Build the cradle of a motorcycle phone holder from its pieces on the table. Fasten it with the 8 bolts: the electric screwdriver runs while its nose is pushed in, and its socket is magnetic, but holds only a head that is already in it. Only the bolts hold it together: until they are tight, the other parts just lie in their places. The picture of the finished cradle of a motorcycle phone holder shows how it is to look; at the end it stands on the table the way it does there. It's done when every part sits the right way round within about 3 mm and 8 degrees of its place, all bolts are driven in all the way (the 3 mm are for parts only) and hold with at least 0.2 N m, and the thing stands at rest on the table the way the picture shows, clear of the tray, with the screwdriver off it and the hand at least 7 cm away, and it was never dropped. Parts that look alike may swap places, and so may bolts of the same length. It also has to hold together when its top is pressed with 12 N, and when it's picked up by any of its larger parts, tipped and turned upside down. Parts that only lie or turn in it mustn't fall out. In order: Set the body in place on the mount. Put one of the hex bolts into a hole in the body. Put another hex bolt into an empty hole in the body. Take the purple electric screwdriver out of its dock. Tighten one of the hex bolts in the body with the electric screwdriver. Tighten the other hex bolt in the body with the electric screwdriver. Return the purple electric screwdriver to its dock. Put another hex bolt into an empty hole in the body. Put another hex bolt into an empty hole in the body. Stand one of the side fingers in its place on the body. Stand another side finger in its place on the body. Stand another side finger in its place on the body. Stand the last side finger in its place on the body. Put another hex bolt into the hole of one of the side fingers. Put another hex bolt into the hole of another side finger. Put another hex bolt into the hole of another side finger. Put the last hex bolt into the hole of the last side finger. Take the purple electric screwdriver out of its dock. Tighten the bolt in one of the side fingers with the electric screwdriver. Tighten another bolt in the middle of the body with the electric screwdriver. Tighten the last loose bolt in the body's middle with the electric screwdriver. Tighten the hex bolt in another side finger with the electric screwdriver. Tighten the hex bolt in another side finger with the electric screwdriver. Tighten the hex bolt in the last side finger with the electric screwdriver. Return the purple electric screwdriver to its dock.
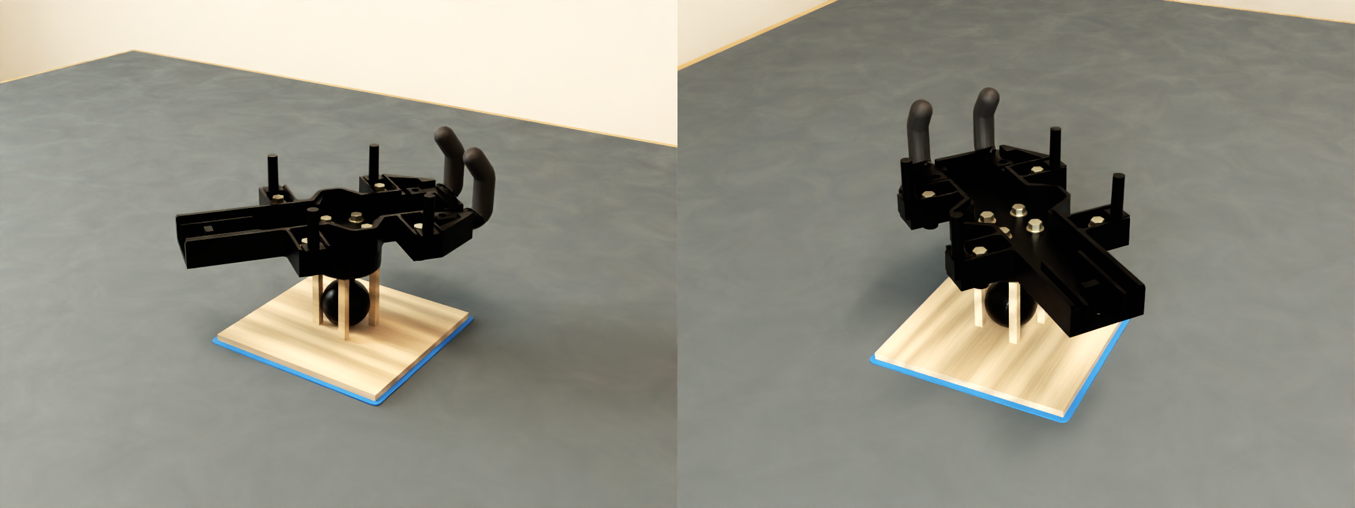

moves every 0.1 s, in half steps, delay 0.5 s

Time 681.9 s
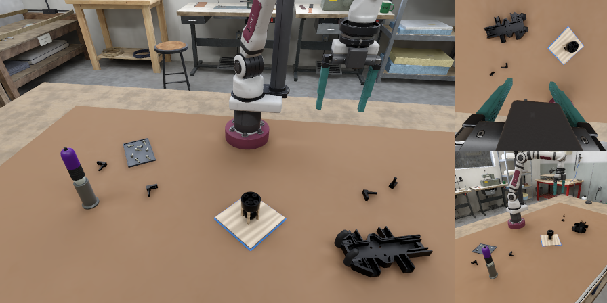C537 R561576394501600500401501517080

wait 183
R502504496500502500500
R503510493500506500500
R506520485500512500500
R511528479498518499500
R514540471499524497500
R517548464499530497500
R520554458499534497500
R521558457497536497500
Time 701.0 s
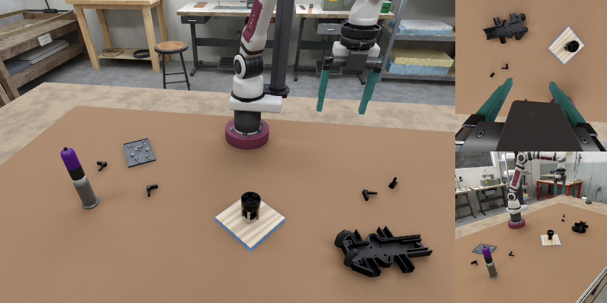C537 R561578393501600500402501521080

R521558457497536497500
R521558457497536497500
R521560455496536498500
R521560455496538498500
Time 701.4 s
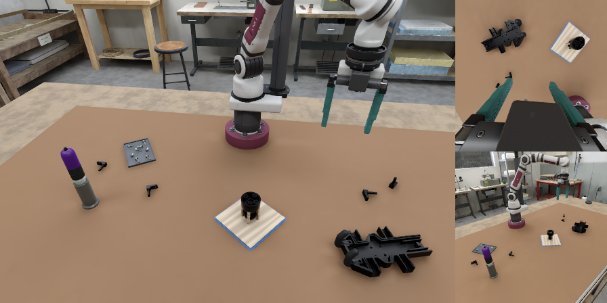C537 R565588385501600500409501541080

R521558455497536497500
R521558457497536497500
R521558457497536497500
R521560455497536497500
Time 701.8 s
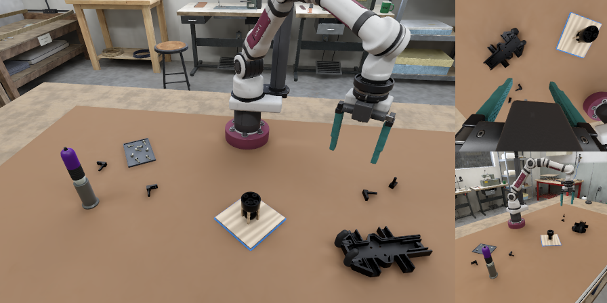C537 R569601376502600498423503564080

R521560455497536497500
R521560455497538497500
R521558455497538497500
R521558457497534497500
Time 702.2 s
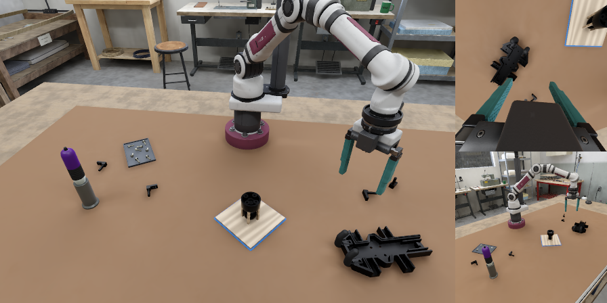C537 R573613367503600497443504582080

R519558460497530497500
R517556466496528498500
R512548472496522498500
R509538480496514498500
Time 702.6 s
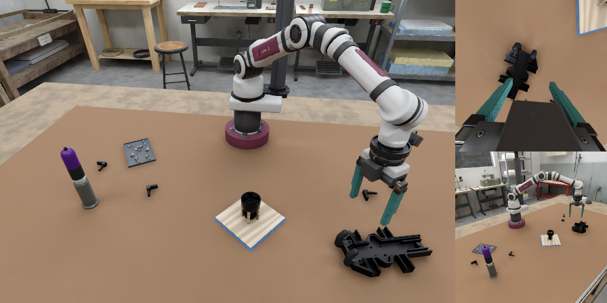C537 R578626358503600496467505594080

R505526487496508498500
R503518493
R502508496
hold
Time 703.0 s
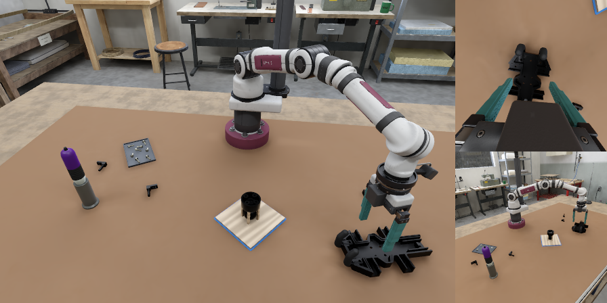C537 R581637351503600495486506599080

hold
hold
hold
hold
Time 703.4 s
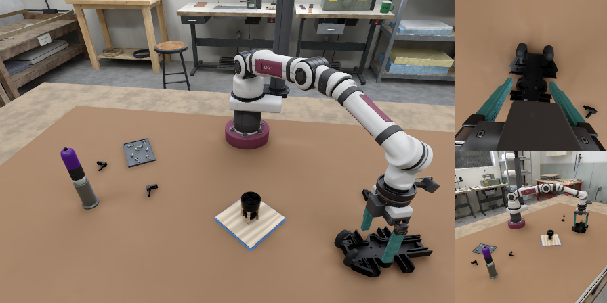C537 R582642350503600493490507599080

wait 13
R502504501
R501508503
R501510503
R503510503
R503508503500498500500
hold
R500500500
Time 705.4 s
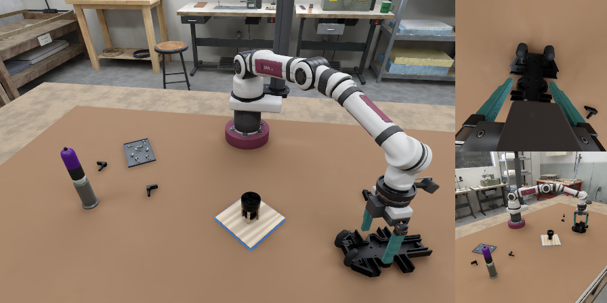C537 R582642350503600493489507599080

hold
hold
hold
hold
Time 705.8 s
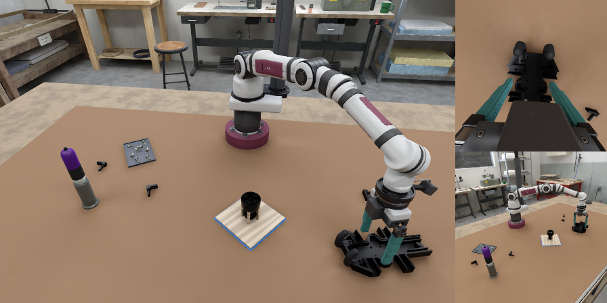C537 R582644350503600493489507599080

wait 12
R500502500
R500504500502500501500
R500506500
R500508500
R500508500
R500510500
R500510500
R500510500
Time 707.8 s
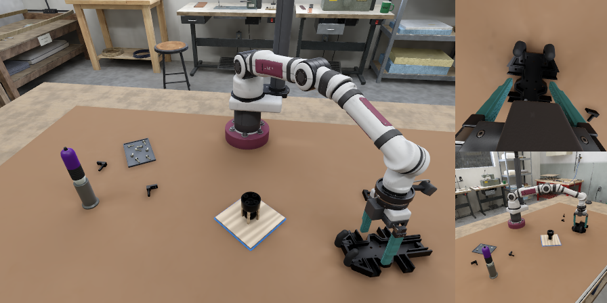C537 R582644350503600494489506599080

R500510500
R500510500
R500510500
R500510500
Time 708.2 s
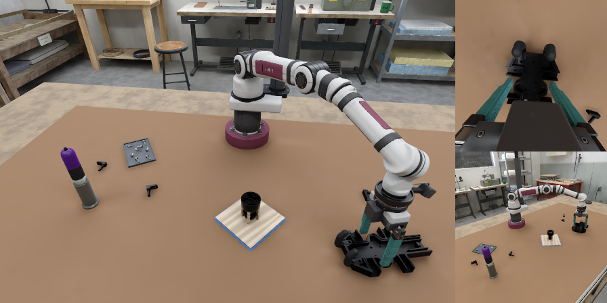C537 R582646350503600494489506599080

R500508500
R500506500
R500506500
hold
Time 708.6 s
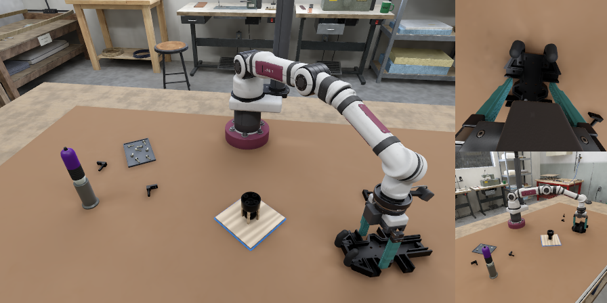C537 R582648350503600494488506599080

hold
hold
hold
hold
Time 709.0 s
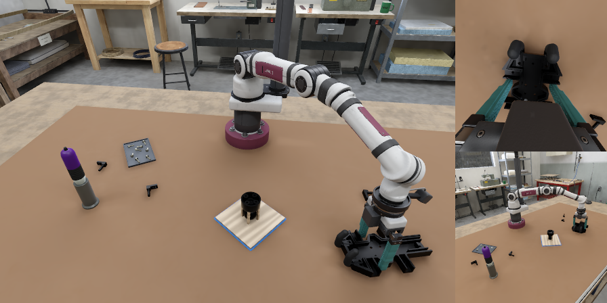C537 R582650350503600494489506599080

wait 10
R500500500500500500497
hold
hold
R500500500500500500497
hold
R500500500500500500497
hold
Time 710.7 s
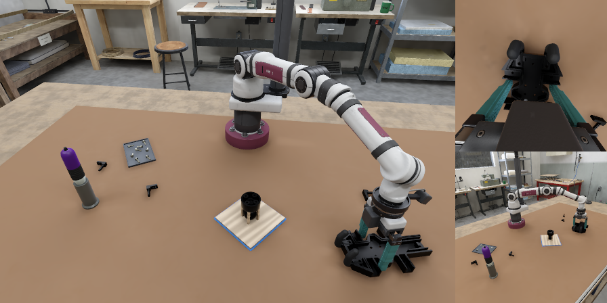C537 R582650350503600494489506599077

R502500501500500500497
hold
hold
hold
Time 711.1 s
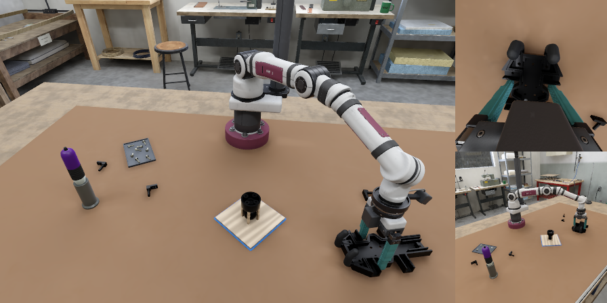C537 R582650350503600494489506599073

hold
hold
hold
hold
R502500501501500498497
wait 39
R500494500
R500486500
R500474500
R500466500
R500468500
R500476500
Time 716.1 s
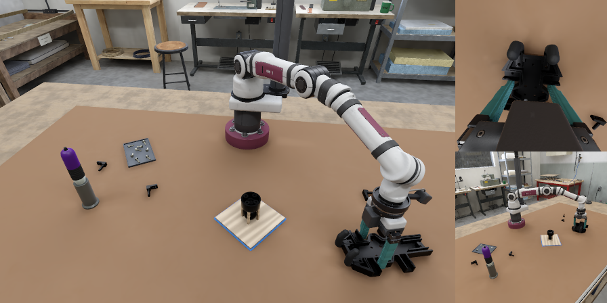C537 R582650351503600494489506599072

R500486500
hold
hold
hold
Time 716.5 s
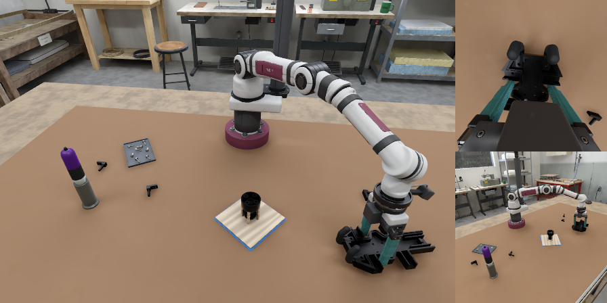C537 R582645351503600494489506599072

hold
hold
hold
hold
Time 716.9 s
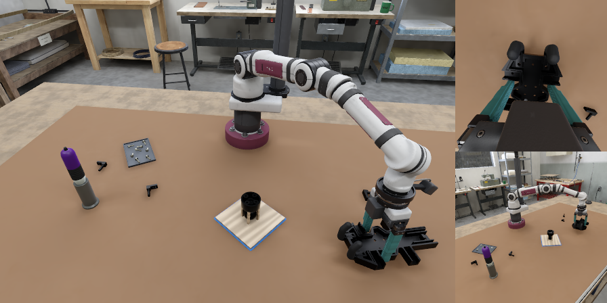C537 R582643351503600494489506599072

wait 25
R497496501500498500500
R495494507500494500500
R491490511500488500500
R485486515500482500500
R478482521500474500500
R474482526500470500500
R472480529502466501500
R471480531502464501500
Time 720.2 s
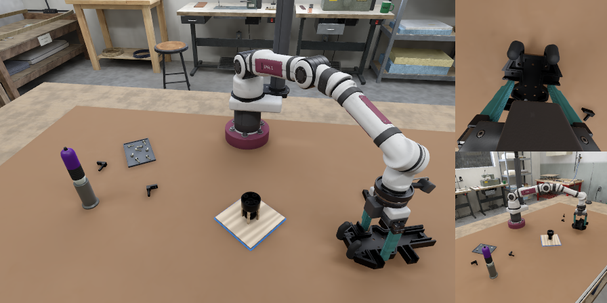C537 R581643352503600494484506599072

R471482531502462501500
R470482531502464501500
R469482532502464501500
R469482532500464500500
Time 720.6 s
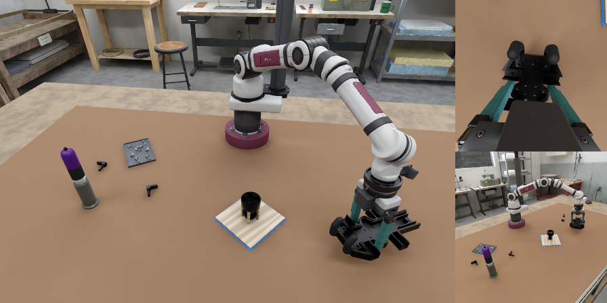C537 R576639357504600495463507593072

R471482531500462500500
R470482531502462501500
R470482531502464501500
R469482532502464501500
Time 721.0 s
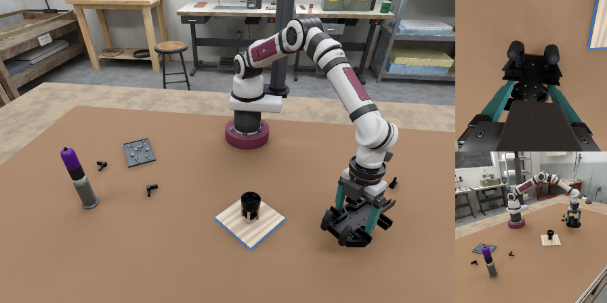C537 R570636363506600496440507580072

R471482533502462501500
R471482531502464501500
R470482531500464500500
R470482531500464500500
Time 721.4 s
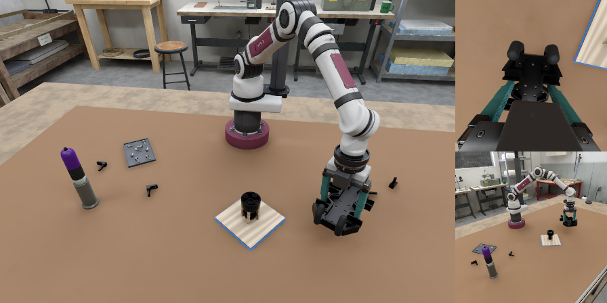C537 R563633370507600497420507560072

R470482531502462501500
R470482531501462503500
R470484531501464503500
R473484528502468501500
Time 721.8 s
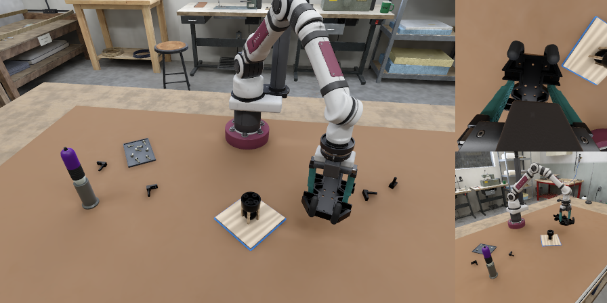C537 R557629376507600499407507536072

R478486521502474501500
R482488516502480501500
R488492512502486501500
R492494508500490500500
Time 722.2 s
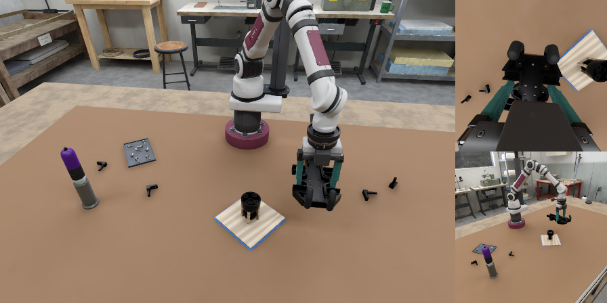C537 R551626383507600500401507509072

hold
R499498502
hold
hold
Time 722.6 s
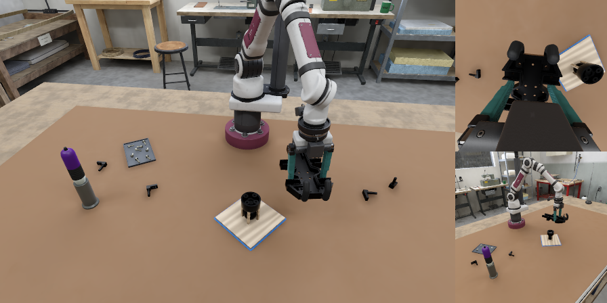C537 R547624387507600502400507494072

hold
hold
hold
hold
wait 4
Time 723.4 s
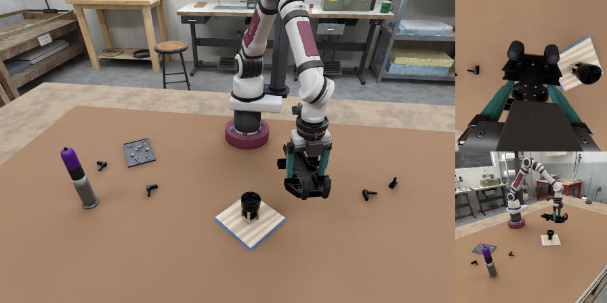C537 R547624387507600502401507492072

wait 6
R496498498
R489498495
R477498492
R461498485
R446498479
R437500475
R433500474
R434498472
R433498474
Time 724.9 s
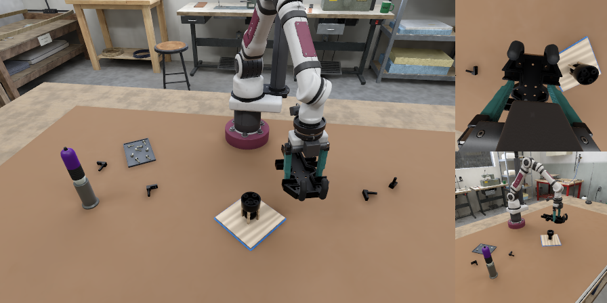C537 R543624386507600502401507492072

R435500474
R441504475499500502500
R448508480
R457512484
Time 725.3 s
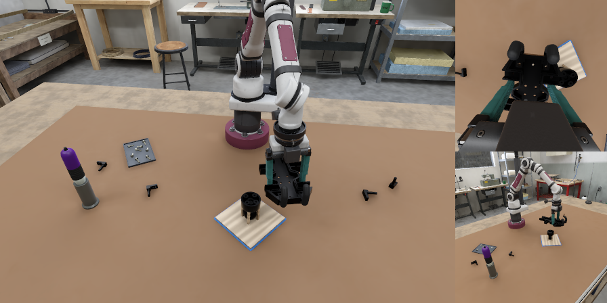C537 R530624381507600502401507491072

R472516488
R483516493
R493512497
R498506499
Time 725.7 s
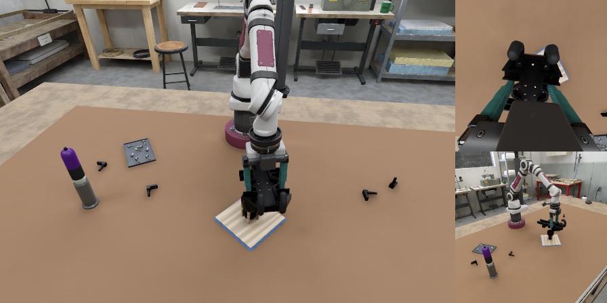C537 R517625376507600502401507491072

R500502500
hold
hold
hold
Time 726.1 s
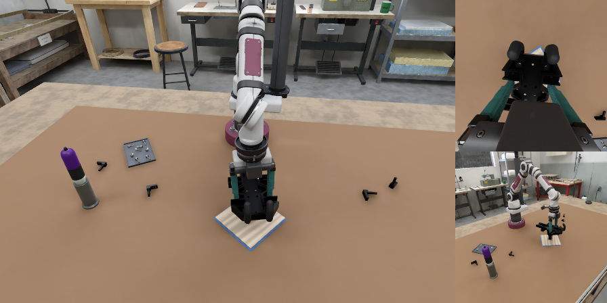C537 R511629374506600502401507491072

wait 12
R500500500
R499502502
R499506502
R500508500
R500506500
R500502500
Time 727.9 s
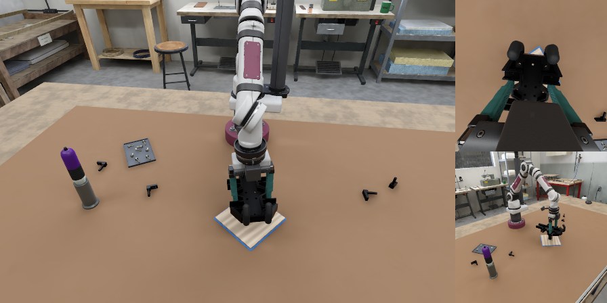C537 R511629373506600501401506491072

R500502500
hold
hold
hold
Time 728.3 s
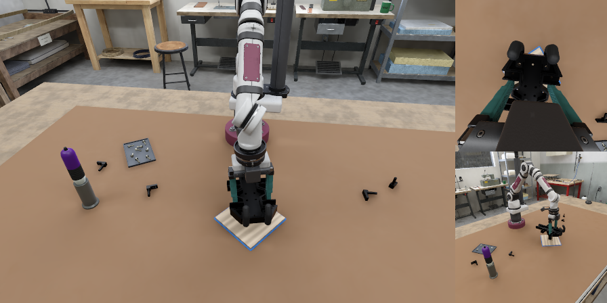C537 R511631374506600502401506491072

hold
hold
hold
hold
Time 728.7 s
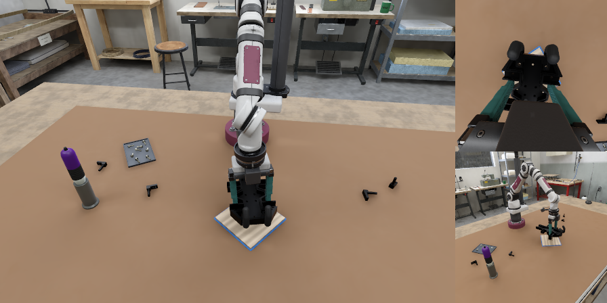C537 R511632374506600501401506491072

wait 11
R500500500500500500509
hold
hold
hold
hold
R499498502
R499492502
R499482502
R500472500
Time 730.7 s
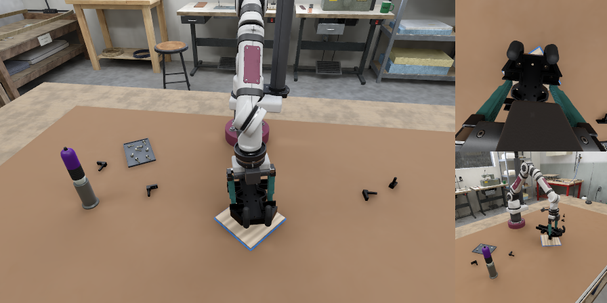C537 R511632374506600501401506491080

R500464500
R500468500
R500484500
hold
R500500500
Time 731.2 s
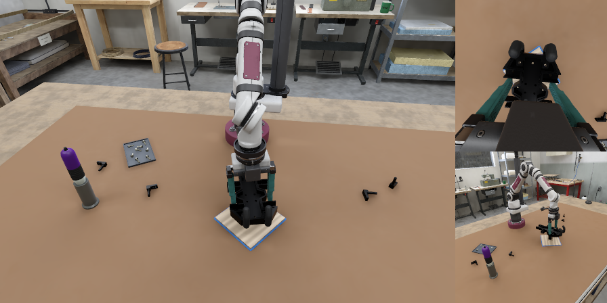C537 R511628374506600501401506492080

hold
hold
hold
hold
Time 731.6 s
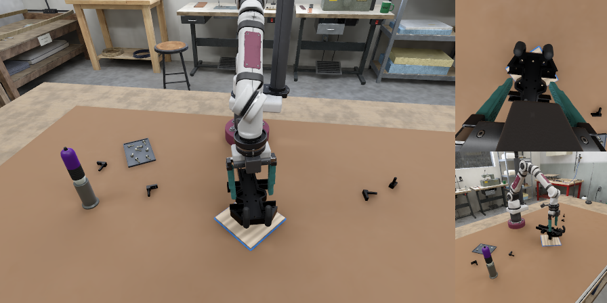C537 R511624374506600501401506491080

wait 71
R497500501
R493496506500502500500
R485492511502506501500
R472492521503512499500
R455494533503518499500
R439492546503524499500
R427492554504530500497
R418492561504532500500
R414494564504534500500
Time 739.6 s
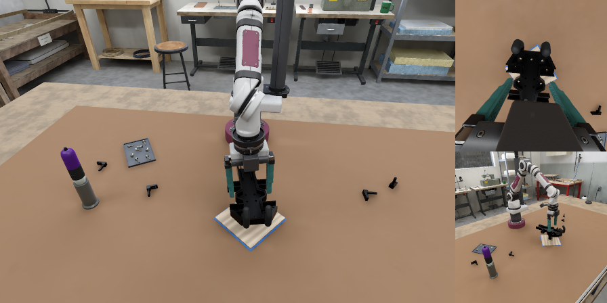C537 R509623375506600502400506494080

R414496565506534501497
R414500565506536501500
R412500565506536501497
R411502566506534501500
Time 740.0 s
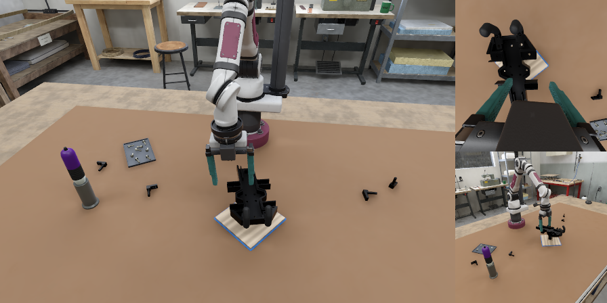C537 R495621385508600502401508513080

R411504566506534501497
R412506565506534501500
R412508565506536501497
R414512565506536501500
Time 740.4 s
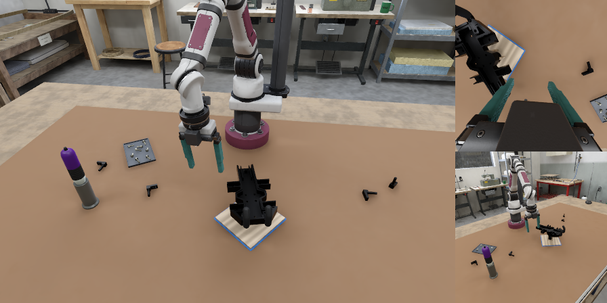C537 R477621399510599502408509538071

R412514565506534501497
R412516565506534501500
R412516565506534501497
R412518565506534501500
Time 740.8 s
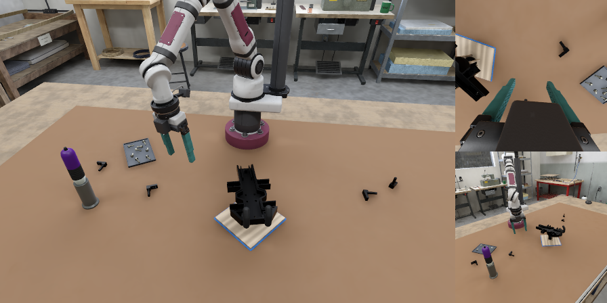C537 R459622412512599502421508560065

R414522564506534501497
R412524563506534501500
R412524563506534502497
R414526564506534502500
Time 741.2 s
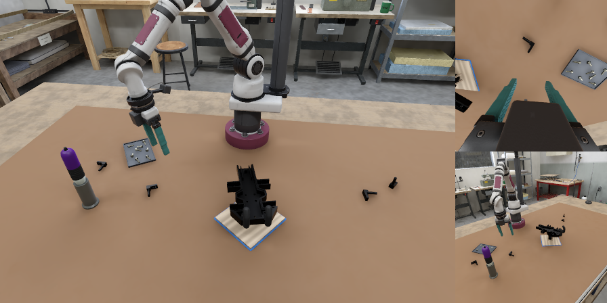C537 R441625426514599502439507579059

R417526562506532501497
R422524556504530500500
R434522548504526502497
R448518536503520503500
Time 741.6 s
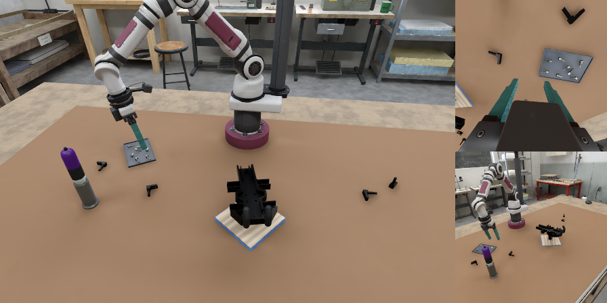C537 R422629439517599502460505591053

R463512526503514503497
R476508516504508502500
R488504508502504501497
hold
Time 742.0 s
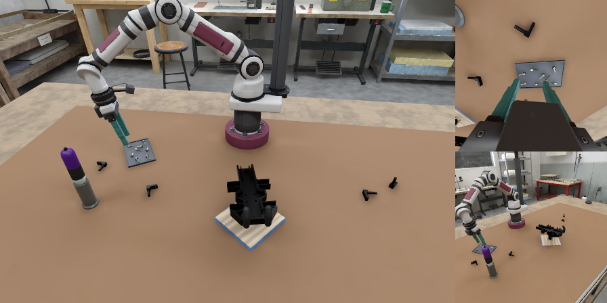C537 R406634452518598501482503598047

R500500500499500502497
hold
R500500500500500500497
hold
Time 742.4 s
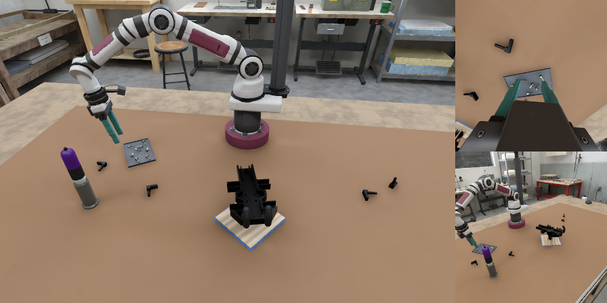C537 R399636457518598501491501600041

R500500500500500500497
hold
R500500500500500500497
hold
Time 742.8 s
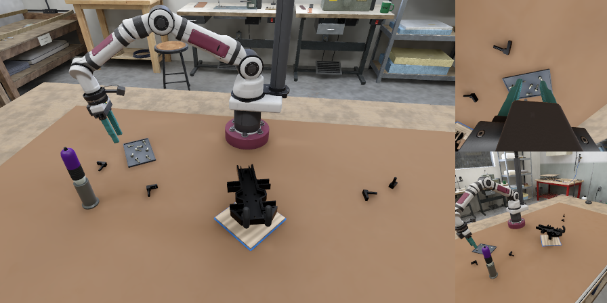C537 R399636457517599501491501600035

R500500500500500500497
hold
R500500500500500500497
hold
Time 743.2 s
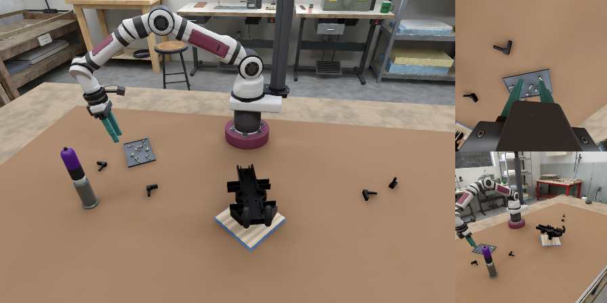C537 R399636457517599501491501600029

R500500500500500500497
hold
R500500500500500500497
hold
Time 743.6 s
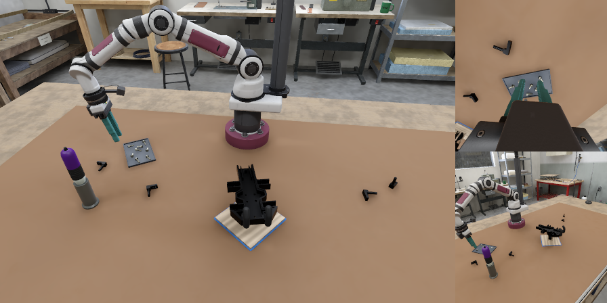C537 R399636457517599501491501600023

hold
hold
hold
hold
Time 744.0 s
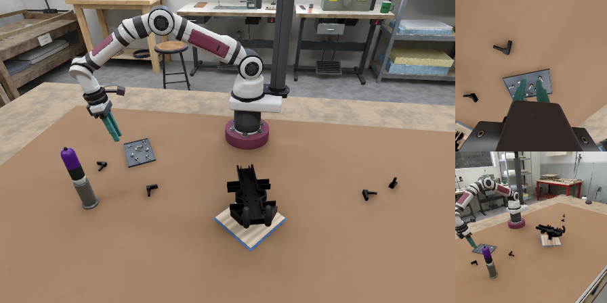C537 R399636457517599501491501600017

R500500500500500500503
hold
hold
R500500500500500500497
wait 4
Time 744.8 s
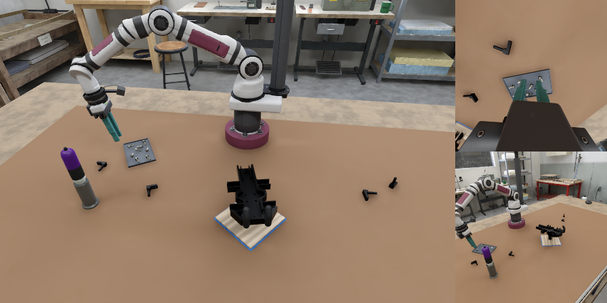C537 R399636457517599501491501600020

hold
hold
R500500500500500500503
hold
hold
R500500500500500500497
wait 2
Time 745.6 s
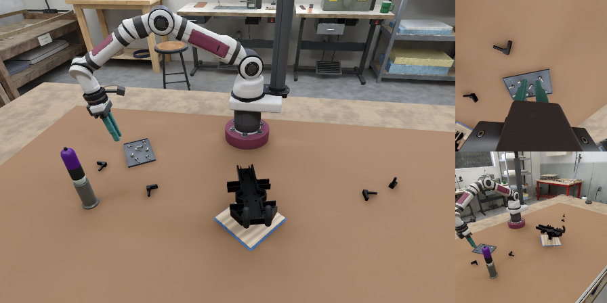C537 R399636457517599501491501600017

hold
hold
hold
hold
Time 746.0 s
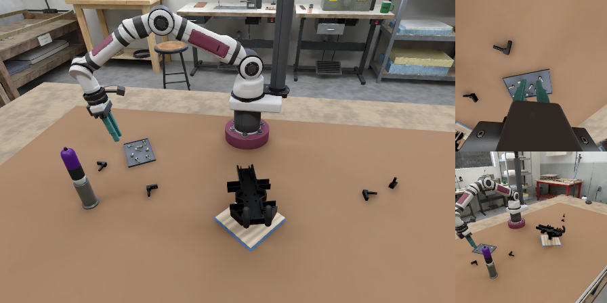C537 R399636457517599501491501600017

R500500500500500500503
hold
hold
R500500500500500500497
hold
R500500500500500500497
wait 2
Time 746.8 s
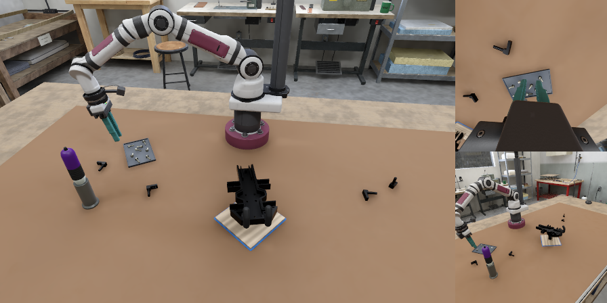C537 R399636457517599501491501600020

hold
hold
hold
hold
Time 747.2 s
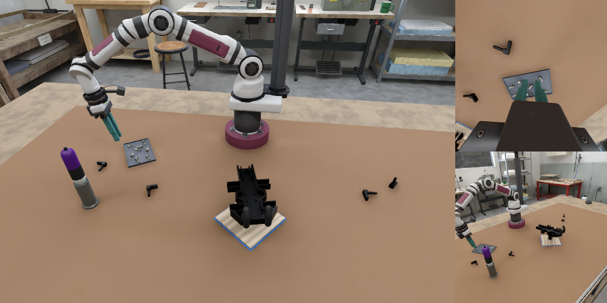C537 R399636457517599501491501600015

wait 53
R502500501
R504500500499504497500
R511500500499508493500
R518502499497512488500
R526504500494516482500
R533504499494520478500
R536502496493522475500
R539504495491524475500
R538504492492526473500
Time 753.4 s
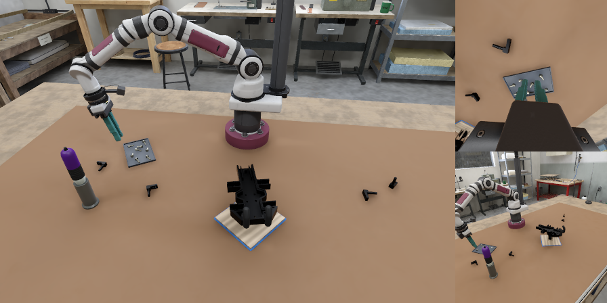C537 R401636457522598498496502600015

R536504491492526473500
R534506491490526472500
R533508488490526472500
R531512487490524472500
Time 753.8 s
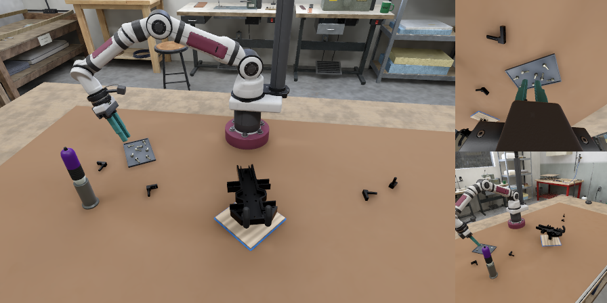C537 R409637456537592489513507599015

R528512486490524472500
R523514486489524474500
R521516485489524474500
R520518484489524474500
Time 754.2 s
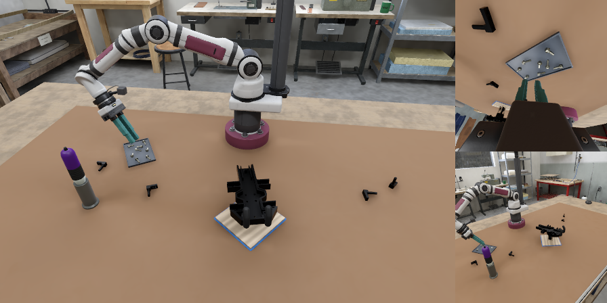C537 R416638454551582475533508594015

R517518486489524474500
R513516486490522476500
R509514489492518479500
R506510492494514484500
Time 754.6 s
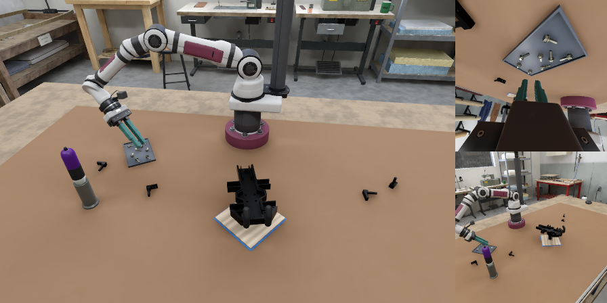C537 R422641451560569459551507586015

R504508495496510490500
R502504496498506495500
hold
R500500500
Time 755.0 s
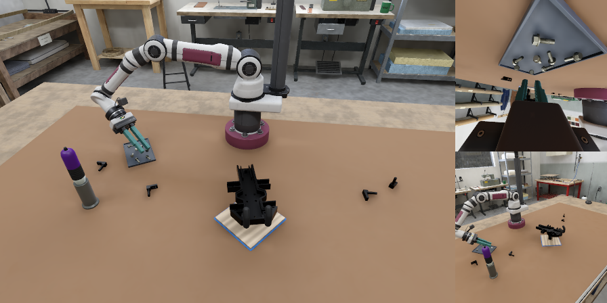C537 R424645448563555445564502577015

hold
hold
hold
hold
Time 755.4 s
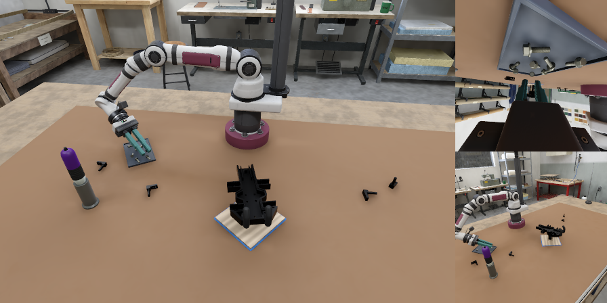C537 R425646447563550441568500573015

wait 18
R500504500
R500506500
R500508500500502500500
R500510500
R502510501
R500510500
R500510500
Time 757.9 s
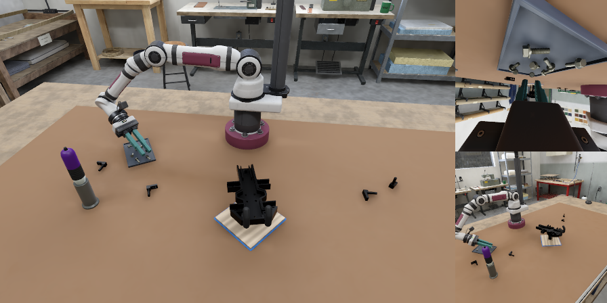C537 R425647447563550441568500573015

R500510500
R500510500
R500508500
R500508500
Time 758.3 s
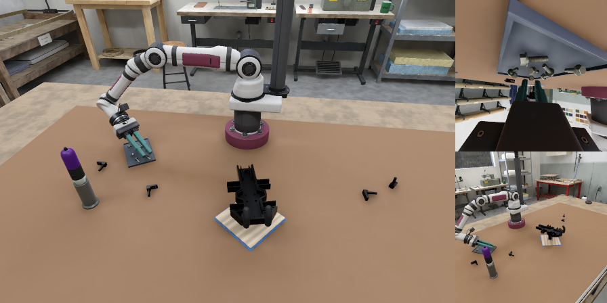C537 R425649447563550441569500573015

hold
R500500500
hold
hold
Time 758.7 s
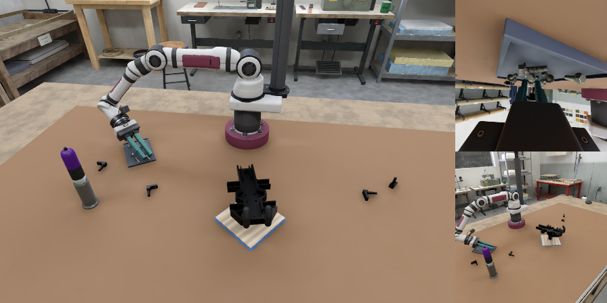C537 R425650447563550441569500573015

R500500500500500500500
hold
hold
hold
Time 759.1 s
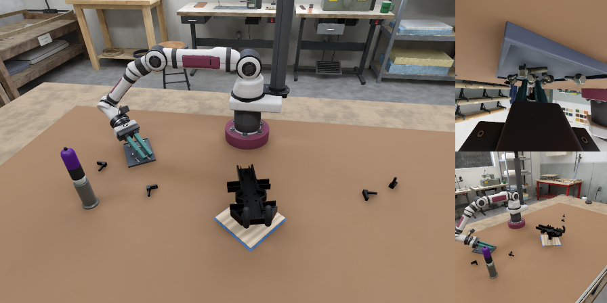C537 R425650447563550441569500573015

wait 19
R500500500500500500493
hold
hold
hold
hold
R500500500500500500496
R500500500500500500504
hold
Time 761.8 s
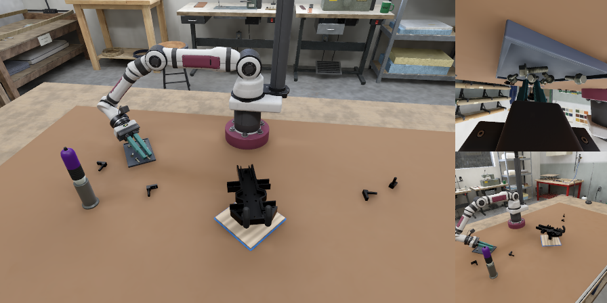C537 R425650447563550441569500573011

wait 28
R500498500
R500492500
R503484499
R507476494501498503500
R516470487501496507500
R526466479503492512500
R539464469504488517500
R552468459506484522500
R562474450506482527500
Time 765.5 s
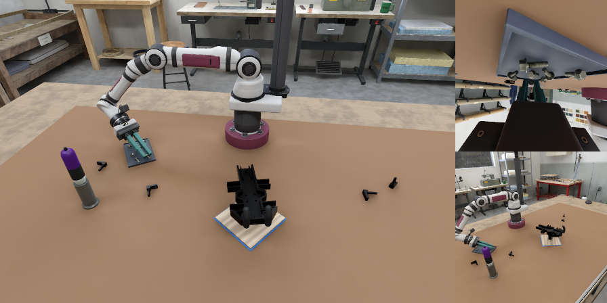C537 R425648447563550441569501573011

R568478446507480529500
R569478445509480530500
R569478445509480530500
R569480445506478531500
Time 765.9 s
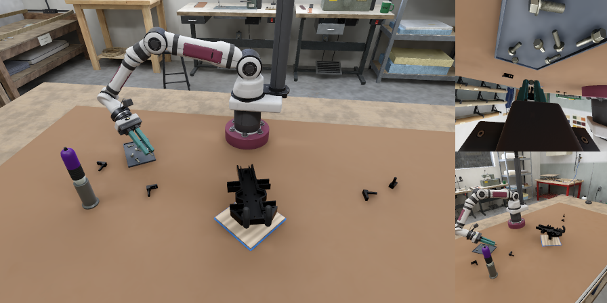C537 R432641441560559446564506577011

R569480445506478531500
R567478444508480532500
R567476444508480532500
R567478444506480531500
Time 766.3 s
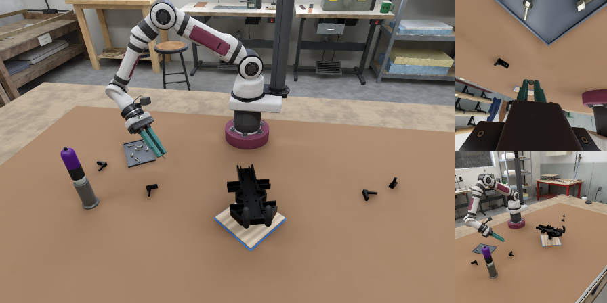C537 R446637430552574458551513585011

R568478442507480529500
R568476442507480529500
R568476442506480531500
R566476441505480530500
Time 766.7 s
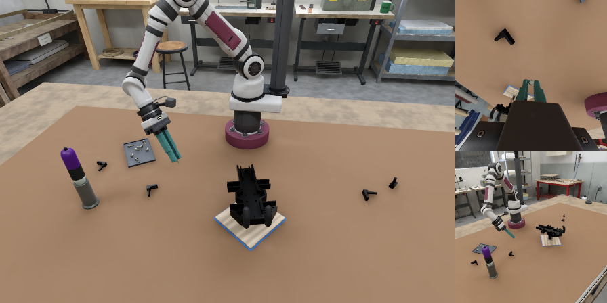C537 R460633419537588470533518593011

R566474441505480528500
R567474439507480529500
R567474439506480531500
R567474439506480531500
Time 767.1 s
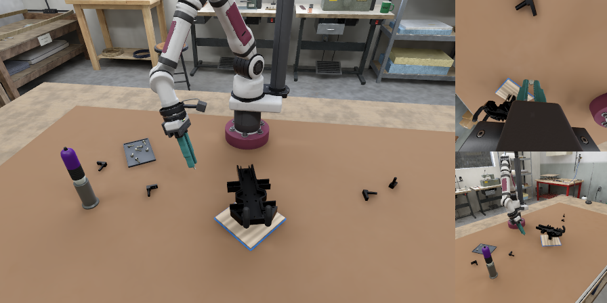C537 R474628407520596480516517597011

R567476439506480531500
R564480440505480528500
R558486446504482526500
R547498455504486521500
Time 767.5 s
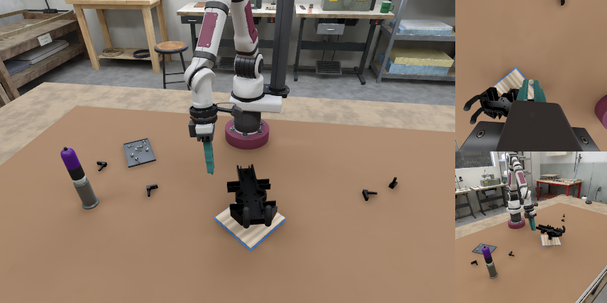C537 R488623395499599487498513599011

R536516465504490517500
R525528476502492512500
R514532487499494506500
R505530493
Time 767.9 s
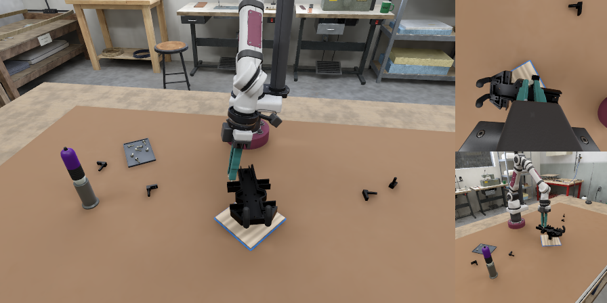C537 R501618383479597491482505598011

R501526498
R500516500500500500500
hold
hold
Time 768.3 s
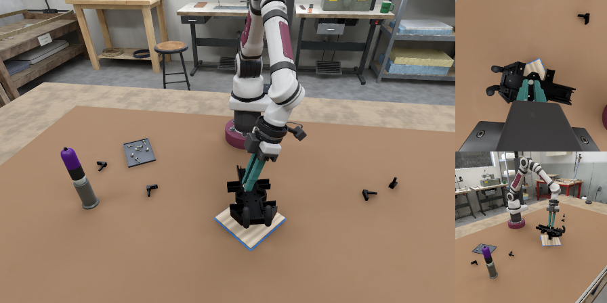C537 R508622376469595492475500597011

R500500500
hold
hold
hold
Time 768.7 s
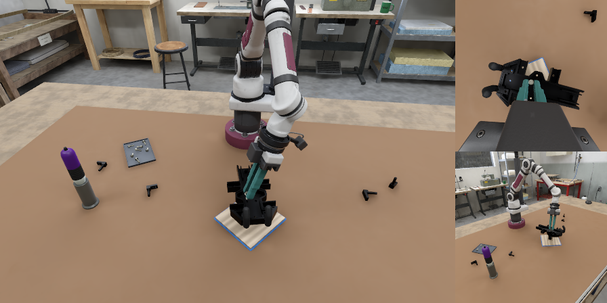C537 R509626376468594491474500597011

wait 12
R501502498501500498500
R501506498502500496500
R500508500
R500508500
R500506500
R500504500
R500504500
R500506500
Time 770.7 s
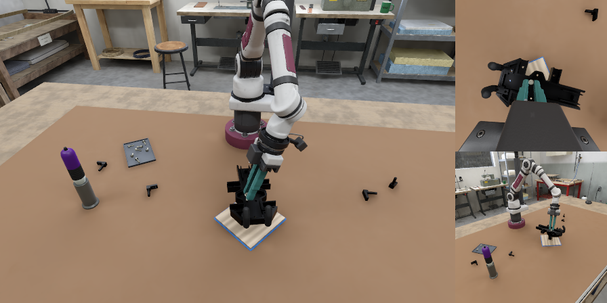C537 R509627376470595492474500597011

R500506500501500503500
R502504501500500504500
R502504501498500504500
R500504500499500502500
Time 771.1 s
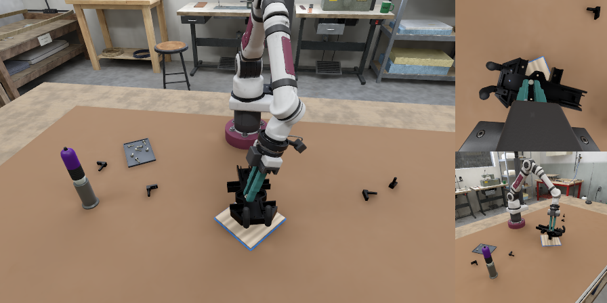C537 R509628376470595492474500597011

R500504500
hold
hold
hold
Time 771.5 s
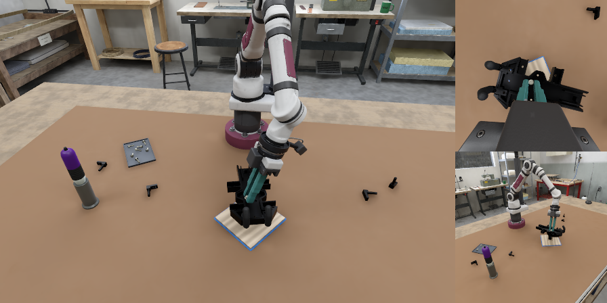C537 R509629376468594492474500597011

hold
hold
hold
hold
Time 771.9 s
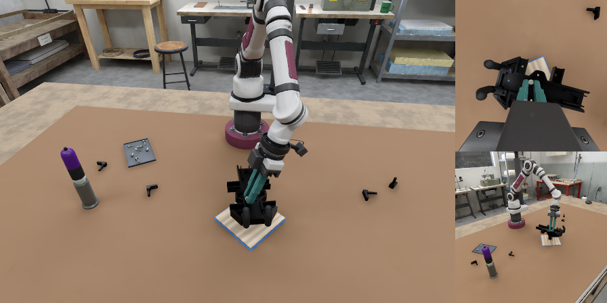C537 R509630376467594492474499597011

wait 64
R500500500500500500514
R500500500500500500504
R500498500
R500494500
R500488500500500500496
R497480503500502500500
R490476509502506501500
R478474517501510503500
R466474525501516503500
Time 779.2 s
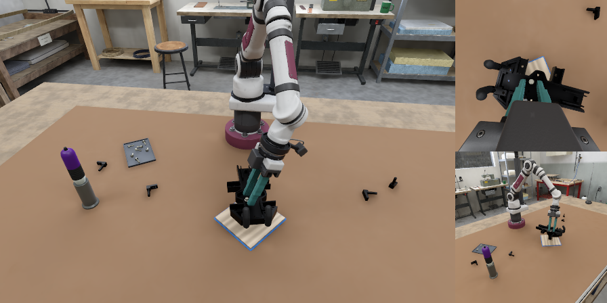C537 R509630376467594492474499597015

R450478535503522503500
R437486545504528506500
R429492550504532506500
R425498555504536506500
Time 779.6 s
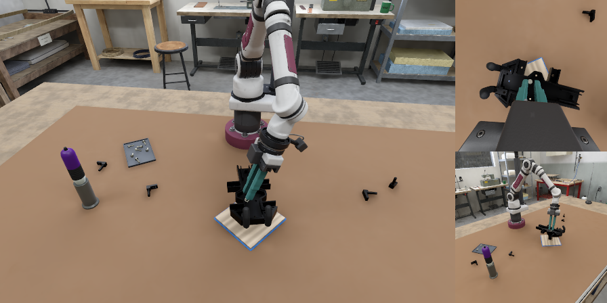C537 R507625377467594493477499597013

R423502559506538507500
R423502559505538509500
R423504559505536509500
R423506559503536508500
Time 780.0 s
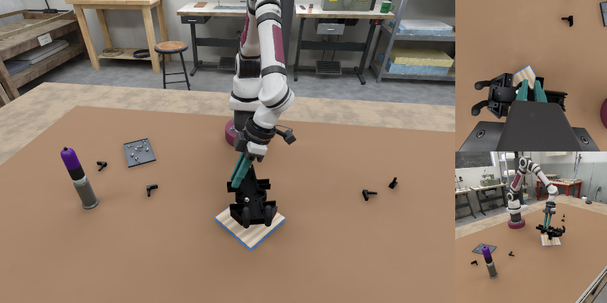C537 R496621385464593500493498600013

R423508559503536508500
R423510559506538507500
R424512557506536507500
R424514557505536509500
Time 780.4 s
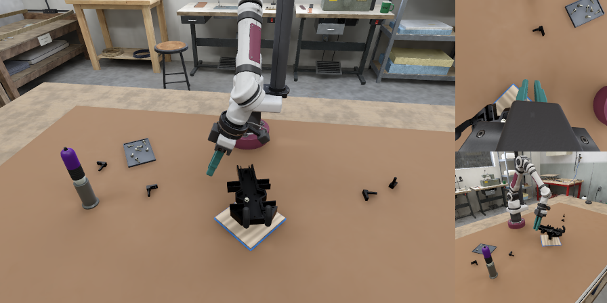C537 R480621397462592512520495598013

R426516557505536509500
R426518557505536509500
R424520557503536508500
R424522557503536508500
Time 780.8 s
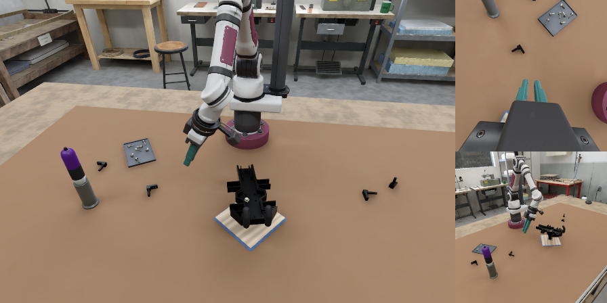C537 R464623409464590525545494589013

R426524557505536509500
R426526557505536509500
R426528556503536508500
R425530555503536508500
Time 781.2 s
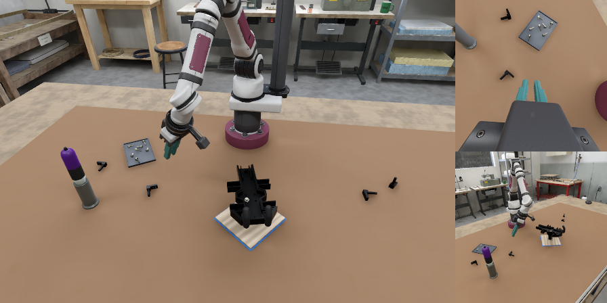C537 R448627421468587536567494574013

R426532556503534508500
R430532553503534508500
R437534547504530506500
R447536538504524506500
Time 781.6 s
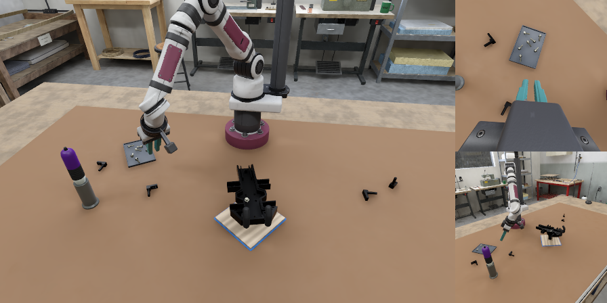C537 R433632433476585546585495553013

R460534528502518505500
R472530521502512505500
R485524511501506503500
R494516504
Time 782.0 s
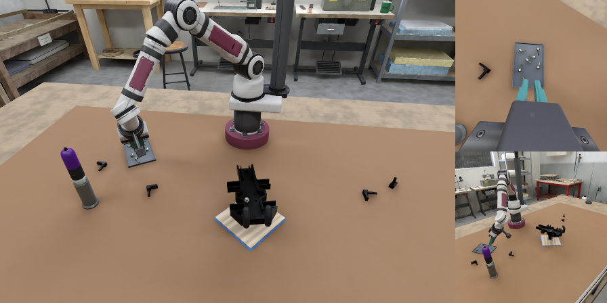C537 R418639445486583553596498529013

R497508501
hold
hold
hold
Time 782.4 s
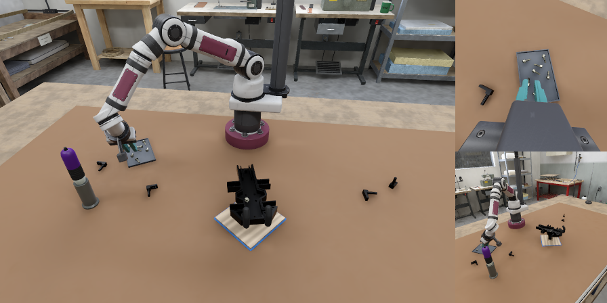C537 R411645450491582557599500517013

hold
hold
hold
hold
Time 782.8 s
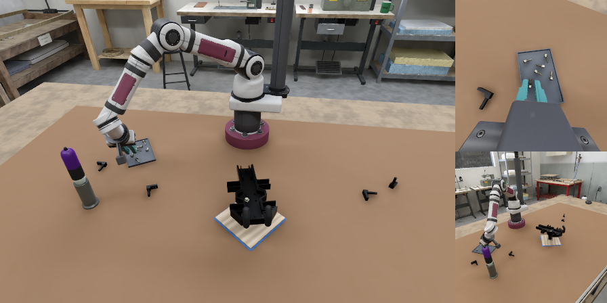C537 R410647451490582557599500517013

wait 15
R500502500
R500506500
R500508500500502500500
R498510499
R498510499
R500512500
R500512500
R500510500
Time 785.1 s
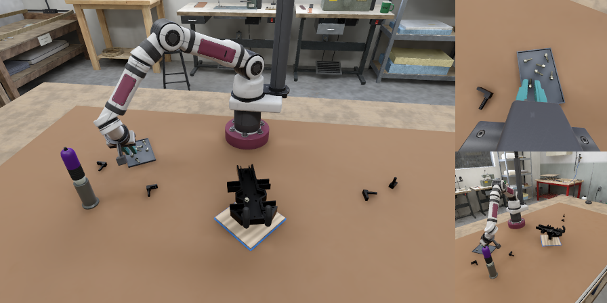C537 R410648451491582557599500517013

R500508500
R500508500
R500500500
hold
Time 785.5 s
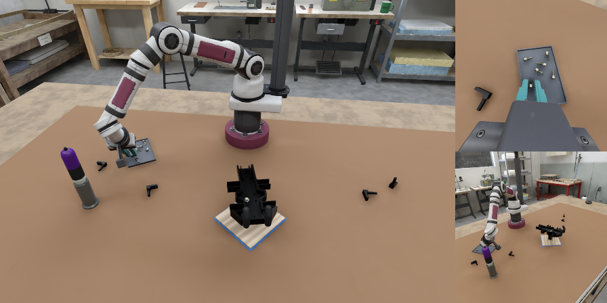C537 R410650451491582557599500516013

hold
hold
hold
hold
hold
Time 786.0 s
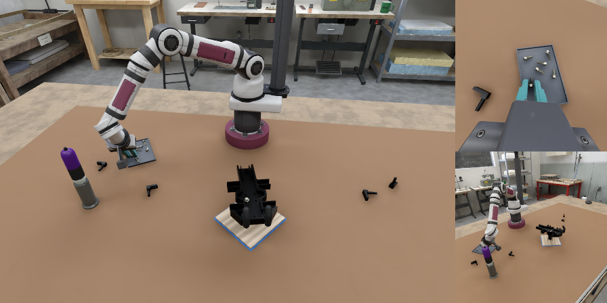C537 R410651451491582557599500516013

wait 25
R500500500500500500495
hold
hold
hold
hold
R500500500500500500496
hold
hold
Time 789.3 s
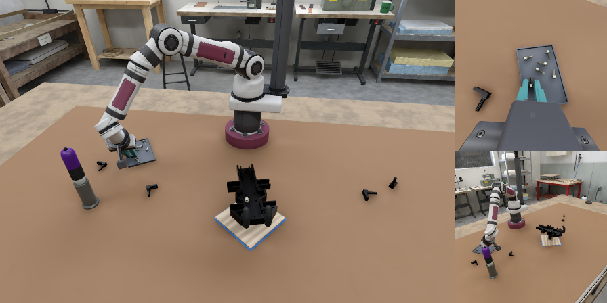C537 R410651451491582557599500516011

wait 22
R500496500
R500490500
R503480497
R509470495499496497500
R518462488497492492500
R526454480494488489500
R538452473492484483500
R549454467492480479500
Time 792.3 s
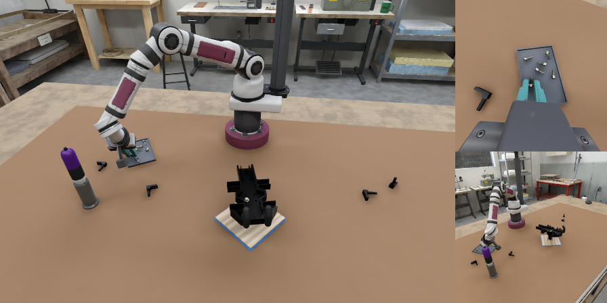C537 R410649450491582556599500516011

R556458461490478476500
R560460460489476476500
R564460458487474475500
R564460458488474473500
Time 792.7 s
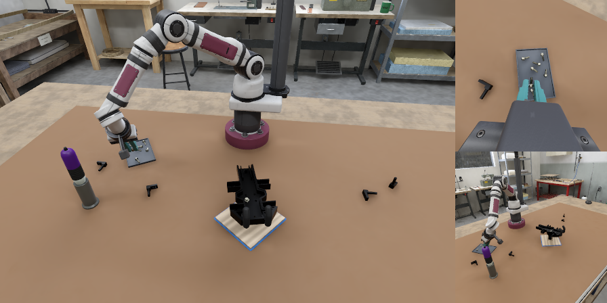C537 R415639446492585552597494525011

R562464457488474473500
R564466456488474473500
R564468456488474473500
R564470458488476473500
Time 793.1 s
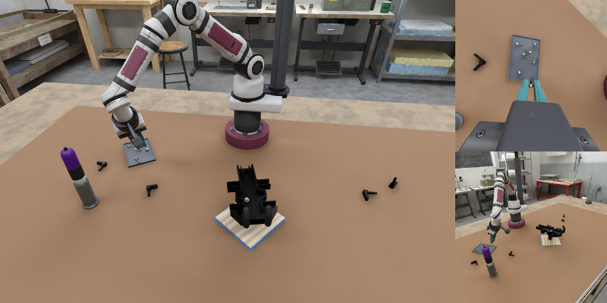C537 R428631438497590544588482543011

R564474458488474473500
R564476458488474473500
R566478458485474474500
R566480458485474474500
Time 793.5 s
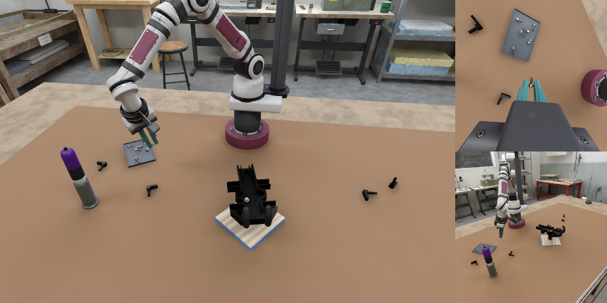C537 R441623429505593536574472561011

R566484458488474473500
R564488458488474473500
R564490458487474475500
R564494458487474475500
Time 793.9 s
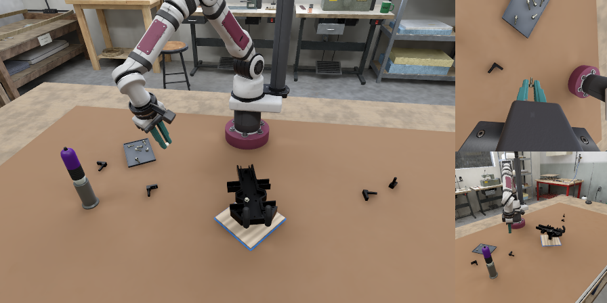C537 R454618420516594529555467577011

R566496458488474473500
R566500458486474472500
R566502458485474474500
R564504458485474474500
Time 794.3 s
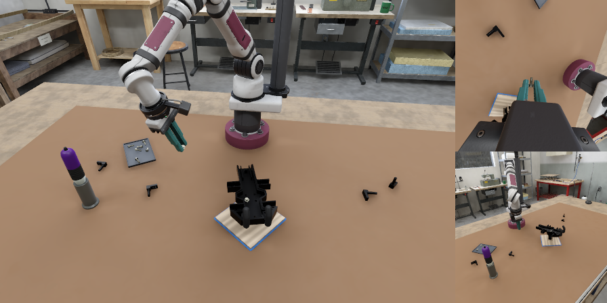C537 R467615411527593525533467588011

R564506458487474475500
R565508460487474475500
R565512460485474474500
R563514459485474474500
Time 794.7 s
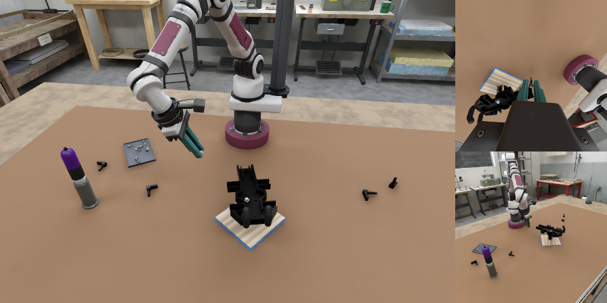C537 R481614402539589523509472595011

R563514459487474475500
R562516461487476475500
R558520466488478477500
R550526469489480480500
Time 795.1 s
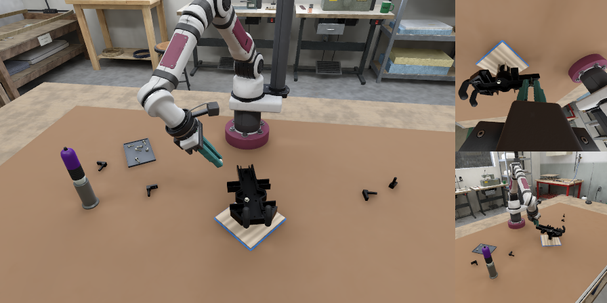C537 R495616394550584523486481597011

R539526475490484483500
R528526481492490488500
R517522490496494494500
R509518495497498497500
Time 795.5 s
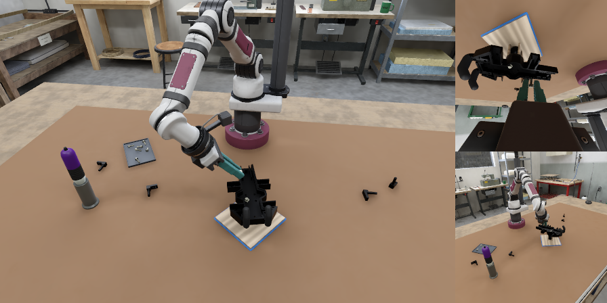C537 R507619386559577526466494594011

hold
R500504500500500500500
hold
hold
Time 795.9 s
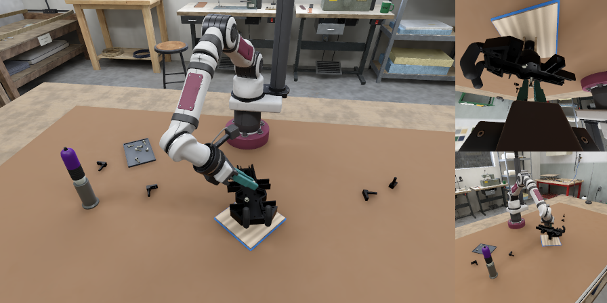C537 R514625382563572528458501591011

hold
hold
hold
hold
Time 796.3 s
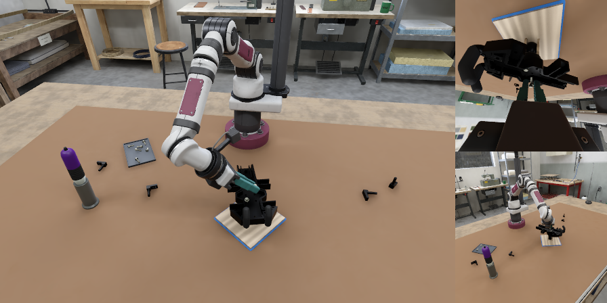C537 R514626382563572528458502591011

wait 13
R498502499
R498504499503500499500
R498506499
R500506500
R500506500
R500506500
R500506500
R500506500
hold
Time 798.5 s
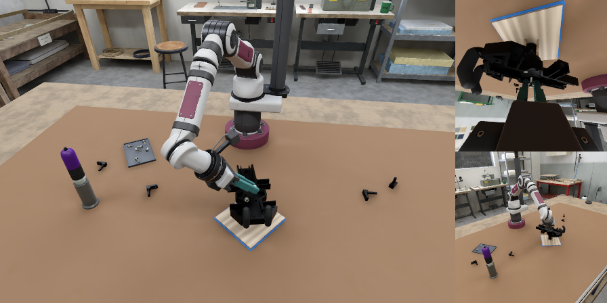C537 R514627382564572529458501591011

R500504500
R500504500
R500506500501500503500
R500504500500500504500
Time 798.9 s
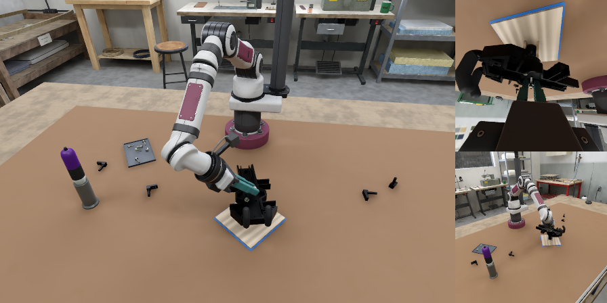C537 R514628382563572529458501591011

R502504501
R500504500
R500502500
hold
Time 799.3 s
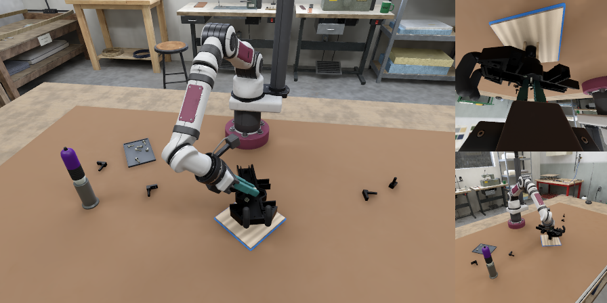C537 R514629382563572529458501591011

hold
hold
hold
hold
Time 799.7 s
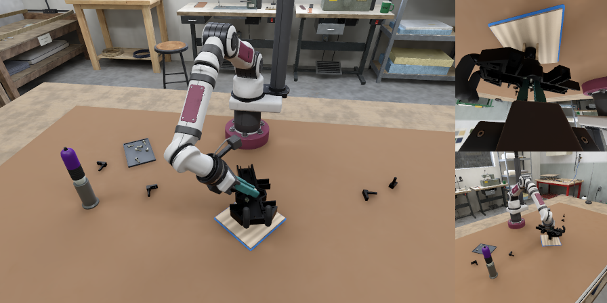C537 R514630382562573529457500591011

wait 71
R500500500500500500514
R500500500500500500504
hold
R500496500
R500490500
R496482500
R489474500498502504500
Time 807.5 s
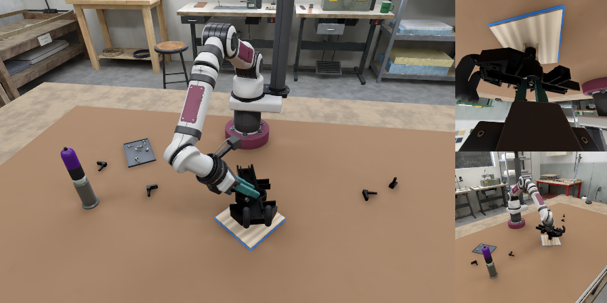C537 R514630382562573529458500591025

R475466502499504508500
R457462504499506513500
R438462504498510519500
R421466508498512525500
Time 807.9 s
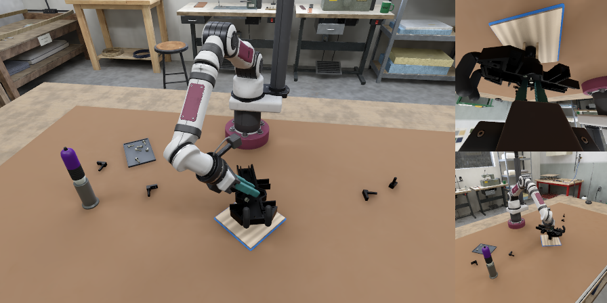C537 R513628382562573529458500591015

R407472510496514531500
R398478509495514533539
R392480508497516533500
R389482510496516535500
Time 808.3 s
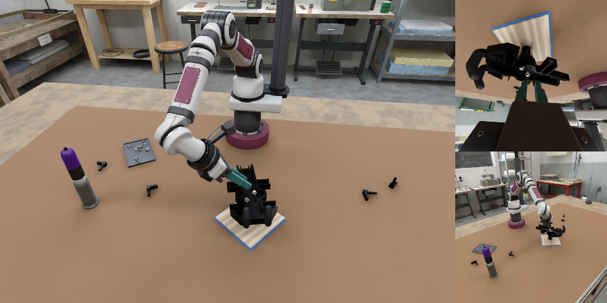C537 R505620383557579525462498593015

R389486510496516535500
R389490510496516535500
R389494511496516535500
R389496511495516537500
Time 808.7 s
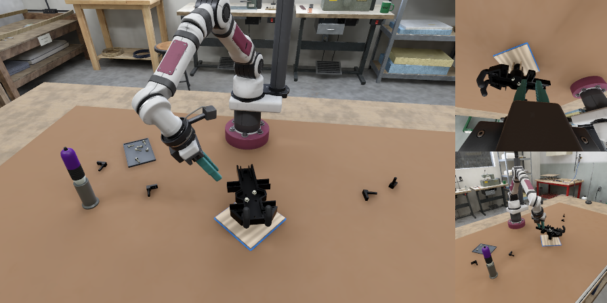C537 R484615384540590516474494596033

R389500511497516538500
R389504511497516538500
R389506510495516537500
R389508510493516536500
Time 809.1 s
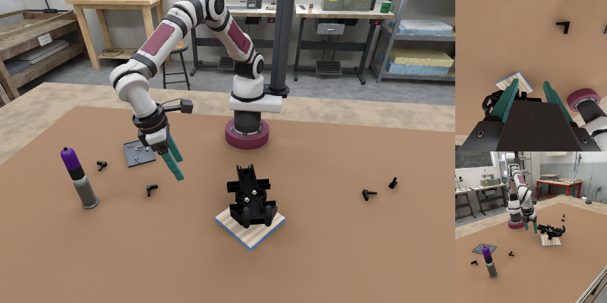C537 R461612387519598510487492599054

R391512510494516534500
R393516511495514533500
R402518511496512529500
R414522509497510523500
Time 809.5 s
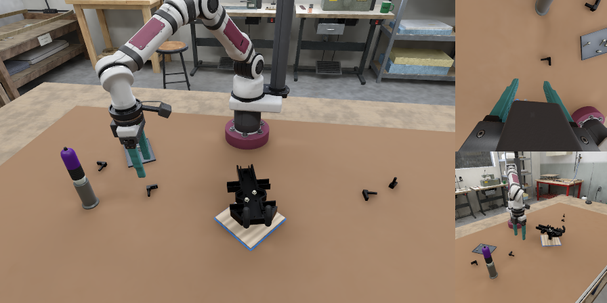C537 R438613389495600506501494600054

R429524509497508516500
R447522508499504513500
R465518505
R478514501
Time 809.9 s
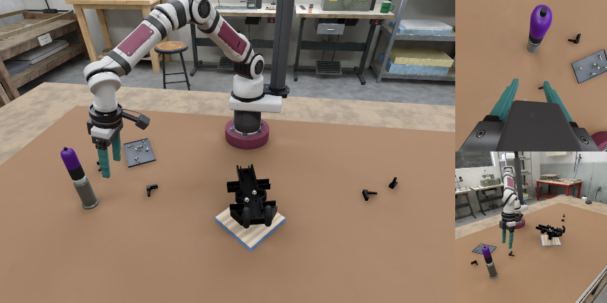C537 R416616392474597505513498599054

hold
R496502500
hold
hold
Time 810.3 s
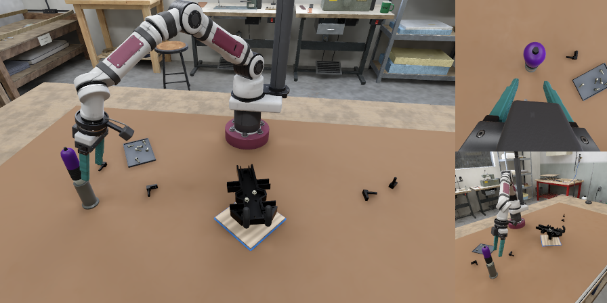C537 R404620394467594505517500599054

hold
hold
hold
hold
hold
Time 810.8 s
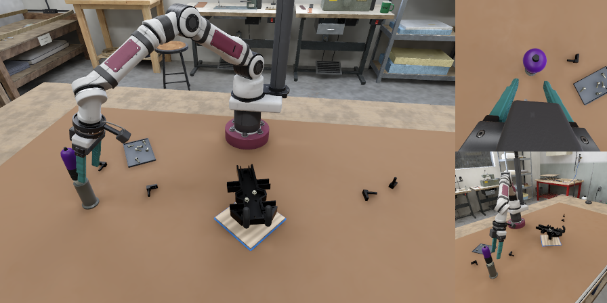C537 R403621394466594505516501599054

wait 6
R493502501
R480506502
R467510506
R458512506
R458512506
R465510507
R477506503
R488502502
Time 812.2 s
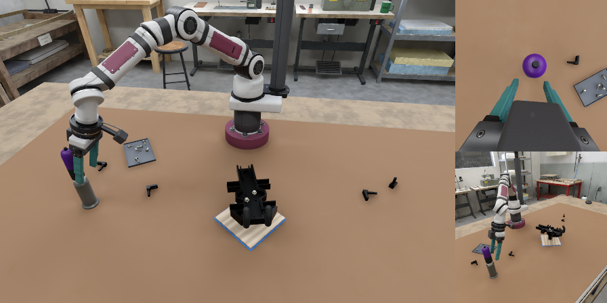C537 R399622394466594505517500599054

hold
hold
hold
hold
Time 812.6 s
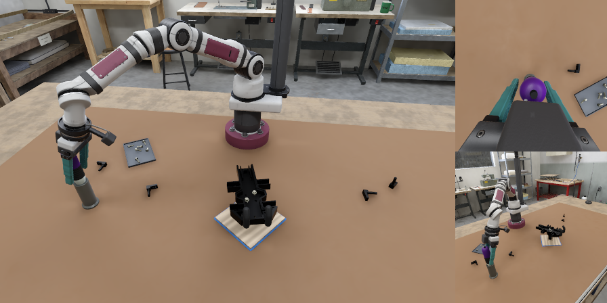C537 R392624396467594505516500599054

hold
hold
hold
hold
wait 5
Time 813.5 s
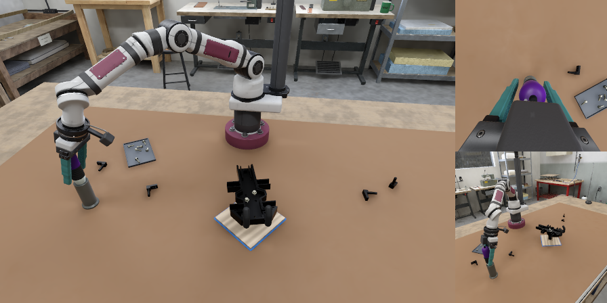C537 R391624396466594505516501599054

hold
hold
R500500500500500500460
R500500500500500500460
R500500500500500500460
R500500500500500500464
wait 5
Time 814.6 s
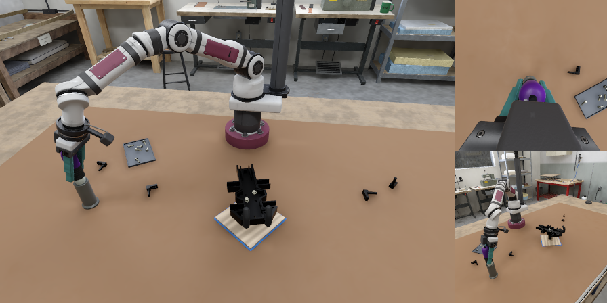C537 R391624396466594505516500599034

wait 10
R500496500
R500488500
R500470500
R500450500
R500434500
R500428500
R500428500
R500432500
R500442500
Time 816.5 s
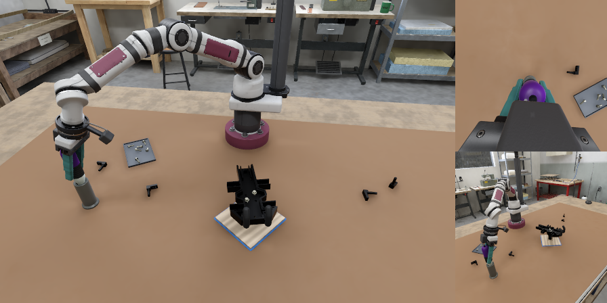C537 R391621396466594505516501599034

R500458500
R498474499
hold
hold
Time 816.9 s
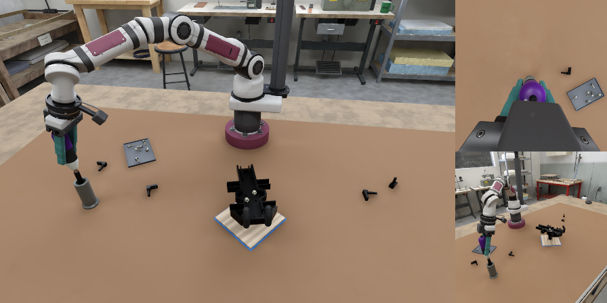C537 R391606396466594505516501599034

hold
hold
hold
hold
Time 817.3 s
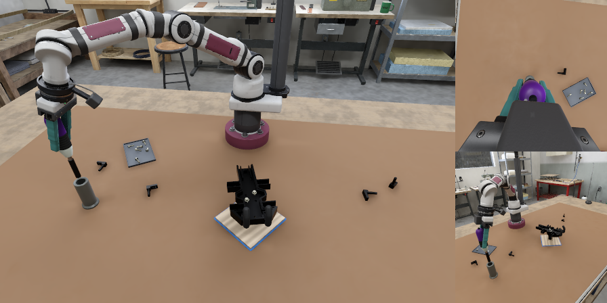C537 R391598396466594505516501599034

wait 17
R503498499
R507496499
R516494498
R530492495
R547492492
R568490488
R582490487
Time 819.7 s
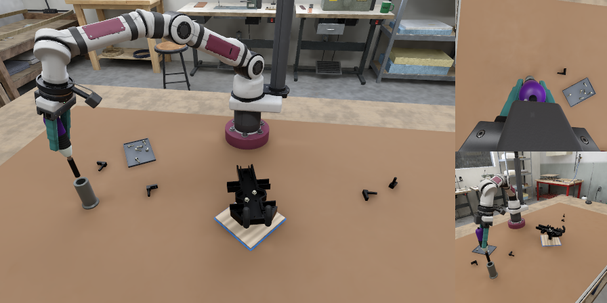C537 R391598395466594505516501599034

R593490485
R600492484
R605492484
R605492484
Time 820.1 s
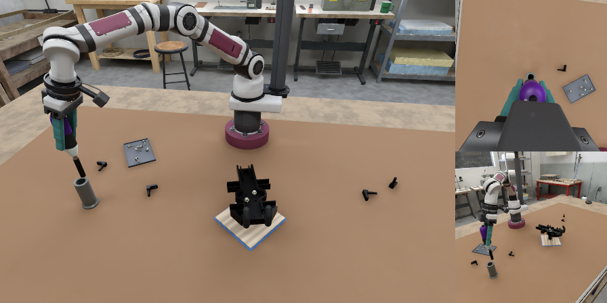C537 R399597394466594505516501599034

R605492484
R603492483
R604492481
R603494483
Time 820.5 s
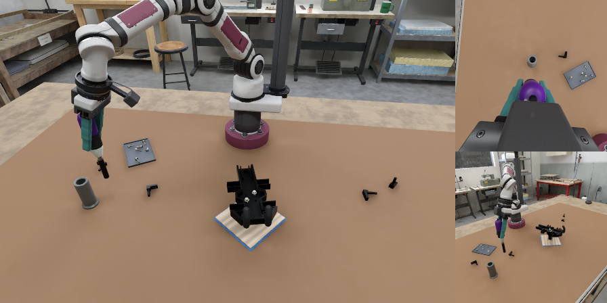C537 R419595391465594505516501599034

R603494483
R605492484
R606492482
R604492481
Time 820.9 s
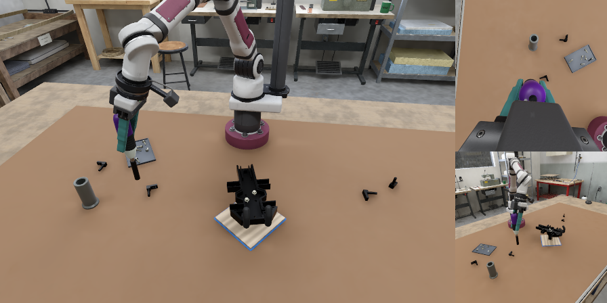C537 R441594387465594505516501599034

R603494483
R603494483
R601494482
R597498482
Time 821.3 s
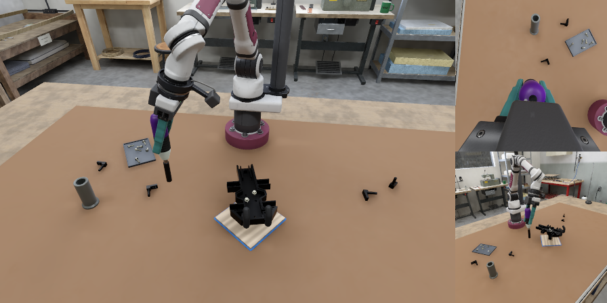C537 R462593384465594505516501599034

R585504484
R573508487
R554512490
R537512494
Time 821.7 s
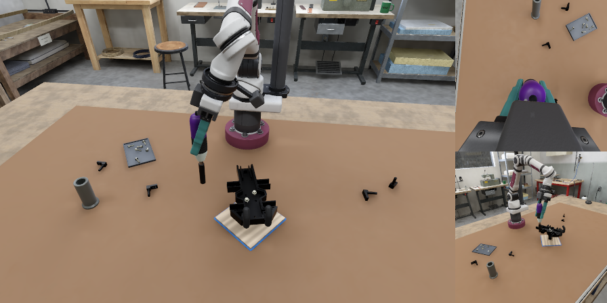C537 R484591380466594505516500599034

R519512495
R508510497
R503506499
hold
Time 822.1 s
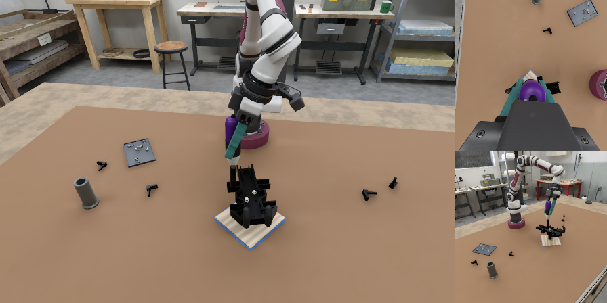C537 R501593377466594505516500599034

hold
hold
hold
hold
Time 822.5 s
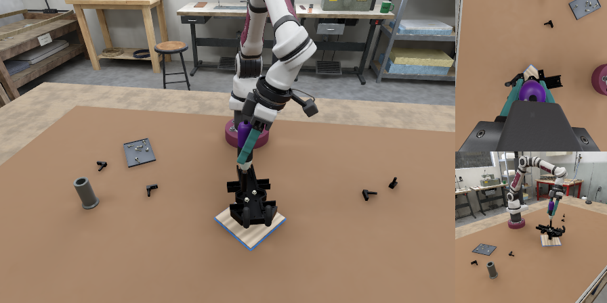C537 R504595376466594505516500599034

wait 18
R503504499
R504510500
R507516499
R508522497
R505520498
R502512501
R500504500
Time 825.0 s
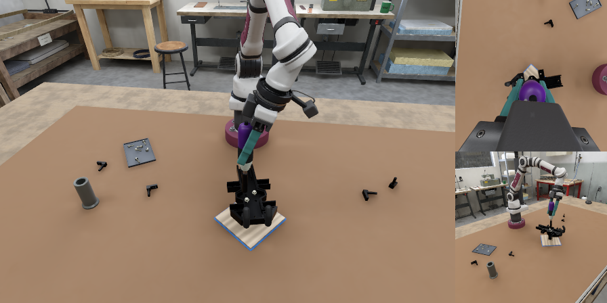C537 R505596376466594505516500599034

R500500500
hold
hold
hold
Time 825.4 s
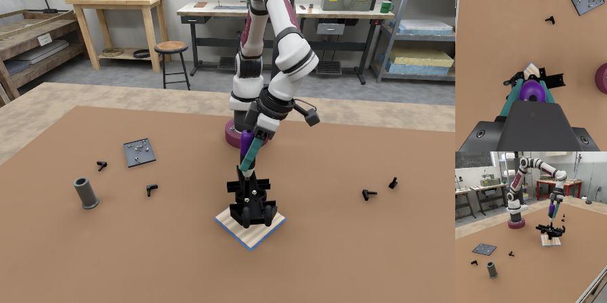C537 R506601376466594505516500599034

hold
hold
hold
hold
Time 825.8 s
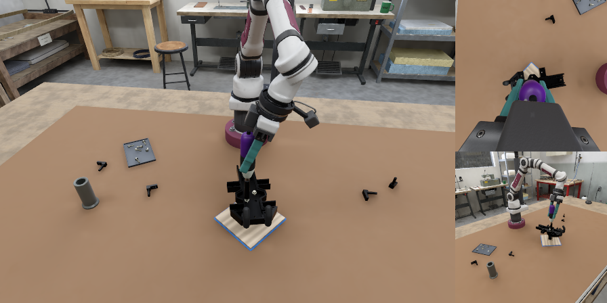C537 R506601376466594505516500599034

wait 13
R500500500
R499500502
R497500503
R497502501
R500504500
R500504500
hold
R502504501
hold
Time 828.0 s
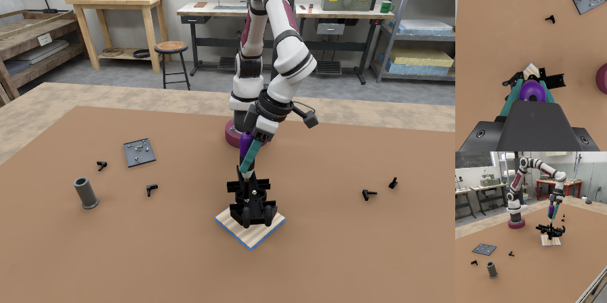C537 R505602376466594505516500599034

R504504500
hold
R503502499
hold
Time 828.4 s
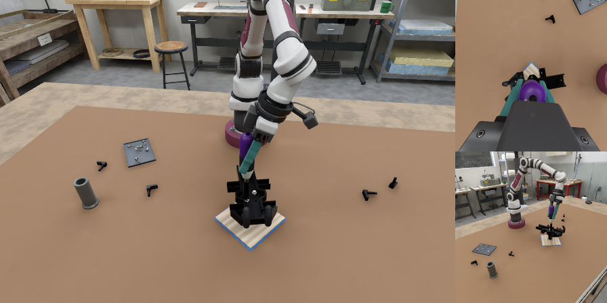C537 R506602376466594505516500599034

hold
hold
hold
hold
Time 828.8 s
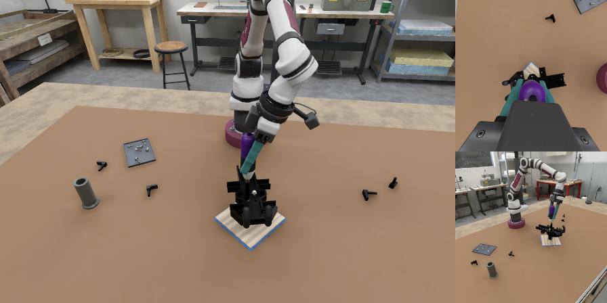C537 R506602376466594505516500599034

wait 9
R500504500
hold
R500506500
hold
R499506502
hold
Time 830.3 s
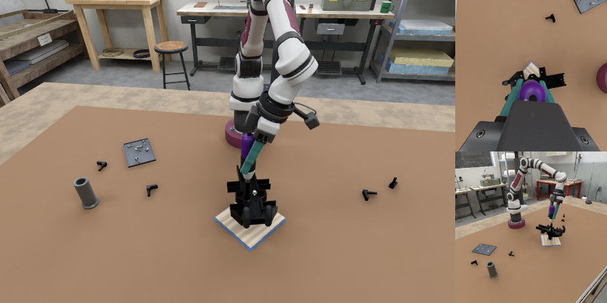C537 R506602376466594505516500599034

R497506501
hold
R498504499
R500506500
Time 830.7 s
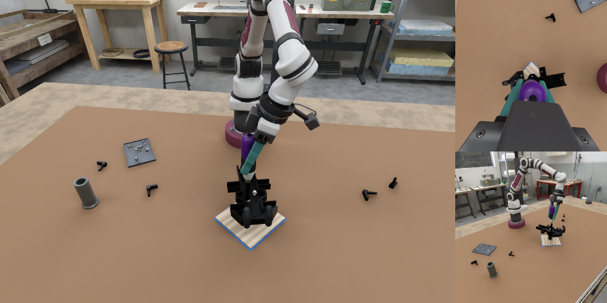C537 R506602376467594505516500599034

R500506500
hold
R497506501
hold
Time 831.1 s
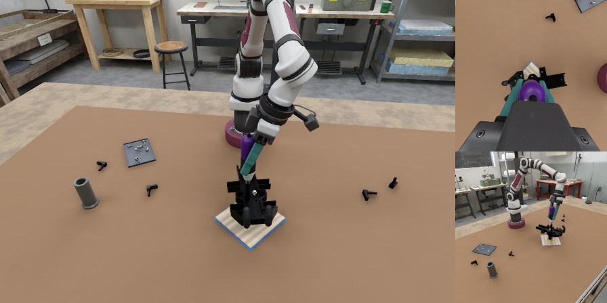C537 R506603376466594505516500599034

hold
R500506500
hold
hold
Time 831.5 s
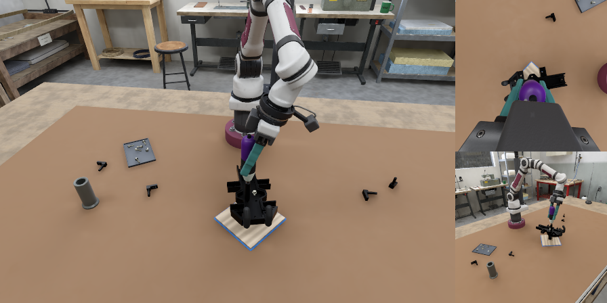C537 R506604376466594505516500599034

hold
R499506502
hold
R498506499
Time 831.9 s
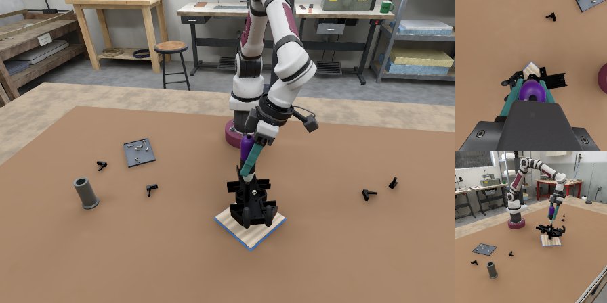C537 R506604376466594505516500599034

R498506499
hold
R499506502
hold
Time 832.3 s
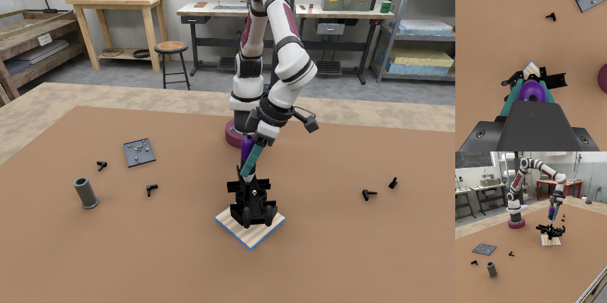C537 R506604376466594505516500599034

hold
hold
hold
hold
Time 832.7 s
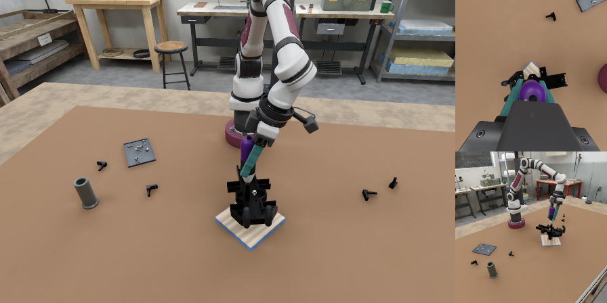C537 R506604376467594505516500599034

hold
hold
hold
hold
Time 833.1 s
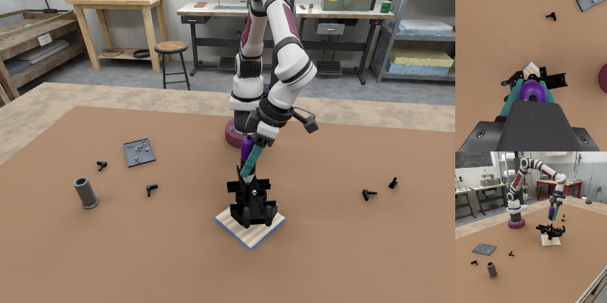C537 R506604376467594505516500599034

hold
hold
hold
hold
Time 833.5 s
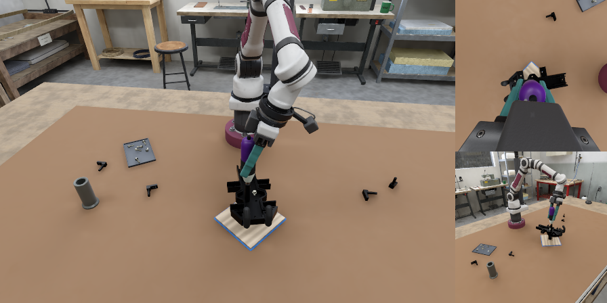C537 R506605376467594505516500599034

hold
hold
hold
hold
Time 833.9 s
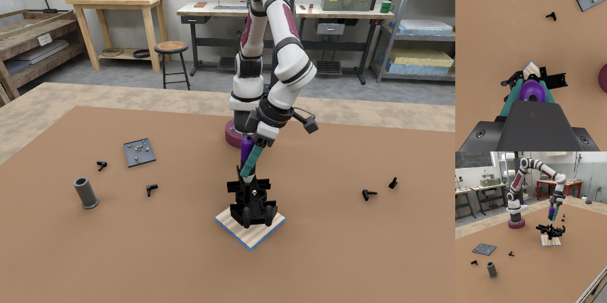C537 R506605376467594505516500599034

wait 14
R500506500
hold
R498506499
hold
R499506502
R499506502
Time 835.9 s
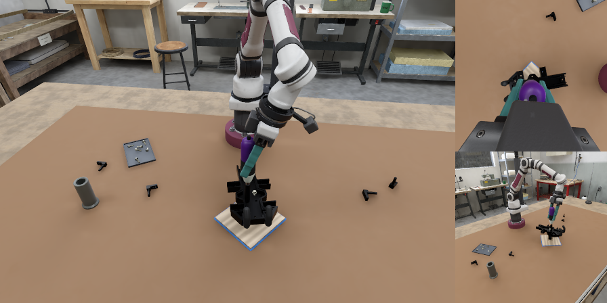C537 R506605376467594505516500599034

R500506500
R498506499
R500508500
hold
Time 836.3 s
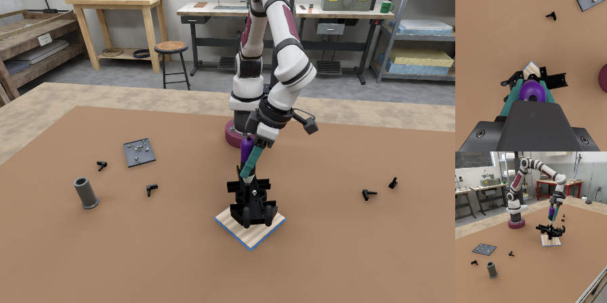C537 R506605376467594505516500599034

hold
R497506501
hold
R497508501
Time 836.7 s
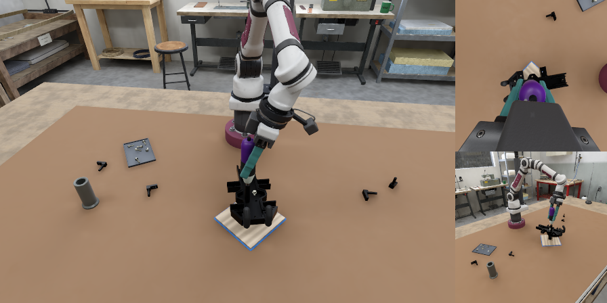C537 R506605376467594505516500599034

hold
hold
hold
hold
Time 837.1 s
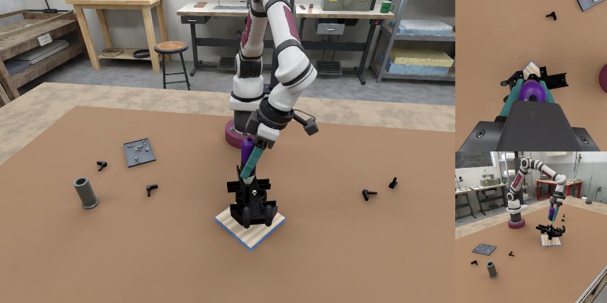C537 R506606376467594505516500599034

hold
hold
hold
R500506500
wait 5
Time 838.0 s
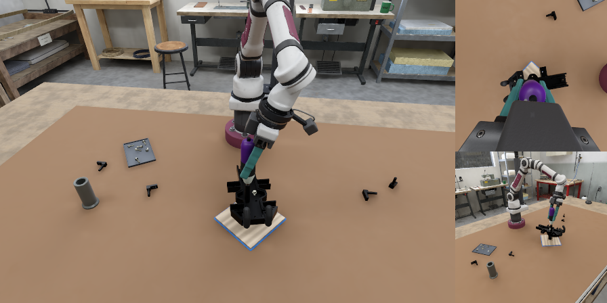C537 R506606376467594505516500599034

hold
hold
hold
hold
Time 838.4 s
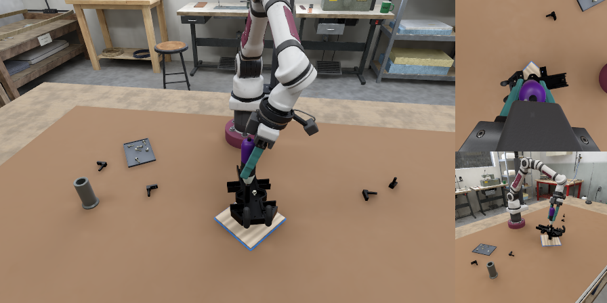C537 R506606376466594505516500599034

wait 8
R498504499
R500498500
R500488500
R502478501
R505472504
R512472514
R518482523
R522494529
R520504526
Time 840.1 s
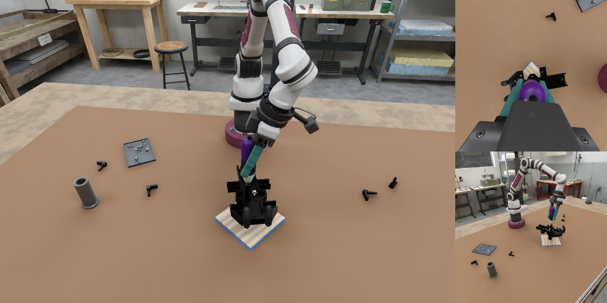C537 R506603376466594505516500599034

R513508516
R506506507
hold
R500500500
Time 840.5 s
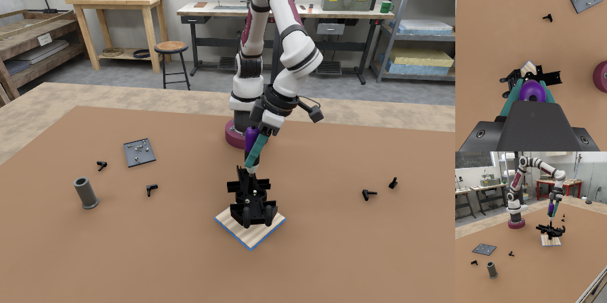C537 R510600380466594505516501599034

hold
hold
hold
hold
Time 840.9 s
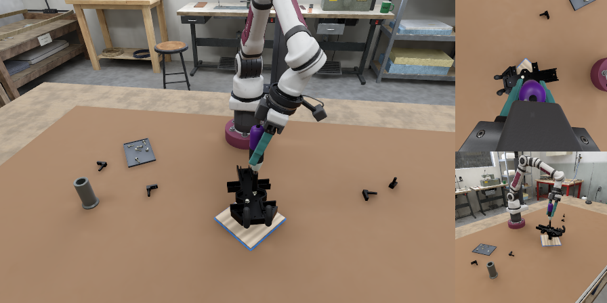C537 R511601383466594505516500599034

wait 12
R500502500
R500506500
R500506500
R500506500
R500508500
hold
hold
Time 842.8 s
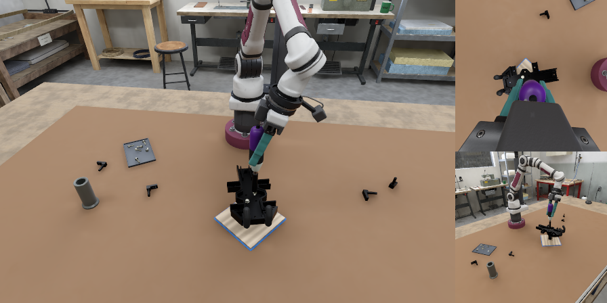C537 R511602382466594505516500599034

R500506500
hold
R499506502
R499504502
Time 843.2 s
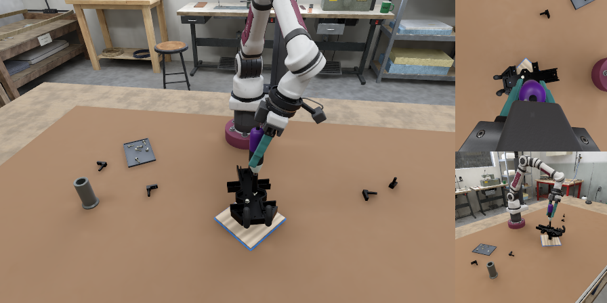C537 R511603382466594506516500599034

hold
R497506501
hold
R500506500
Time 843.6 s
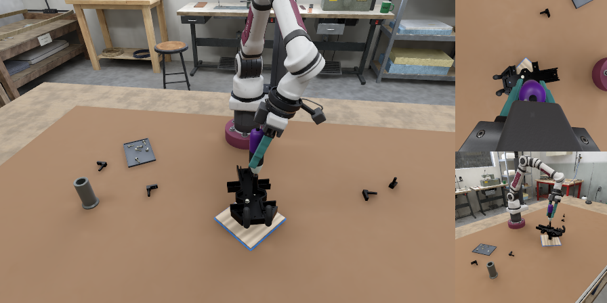C537 R511603382467594505516500599034

R500506500
hold
R498506499
hold
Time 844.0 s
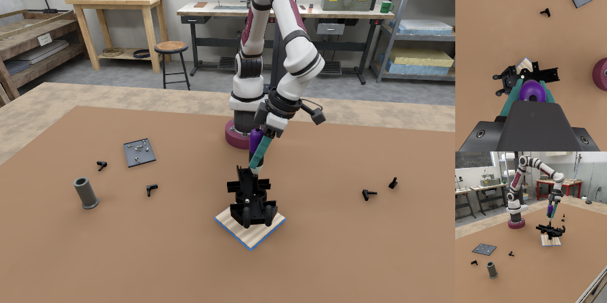C537 R511604382467594505516500599034

R500506500
R499506502
hold
R498506499
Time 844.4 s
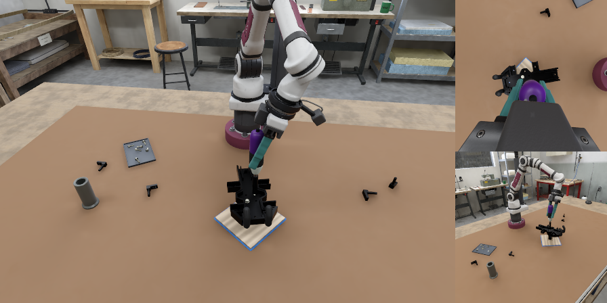C537 R511604382467594505516500599034

R498508499
hold
hold
hold
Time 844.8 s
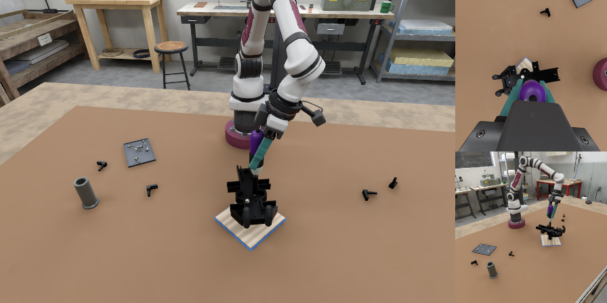C537 R512604382467594505516500599034

R499506502
R499508502
hold
R498506499
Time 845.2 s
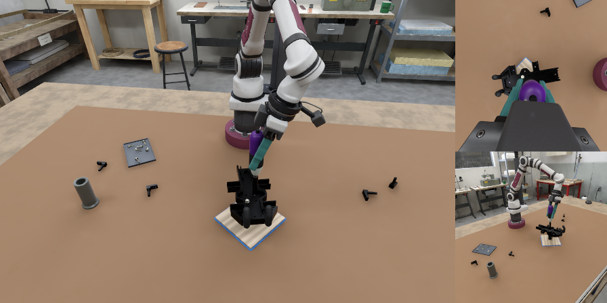C537 R511605382467594506516500599034

hold
hold
R499508502
hold
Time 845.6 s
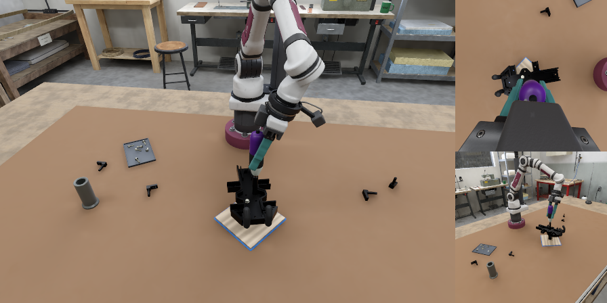C537 R512605382467594505516500599034

hold
hold
R498508499
hold
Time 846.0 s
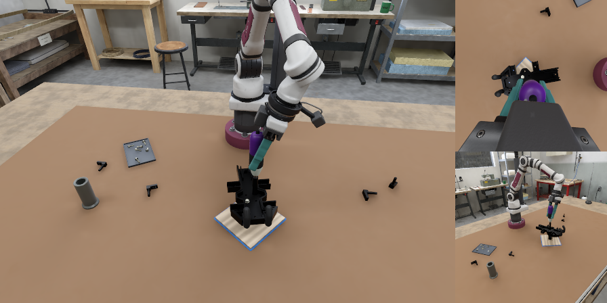C537 R512605382467594505516500599034

hold
hold
hold
hold
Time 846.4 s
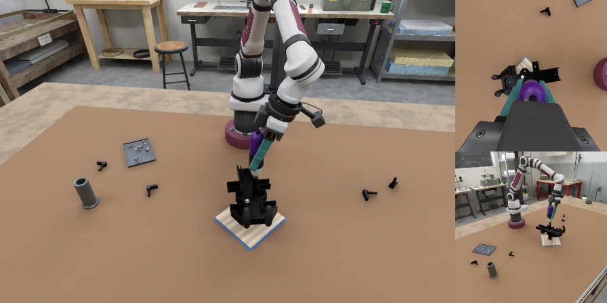C537 R512605382467594505516500599034

hold
R497508501
hold
hold
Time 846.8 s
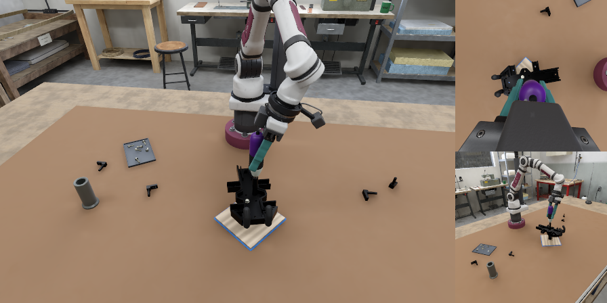C537 R512606382467594505516500599034

hold
hold
hold
hold
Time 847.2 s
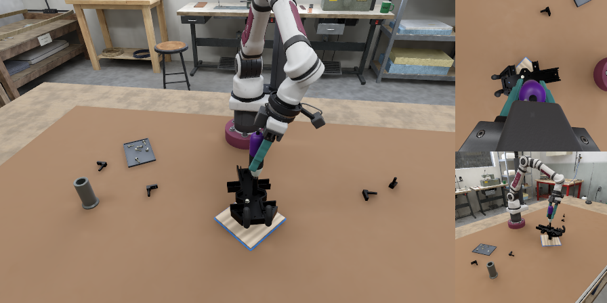C537 R512606382467594505516500599034

hold
hold
hold
hold
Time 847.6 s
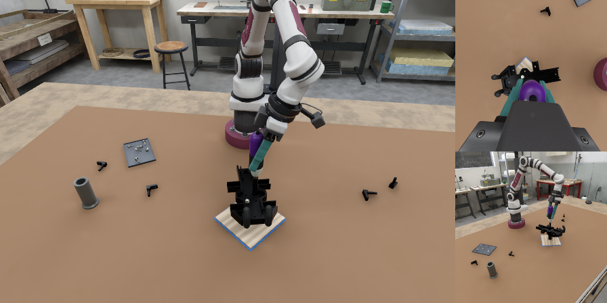C537 R512606382467594505516500599034

hold
hold
hold
hold
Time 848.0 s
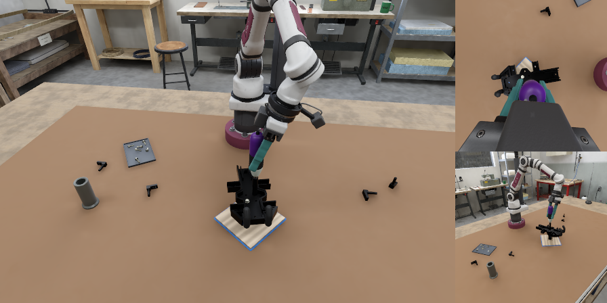C537 R512606382467594505516500599034

hold
hold
hold
hold
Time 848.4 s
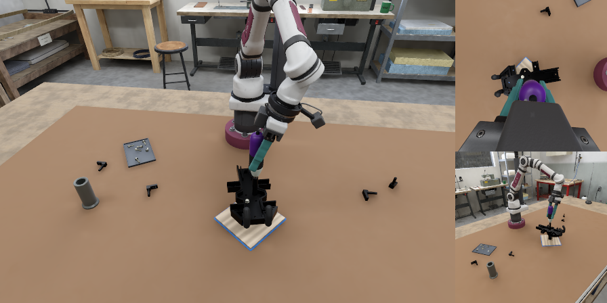C537 R512606382467594505516500599034

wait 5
R500502500
R500496500
R500486500
R500476500
R496462500
R489454500
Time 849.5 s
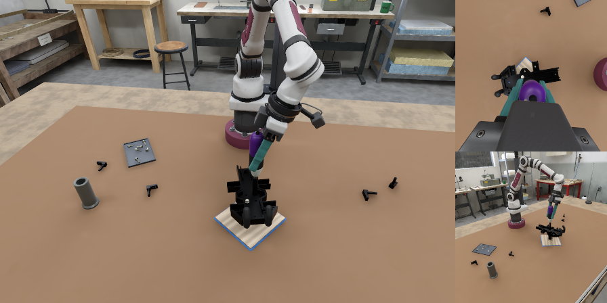C537 R512606382467594505516500599034

R475456502
R459462504500500500500
R439472506
R421482508
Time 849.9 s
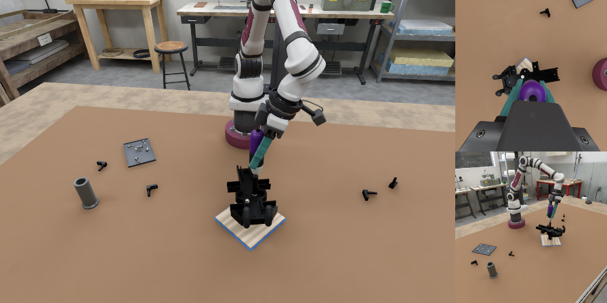C537 R512602382466594505516500599034

R405492509
R395498512
R392500513
R392500513
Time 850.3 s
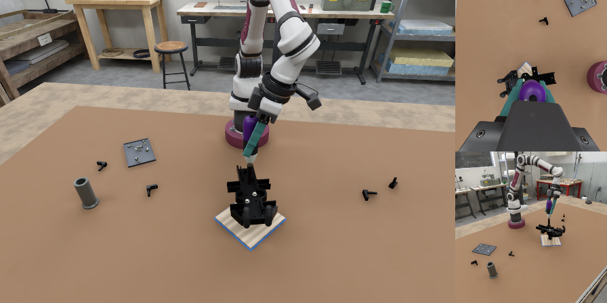C537 R505594383467594505516500599034

R391500512
R391500512
R391500510
R391500510
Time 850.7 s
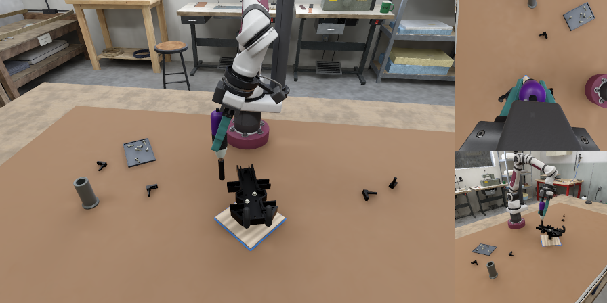C537 R484592385468594505516500599034

R391502510
R391502512
R391500512
R391500512
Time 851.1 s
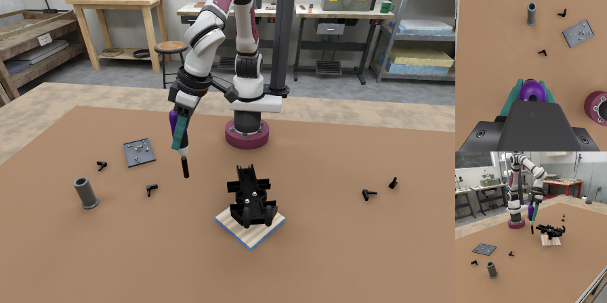C537 R462593388468594505516500599034

R391500510
R389500511
R389502511
R391502510
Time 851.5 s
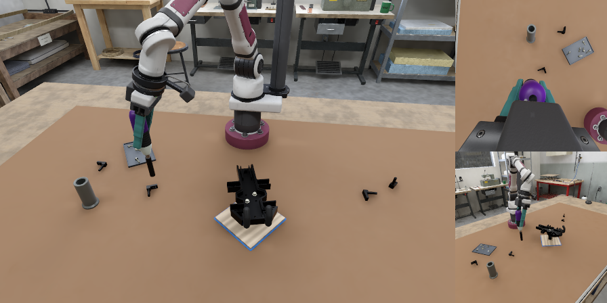C537 R439593390468594505517500599034

R400506510
R414514509
R434518507
R453520504
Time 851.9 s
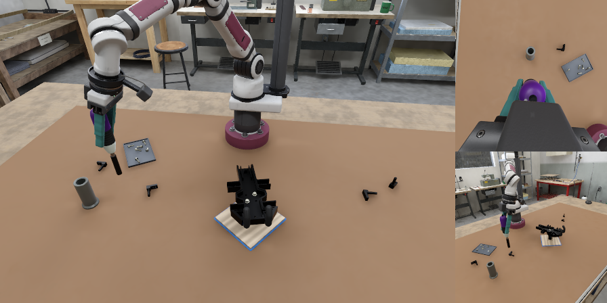C537 R416594393468595505517500599034

R471518501
R487514499
R496508498
hold
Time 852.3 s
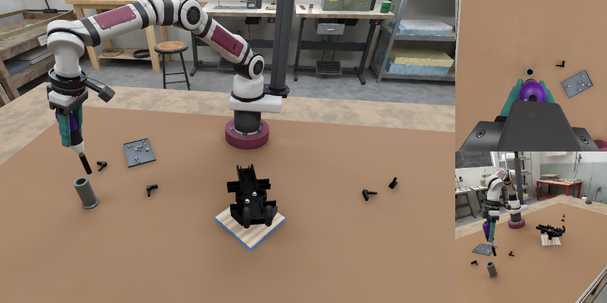C537 R396596395467594505516500599034

hold
hold
hold
hold
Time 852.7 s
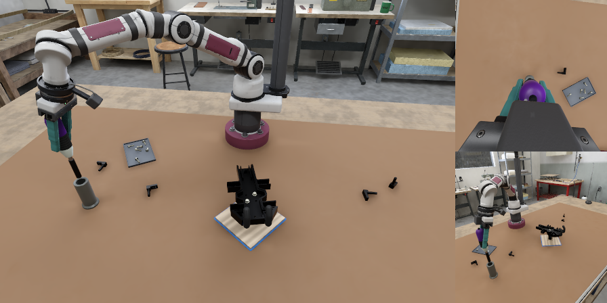C537 R391600396467594505516501599034

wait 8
R500504500
R500510500
R500524500
R500538500
R500550500
R500558500
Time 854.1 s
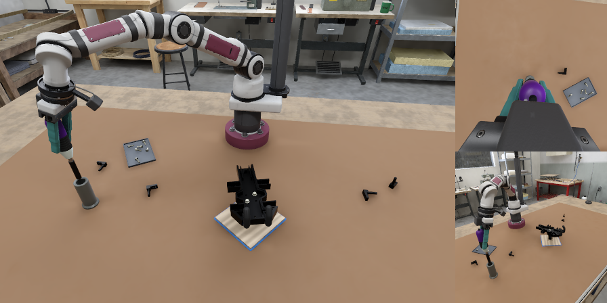C537 R391600396466594505516501599034

R502558501
R502554501
R503542499
R500528500
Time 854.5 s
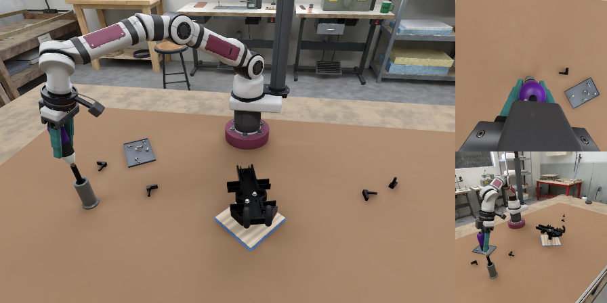C537 R391607396466594505516500599034

R500512500
R500504500
hold
hold
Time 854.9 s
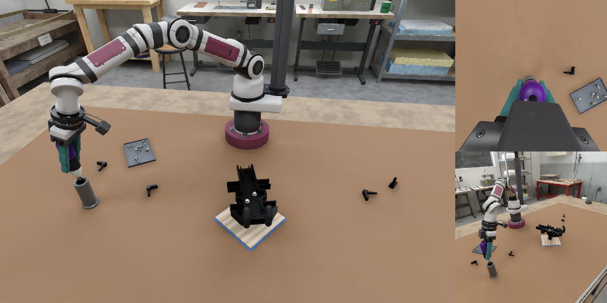C537 R391619396467594505517500599034

hold
hold
hold
hold
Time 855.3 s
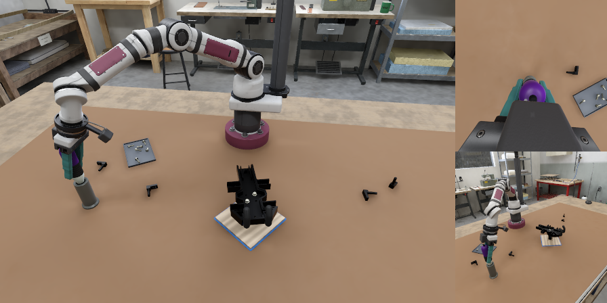C537 R391622396466594505516501599034

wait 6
R500502500
R500506500
R500508500
R500508500
R500508500
R500508500
R500508500
R500498500
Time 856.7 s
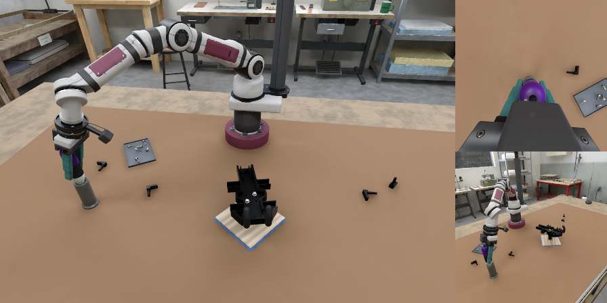C537 R391623396466594505516501599034

hold
hold
hold
hold
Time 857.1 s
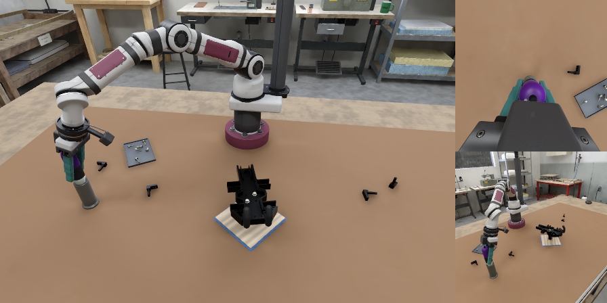C537 R391624396466594505516501599034

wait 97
R500500500500500500520
hold
hold
hold
hold
R507498499
R514496497
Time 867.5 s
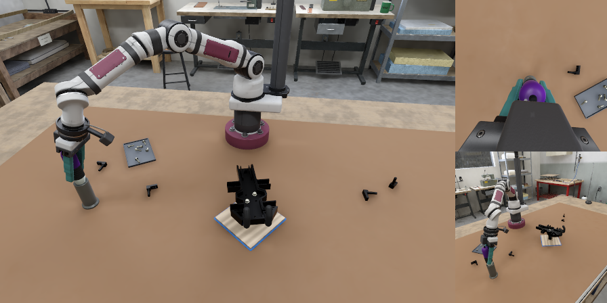C537 R391624396467594505516501599050

R524492495
R532490496
R542488498500502500500
R548486501501506498500
R545486512501512498500
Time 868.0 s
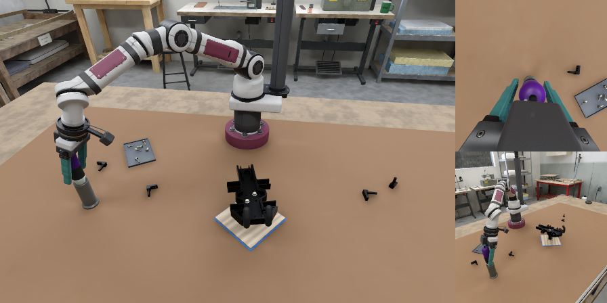C537 R392624395466594505516501599054

R539490525501518498461
R530494537501524498500
R521496548501530498500
R515498556500534500500
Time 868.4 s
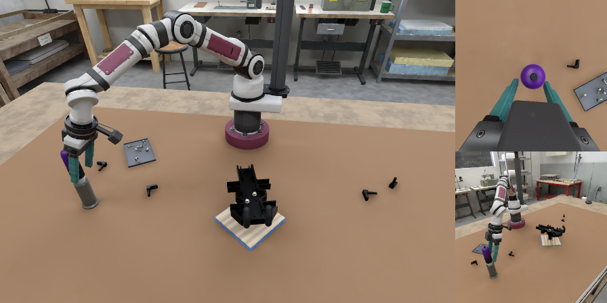C537 R399622395466594505517501598054

R514500560502538501500
R512500559503538499500
R513502557501538498500
R513502556501538498500
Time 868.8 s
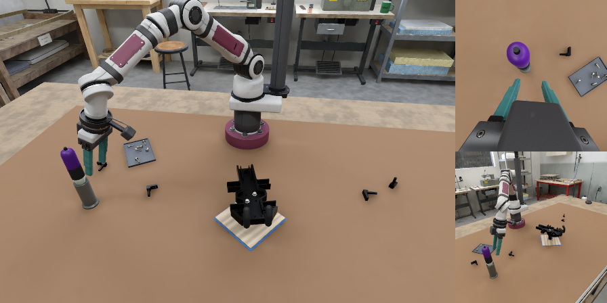C537 R407620401468594510531501595032

R511504555503538499500
R510504552503538499500
R512504549500538500500
R510506548500538500500
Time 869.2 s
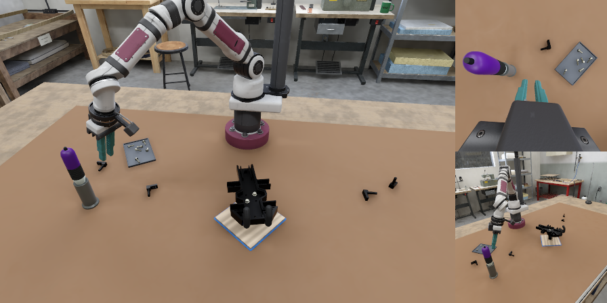C537 R410620413471594518555501584015

R508508547502538501500
R508508543503538499500
R506508542501536498500
R505510539500536500500
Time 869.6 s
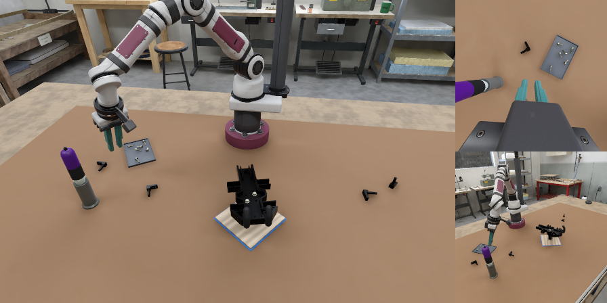C537 R412621424478594525576500565015

R503512538500538500500
R500514537502538501500
R498514536502536501500
R497516533500536500500
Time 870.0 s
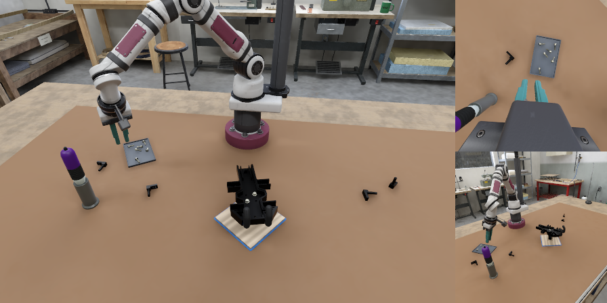C537 R414622433486594531591500542015

R495516533500536500500
R493518532500536500500
R490518528500536500500
R487520529502538501500
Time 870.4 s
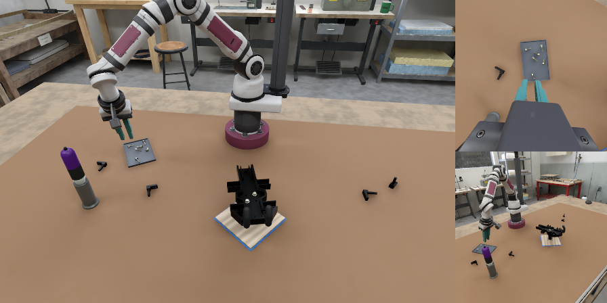C537 R415625442494594533599500516015

R487520529502538501500
R486522529500536500500
R484524528500536500500
R481524529500536500500
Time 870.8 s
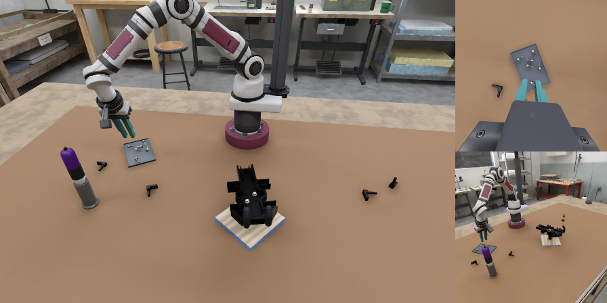C537 R414628448504594533599500489015

R481524529501536503500
R479524528501536503500
R480526526500534500500
R482530523500530500500
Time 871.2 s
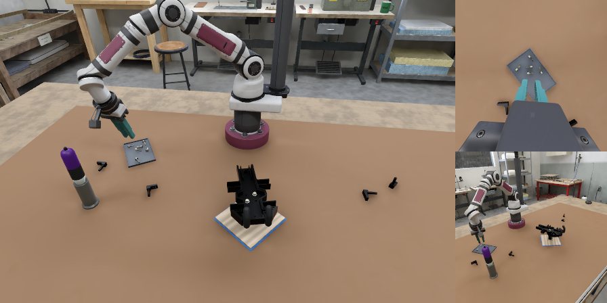C537 R411633454513594531593499462015

R485532520501526503500
R489530515501520503500
R493526512499512502500
R495520507500506500500
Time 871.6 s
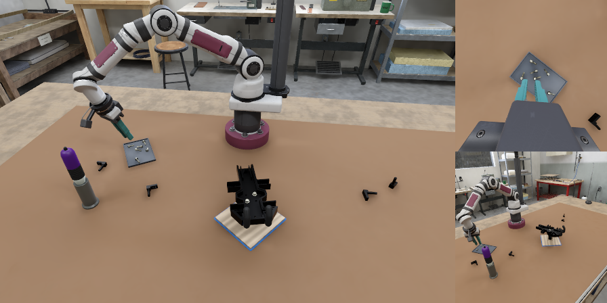C537 R407638460521594527579500439015

R497514501
hold
hold
hold
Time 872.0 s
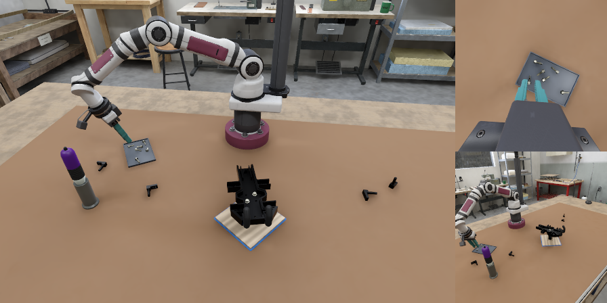C537 R404645464526594523567500426015

hold
hold
hold
hold
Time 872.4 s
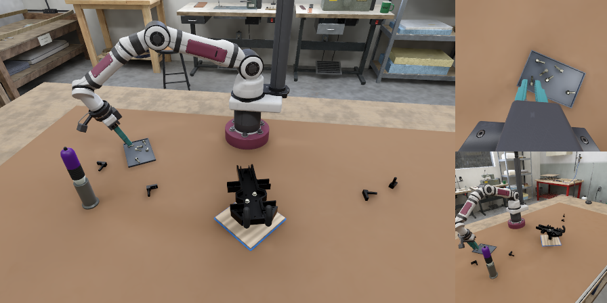C537 R404647465526594523566500425015

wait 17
R500502500
R501504498
R501506498
R501508498
R501510498
R501510498
R500510500
R500510500
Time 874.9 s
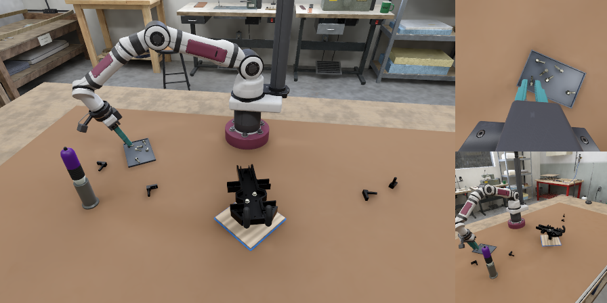C537 R404648464526594523566500425015

R500510500
R500510500
R500508500
R500500500
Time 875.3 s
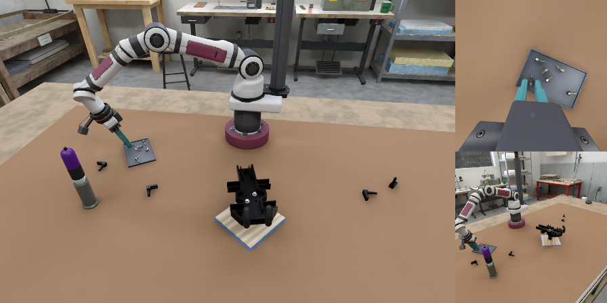C537 R404650464526594523566500425015

hold
hold
hold
hold
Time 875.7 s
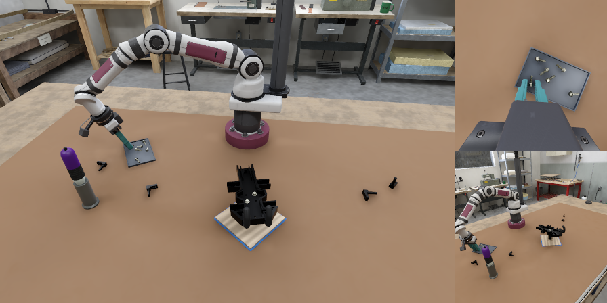C537 R404651464526594523566500425015

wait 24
R500500500500500500492
hold
hold
hold
hold
R500500500500500500496
hold
hold
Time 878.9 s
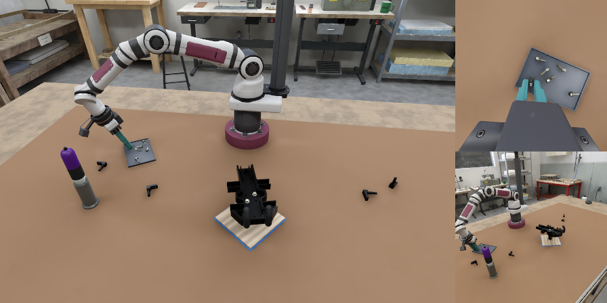C537 R404651464526594523566500425011

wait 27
R500496500
R500492500
R503482499
R507472494498498499500
R514464487494494499500
R526458479488490497500
R537452468484484497500
R548452458479480498500
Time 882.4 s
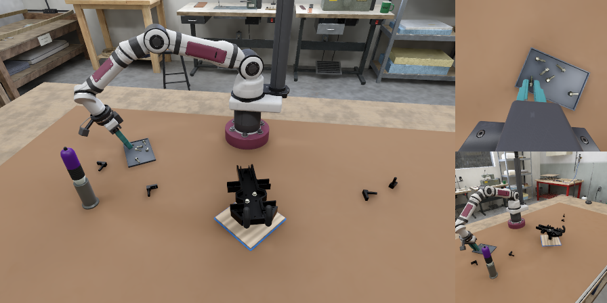C537 R404650464526594523566500425011

R558454451477478497500
R564456447474476495500
R567458446472474495500
R567460446472474495500
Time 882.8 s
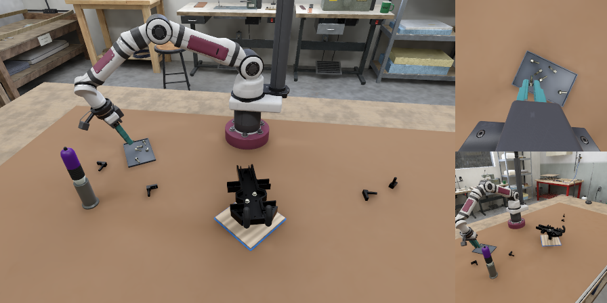C537 R408642461525595519570496429011

R567462444474474495500
R567464444471474496500
R567466444471474496500
R567468444472474495500
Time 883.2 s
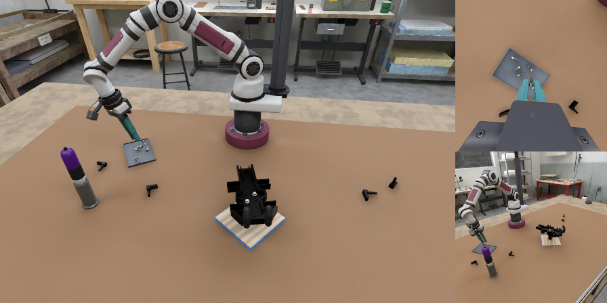C537 R420633450523597506581485444011

R567470444472474495500
R567472444471474496500
R567476444471474496500
R569480445471474496500
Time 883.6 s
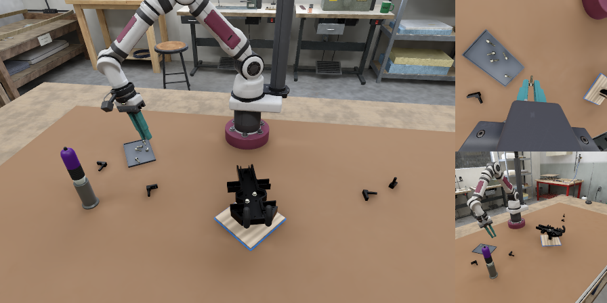C537 R434625439524597492590475464011

R569482445471474496500
R567484444471472496500
R567488444471472496500
R568490446471474496500
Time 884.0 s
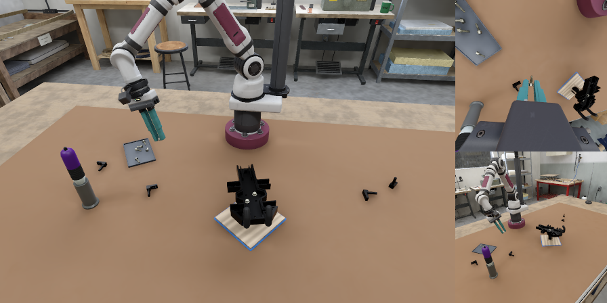C537 R448619427528594478594469487011

R570494447471474496500
R568496446471474496500
R568498446471474496500
R568502446471474496500
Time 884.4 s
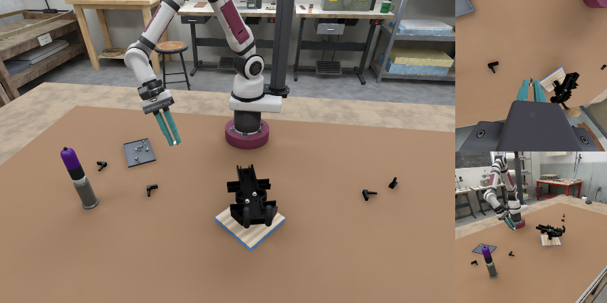C537 R462615415535588467594468512011

R568504446471474496500
R568506446471474496500
R570508447471474496500
R569512449471474496500
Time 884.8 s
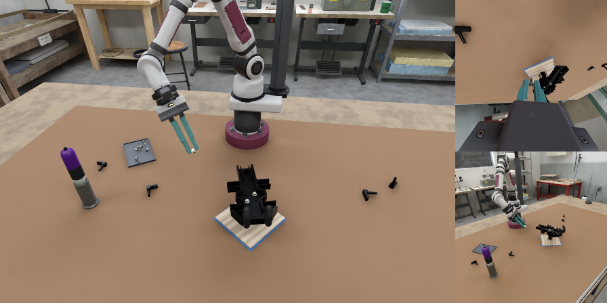C537 R476614404543580458589471536011

R569514449471474496500
R567514450470474498500
R561516454473476497500
R554522460477480499500
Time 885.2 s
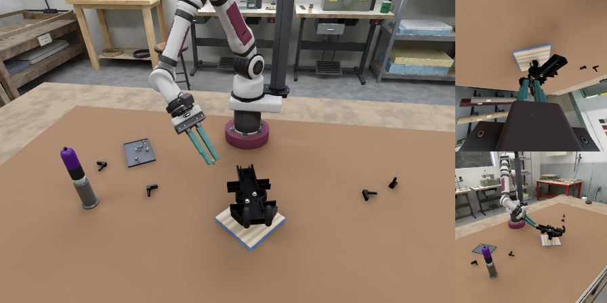C537 R491615393553570452580479557011

R545526467481484498500
R532524477486488498500
R520522484492492499500
R509518493496498500500
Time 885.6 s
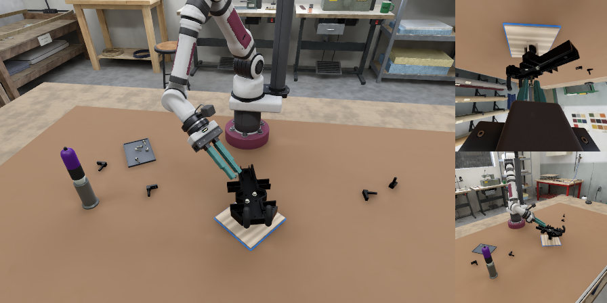C537 R505618382563560450567491574011

R503510497
hold
R500502500
hold
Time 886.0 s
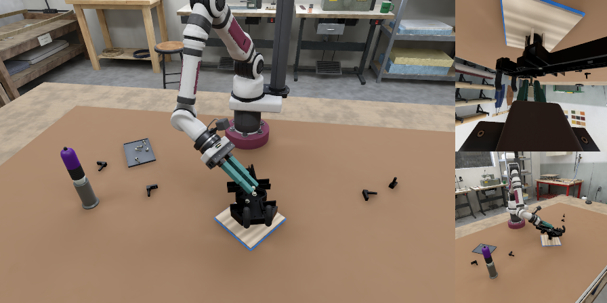C537 R514624376569553451558500582011

R500500500
hold
hold
hold
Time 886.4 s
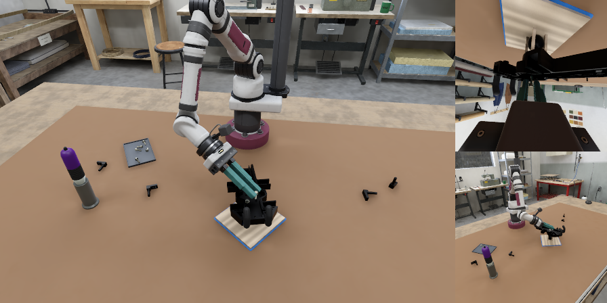C537 R515625376569553451558501582011

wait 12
R500502500
R502504501501500498500
R502506501503500497500
R500508500
R500508500
R500508500
R500506500
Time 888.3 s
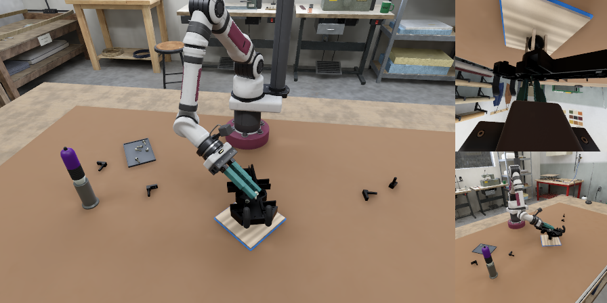C537 R515626376569553451558500582011

R500504500
R500504500
R500506500
hold
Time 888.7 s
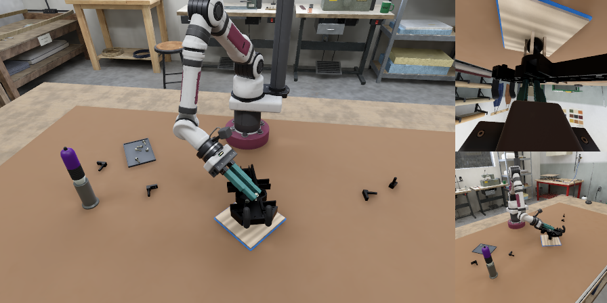C537 R515628376570553452558499582011

R500504500
R500504500
hold
hold
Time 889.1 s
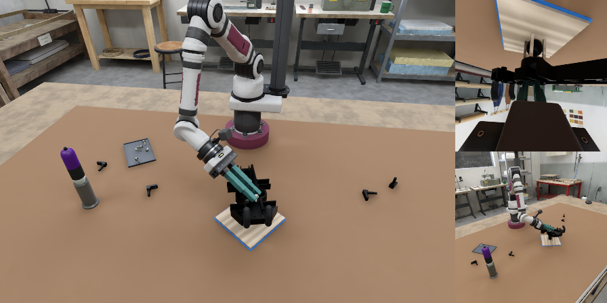C537 R515629376570553452558499582011

hold
hold
hold
hold
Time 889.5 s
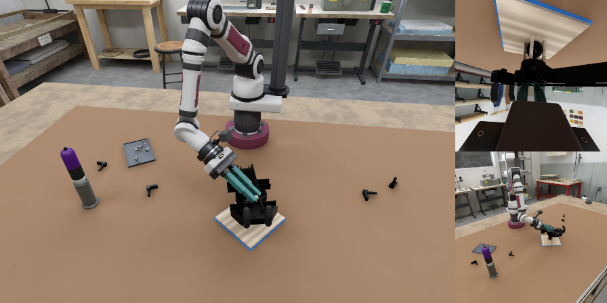C537 R515629376570553451558499582011

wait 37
R500500500500500500514
R500500500500500500504
hold
R500494500
R500486500
R494478504
R486474512
R475472524
R462472534500502500500
R447480547500504500500
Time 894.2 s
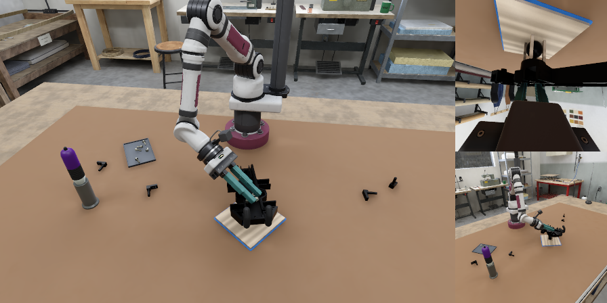C537 R515628376570553451558499582015

R436488560501504498500
R427496569501504498500
R425500575500504500500
R422504576500504500500
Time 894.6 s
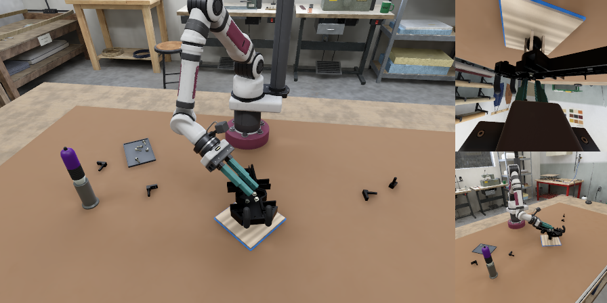C537 R511623379569553451558499581015

R420508575500504500500
R419512572500504500500
R418514570500504500500
R415518566500504500500
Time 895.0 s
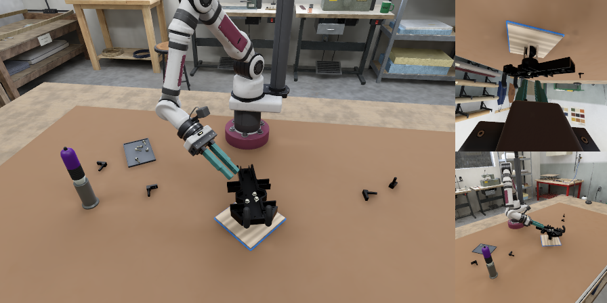C537 R497620392568552448561499579015

R412520563502506501500
R409524557502506501500
R406528551500506500500
R406530547
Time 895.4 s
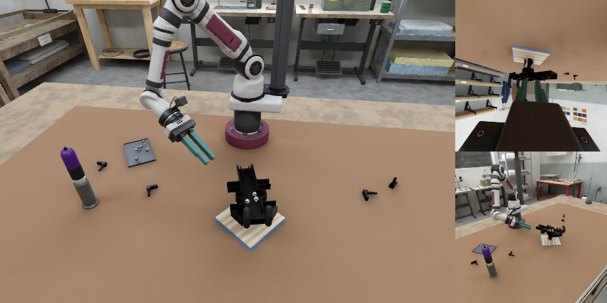C537 R480622408566551445564500577015

R404532546501504503500
R403532544501506503500
R405534544499506502500
R405534544499506502500
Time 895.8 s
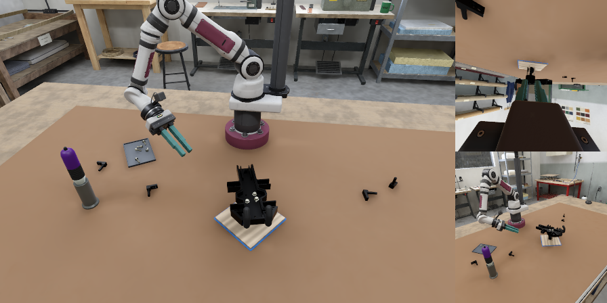C537 R461626421564550442568500574015

R407536545499506502500
R417538543501506503500
R430538537501506503500
R449536528
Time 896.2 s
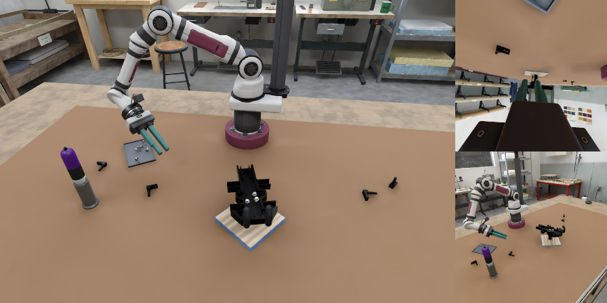C537 R441632430562550440570500572015

R464532519
R478526510499502502500
R490518504
R497510501
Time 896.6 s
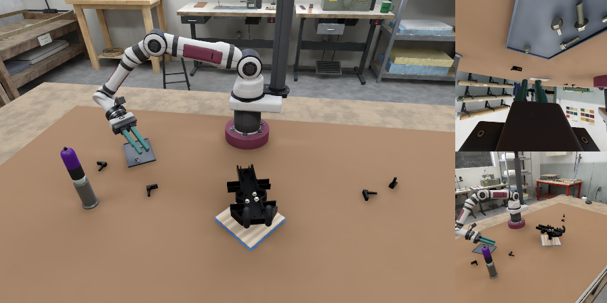C537 R423639440560550438572500570015

hold
hold
hold
hold
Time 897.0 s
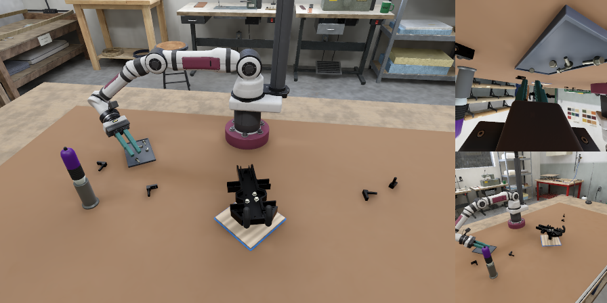C537 R417645443559550437573500569015

hold
hold
hold
hold
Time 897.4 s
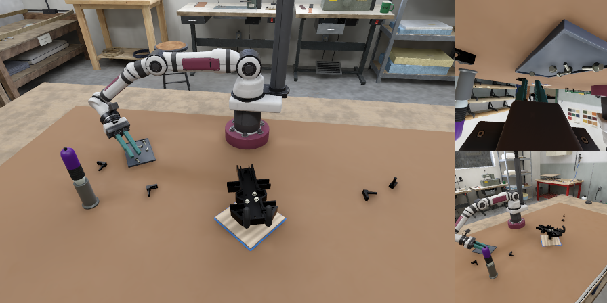C537 R416646443559550436573501568015

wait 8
R500502500
hold
R499504502
R499508502
R500510500500502500500
R500510500
R500510500
R500510500
R498510499
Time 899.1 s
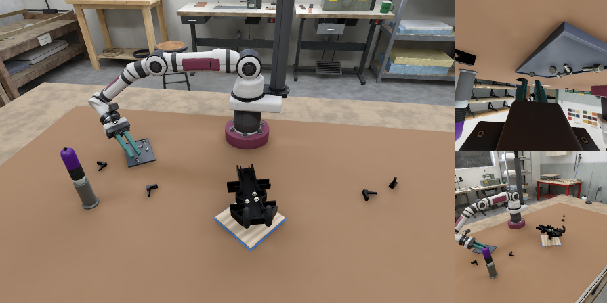C537 R416646444559550436573501568015

R498510499
R500510500
R500508500
R499508502
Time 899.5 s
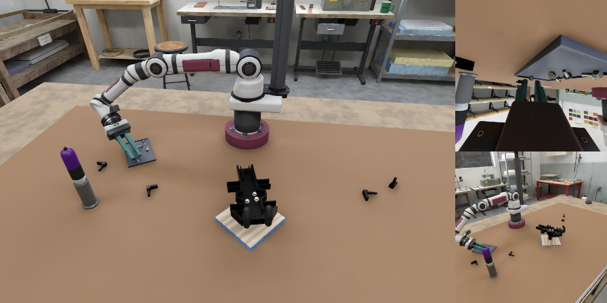C537 R416649444558550436574501568015

R500500500
hold
hold
hold
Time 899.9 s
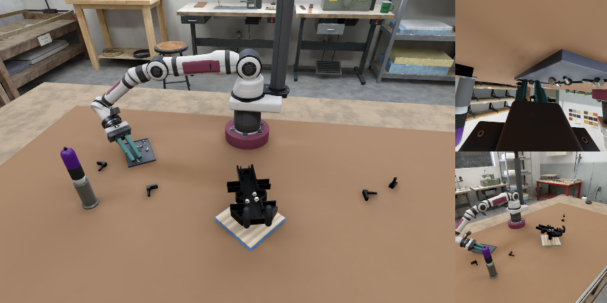C537 R416650443558550436574501568015

hold
hold
hold
hold
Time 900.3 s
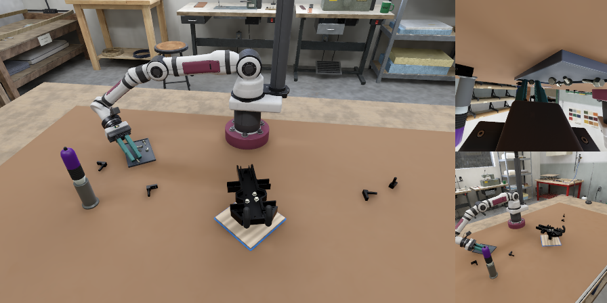C537 R416650443558550436574501568015

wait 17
R500500500500500500493
hold
hold
hold
hold
R500500500500500500496
hold
hold
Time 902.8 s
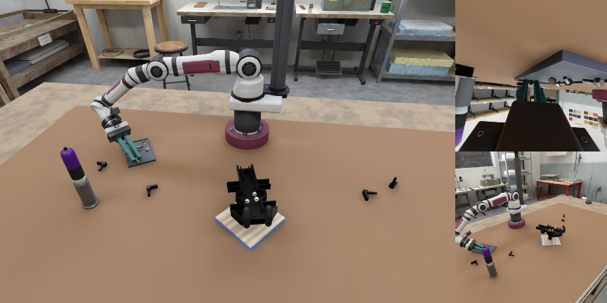C537 R416650443558550436574501568011

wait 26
R500496500
R500488500
R506480496
R512472492503500503500
R524468484508498508500
R539464475511496511500
R557466463514494517500
R569470455519494521500
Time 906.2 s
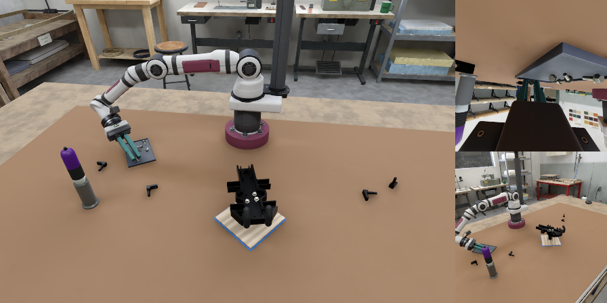C537 R417648443558550436574501567011

R576474450521494522500
R581476448523494523500
R584476446524494525500
R584476446524494525500
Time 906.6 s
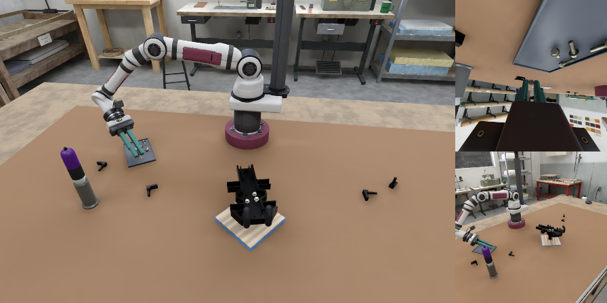C537 R424641438554560440573503568011

R582478446522494525500
R583476444522494525500
R582476446522494525500
R582476446522494525500
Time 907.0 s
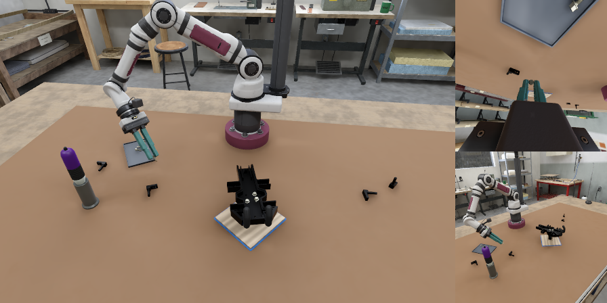C537 R441636427543578454570504571011

R582474446520496524500
R582474446520496524500
R582474446520494524500
R583472444522494525500
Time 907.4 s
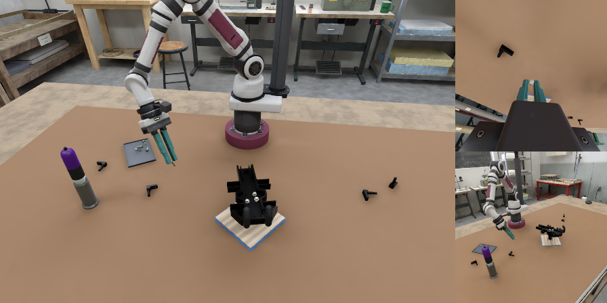C537 R458632415528591470566505575011

R581472443522494525500
R581472443522494525500
R580474445520496524500
R580474445520496524500
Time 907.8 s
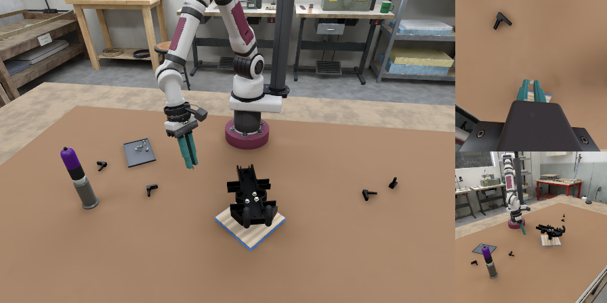C537 R475626404510599486563504578011

R574480449518496523500
R564492456517496520500
R550508465513496516500
R538520473509498510500
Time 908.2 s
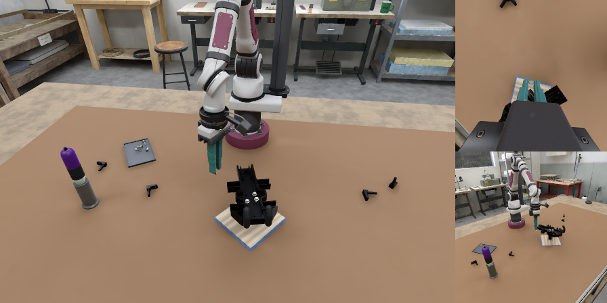C537 R492621393492600503559502580011

R523530482506498507500
R512534492
R503530497
R501520498
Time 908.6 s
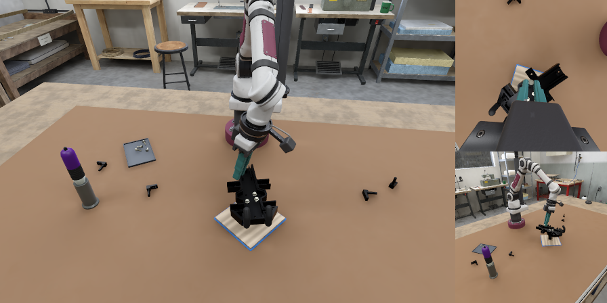C537 R505619384476596516557501582011

R500510500
R500504500
hold
hold
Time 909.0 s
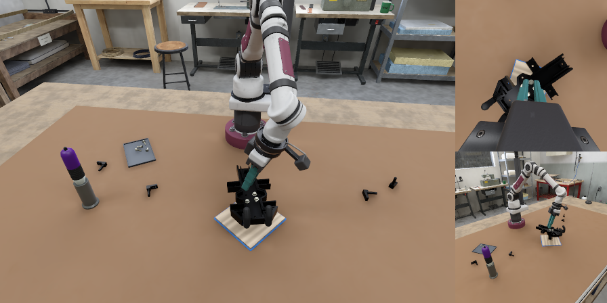C537 R508625382473595518556500583011

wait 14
R500504500499500502500
R499506497498500504500
R499506497
R501506498
R500506500
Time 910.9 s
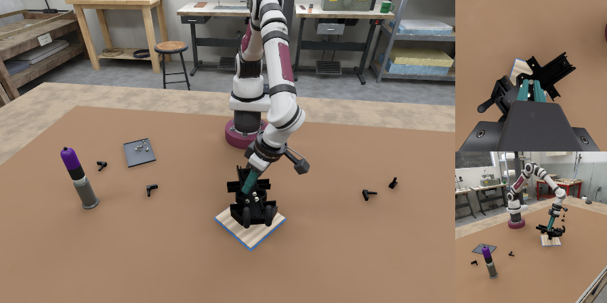C537 R508626382473595518556500583011

R500506500
R500504500
R500504500
R500504500
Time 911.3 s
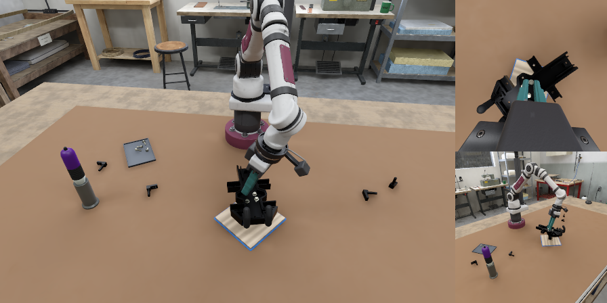C537 R508628381472594517556502583011

R500504500
hold
hold
R500500500
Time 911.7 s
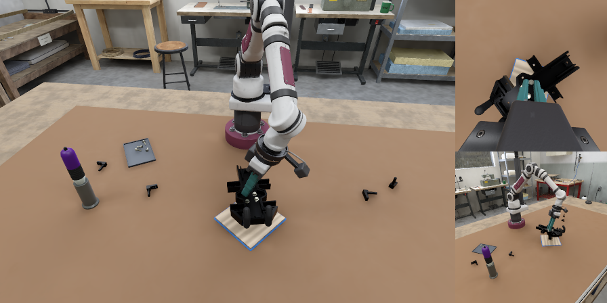C537 R508629381472594517556502583011

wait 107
R500500500500500500515
R500500500500500500504
hold
R500494500
R500488500
R506480501500500500507
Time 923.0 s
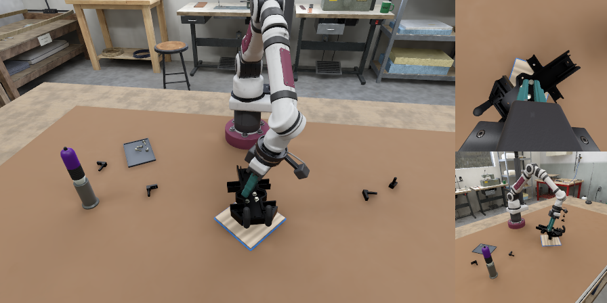C537 R508629381472594517556502583011

R516474503499498497500
R532472507498496495500
R548472510497494492500
R569480512497490488500
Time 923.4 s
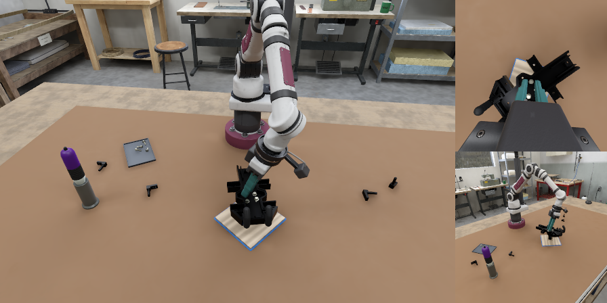C537 R508628381472594517556502583015

R586488517498486484500
R601496519496486483500
R608504522495486481500
R611508521493484480500
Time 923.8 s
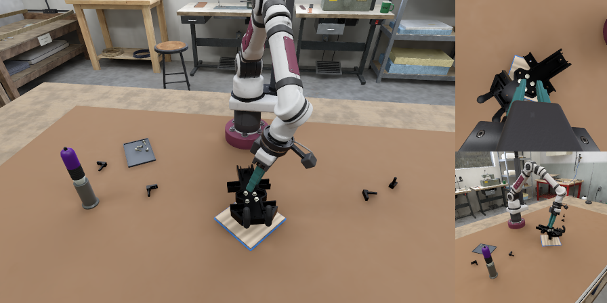C537 R515622382474596514554502584022

R611512521495484481500
R611516521496484479500
R608520522494486478500
R608524522493486480500
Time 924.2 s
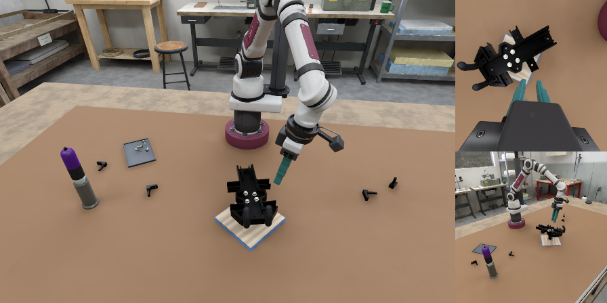C537 R535621386484598509545499589022

R609526520495484481500
R607532519496484479500
R607534519494486478500
R604538520493486480500
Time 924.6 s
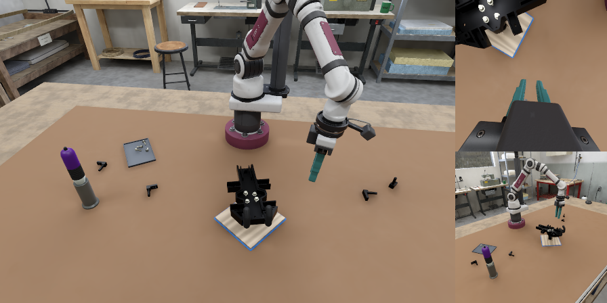C537 R558624391496600504534498594022

R600540521495486481500
R591542517494486482500
R579544514495488485500
R560540512497492488500
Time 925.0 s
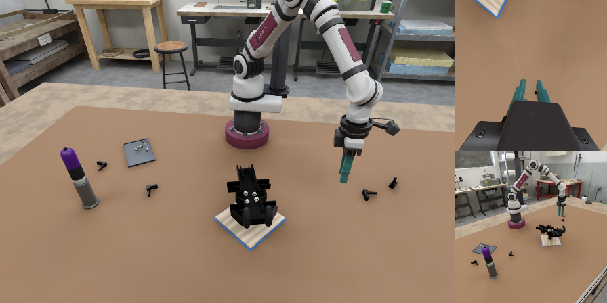C537 R580630395508600500523498597022

R542534509498494488500
R524526504
R511518500
R504510500499500497500
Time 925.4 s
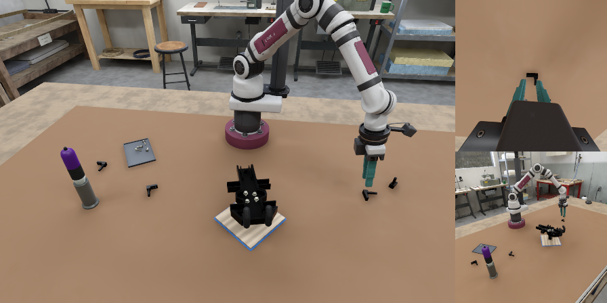C537 R599639399519598498513500599022

hold
hold
hold
hold
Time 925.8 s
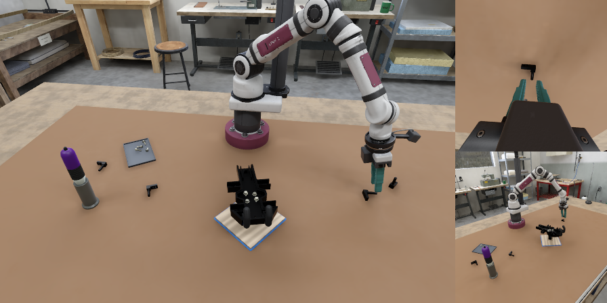C537 R605645400523597498511500599022

hold
hold
hold
hold
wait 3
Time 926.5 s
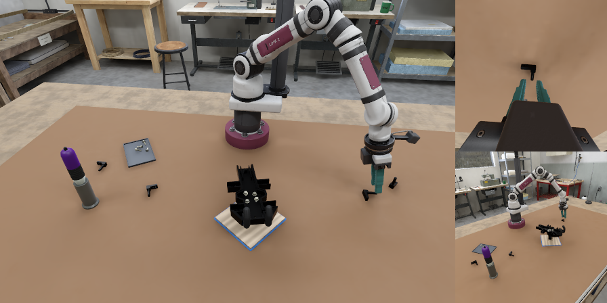C537 R605645400524597497511500599022

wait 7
R499502502
R499506502500498500500
R498510504
R498510504500498500500
R499510502
R500510500
R500512500
R499512502
R499512502
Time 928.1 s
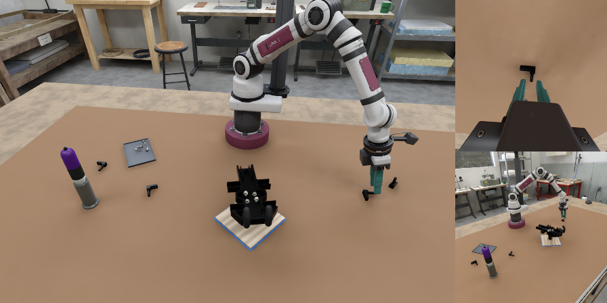C537 R605647400524597498510500600022

R500510500
R501510498
R500510500
R500512500
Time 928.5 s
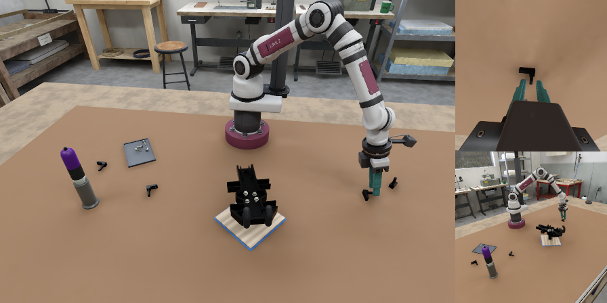C537 R605650401524597498509500600022

R500510500
R500500500
hold
hold
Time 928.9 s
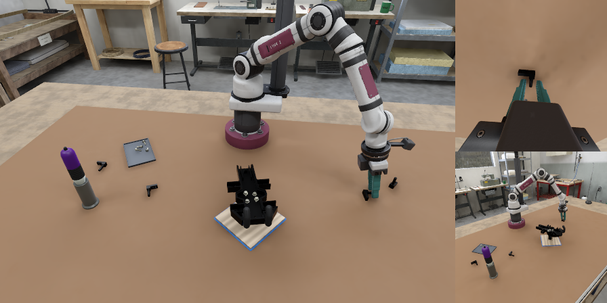C537 R605652400524597498509500600022

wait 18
R500500500500500500494
hold
R500500500500500500494
R500500500500500500494
hold
R500500500500500500497
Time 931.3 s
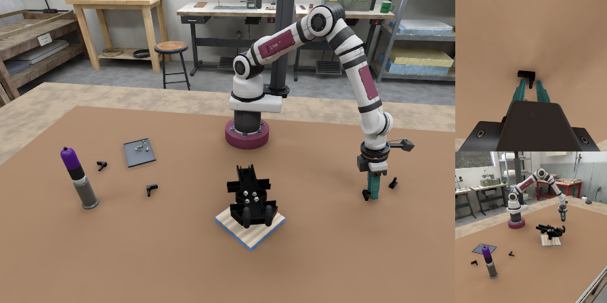C537 R605652400524597498509500600022

hold
R500500500500500500497
hold
R500496500
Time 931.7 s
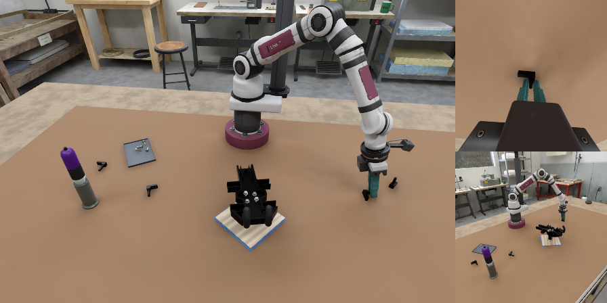C537 R605652400524597498509500600010

R500488500
R500480500
R500472500
R500472500
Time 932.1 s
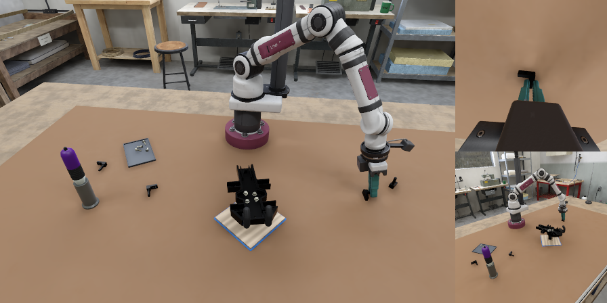C537 R605652400524597498509500600006

R500478500
hold
R500496500
hold
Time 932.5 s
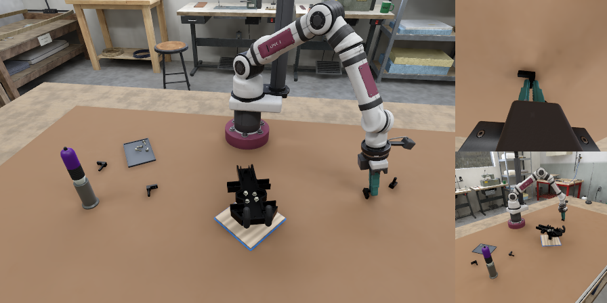C537 R605649400524597498509500600006

hold
hold
hold
hold
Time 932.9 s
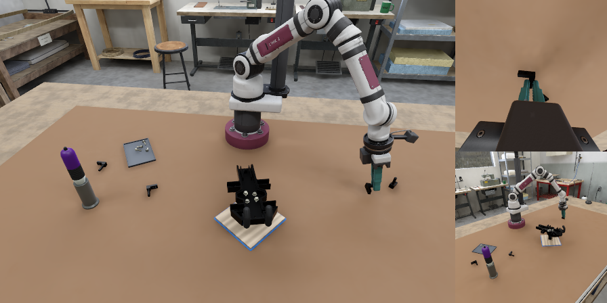C537 R605645400524597498509500600006

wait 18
R500498500500498500500
R500496500500492500500
R500494500500486500500
R499494502500480500500
R498496504500474500500
R498496504500468500500
R497496503500464500500
R497498503500462500500
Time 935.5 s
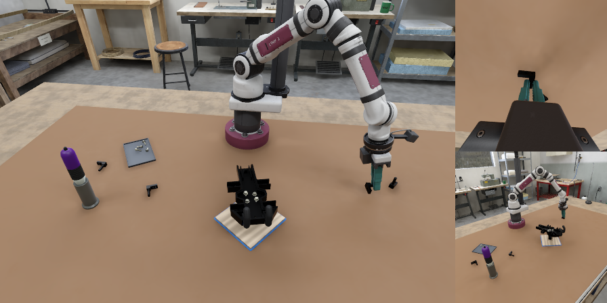C537 R605645401524597499505500600006

R498500504500464500500
R498504504500466500500
R497512503500470500500
R497520503502476501500
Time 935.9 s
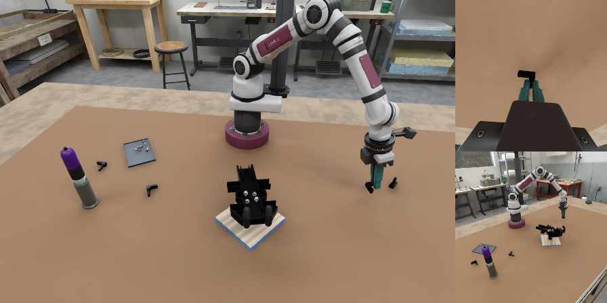C537 R604644401524597503485500599006

R497522501502484501500
R500522500500490500500
R500518500
R500514500
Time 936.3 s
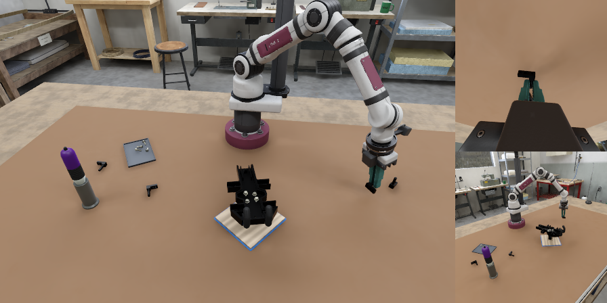C537 R604644402522597509460501592006

hold
hold
R500500500
hold
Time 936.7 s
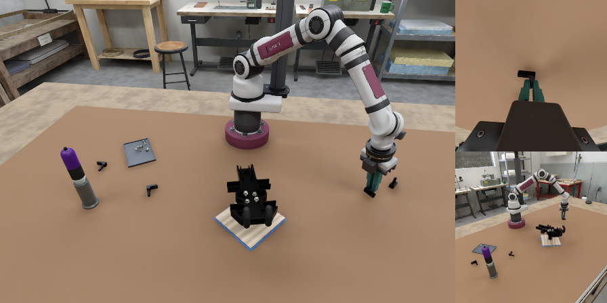C537 R604649402521597512450500587006

hold
hold
hold
hold
hold
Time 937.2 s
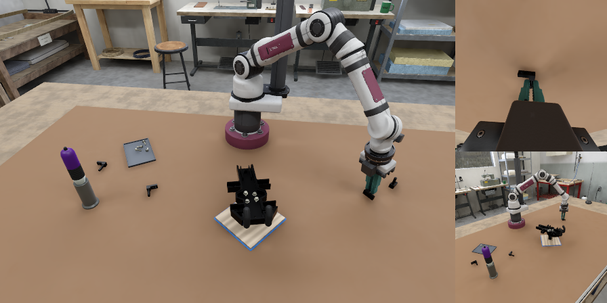C537 R603650402521597512450500587006

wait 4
R500502500
R500506500
R500508500
R500506500
R500506500
R500506500
R500506500
R500504500
R500500500
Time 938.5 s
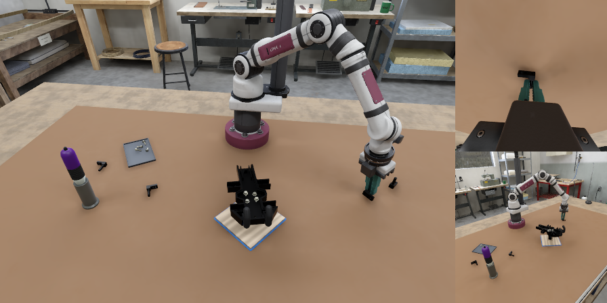C537 R603652402521597512450500587006

hold
hold
hold
hold
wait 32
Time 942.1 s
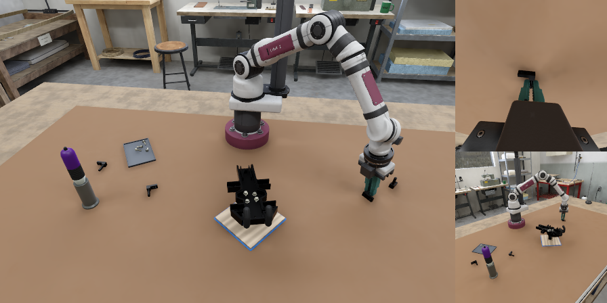C537 R603652402521597512450500587006

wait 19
R500500500500500500510
hold
hold
hold
hold
R500494500
R500488500
R500478500
R500470500499500502506
R500468500497500507500
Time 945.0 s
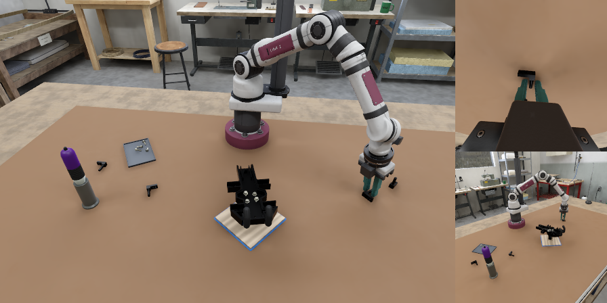C537 R603652402521597512450500587016

R500470500493500512500
R498478499490500519500
R498488499487500525500
R498498499484500528500
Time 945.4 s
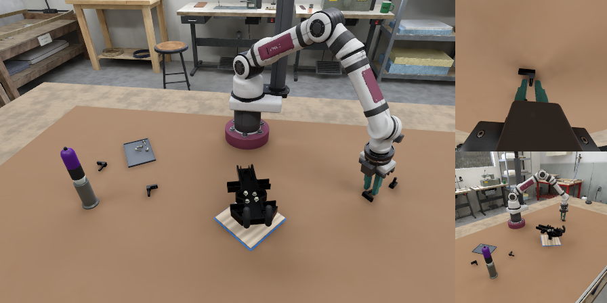C537 R603649402521597512450500587016

R498504499480500531500
R498506499480500533500
R496506498480500533500
R496506498481498533500
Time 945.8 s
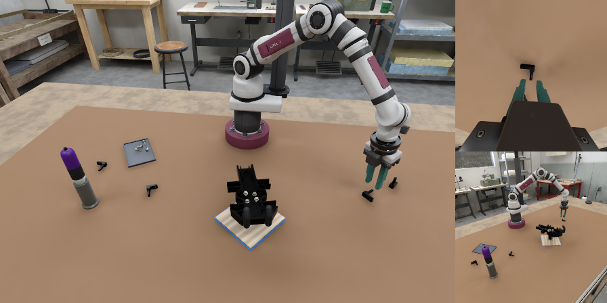C537 R603644402510599506450500587022

R499504497481498533500
R499504497480500533500
R498504499480500533500
R498504499480500533500
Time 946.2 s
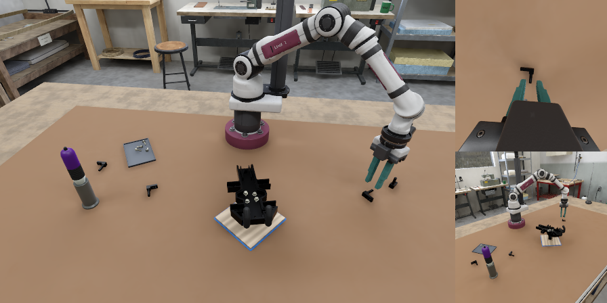C537 R603644402488599493450500587022

R498504499480500531500
R498502499480498531500
R500502500482498532500
R500502500485500526500
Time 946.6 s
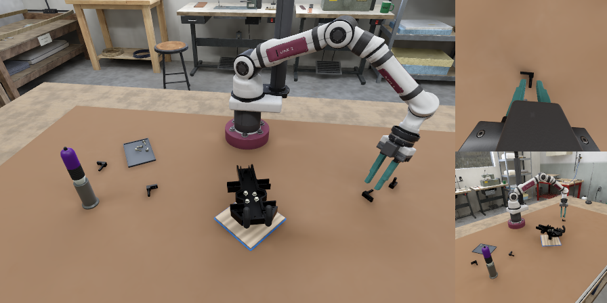C537 R602645402464591480450500587022

R500502500487500521500
R500500500491500516500
R500500500493500510500
hold
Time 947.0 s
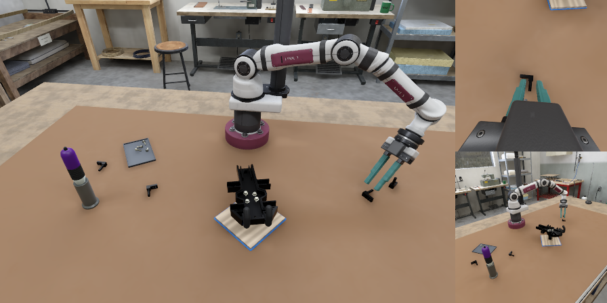C537 R602645401445577468449500586022

hold
hold
hold
hold
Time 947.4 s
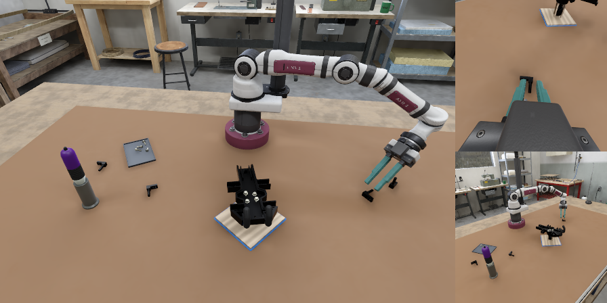C537 R602645401435566462450500587022

hold
R500500500499500502500
hold
hold
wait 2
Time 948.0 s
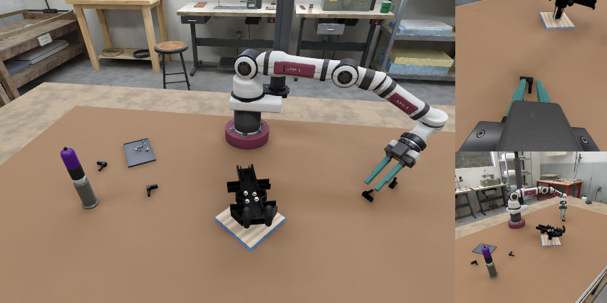C537 R602645401434565461450500586022

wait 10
R498504499
R498506499
R501508498
R501510498500502500500
R498512499
R500510500
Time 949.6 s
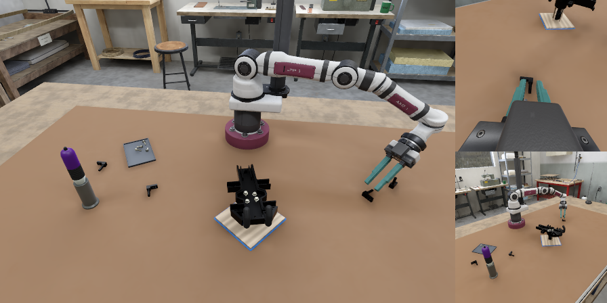C537 R602646401434564461450500586022

R500510500
R500510500
R500510500
R500510500
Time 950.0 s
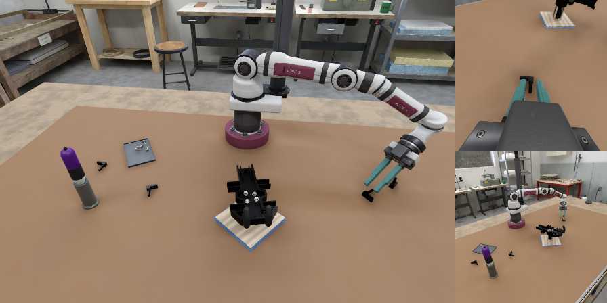C537 R602647401433564462450500587022

R500512500
R500510500
R500508500
R500500500
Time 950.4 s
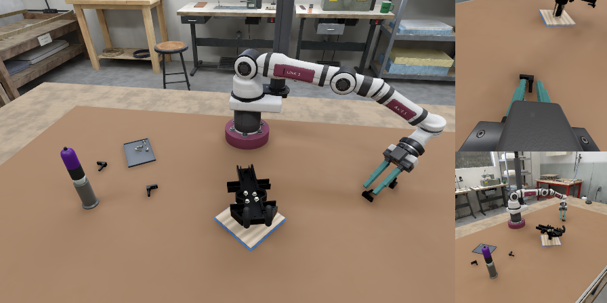C537 R601650401433564462450500587022

hold
hold
hold
hold
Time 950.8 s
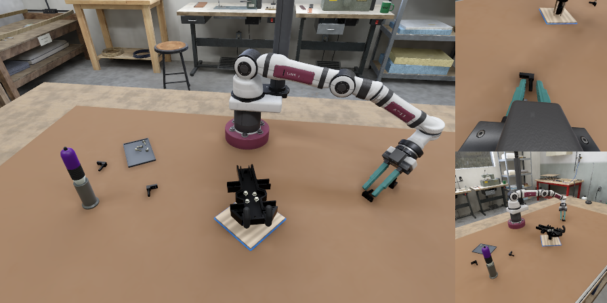C537 R601651401433564462450500587022

hold
hold
hold
hold
hold
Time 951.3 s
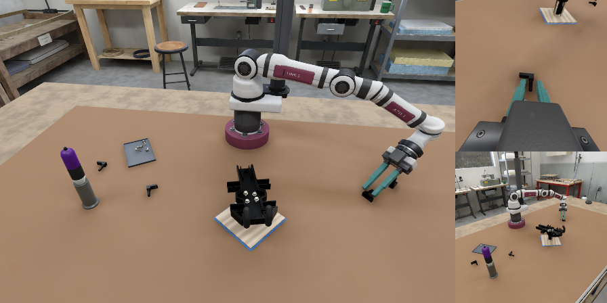C537 R601651401433564462450500587022

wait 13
R500500500500500500494
hold
hold
R500500500500500500494
hold
R500500500500500500497
hold
R500500500500500500497
hold
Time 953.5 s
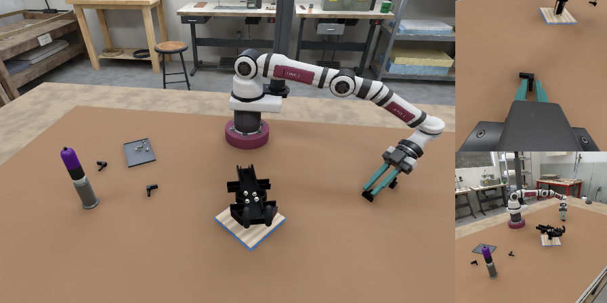C537 R601651401433564462450500587010

hold
hold
R500496500
R500488500
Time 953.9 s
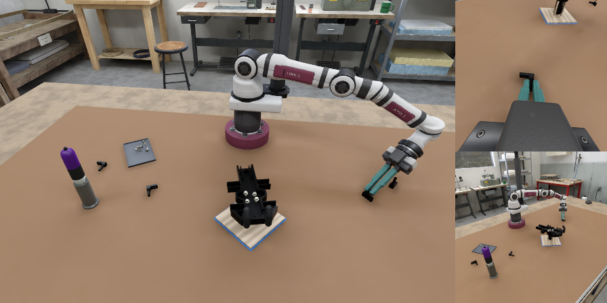C537 R601651401433564462450500587007

R500478500
R498470499
R498472499
R500478500
R502488501
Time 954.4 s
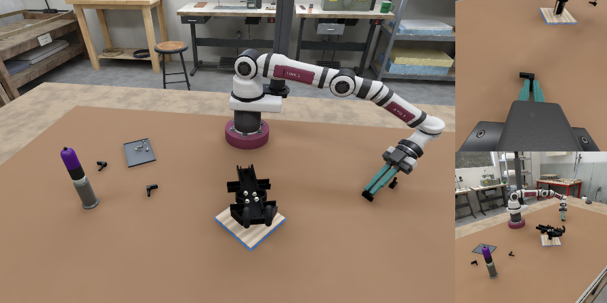C537 R601650401433564462450500587007

hold
hold
hold
hold
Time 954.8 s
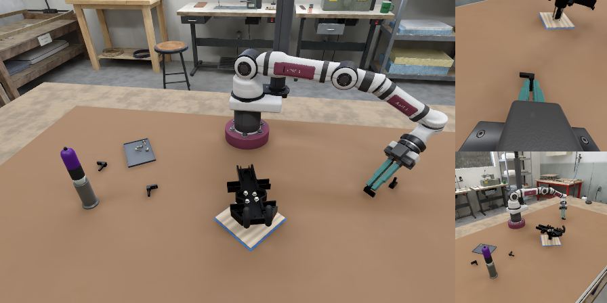C537 R601645401433564462450500587007

hold
hold
hold
hold
hold
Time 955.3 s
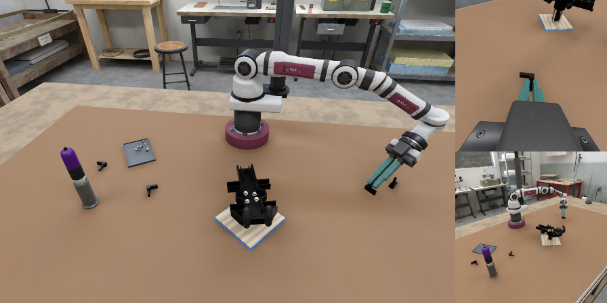C537 R601644401433564462450500587007

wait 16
R498498499
R496494500503500499500
R492490499503498497500
R480482496508494497500
R468472493513492495500
R454462491519490491500
R443456491524486489500
R434452492528484486500
R430450490530484485500
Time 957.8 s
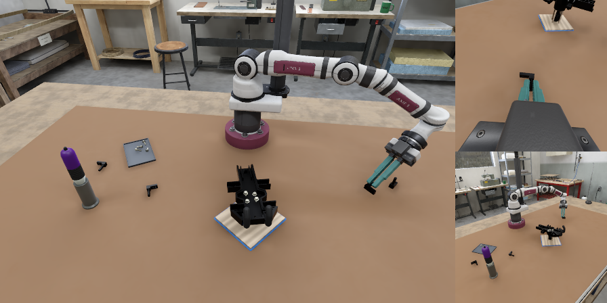C537 R600643401434565462449499586007

R429452489531484487500
R427454488531482487500
R426456490531482487500
R426458490530484487500
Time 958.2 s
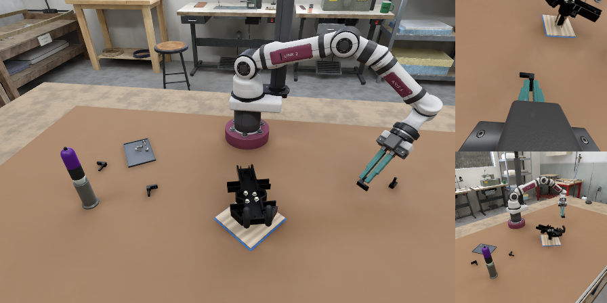C537 R590635399443575466441491580007

R428462491530482487500
R426466490531482487500
R427470488531482487500
R426474490531482487500
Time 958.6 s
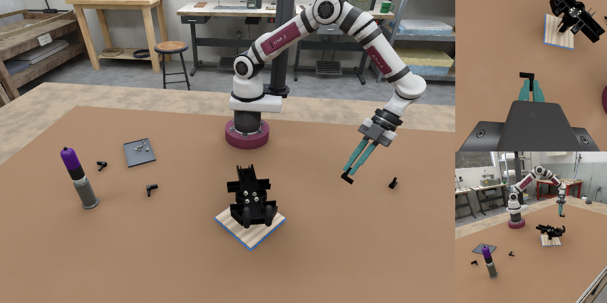C537 R575625397456587478429482568007

R428478491530482487500
R428480491530482487500
R426484490531482487500
R426488490531482487500
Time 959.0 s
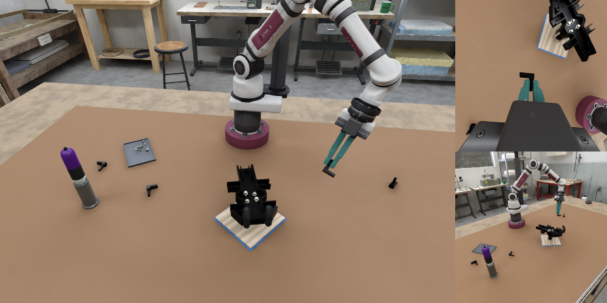C537 R560617395468595493419477554007

R426494490530480487500
R426498490530480487500
R425500492531482489500
R423502491531482489500
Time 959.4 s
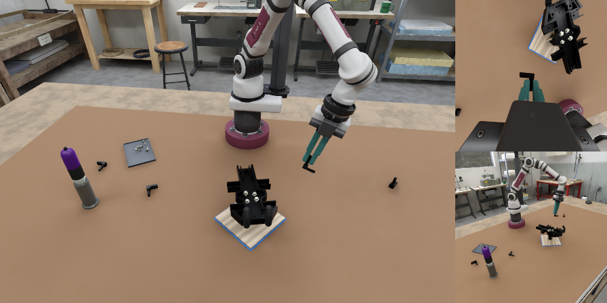C537 R544613393479597510410477538007

R423506491530480487500
R424510489530480487500
R426512490530482487500
R426514490530482487500
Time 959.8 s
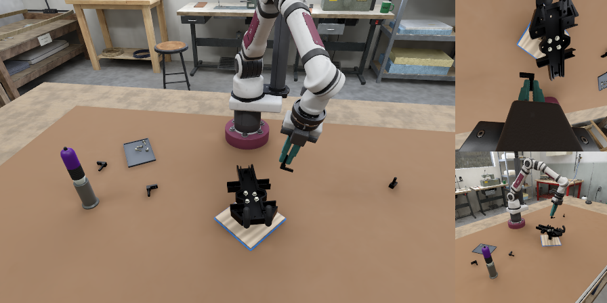C537 R529612391487595529404481520007

R431518493526482489500
R442522493522486490500
R457524495517490492500
R468524497512492497500
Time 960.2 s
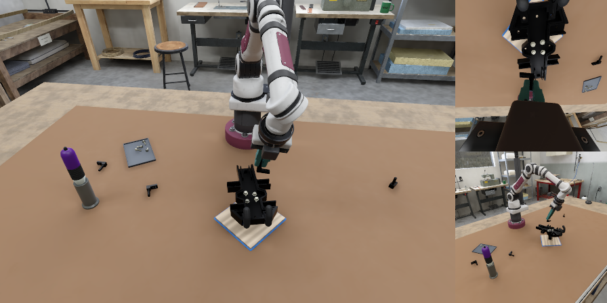C537 R513613389492588548401489503007

R481520498507494499500
R492516499
hold
hold
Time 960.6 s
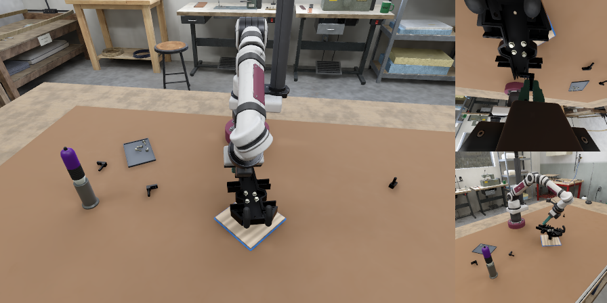C537 R500617388494578562400499492007

hold
hold
hold
hold
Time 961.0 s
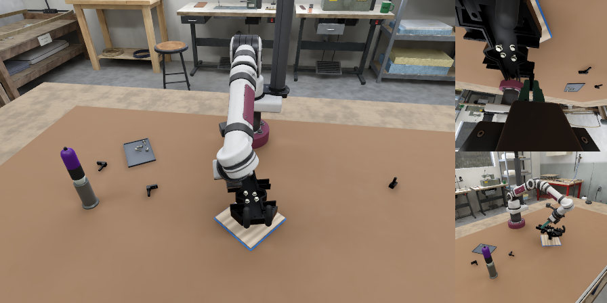C537 R497621388493576565401501488007

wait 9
R498502499
R499504497503500499500
R499506497
R500510500
R500510500
R500510500
R500510500
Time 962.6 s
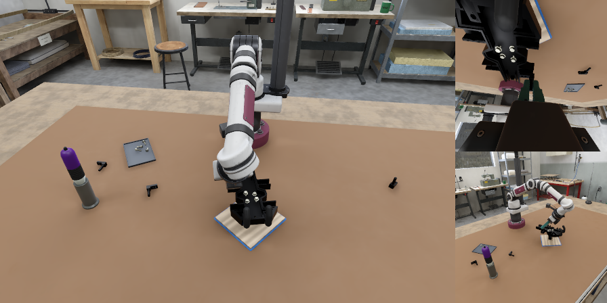C537 R496621388493576565401501488007

R500510500
R501508498
R501508498
R500510500
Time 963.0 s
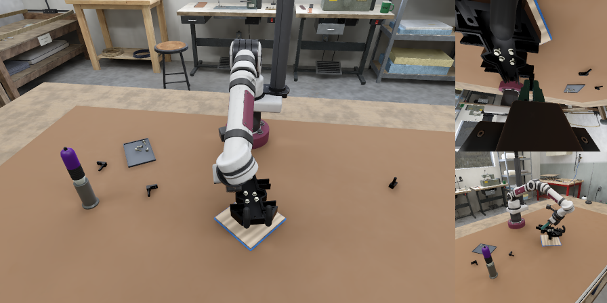C537 R496623387493575566401501488007

R500508500
hold
R499502497
hold
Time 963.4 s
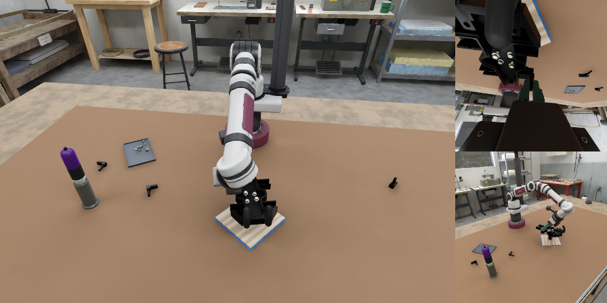C537 R496625387493575566401501488007

R500500500
hold
hold
hold
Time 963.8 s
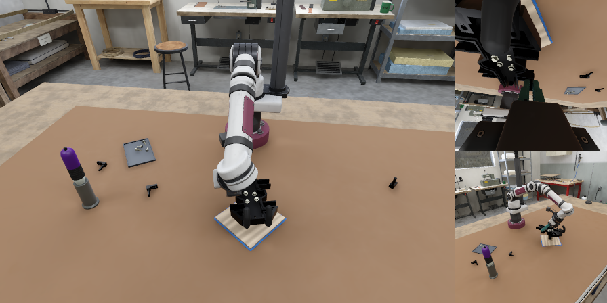C537 R497626387493575566401501488007

hold
hold
hold
hold
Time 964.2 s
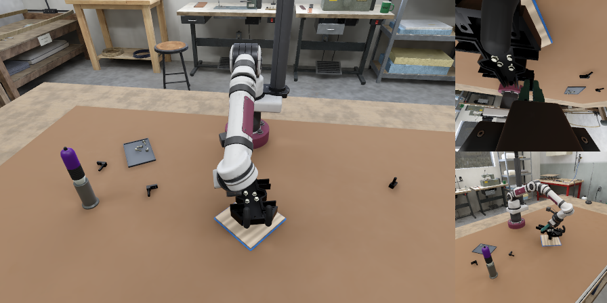C537 R497626387493575566401501488007

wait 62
R500500500500500500507
hold
hold
hold
R500498500
R500492500
R500482500
R500470500
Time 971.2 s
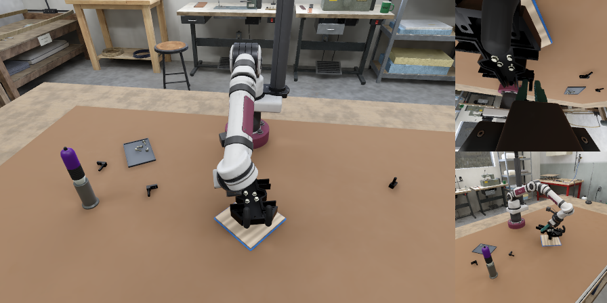C537 R497626387493575566401501488014

R500460500500500500508
R496452500
R490454504502500501500
R477462508
R462480512504498500500
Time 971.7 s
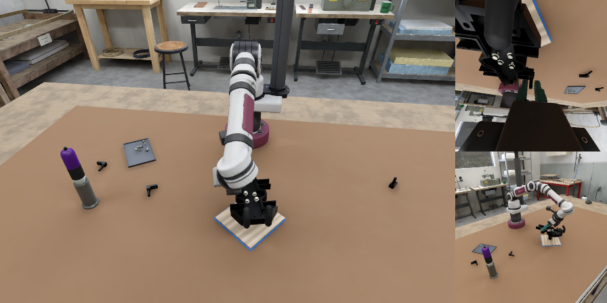C537 R496623387493575566401501488014

R445502516506496501500
R429520520506496501500
R416534523506496502500
R409544524506494502500
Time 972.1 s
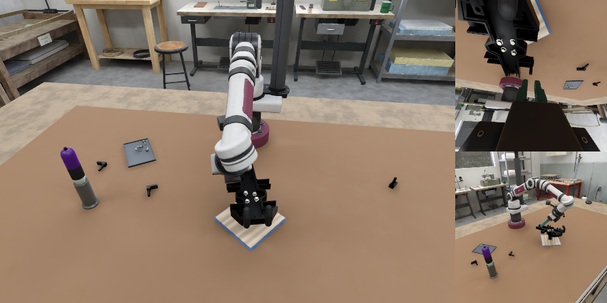C537 R495614388493575566401501488014

R409548524507494503500
R407550525507494503500
R405550525506494502500
R407548524506492502500
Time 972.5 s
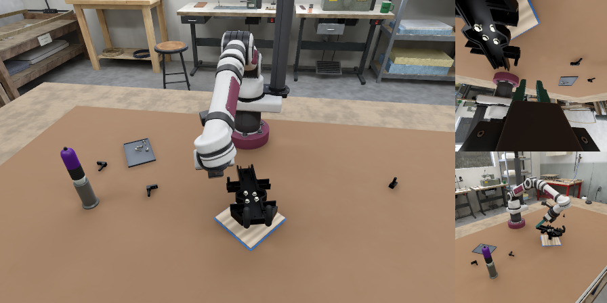C537 R482615391492573568401502486022

R407548524506492502500
R413550522504494502500
R422550519503494503500
R437546515503494503500
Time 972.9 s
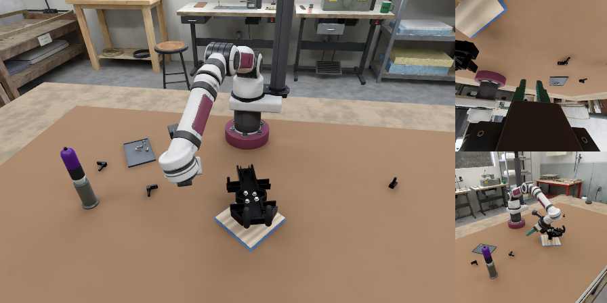C537 R463625397489569572401501483022

R453540508
R469532506501498503500
R484524502
R494514499
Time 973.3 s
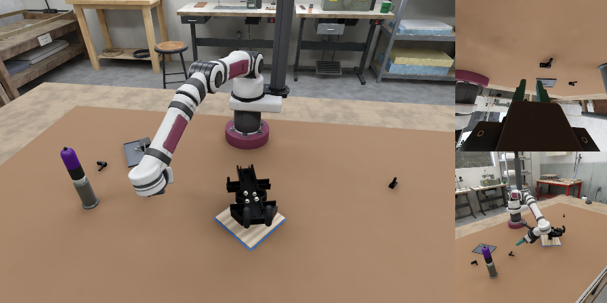C537 R444635402486566574402502480022

hold
R499502497
hold
hold
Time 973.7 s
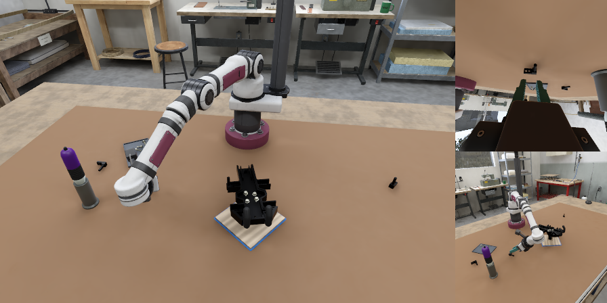C537 R436643405484564575402501478022

R500500500
hold
hold
hold
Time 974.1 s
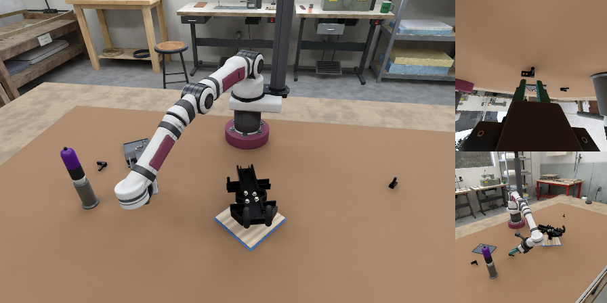C537 R435644404483565575402501478022

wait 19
R500502500500498500500
R499506502
R499508502500498500500
R497510501500496500500
R498512499
R500512500
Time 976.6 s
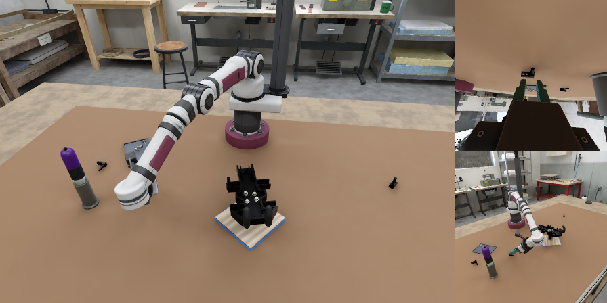C537 R435645404483565574403500477022

R500510500
R500510500
R500510500
R500512500
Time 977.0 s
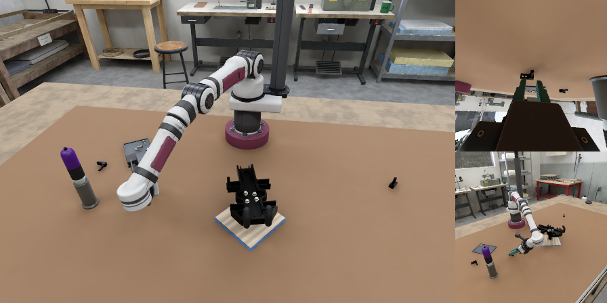C537 R435647405481565574403500475022

R500512500
R501510498
R501510498
R498512499
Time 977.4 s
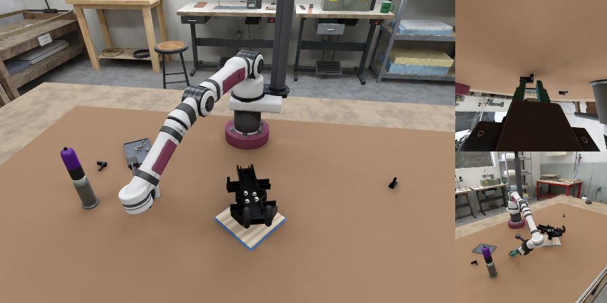C537 R435649405481565574403500475022

R498510499
R500500500
hold
hold
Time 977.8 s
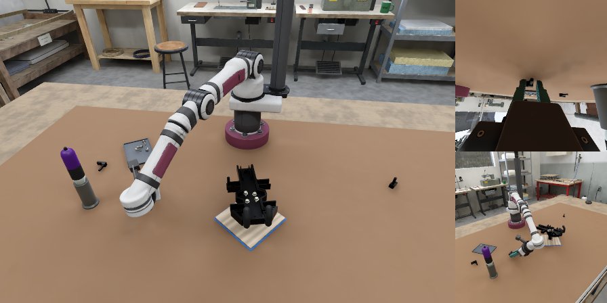C537 R435651405481565574403500475022

hold
hold
hold
hold
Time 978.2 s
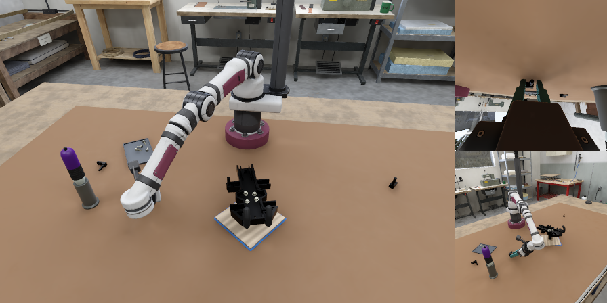C537 R435651405481564574403501475022

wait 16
R500500500500500500494
hold
hold
R500500500500500500494
hold
R500500500500500500497
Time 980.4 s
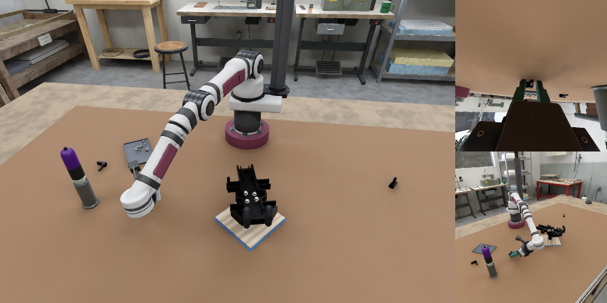C537 R435651405481565574403500475019

hold
hold
hold
R500496500500500500497
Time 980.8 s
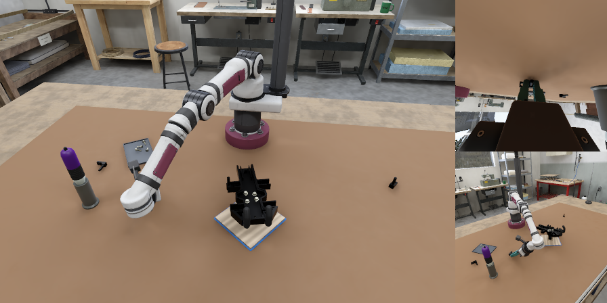C537 R435651405481565574403500475009

R500488500
R500478500
R500470500
R500472500
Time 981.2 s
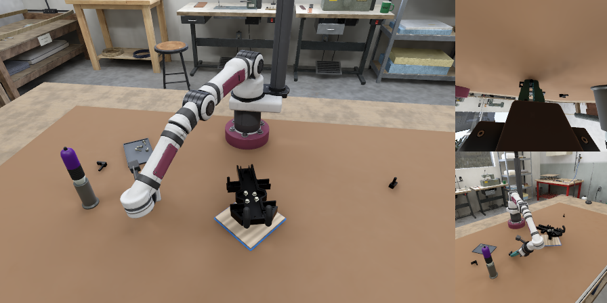C537 R435651405481565574403500475007

R502480501
R502490501
hold
hold
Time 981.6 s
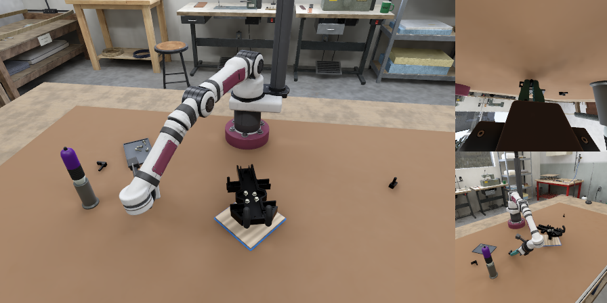C537 R435647404481565574403500475007

hold
hold
hold
hold
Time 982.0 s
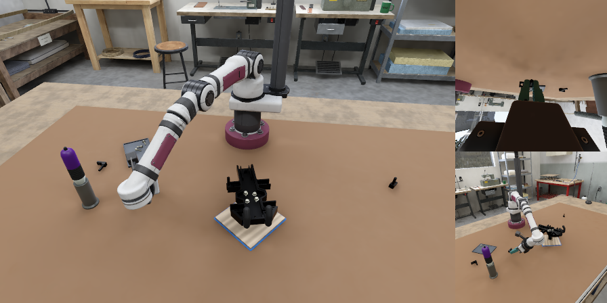C537 R435644405481565574403500475007

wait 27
R500498500
R503496499499502502500
R505494498498504504500
R512488498497508507500
R517482496495512511500
R523474497495516517500
R528470497493520521500
R532470496490524524500
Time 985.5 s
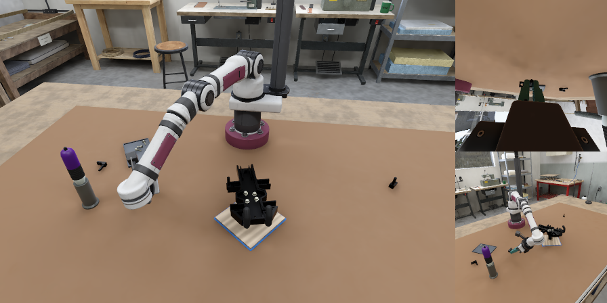C537 R436644404482565574403499476007

R535470495489524526500
R535470493491526527500
R535468493492526525500
R535470495490526524500
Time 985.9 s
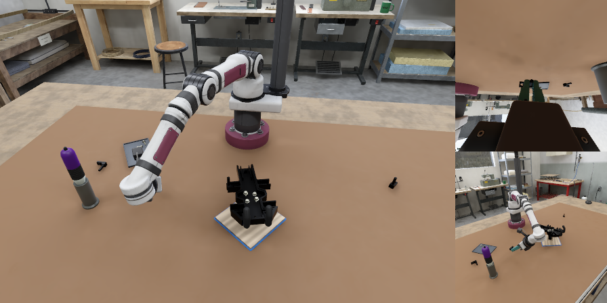C537 R439640404482565573402489486007

R535470495490526524500
R535472495492528525500
R535472495492528525500
R535474495492528525500
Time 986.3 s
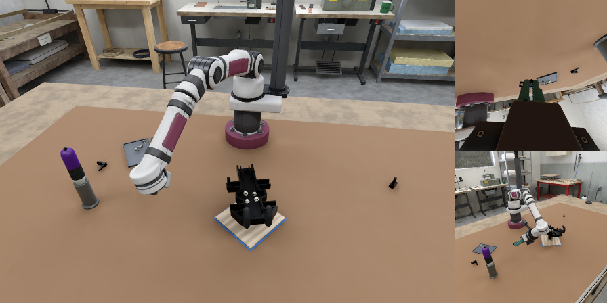C537 R446633402482568572405469505007

R535474495492528523500
R535474493492526523500
R536476496492526525500
R535478495492528525500
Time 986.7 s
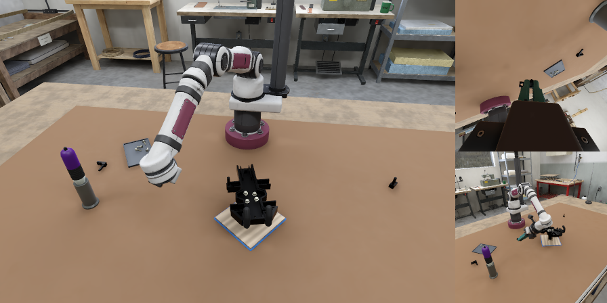C537 R454627401483569570415454525007

R535478495492528523500
R535480493492528523500
R537480494492528523500
R535482495492528523500
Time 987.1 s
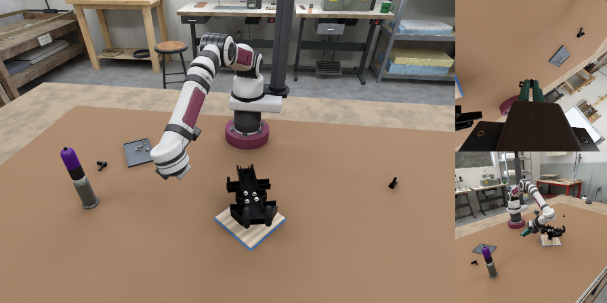C537 R461621400483571569431442543007

R535484495492528523500
R535486495492528523500
R535486495492530523500
R535488493492530523500
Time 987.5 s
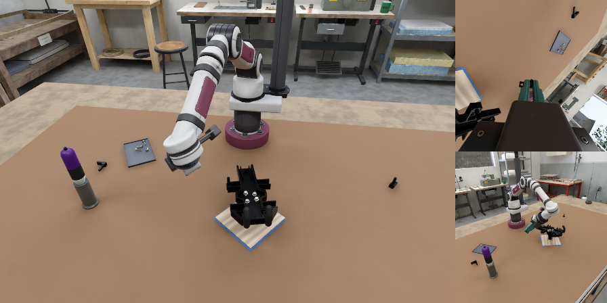C537 R469617399484572568453434559007

R535490493492528523500
R536492496494528524500
R536492496494530524500
R535492493493530521500
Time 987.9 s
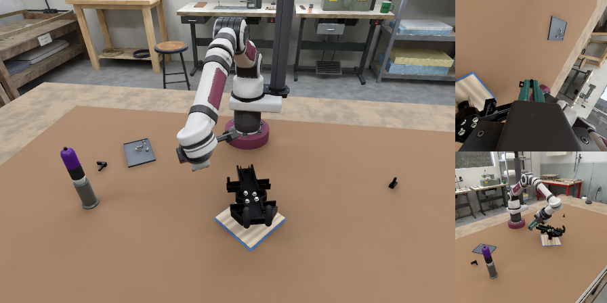C537 R476613398486573567478432570007

R535494493493528521500
R535496495495528522500
R535498495495530522500
R535500493494530524500
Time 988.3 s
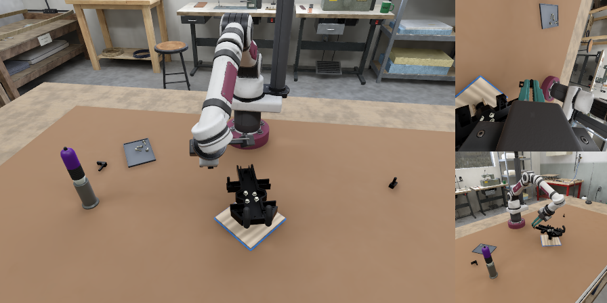C537 R484611396486574566506434575007

R535500493494530524500
R536500496495530522500
R535502495495530522500
R535504493495528522500
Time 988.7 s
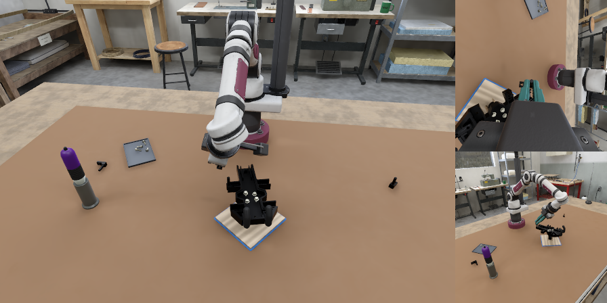C537 R491610395488575565532441574007

R535504493495528522500
R537506494495530522500
R536506496495530522500
R536508496495530522500
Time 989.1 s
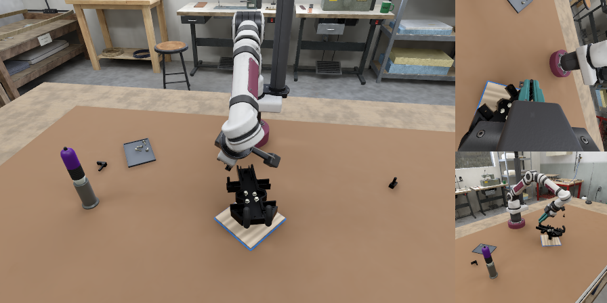C537 R499610394490575565557451566007

R535508495497530523500
R535508493497530523500
R537510494497530523500
R535510493498530521500
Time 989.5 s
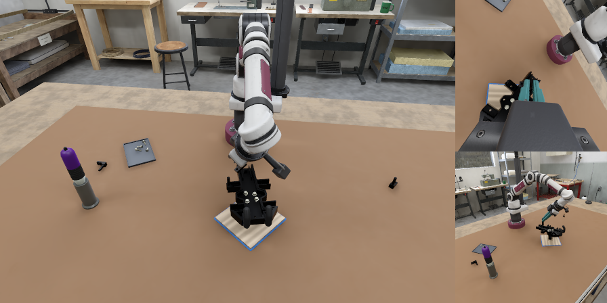C537 R507611393491576565577464553007

R533512494498530521500
R530516495497526518500
R526520496497522516500
R520522498499516513500
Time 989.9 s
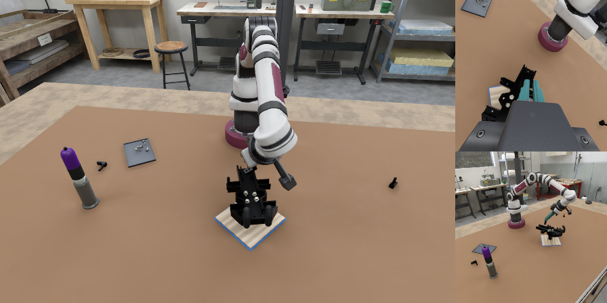C537 R514613392492576565592480535007

R514520497499512508500
R507516499
R503514499
R500508500500500500500
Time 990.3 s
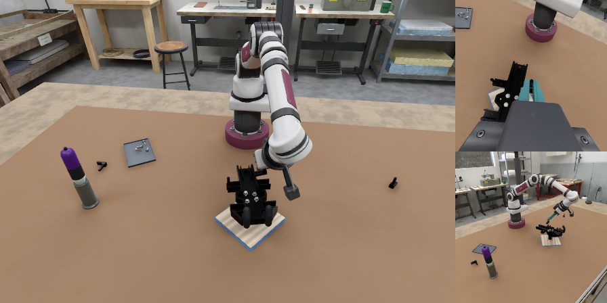C537 R521616391494576565599495516007

hold
hold
hold
hold
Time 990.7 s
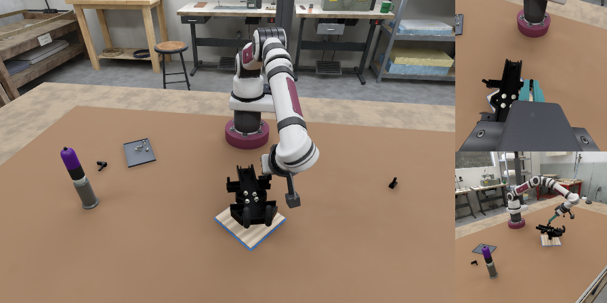C537 R524620390494576565600500509007

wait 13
R500502500
R500504500503500499500
R500506500
R500506500
R500508500
R500510500
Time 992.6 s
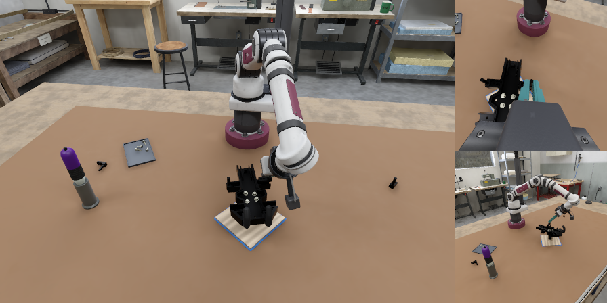C537 R524621390494576565600500509007

R501510498
R501508498
R500508500
R500508500
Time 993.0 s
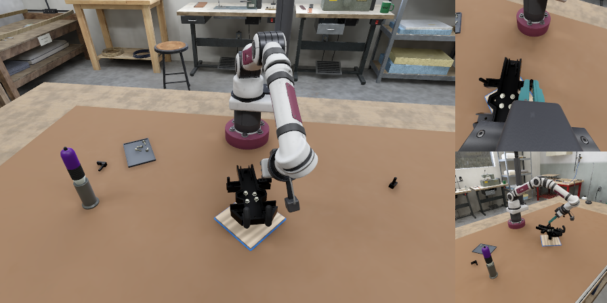C537 R524622390495575566600499509007

R500508500
R500508500
hold
R500500500
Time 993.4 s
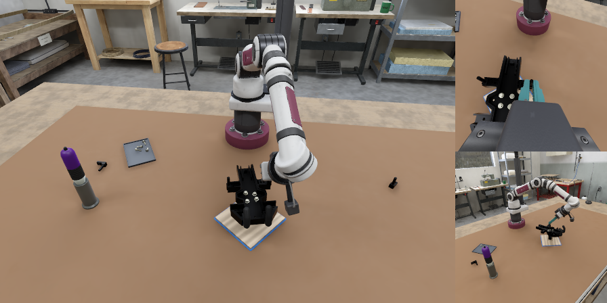C537 R524624390495575566600499509007

hold
hold
hold
hold
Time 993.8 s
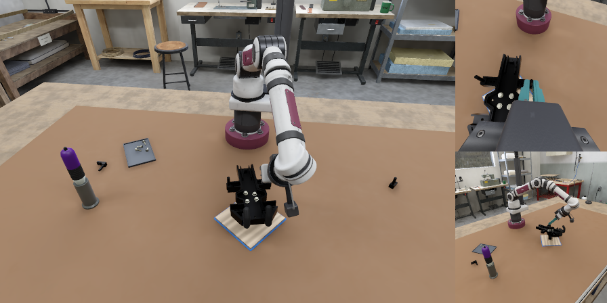C537 R524625390495575566600499509007

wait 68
R500500500500500500508
hold
hold
hold
hold
R500496500
R500490500
R500480500
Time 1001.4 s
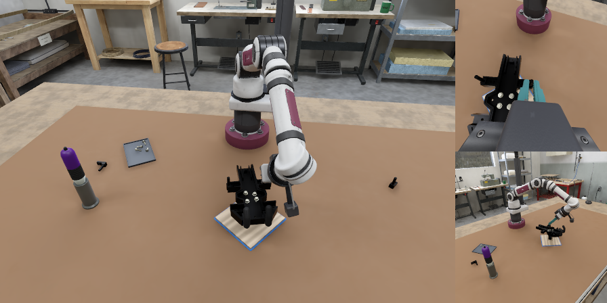C537 R524625390495575566600499509015

R500468500500500500508
R499458502
R495448502
R487450510500500500500
R474456520497502501500
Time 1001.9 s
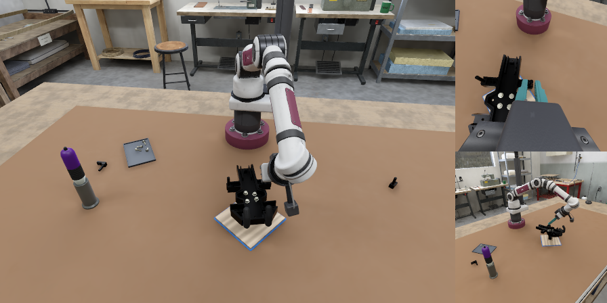C537 R524624390495575566600499509015

R458468532494502499500
R444482544491502501500
R430494553491504501500
R420502560488504502500
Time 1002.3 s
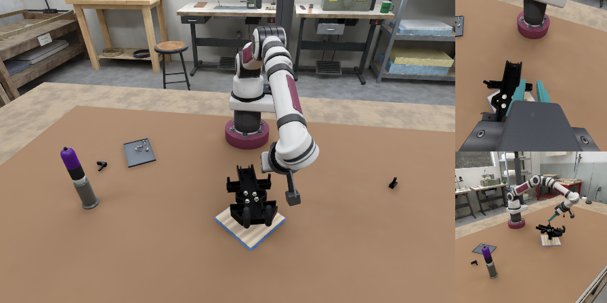C537 R523614390495575566600499509023

R417508562487504501500
R414512564486506503500
R413514561486506503500
R412514558484504502500
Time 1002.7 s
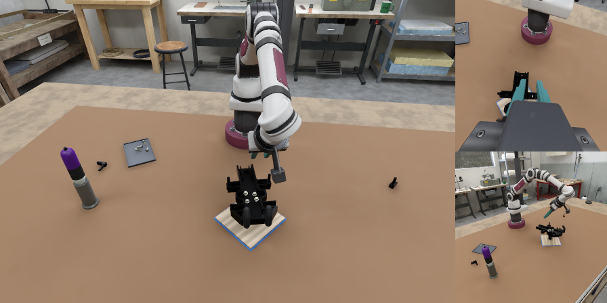C537 R513609398496579561600500507023

R410518553483504504500
R408520548483506504500
R405524540481506503500
R403526535481504503500
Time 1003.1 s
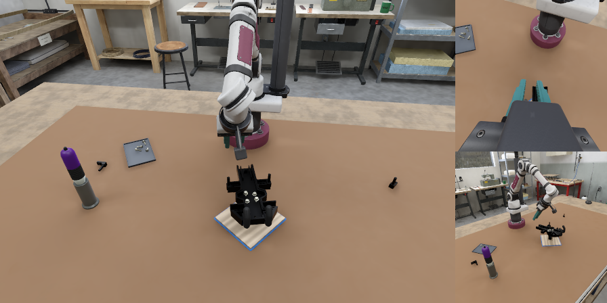C537 R496611411498585553600501502023

R399528527483504504500
R397528522483504504500
R397530517483504504500
R397532513485504505500
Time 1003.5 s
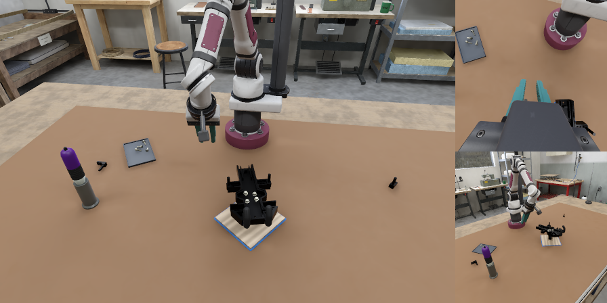C537 R477615422500591542600501497023

R396532510486504503500
R394532509486504503500
R392532508485504505500
R392532508487504505500
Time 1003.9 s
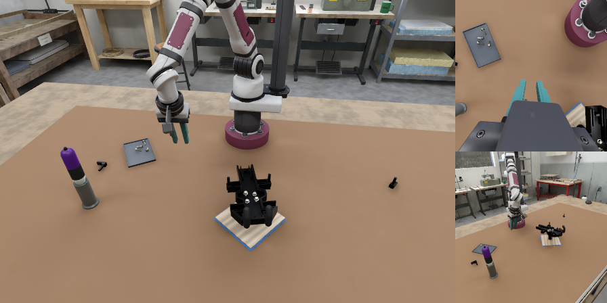C537 R456620427501596529600501493023

R395532507487504505500
R395532507488504503500
R394532509488504503500
R394534509488504503500
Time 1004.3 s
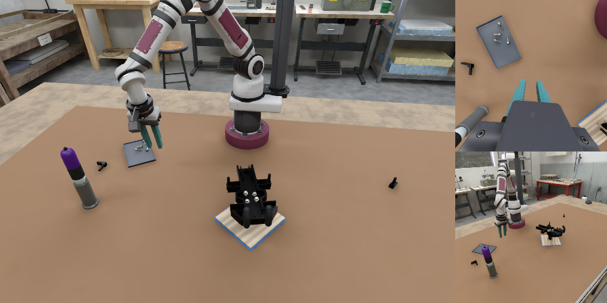C537 R434627429502598519599500489023

R403536509488504503500
R416538508490502504500
R432536506491502505500
R450532505494502504500
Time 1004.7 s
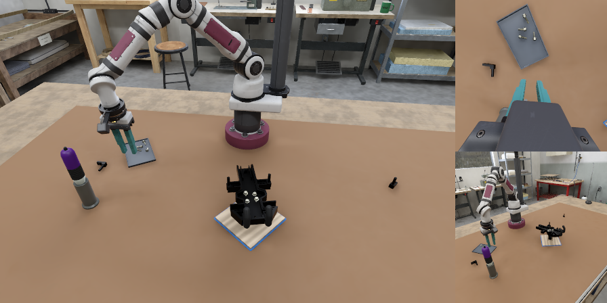C537 R412633431502599511599500486023

R468526504
R484520502497500503500
R494514499
hold
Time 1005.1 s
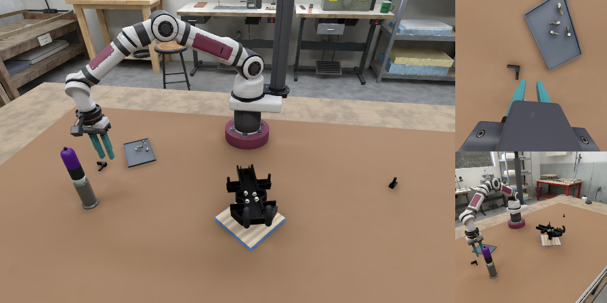C537 R394641433501600503599499484023

hold
hold
hold
hold
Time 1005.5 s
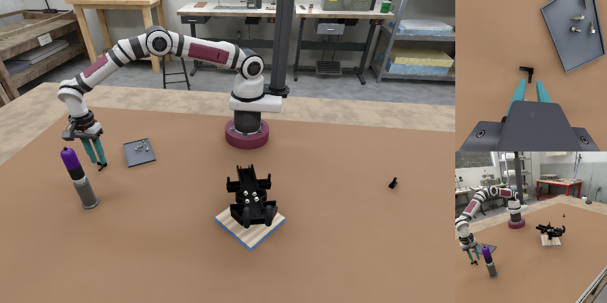C537 R388645434500600500599500483023

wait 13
R500502500
R499504502
R499508502500502500500
R498510504
R499510502500502500500
R499510502500502500500
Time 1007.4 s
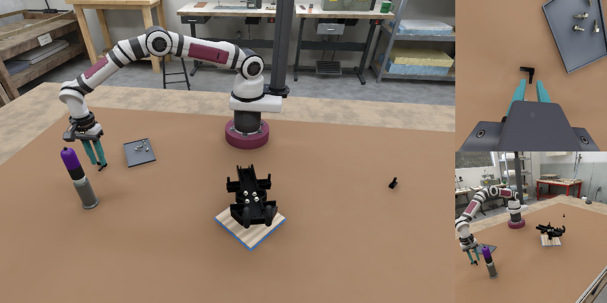C537 R388646433500600500599500483023

R500510500
R500510500
R500512500
R500512500
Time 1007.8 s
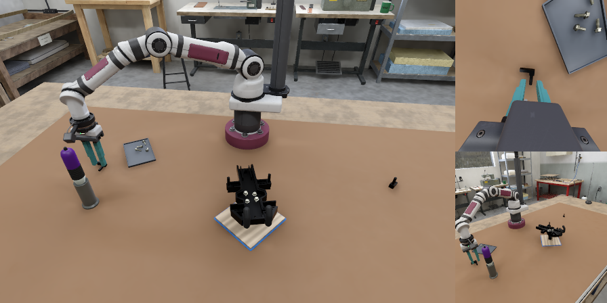C537 R388648434500600500598500482023

R500510500
R500510500
R500510500
R500510500
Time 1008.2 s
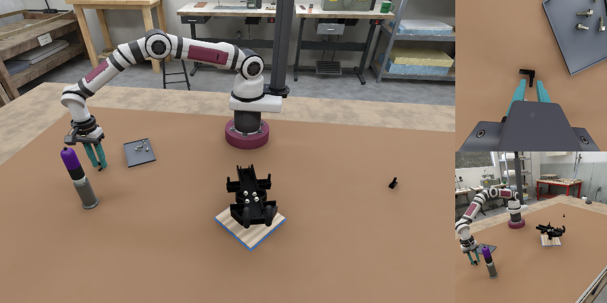C537 R388650434500600500598500481023

R500510500
R500500500
hold
hold
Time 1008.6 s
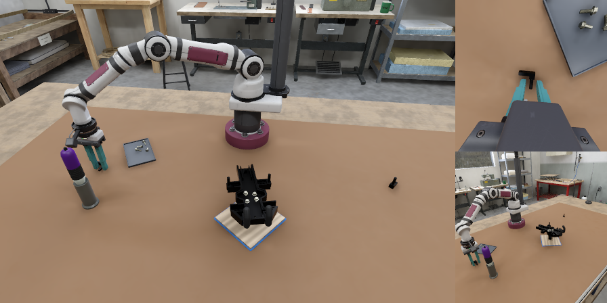C537 R388652434500600500598500481023

hold
hold
hold
hold
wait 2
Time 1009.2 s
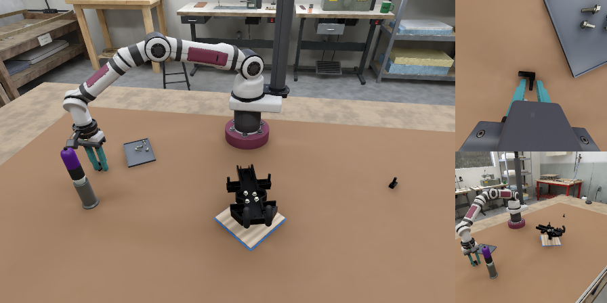C537 R388653434500600500598500481023

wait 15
R500500500500500500494
hold
hold
R500500500500500500494
hold
R500500500500500500497
hold
R500500500500500500497
hold
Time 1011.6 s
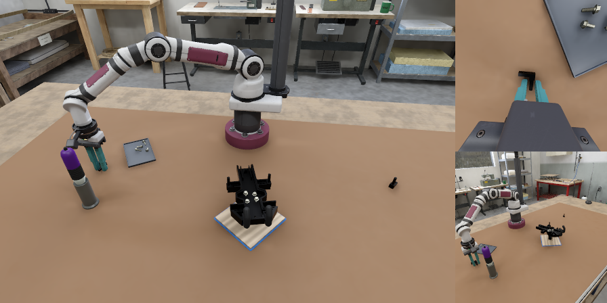C537 R388653434500600500598500481010

hold
hold
R500494500
R500486500
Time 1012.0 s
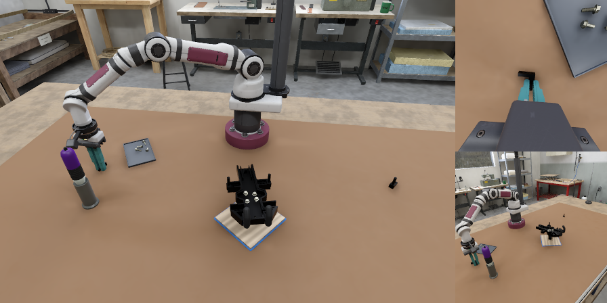C537 R388653434500600500598500481006

R498476499
R498472499
R500474500
R500482500
R500490500
hold
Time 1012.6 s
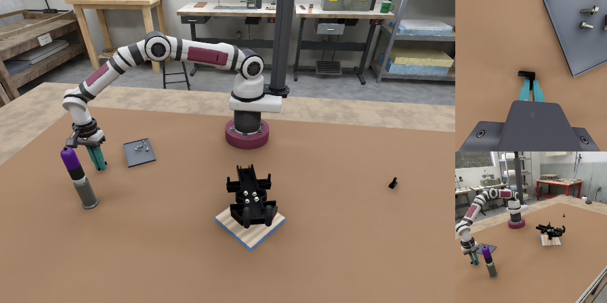C537 R388651434500600500598500481006

hold
hold
hold
hold
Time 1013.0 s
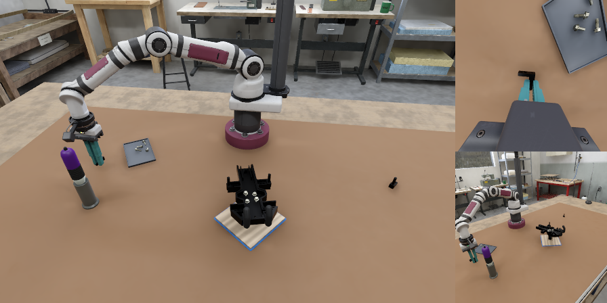C537 R387646434500600500598500481006

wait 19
R503498497498498499500
R508496491496498498500
R518496484490496498500
R528496475486492496500
R543494466481488494500
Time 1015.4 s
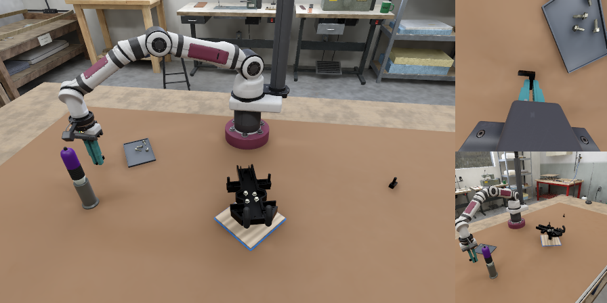C537 R387646434500600500598500481006

R553494457475484492500
R562494452471482492500
R565496449469482491500
R568496446469482491500
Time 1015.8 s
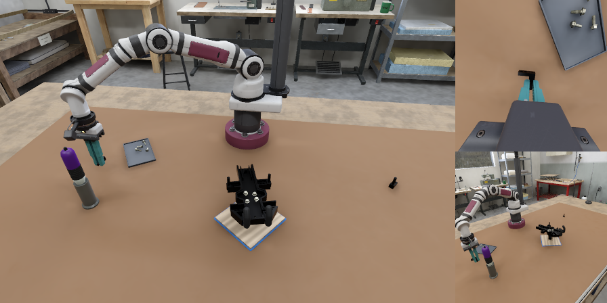C537 R391645431501600494599498485006

R568494446468482489500
R570494447468480489500
R570494447467480490500
R568494448467480490500
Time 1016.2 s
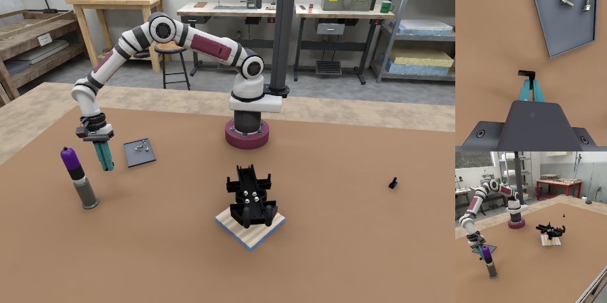C537 R403644421508597476600492498006

R568492448467480490500
R569492449468480489500
R569492449468482489500
R569492449467482490500
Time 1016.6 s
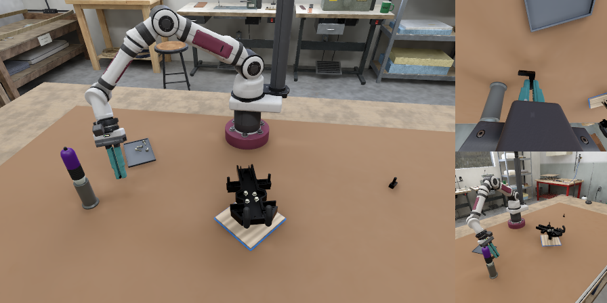C537 R418643410518588457598487514006

R569492449467480490500
R569492451467480490500
R571492452467480490500
R571492452467482490500
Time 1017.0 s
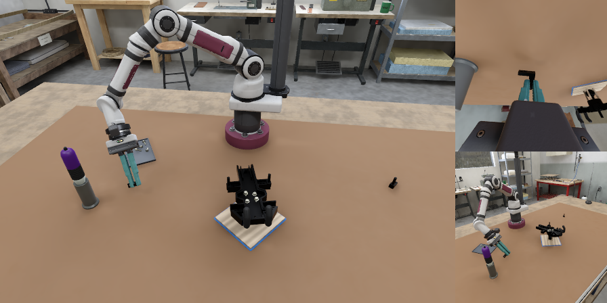C537 R432642399530575442594486530006

R571492452467482490500
R567492455469482491500
R561496459471482492500
R552504464473484491500
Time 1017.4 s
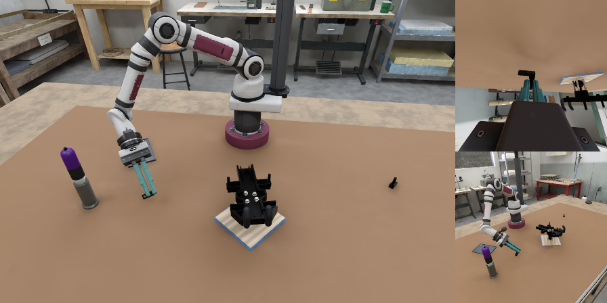C537 R446640389543559431588489546006

R543514470479488493500
R530518480484492496500
R521520487491494496500
R511518494
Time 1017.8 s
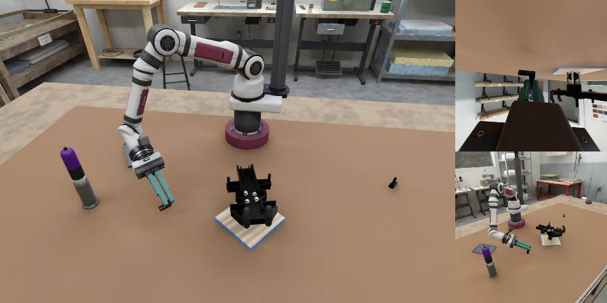C537 R460639379555541427581496559006

R503516499498500499500
hold
hold
R500500500
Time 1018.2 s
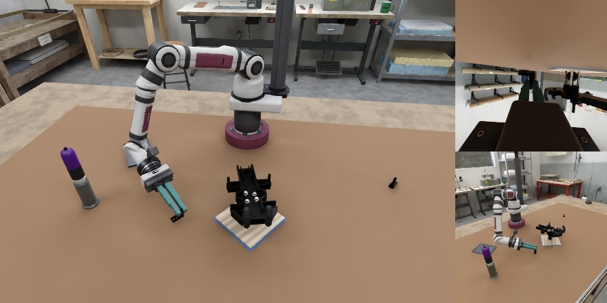C537 R467642374562530427576500564006

hold
hold
hold
hold
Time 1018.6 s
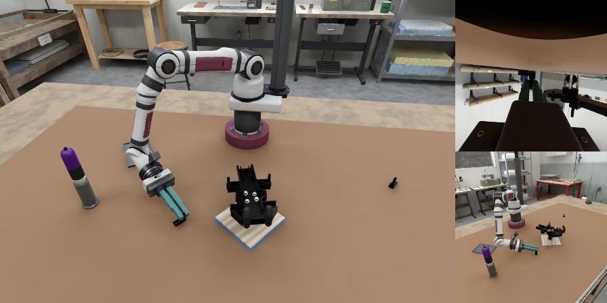C537 R467644374562529427576500564006

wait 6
R500504500
R500506500
R500506500
R500506500
R500506500
R498506499
R498506499
R500500500
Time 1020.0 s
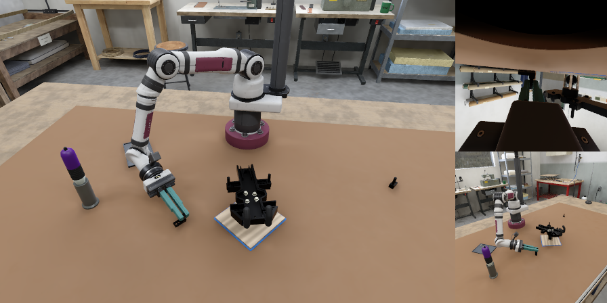C537 R467645374562529427576500564006

hold
hold
hold
hold
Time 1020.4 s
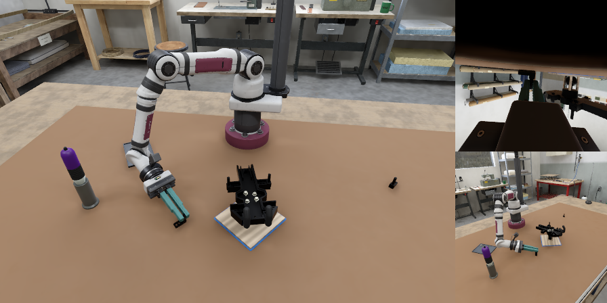C537 R467646374562529427576500565006

hold
hold
hold
hold
hold
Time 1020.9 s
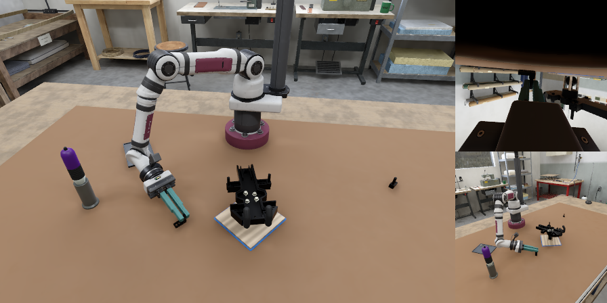C537 R467646374562529427576500564007

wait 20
R500500500500500500510
hold
hold
hold
hold
R500494500
R500488500
R500478500
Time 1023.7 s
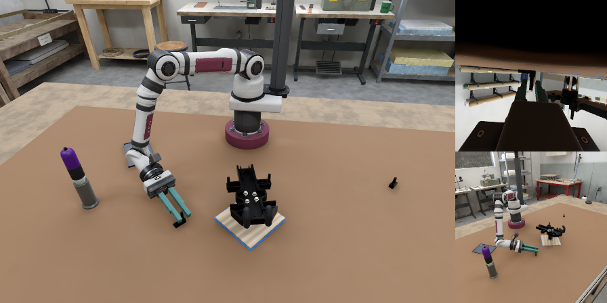C537 R467646374562529427576500564017

R500468500500500500506
R500464500503500503500
R500466500507500505500
R500472500511498509500
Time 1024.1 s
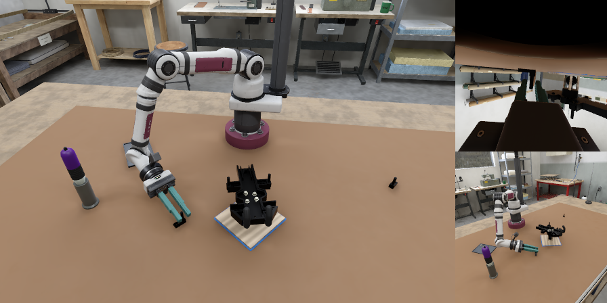C537 R467645374562529427577500564017

R502480501516498513500
R502492501521500518500
R500500500524500521500
R498506499527500523500
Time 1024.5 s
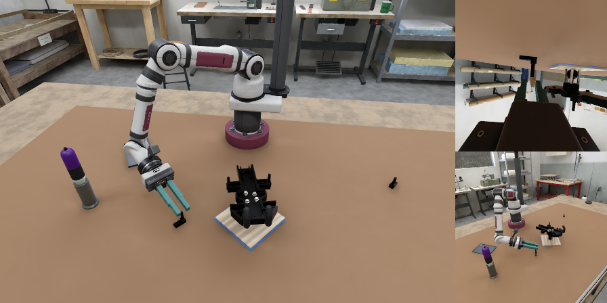C537 R467638374560532427577500564023

R497510501527500523500
R498510504527500524500
R498508504528500525500
R498508504529500523500
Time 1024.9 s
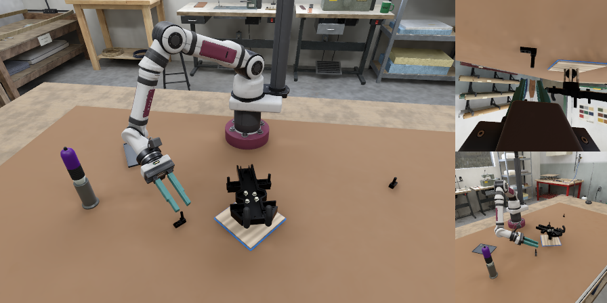C537 R467635374556550433577500564023

R497508501529500523500
R497506503527500524500
R497504503527500524500
R498506504529500523500
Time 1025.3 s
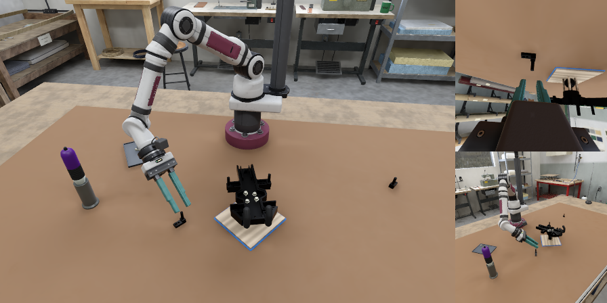C537 R467637375545571445577500564023

R497506503529500523500
R496506505527500524500
R496504505527500524500
R497502503527500523500
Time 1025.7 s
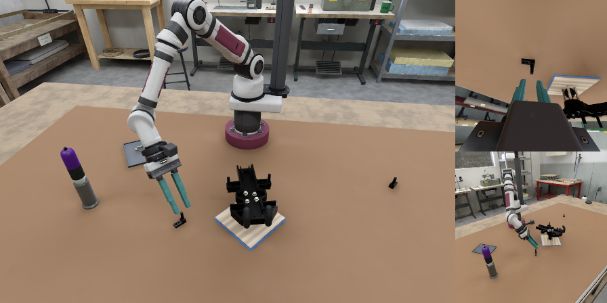C537 R466639375532587461577500564023

R496502505526500522500
R498502506520500519500
R498502504517500516500
R499502502513500510500
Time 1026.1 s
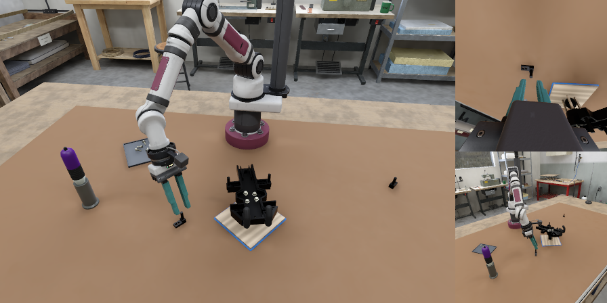C537 R466640376516597480576501565023

R499502502508500506500
hold
hold
hold
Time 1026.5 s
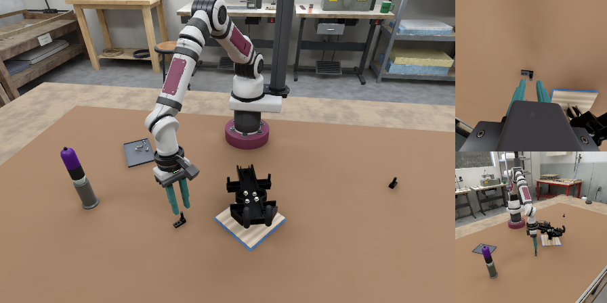C537 R465640377502600496576501565023

hold
hold
hold
hold
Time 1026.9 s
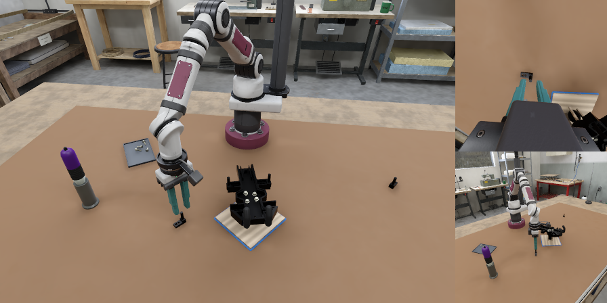C537 R465641377500600500576500565023

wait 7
R498506499500502500500
R498516499
R498524499
R500530500
R500528500
R500522500
R500512500
hold
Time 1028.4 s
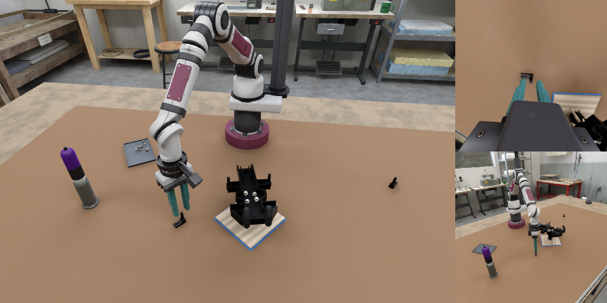C537 R465643377500600500577500564023

hold
hold
hold
hold
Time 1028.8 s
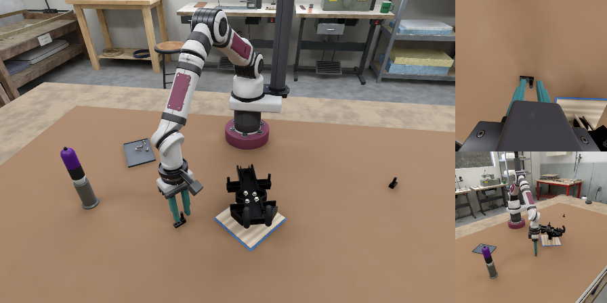C537 R465648377500600500577500564023

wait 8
R500500500500500500494
hold
hold
R500500500500500500494
hold
R500500500500500500497
hold
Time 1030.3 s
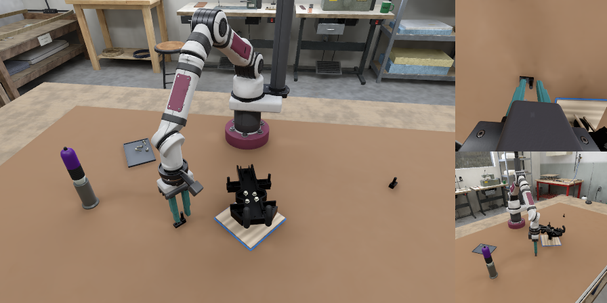C537 R465648377500600500577500564017

R500500500500500500497
hold
hold
R500496500
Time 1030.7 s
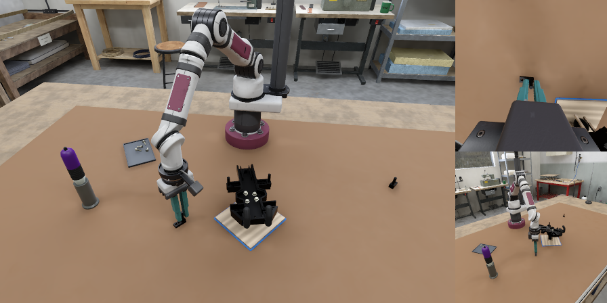C537 R465648377500600500577500564007

R500490500
R500482500
R501472498
R501470498
R500478500
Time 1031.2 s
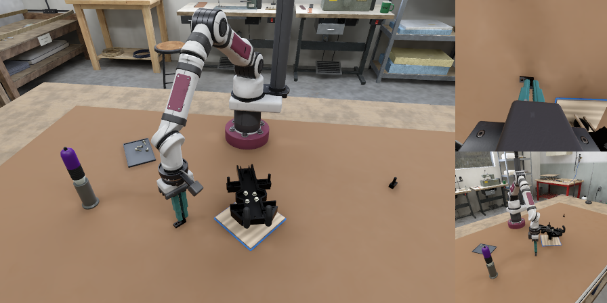C537 R465648377500600500577500564006

R500486500
hold
hold
hold
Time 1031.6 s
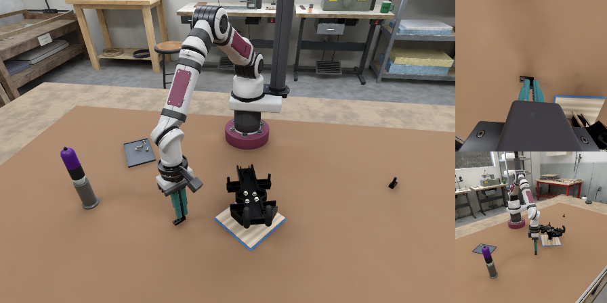C537 R465644377500600499577500564006

hold
hold
hold
hold
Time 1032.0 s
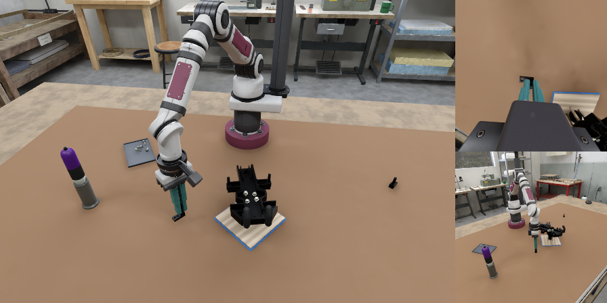C537 R465641377500600500577500564006

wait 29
R500494500
R501488498
R505478498500502500500
R514468497500504500500
R529456497500508500500
R544450495500512500500
R562446492500518500500
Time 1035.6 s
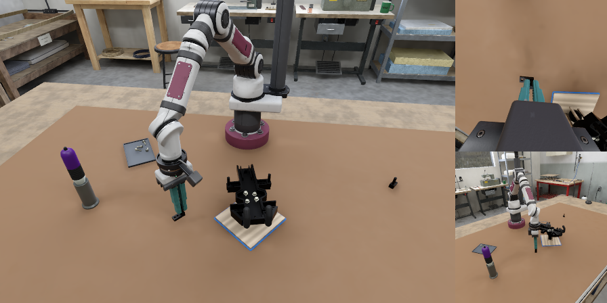C537 R465640377500600499577500564006

R577446492501522498500
R587450489501524498500
R596456489501526498500
R601464488501528498500
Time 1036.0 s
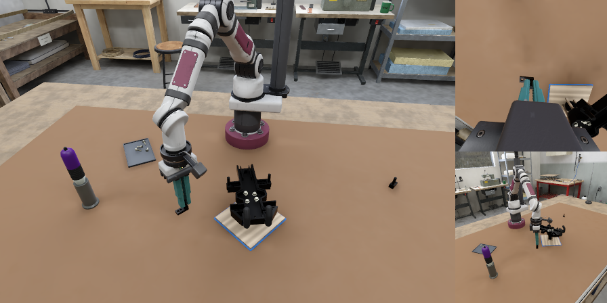C537 R471631376499600499580501560006

R602472489501530498500
R605480488501530498500
R605490488499530497500
R596502489499528497500
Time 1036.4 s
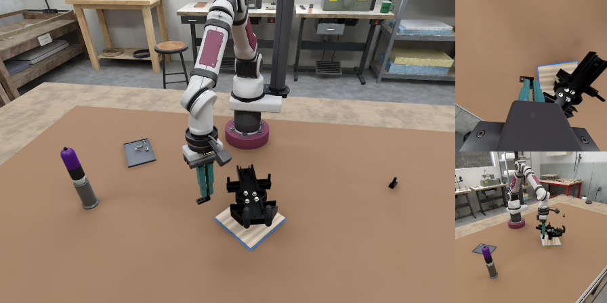C537 R488621374499600499589501545006

R583512490501524498500
R564518492501518498500
R546520494499512497500
R528520497499508497500
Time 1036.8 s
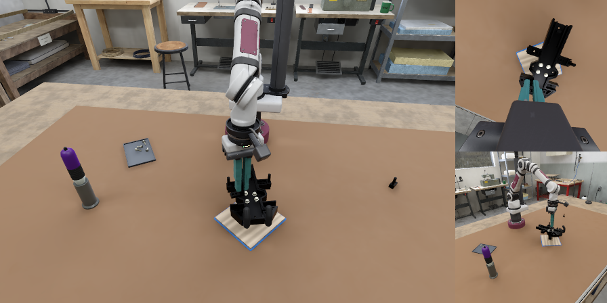C537 R510616372499600499597501525007

R513514499
R504508500
hold
hold
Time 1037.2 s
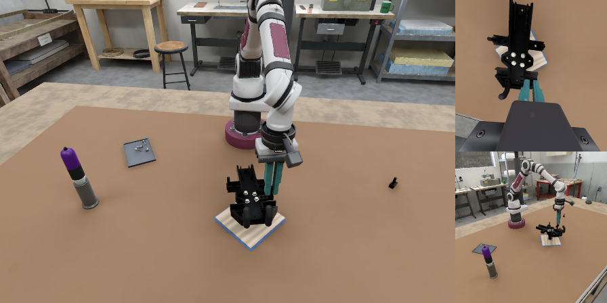C537 R524619370499600500599501511007

hold
hold
hold
hold
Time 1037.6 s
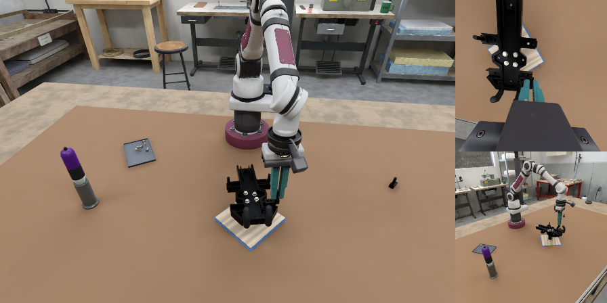C537 R526621370500600500600500510007

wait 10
R500502500
R499504502502498501500
R498506504503498499500
R499508502
R500510500
R500510500
R500508500
R500508500
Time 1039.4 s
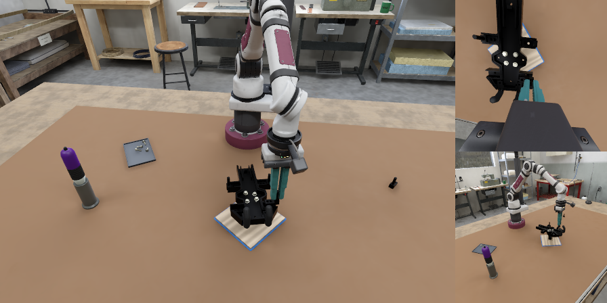C537 R526622370500600500599500511007

R500510500
R500510500
R500508500
R500508500
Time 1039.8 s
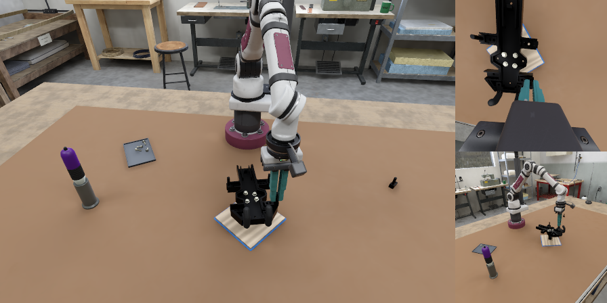C537 R526624370500600501599499511007

R500506500
R500500500
hold
hold
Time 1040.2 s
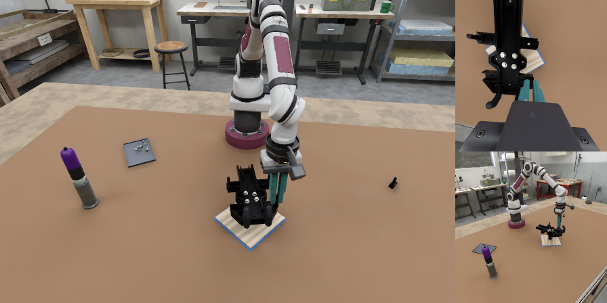C537 R526626370500600501599499511007

hold
hold
hold
hold
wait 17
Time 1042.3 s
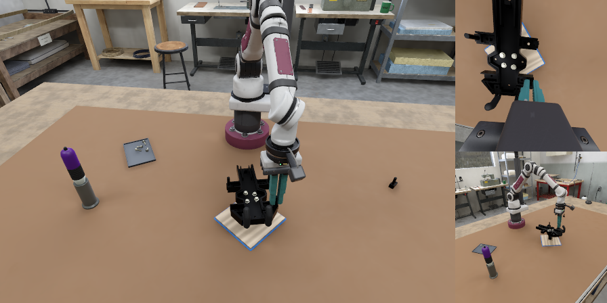C537 R526627370500600501599499511007

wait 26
R500500500500500500508
hold
hold
hold
hold
R500496500
R500490500
R500478500
R500468500500500500508
R502456501
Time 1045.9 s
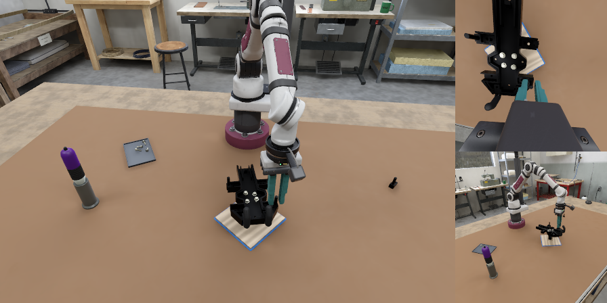C537 R526627370500600501599499511015

R506450502500498500500
R518454508500494500500
R534464512502488501500
R550480519502482501500
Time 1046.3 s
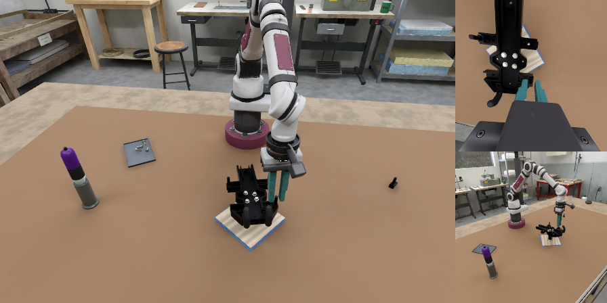C537 R526622370500600500599499511015

R567498526500476500500
R582512533501472498500
R591520537501468498500
R597526537501466498500
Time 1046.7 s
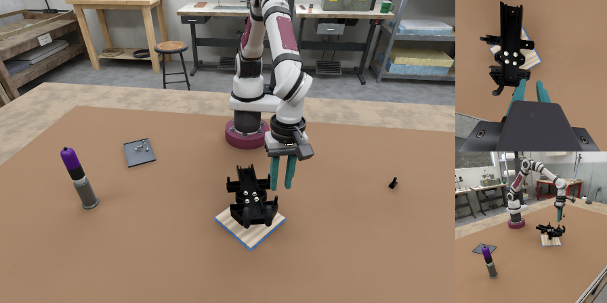C537 R529613372500600500599500515023

R599526538501466498500
R598526540501466498500
R598526540501466498500
R599528538501466498500
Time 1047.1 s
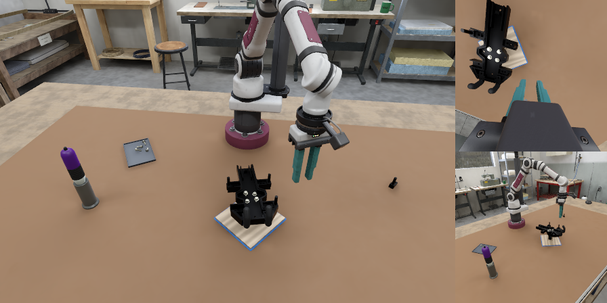C537 R546614378500600500594500534023

R599528538501466498500
R599526538501466498500
R599526538501466498500
R599526538500466496500
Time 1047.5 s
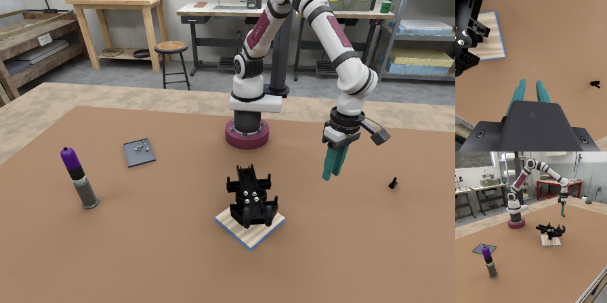C537 R566620386499600500582501557023

R599528538500466496500
R599528538501466498500
R597528537501466498500
R590530534500470496500
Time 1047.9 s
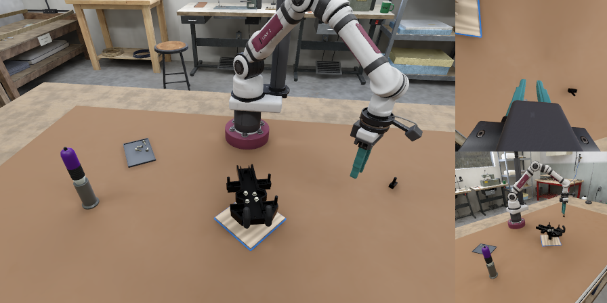C537 R587625394498600500566501575023

R579532529500474496500
R560532523499478497500
R543528516501484498500
R527524509501492498500
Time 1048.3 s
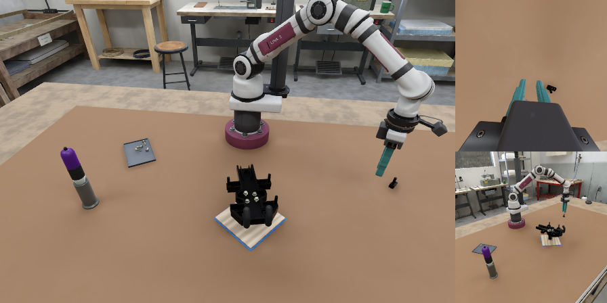C537 R607631402498600500545501589023

R514518504501496498500
R504510500
hold
R500502500
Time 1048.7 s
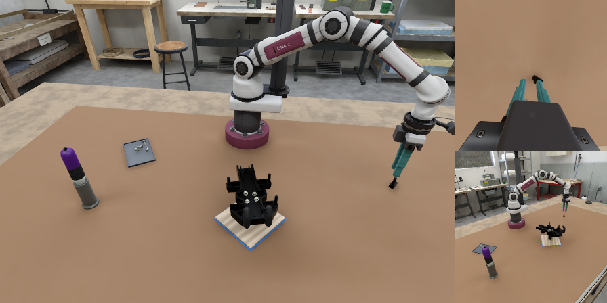C537 R620637407499600500530500595023

hold
hold
hold
hold
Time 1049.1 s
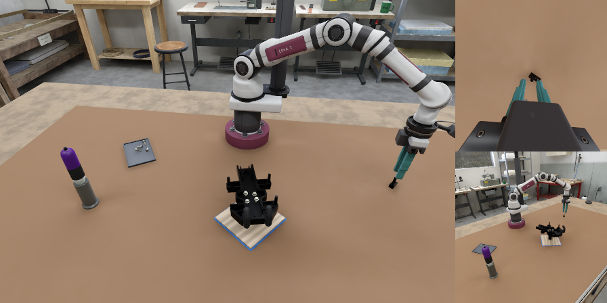C537 R622639408499600500529500596023

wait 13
R500506500498500499500
R499512502
R501518503
R501524503
R499528502
R500528500
R500524500
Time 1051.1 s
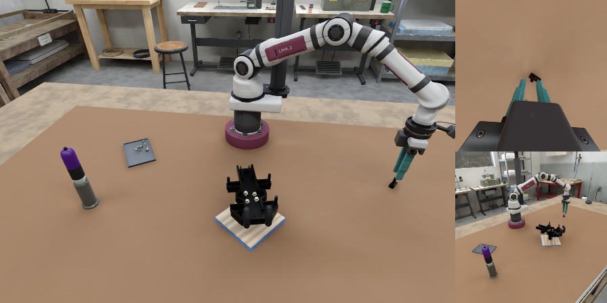C537 R622641408500600499529501596023

R500518500
hold
R500502500
hold
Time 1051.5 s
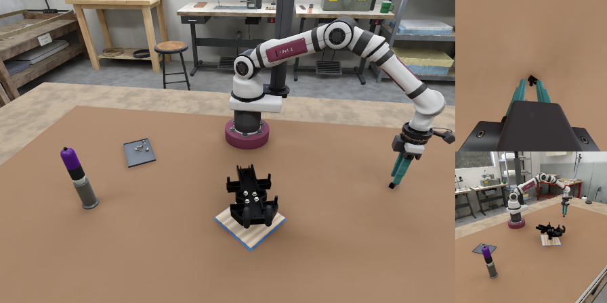C537 R622646408500600500529501596023

hold
hold
hold
hold
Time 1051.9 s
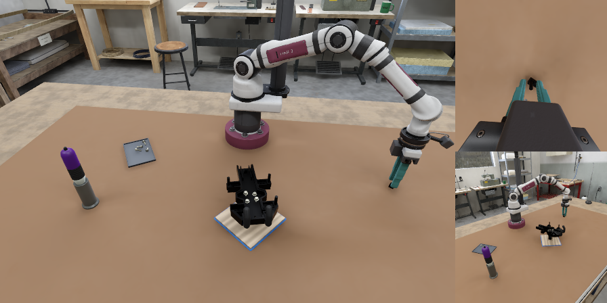C537 R622649408500600499529501596023

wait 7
R500500500500500500494
hold
hold
hold
R500500500500500500494
hold
R500500500500500500497
hold
R500500500500500500497
hold
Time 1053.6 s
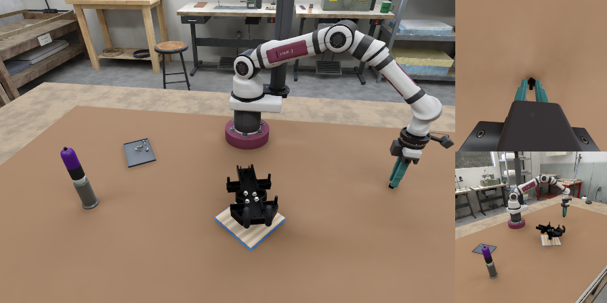C537 R622649408500600499529501596011

R500498500
R500492500
R501484498
R501474498
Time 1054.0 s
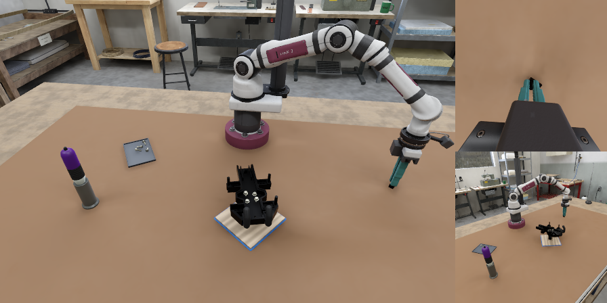C537 R622649408500600499529501596007

R500470500
R499476502
R499484502
hold
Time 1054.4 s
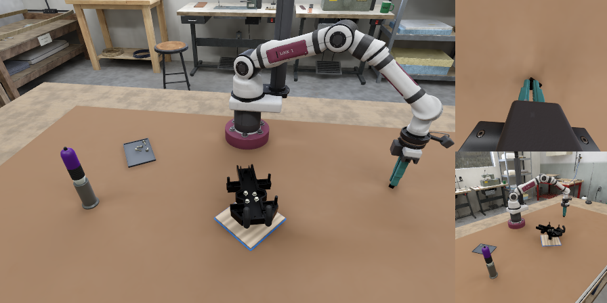C537 R622648408500600499529501596007

hold
hold
hold
hold
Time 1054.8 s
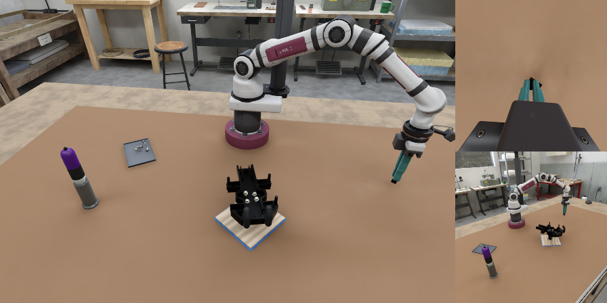C537 R622642408500600499529501596007

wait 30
R494498498
R486494496500502500500
R471488492500504500500
R457480488500506500500
R437476484500508500500
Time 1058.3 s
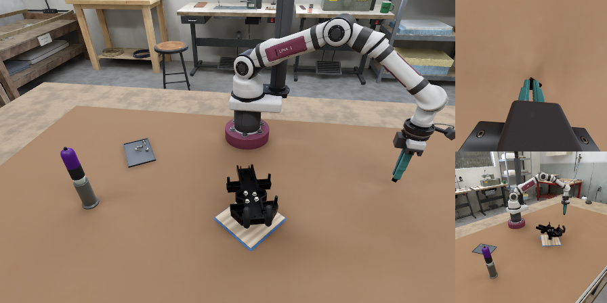C537 R622642408500600499529501596007

R419472481500510500500
R406470480499512502500
R399468481501512503500
R395468481501512503500
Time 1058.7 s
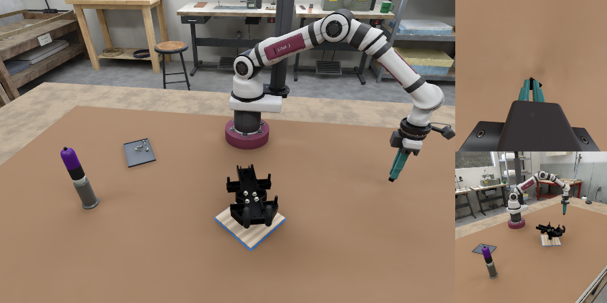C537 R616639407500600499531501595007

R395470481501514503500
R395470481501516503500
R397470482500516504500
R396472480500514504500
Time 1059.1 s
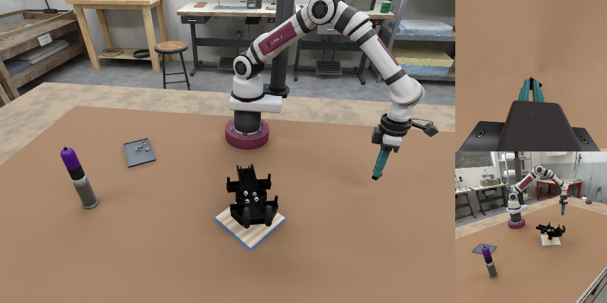C537 R598633402501600499539501592007

R394472479501516503500
R395474475501516503500
R397476471500516504500
R397480467500518504500
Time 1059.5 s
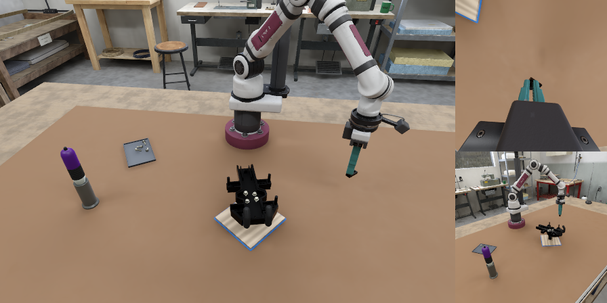C537 R576627399501600499549500587007

R398482463499518502500
R398486459499518502500
R400488455500518504500
R401490451500516504500
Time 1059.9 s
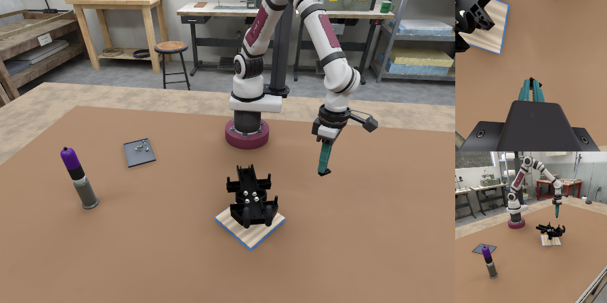C537 R554621394501600499558500581007

R402494450499516502500
R401496447499516502500
R403498448498516504500
R411504454498514504500
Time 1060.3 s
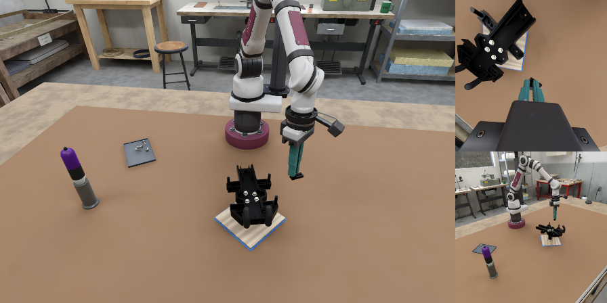C537 R533618385501600499569500573007

R421510460498512504500
R439516470499508502500
R457516479499506502500
R475516487
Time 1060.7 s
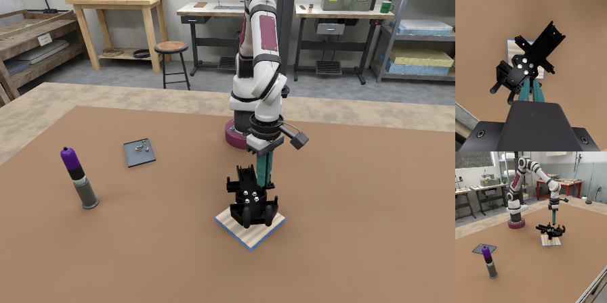C537 R513617375501600500577499564007

R488514493
hold
R498504499
hold
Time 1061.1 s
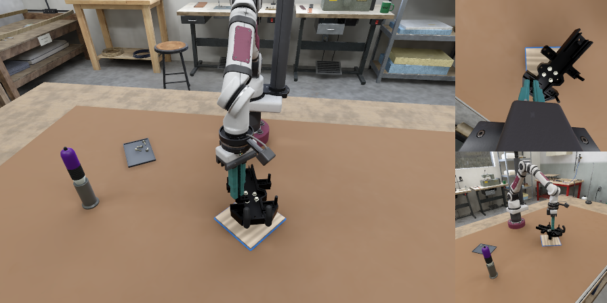C537 R500620369501600500581500559007

hold
hold
hold
hold
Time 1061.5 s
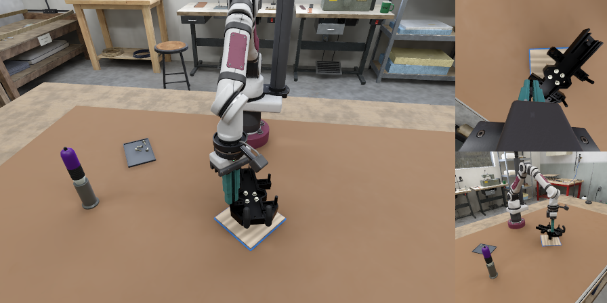C537 R498622368500600500581500558007

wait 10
R500502500500502500500
R501504503
R501506503
R500508500
R500510500
R500508500
R500508500
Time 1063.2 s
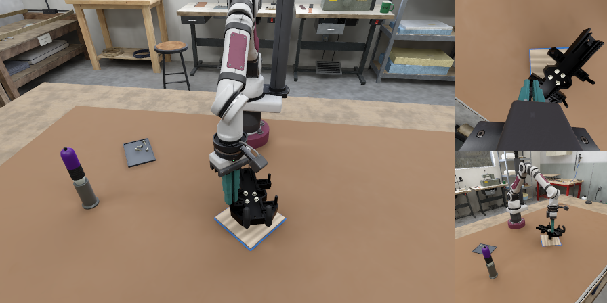C537 R498622368500600499582501558007

R500508500
R500510500
R500510500
R500508500
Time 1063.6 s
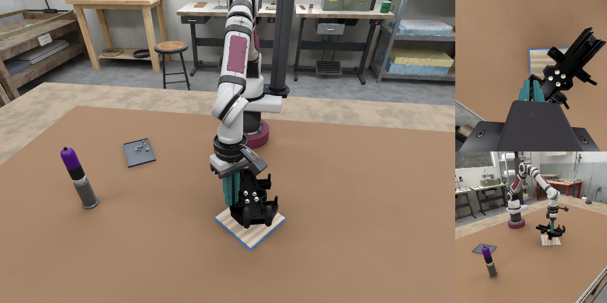C537 R498624368500600500582500558007

R500506500
R500504500
hold
hold
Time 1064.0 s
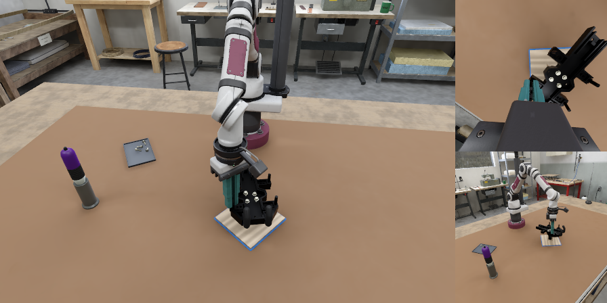C537 R498626368500600500582501558007

hold
hold
hold
hold
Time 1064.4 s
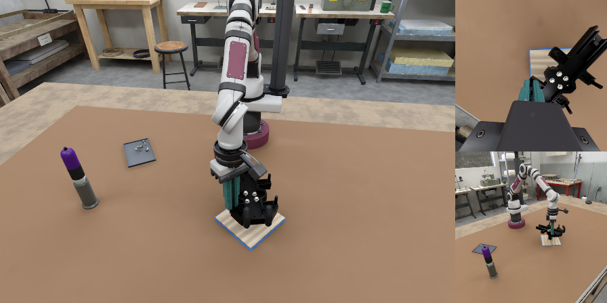C537 R498627368500600499582501558007

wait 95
R500500500500500500508
hold
hold
hold
hold
R500494500
R500486500
R500476500
R500464500
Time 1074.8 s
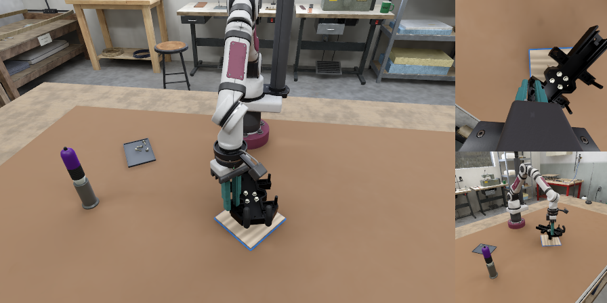C537 R498627368500600499582501558015

R497454501
R493448506500502500500
R486454518502504501500
R475468528504504502500
R460488544504508502500
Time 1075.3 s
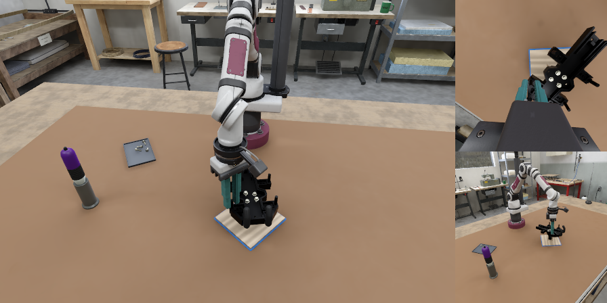C537 R498623368500600499582501558015

R449504559504510502500
R440516570506512502500
R432526578508514501500
R431532581508514501500
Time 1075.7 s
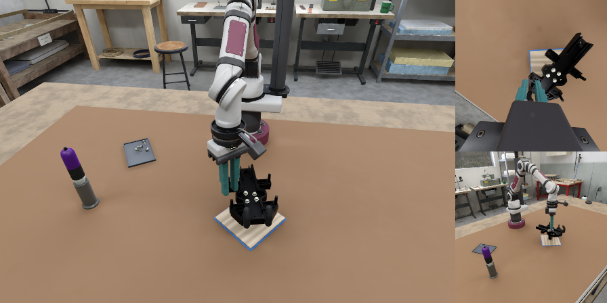C537 R496613370499600500583501556015

R429532581507514503500
R428530582507514503500
R430530583507514503500
R430532583507514505500
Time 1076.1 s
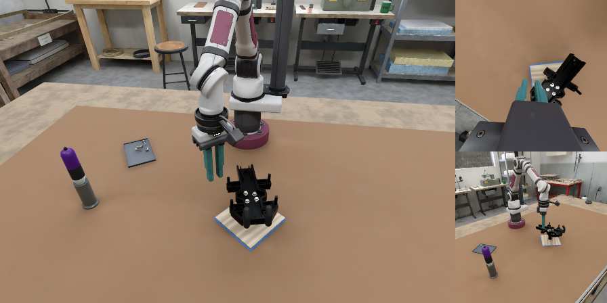C537 R485615383499600502587500550015

R428532582507514505500
R429530581507514503500
R428530582507514503500
R428532582509514504500
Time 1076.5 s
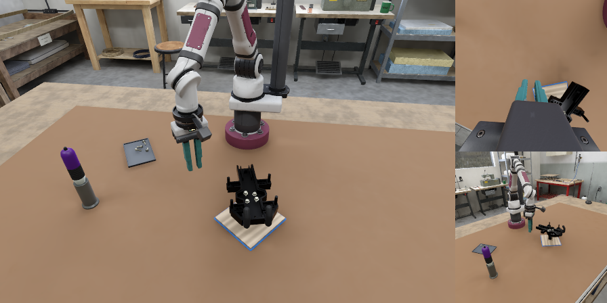C537 R470621400499600506591499541015

R430532583508514506500
R431530581507514505500
R429530581507514505500
R428532582507512503500
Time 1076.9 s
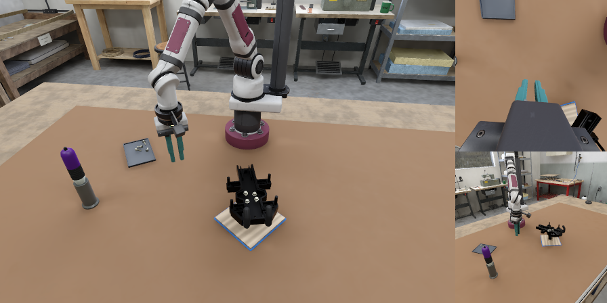C537 R455628417498599510595499531015

R429532581507512503500
R436534573507512505500
R446536562507510505500
R458534547505508504500
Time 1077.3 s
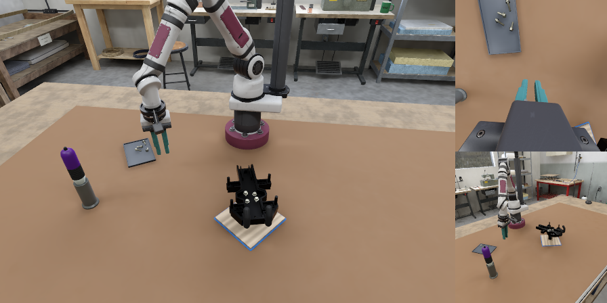C537 R441634434498599514598499521015

R470530535505506504500
R482524521
R490516509
R497510503
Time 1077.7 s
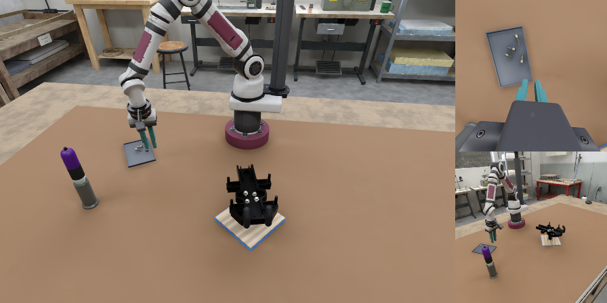C537 R427641450498598518599499512015

R500504500500500500500
hold
hold
hold
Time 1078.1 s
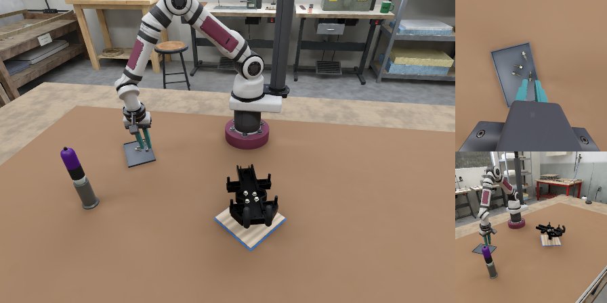C537 R422647456498598520600501508015

hold
hold
hold
hold
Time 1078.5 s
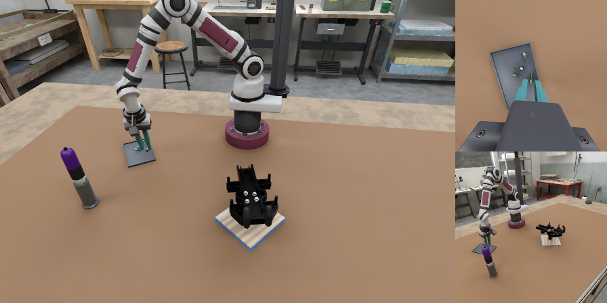C537 R422648457498598520600501508015

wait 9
R500502500
R500506500
R500508500
R500510500500498500500
R500512500
R500512500
R498510499
R500510500
R500510500
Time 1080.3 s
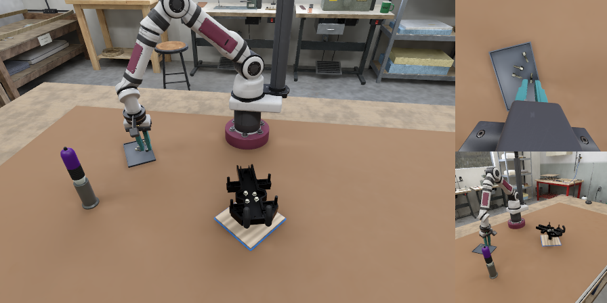C537 R422649457497598520600501509015

R500508500
R500500500
hold
hold
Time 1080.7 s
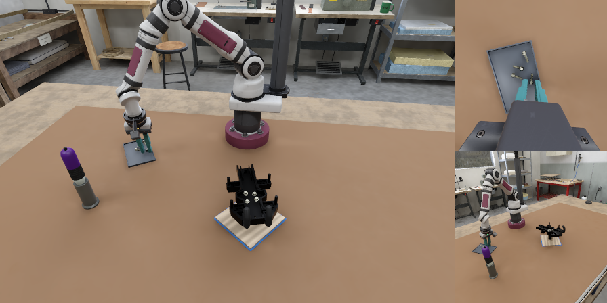C537 R422651457497598521600501509015

hold
hold
hold
hold
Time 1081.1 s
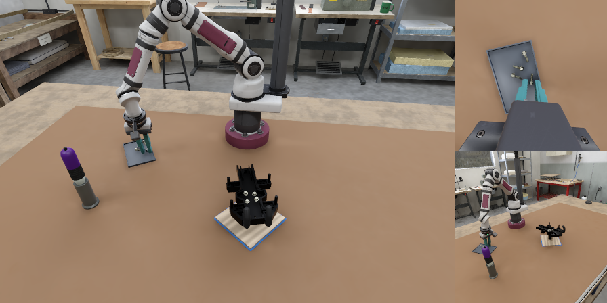C537 R422651457498598521600501509014

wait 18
R500500500500500500493
hold
hold
hold
hold
R500502500500500500496
hold
hold
hold
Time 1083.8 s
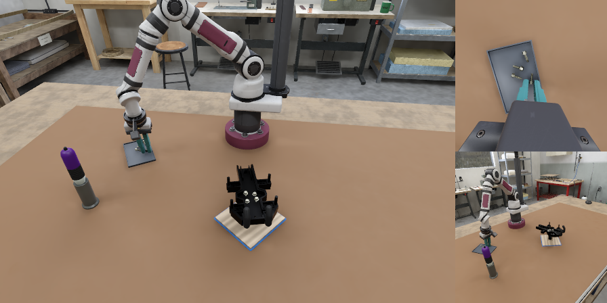C537 R421651457497598521600501509011

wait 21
R500500500
R500496500
R500488500
R505478498498498499500
R509470493497496497500
R520464484494494493500
R532460477491490490500
R546462468487484486500
R557466459482480481500
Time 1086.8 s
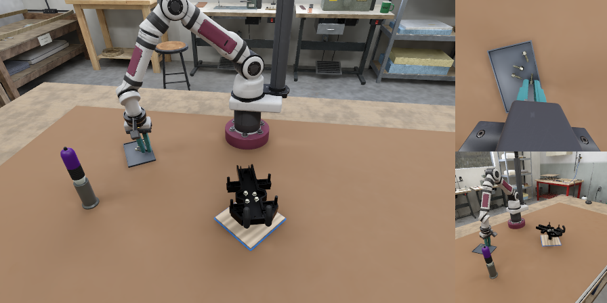C537 R422650456497598520600501510011

R565468454481480479500
R569470451480478476500
R571472450478476475500
R571472450478476475500
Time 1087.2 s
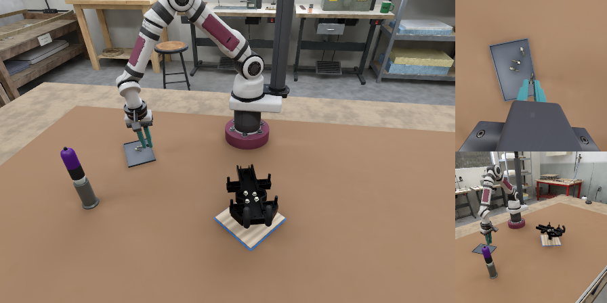C537 R427642453501599515599497516011

R571472450477476477500
R571472452477476477500
R571474452478476475500
R571476450478476475500
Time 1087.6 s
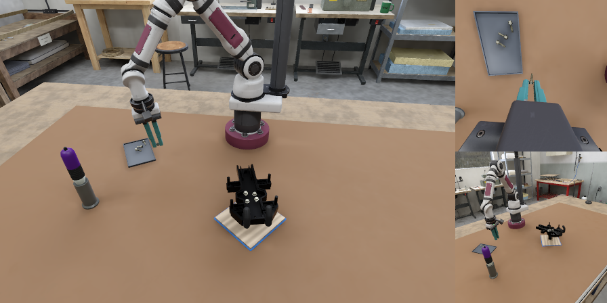C537 R440635443513599503594487532011

R571478452478476475500
R572478453477478477500
R572480454477478477500
R572482454477476477500
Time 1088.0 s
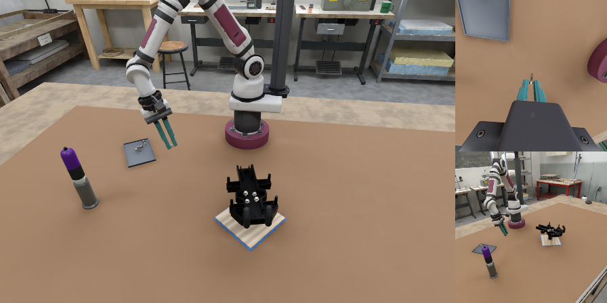C537 R455629433528595491584480551011

R572482453478476475500
R571484452478476475500
R570486454477476477500
R571488456477478477500
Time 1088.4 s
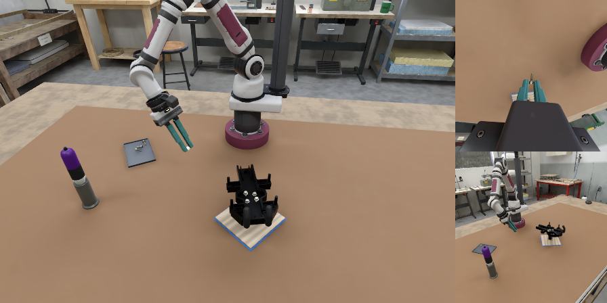C537 R470624422545588484570477567011

R571488456477478477500
R569490455477476477500
R568492457479476478500
R568492457480478476500
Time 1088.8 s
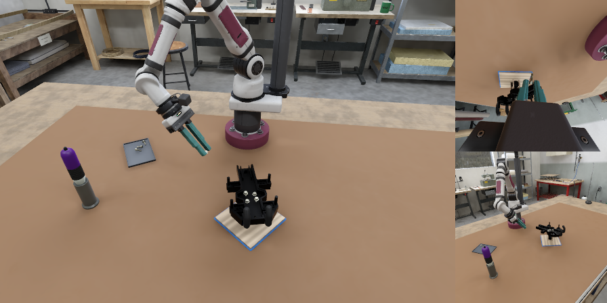C537 R485621413561577481553478582011

R568492457478478475500
R567496459477478477500
R560502462480482481500
R551508467483484484500
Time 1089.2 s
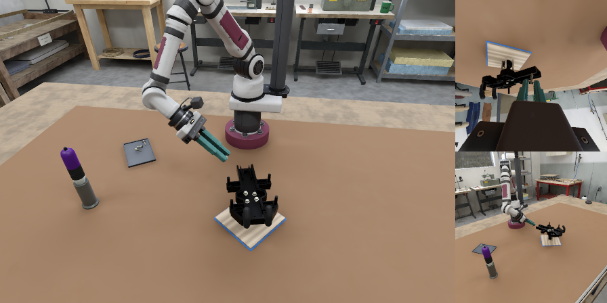C537 R499619403575563482535485593011

R538514477488488488500
R526516485491492490500
R515516491496496494500
R507514494
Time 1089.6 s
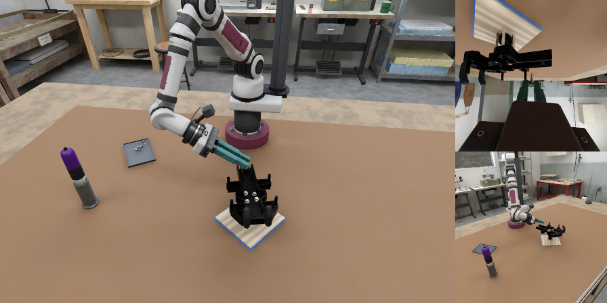C537 R514618395587548487517496598011

R503508499
hold
hold
hold
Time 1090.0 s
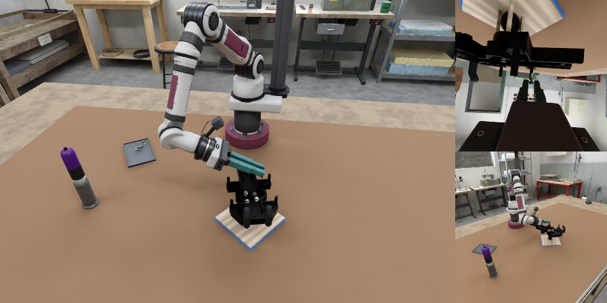C537 R521620390591539491509502600011

hold
hold
R500500500498500499500
hold
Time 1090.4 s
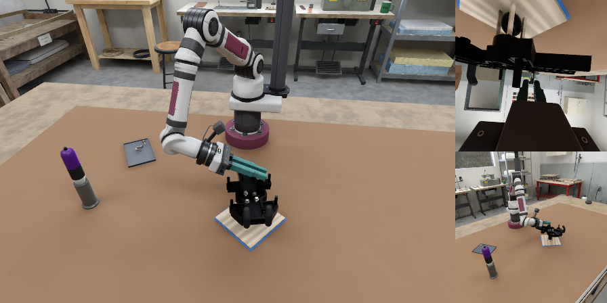C537 R521622390591540491509503600011

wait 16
R500502500
R498506499501500498500
R498508499
R500506500
R500506500
R500506500
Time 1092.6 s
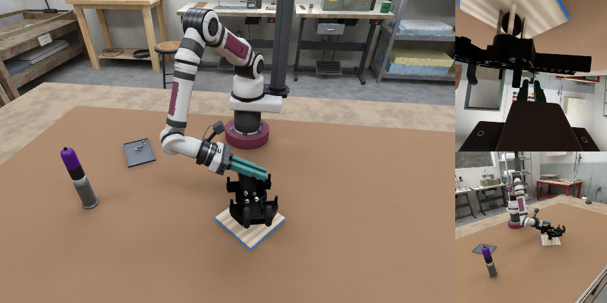C537 R521622390592539491509503600011

R500506500
R500506500
R500506500
R500506500
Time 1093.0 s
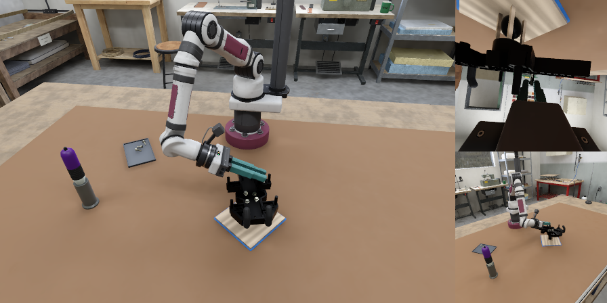C537 R521623390592538491509503600011

R500506500
R500506500
hold
hold
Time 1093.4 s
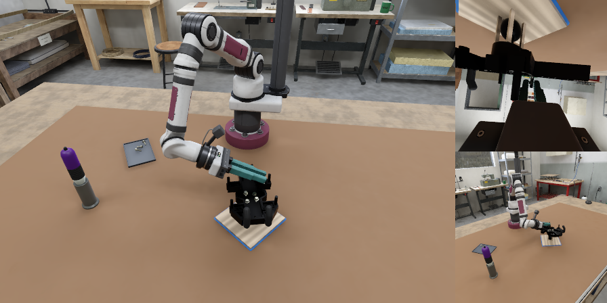C537 R521625390592538491509503600011

hold
hold
hold
hold
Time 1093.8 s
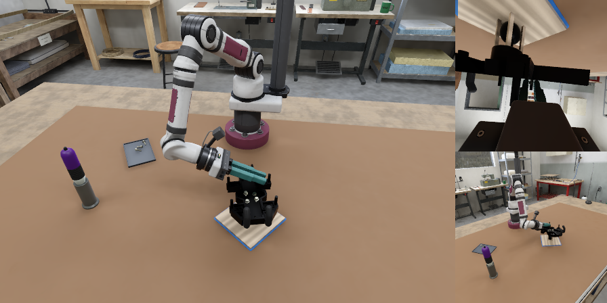C537 R521626390592538491509503600011

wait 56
R500500500500500500514
R500500500500500500504
R500498500
R500492500
R497484501
R491478505501500503500
R482478512502500505500
R470482520502500510500
R453490530503502514503
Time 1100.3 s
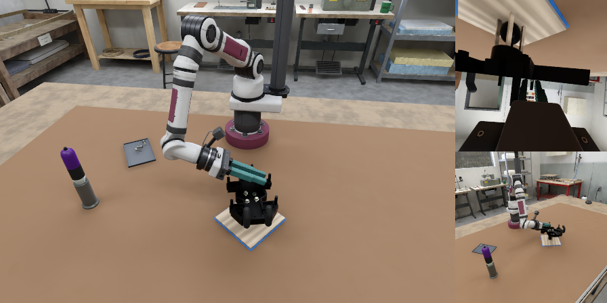C537 R521625390592538491509503600015

R435500540503502519500
R423510548503502523500
R415518553506502527496
R409522557507502529500
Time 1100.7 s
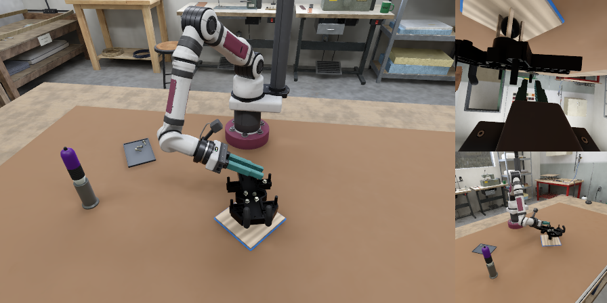C537 R517621392590542491509502600015

R406524558505502528500
R406524558505502528500
R406524558507502529505
R406522558507502529500
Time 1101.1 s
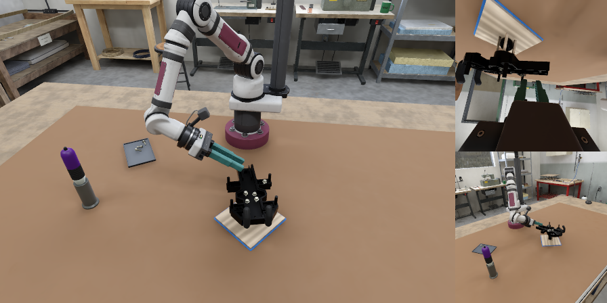C537 R502622402582556489512502599018

R406522558507502529500
R406524558507502529500
R404524557506502531500
R404522557506502531500
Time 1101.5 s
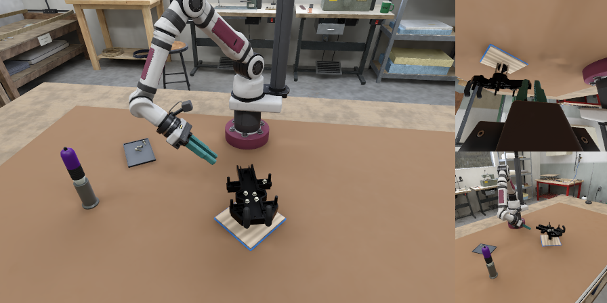C537 R482627414569571490514501599013

R404520557506502531500
R403520559507502529500
R403522559507502529500
R403522559506502531500
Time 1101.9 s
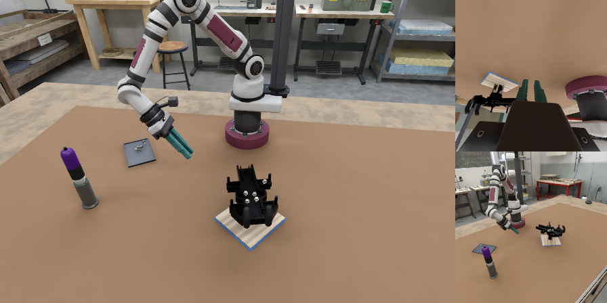C537 R462632426554584491516500599013

R403520559506502531500
R404518557506504531500
R404520557507504529500
R409522555505502528500
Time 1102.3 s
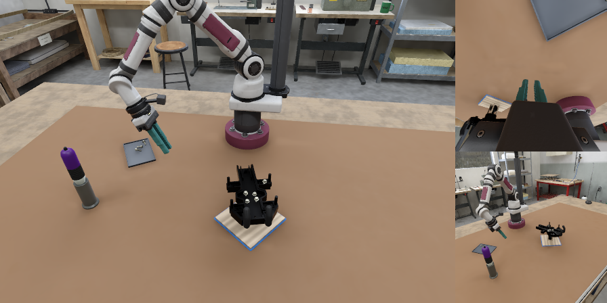C537 R442636438536593493519500598013

R421524547504502526500
R436526538504502521500
R451526527505502515500
R469522517504502510500
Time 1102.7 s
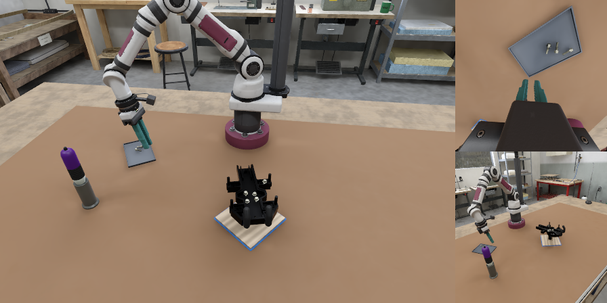C537 R422640450516599496521500598013

R483518510501500507500
R496512505
R499506502
hold
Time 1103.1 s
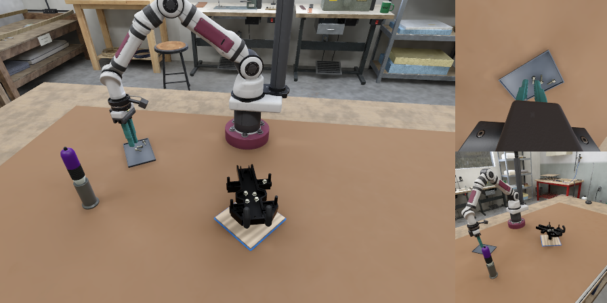C537 R409645459503600499523501597013

hold
hold
hold
hold
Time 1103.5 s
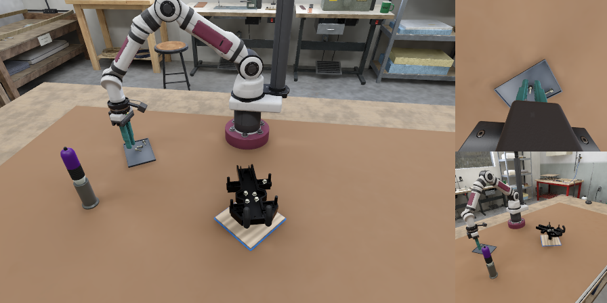C537 R407648460500600499523501597013

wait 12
R500502500
R500506500
R500508500
R500510500
R500510500
R500510500
R500510500
R500510500
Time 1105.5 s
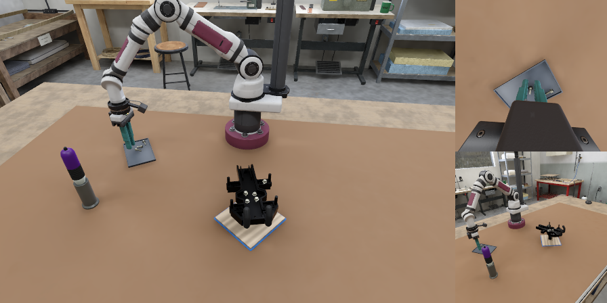C537 R407648460500600499523501597013

R500510500
R500510500
R500508500
R500500500
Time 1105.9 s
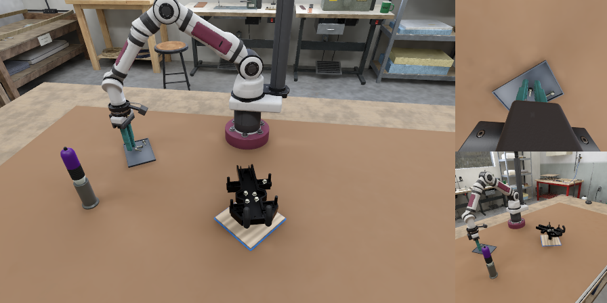C537 R407650460500600499523501597013

hold
hold
hold
hold
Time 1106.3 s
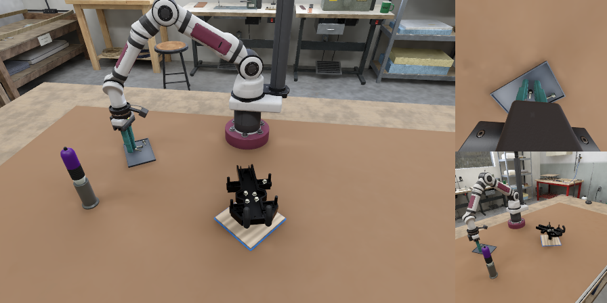C537 R407652460500600499523501597013

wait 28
R502498501
R504498500500498500500
R505498498
R508498497
R510500498
R510500498
R510500498
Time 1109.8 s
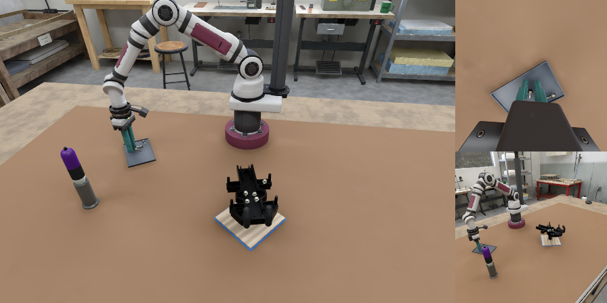C537 R407652460500600499522501598013

R507502499
R504506500
R504506500
R503506499
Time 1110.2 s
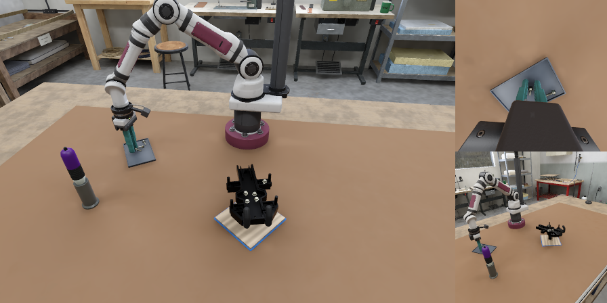C537 R409652459500600499522501598013

R503508499
R500500500500500500500
hold
hold
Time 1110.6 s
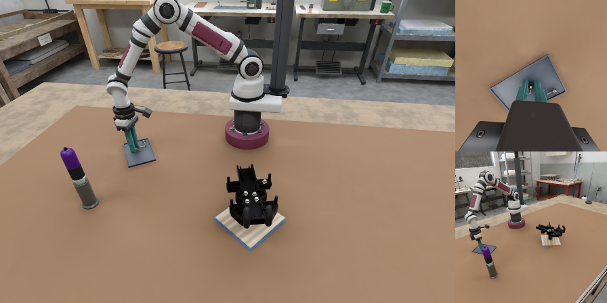C537 R410652459499600499522501598013

hold
hold
hold
hold
hold
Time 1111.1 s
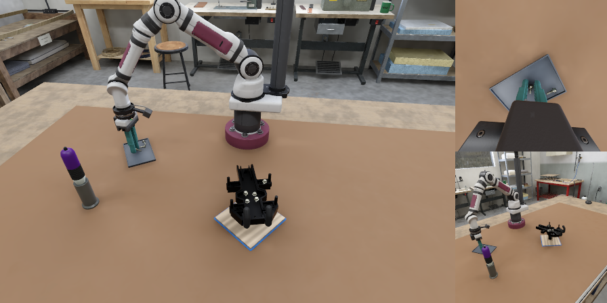C537 R410652459499600499522501598013

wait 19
R500500500500500500495
hold
hold
hold
hold
R500500500500500500496
hold
hold
hold
hold
hold
hold
hold
hold
hold
hold
hold
hold
hold
hold
hold
hold
R500496500
R500490500
R500484500500502500500
R501478498500506500500
R502478494500512500500
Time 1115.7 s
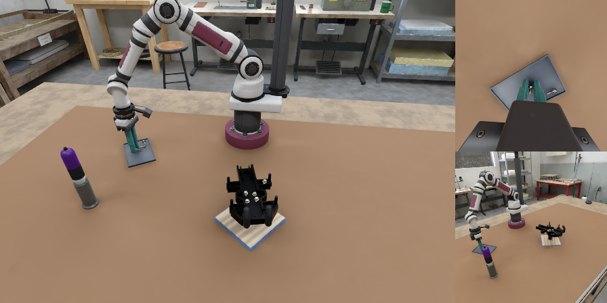C537 R410652459499600499522501598011

R503480493500516500500
R504484491500522500500
R507492490500528500500
R507498488500532500500
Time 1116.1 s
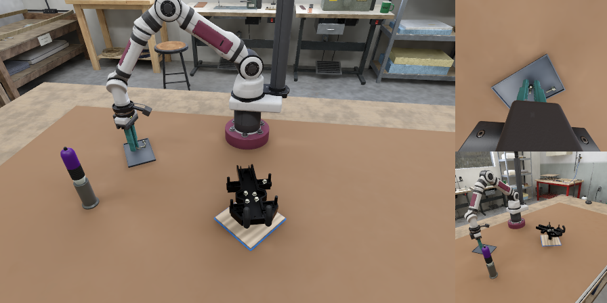C537 R410649459499600499524501597011

R505502487498532499500
R505508487498530499500
R505512489500526500500
R503514493500520500500
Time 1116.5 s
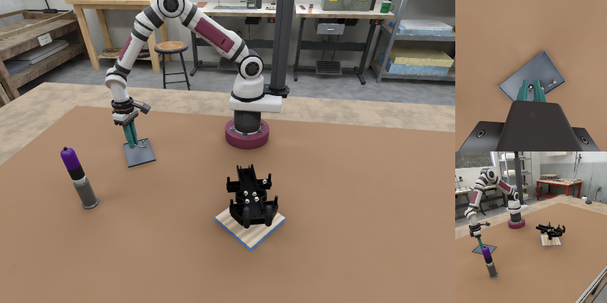C537 R411646457499600500539501592011

R502514494500514500500
R502512496500508500500
R501510498500504500500
R500506500
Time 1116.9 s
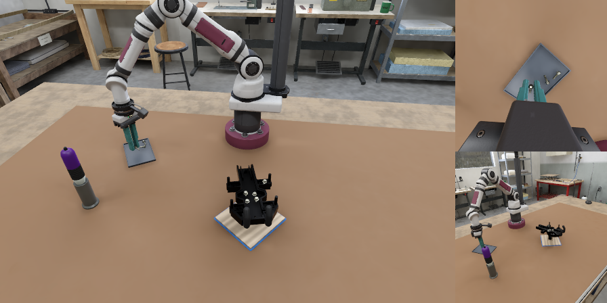C537 R412647455499600500558501581011

hold
hold
R500500500
hold
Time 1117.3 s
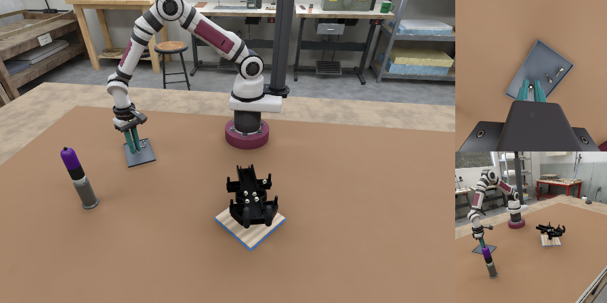C537 R412650454499600500564501577011

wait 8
R500502500
R500506500
R500508500
R500508500
R500506500
R500506500
hold
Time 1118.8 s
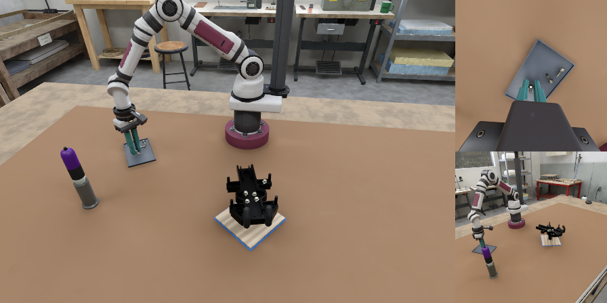C537 R412650454499600500564501577011

R500500500
hold
hold
hold
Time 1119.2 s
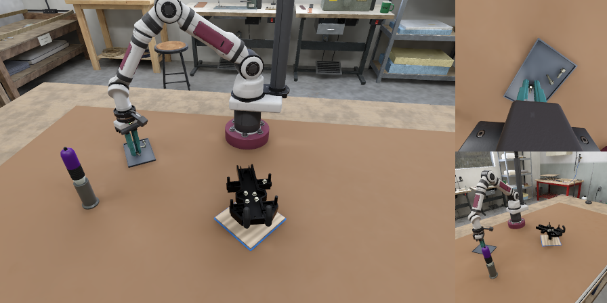C537 R412652454499600500564501577011

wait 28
R500500500500500500514
R500500500500500500504
hold
R500494500
R500486500
R500480500500496500500
R500476500500492500500
R500472500499488502500
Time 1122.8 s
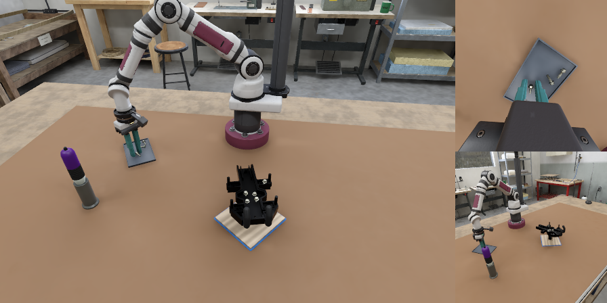C537 R412652454499600500564501577015

R500472500497482501500
R498476499497474501500
R498484499497468501500
R500488500497464501500
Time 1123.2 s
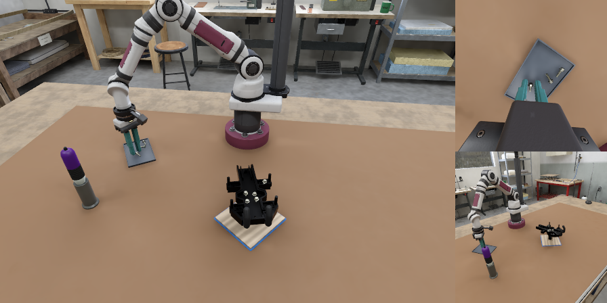C537 R412649454499600500562501578015

R500490500497464501500
R498492499497462503500
R499494497497462503500
R501494498498462504500
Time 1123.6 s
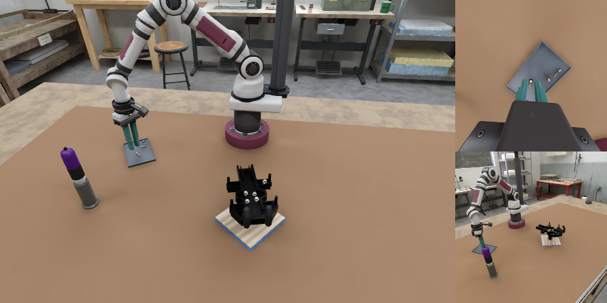C537 R412643454498600498549503587015

R500494500499462502500
R498492499497462501500
R498492499497464503500
R500494500497464503500
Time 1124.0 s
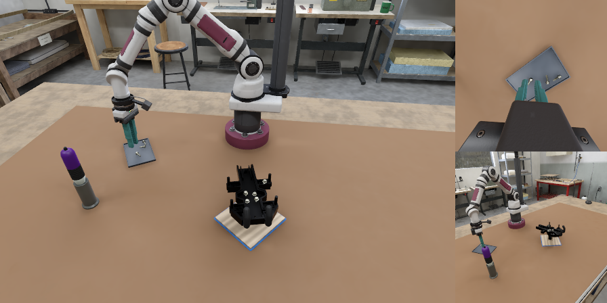C537 R412642454497600495524506597015

R500496500497462503500
R500496500497462501500
R501496498497464501500
R500496500497464503500
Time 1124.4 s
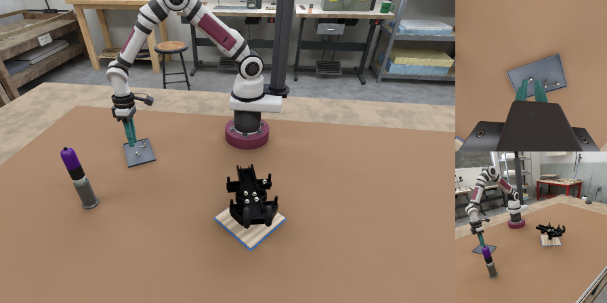C537 R412640453497600492496508600015

R500498500497462503500
R500498500497462503500
R500498500497462503500
R500500500497462503500
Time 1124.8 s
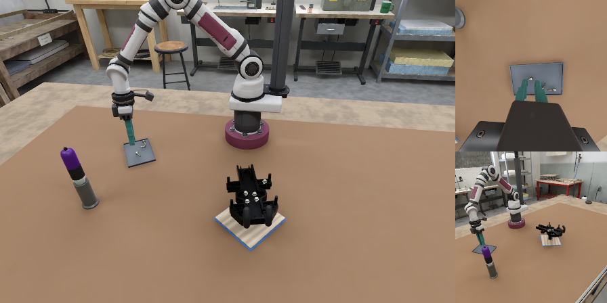C537 R412639453498599489469509595015

R501500498497462501500
R501500498499462502500
R500500500498464504500
R500502500497464503500
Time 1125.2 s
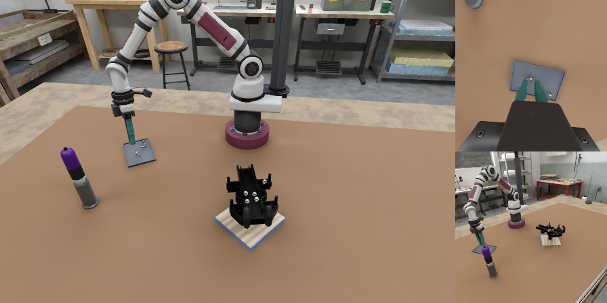C537 R412638453499599486444511582015

R500502500497462503500
R500504500497462503500
R500504500497462503500
R500504500497462503500
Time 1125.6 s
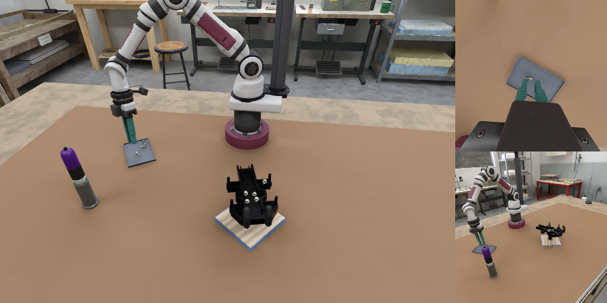C537 R412638453501599485423511563015

R502504501497464501500
R502506501497464501500
R500506500497462503500
R500506500497462503500
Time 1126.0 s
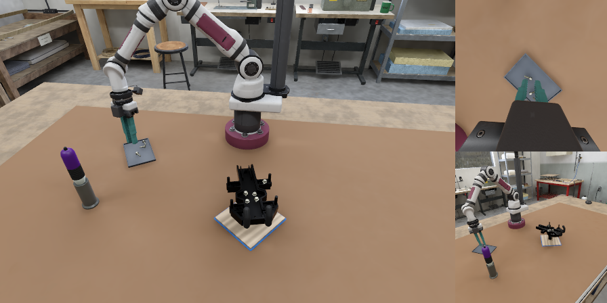C537 R412639453504598483409510539015

R500508500497462503500
R502508501498462504500
R502508501498464504500
R500508500497464503500
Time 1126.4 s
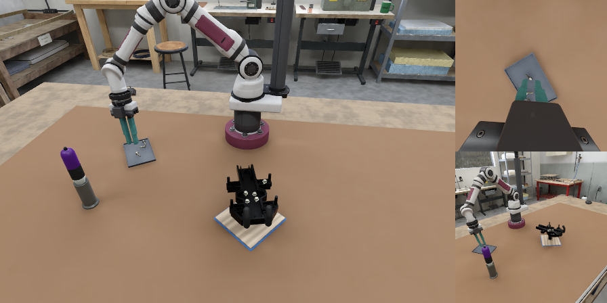C537 R412640453507598482401510513015

R500510500497464503500
R500510500497462503500
R500510500497462503500
R501510503497462501500
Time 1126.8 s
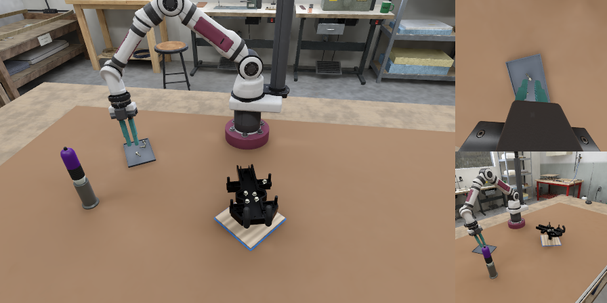C537 R413642453510598483402507484015

R501510503497464503500
R500510500497464503500
R500510500497466503500
R500508500499470502500
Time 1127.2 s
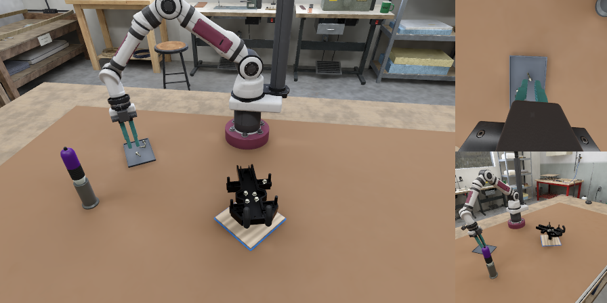C537 R413644453513598483409505458015

R500506500499476502500
R500506500499484502500
R500504500499490502500
hold
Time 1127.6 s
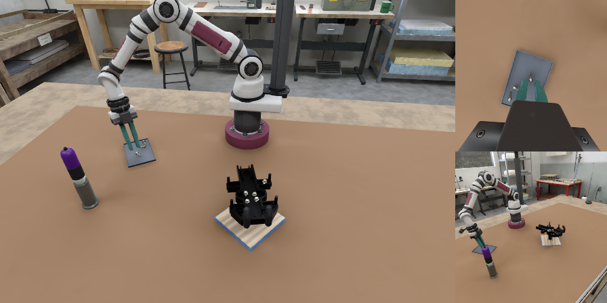C537 R413646453515598485424502435015

hold
hold
hold
hold
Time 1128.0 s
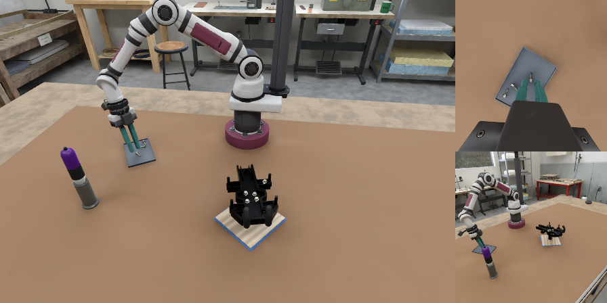C537 R413647453516598487435501424015

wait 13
R500502500
R500504500
R502508501498502499500
R503510499
R503510499
R500508500
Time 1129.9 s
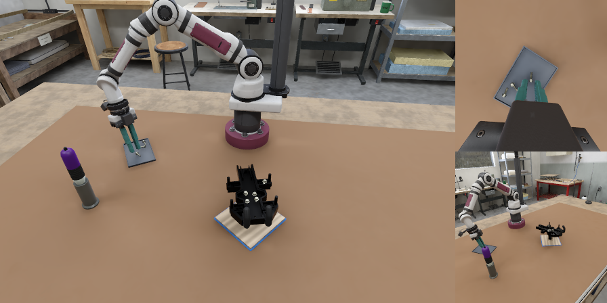C537 R413648453516598487436500423015

R500508500
R500510500
R500510500
R500510500
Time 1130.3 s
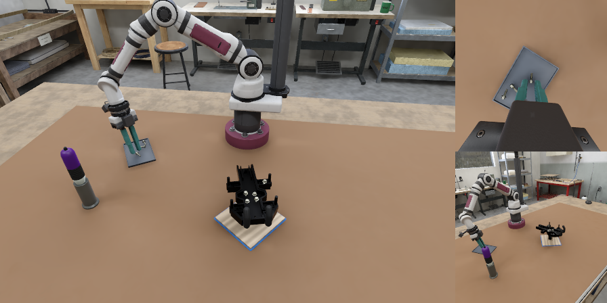C537 R413649453517598486435500424015

R500508500
R500500500
hold
hold
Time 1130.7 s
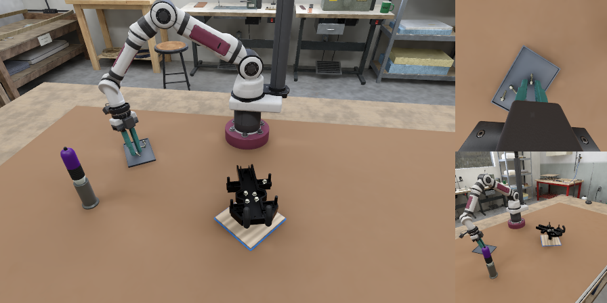C537 R413651453517598486435500424015

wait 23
R500500500500500500493
hold
hold
hold
hold
R500500500500500500496
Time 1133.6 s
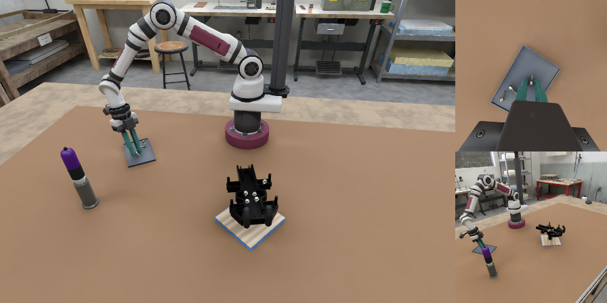C537 R413652453516598486435500424015

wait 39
R500496500
R500490500
R503482497
R508474492501498503500
R519466482503496508500
R530462471505494513500
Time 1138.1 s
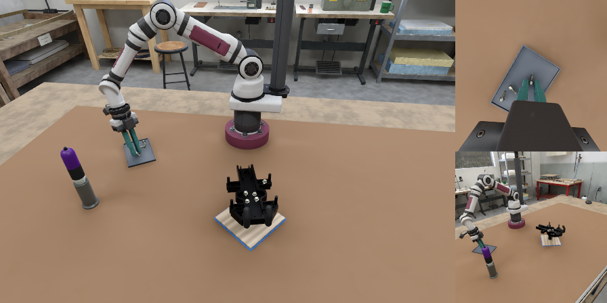C537 R413651453516598486435500424011

R543460460508492517500
R554464449510490522500
R563468440511490524500
R567470435511488526500
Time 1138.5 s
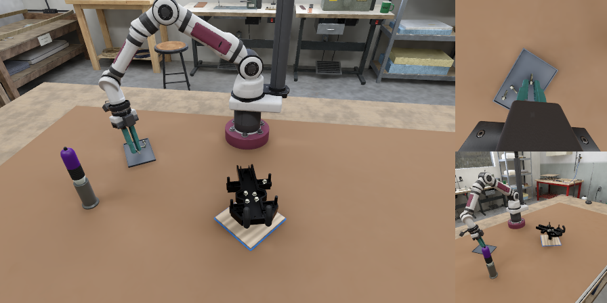C537 R415646451513598487436499423011

R569468434512488527500
R572468433512488529500
R570470432510488528500
R570470432511486526500
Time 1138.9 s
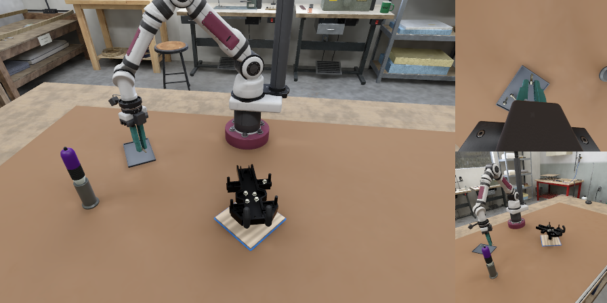C537 R426639441498600495442495419011

R570470432512486527500
R568470431512488529500
R569468429510488528500
R569468429512488529500
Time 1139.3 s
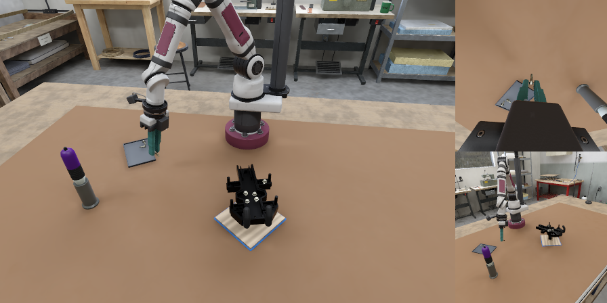C537 R441632427476597503451491413011

R569468429512488529500
R569468429512488529500
R569466429512488529500
R569466429512488529500
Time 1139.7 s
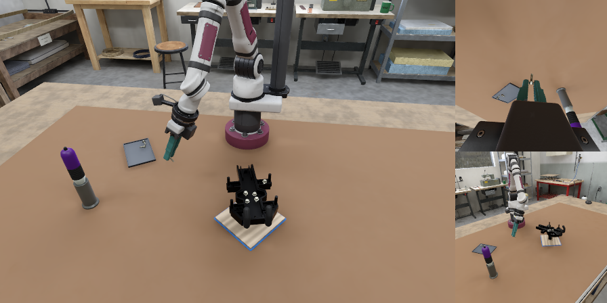C537 R455625413455589508462489408011

R569466429512488529500
R572464428513488530500
R572464428513486530500
R572466428513486531500
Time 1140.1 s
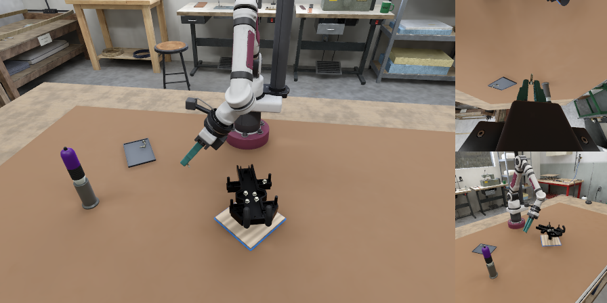C537 R470618398436576511472491404011

R565474434510488528500
R559486443509490525500
R546504454508492521500
R535520465506494516500
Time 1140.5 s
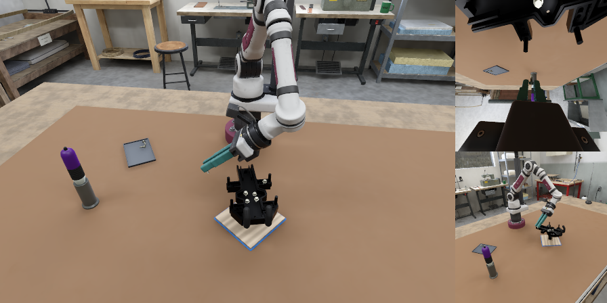C537 R485610383421560511483495402011

R523538477503496508500
R511552489500496504500
R502554496
R501548498500500500500
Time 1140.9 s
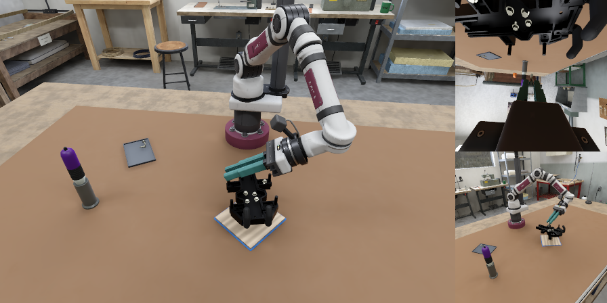C537 R497607371411544509490500400011

R500536500
R500524500501500498500
R500512500
R500506500
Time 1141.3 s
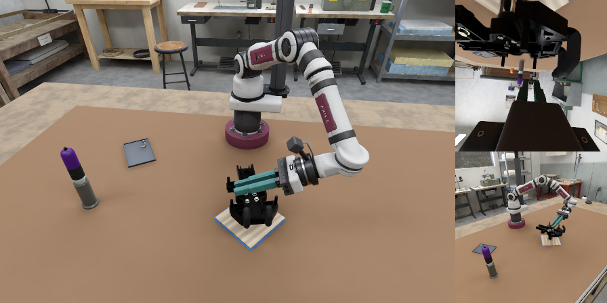C537 R500616368408539507493501400011

hold
hold
hold
hold
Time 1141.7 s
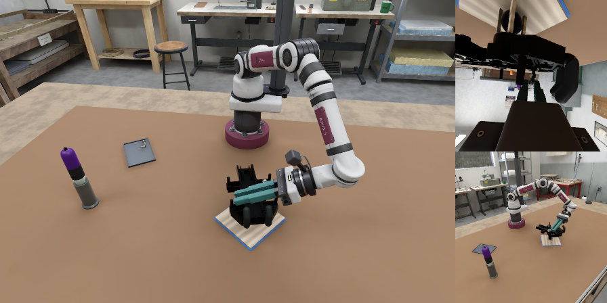C537 R501622368409540508492502400011

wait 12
R501502498
R503504497501500503500
R503506499
R501508498
R500508500
R500508500
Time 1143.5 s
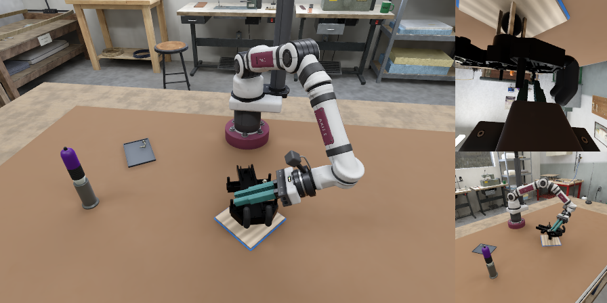C537 R501622368409540508492502400011

R500506500
R500506500
R500506500
R500506500
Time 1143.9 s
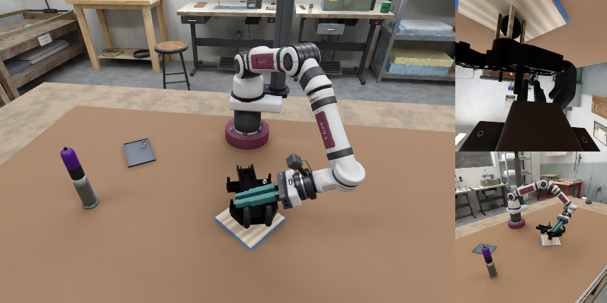C537 R501623368408539508492502400011

R500500500
hold
hold
hold
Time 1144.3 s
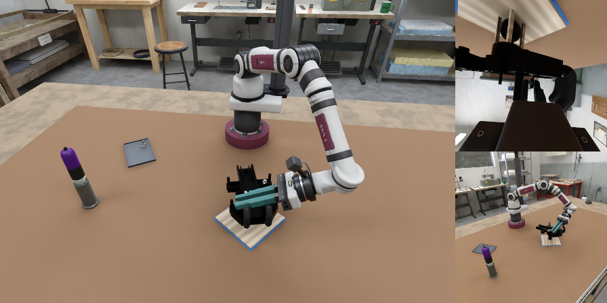C537 R501625368408539508492502400011

hold
hold
hold
hold
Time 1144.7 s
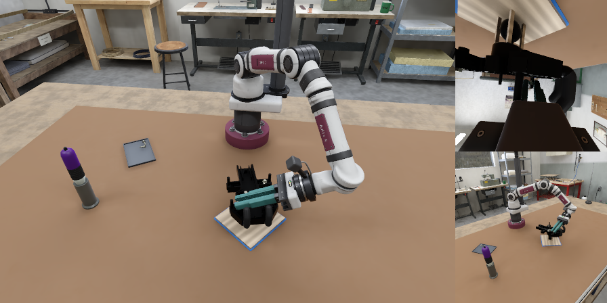C537 R501625368408539508492502400011

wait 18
R500498500
R499496497502500501500
hold
hold
R500502500
R500504500
R500506500
R500506500503500499500
R500506500
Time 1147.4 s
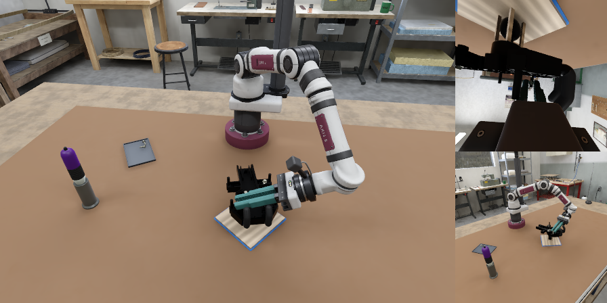C537 R501624368408539508492503400011

R500506500
R500504500
R500502500
hold
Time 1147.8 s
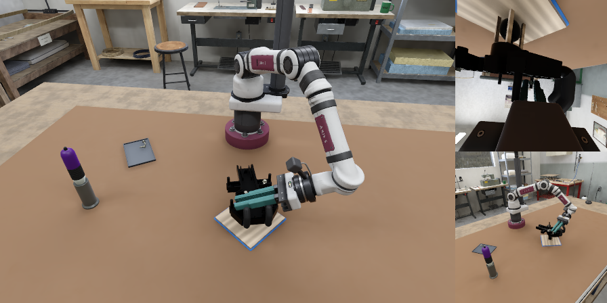C537 R501625368408539508492503400011

hold
hold
hold
hold
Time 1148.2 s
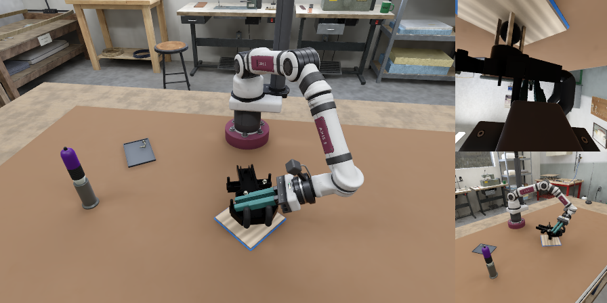C537 R501626368408539509492504400011

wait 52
R500502500500500500515
R500502500500500500504
R500500500
R500494500
R500486500
R500476500
R500466500
R495458507498502499500
R487458516497504497503
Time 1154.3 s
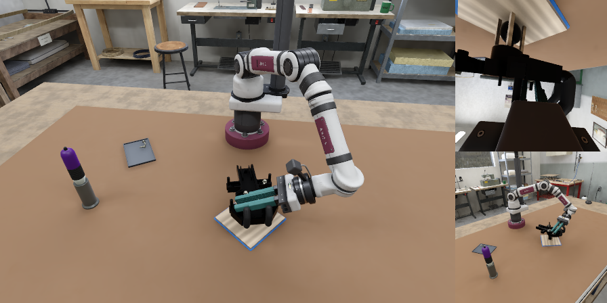C537 R501625368408538509492504400015

R475468528495506491500
R465482542493510486500
R454498557490512483495
R445510568487516479500
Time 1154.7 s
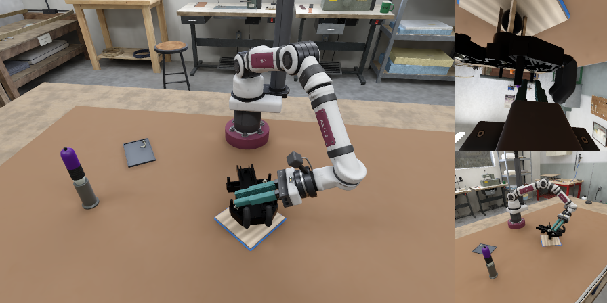C537 R500619368408539509492503400015

R439520576484518476500
R436524579483520473500
R435526581483520473500
R437526582486518472500
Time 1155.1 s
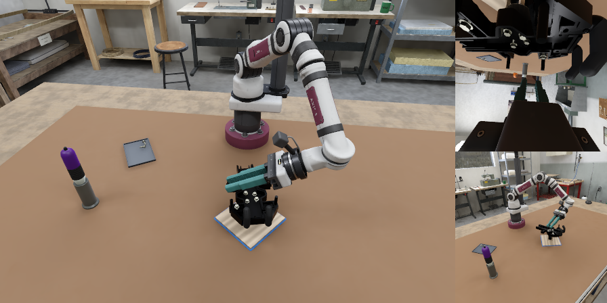C537 R493615377413548511487499401017

R437526582486518472500
R437526582485520474500
R438526580485520474500
R436524579485518474500
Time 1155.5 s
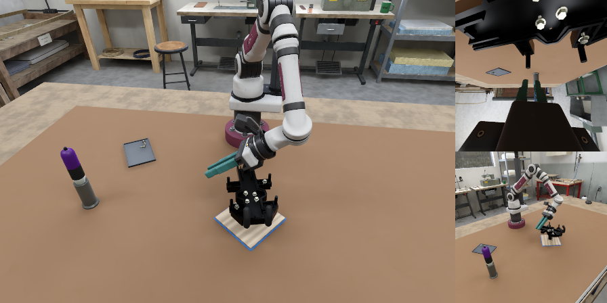C537 R480619393425564514473490404013

R436524579483518473500
R438524580483518473500
R439522578485518474500
R437522577484518476500
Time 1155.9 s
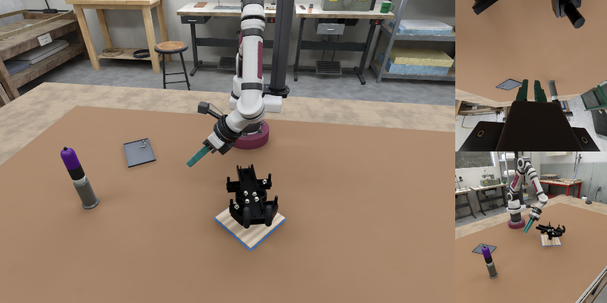C537 R467625410441579515459486410013

R437522577484518476500
R437522577486518477500
R435520577486518477500
R433518576486518477500
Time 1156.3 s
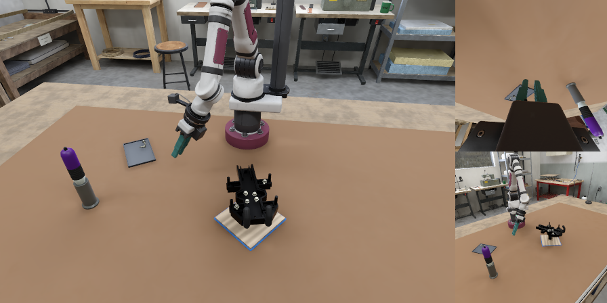C537 R454630426460591511445485418013

R432518578484518476500
R434520578484518476500
R435522577486516477500
R436522573486516477500
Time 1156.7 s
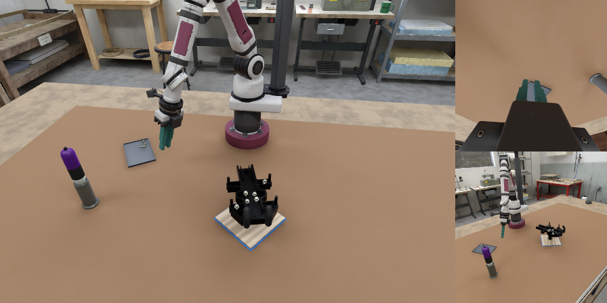C537 R441635442479598503432488427013

R444524565487516479500
R452528556490514483500
R462528543492510488500
R474526530495506491500
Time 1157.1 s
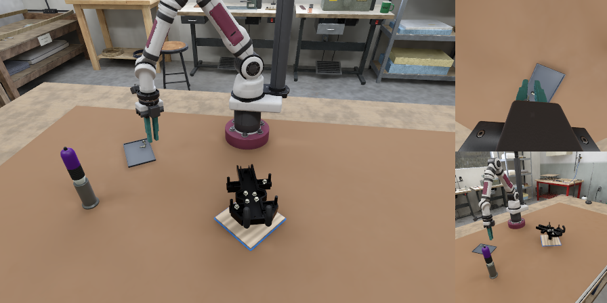C537 R427639458497600493422493438013

R484520517
R492516508500502500500
hold
hold
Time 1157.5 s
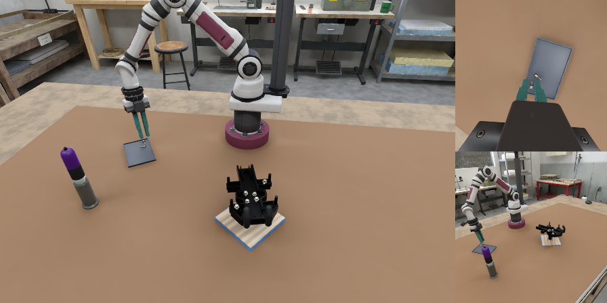C537 R417644470510598483416499446013

hold
hold
hold
hold
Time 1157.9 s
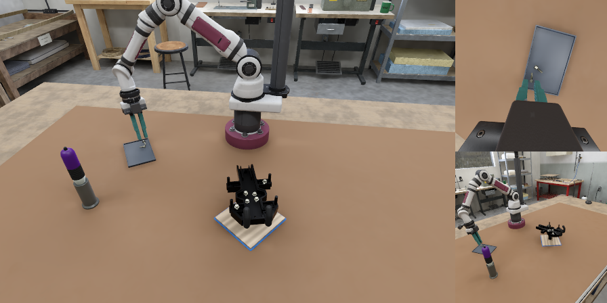C537 R415647472511598482415500447013

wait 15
R500504500
R500506500
R498508499
R498510499
R500512500
R500512500
R500512500
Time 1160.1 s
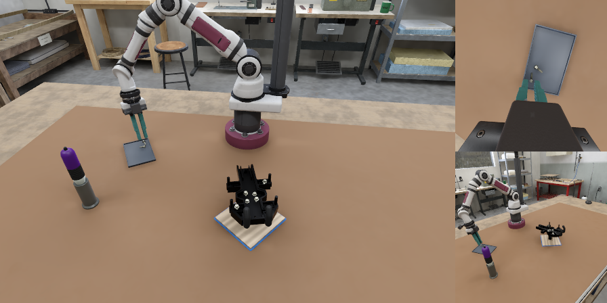C537 R415648472511598482415500447013

R500510500
R500510500
R500510500
R500498500
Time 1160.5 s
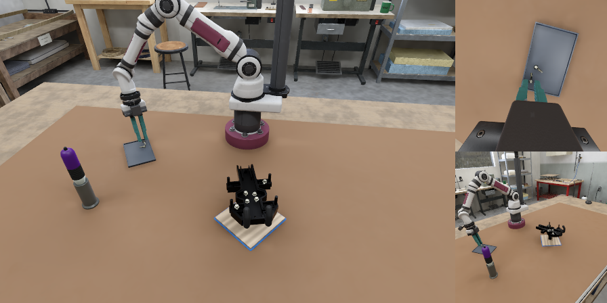C537 R415650472511598482415500447013

hold
hold
hold
hold
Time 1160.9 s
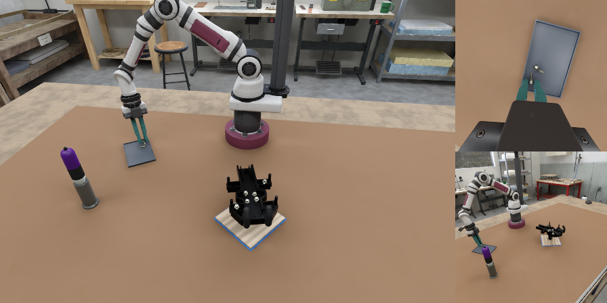C537 R415652472511598482415500447013

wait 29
R500500500500500500495
hold
hold
hold
hold
R500500500500500500496
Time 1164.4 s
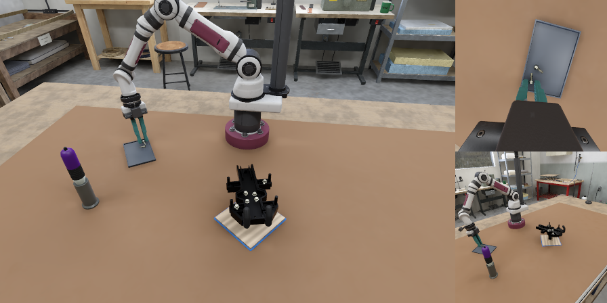C537 R415651472511598482415500447013

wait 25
R500494500
R503486499
R506476496503502499500
R510468491505504498500
R519460480508508497500
R532452470511512494500
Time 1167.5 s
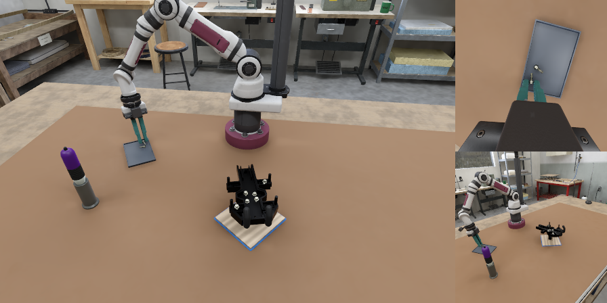C537 R415651472511598482415500447011

R543450460517518492500
R553452453520522489500
R560456445523524488500
R564456442524526489500
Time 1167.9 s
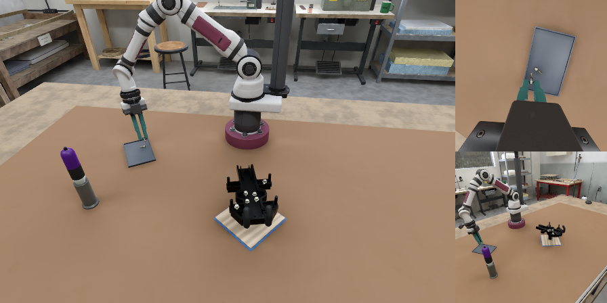C537 R417645470511598485413502450011

R566458441524528489500
R566460441524528489500
R566462441525526487500
R566462441525526487500
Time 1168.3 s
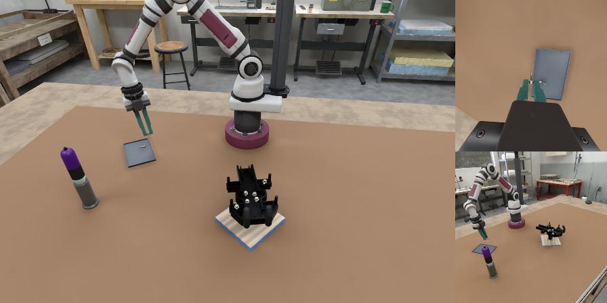C537 R428634460515599497407513465011

R567464439523528488500
R567468439523528488500
R569472440525528487500
R569474440525528487500
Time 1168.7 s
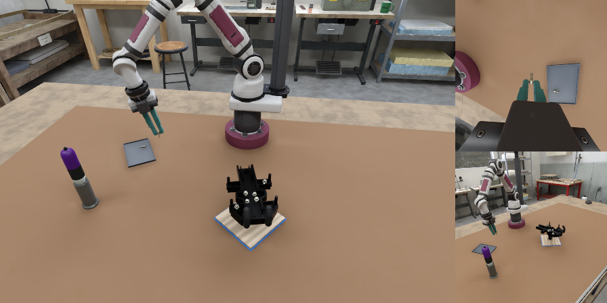C537 R441626448523597512404524487011

R568476438524528489500
R568478438524528489500
R568482438524528489500
R568484438523528486500
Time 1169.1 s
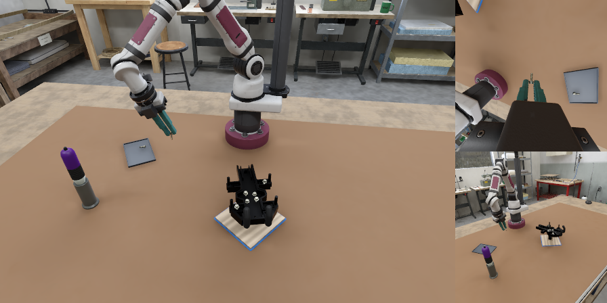C537 R455619435533591524406531511011

R568488438523528486500
R568492438524528489500
R568494438524530489500
R569496436524530489500
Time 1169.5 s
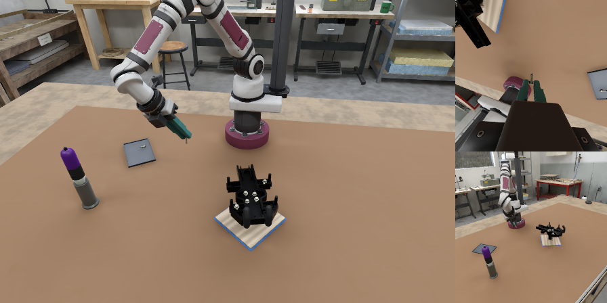C537 R469614422545583533412533535011

R567500435524528489500
R568502433524528489500
R568506433524530489500
R569508434524530489500
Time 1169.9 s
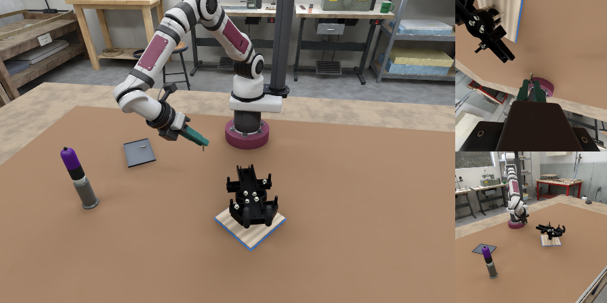C537 R484612410558573537424531557011

R567510435522528490500
R565510434522530490500
R566512432524530489500
R565516434524528489500
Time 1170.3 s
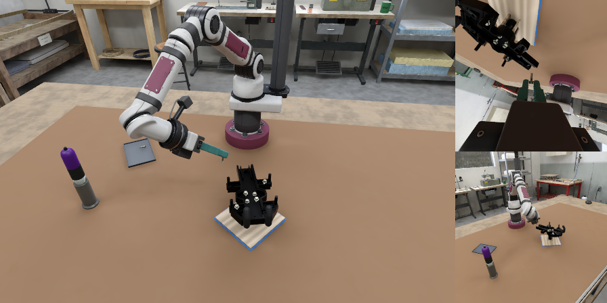C537 R498612396570561537439523576011

R557520442519526491500
R548524449517524492500
R536524461513518495500
R525524472509514495500
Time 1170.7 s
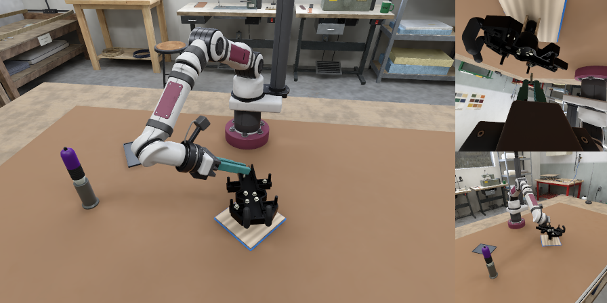C537 R512614382580549533456512589011

R513520484
R506516492501504498500
hold
hold
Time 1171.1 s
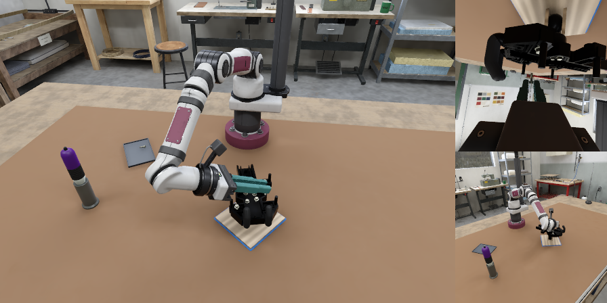C537 R522618372587541527470501595011

hold
hold
hold
R500502500
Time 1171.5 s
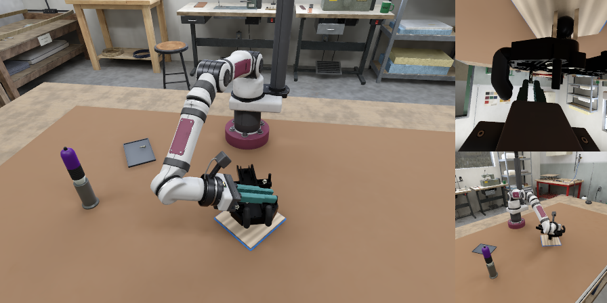C537 R524621370589539524474500596011

hold
R500500500
hold
hold
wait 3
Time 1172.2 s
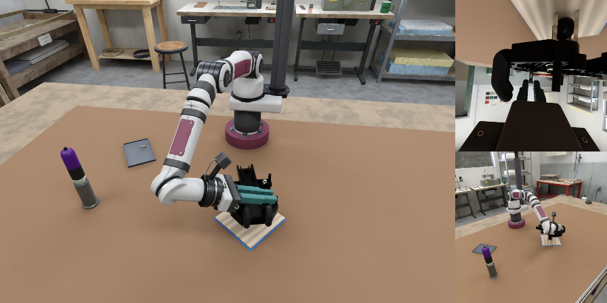C537 R524622370589539524474500597011

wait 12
R497502501502500501500
R495506502
R497506501
R499506502
R500506500
R500508500
R500508500
R500506500
R500504500
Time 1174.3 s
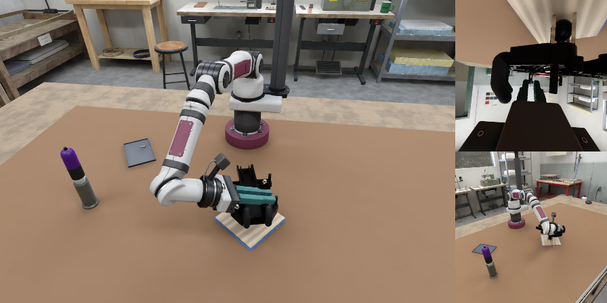C537 R523622370589539525474499597011

R500506500
R500506500
R500506500
hold
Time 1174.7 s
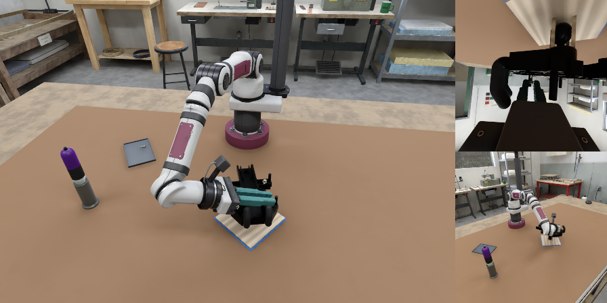C537 R523624370589539525474499596011

hold
hold
hold
hold
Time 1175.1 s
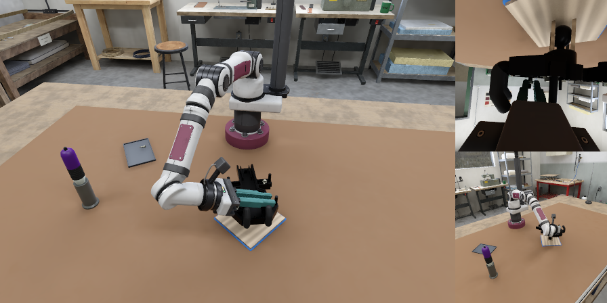C537 R523625370589539525474499596011

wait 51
R500500500500500500515
R500500500500500500504
R500498500
R500492500
R497482501
R493474506501500503500
R482468516499500506500
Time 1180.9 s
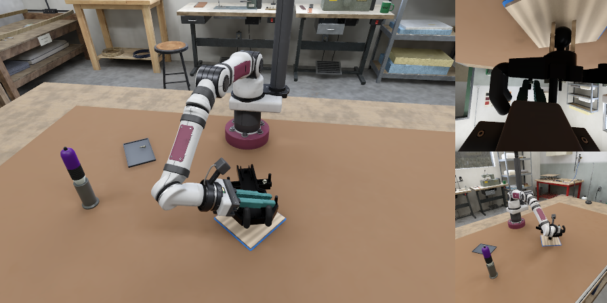C537 R523625370589539525474499597021

R471464527498502510500
R457464540498504514500
R443470552498504519500
R432476562500502522500
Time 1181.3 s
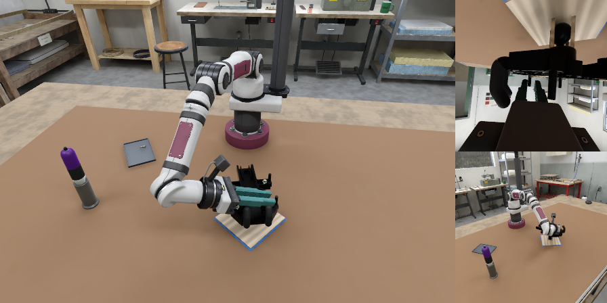C537 R523622371589540524474499597015

R425482570498502525500
R419488572497504527500
R419490574499504528500
R419492574500504526500
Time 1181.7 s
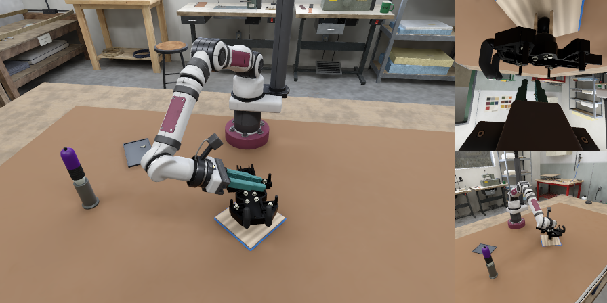C537 R514615379585549520478498597015

R419496574499504528500
R419502574499502528500
R416508575499502528500
R416512575499504528500
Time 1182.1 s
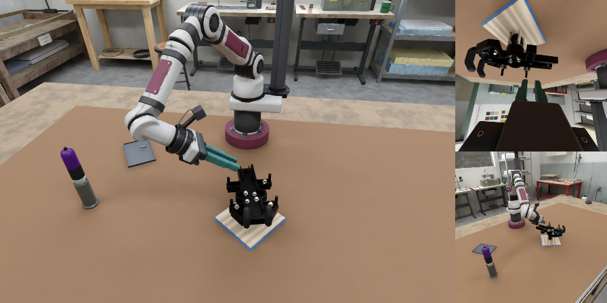C537 R498612393575564516482497598015

R417516573499504528500
R417522573499504528500
R417526573497504527500
R419530574497504527500
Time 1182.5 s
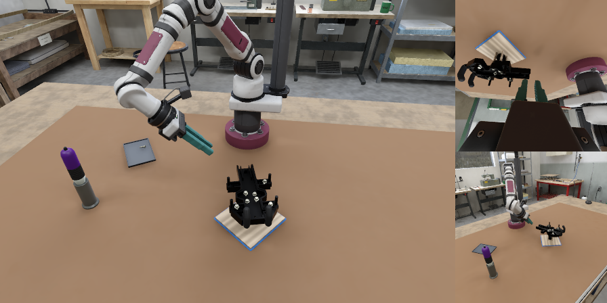C537 R481612409562577511487496599015

R419534572499504528500
R420538570499506528500
R419542568499506528500
R421544569499504528500
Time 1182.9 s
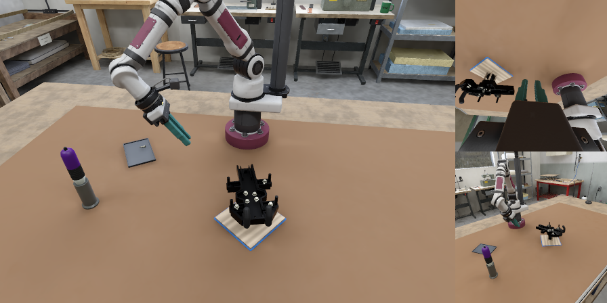C537 R463617424547588507492496600015

R423548569499504528500
R424550567500504526500
R424550566500506526500
R430550562498506525500
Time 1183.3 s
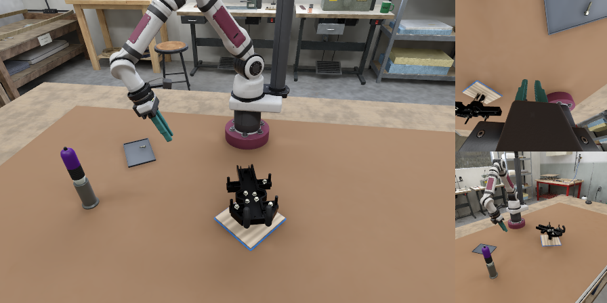C537 R447624439531595503497498600015

R439550552499504523500
R452548542499502517500
R464542533501502513500
R476532520501502509500
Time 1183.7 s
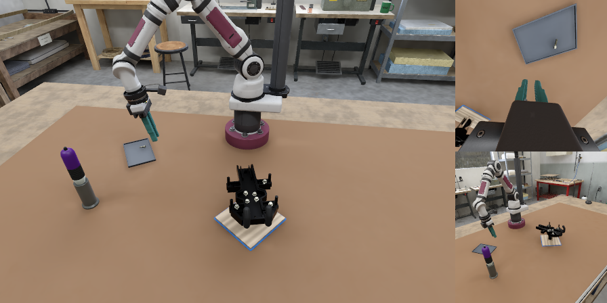C537 R431635453514599501501499600015

R487522510
R496512505500500504500
hold
R500502500
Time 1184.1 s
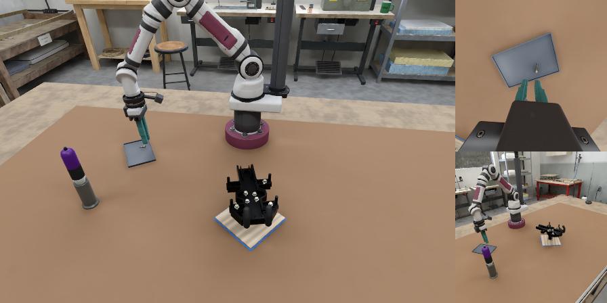C537 R420645462502600499504501600015

hold
hold
hold
hold
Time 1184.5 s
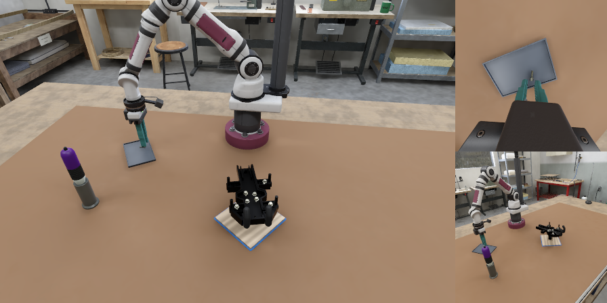C537 R419648463499600499504501600015

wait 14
R498504499
R497506501
R497508501
R499510502
R500510500
R500510500
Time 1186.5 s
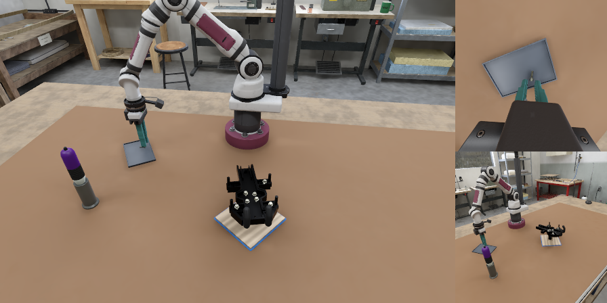C537 R419648463499600499504501600015

R500510500
R500510500
R500510500
R500508500
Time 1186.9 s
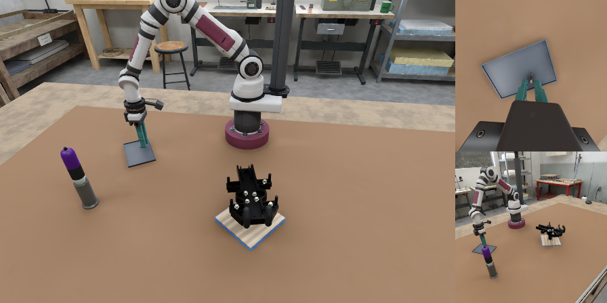C537 R418650463499600499504501600015

R500500500
hold
hold
hold
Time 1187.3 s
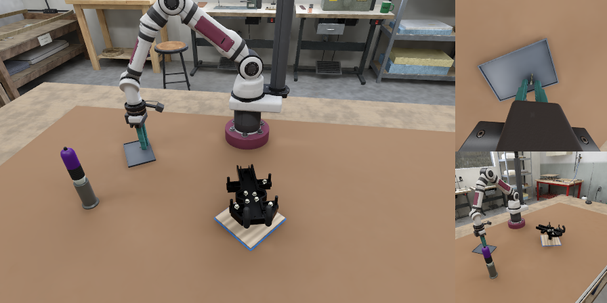C537 R418652463499600499504501600015

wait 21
R500500500500500500493
hold
hold
hold
hold
R500500500500500500496
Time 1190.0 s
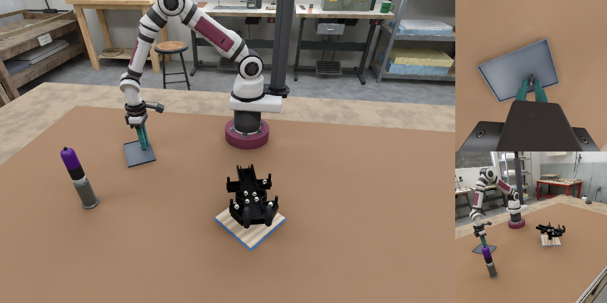C537 R418652463499600499504501600015

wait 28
R500498500
R500492500
R503482497501500498500
R509474493500500496500
R519468482499500491500
R532462470500498485500
R548460458501498477500
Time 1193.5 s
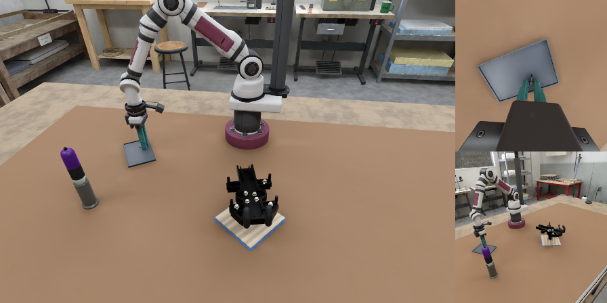C537 R418652463499600499504501600011

R563462444500498470500
R573466435500498463500
R580466430499496461500
R583468427499496461500
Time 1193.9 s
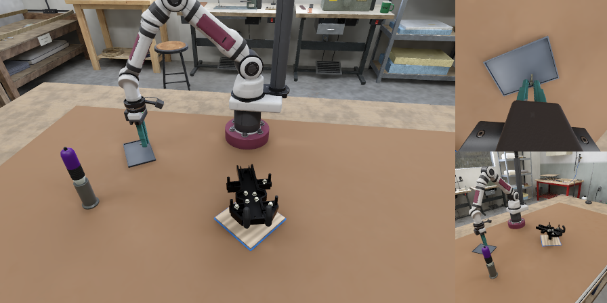C537 R421646461503600499504500600011

R584466425498498458500
R583466427498498458500
R583466427498498458500
R583466427500496459500
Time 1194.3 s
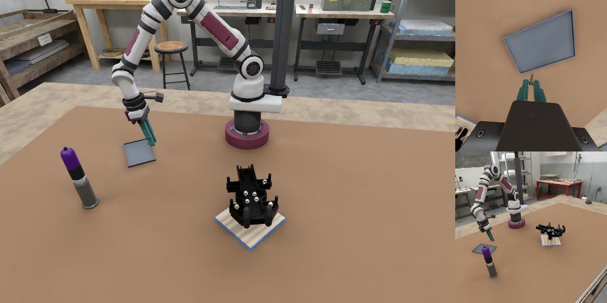C537 R435638449524597501502498600011

R581464426500496459500
R581464426500498459500
R581462426498500458500
R581462426498498458500
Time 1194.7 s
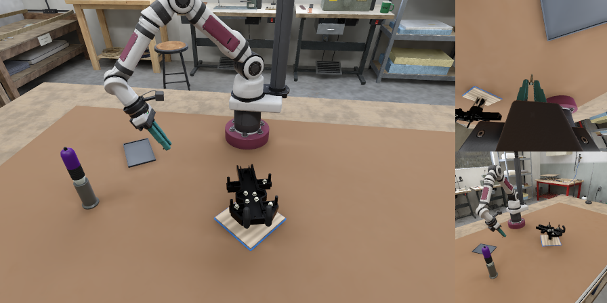C537 R452631433550587502499498600011

R579462427500498459500
R579462427500498459500
R580462425500500459500
R574468429499500461500
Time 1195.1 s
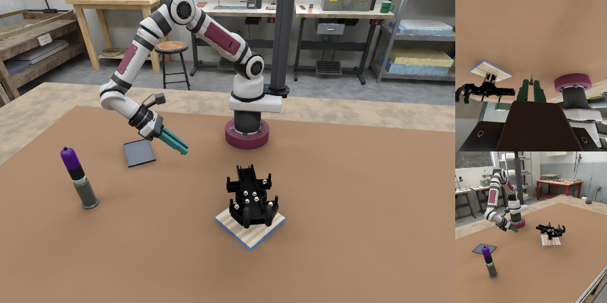C537 R469623418572569505495498600011

R564478436500500465500
R552492448499500471500
R540510463500500478500
R526524474500502485500
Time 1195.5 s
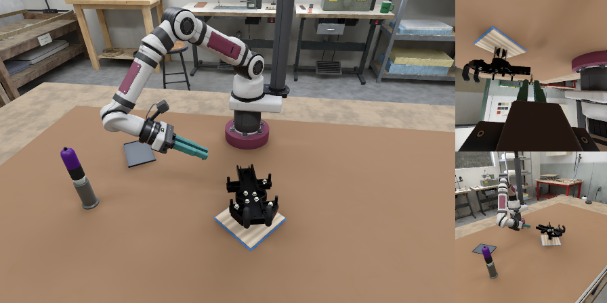C537 R486615403588546507492499600011

R515532485499502491500
R505532493
R501524498
R500516500
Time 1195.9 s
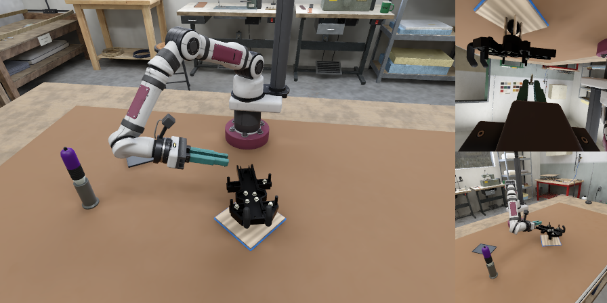C537 R499611391596525509490501600011

hold
hold
hold
hold
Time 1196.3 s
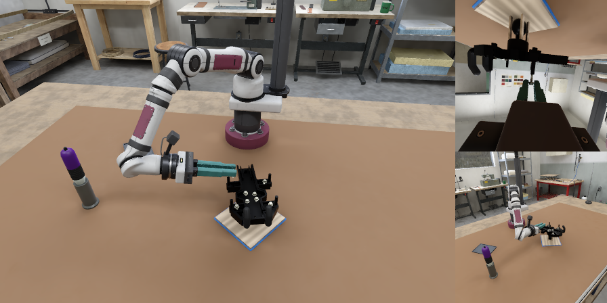C537 R502617388598519509491501600011

hold
hold
hold
hold
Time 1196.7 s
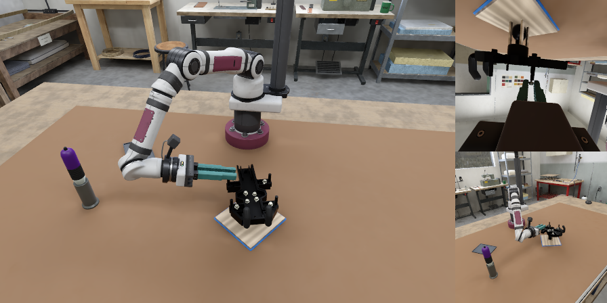C537 R502619388598520508491501600011

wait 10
R502504501499500502500
R502508501
R500508500
R500510500
R500510500
R500510500
R500510500
R500510500
R500510500
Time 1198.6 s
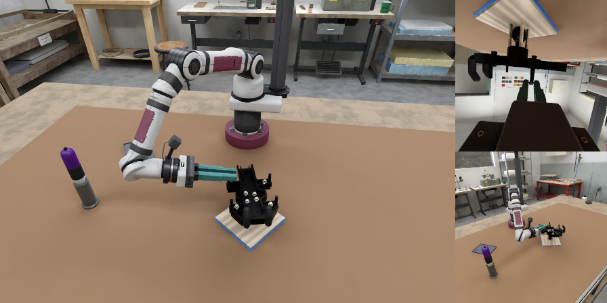C537 R502620388597521508491502600011

R500510500
R500508500
R500506500
R500506500502500501500
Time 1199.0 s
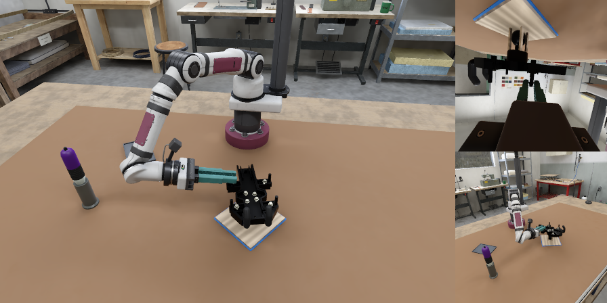C537 R502622388598520508491502600011

R500506500
R500506500
R500504500
hold
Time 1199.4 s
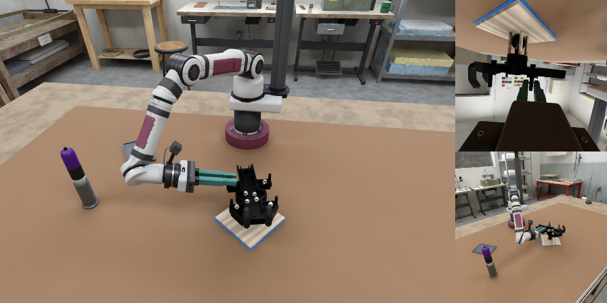C537 R502624388598521508491502600011

hold
hold
hold
hold
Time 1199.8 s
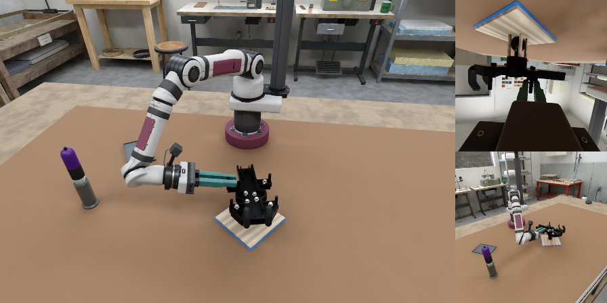C537 R502626388597521509491501600011

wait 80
R500500500500500500514
R500500500500500500504
hold
R500496500
R500488500
R498478499
R496470500499500502500
R488466502499500506500
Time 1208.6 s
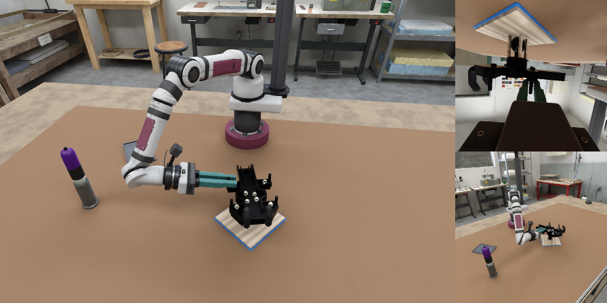C537 R502626388597521508491501600015

R481462503499500513500
R470466505497498518500
R458472506497498523500
R447478506496498529500
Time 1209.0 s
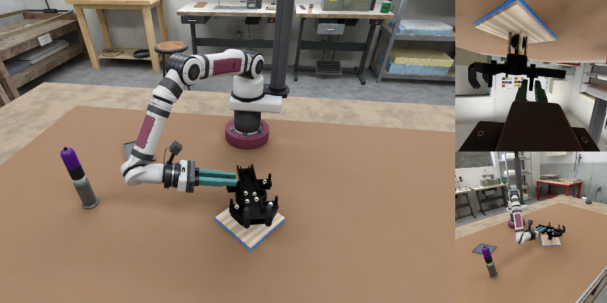C537 R502622388597521508491501600015

R440484507497498533500
R436488508496498535500
R436490508493498536500
R433492509495498537500
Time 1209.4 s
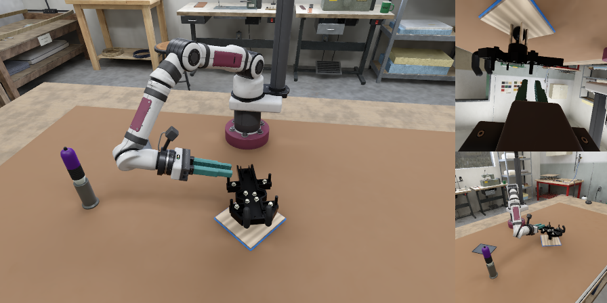C537 R496615389595532508491502600015

R433494509495498537539
R432494506495498537500
R432496506495498537500
R431498508495498537500
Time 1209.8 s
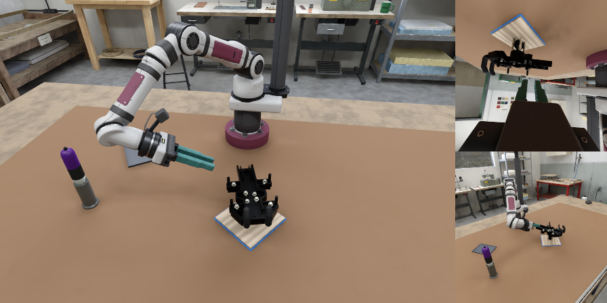C537 R484612390584554508490502599015

R431498508495498537500
R431500508495498537500
R431502508495498537500
R430504507494498539500
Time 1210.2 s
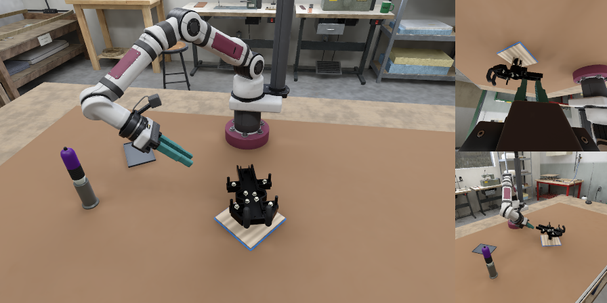C537 R469610392567574506488503599032

R430504507494500539500
R430506507495500537500
R430508507495498537500
R430510507496498540500
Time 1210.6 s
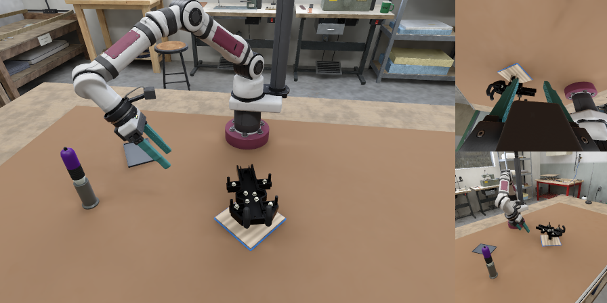C537 R455610394545589504486503599054

R430510507496498540500
R430510505494498539500
R430510505494498539500
R430512505495500537500
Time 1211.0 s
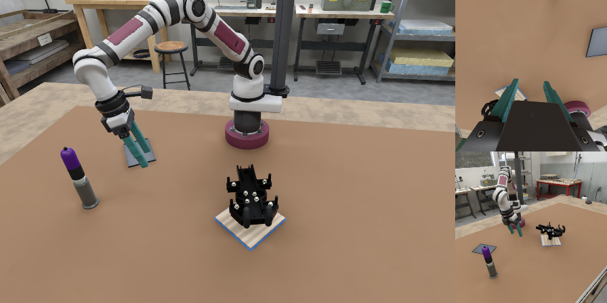C537 R440611395520598500485503599054

R433516504495500533500
R436520501495498526500
R441522501497498523500
R451522499497500516500
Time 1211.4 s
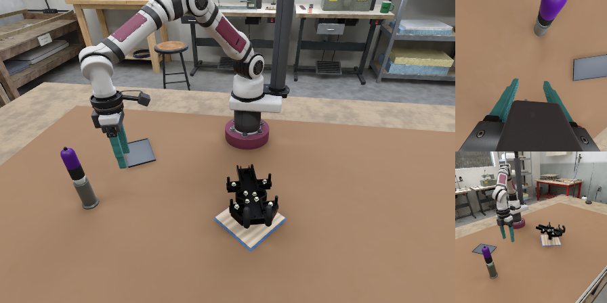C537 R425613397493600497483502599054

R462522497
R476518496500500504500
R484514497
hold
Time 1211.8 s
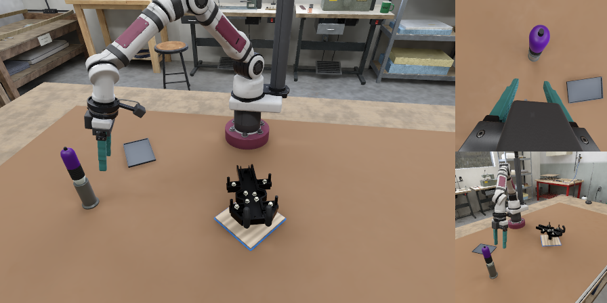C537 R411616398472596494482501598054

hold
hold
hold
hold
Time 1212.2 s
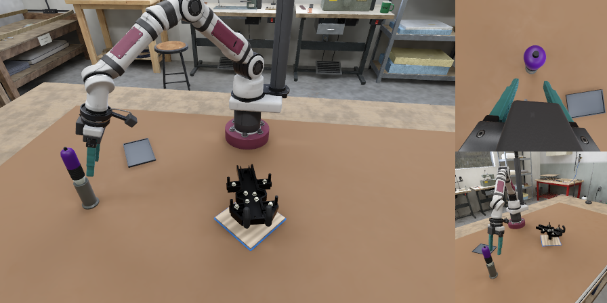C537 R403620397467594493482501598054

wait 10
R498500499
R490502498
R482506497
R474510495
R466512494
R464510493
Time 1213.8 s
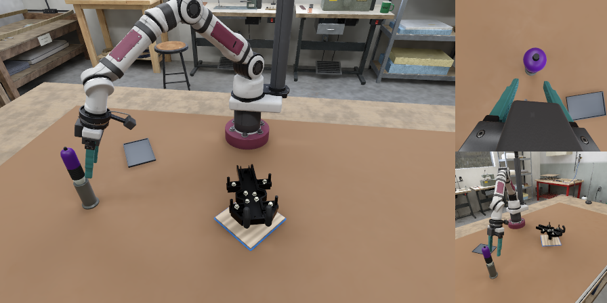C537 R403621397466594493482501598054

R466510494
R472508495
R480506496
hold
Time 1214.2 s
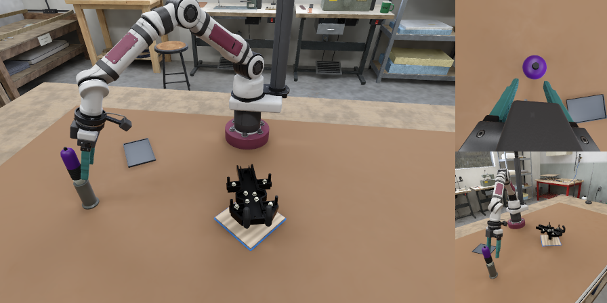C537 R398622396467594493482501598054

hold
R500500500
hold
hold
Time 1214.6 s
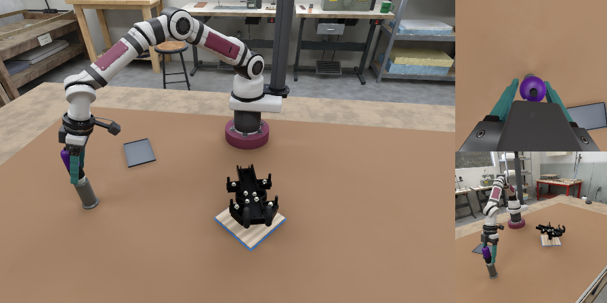C537 R392624395467594494482500598054

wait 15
R500500500500500500460
R500500500500500500460
R500500500500500500460
R500500500500500500462
hold
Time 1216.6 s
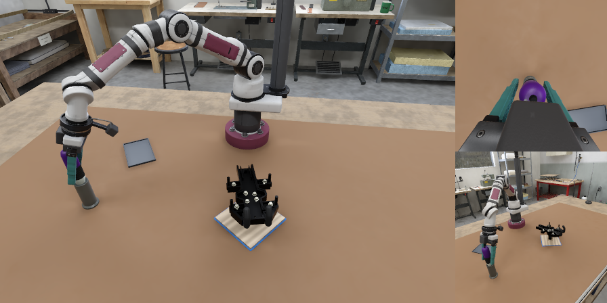C537 R391624395466594493482501598054

hold
hold
hold
hold
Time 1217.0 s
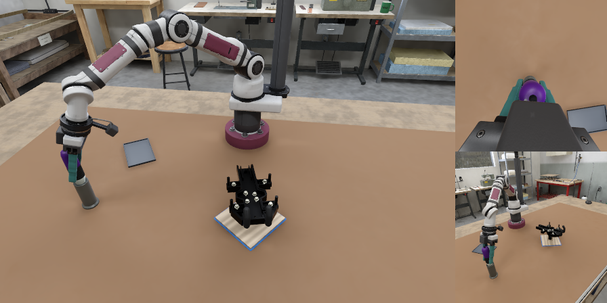C537 R391624395466594493482501598035

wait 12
R500492500
R500482500
R500462500
R500444500
R500432500
R498426499
R498428499
R500432500
R500448500
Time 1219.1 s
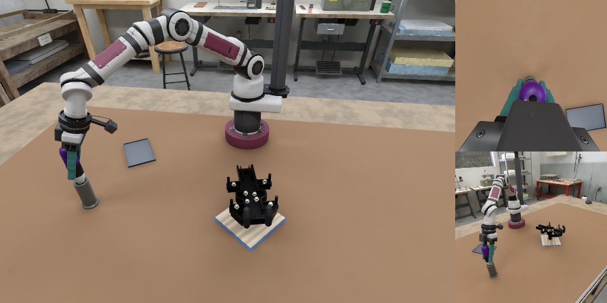C537 R391619395466594493482501598035

R500466500
R500482500
hold
hold
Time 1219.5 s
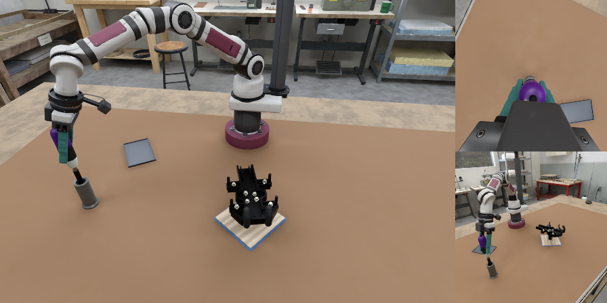C537 R391604395466594493482501598035

R500498500
hold
hold
hold
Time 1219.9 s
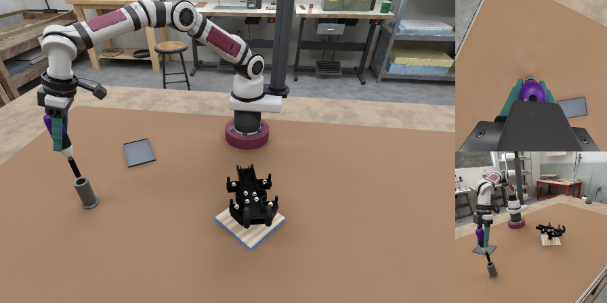C537 R391598395466594493482501598035

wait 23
R507496499
R516494498500498500500
R531492498500496500500
R548490499500494500500
R569488497500492500500
R585490495501490498500
R596490495501488498500
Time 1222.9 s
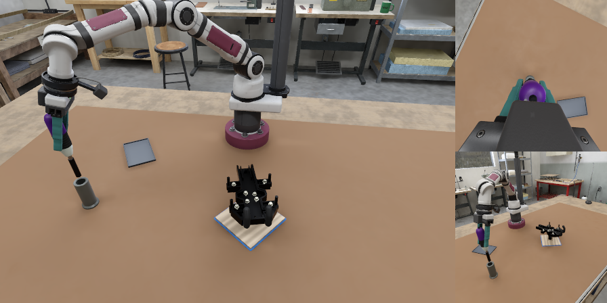C537 R393598395466594493482501598035

R602490496501488498500
R605492494501488498500
R607492493502488496500
R605492494502488496500
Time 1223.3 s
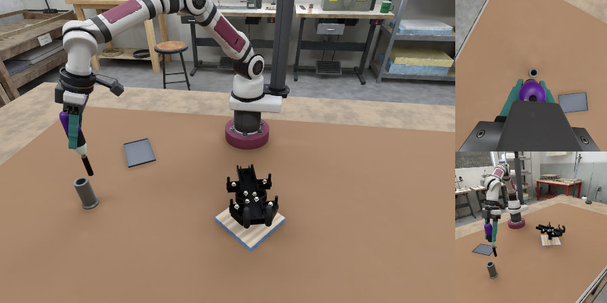C537 R406596394466593491476501597035

R605492494501486498500
R605492494501486498500
R605492493501488498500
R605492493501488498500
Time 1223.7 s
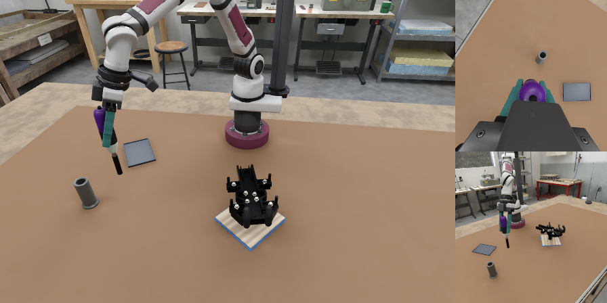C537 R428594393467593488468501595035

R605492494501488498500
R606492495502488496500
R605492493502486496500
R605492493501486498500
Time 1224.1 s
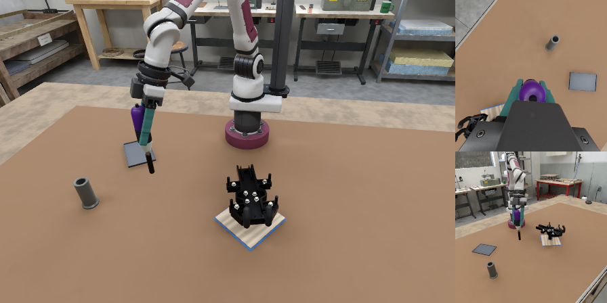C537 R450593391467593485459500591035

R605492493499488497500
R605492494499488497500
R605492494501486498500
R605494494502486496500
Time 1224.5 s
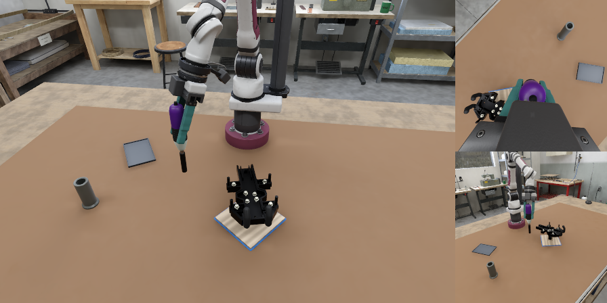C537 R472591390469594483451500587035

R601494493502488496500
R587500494501490498500
R571508496501492498500
R554512495499494497500
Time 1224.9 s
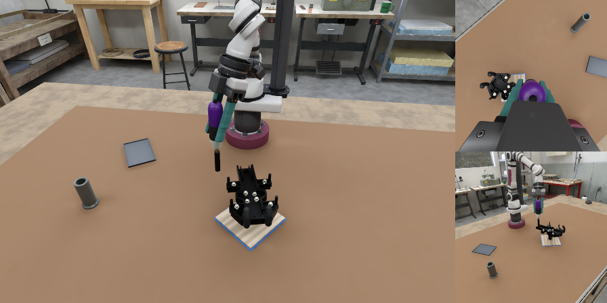C537 R494590389470593480443500582035

R538512497499496497500
R520512498
R509510499500498500500
hold
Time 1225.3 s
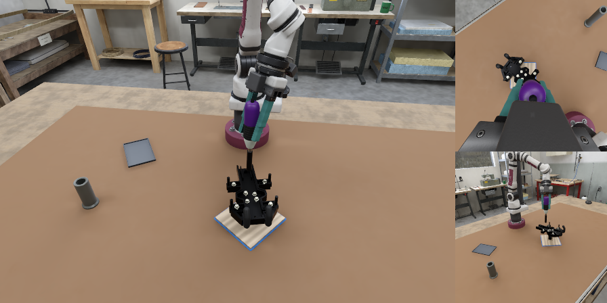C537 R512590388472594478437499578035

R500500500
hold
hold
hold
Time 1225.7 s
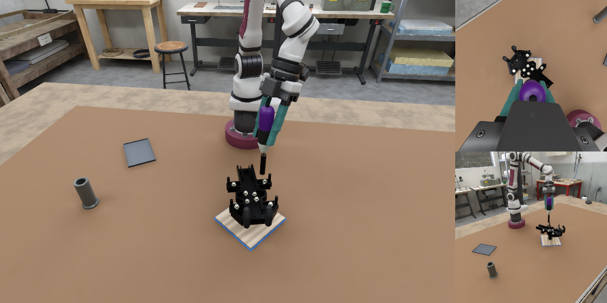C537 R517593387474594477435500576035

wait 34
R502500501
R506506502
R507512505
R508518506
R508520506
R507516503
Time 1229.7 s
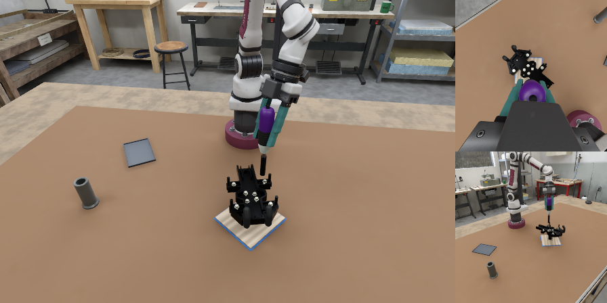C537 R517594387473594477435500576035

R504510502
hold
hold
hold
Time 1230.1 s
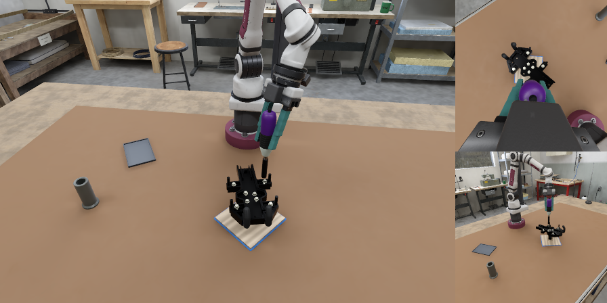C537 R519597388473594477435500576035

hold
hold
hold
hold
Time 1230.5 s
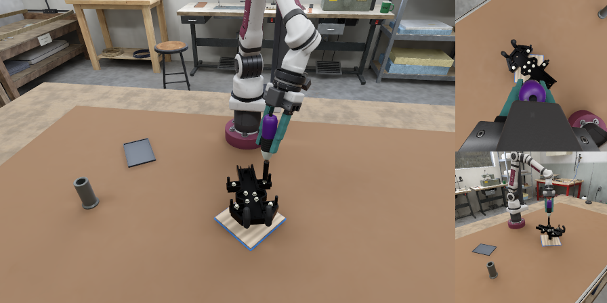C537 R519599389473594477435500576035

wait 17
R500500500
R502502501
R502504501
R500506500
R500508500
R500506500
R500508500
hold
R500506500
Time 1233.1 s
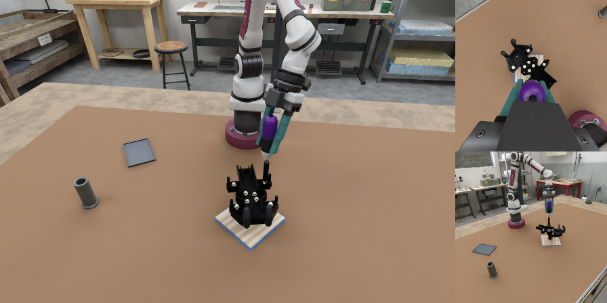C537 R520600389473594477435500576035

hold
hold
hold
hold
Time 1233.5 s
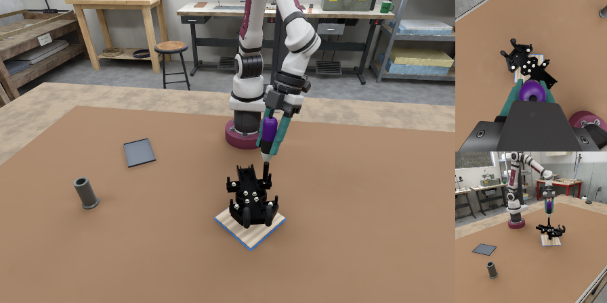C537 R520601389473594477435500576035

hold
R499504502
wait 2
R496504498
R494504498
R494506498
hold
R496504498
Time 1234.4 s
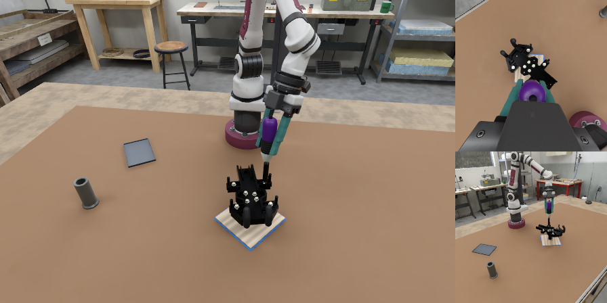C537 R520601389473594477435501576035

R497502501
R500498500
R500496500
R500494500
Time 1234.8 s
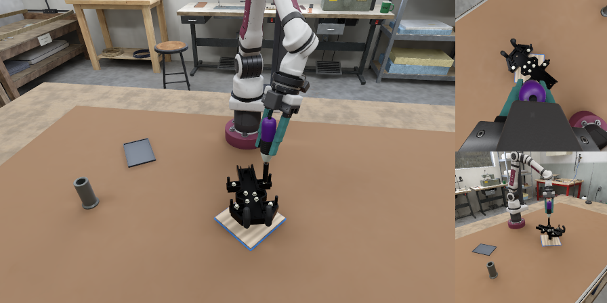C537 R519601388475594477435501576034

hold
R500494500
hold
hold
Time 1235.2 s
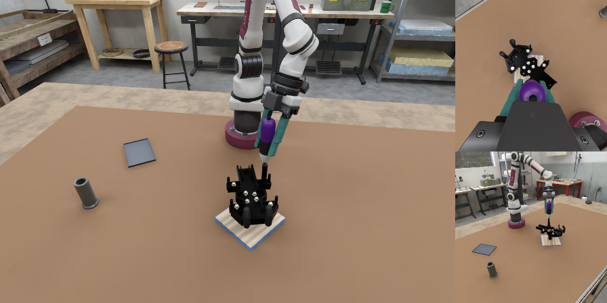C537 R519601388474594477435500576034

hold
hold
hold
hold
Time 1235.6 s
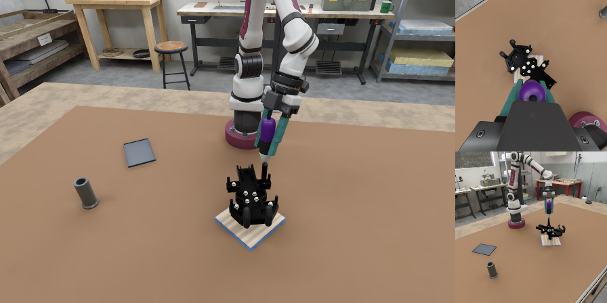C537 R518600388474594477435500576034

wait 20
R500504500
R500508500
R500510500
R500510500
R498508499
hold
hold
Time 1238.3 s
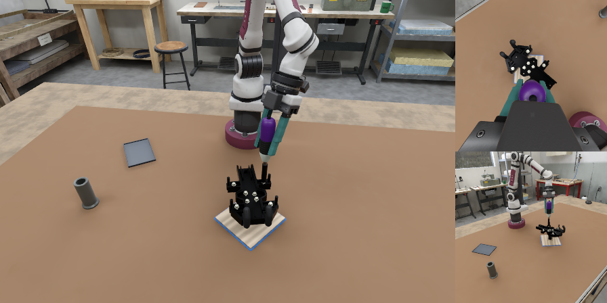C537 R519601388474594477435500576034

hold
R498506499
R498508499
hold
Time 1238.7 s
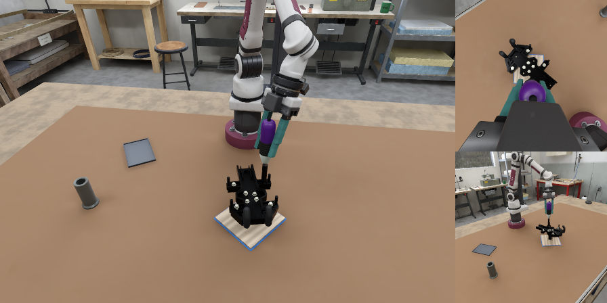C537 R519602388474594477435500576034

hold
hold
R498508499
hold
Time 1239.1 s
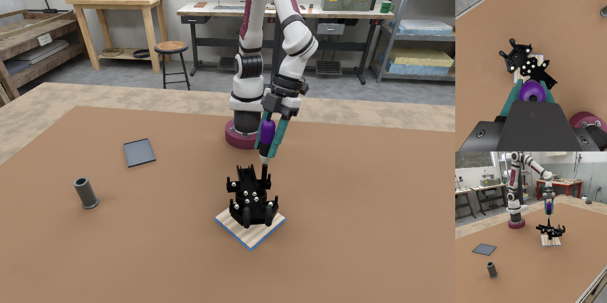C537 R518602388474594477435500576034

hold
hold
R500508500
hold
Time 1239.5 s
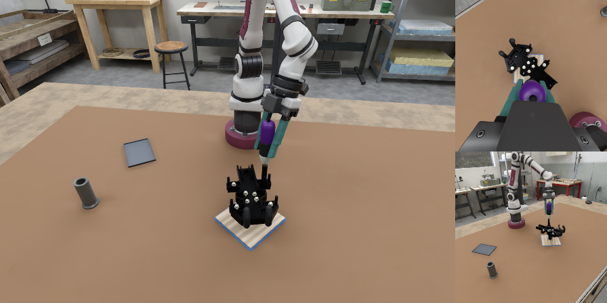C537 R518602388474594477435500576034

hold
hold
R498508499
hold
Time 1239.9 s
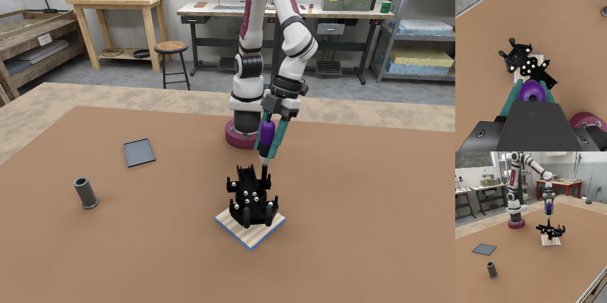C537 R518603388474594477435500576034

hold
R498508499
hold
hold
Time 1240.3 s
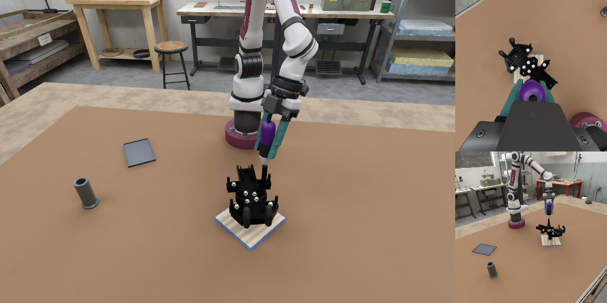C537 R519603388474594477435500576034

R498508499
hold
R498508499
hold
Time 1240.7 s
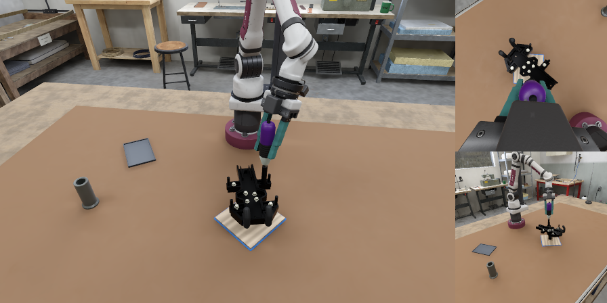C537 R519603388474594478435500576034

R498508499
R498510499
hold
R498508499
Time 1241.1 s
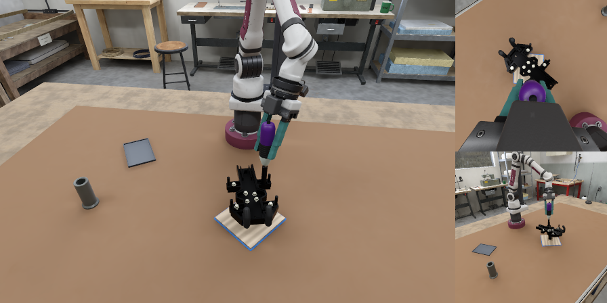C537 R519603388474594478435500576034

hold
hold
hold
hold
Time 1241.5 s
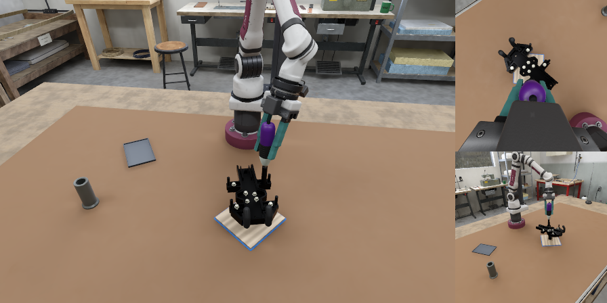C537 R519604388474594477434500575035

hold
R498506499
hold
hold
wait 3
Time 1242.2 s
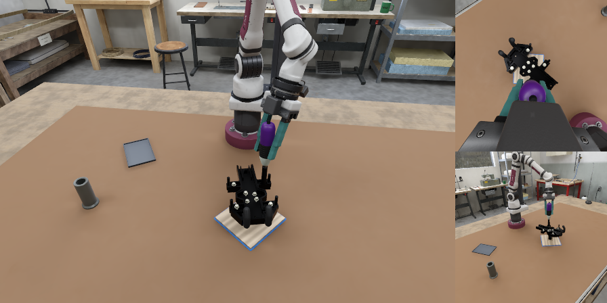C537 R518604388474594477435500576035

hold
hold
hold
hold
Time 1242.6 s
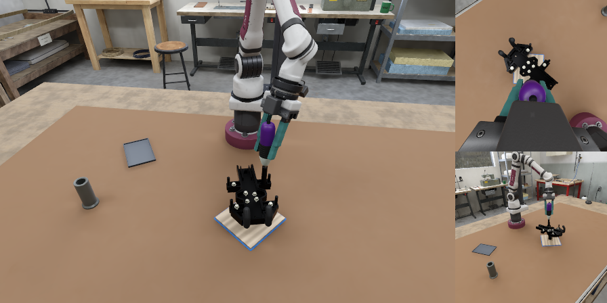C537 R518604388474594478435500576035

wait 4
R500506500
R500500500
R500492500
R499482497
R498474495
R493472480
R486482466
R480492455
R477498451
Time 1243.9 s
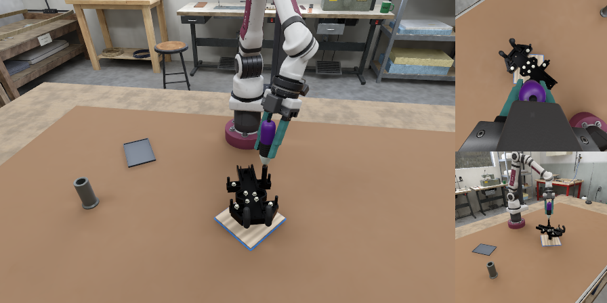C537 R518602388474594478435500576035

R481504457
R485508468
R493512482
R499512493
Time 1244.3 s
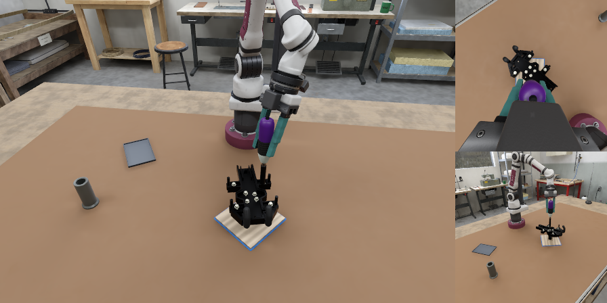C537 R516598382474594478435500576035

R500508500
hold
hold
hold
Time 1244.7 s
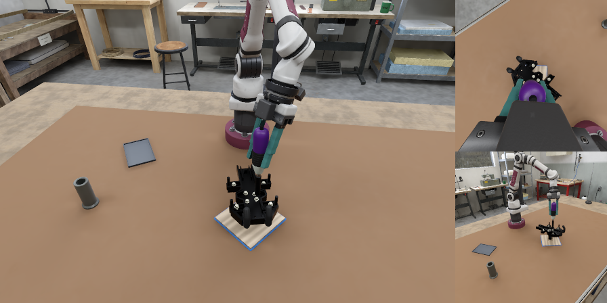C537 R513600375474594477435500576035

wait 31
R500502500
R500508500
R500510500
R502510501
hold
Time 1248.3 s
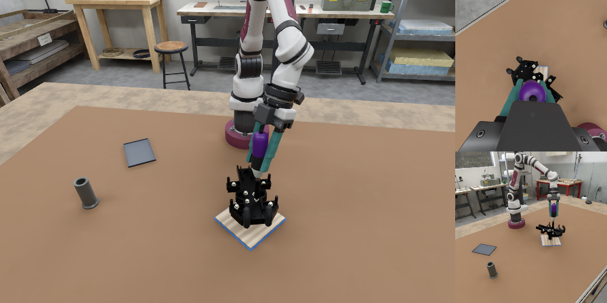C537 R513601375473594477435500576035

R500506500
hold
R502508501
hold
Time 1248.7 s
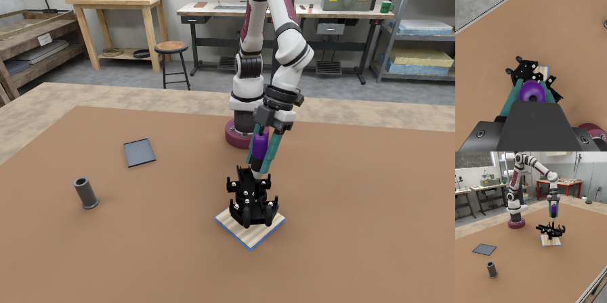C537 R513603375473594477435500576035

hold
R500504500
R500506500
hold
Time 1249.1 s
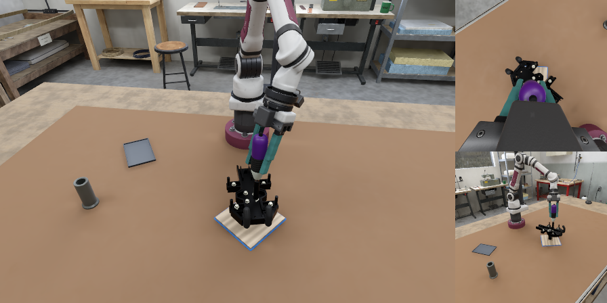C537 R513603375473594478435499576035

R500506500
R498506499
hold
R498506499
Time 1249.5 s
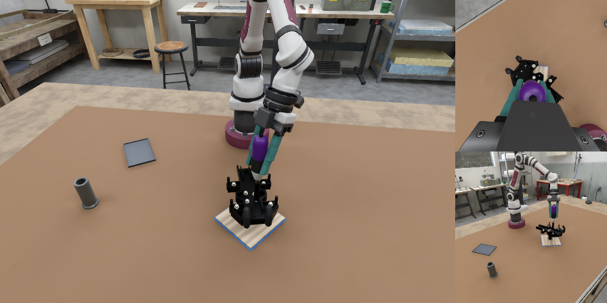C537 R513604375473594477435500576035

R500506500
R500506500
R500508500
hold
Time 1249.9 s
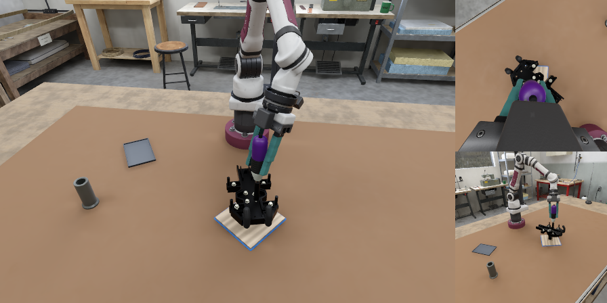C537 R512604375473594477435500576035

hold
hold
R498508499
hold
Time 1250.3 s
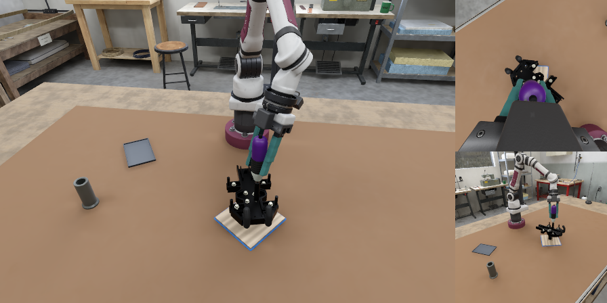C537 R513604375473594477435500576035

hold
R500508500
hold
hold
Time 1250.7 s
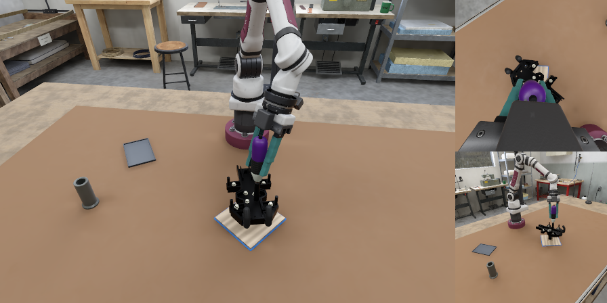C537 R512605375473594477435500576035

hold
R500508500
hold
R498508499
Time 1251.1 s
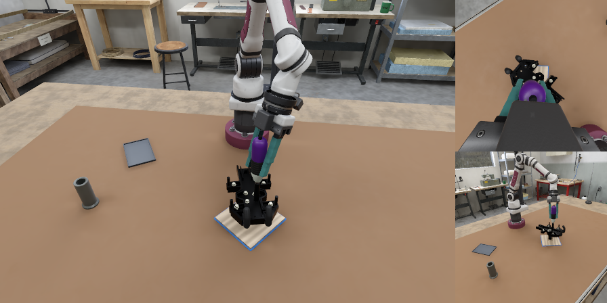C537 R513605375473594477435500576035

hold
R500508500
R500508500
hold
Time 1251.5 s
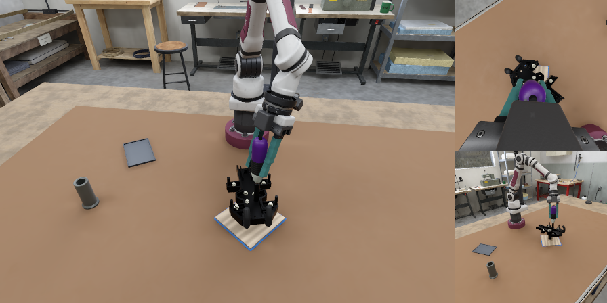C537 R513605375473594477435500576035

hold
R498508499
hold
R500508500
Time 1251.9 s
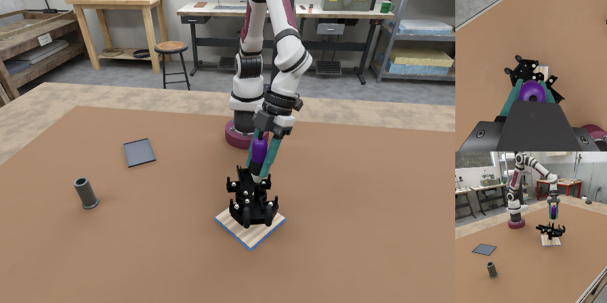C537 R513605375473594477435500576035

R500508500
hold
hold
hold
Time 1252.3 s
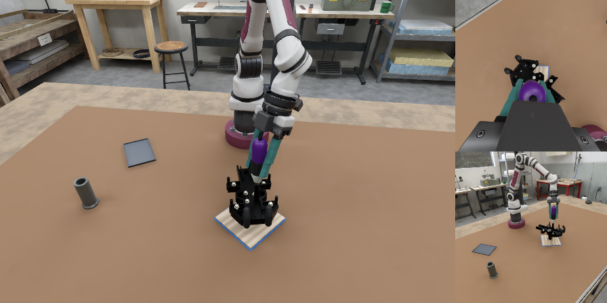C537 R512606375474594477435500576035

hold
hold
hold
hold
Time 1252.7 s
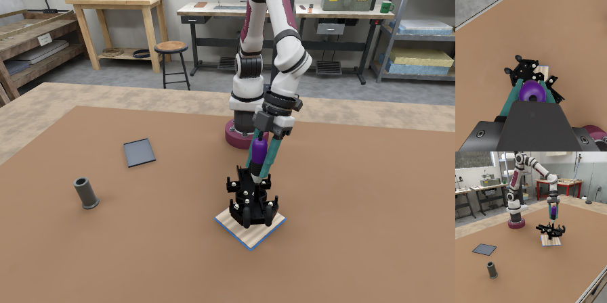C537 R512606375473594477435500576035

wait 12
R500502500
R500494500
R500482500
R497474501
R490470509
R480476516
R474488521
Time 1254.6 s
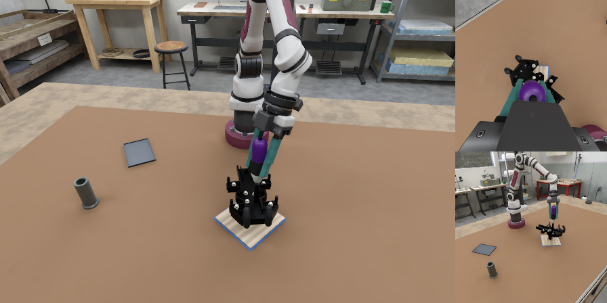C537 R513605375473594477435500576035

R473500523
R480506517
R490508509
hold
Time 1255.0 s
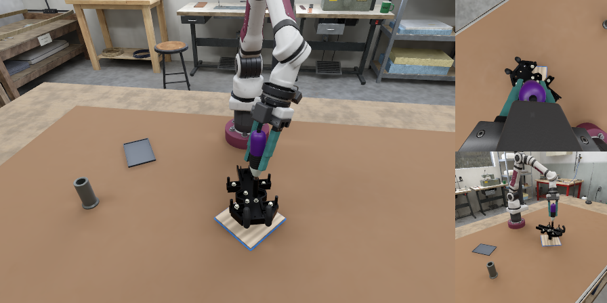C537 R510600376474594477435501576035

hold
R500498500
hold
hold
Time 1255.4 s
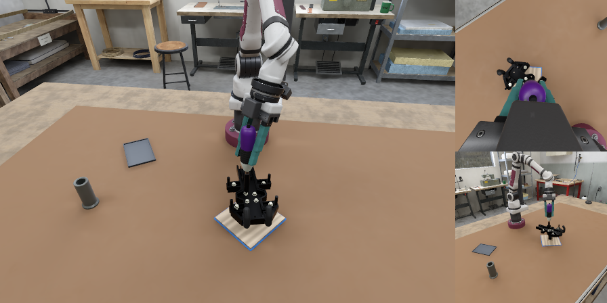C537 R506601380474594477435500576035

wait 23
R500500500
R500504500
R500506500
R500508500
R500510500
hold
hold
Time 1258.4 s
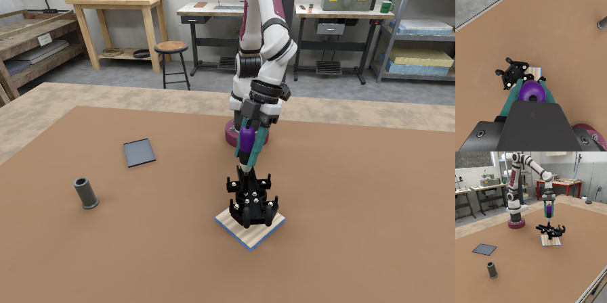C537 R506602380473594477435500576035

hold
R502508501
hold
hold
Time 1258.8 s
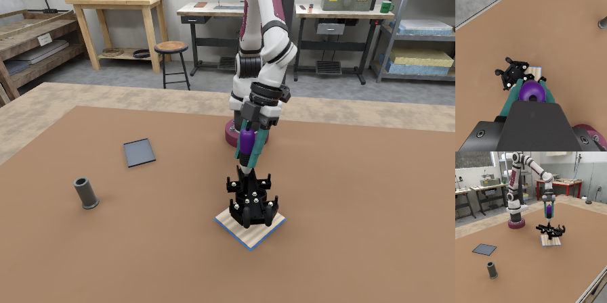C537 R506603380473594477435500576035

R498508499
hold
R498506499
hold
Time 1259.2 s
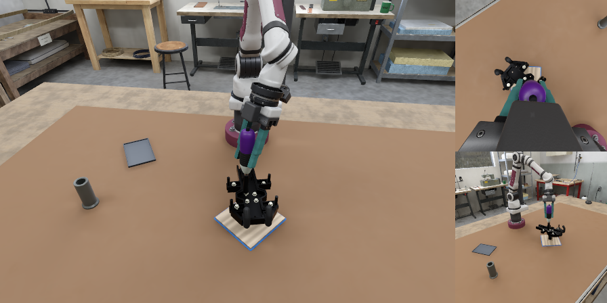C537 R506603380474594477435500576035

R500506500
R500506500
R500508500
hold
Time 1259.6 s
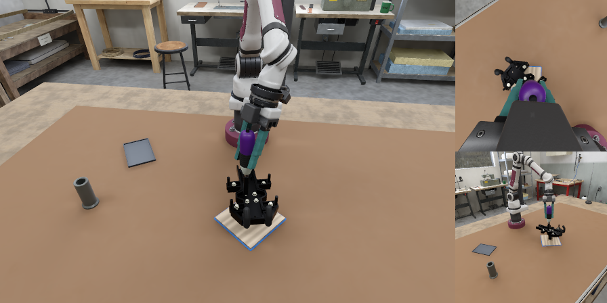C537 R506604380474594477435500576035

hold
R500508500
hold
hold
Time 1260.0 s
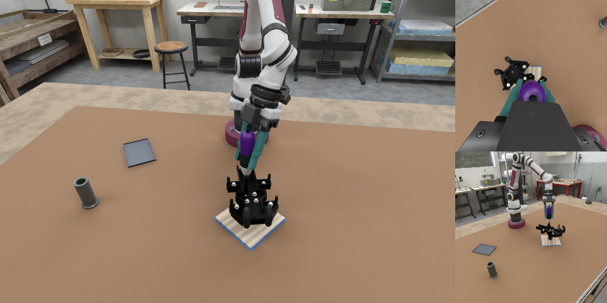C537 R506604380474594477435500576035

hold
R500508500
hold
R500508500
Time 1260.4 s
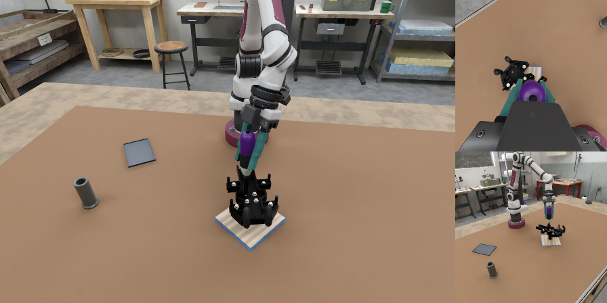C537 R506604380473594477435500576035

hold
hold
R498508499
hold
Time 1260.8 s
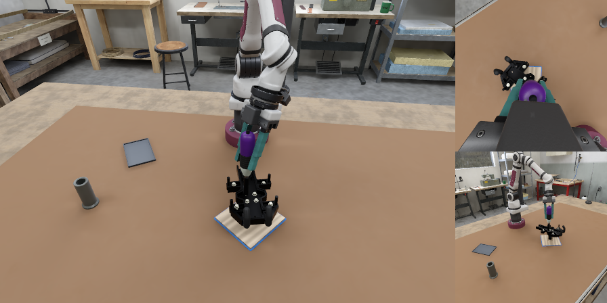C537 R506605380473594477435500576035

R500508500
R500508500
hold
hold
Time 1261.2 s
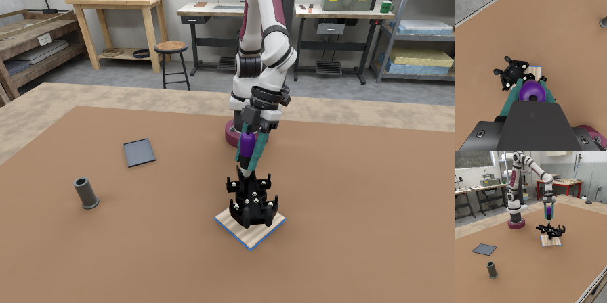C537 R506605380473594477435500576035

R500508500
hold
R500508500
hold
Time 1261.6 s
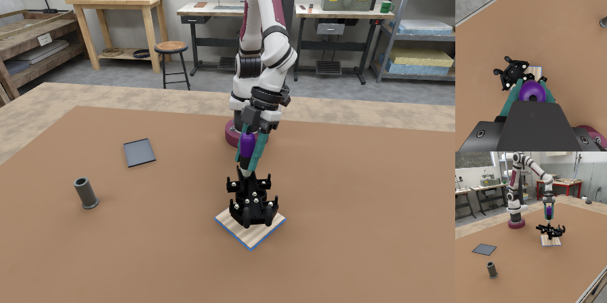C537 R506605380473594477435500576035

R498508499
hold
hold
R500508500
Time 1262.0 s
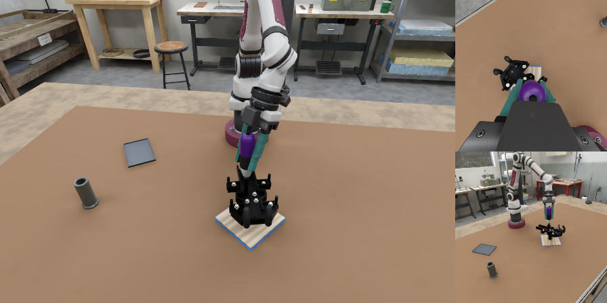C537 R506605380473594477435500576035

hold
hold
hold
hold
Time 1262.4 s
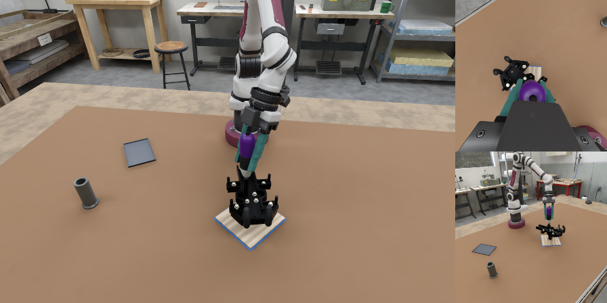C537 R506606380474594477435500576035

hold
hold
hold
hold
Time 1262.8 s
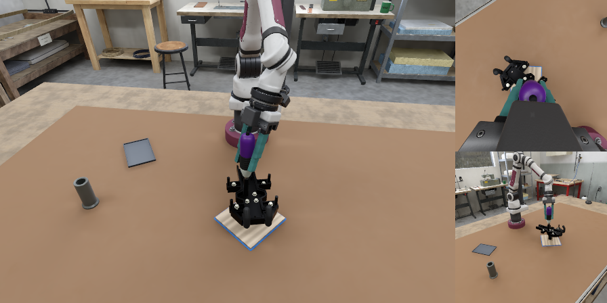C537 R506606380473594477435500576035

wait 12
R500506500
R500498500
R500490500
R500480500
R499468502
R492464508
R481472514
R471484522
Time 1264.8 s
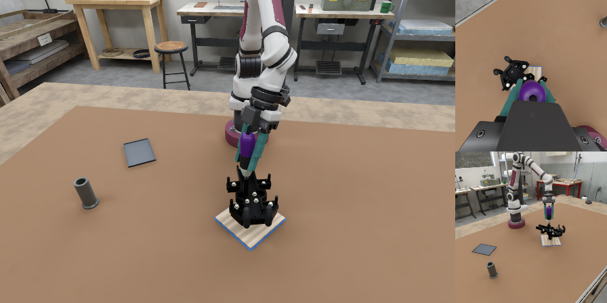C537 R506605380473594477435500576035

R465494526
R471502522
R484504513
R493502506
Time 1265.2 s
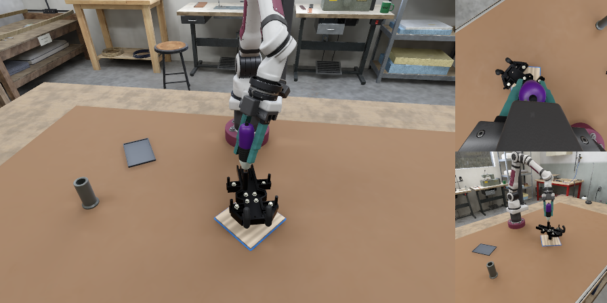C537 R504599381474594477435501576035

hold
hold
hold
hold
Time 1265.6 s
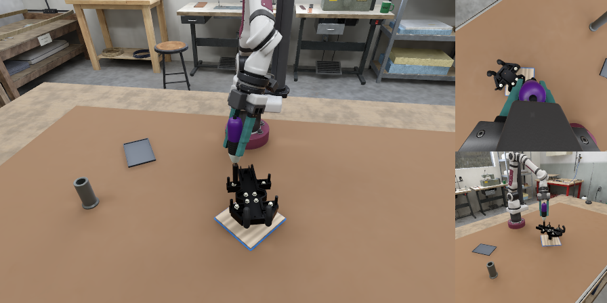C537 R499599386474594477435501576035

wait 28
R502502501
R501506503
R500508500
R500508500
R500510500
hold
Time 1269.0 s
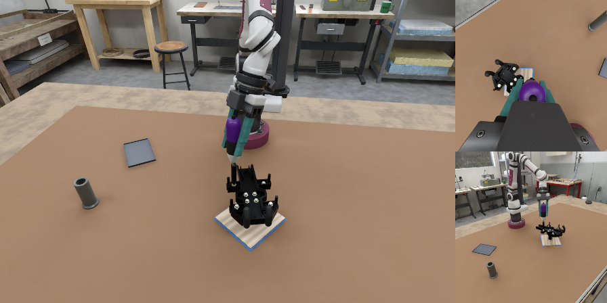C537 R498599386473594477435500576035

hold
R500506500
R500504500
R500506500
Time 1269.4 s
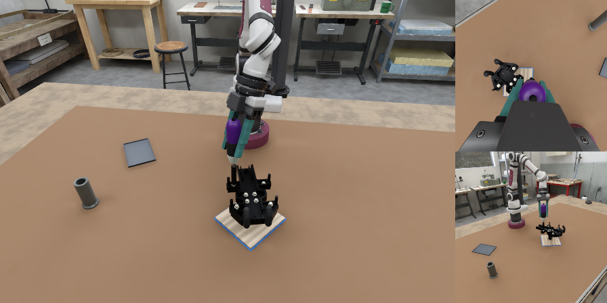C537 R499600386473594477435500576035

hold
hold
R500506500
hold
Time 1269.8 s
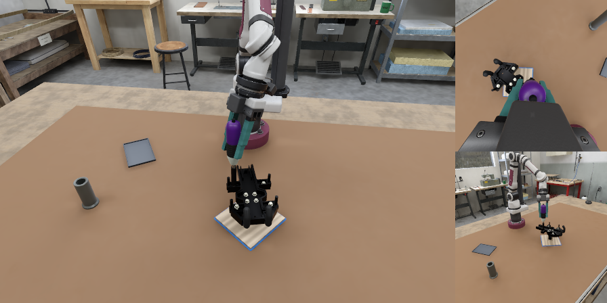C537 R498601386473594477435500576035

R500506500
R500506500
hold
R500508500
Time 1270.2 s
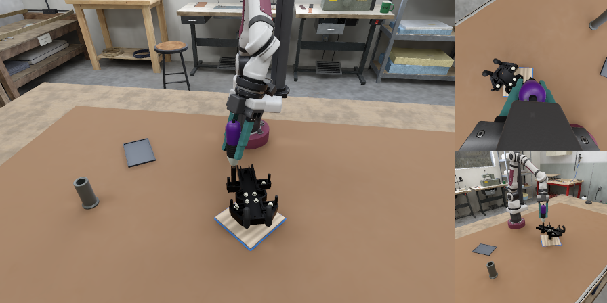C537 R498601386473594477435500576035

hold
hold
R500506500
R500508500
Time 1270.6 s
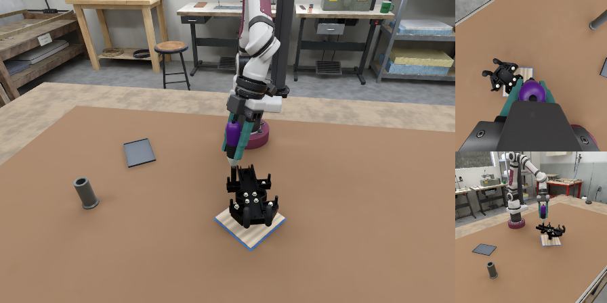C537 R498602386473594477435500576035

hold
hold
hold
R500508500
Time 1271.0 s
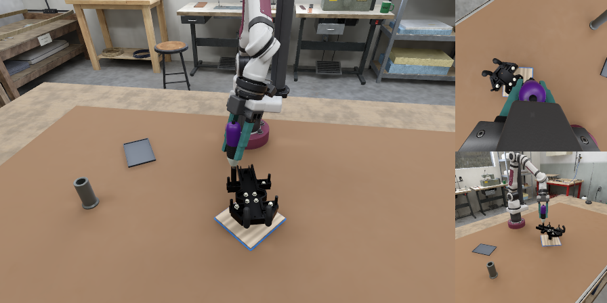C537 R498602386473594477435500576035

hold
hold
hold
R498508499
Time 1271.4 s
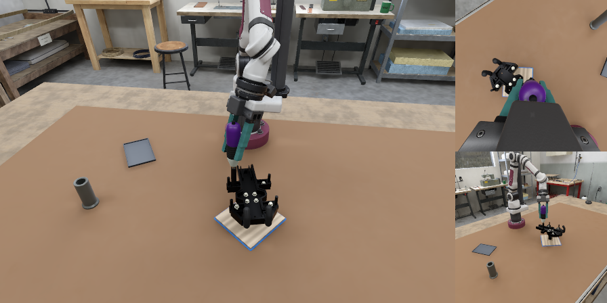C537 R498602386473594477435500576035

hold
hold
hold
R500508500
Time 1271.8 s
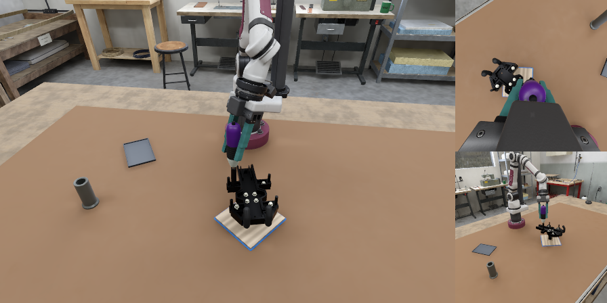C537 R498603386473594477435500576035

hold
hold
hold
hold
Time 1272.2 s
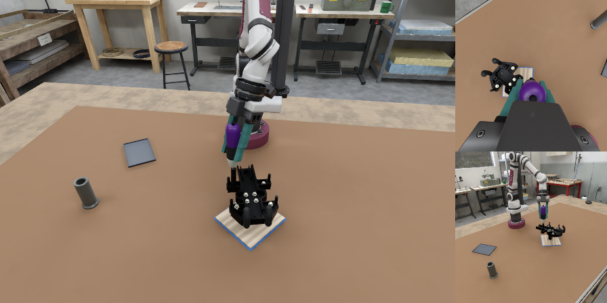C537 R498603386474594477435500576035

R500508500
hold
hold
hold
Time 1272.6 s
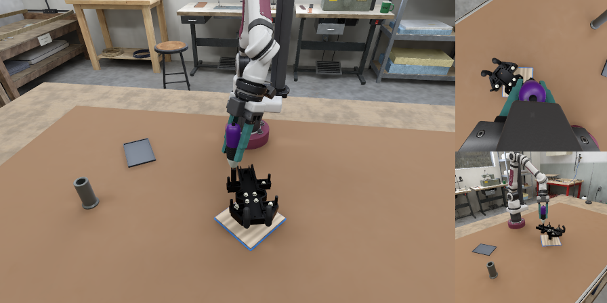C537 R498603386473594477435500576035

hold
hold
hold
hold
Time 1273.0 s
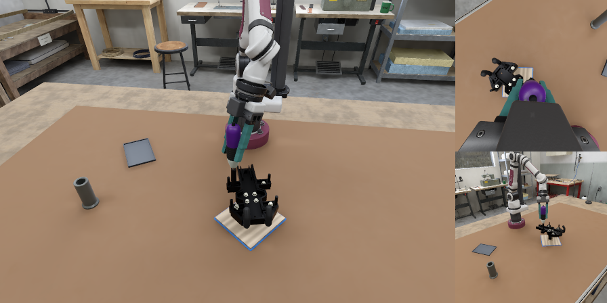C537 R498603386473594477435500576035

R500508500
hold
hold
hold
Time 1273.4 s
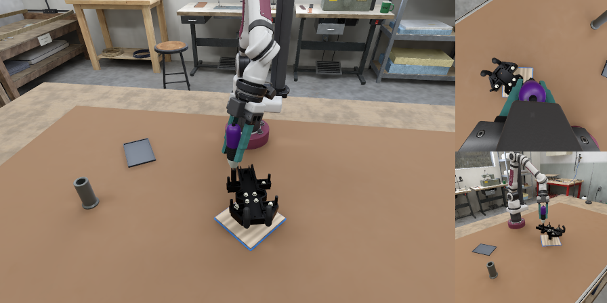C537 R498604386473594477435500576035

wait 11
R500500500
R500492500
R501482498
R500474496
R501472483499500497500
R501482466497500497500
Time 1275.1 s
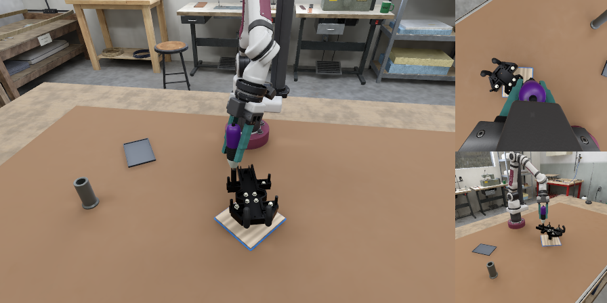C537 R498603386473594477435500576035

R501492452497500497500
R501496446494500498500
R501498446494500498500
R500500448495500496500
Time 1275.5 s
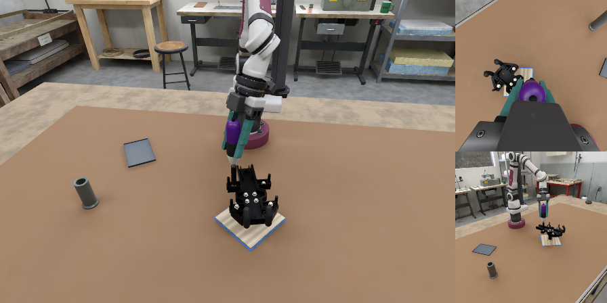C537 R498599385474594477435501576035

R500502459
R500502474496500498500
R500502489
hold
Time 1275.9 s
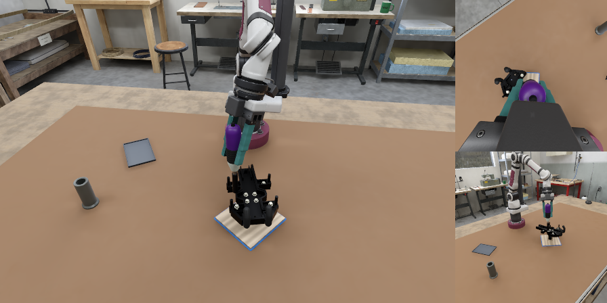C537 R499598374476594475435504576035

hold
hold
hold
hold
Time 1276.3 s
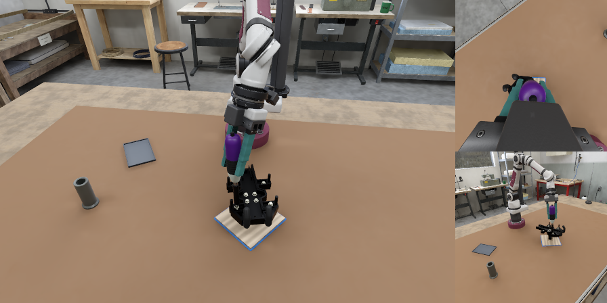C537 R499599368478594473436506576035

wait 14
R501500498
R501504498
R500506500
R502506501
R502506501
R502506501
R500508500
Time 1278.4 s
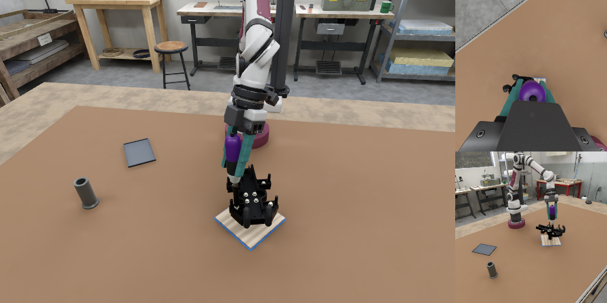C537 R499599368478594473436506576035

R500508500
hold
R502506501
hold
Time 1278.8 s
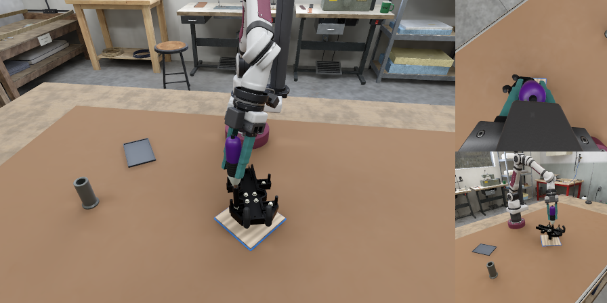C537 R499600368477593473436506576035

hold
R498506499
hold
R499500502
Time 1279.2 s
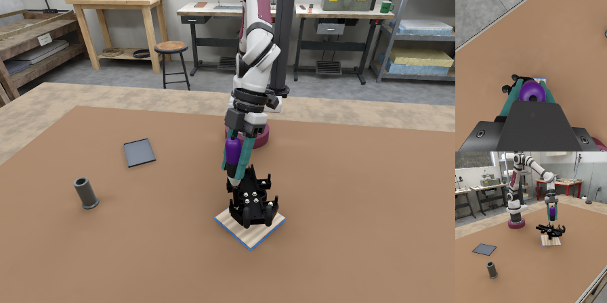C537 R499601368477594473436506576035

R499496502
R500496500
R501494498504500502500
R503494497505500504500
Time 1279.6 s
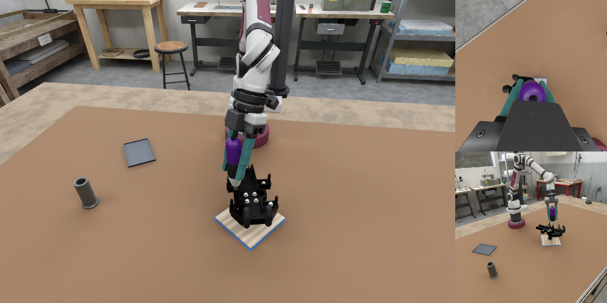C537 R499601368478594473436507576035

R506494496504500506500
R506496496
R504498495503500503500
R503498497
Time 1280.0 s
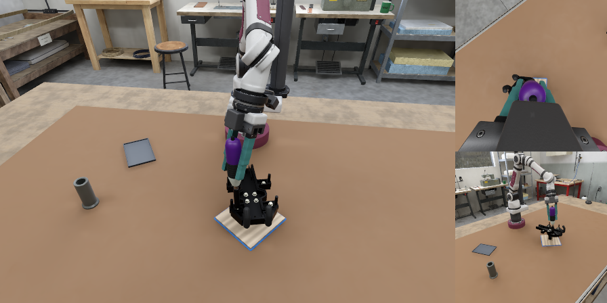C537 R499601368478594473436507576035

R503498499
hold
hold
hold
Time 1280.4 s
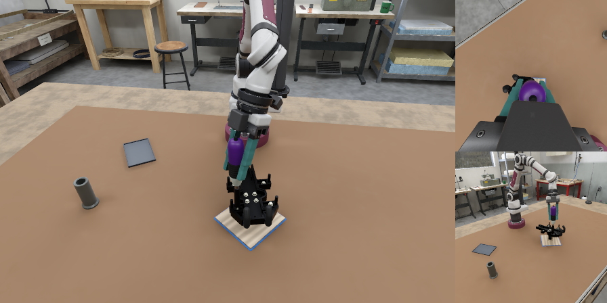C537 R500600367475594476436502576035

hold
hold
hold
hold
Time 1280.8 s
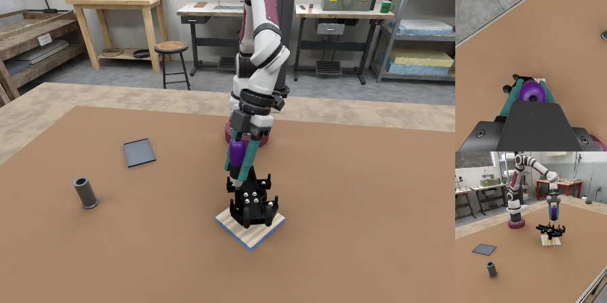C537 R500600367474594477435501576035

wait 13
R500500500
R498506499
R498508499
R500510500
R500510500
hold
hold
R498506499
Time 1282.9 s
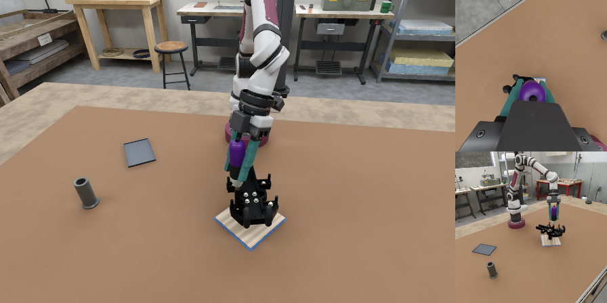C537 R500601366474594477435501576035

R498508499
hold
hold
R498508499
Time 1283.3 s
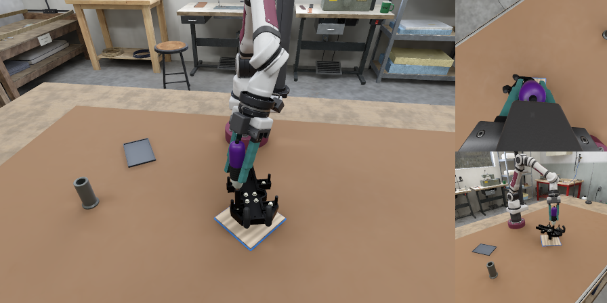C537 R500602366474594477435501576035

hold
R498510499
hold
hold
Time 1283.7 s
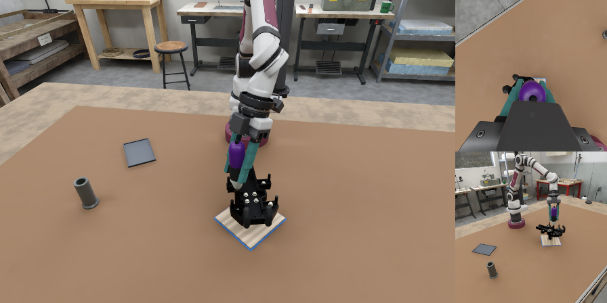C537 R500602366475594477435502576035

hold
hold
hold
hold
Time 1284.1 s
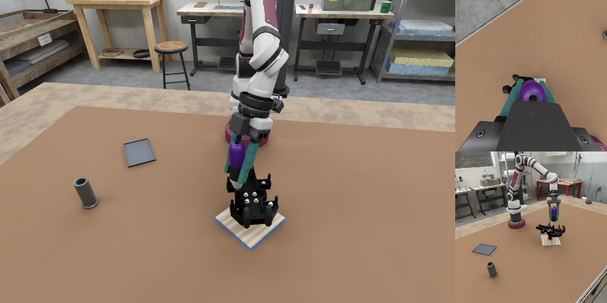C537 R500602366474594477435501576035

R497508501
hold
hold
hold
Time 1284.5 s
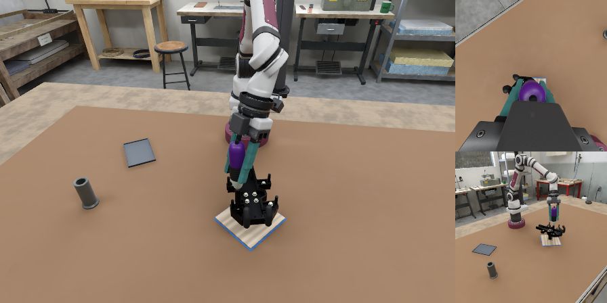C537 R500602366475594477435502576035

R503508499
hold
hold
hold
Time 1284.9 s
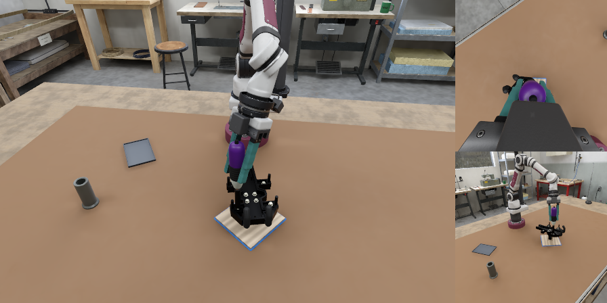C537 R500602366474594476436502576034

R498510499
hold
hold
hold
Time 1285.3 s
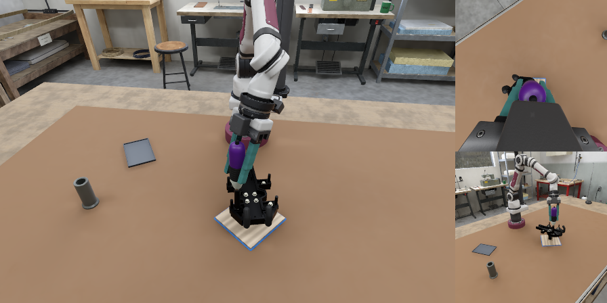C537 R500602366474594477436501576034

hold
hold
hold
R500508500
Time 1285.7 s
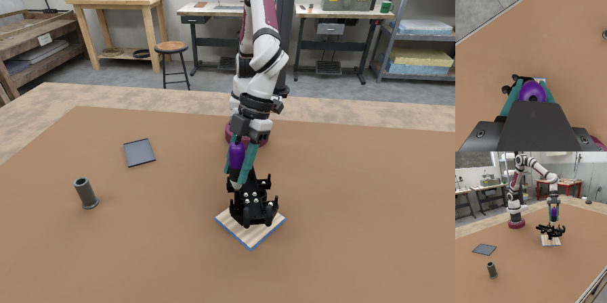C537 R500603366474594477435501576034

hold
R500508500
hold
hold
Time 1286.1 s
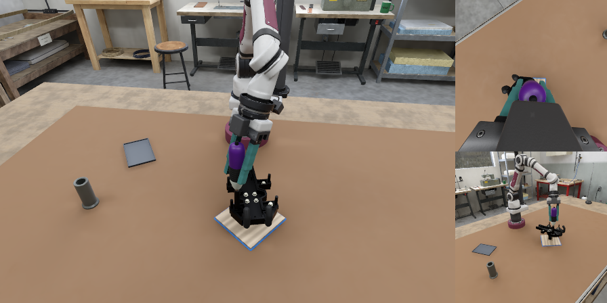C537 R500603366474594477436501576034

R500510500
hold
hold
hold
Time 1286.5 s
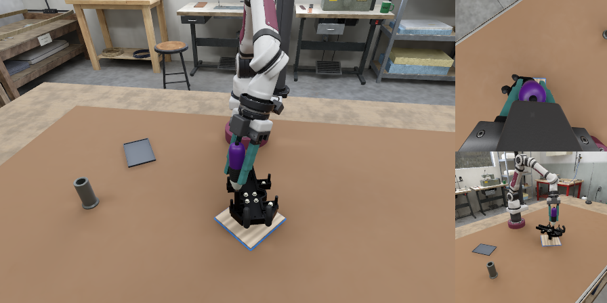C537 R500603367474594477435501576034

hold
R498506499500500500500
hold
hold
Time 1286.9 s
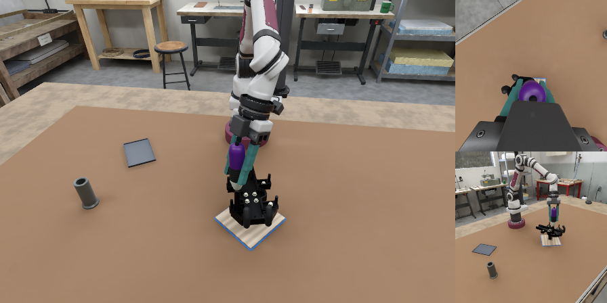C537 R500603367474594477435501576034

hold
R500506500
hold
hold
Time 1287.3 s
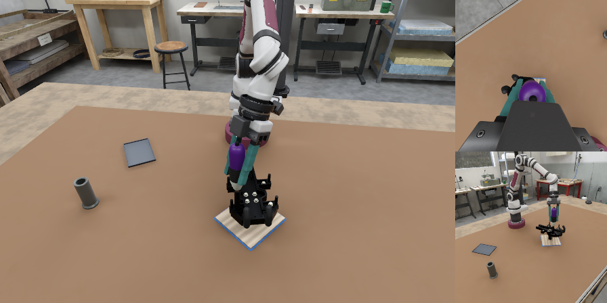C537 R500603366474594477435501576034

hold
hold
hold
hold
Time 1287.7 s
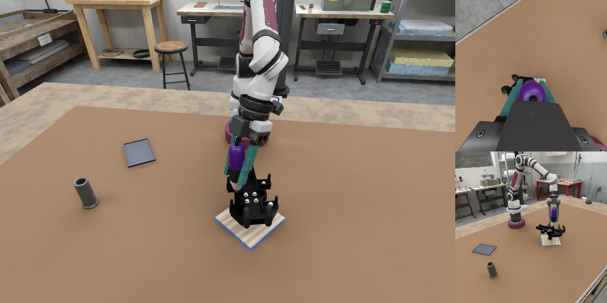C537 R500603366474594477435501576034

hold
hold
hold
hold
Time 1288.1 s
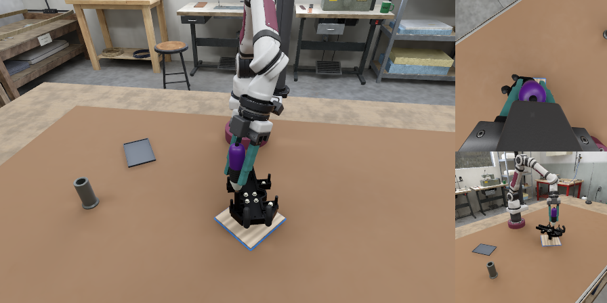C537 R500603366474594477435501576034

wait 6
R500502500
R500500500
R500498500
R500496500
hold
hold
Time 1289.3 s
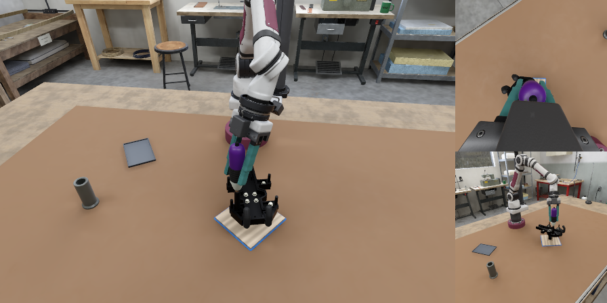C537 R500603366474594477435501576034

hold
hold
hold
hold
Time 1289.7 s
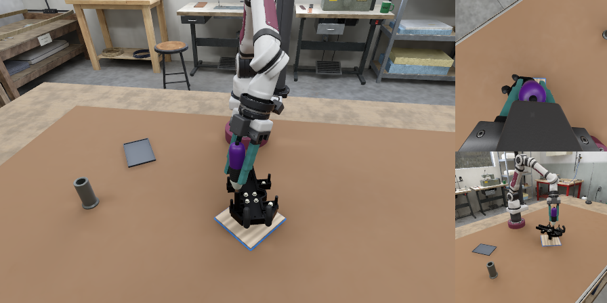C537 R500603366474594477435501576034

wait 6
R500500500
R500504500
R500508500
R498510499
hold
hold
R500508500
hold
hold
R498508499
hold
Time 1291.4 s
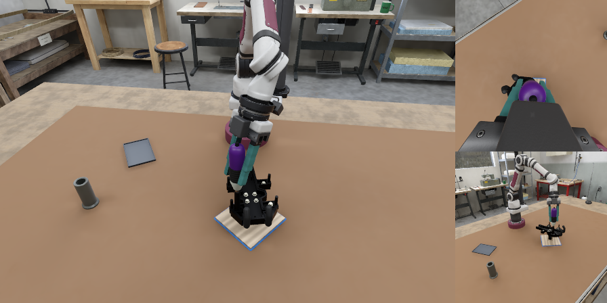C537 R500603366474594477435501576034

hold
R500508500
hold
hold
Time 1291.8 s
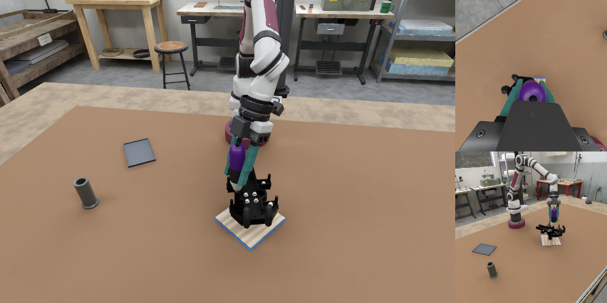C537 R500604366474594477435500576034

hold
R498510499
hold
hold
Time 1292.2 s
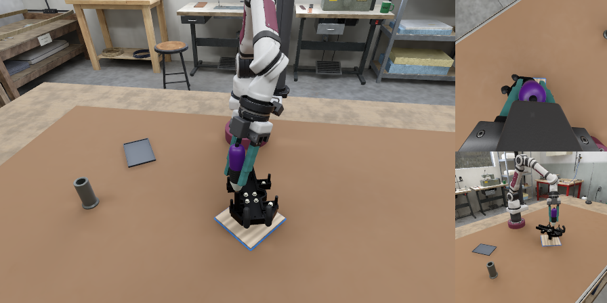C537 R500604366474594477435501576034

R500508500
hold
hold
hold
hold
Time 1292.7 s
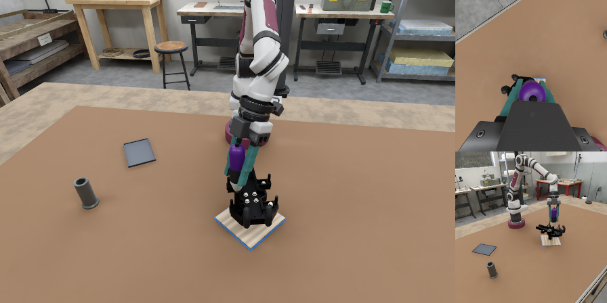C537 R500604366474594477435501576034

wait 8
R500500500
R500490500
R504480502
R510472502
R527474503
R542484503
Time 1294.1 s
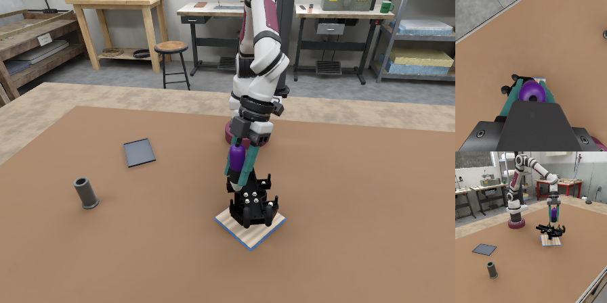C537 R500603366474594477435500576034

R555494504
R559498505
R559500505
R557500505
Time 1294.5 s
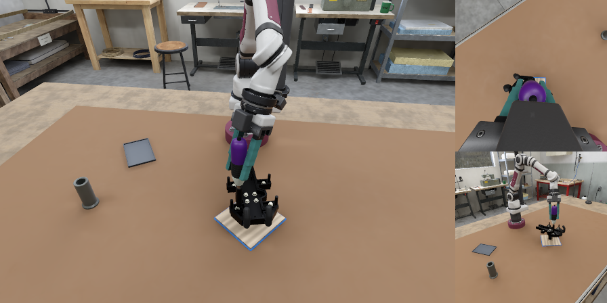C537 R503599367474594477435501576034

R542502505
R523504501
R510504502
hold
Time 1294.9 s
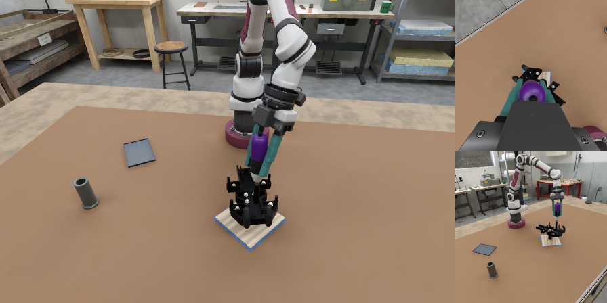C537 R514598368473594477436501576034

hold
hold
hold
hold
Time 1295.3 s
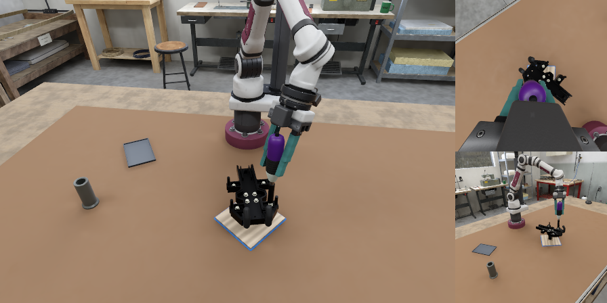C537 R520599368474594477435501576034

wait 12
R501500498
R501504498
R501508498
R500508500
R500508500
hold
hold
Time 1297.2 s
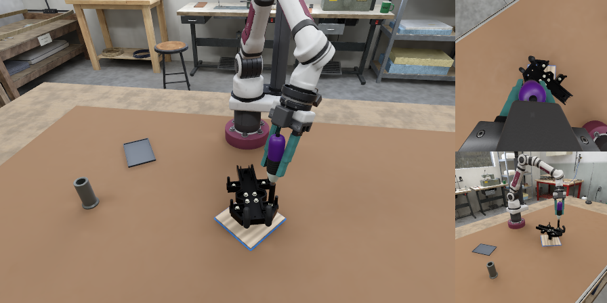C537 R521600368474594477435501576034

R500506500
R500504500
R500506500
hold
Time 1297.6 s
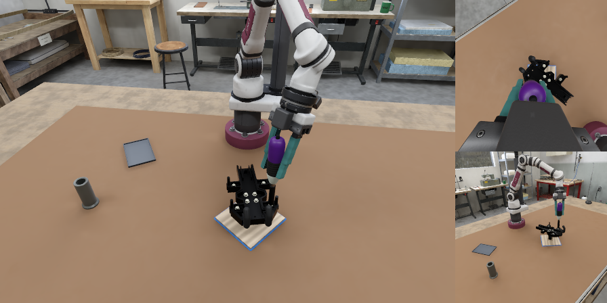C537 R521601368474594477435501576034

R500506500
hold
R501506498
R501506498
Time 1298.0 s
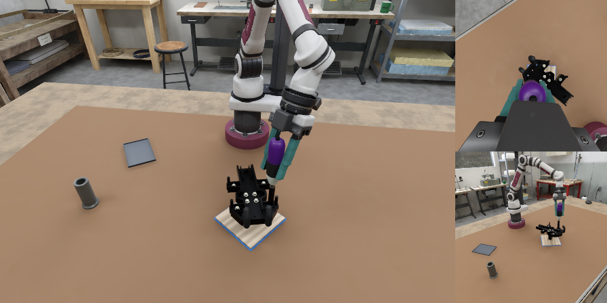C537 R520601368473594477435500576034

R498506499
hold
R498506499
hold
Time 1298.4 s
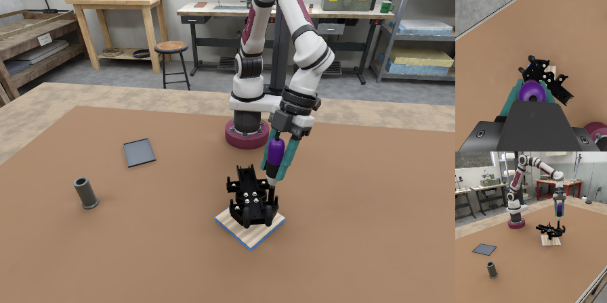C537 R520602368473594477435500576034

hold
R498508499
hold
hold
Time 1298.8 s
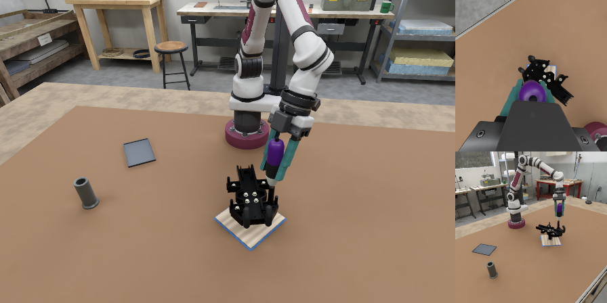C537 R520602368474594477435500576034

R500506500
R500508500
hold
hold
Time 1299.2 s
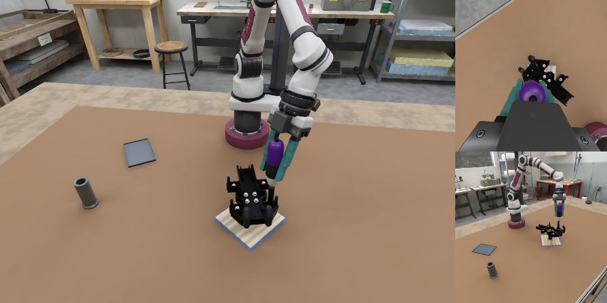C537 R520602368474594477435500576034

hold
R498508499
hold
hold
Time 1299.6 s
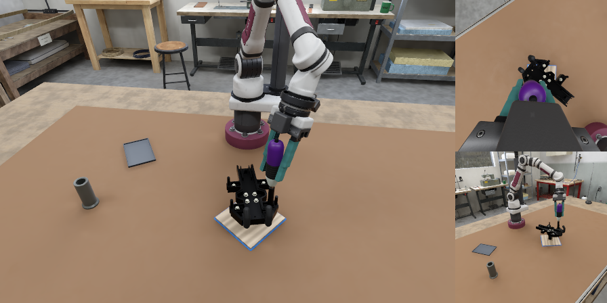C537 R520603368474594477435500576034

R500508500
hold
hold
R498508499
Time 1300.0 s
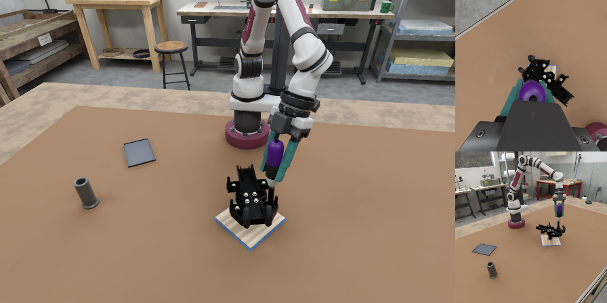C537 R520603368474594477435501576034

hold
hold
hold
R500508500
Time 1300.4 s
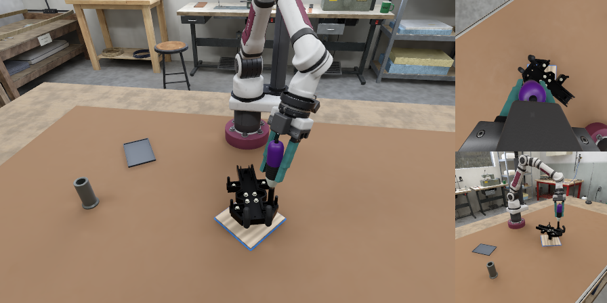C537 R520603368474594477435500576034

hold
hold
R498506499
hold
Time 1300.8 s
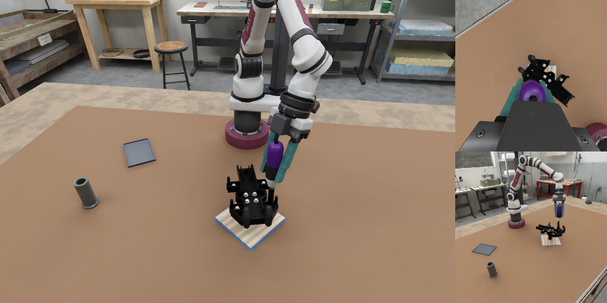C537 R520603368474594477435501576034

hold
hold
hold
hold
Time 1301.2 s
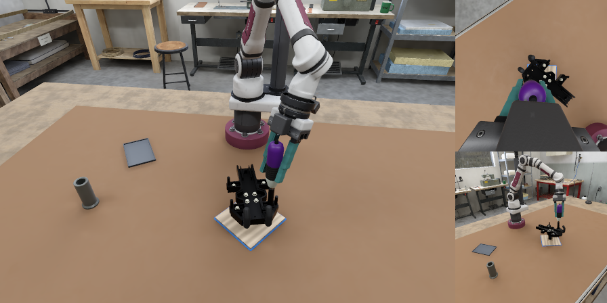C537 R520604368474594477435500576034

R498508499
hold
hold
hold
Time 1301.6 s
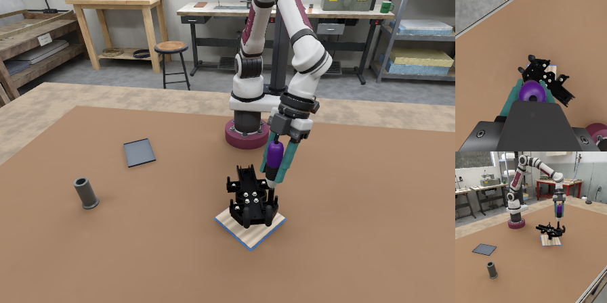C537 R520604368474594477435501576034

hold
hold
hold
hold
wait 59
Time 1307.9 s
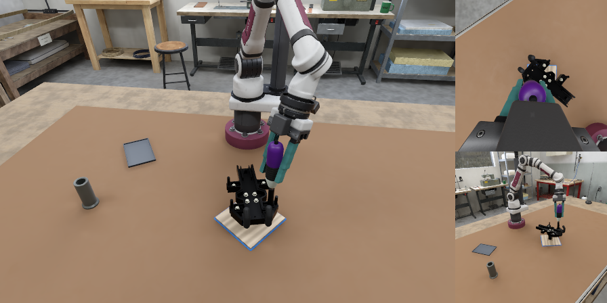C537 R520604368474594477435501576034

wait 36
R500504500
R500498500
R500488500500500500500
R500480500
R498468499
R491458501
R479454504500502500500
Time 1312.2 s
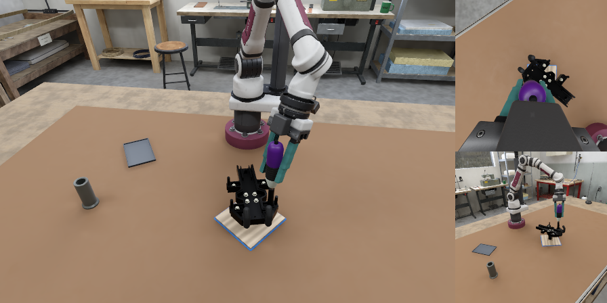C537 R520603368474594477435501576034

R462460508500504500500
R445470511500506500500
R424482515502510501500
R410490518501512503500
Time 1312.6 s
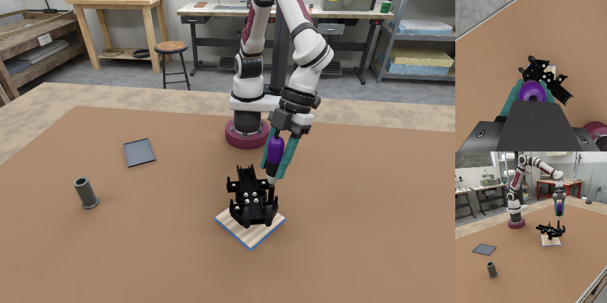C537 R520599368474594477435501576034

R400498521501512503500
R396500521499512502500
R392502524499514502500
R390502523501514503500
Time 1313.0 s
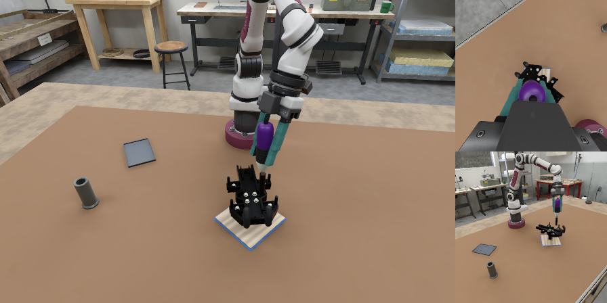C537 R511591370474594478438501578034

R393502522501514503500
R393502522501512503500
R393502522501512503500
R393502522499512502500
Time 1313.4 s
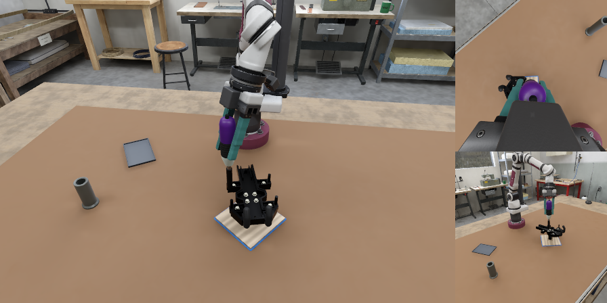C537 R489591374472594480445501583034

R393502522499514502500
R391502521501514503500
R393502522501514503500
R393502522499512502500
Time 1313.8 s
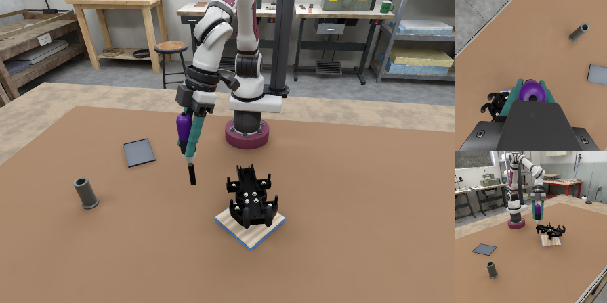C537 R467592379470594483453501588034

R392502524499512502500
R393502522501512503500
R391502521501514503500
R391502521499514502500
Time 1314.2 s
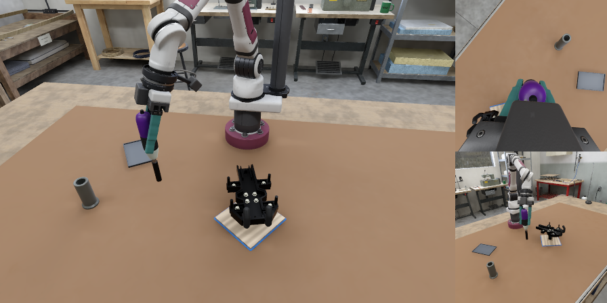C537 R444593384469594486461501592034

R393504522499512502500
R403508519500510504500
R414514518500510504500
R431518514499508502500
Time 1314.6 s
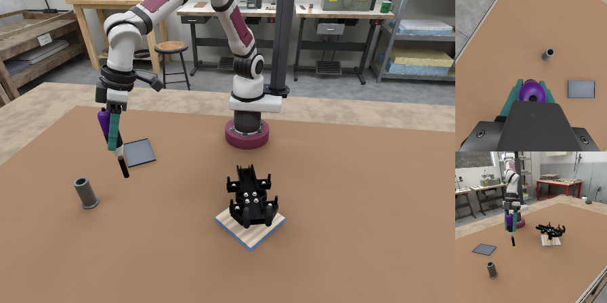C537 R422593388468594489470500595034

R450520509499506502500
R468518504
R484516502499502502500
R496510500
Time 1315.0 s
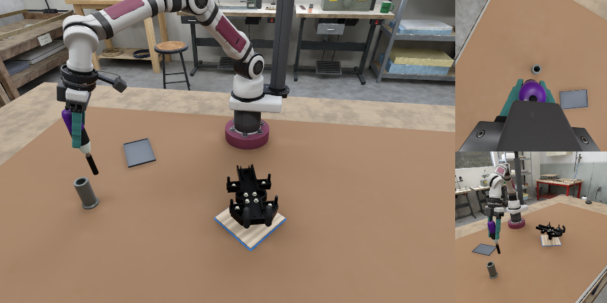C537 R401595393467594492478500598034

R500504500
hold
hold
hold
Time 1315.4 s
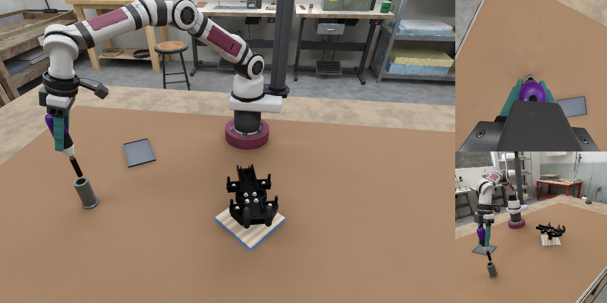C537 R391599395466594493481500598034

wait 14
R500504500
R500512500
R500528500
R502542501
R500552500
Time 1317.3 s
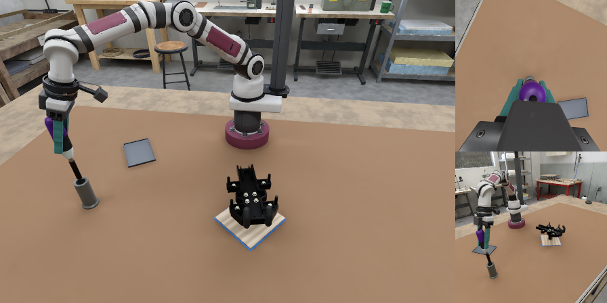C537 R391600395466594493482501598034

R500558500
R502558501
R502552501
R500538500
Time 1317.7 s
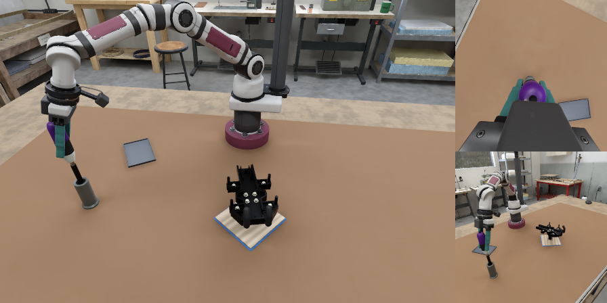C537 R391606395466594493482501598034

R500524500
R502512501
hold
R500498500
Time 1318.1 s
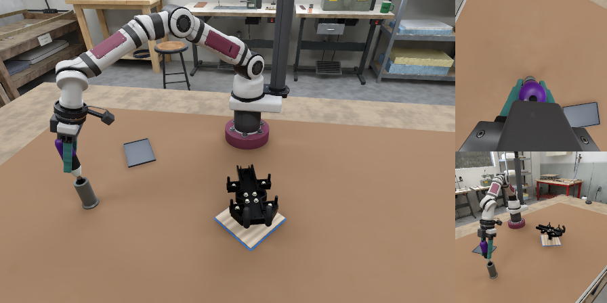C537 R391619395466594493482501598034

hold
hold
hold
hold
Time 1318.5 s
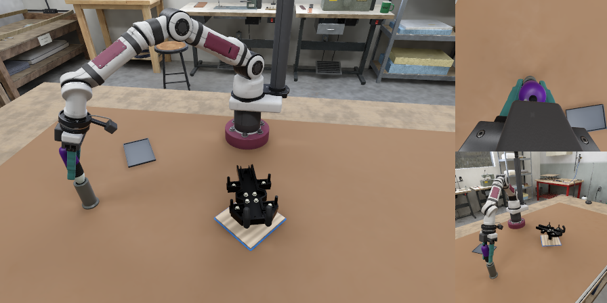C537 R391622395466594493482501598034

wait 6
R500500500
R500504500
R500506500
R500508500
R500508500
R502508501
R502508501
R500508500
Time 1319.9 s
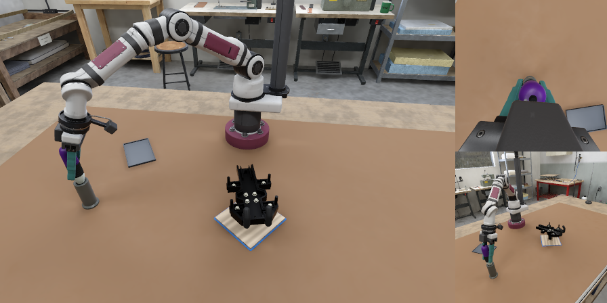C537 R391623395466594493482501598034

R500498500500500500500
hold
hold
hold
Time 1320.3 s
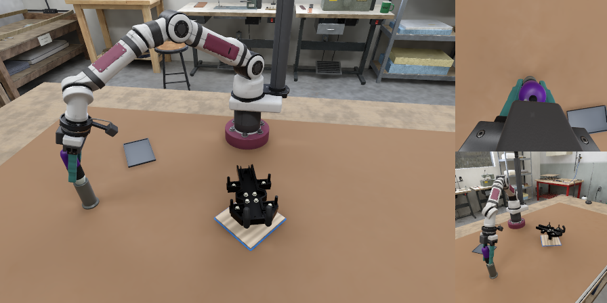C537 R391625395466594493482501598034

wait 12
R500498500500500500520
R500500500
hold
hold
hold
R504500502
R508498501
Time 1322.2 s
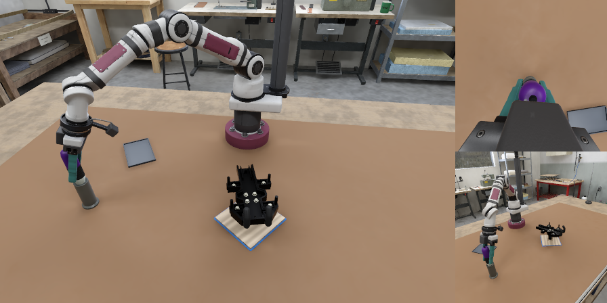C537 R391625395466594493482501598047

R518494503
R528492505
R539486506
R548478510
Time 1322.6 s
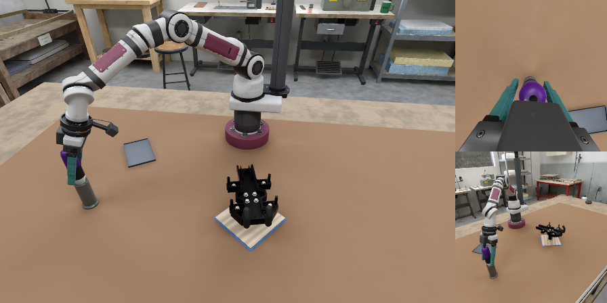C537 R391625395466594493482501598054

R550466510
R546458509
R538454508
R530454506
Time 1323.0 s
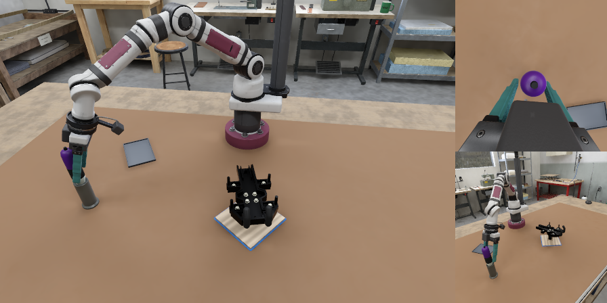C537 R397623396465594493482501598054

R520460504
R512472503
R506484501
hold
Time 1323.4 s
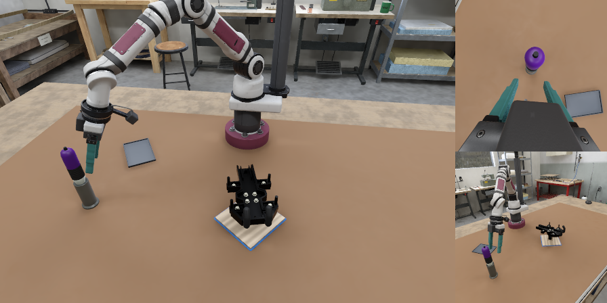C537 R406614398465593493482501598054

R500498500
hold
hold
hold
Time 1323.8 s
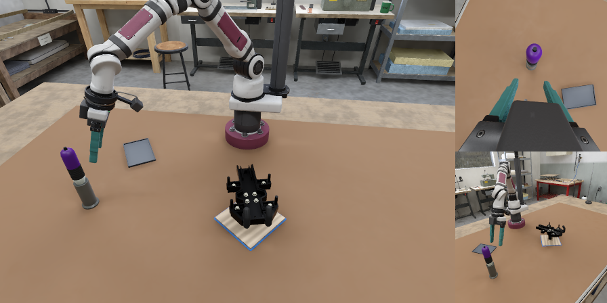C537 R409608398466594493482501598054

hold
hold
hold
hold
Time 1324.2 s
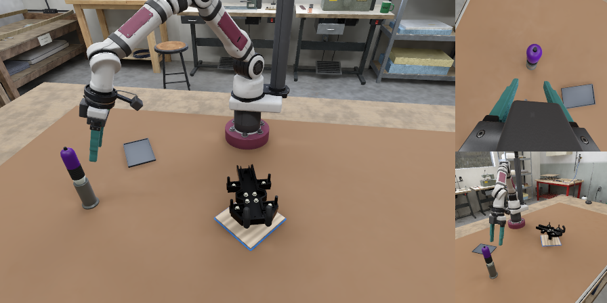C537 R409608398466594493482501598054

hold
hold
hold
hold
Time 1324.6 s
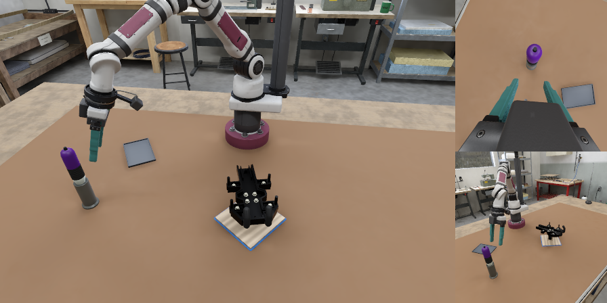C537 R409608398466594493482501598054

done
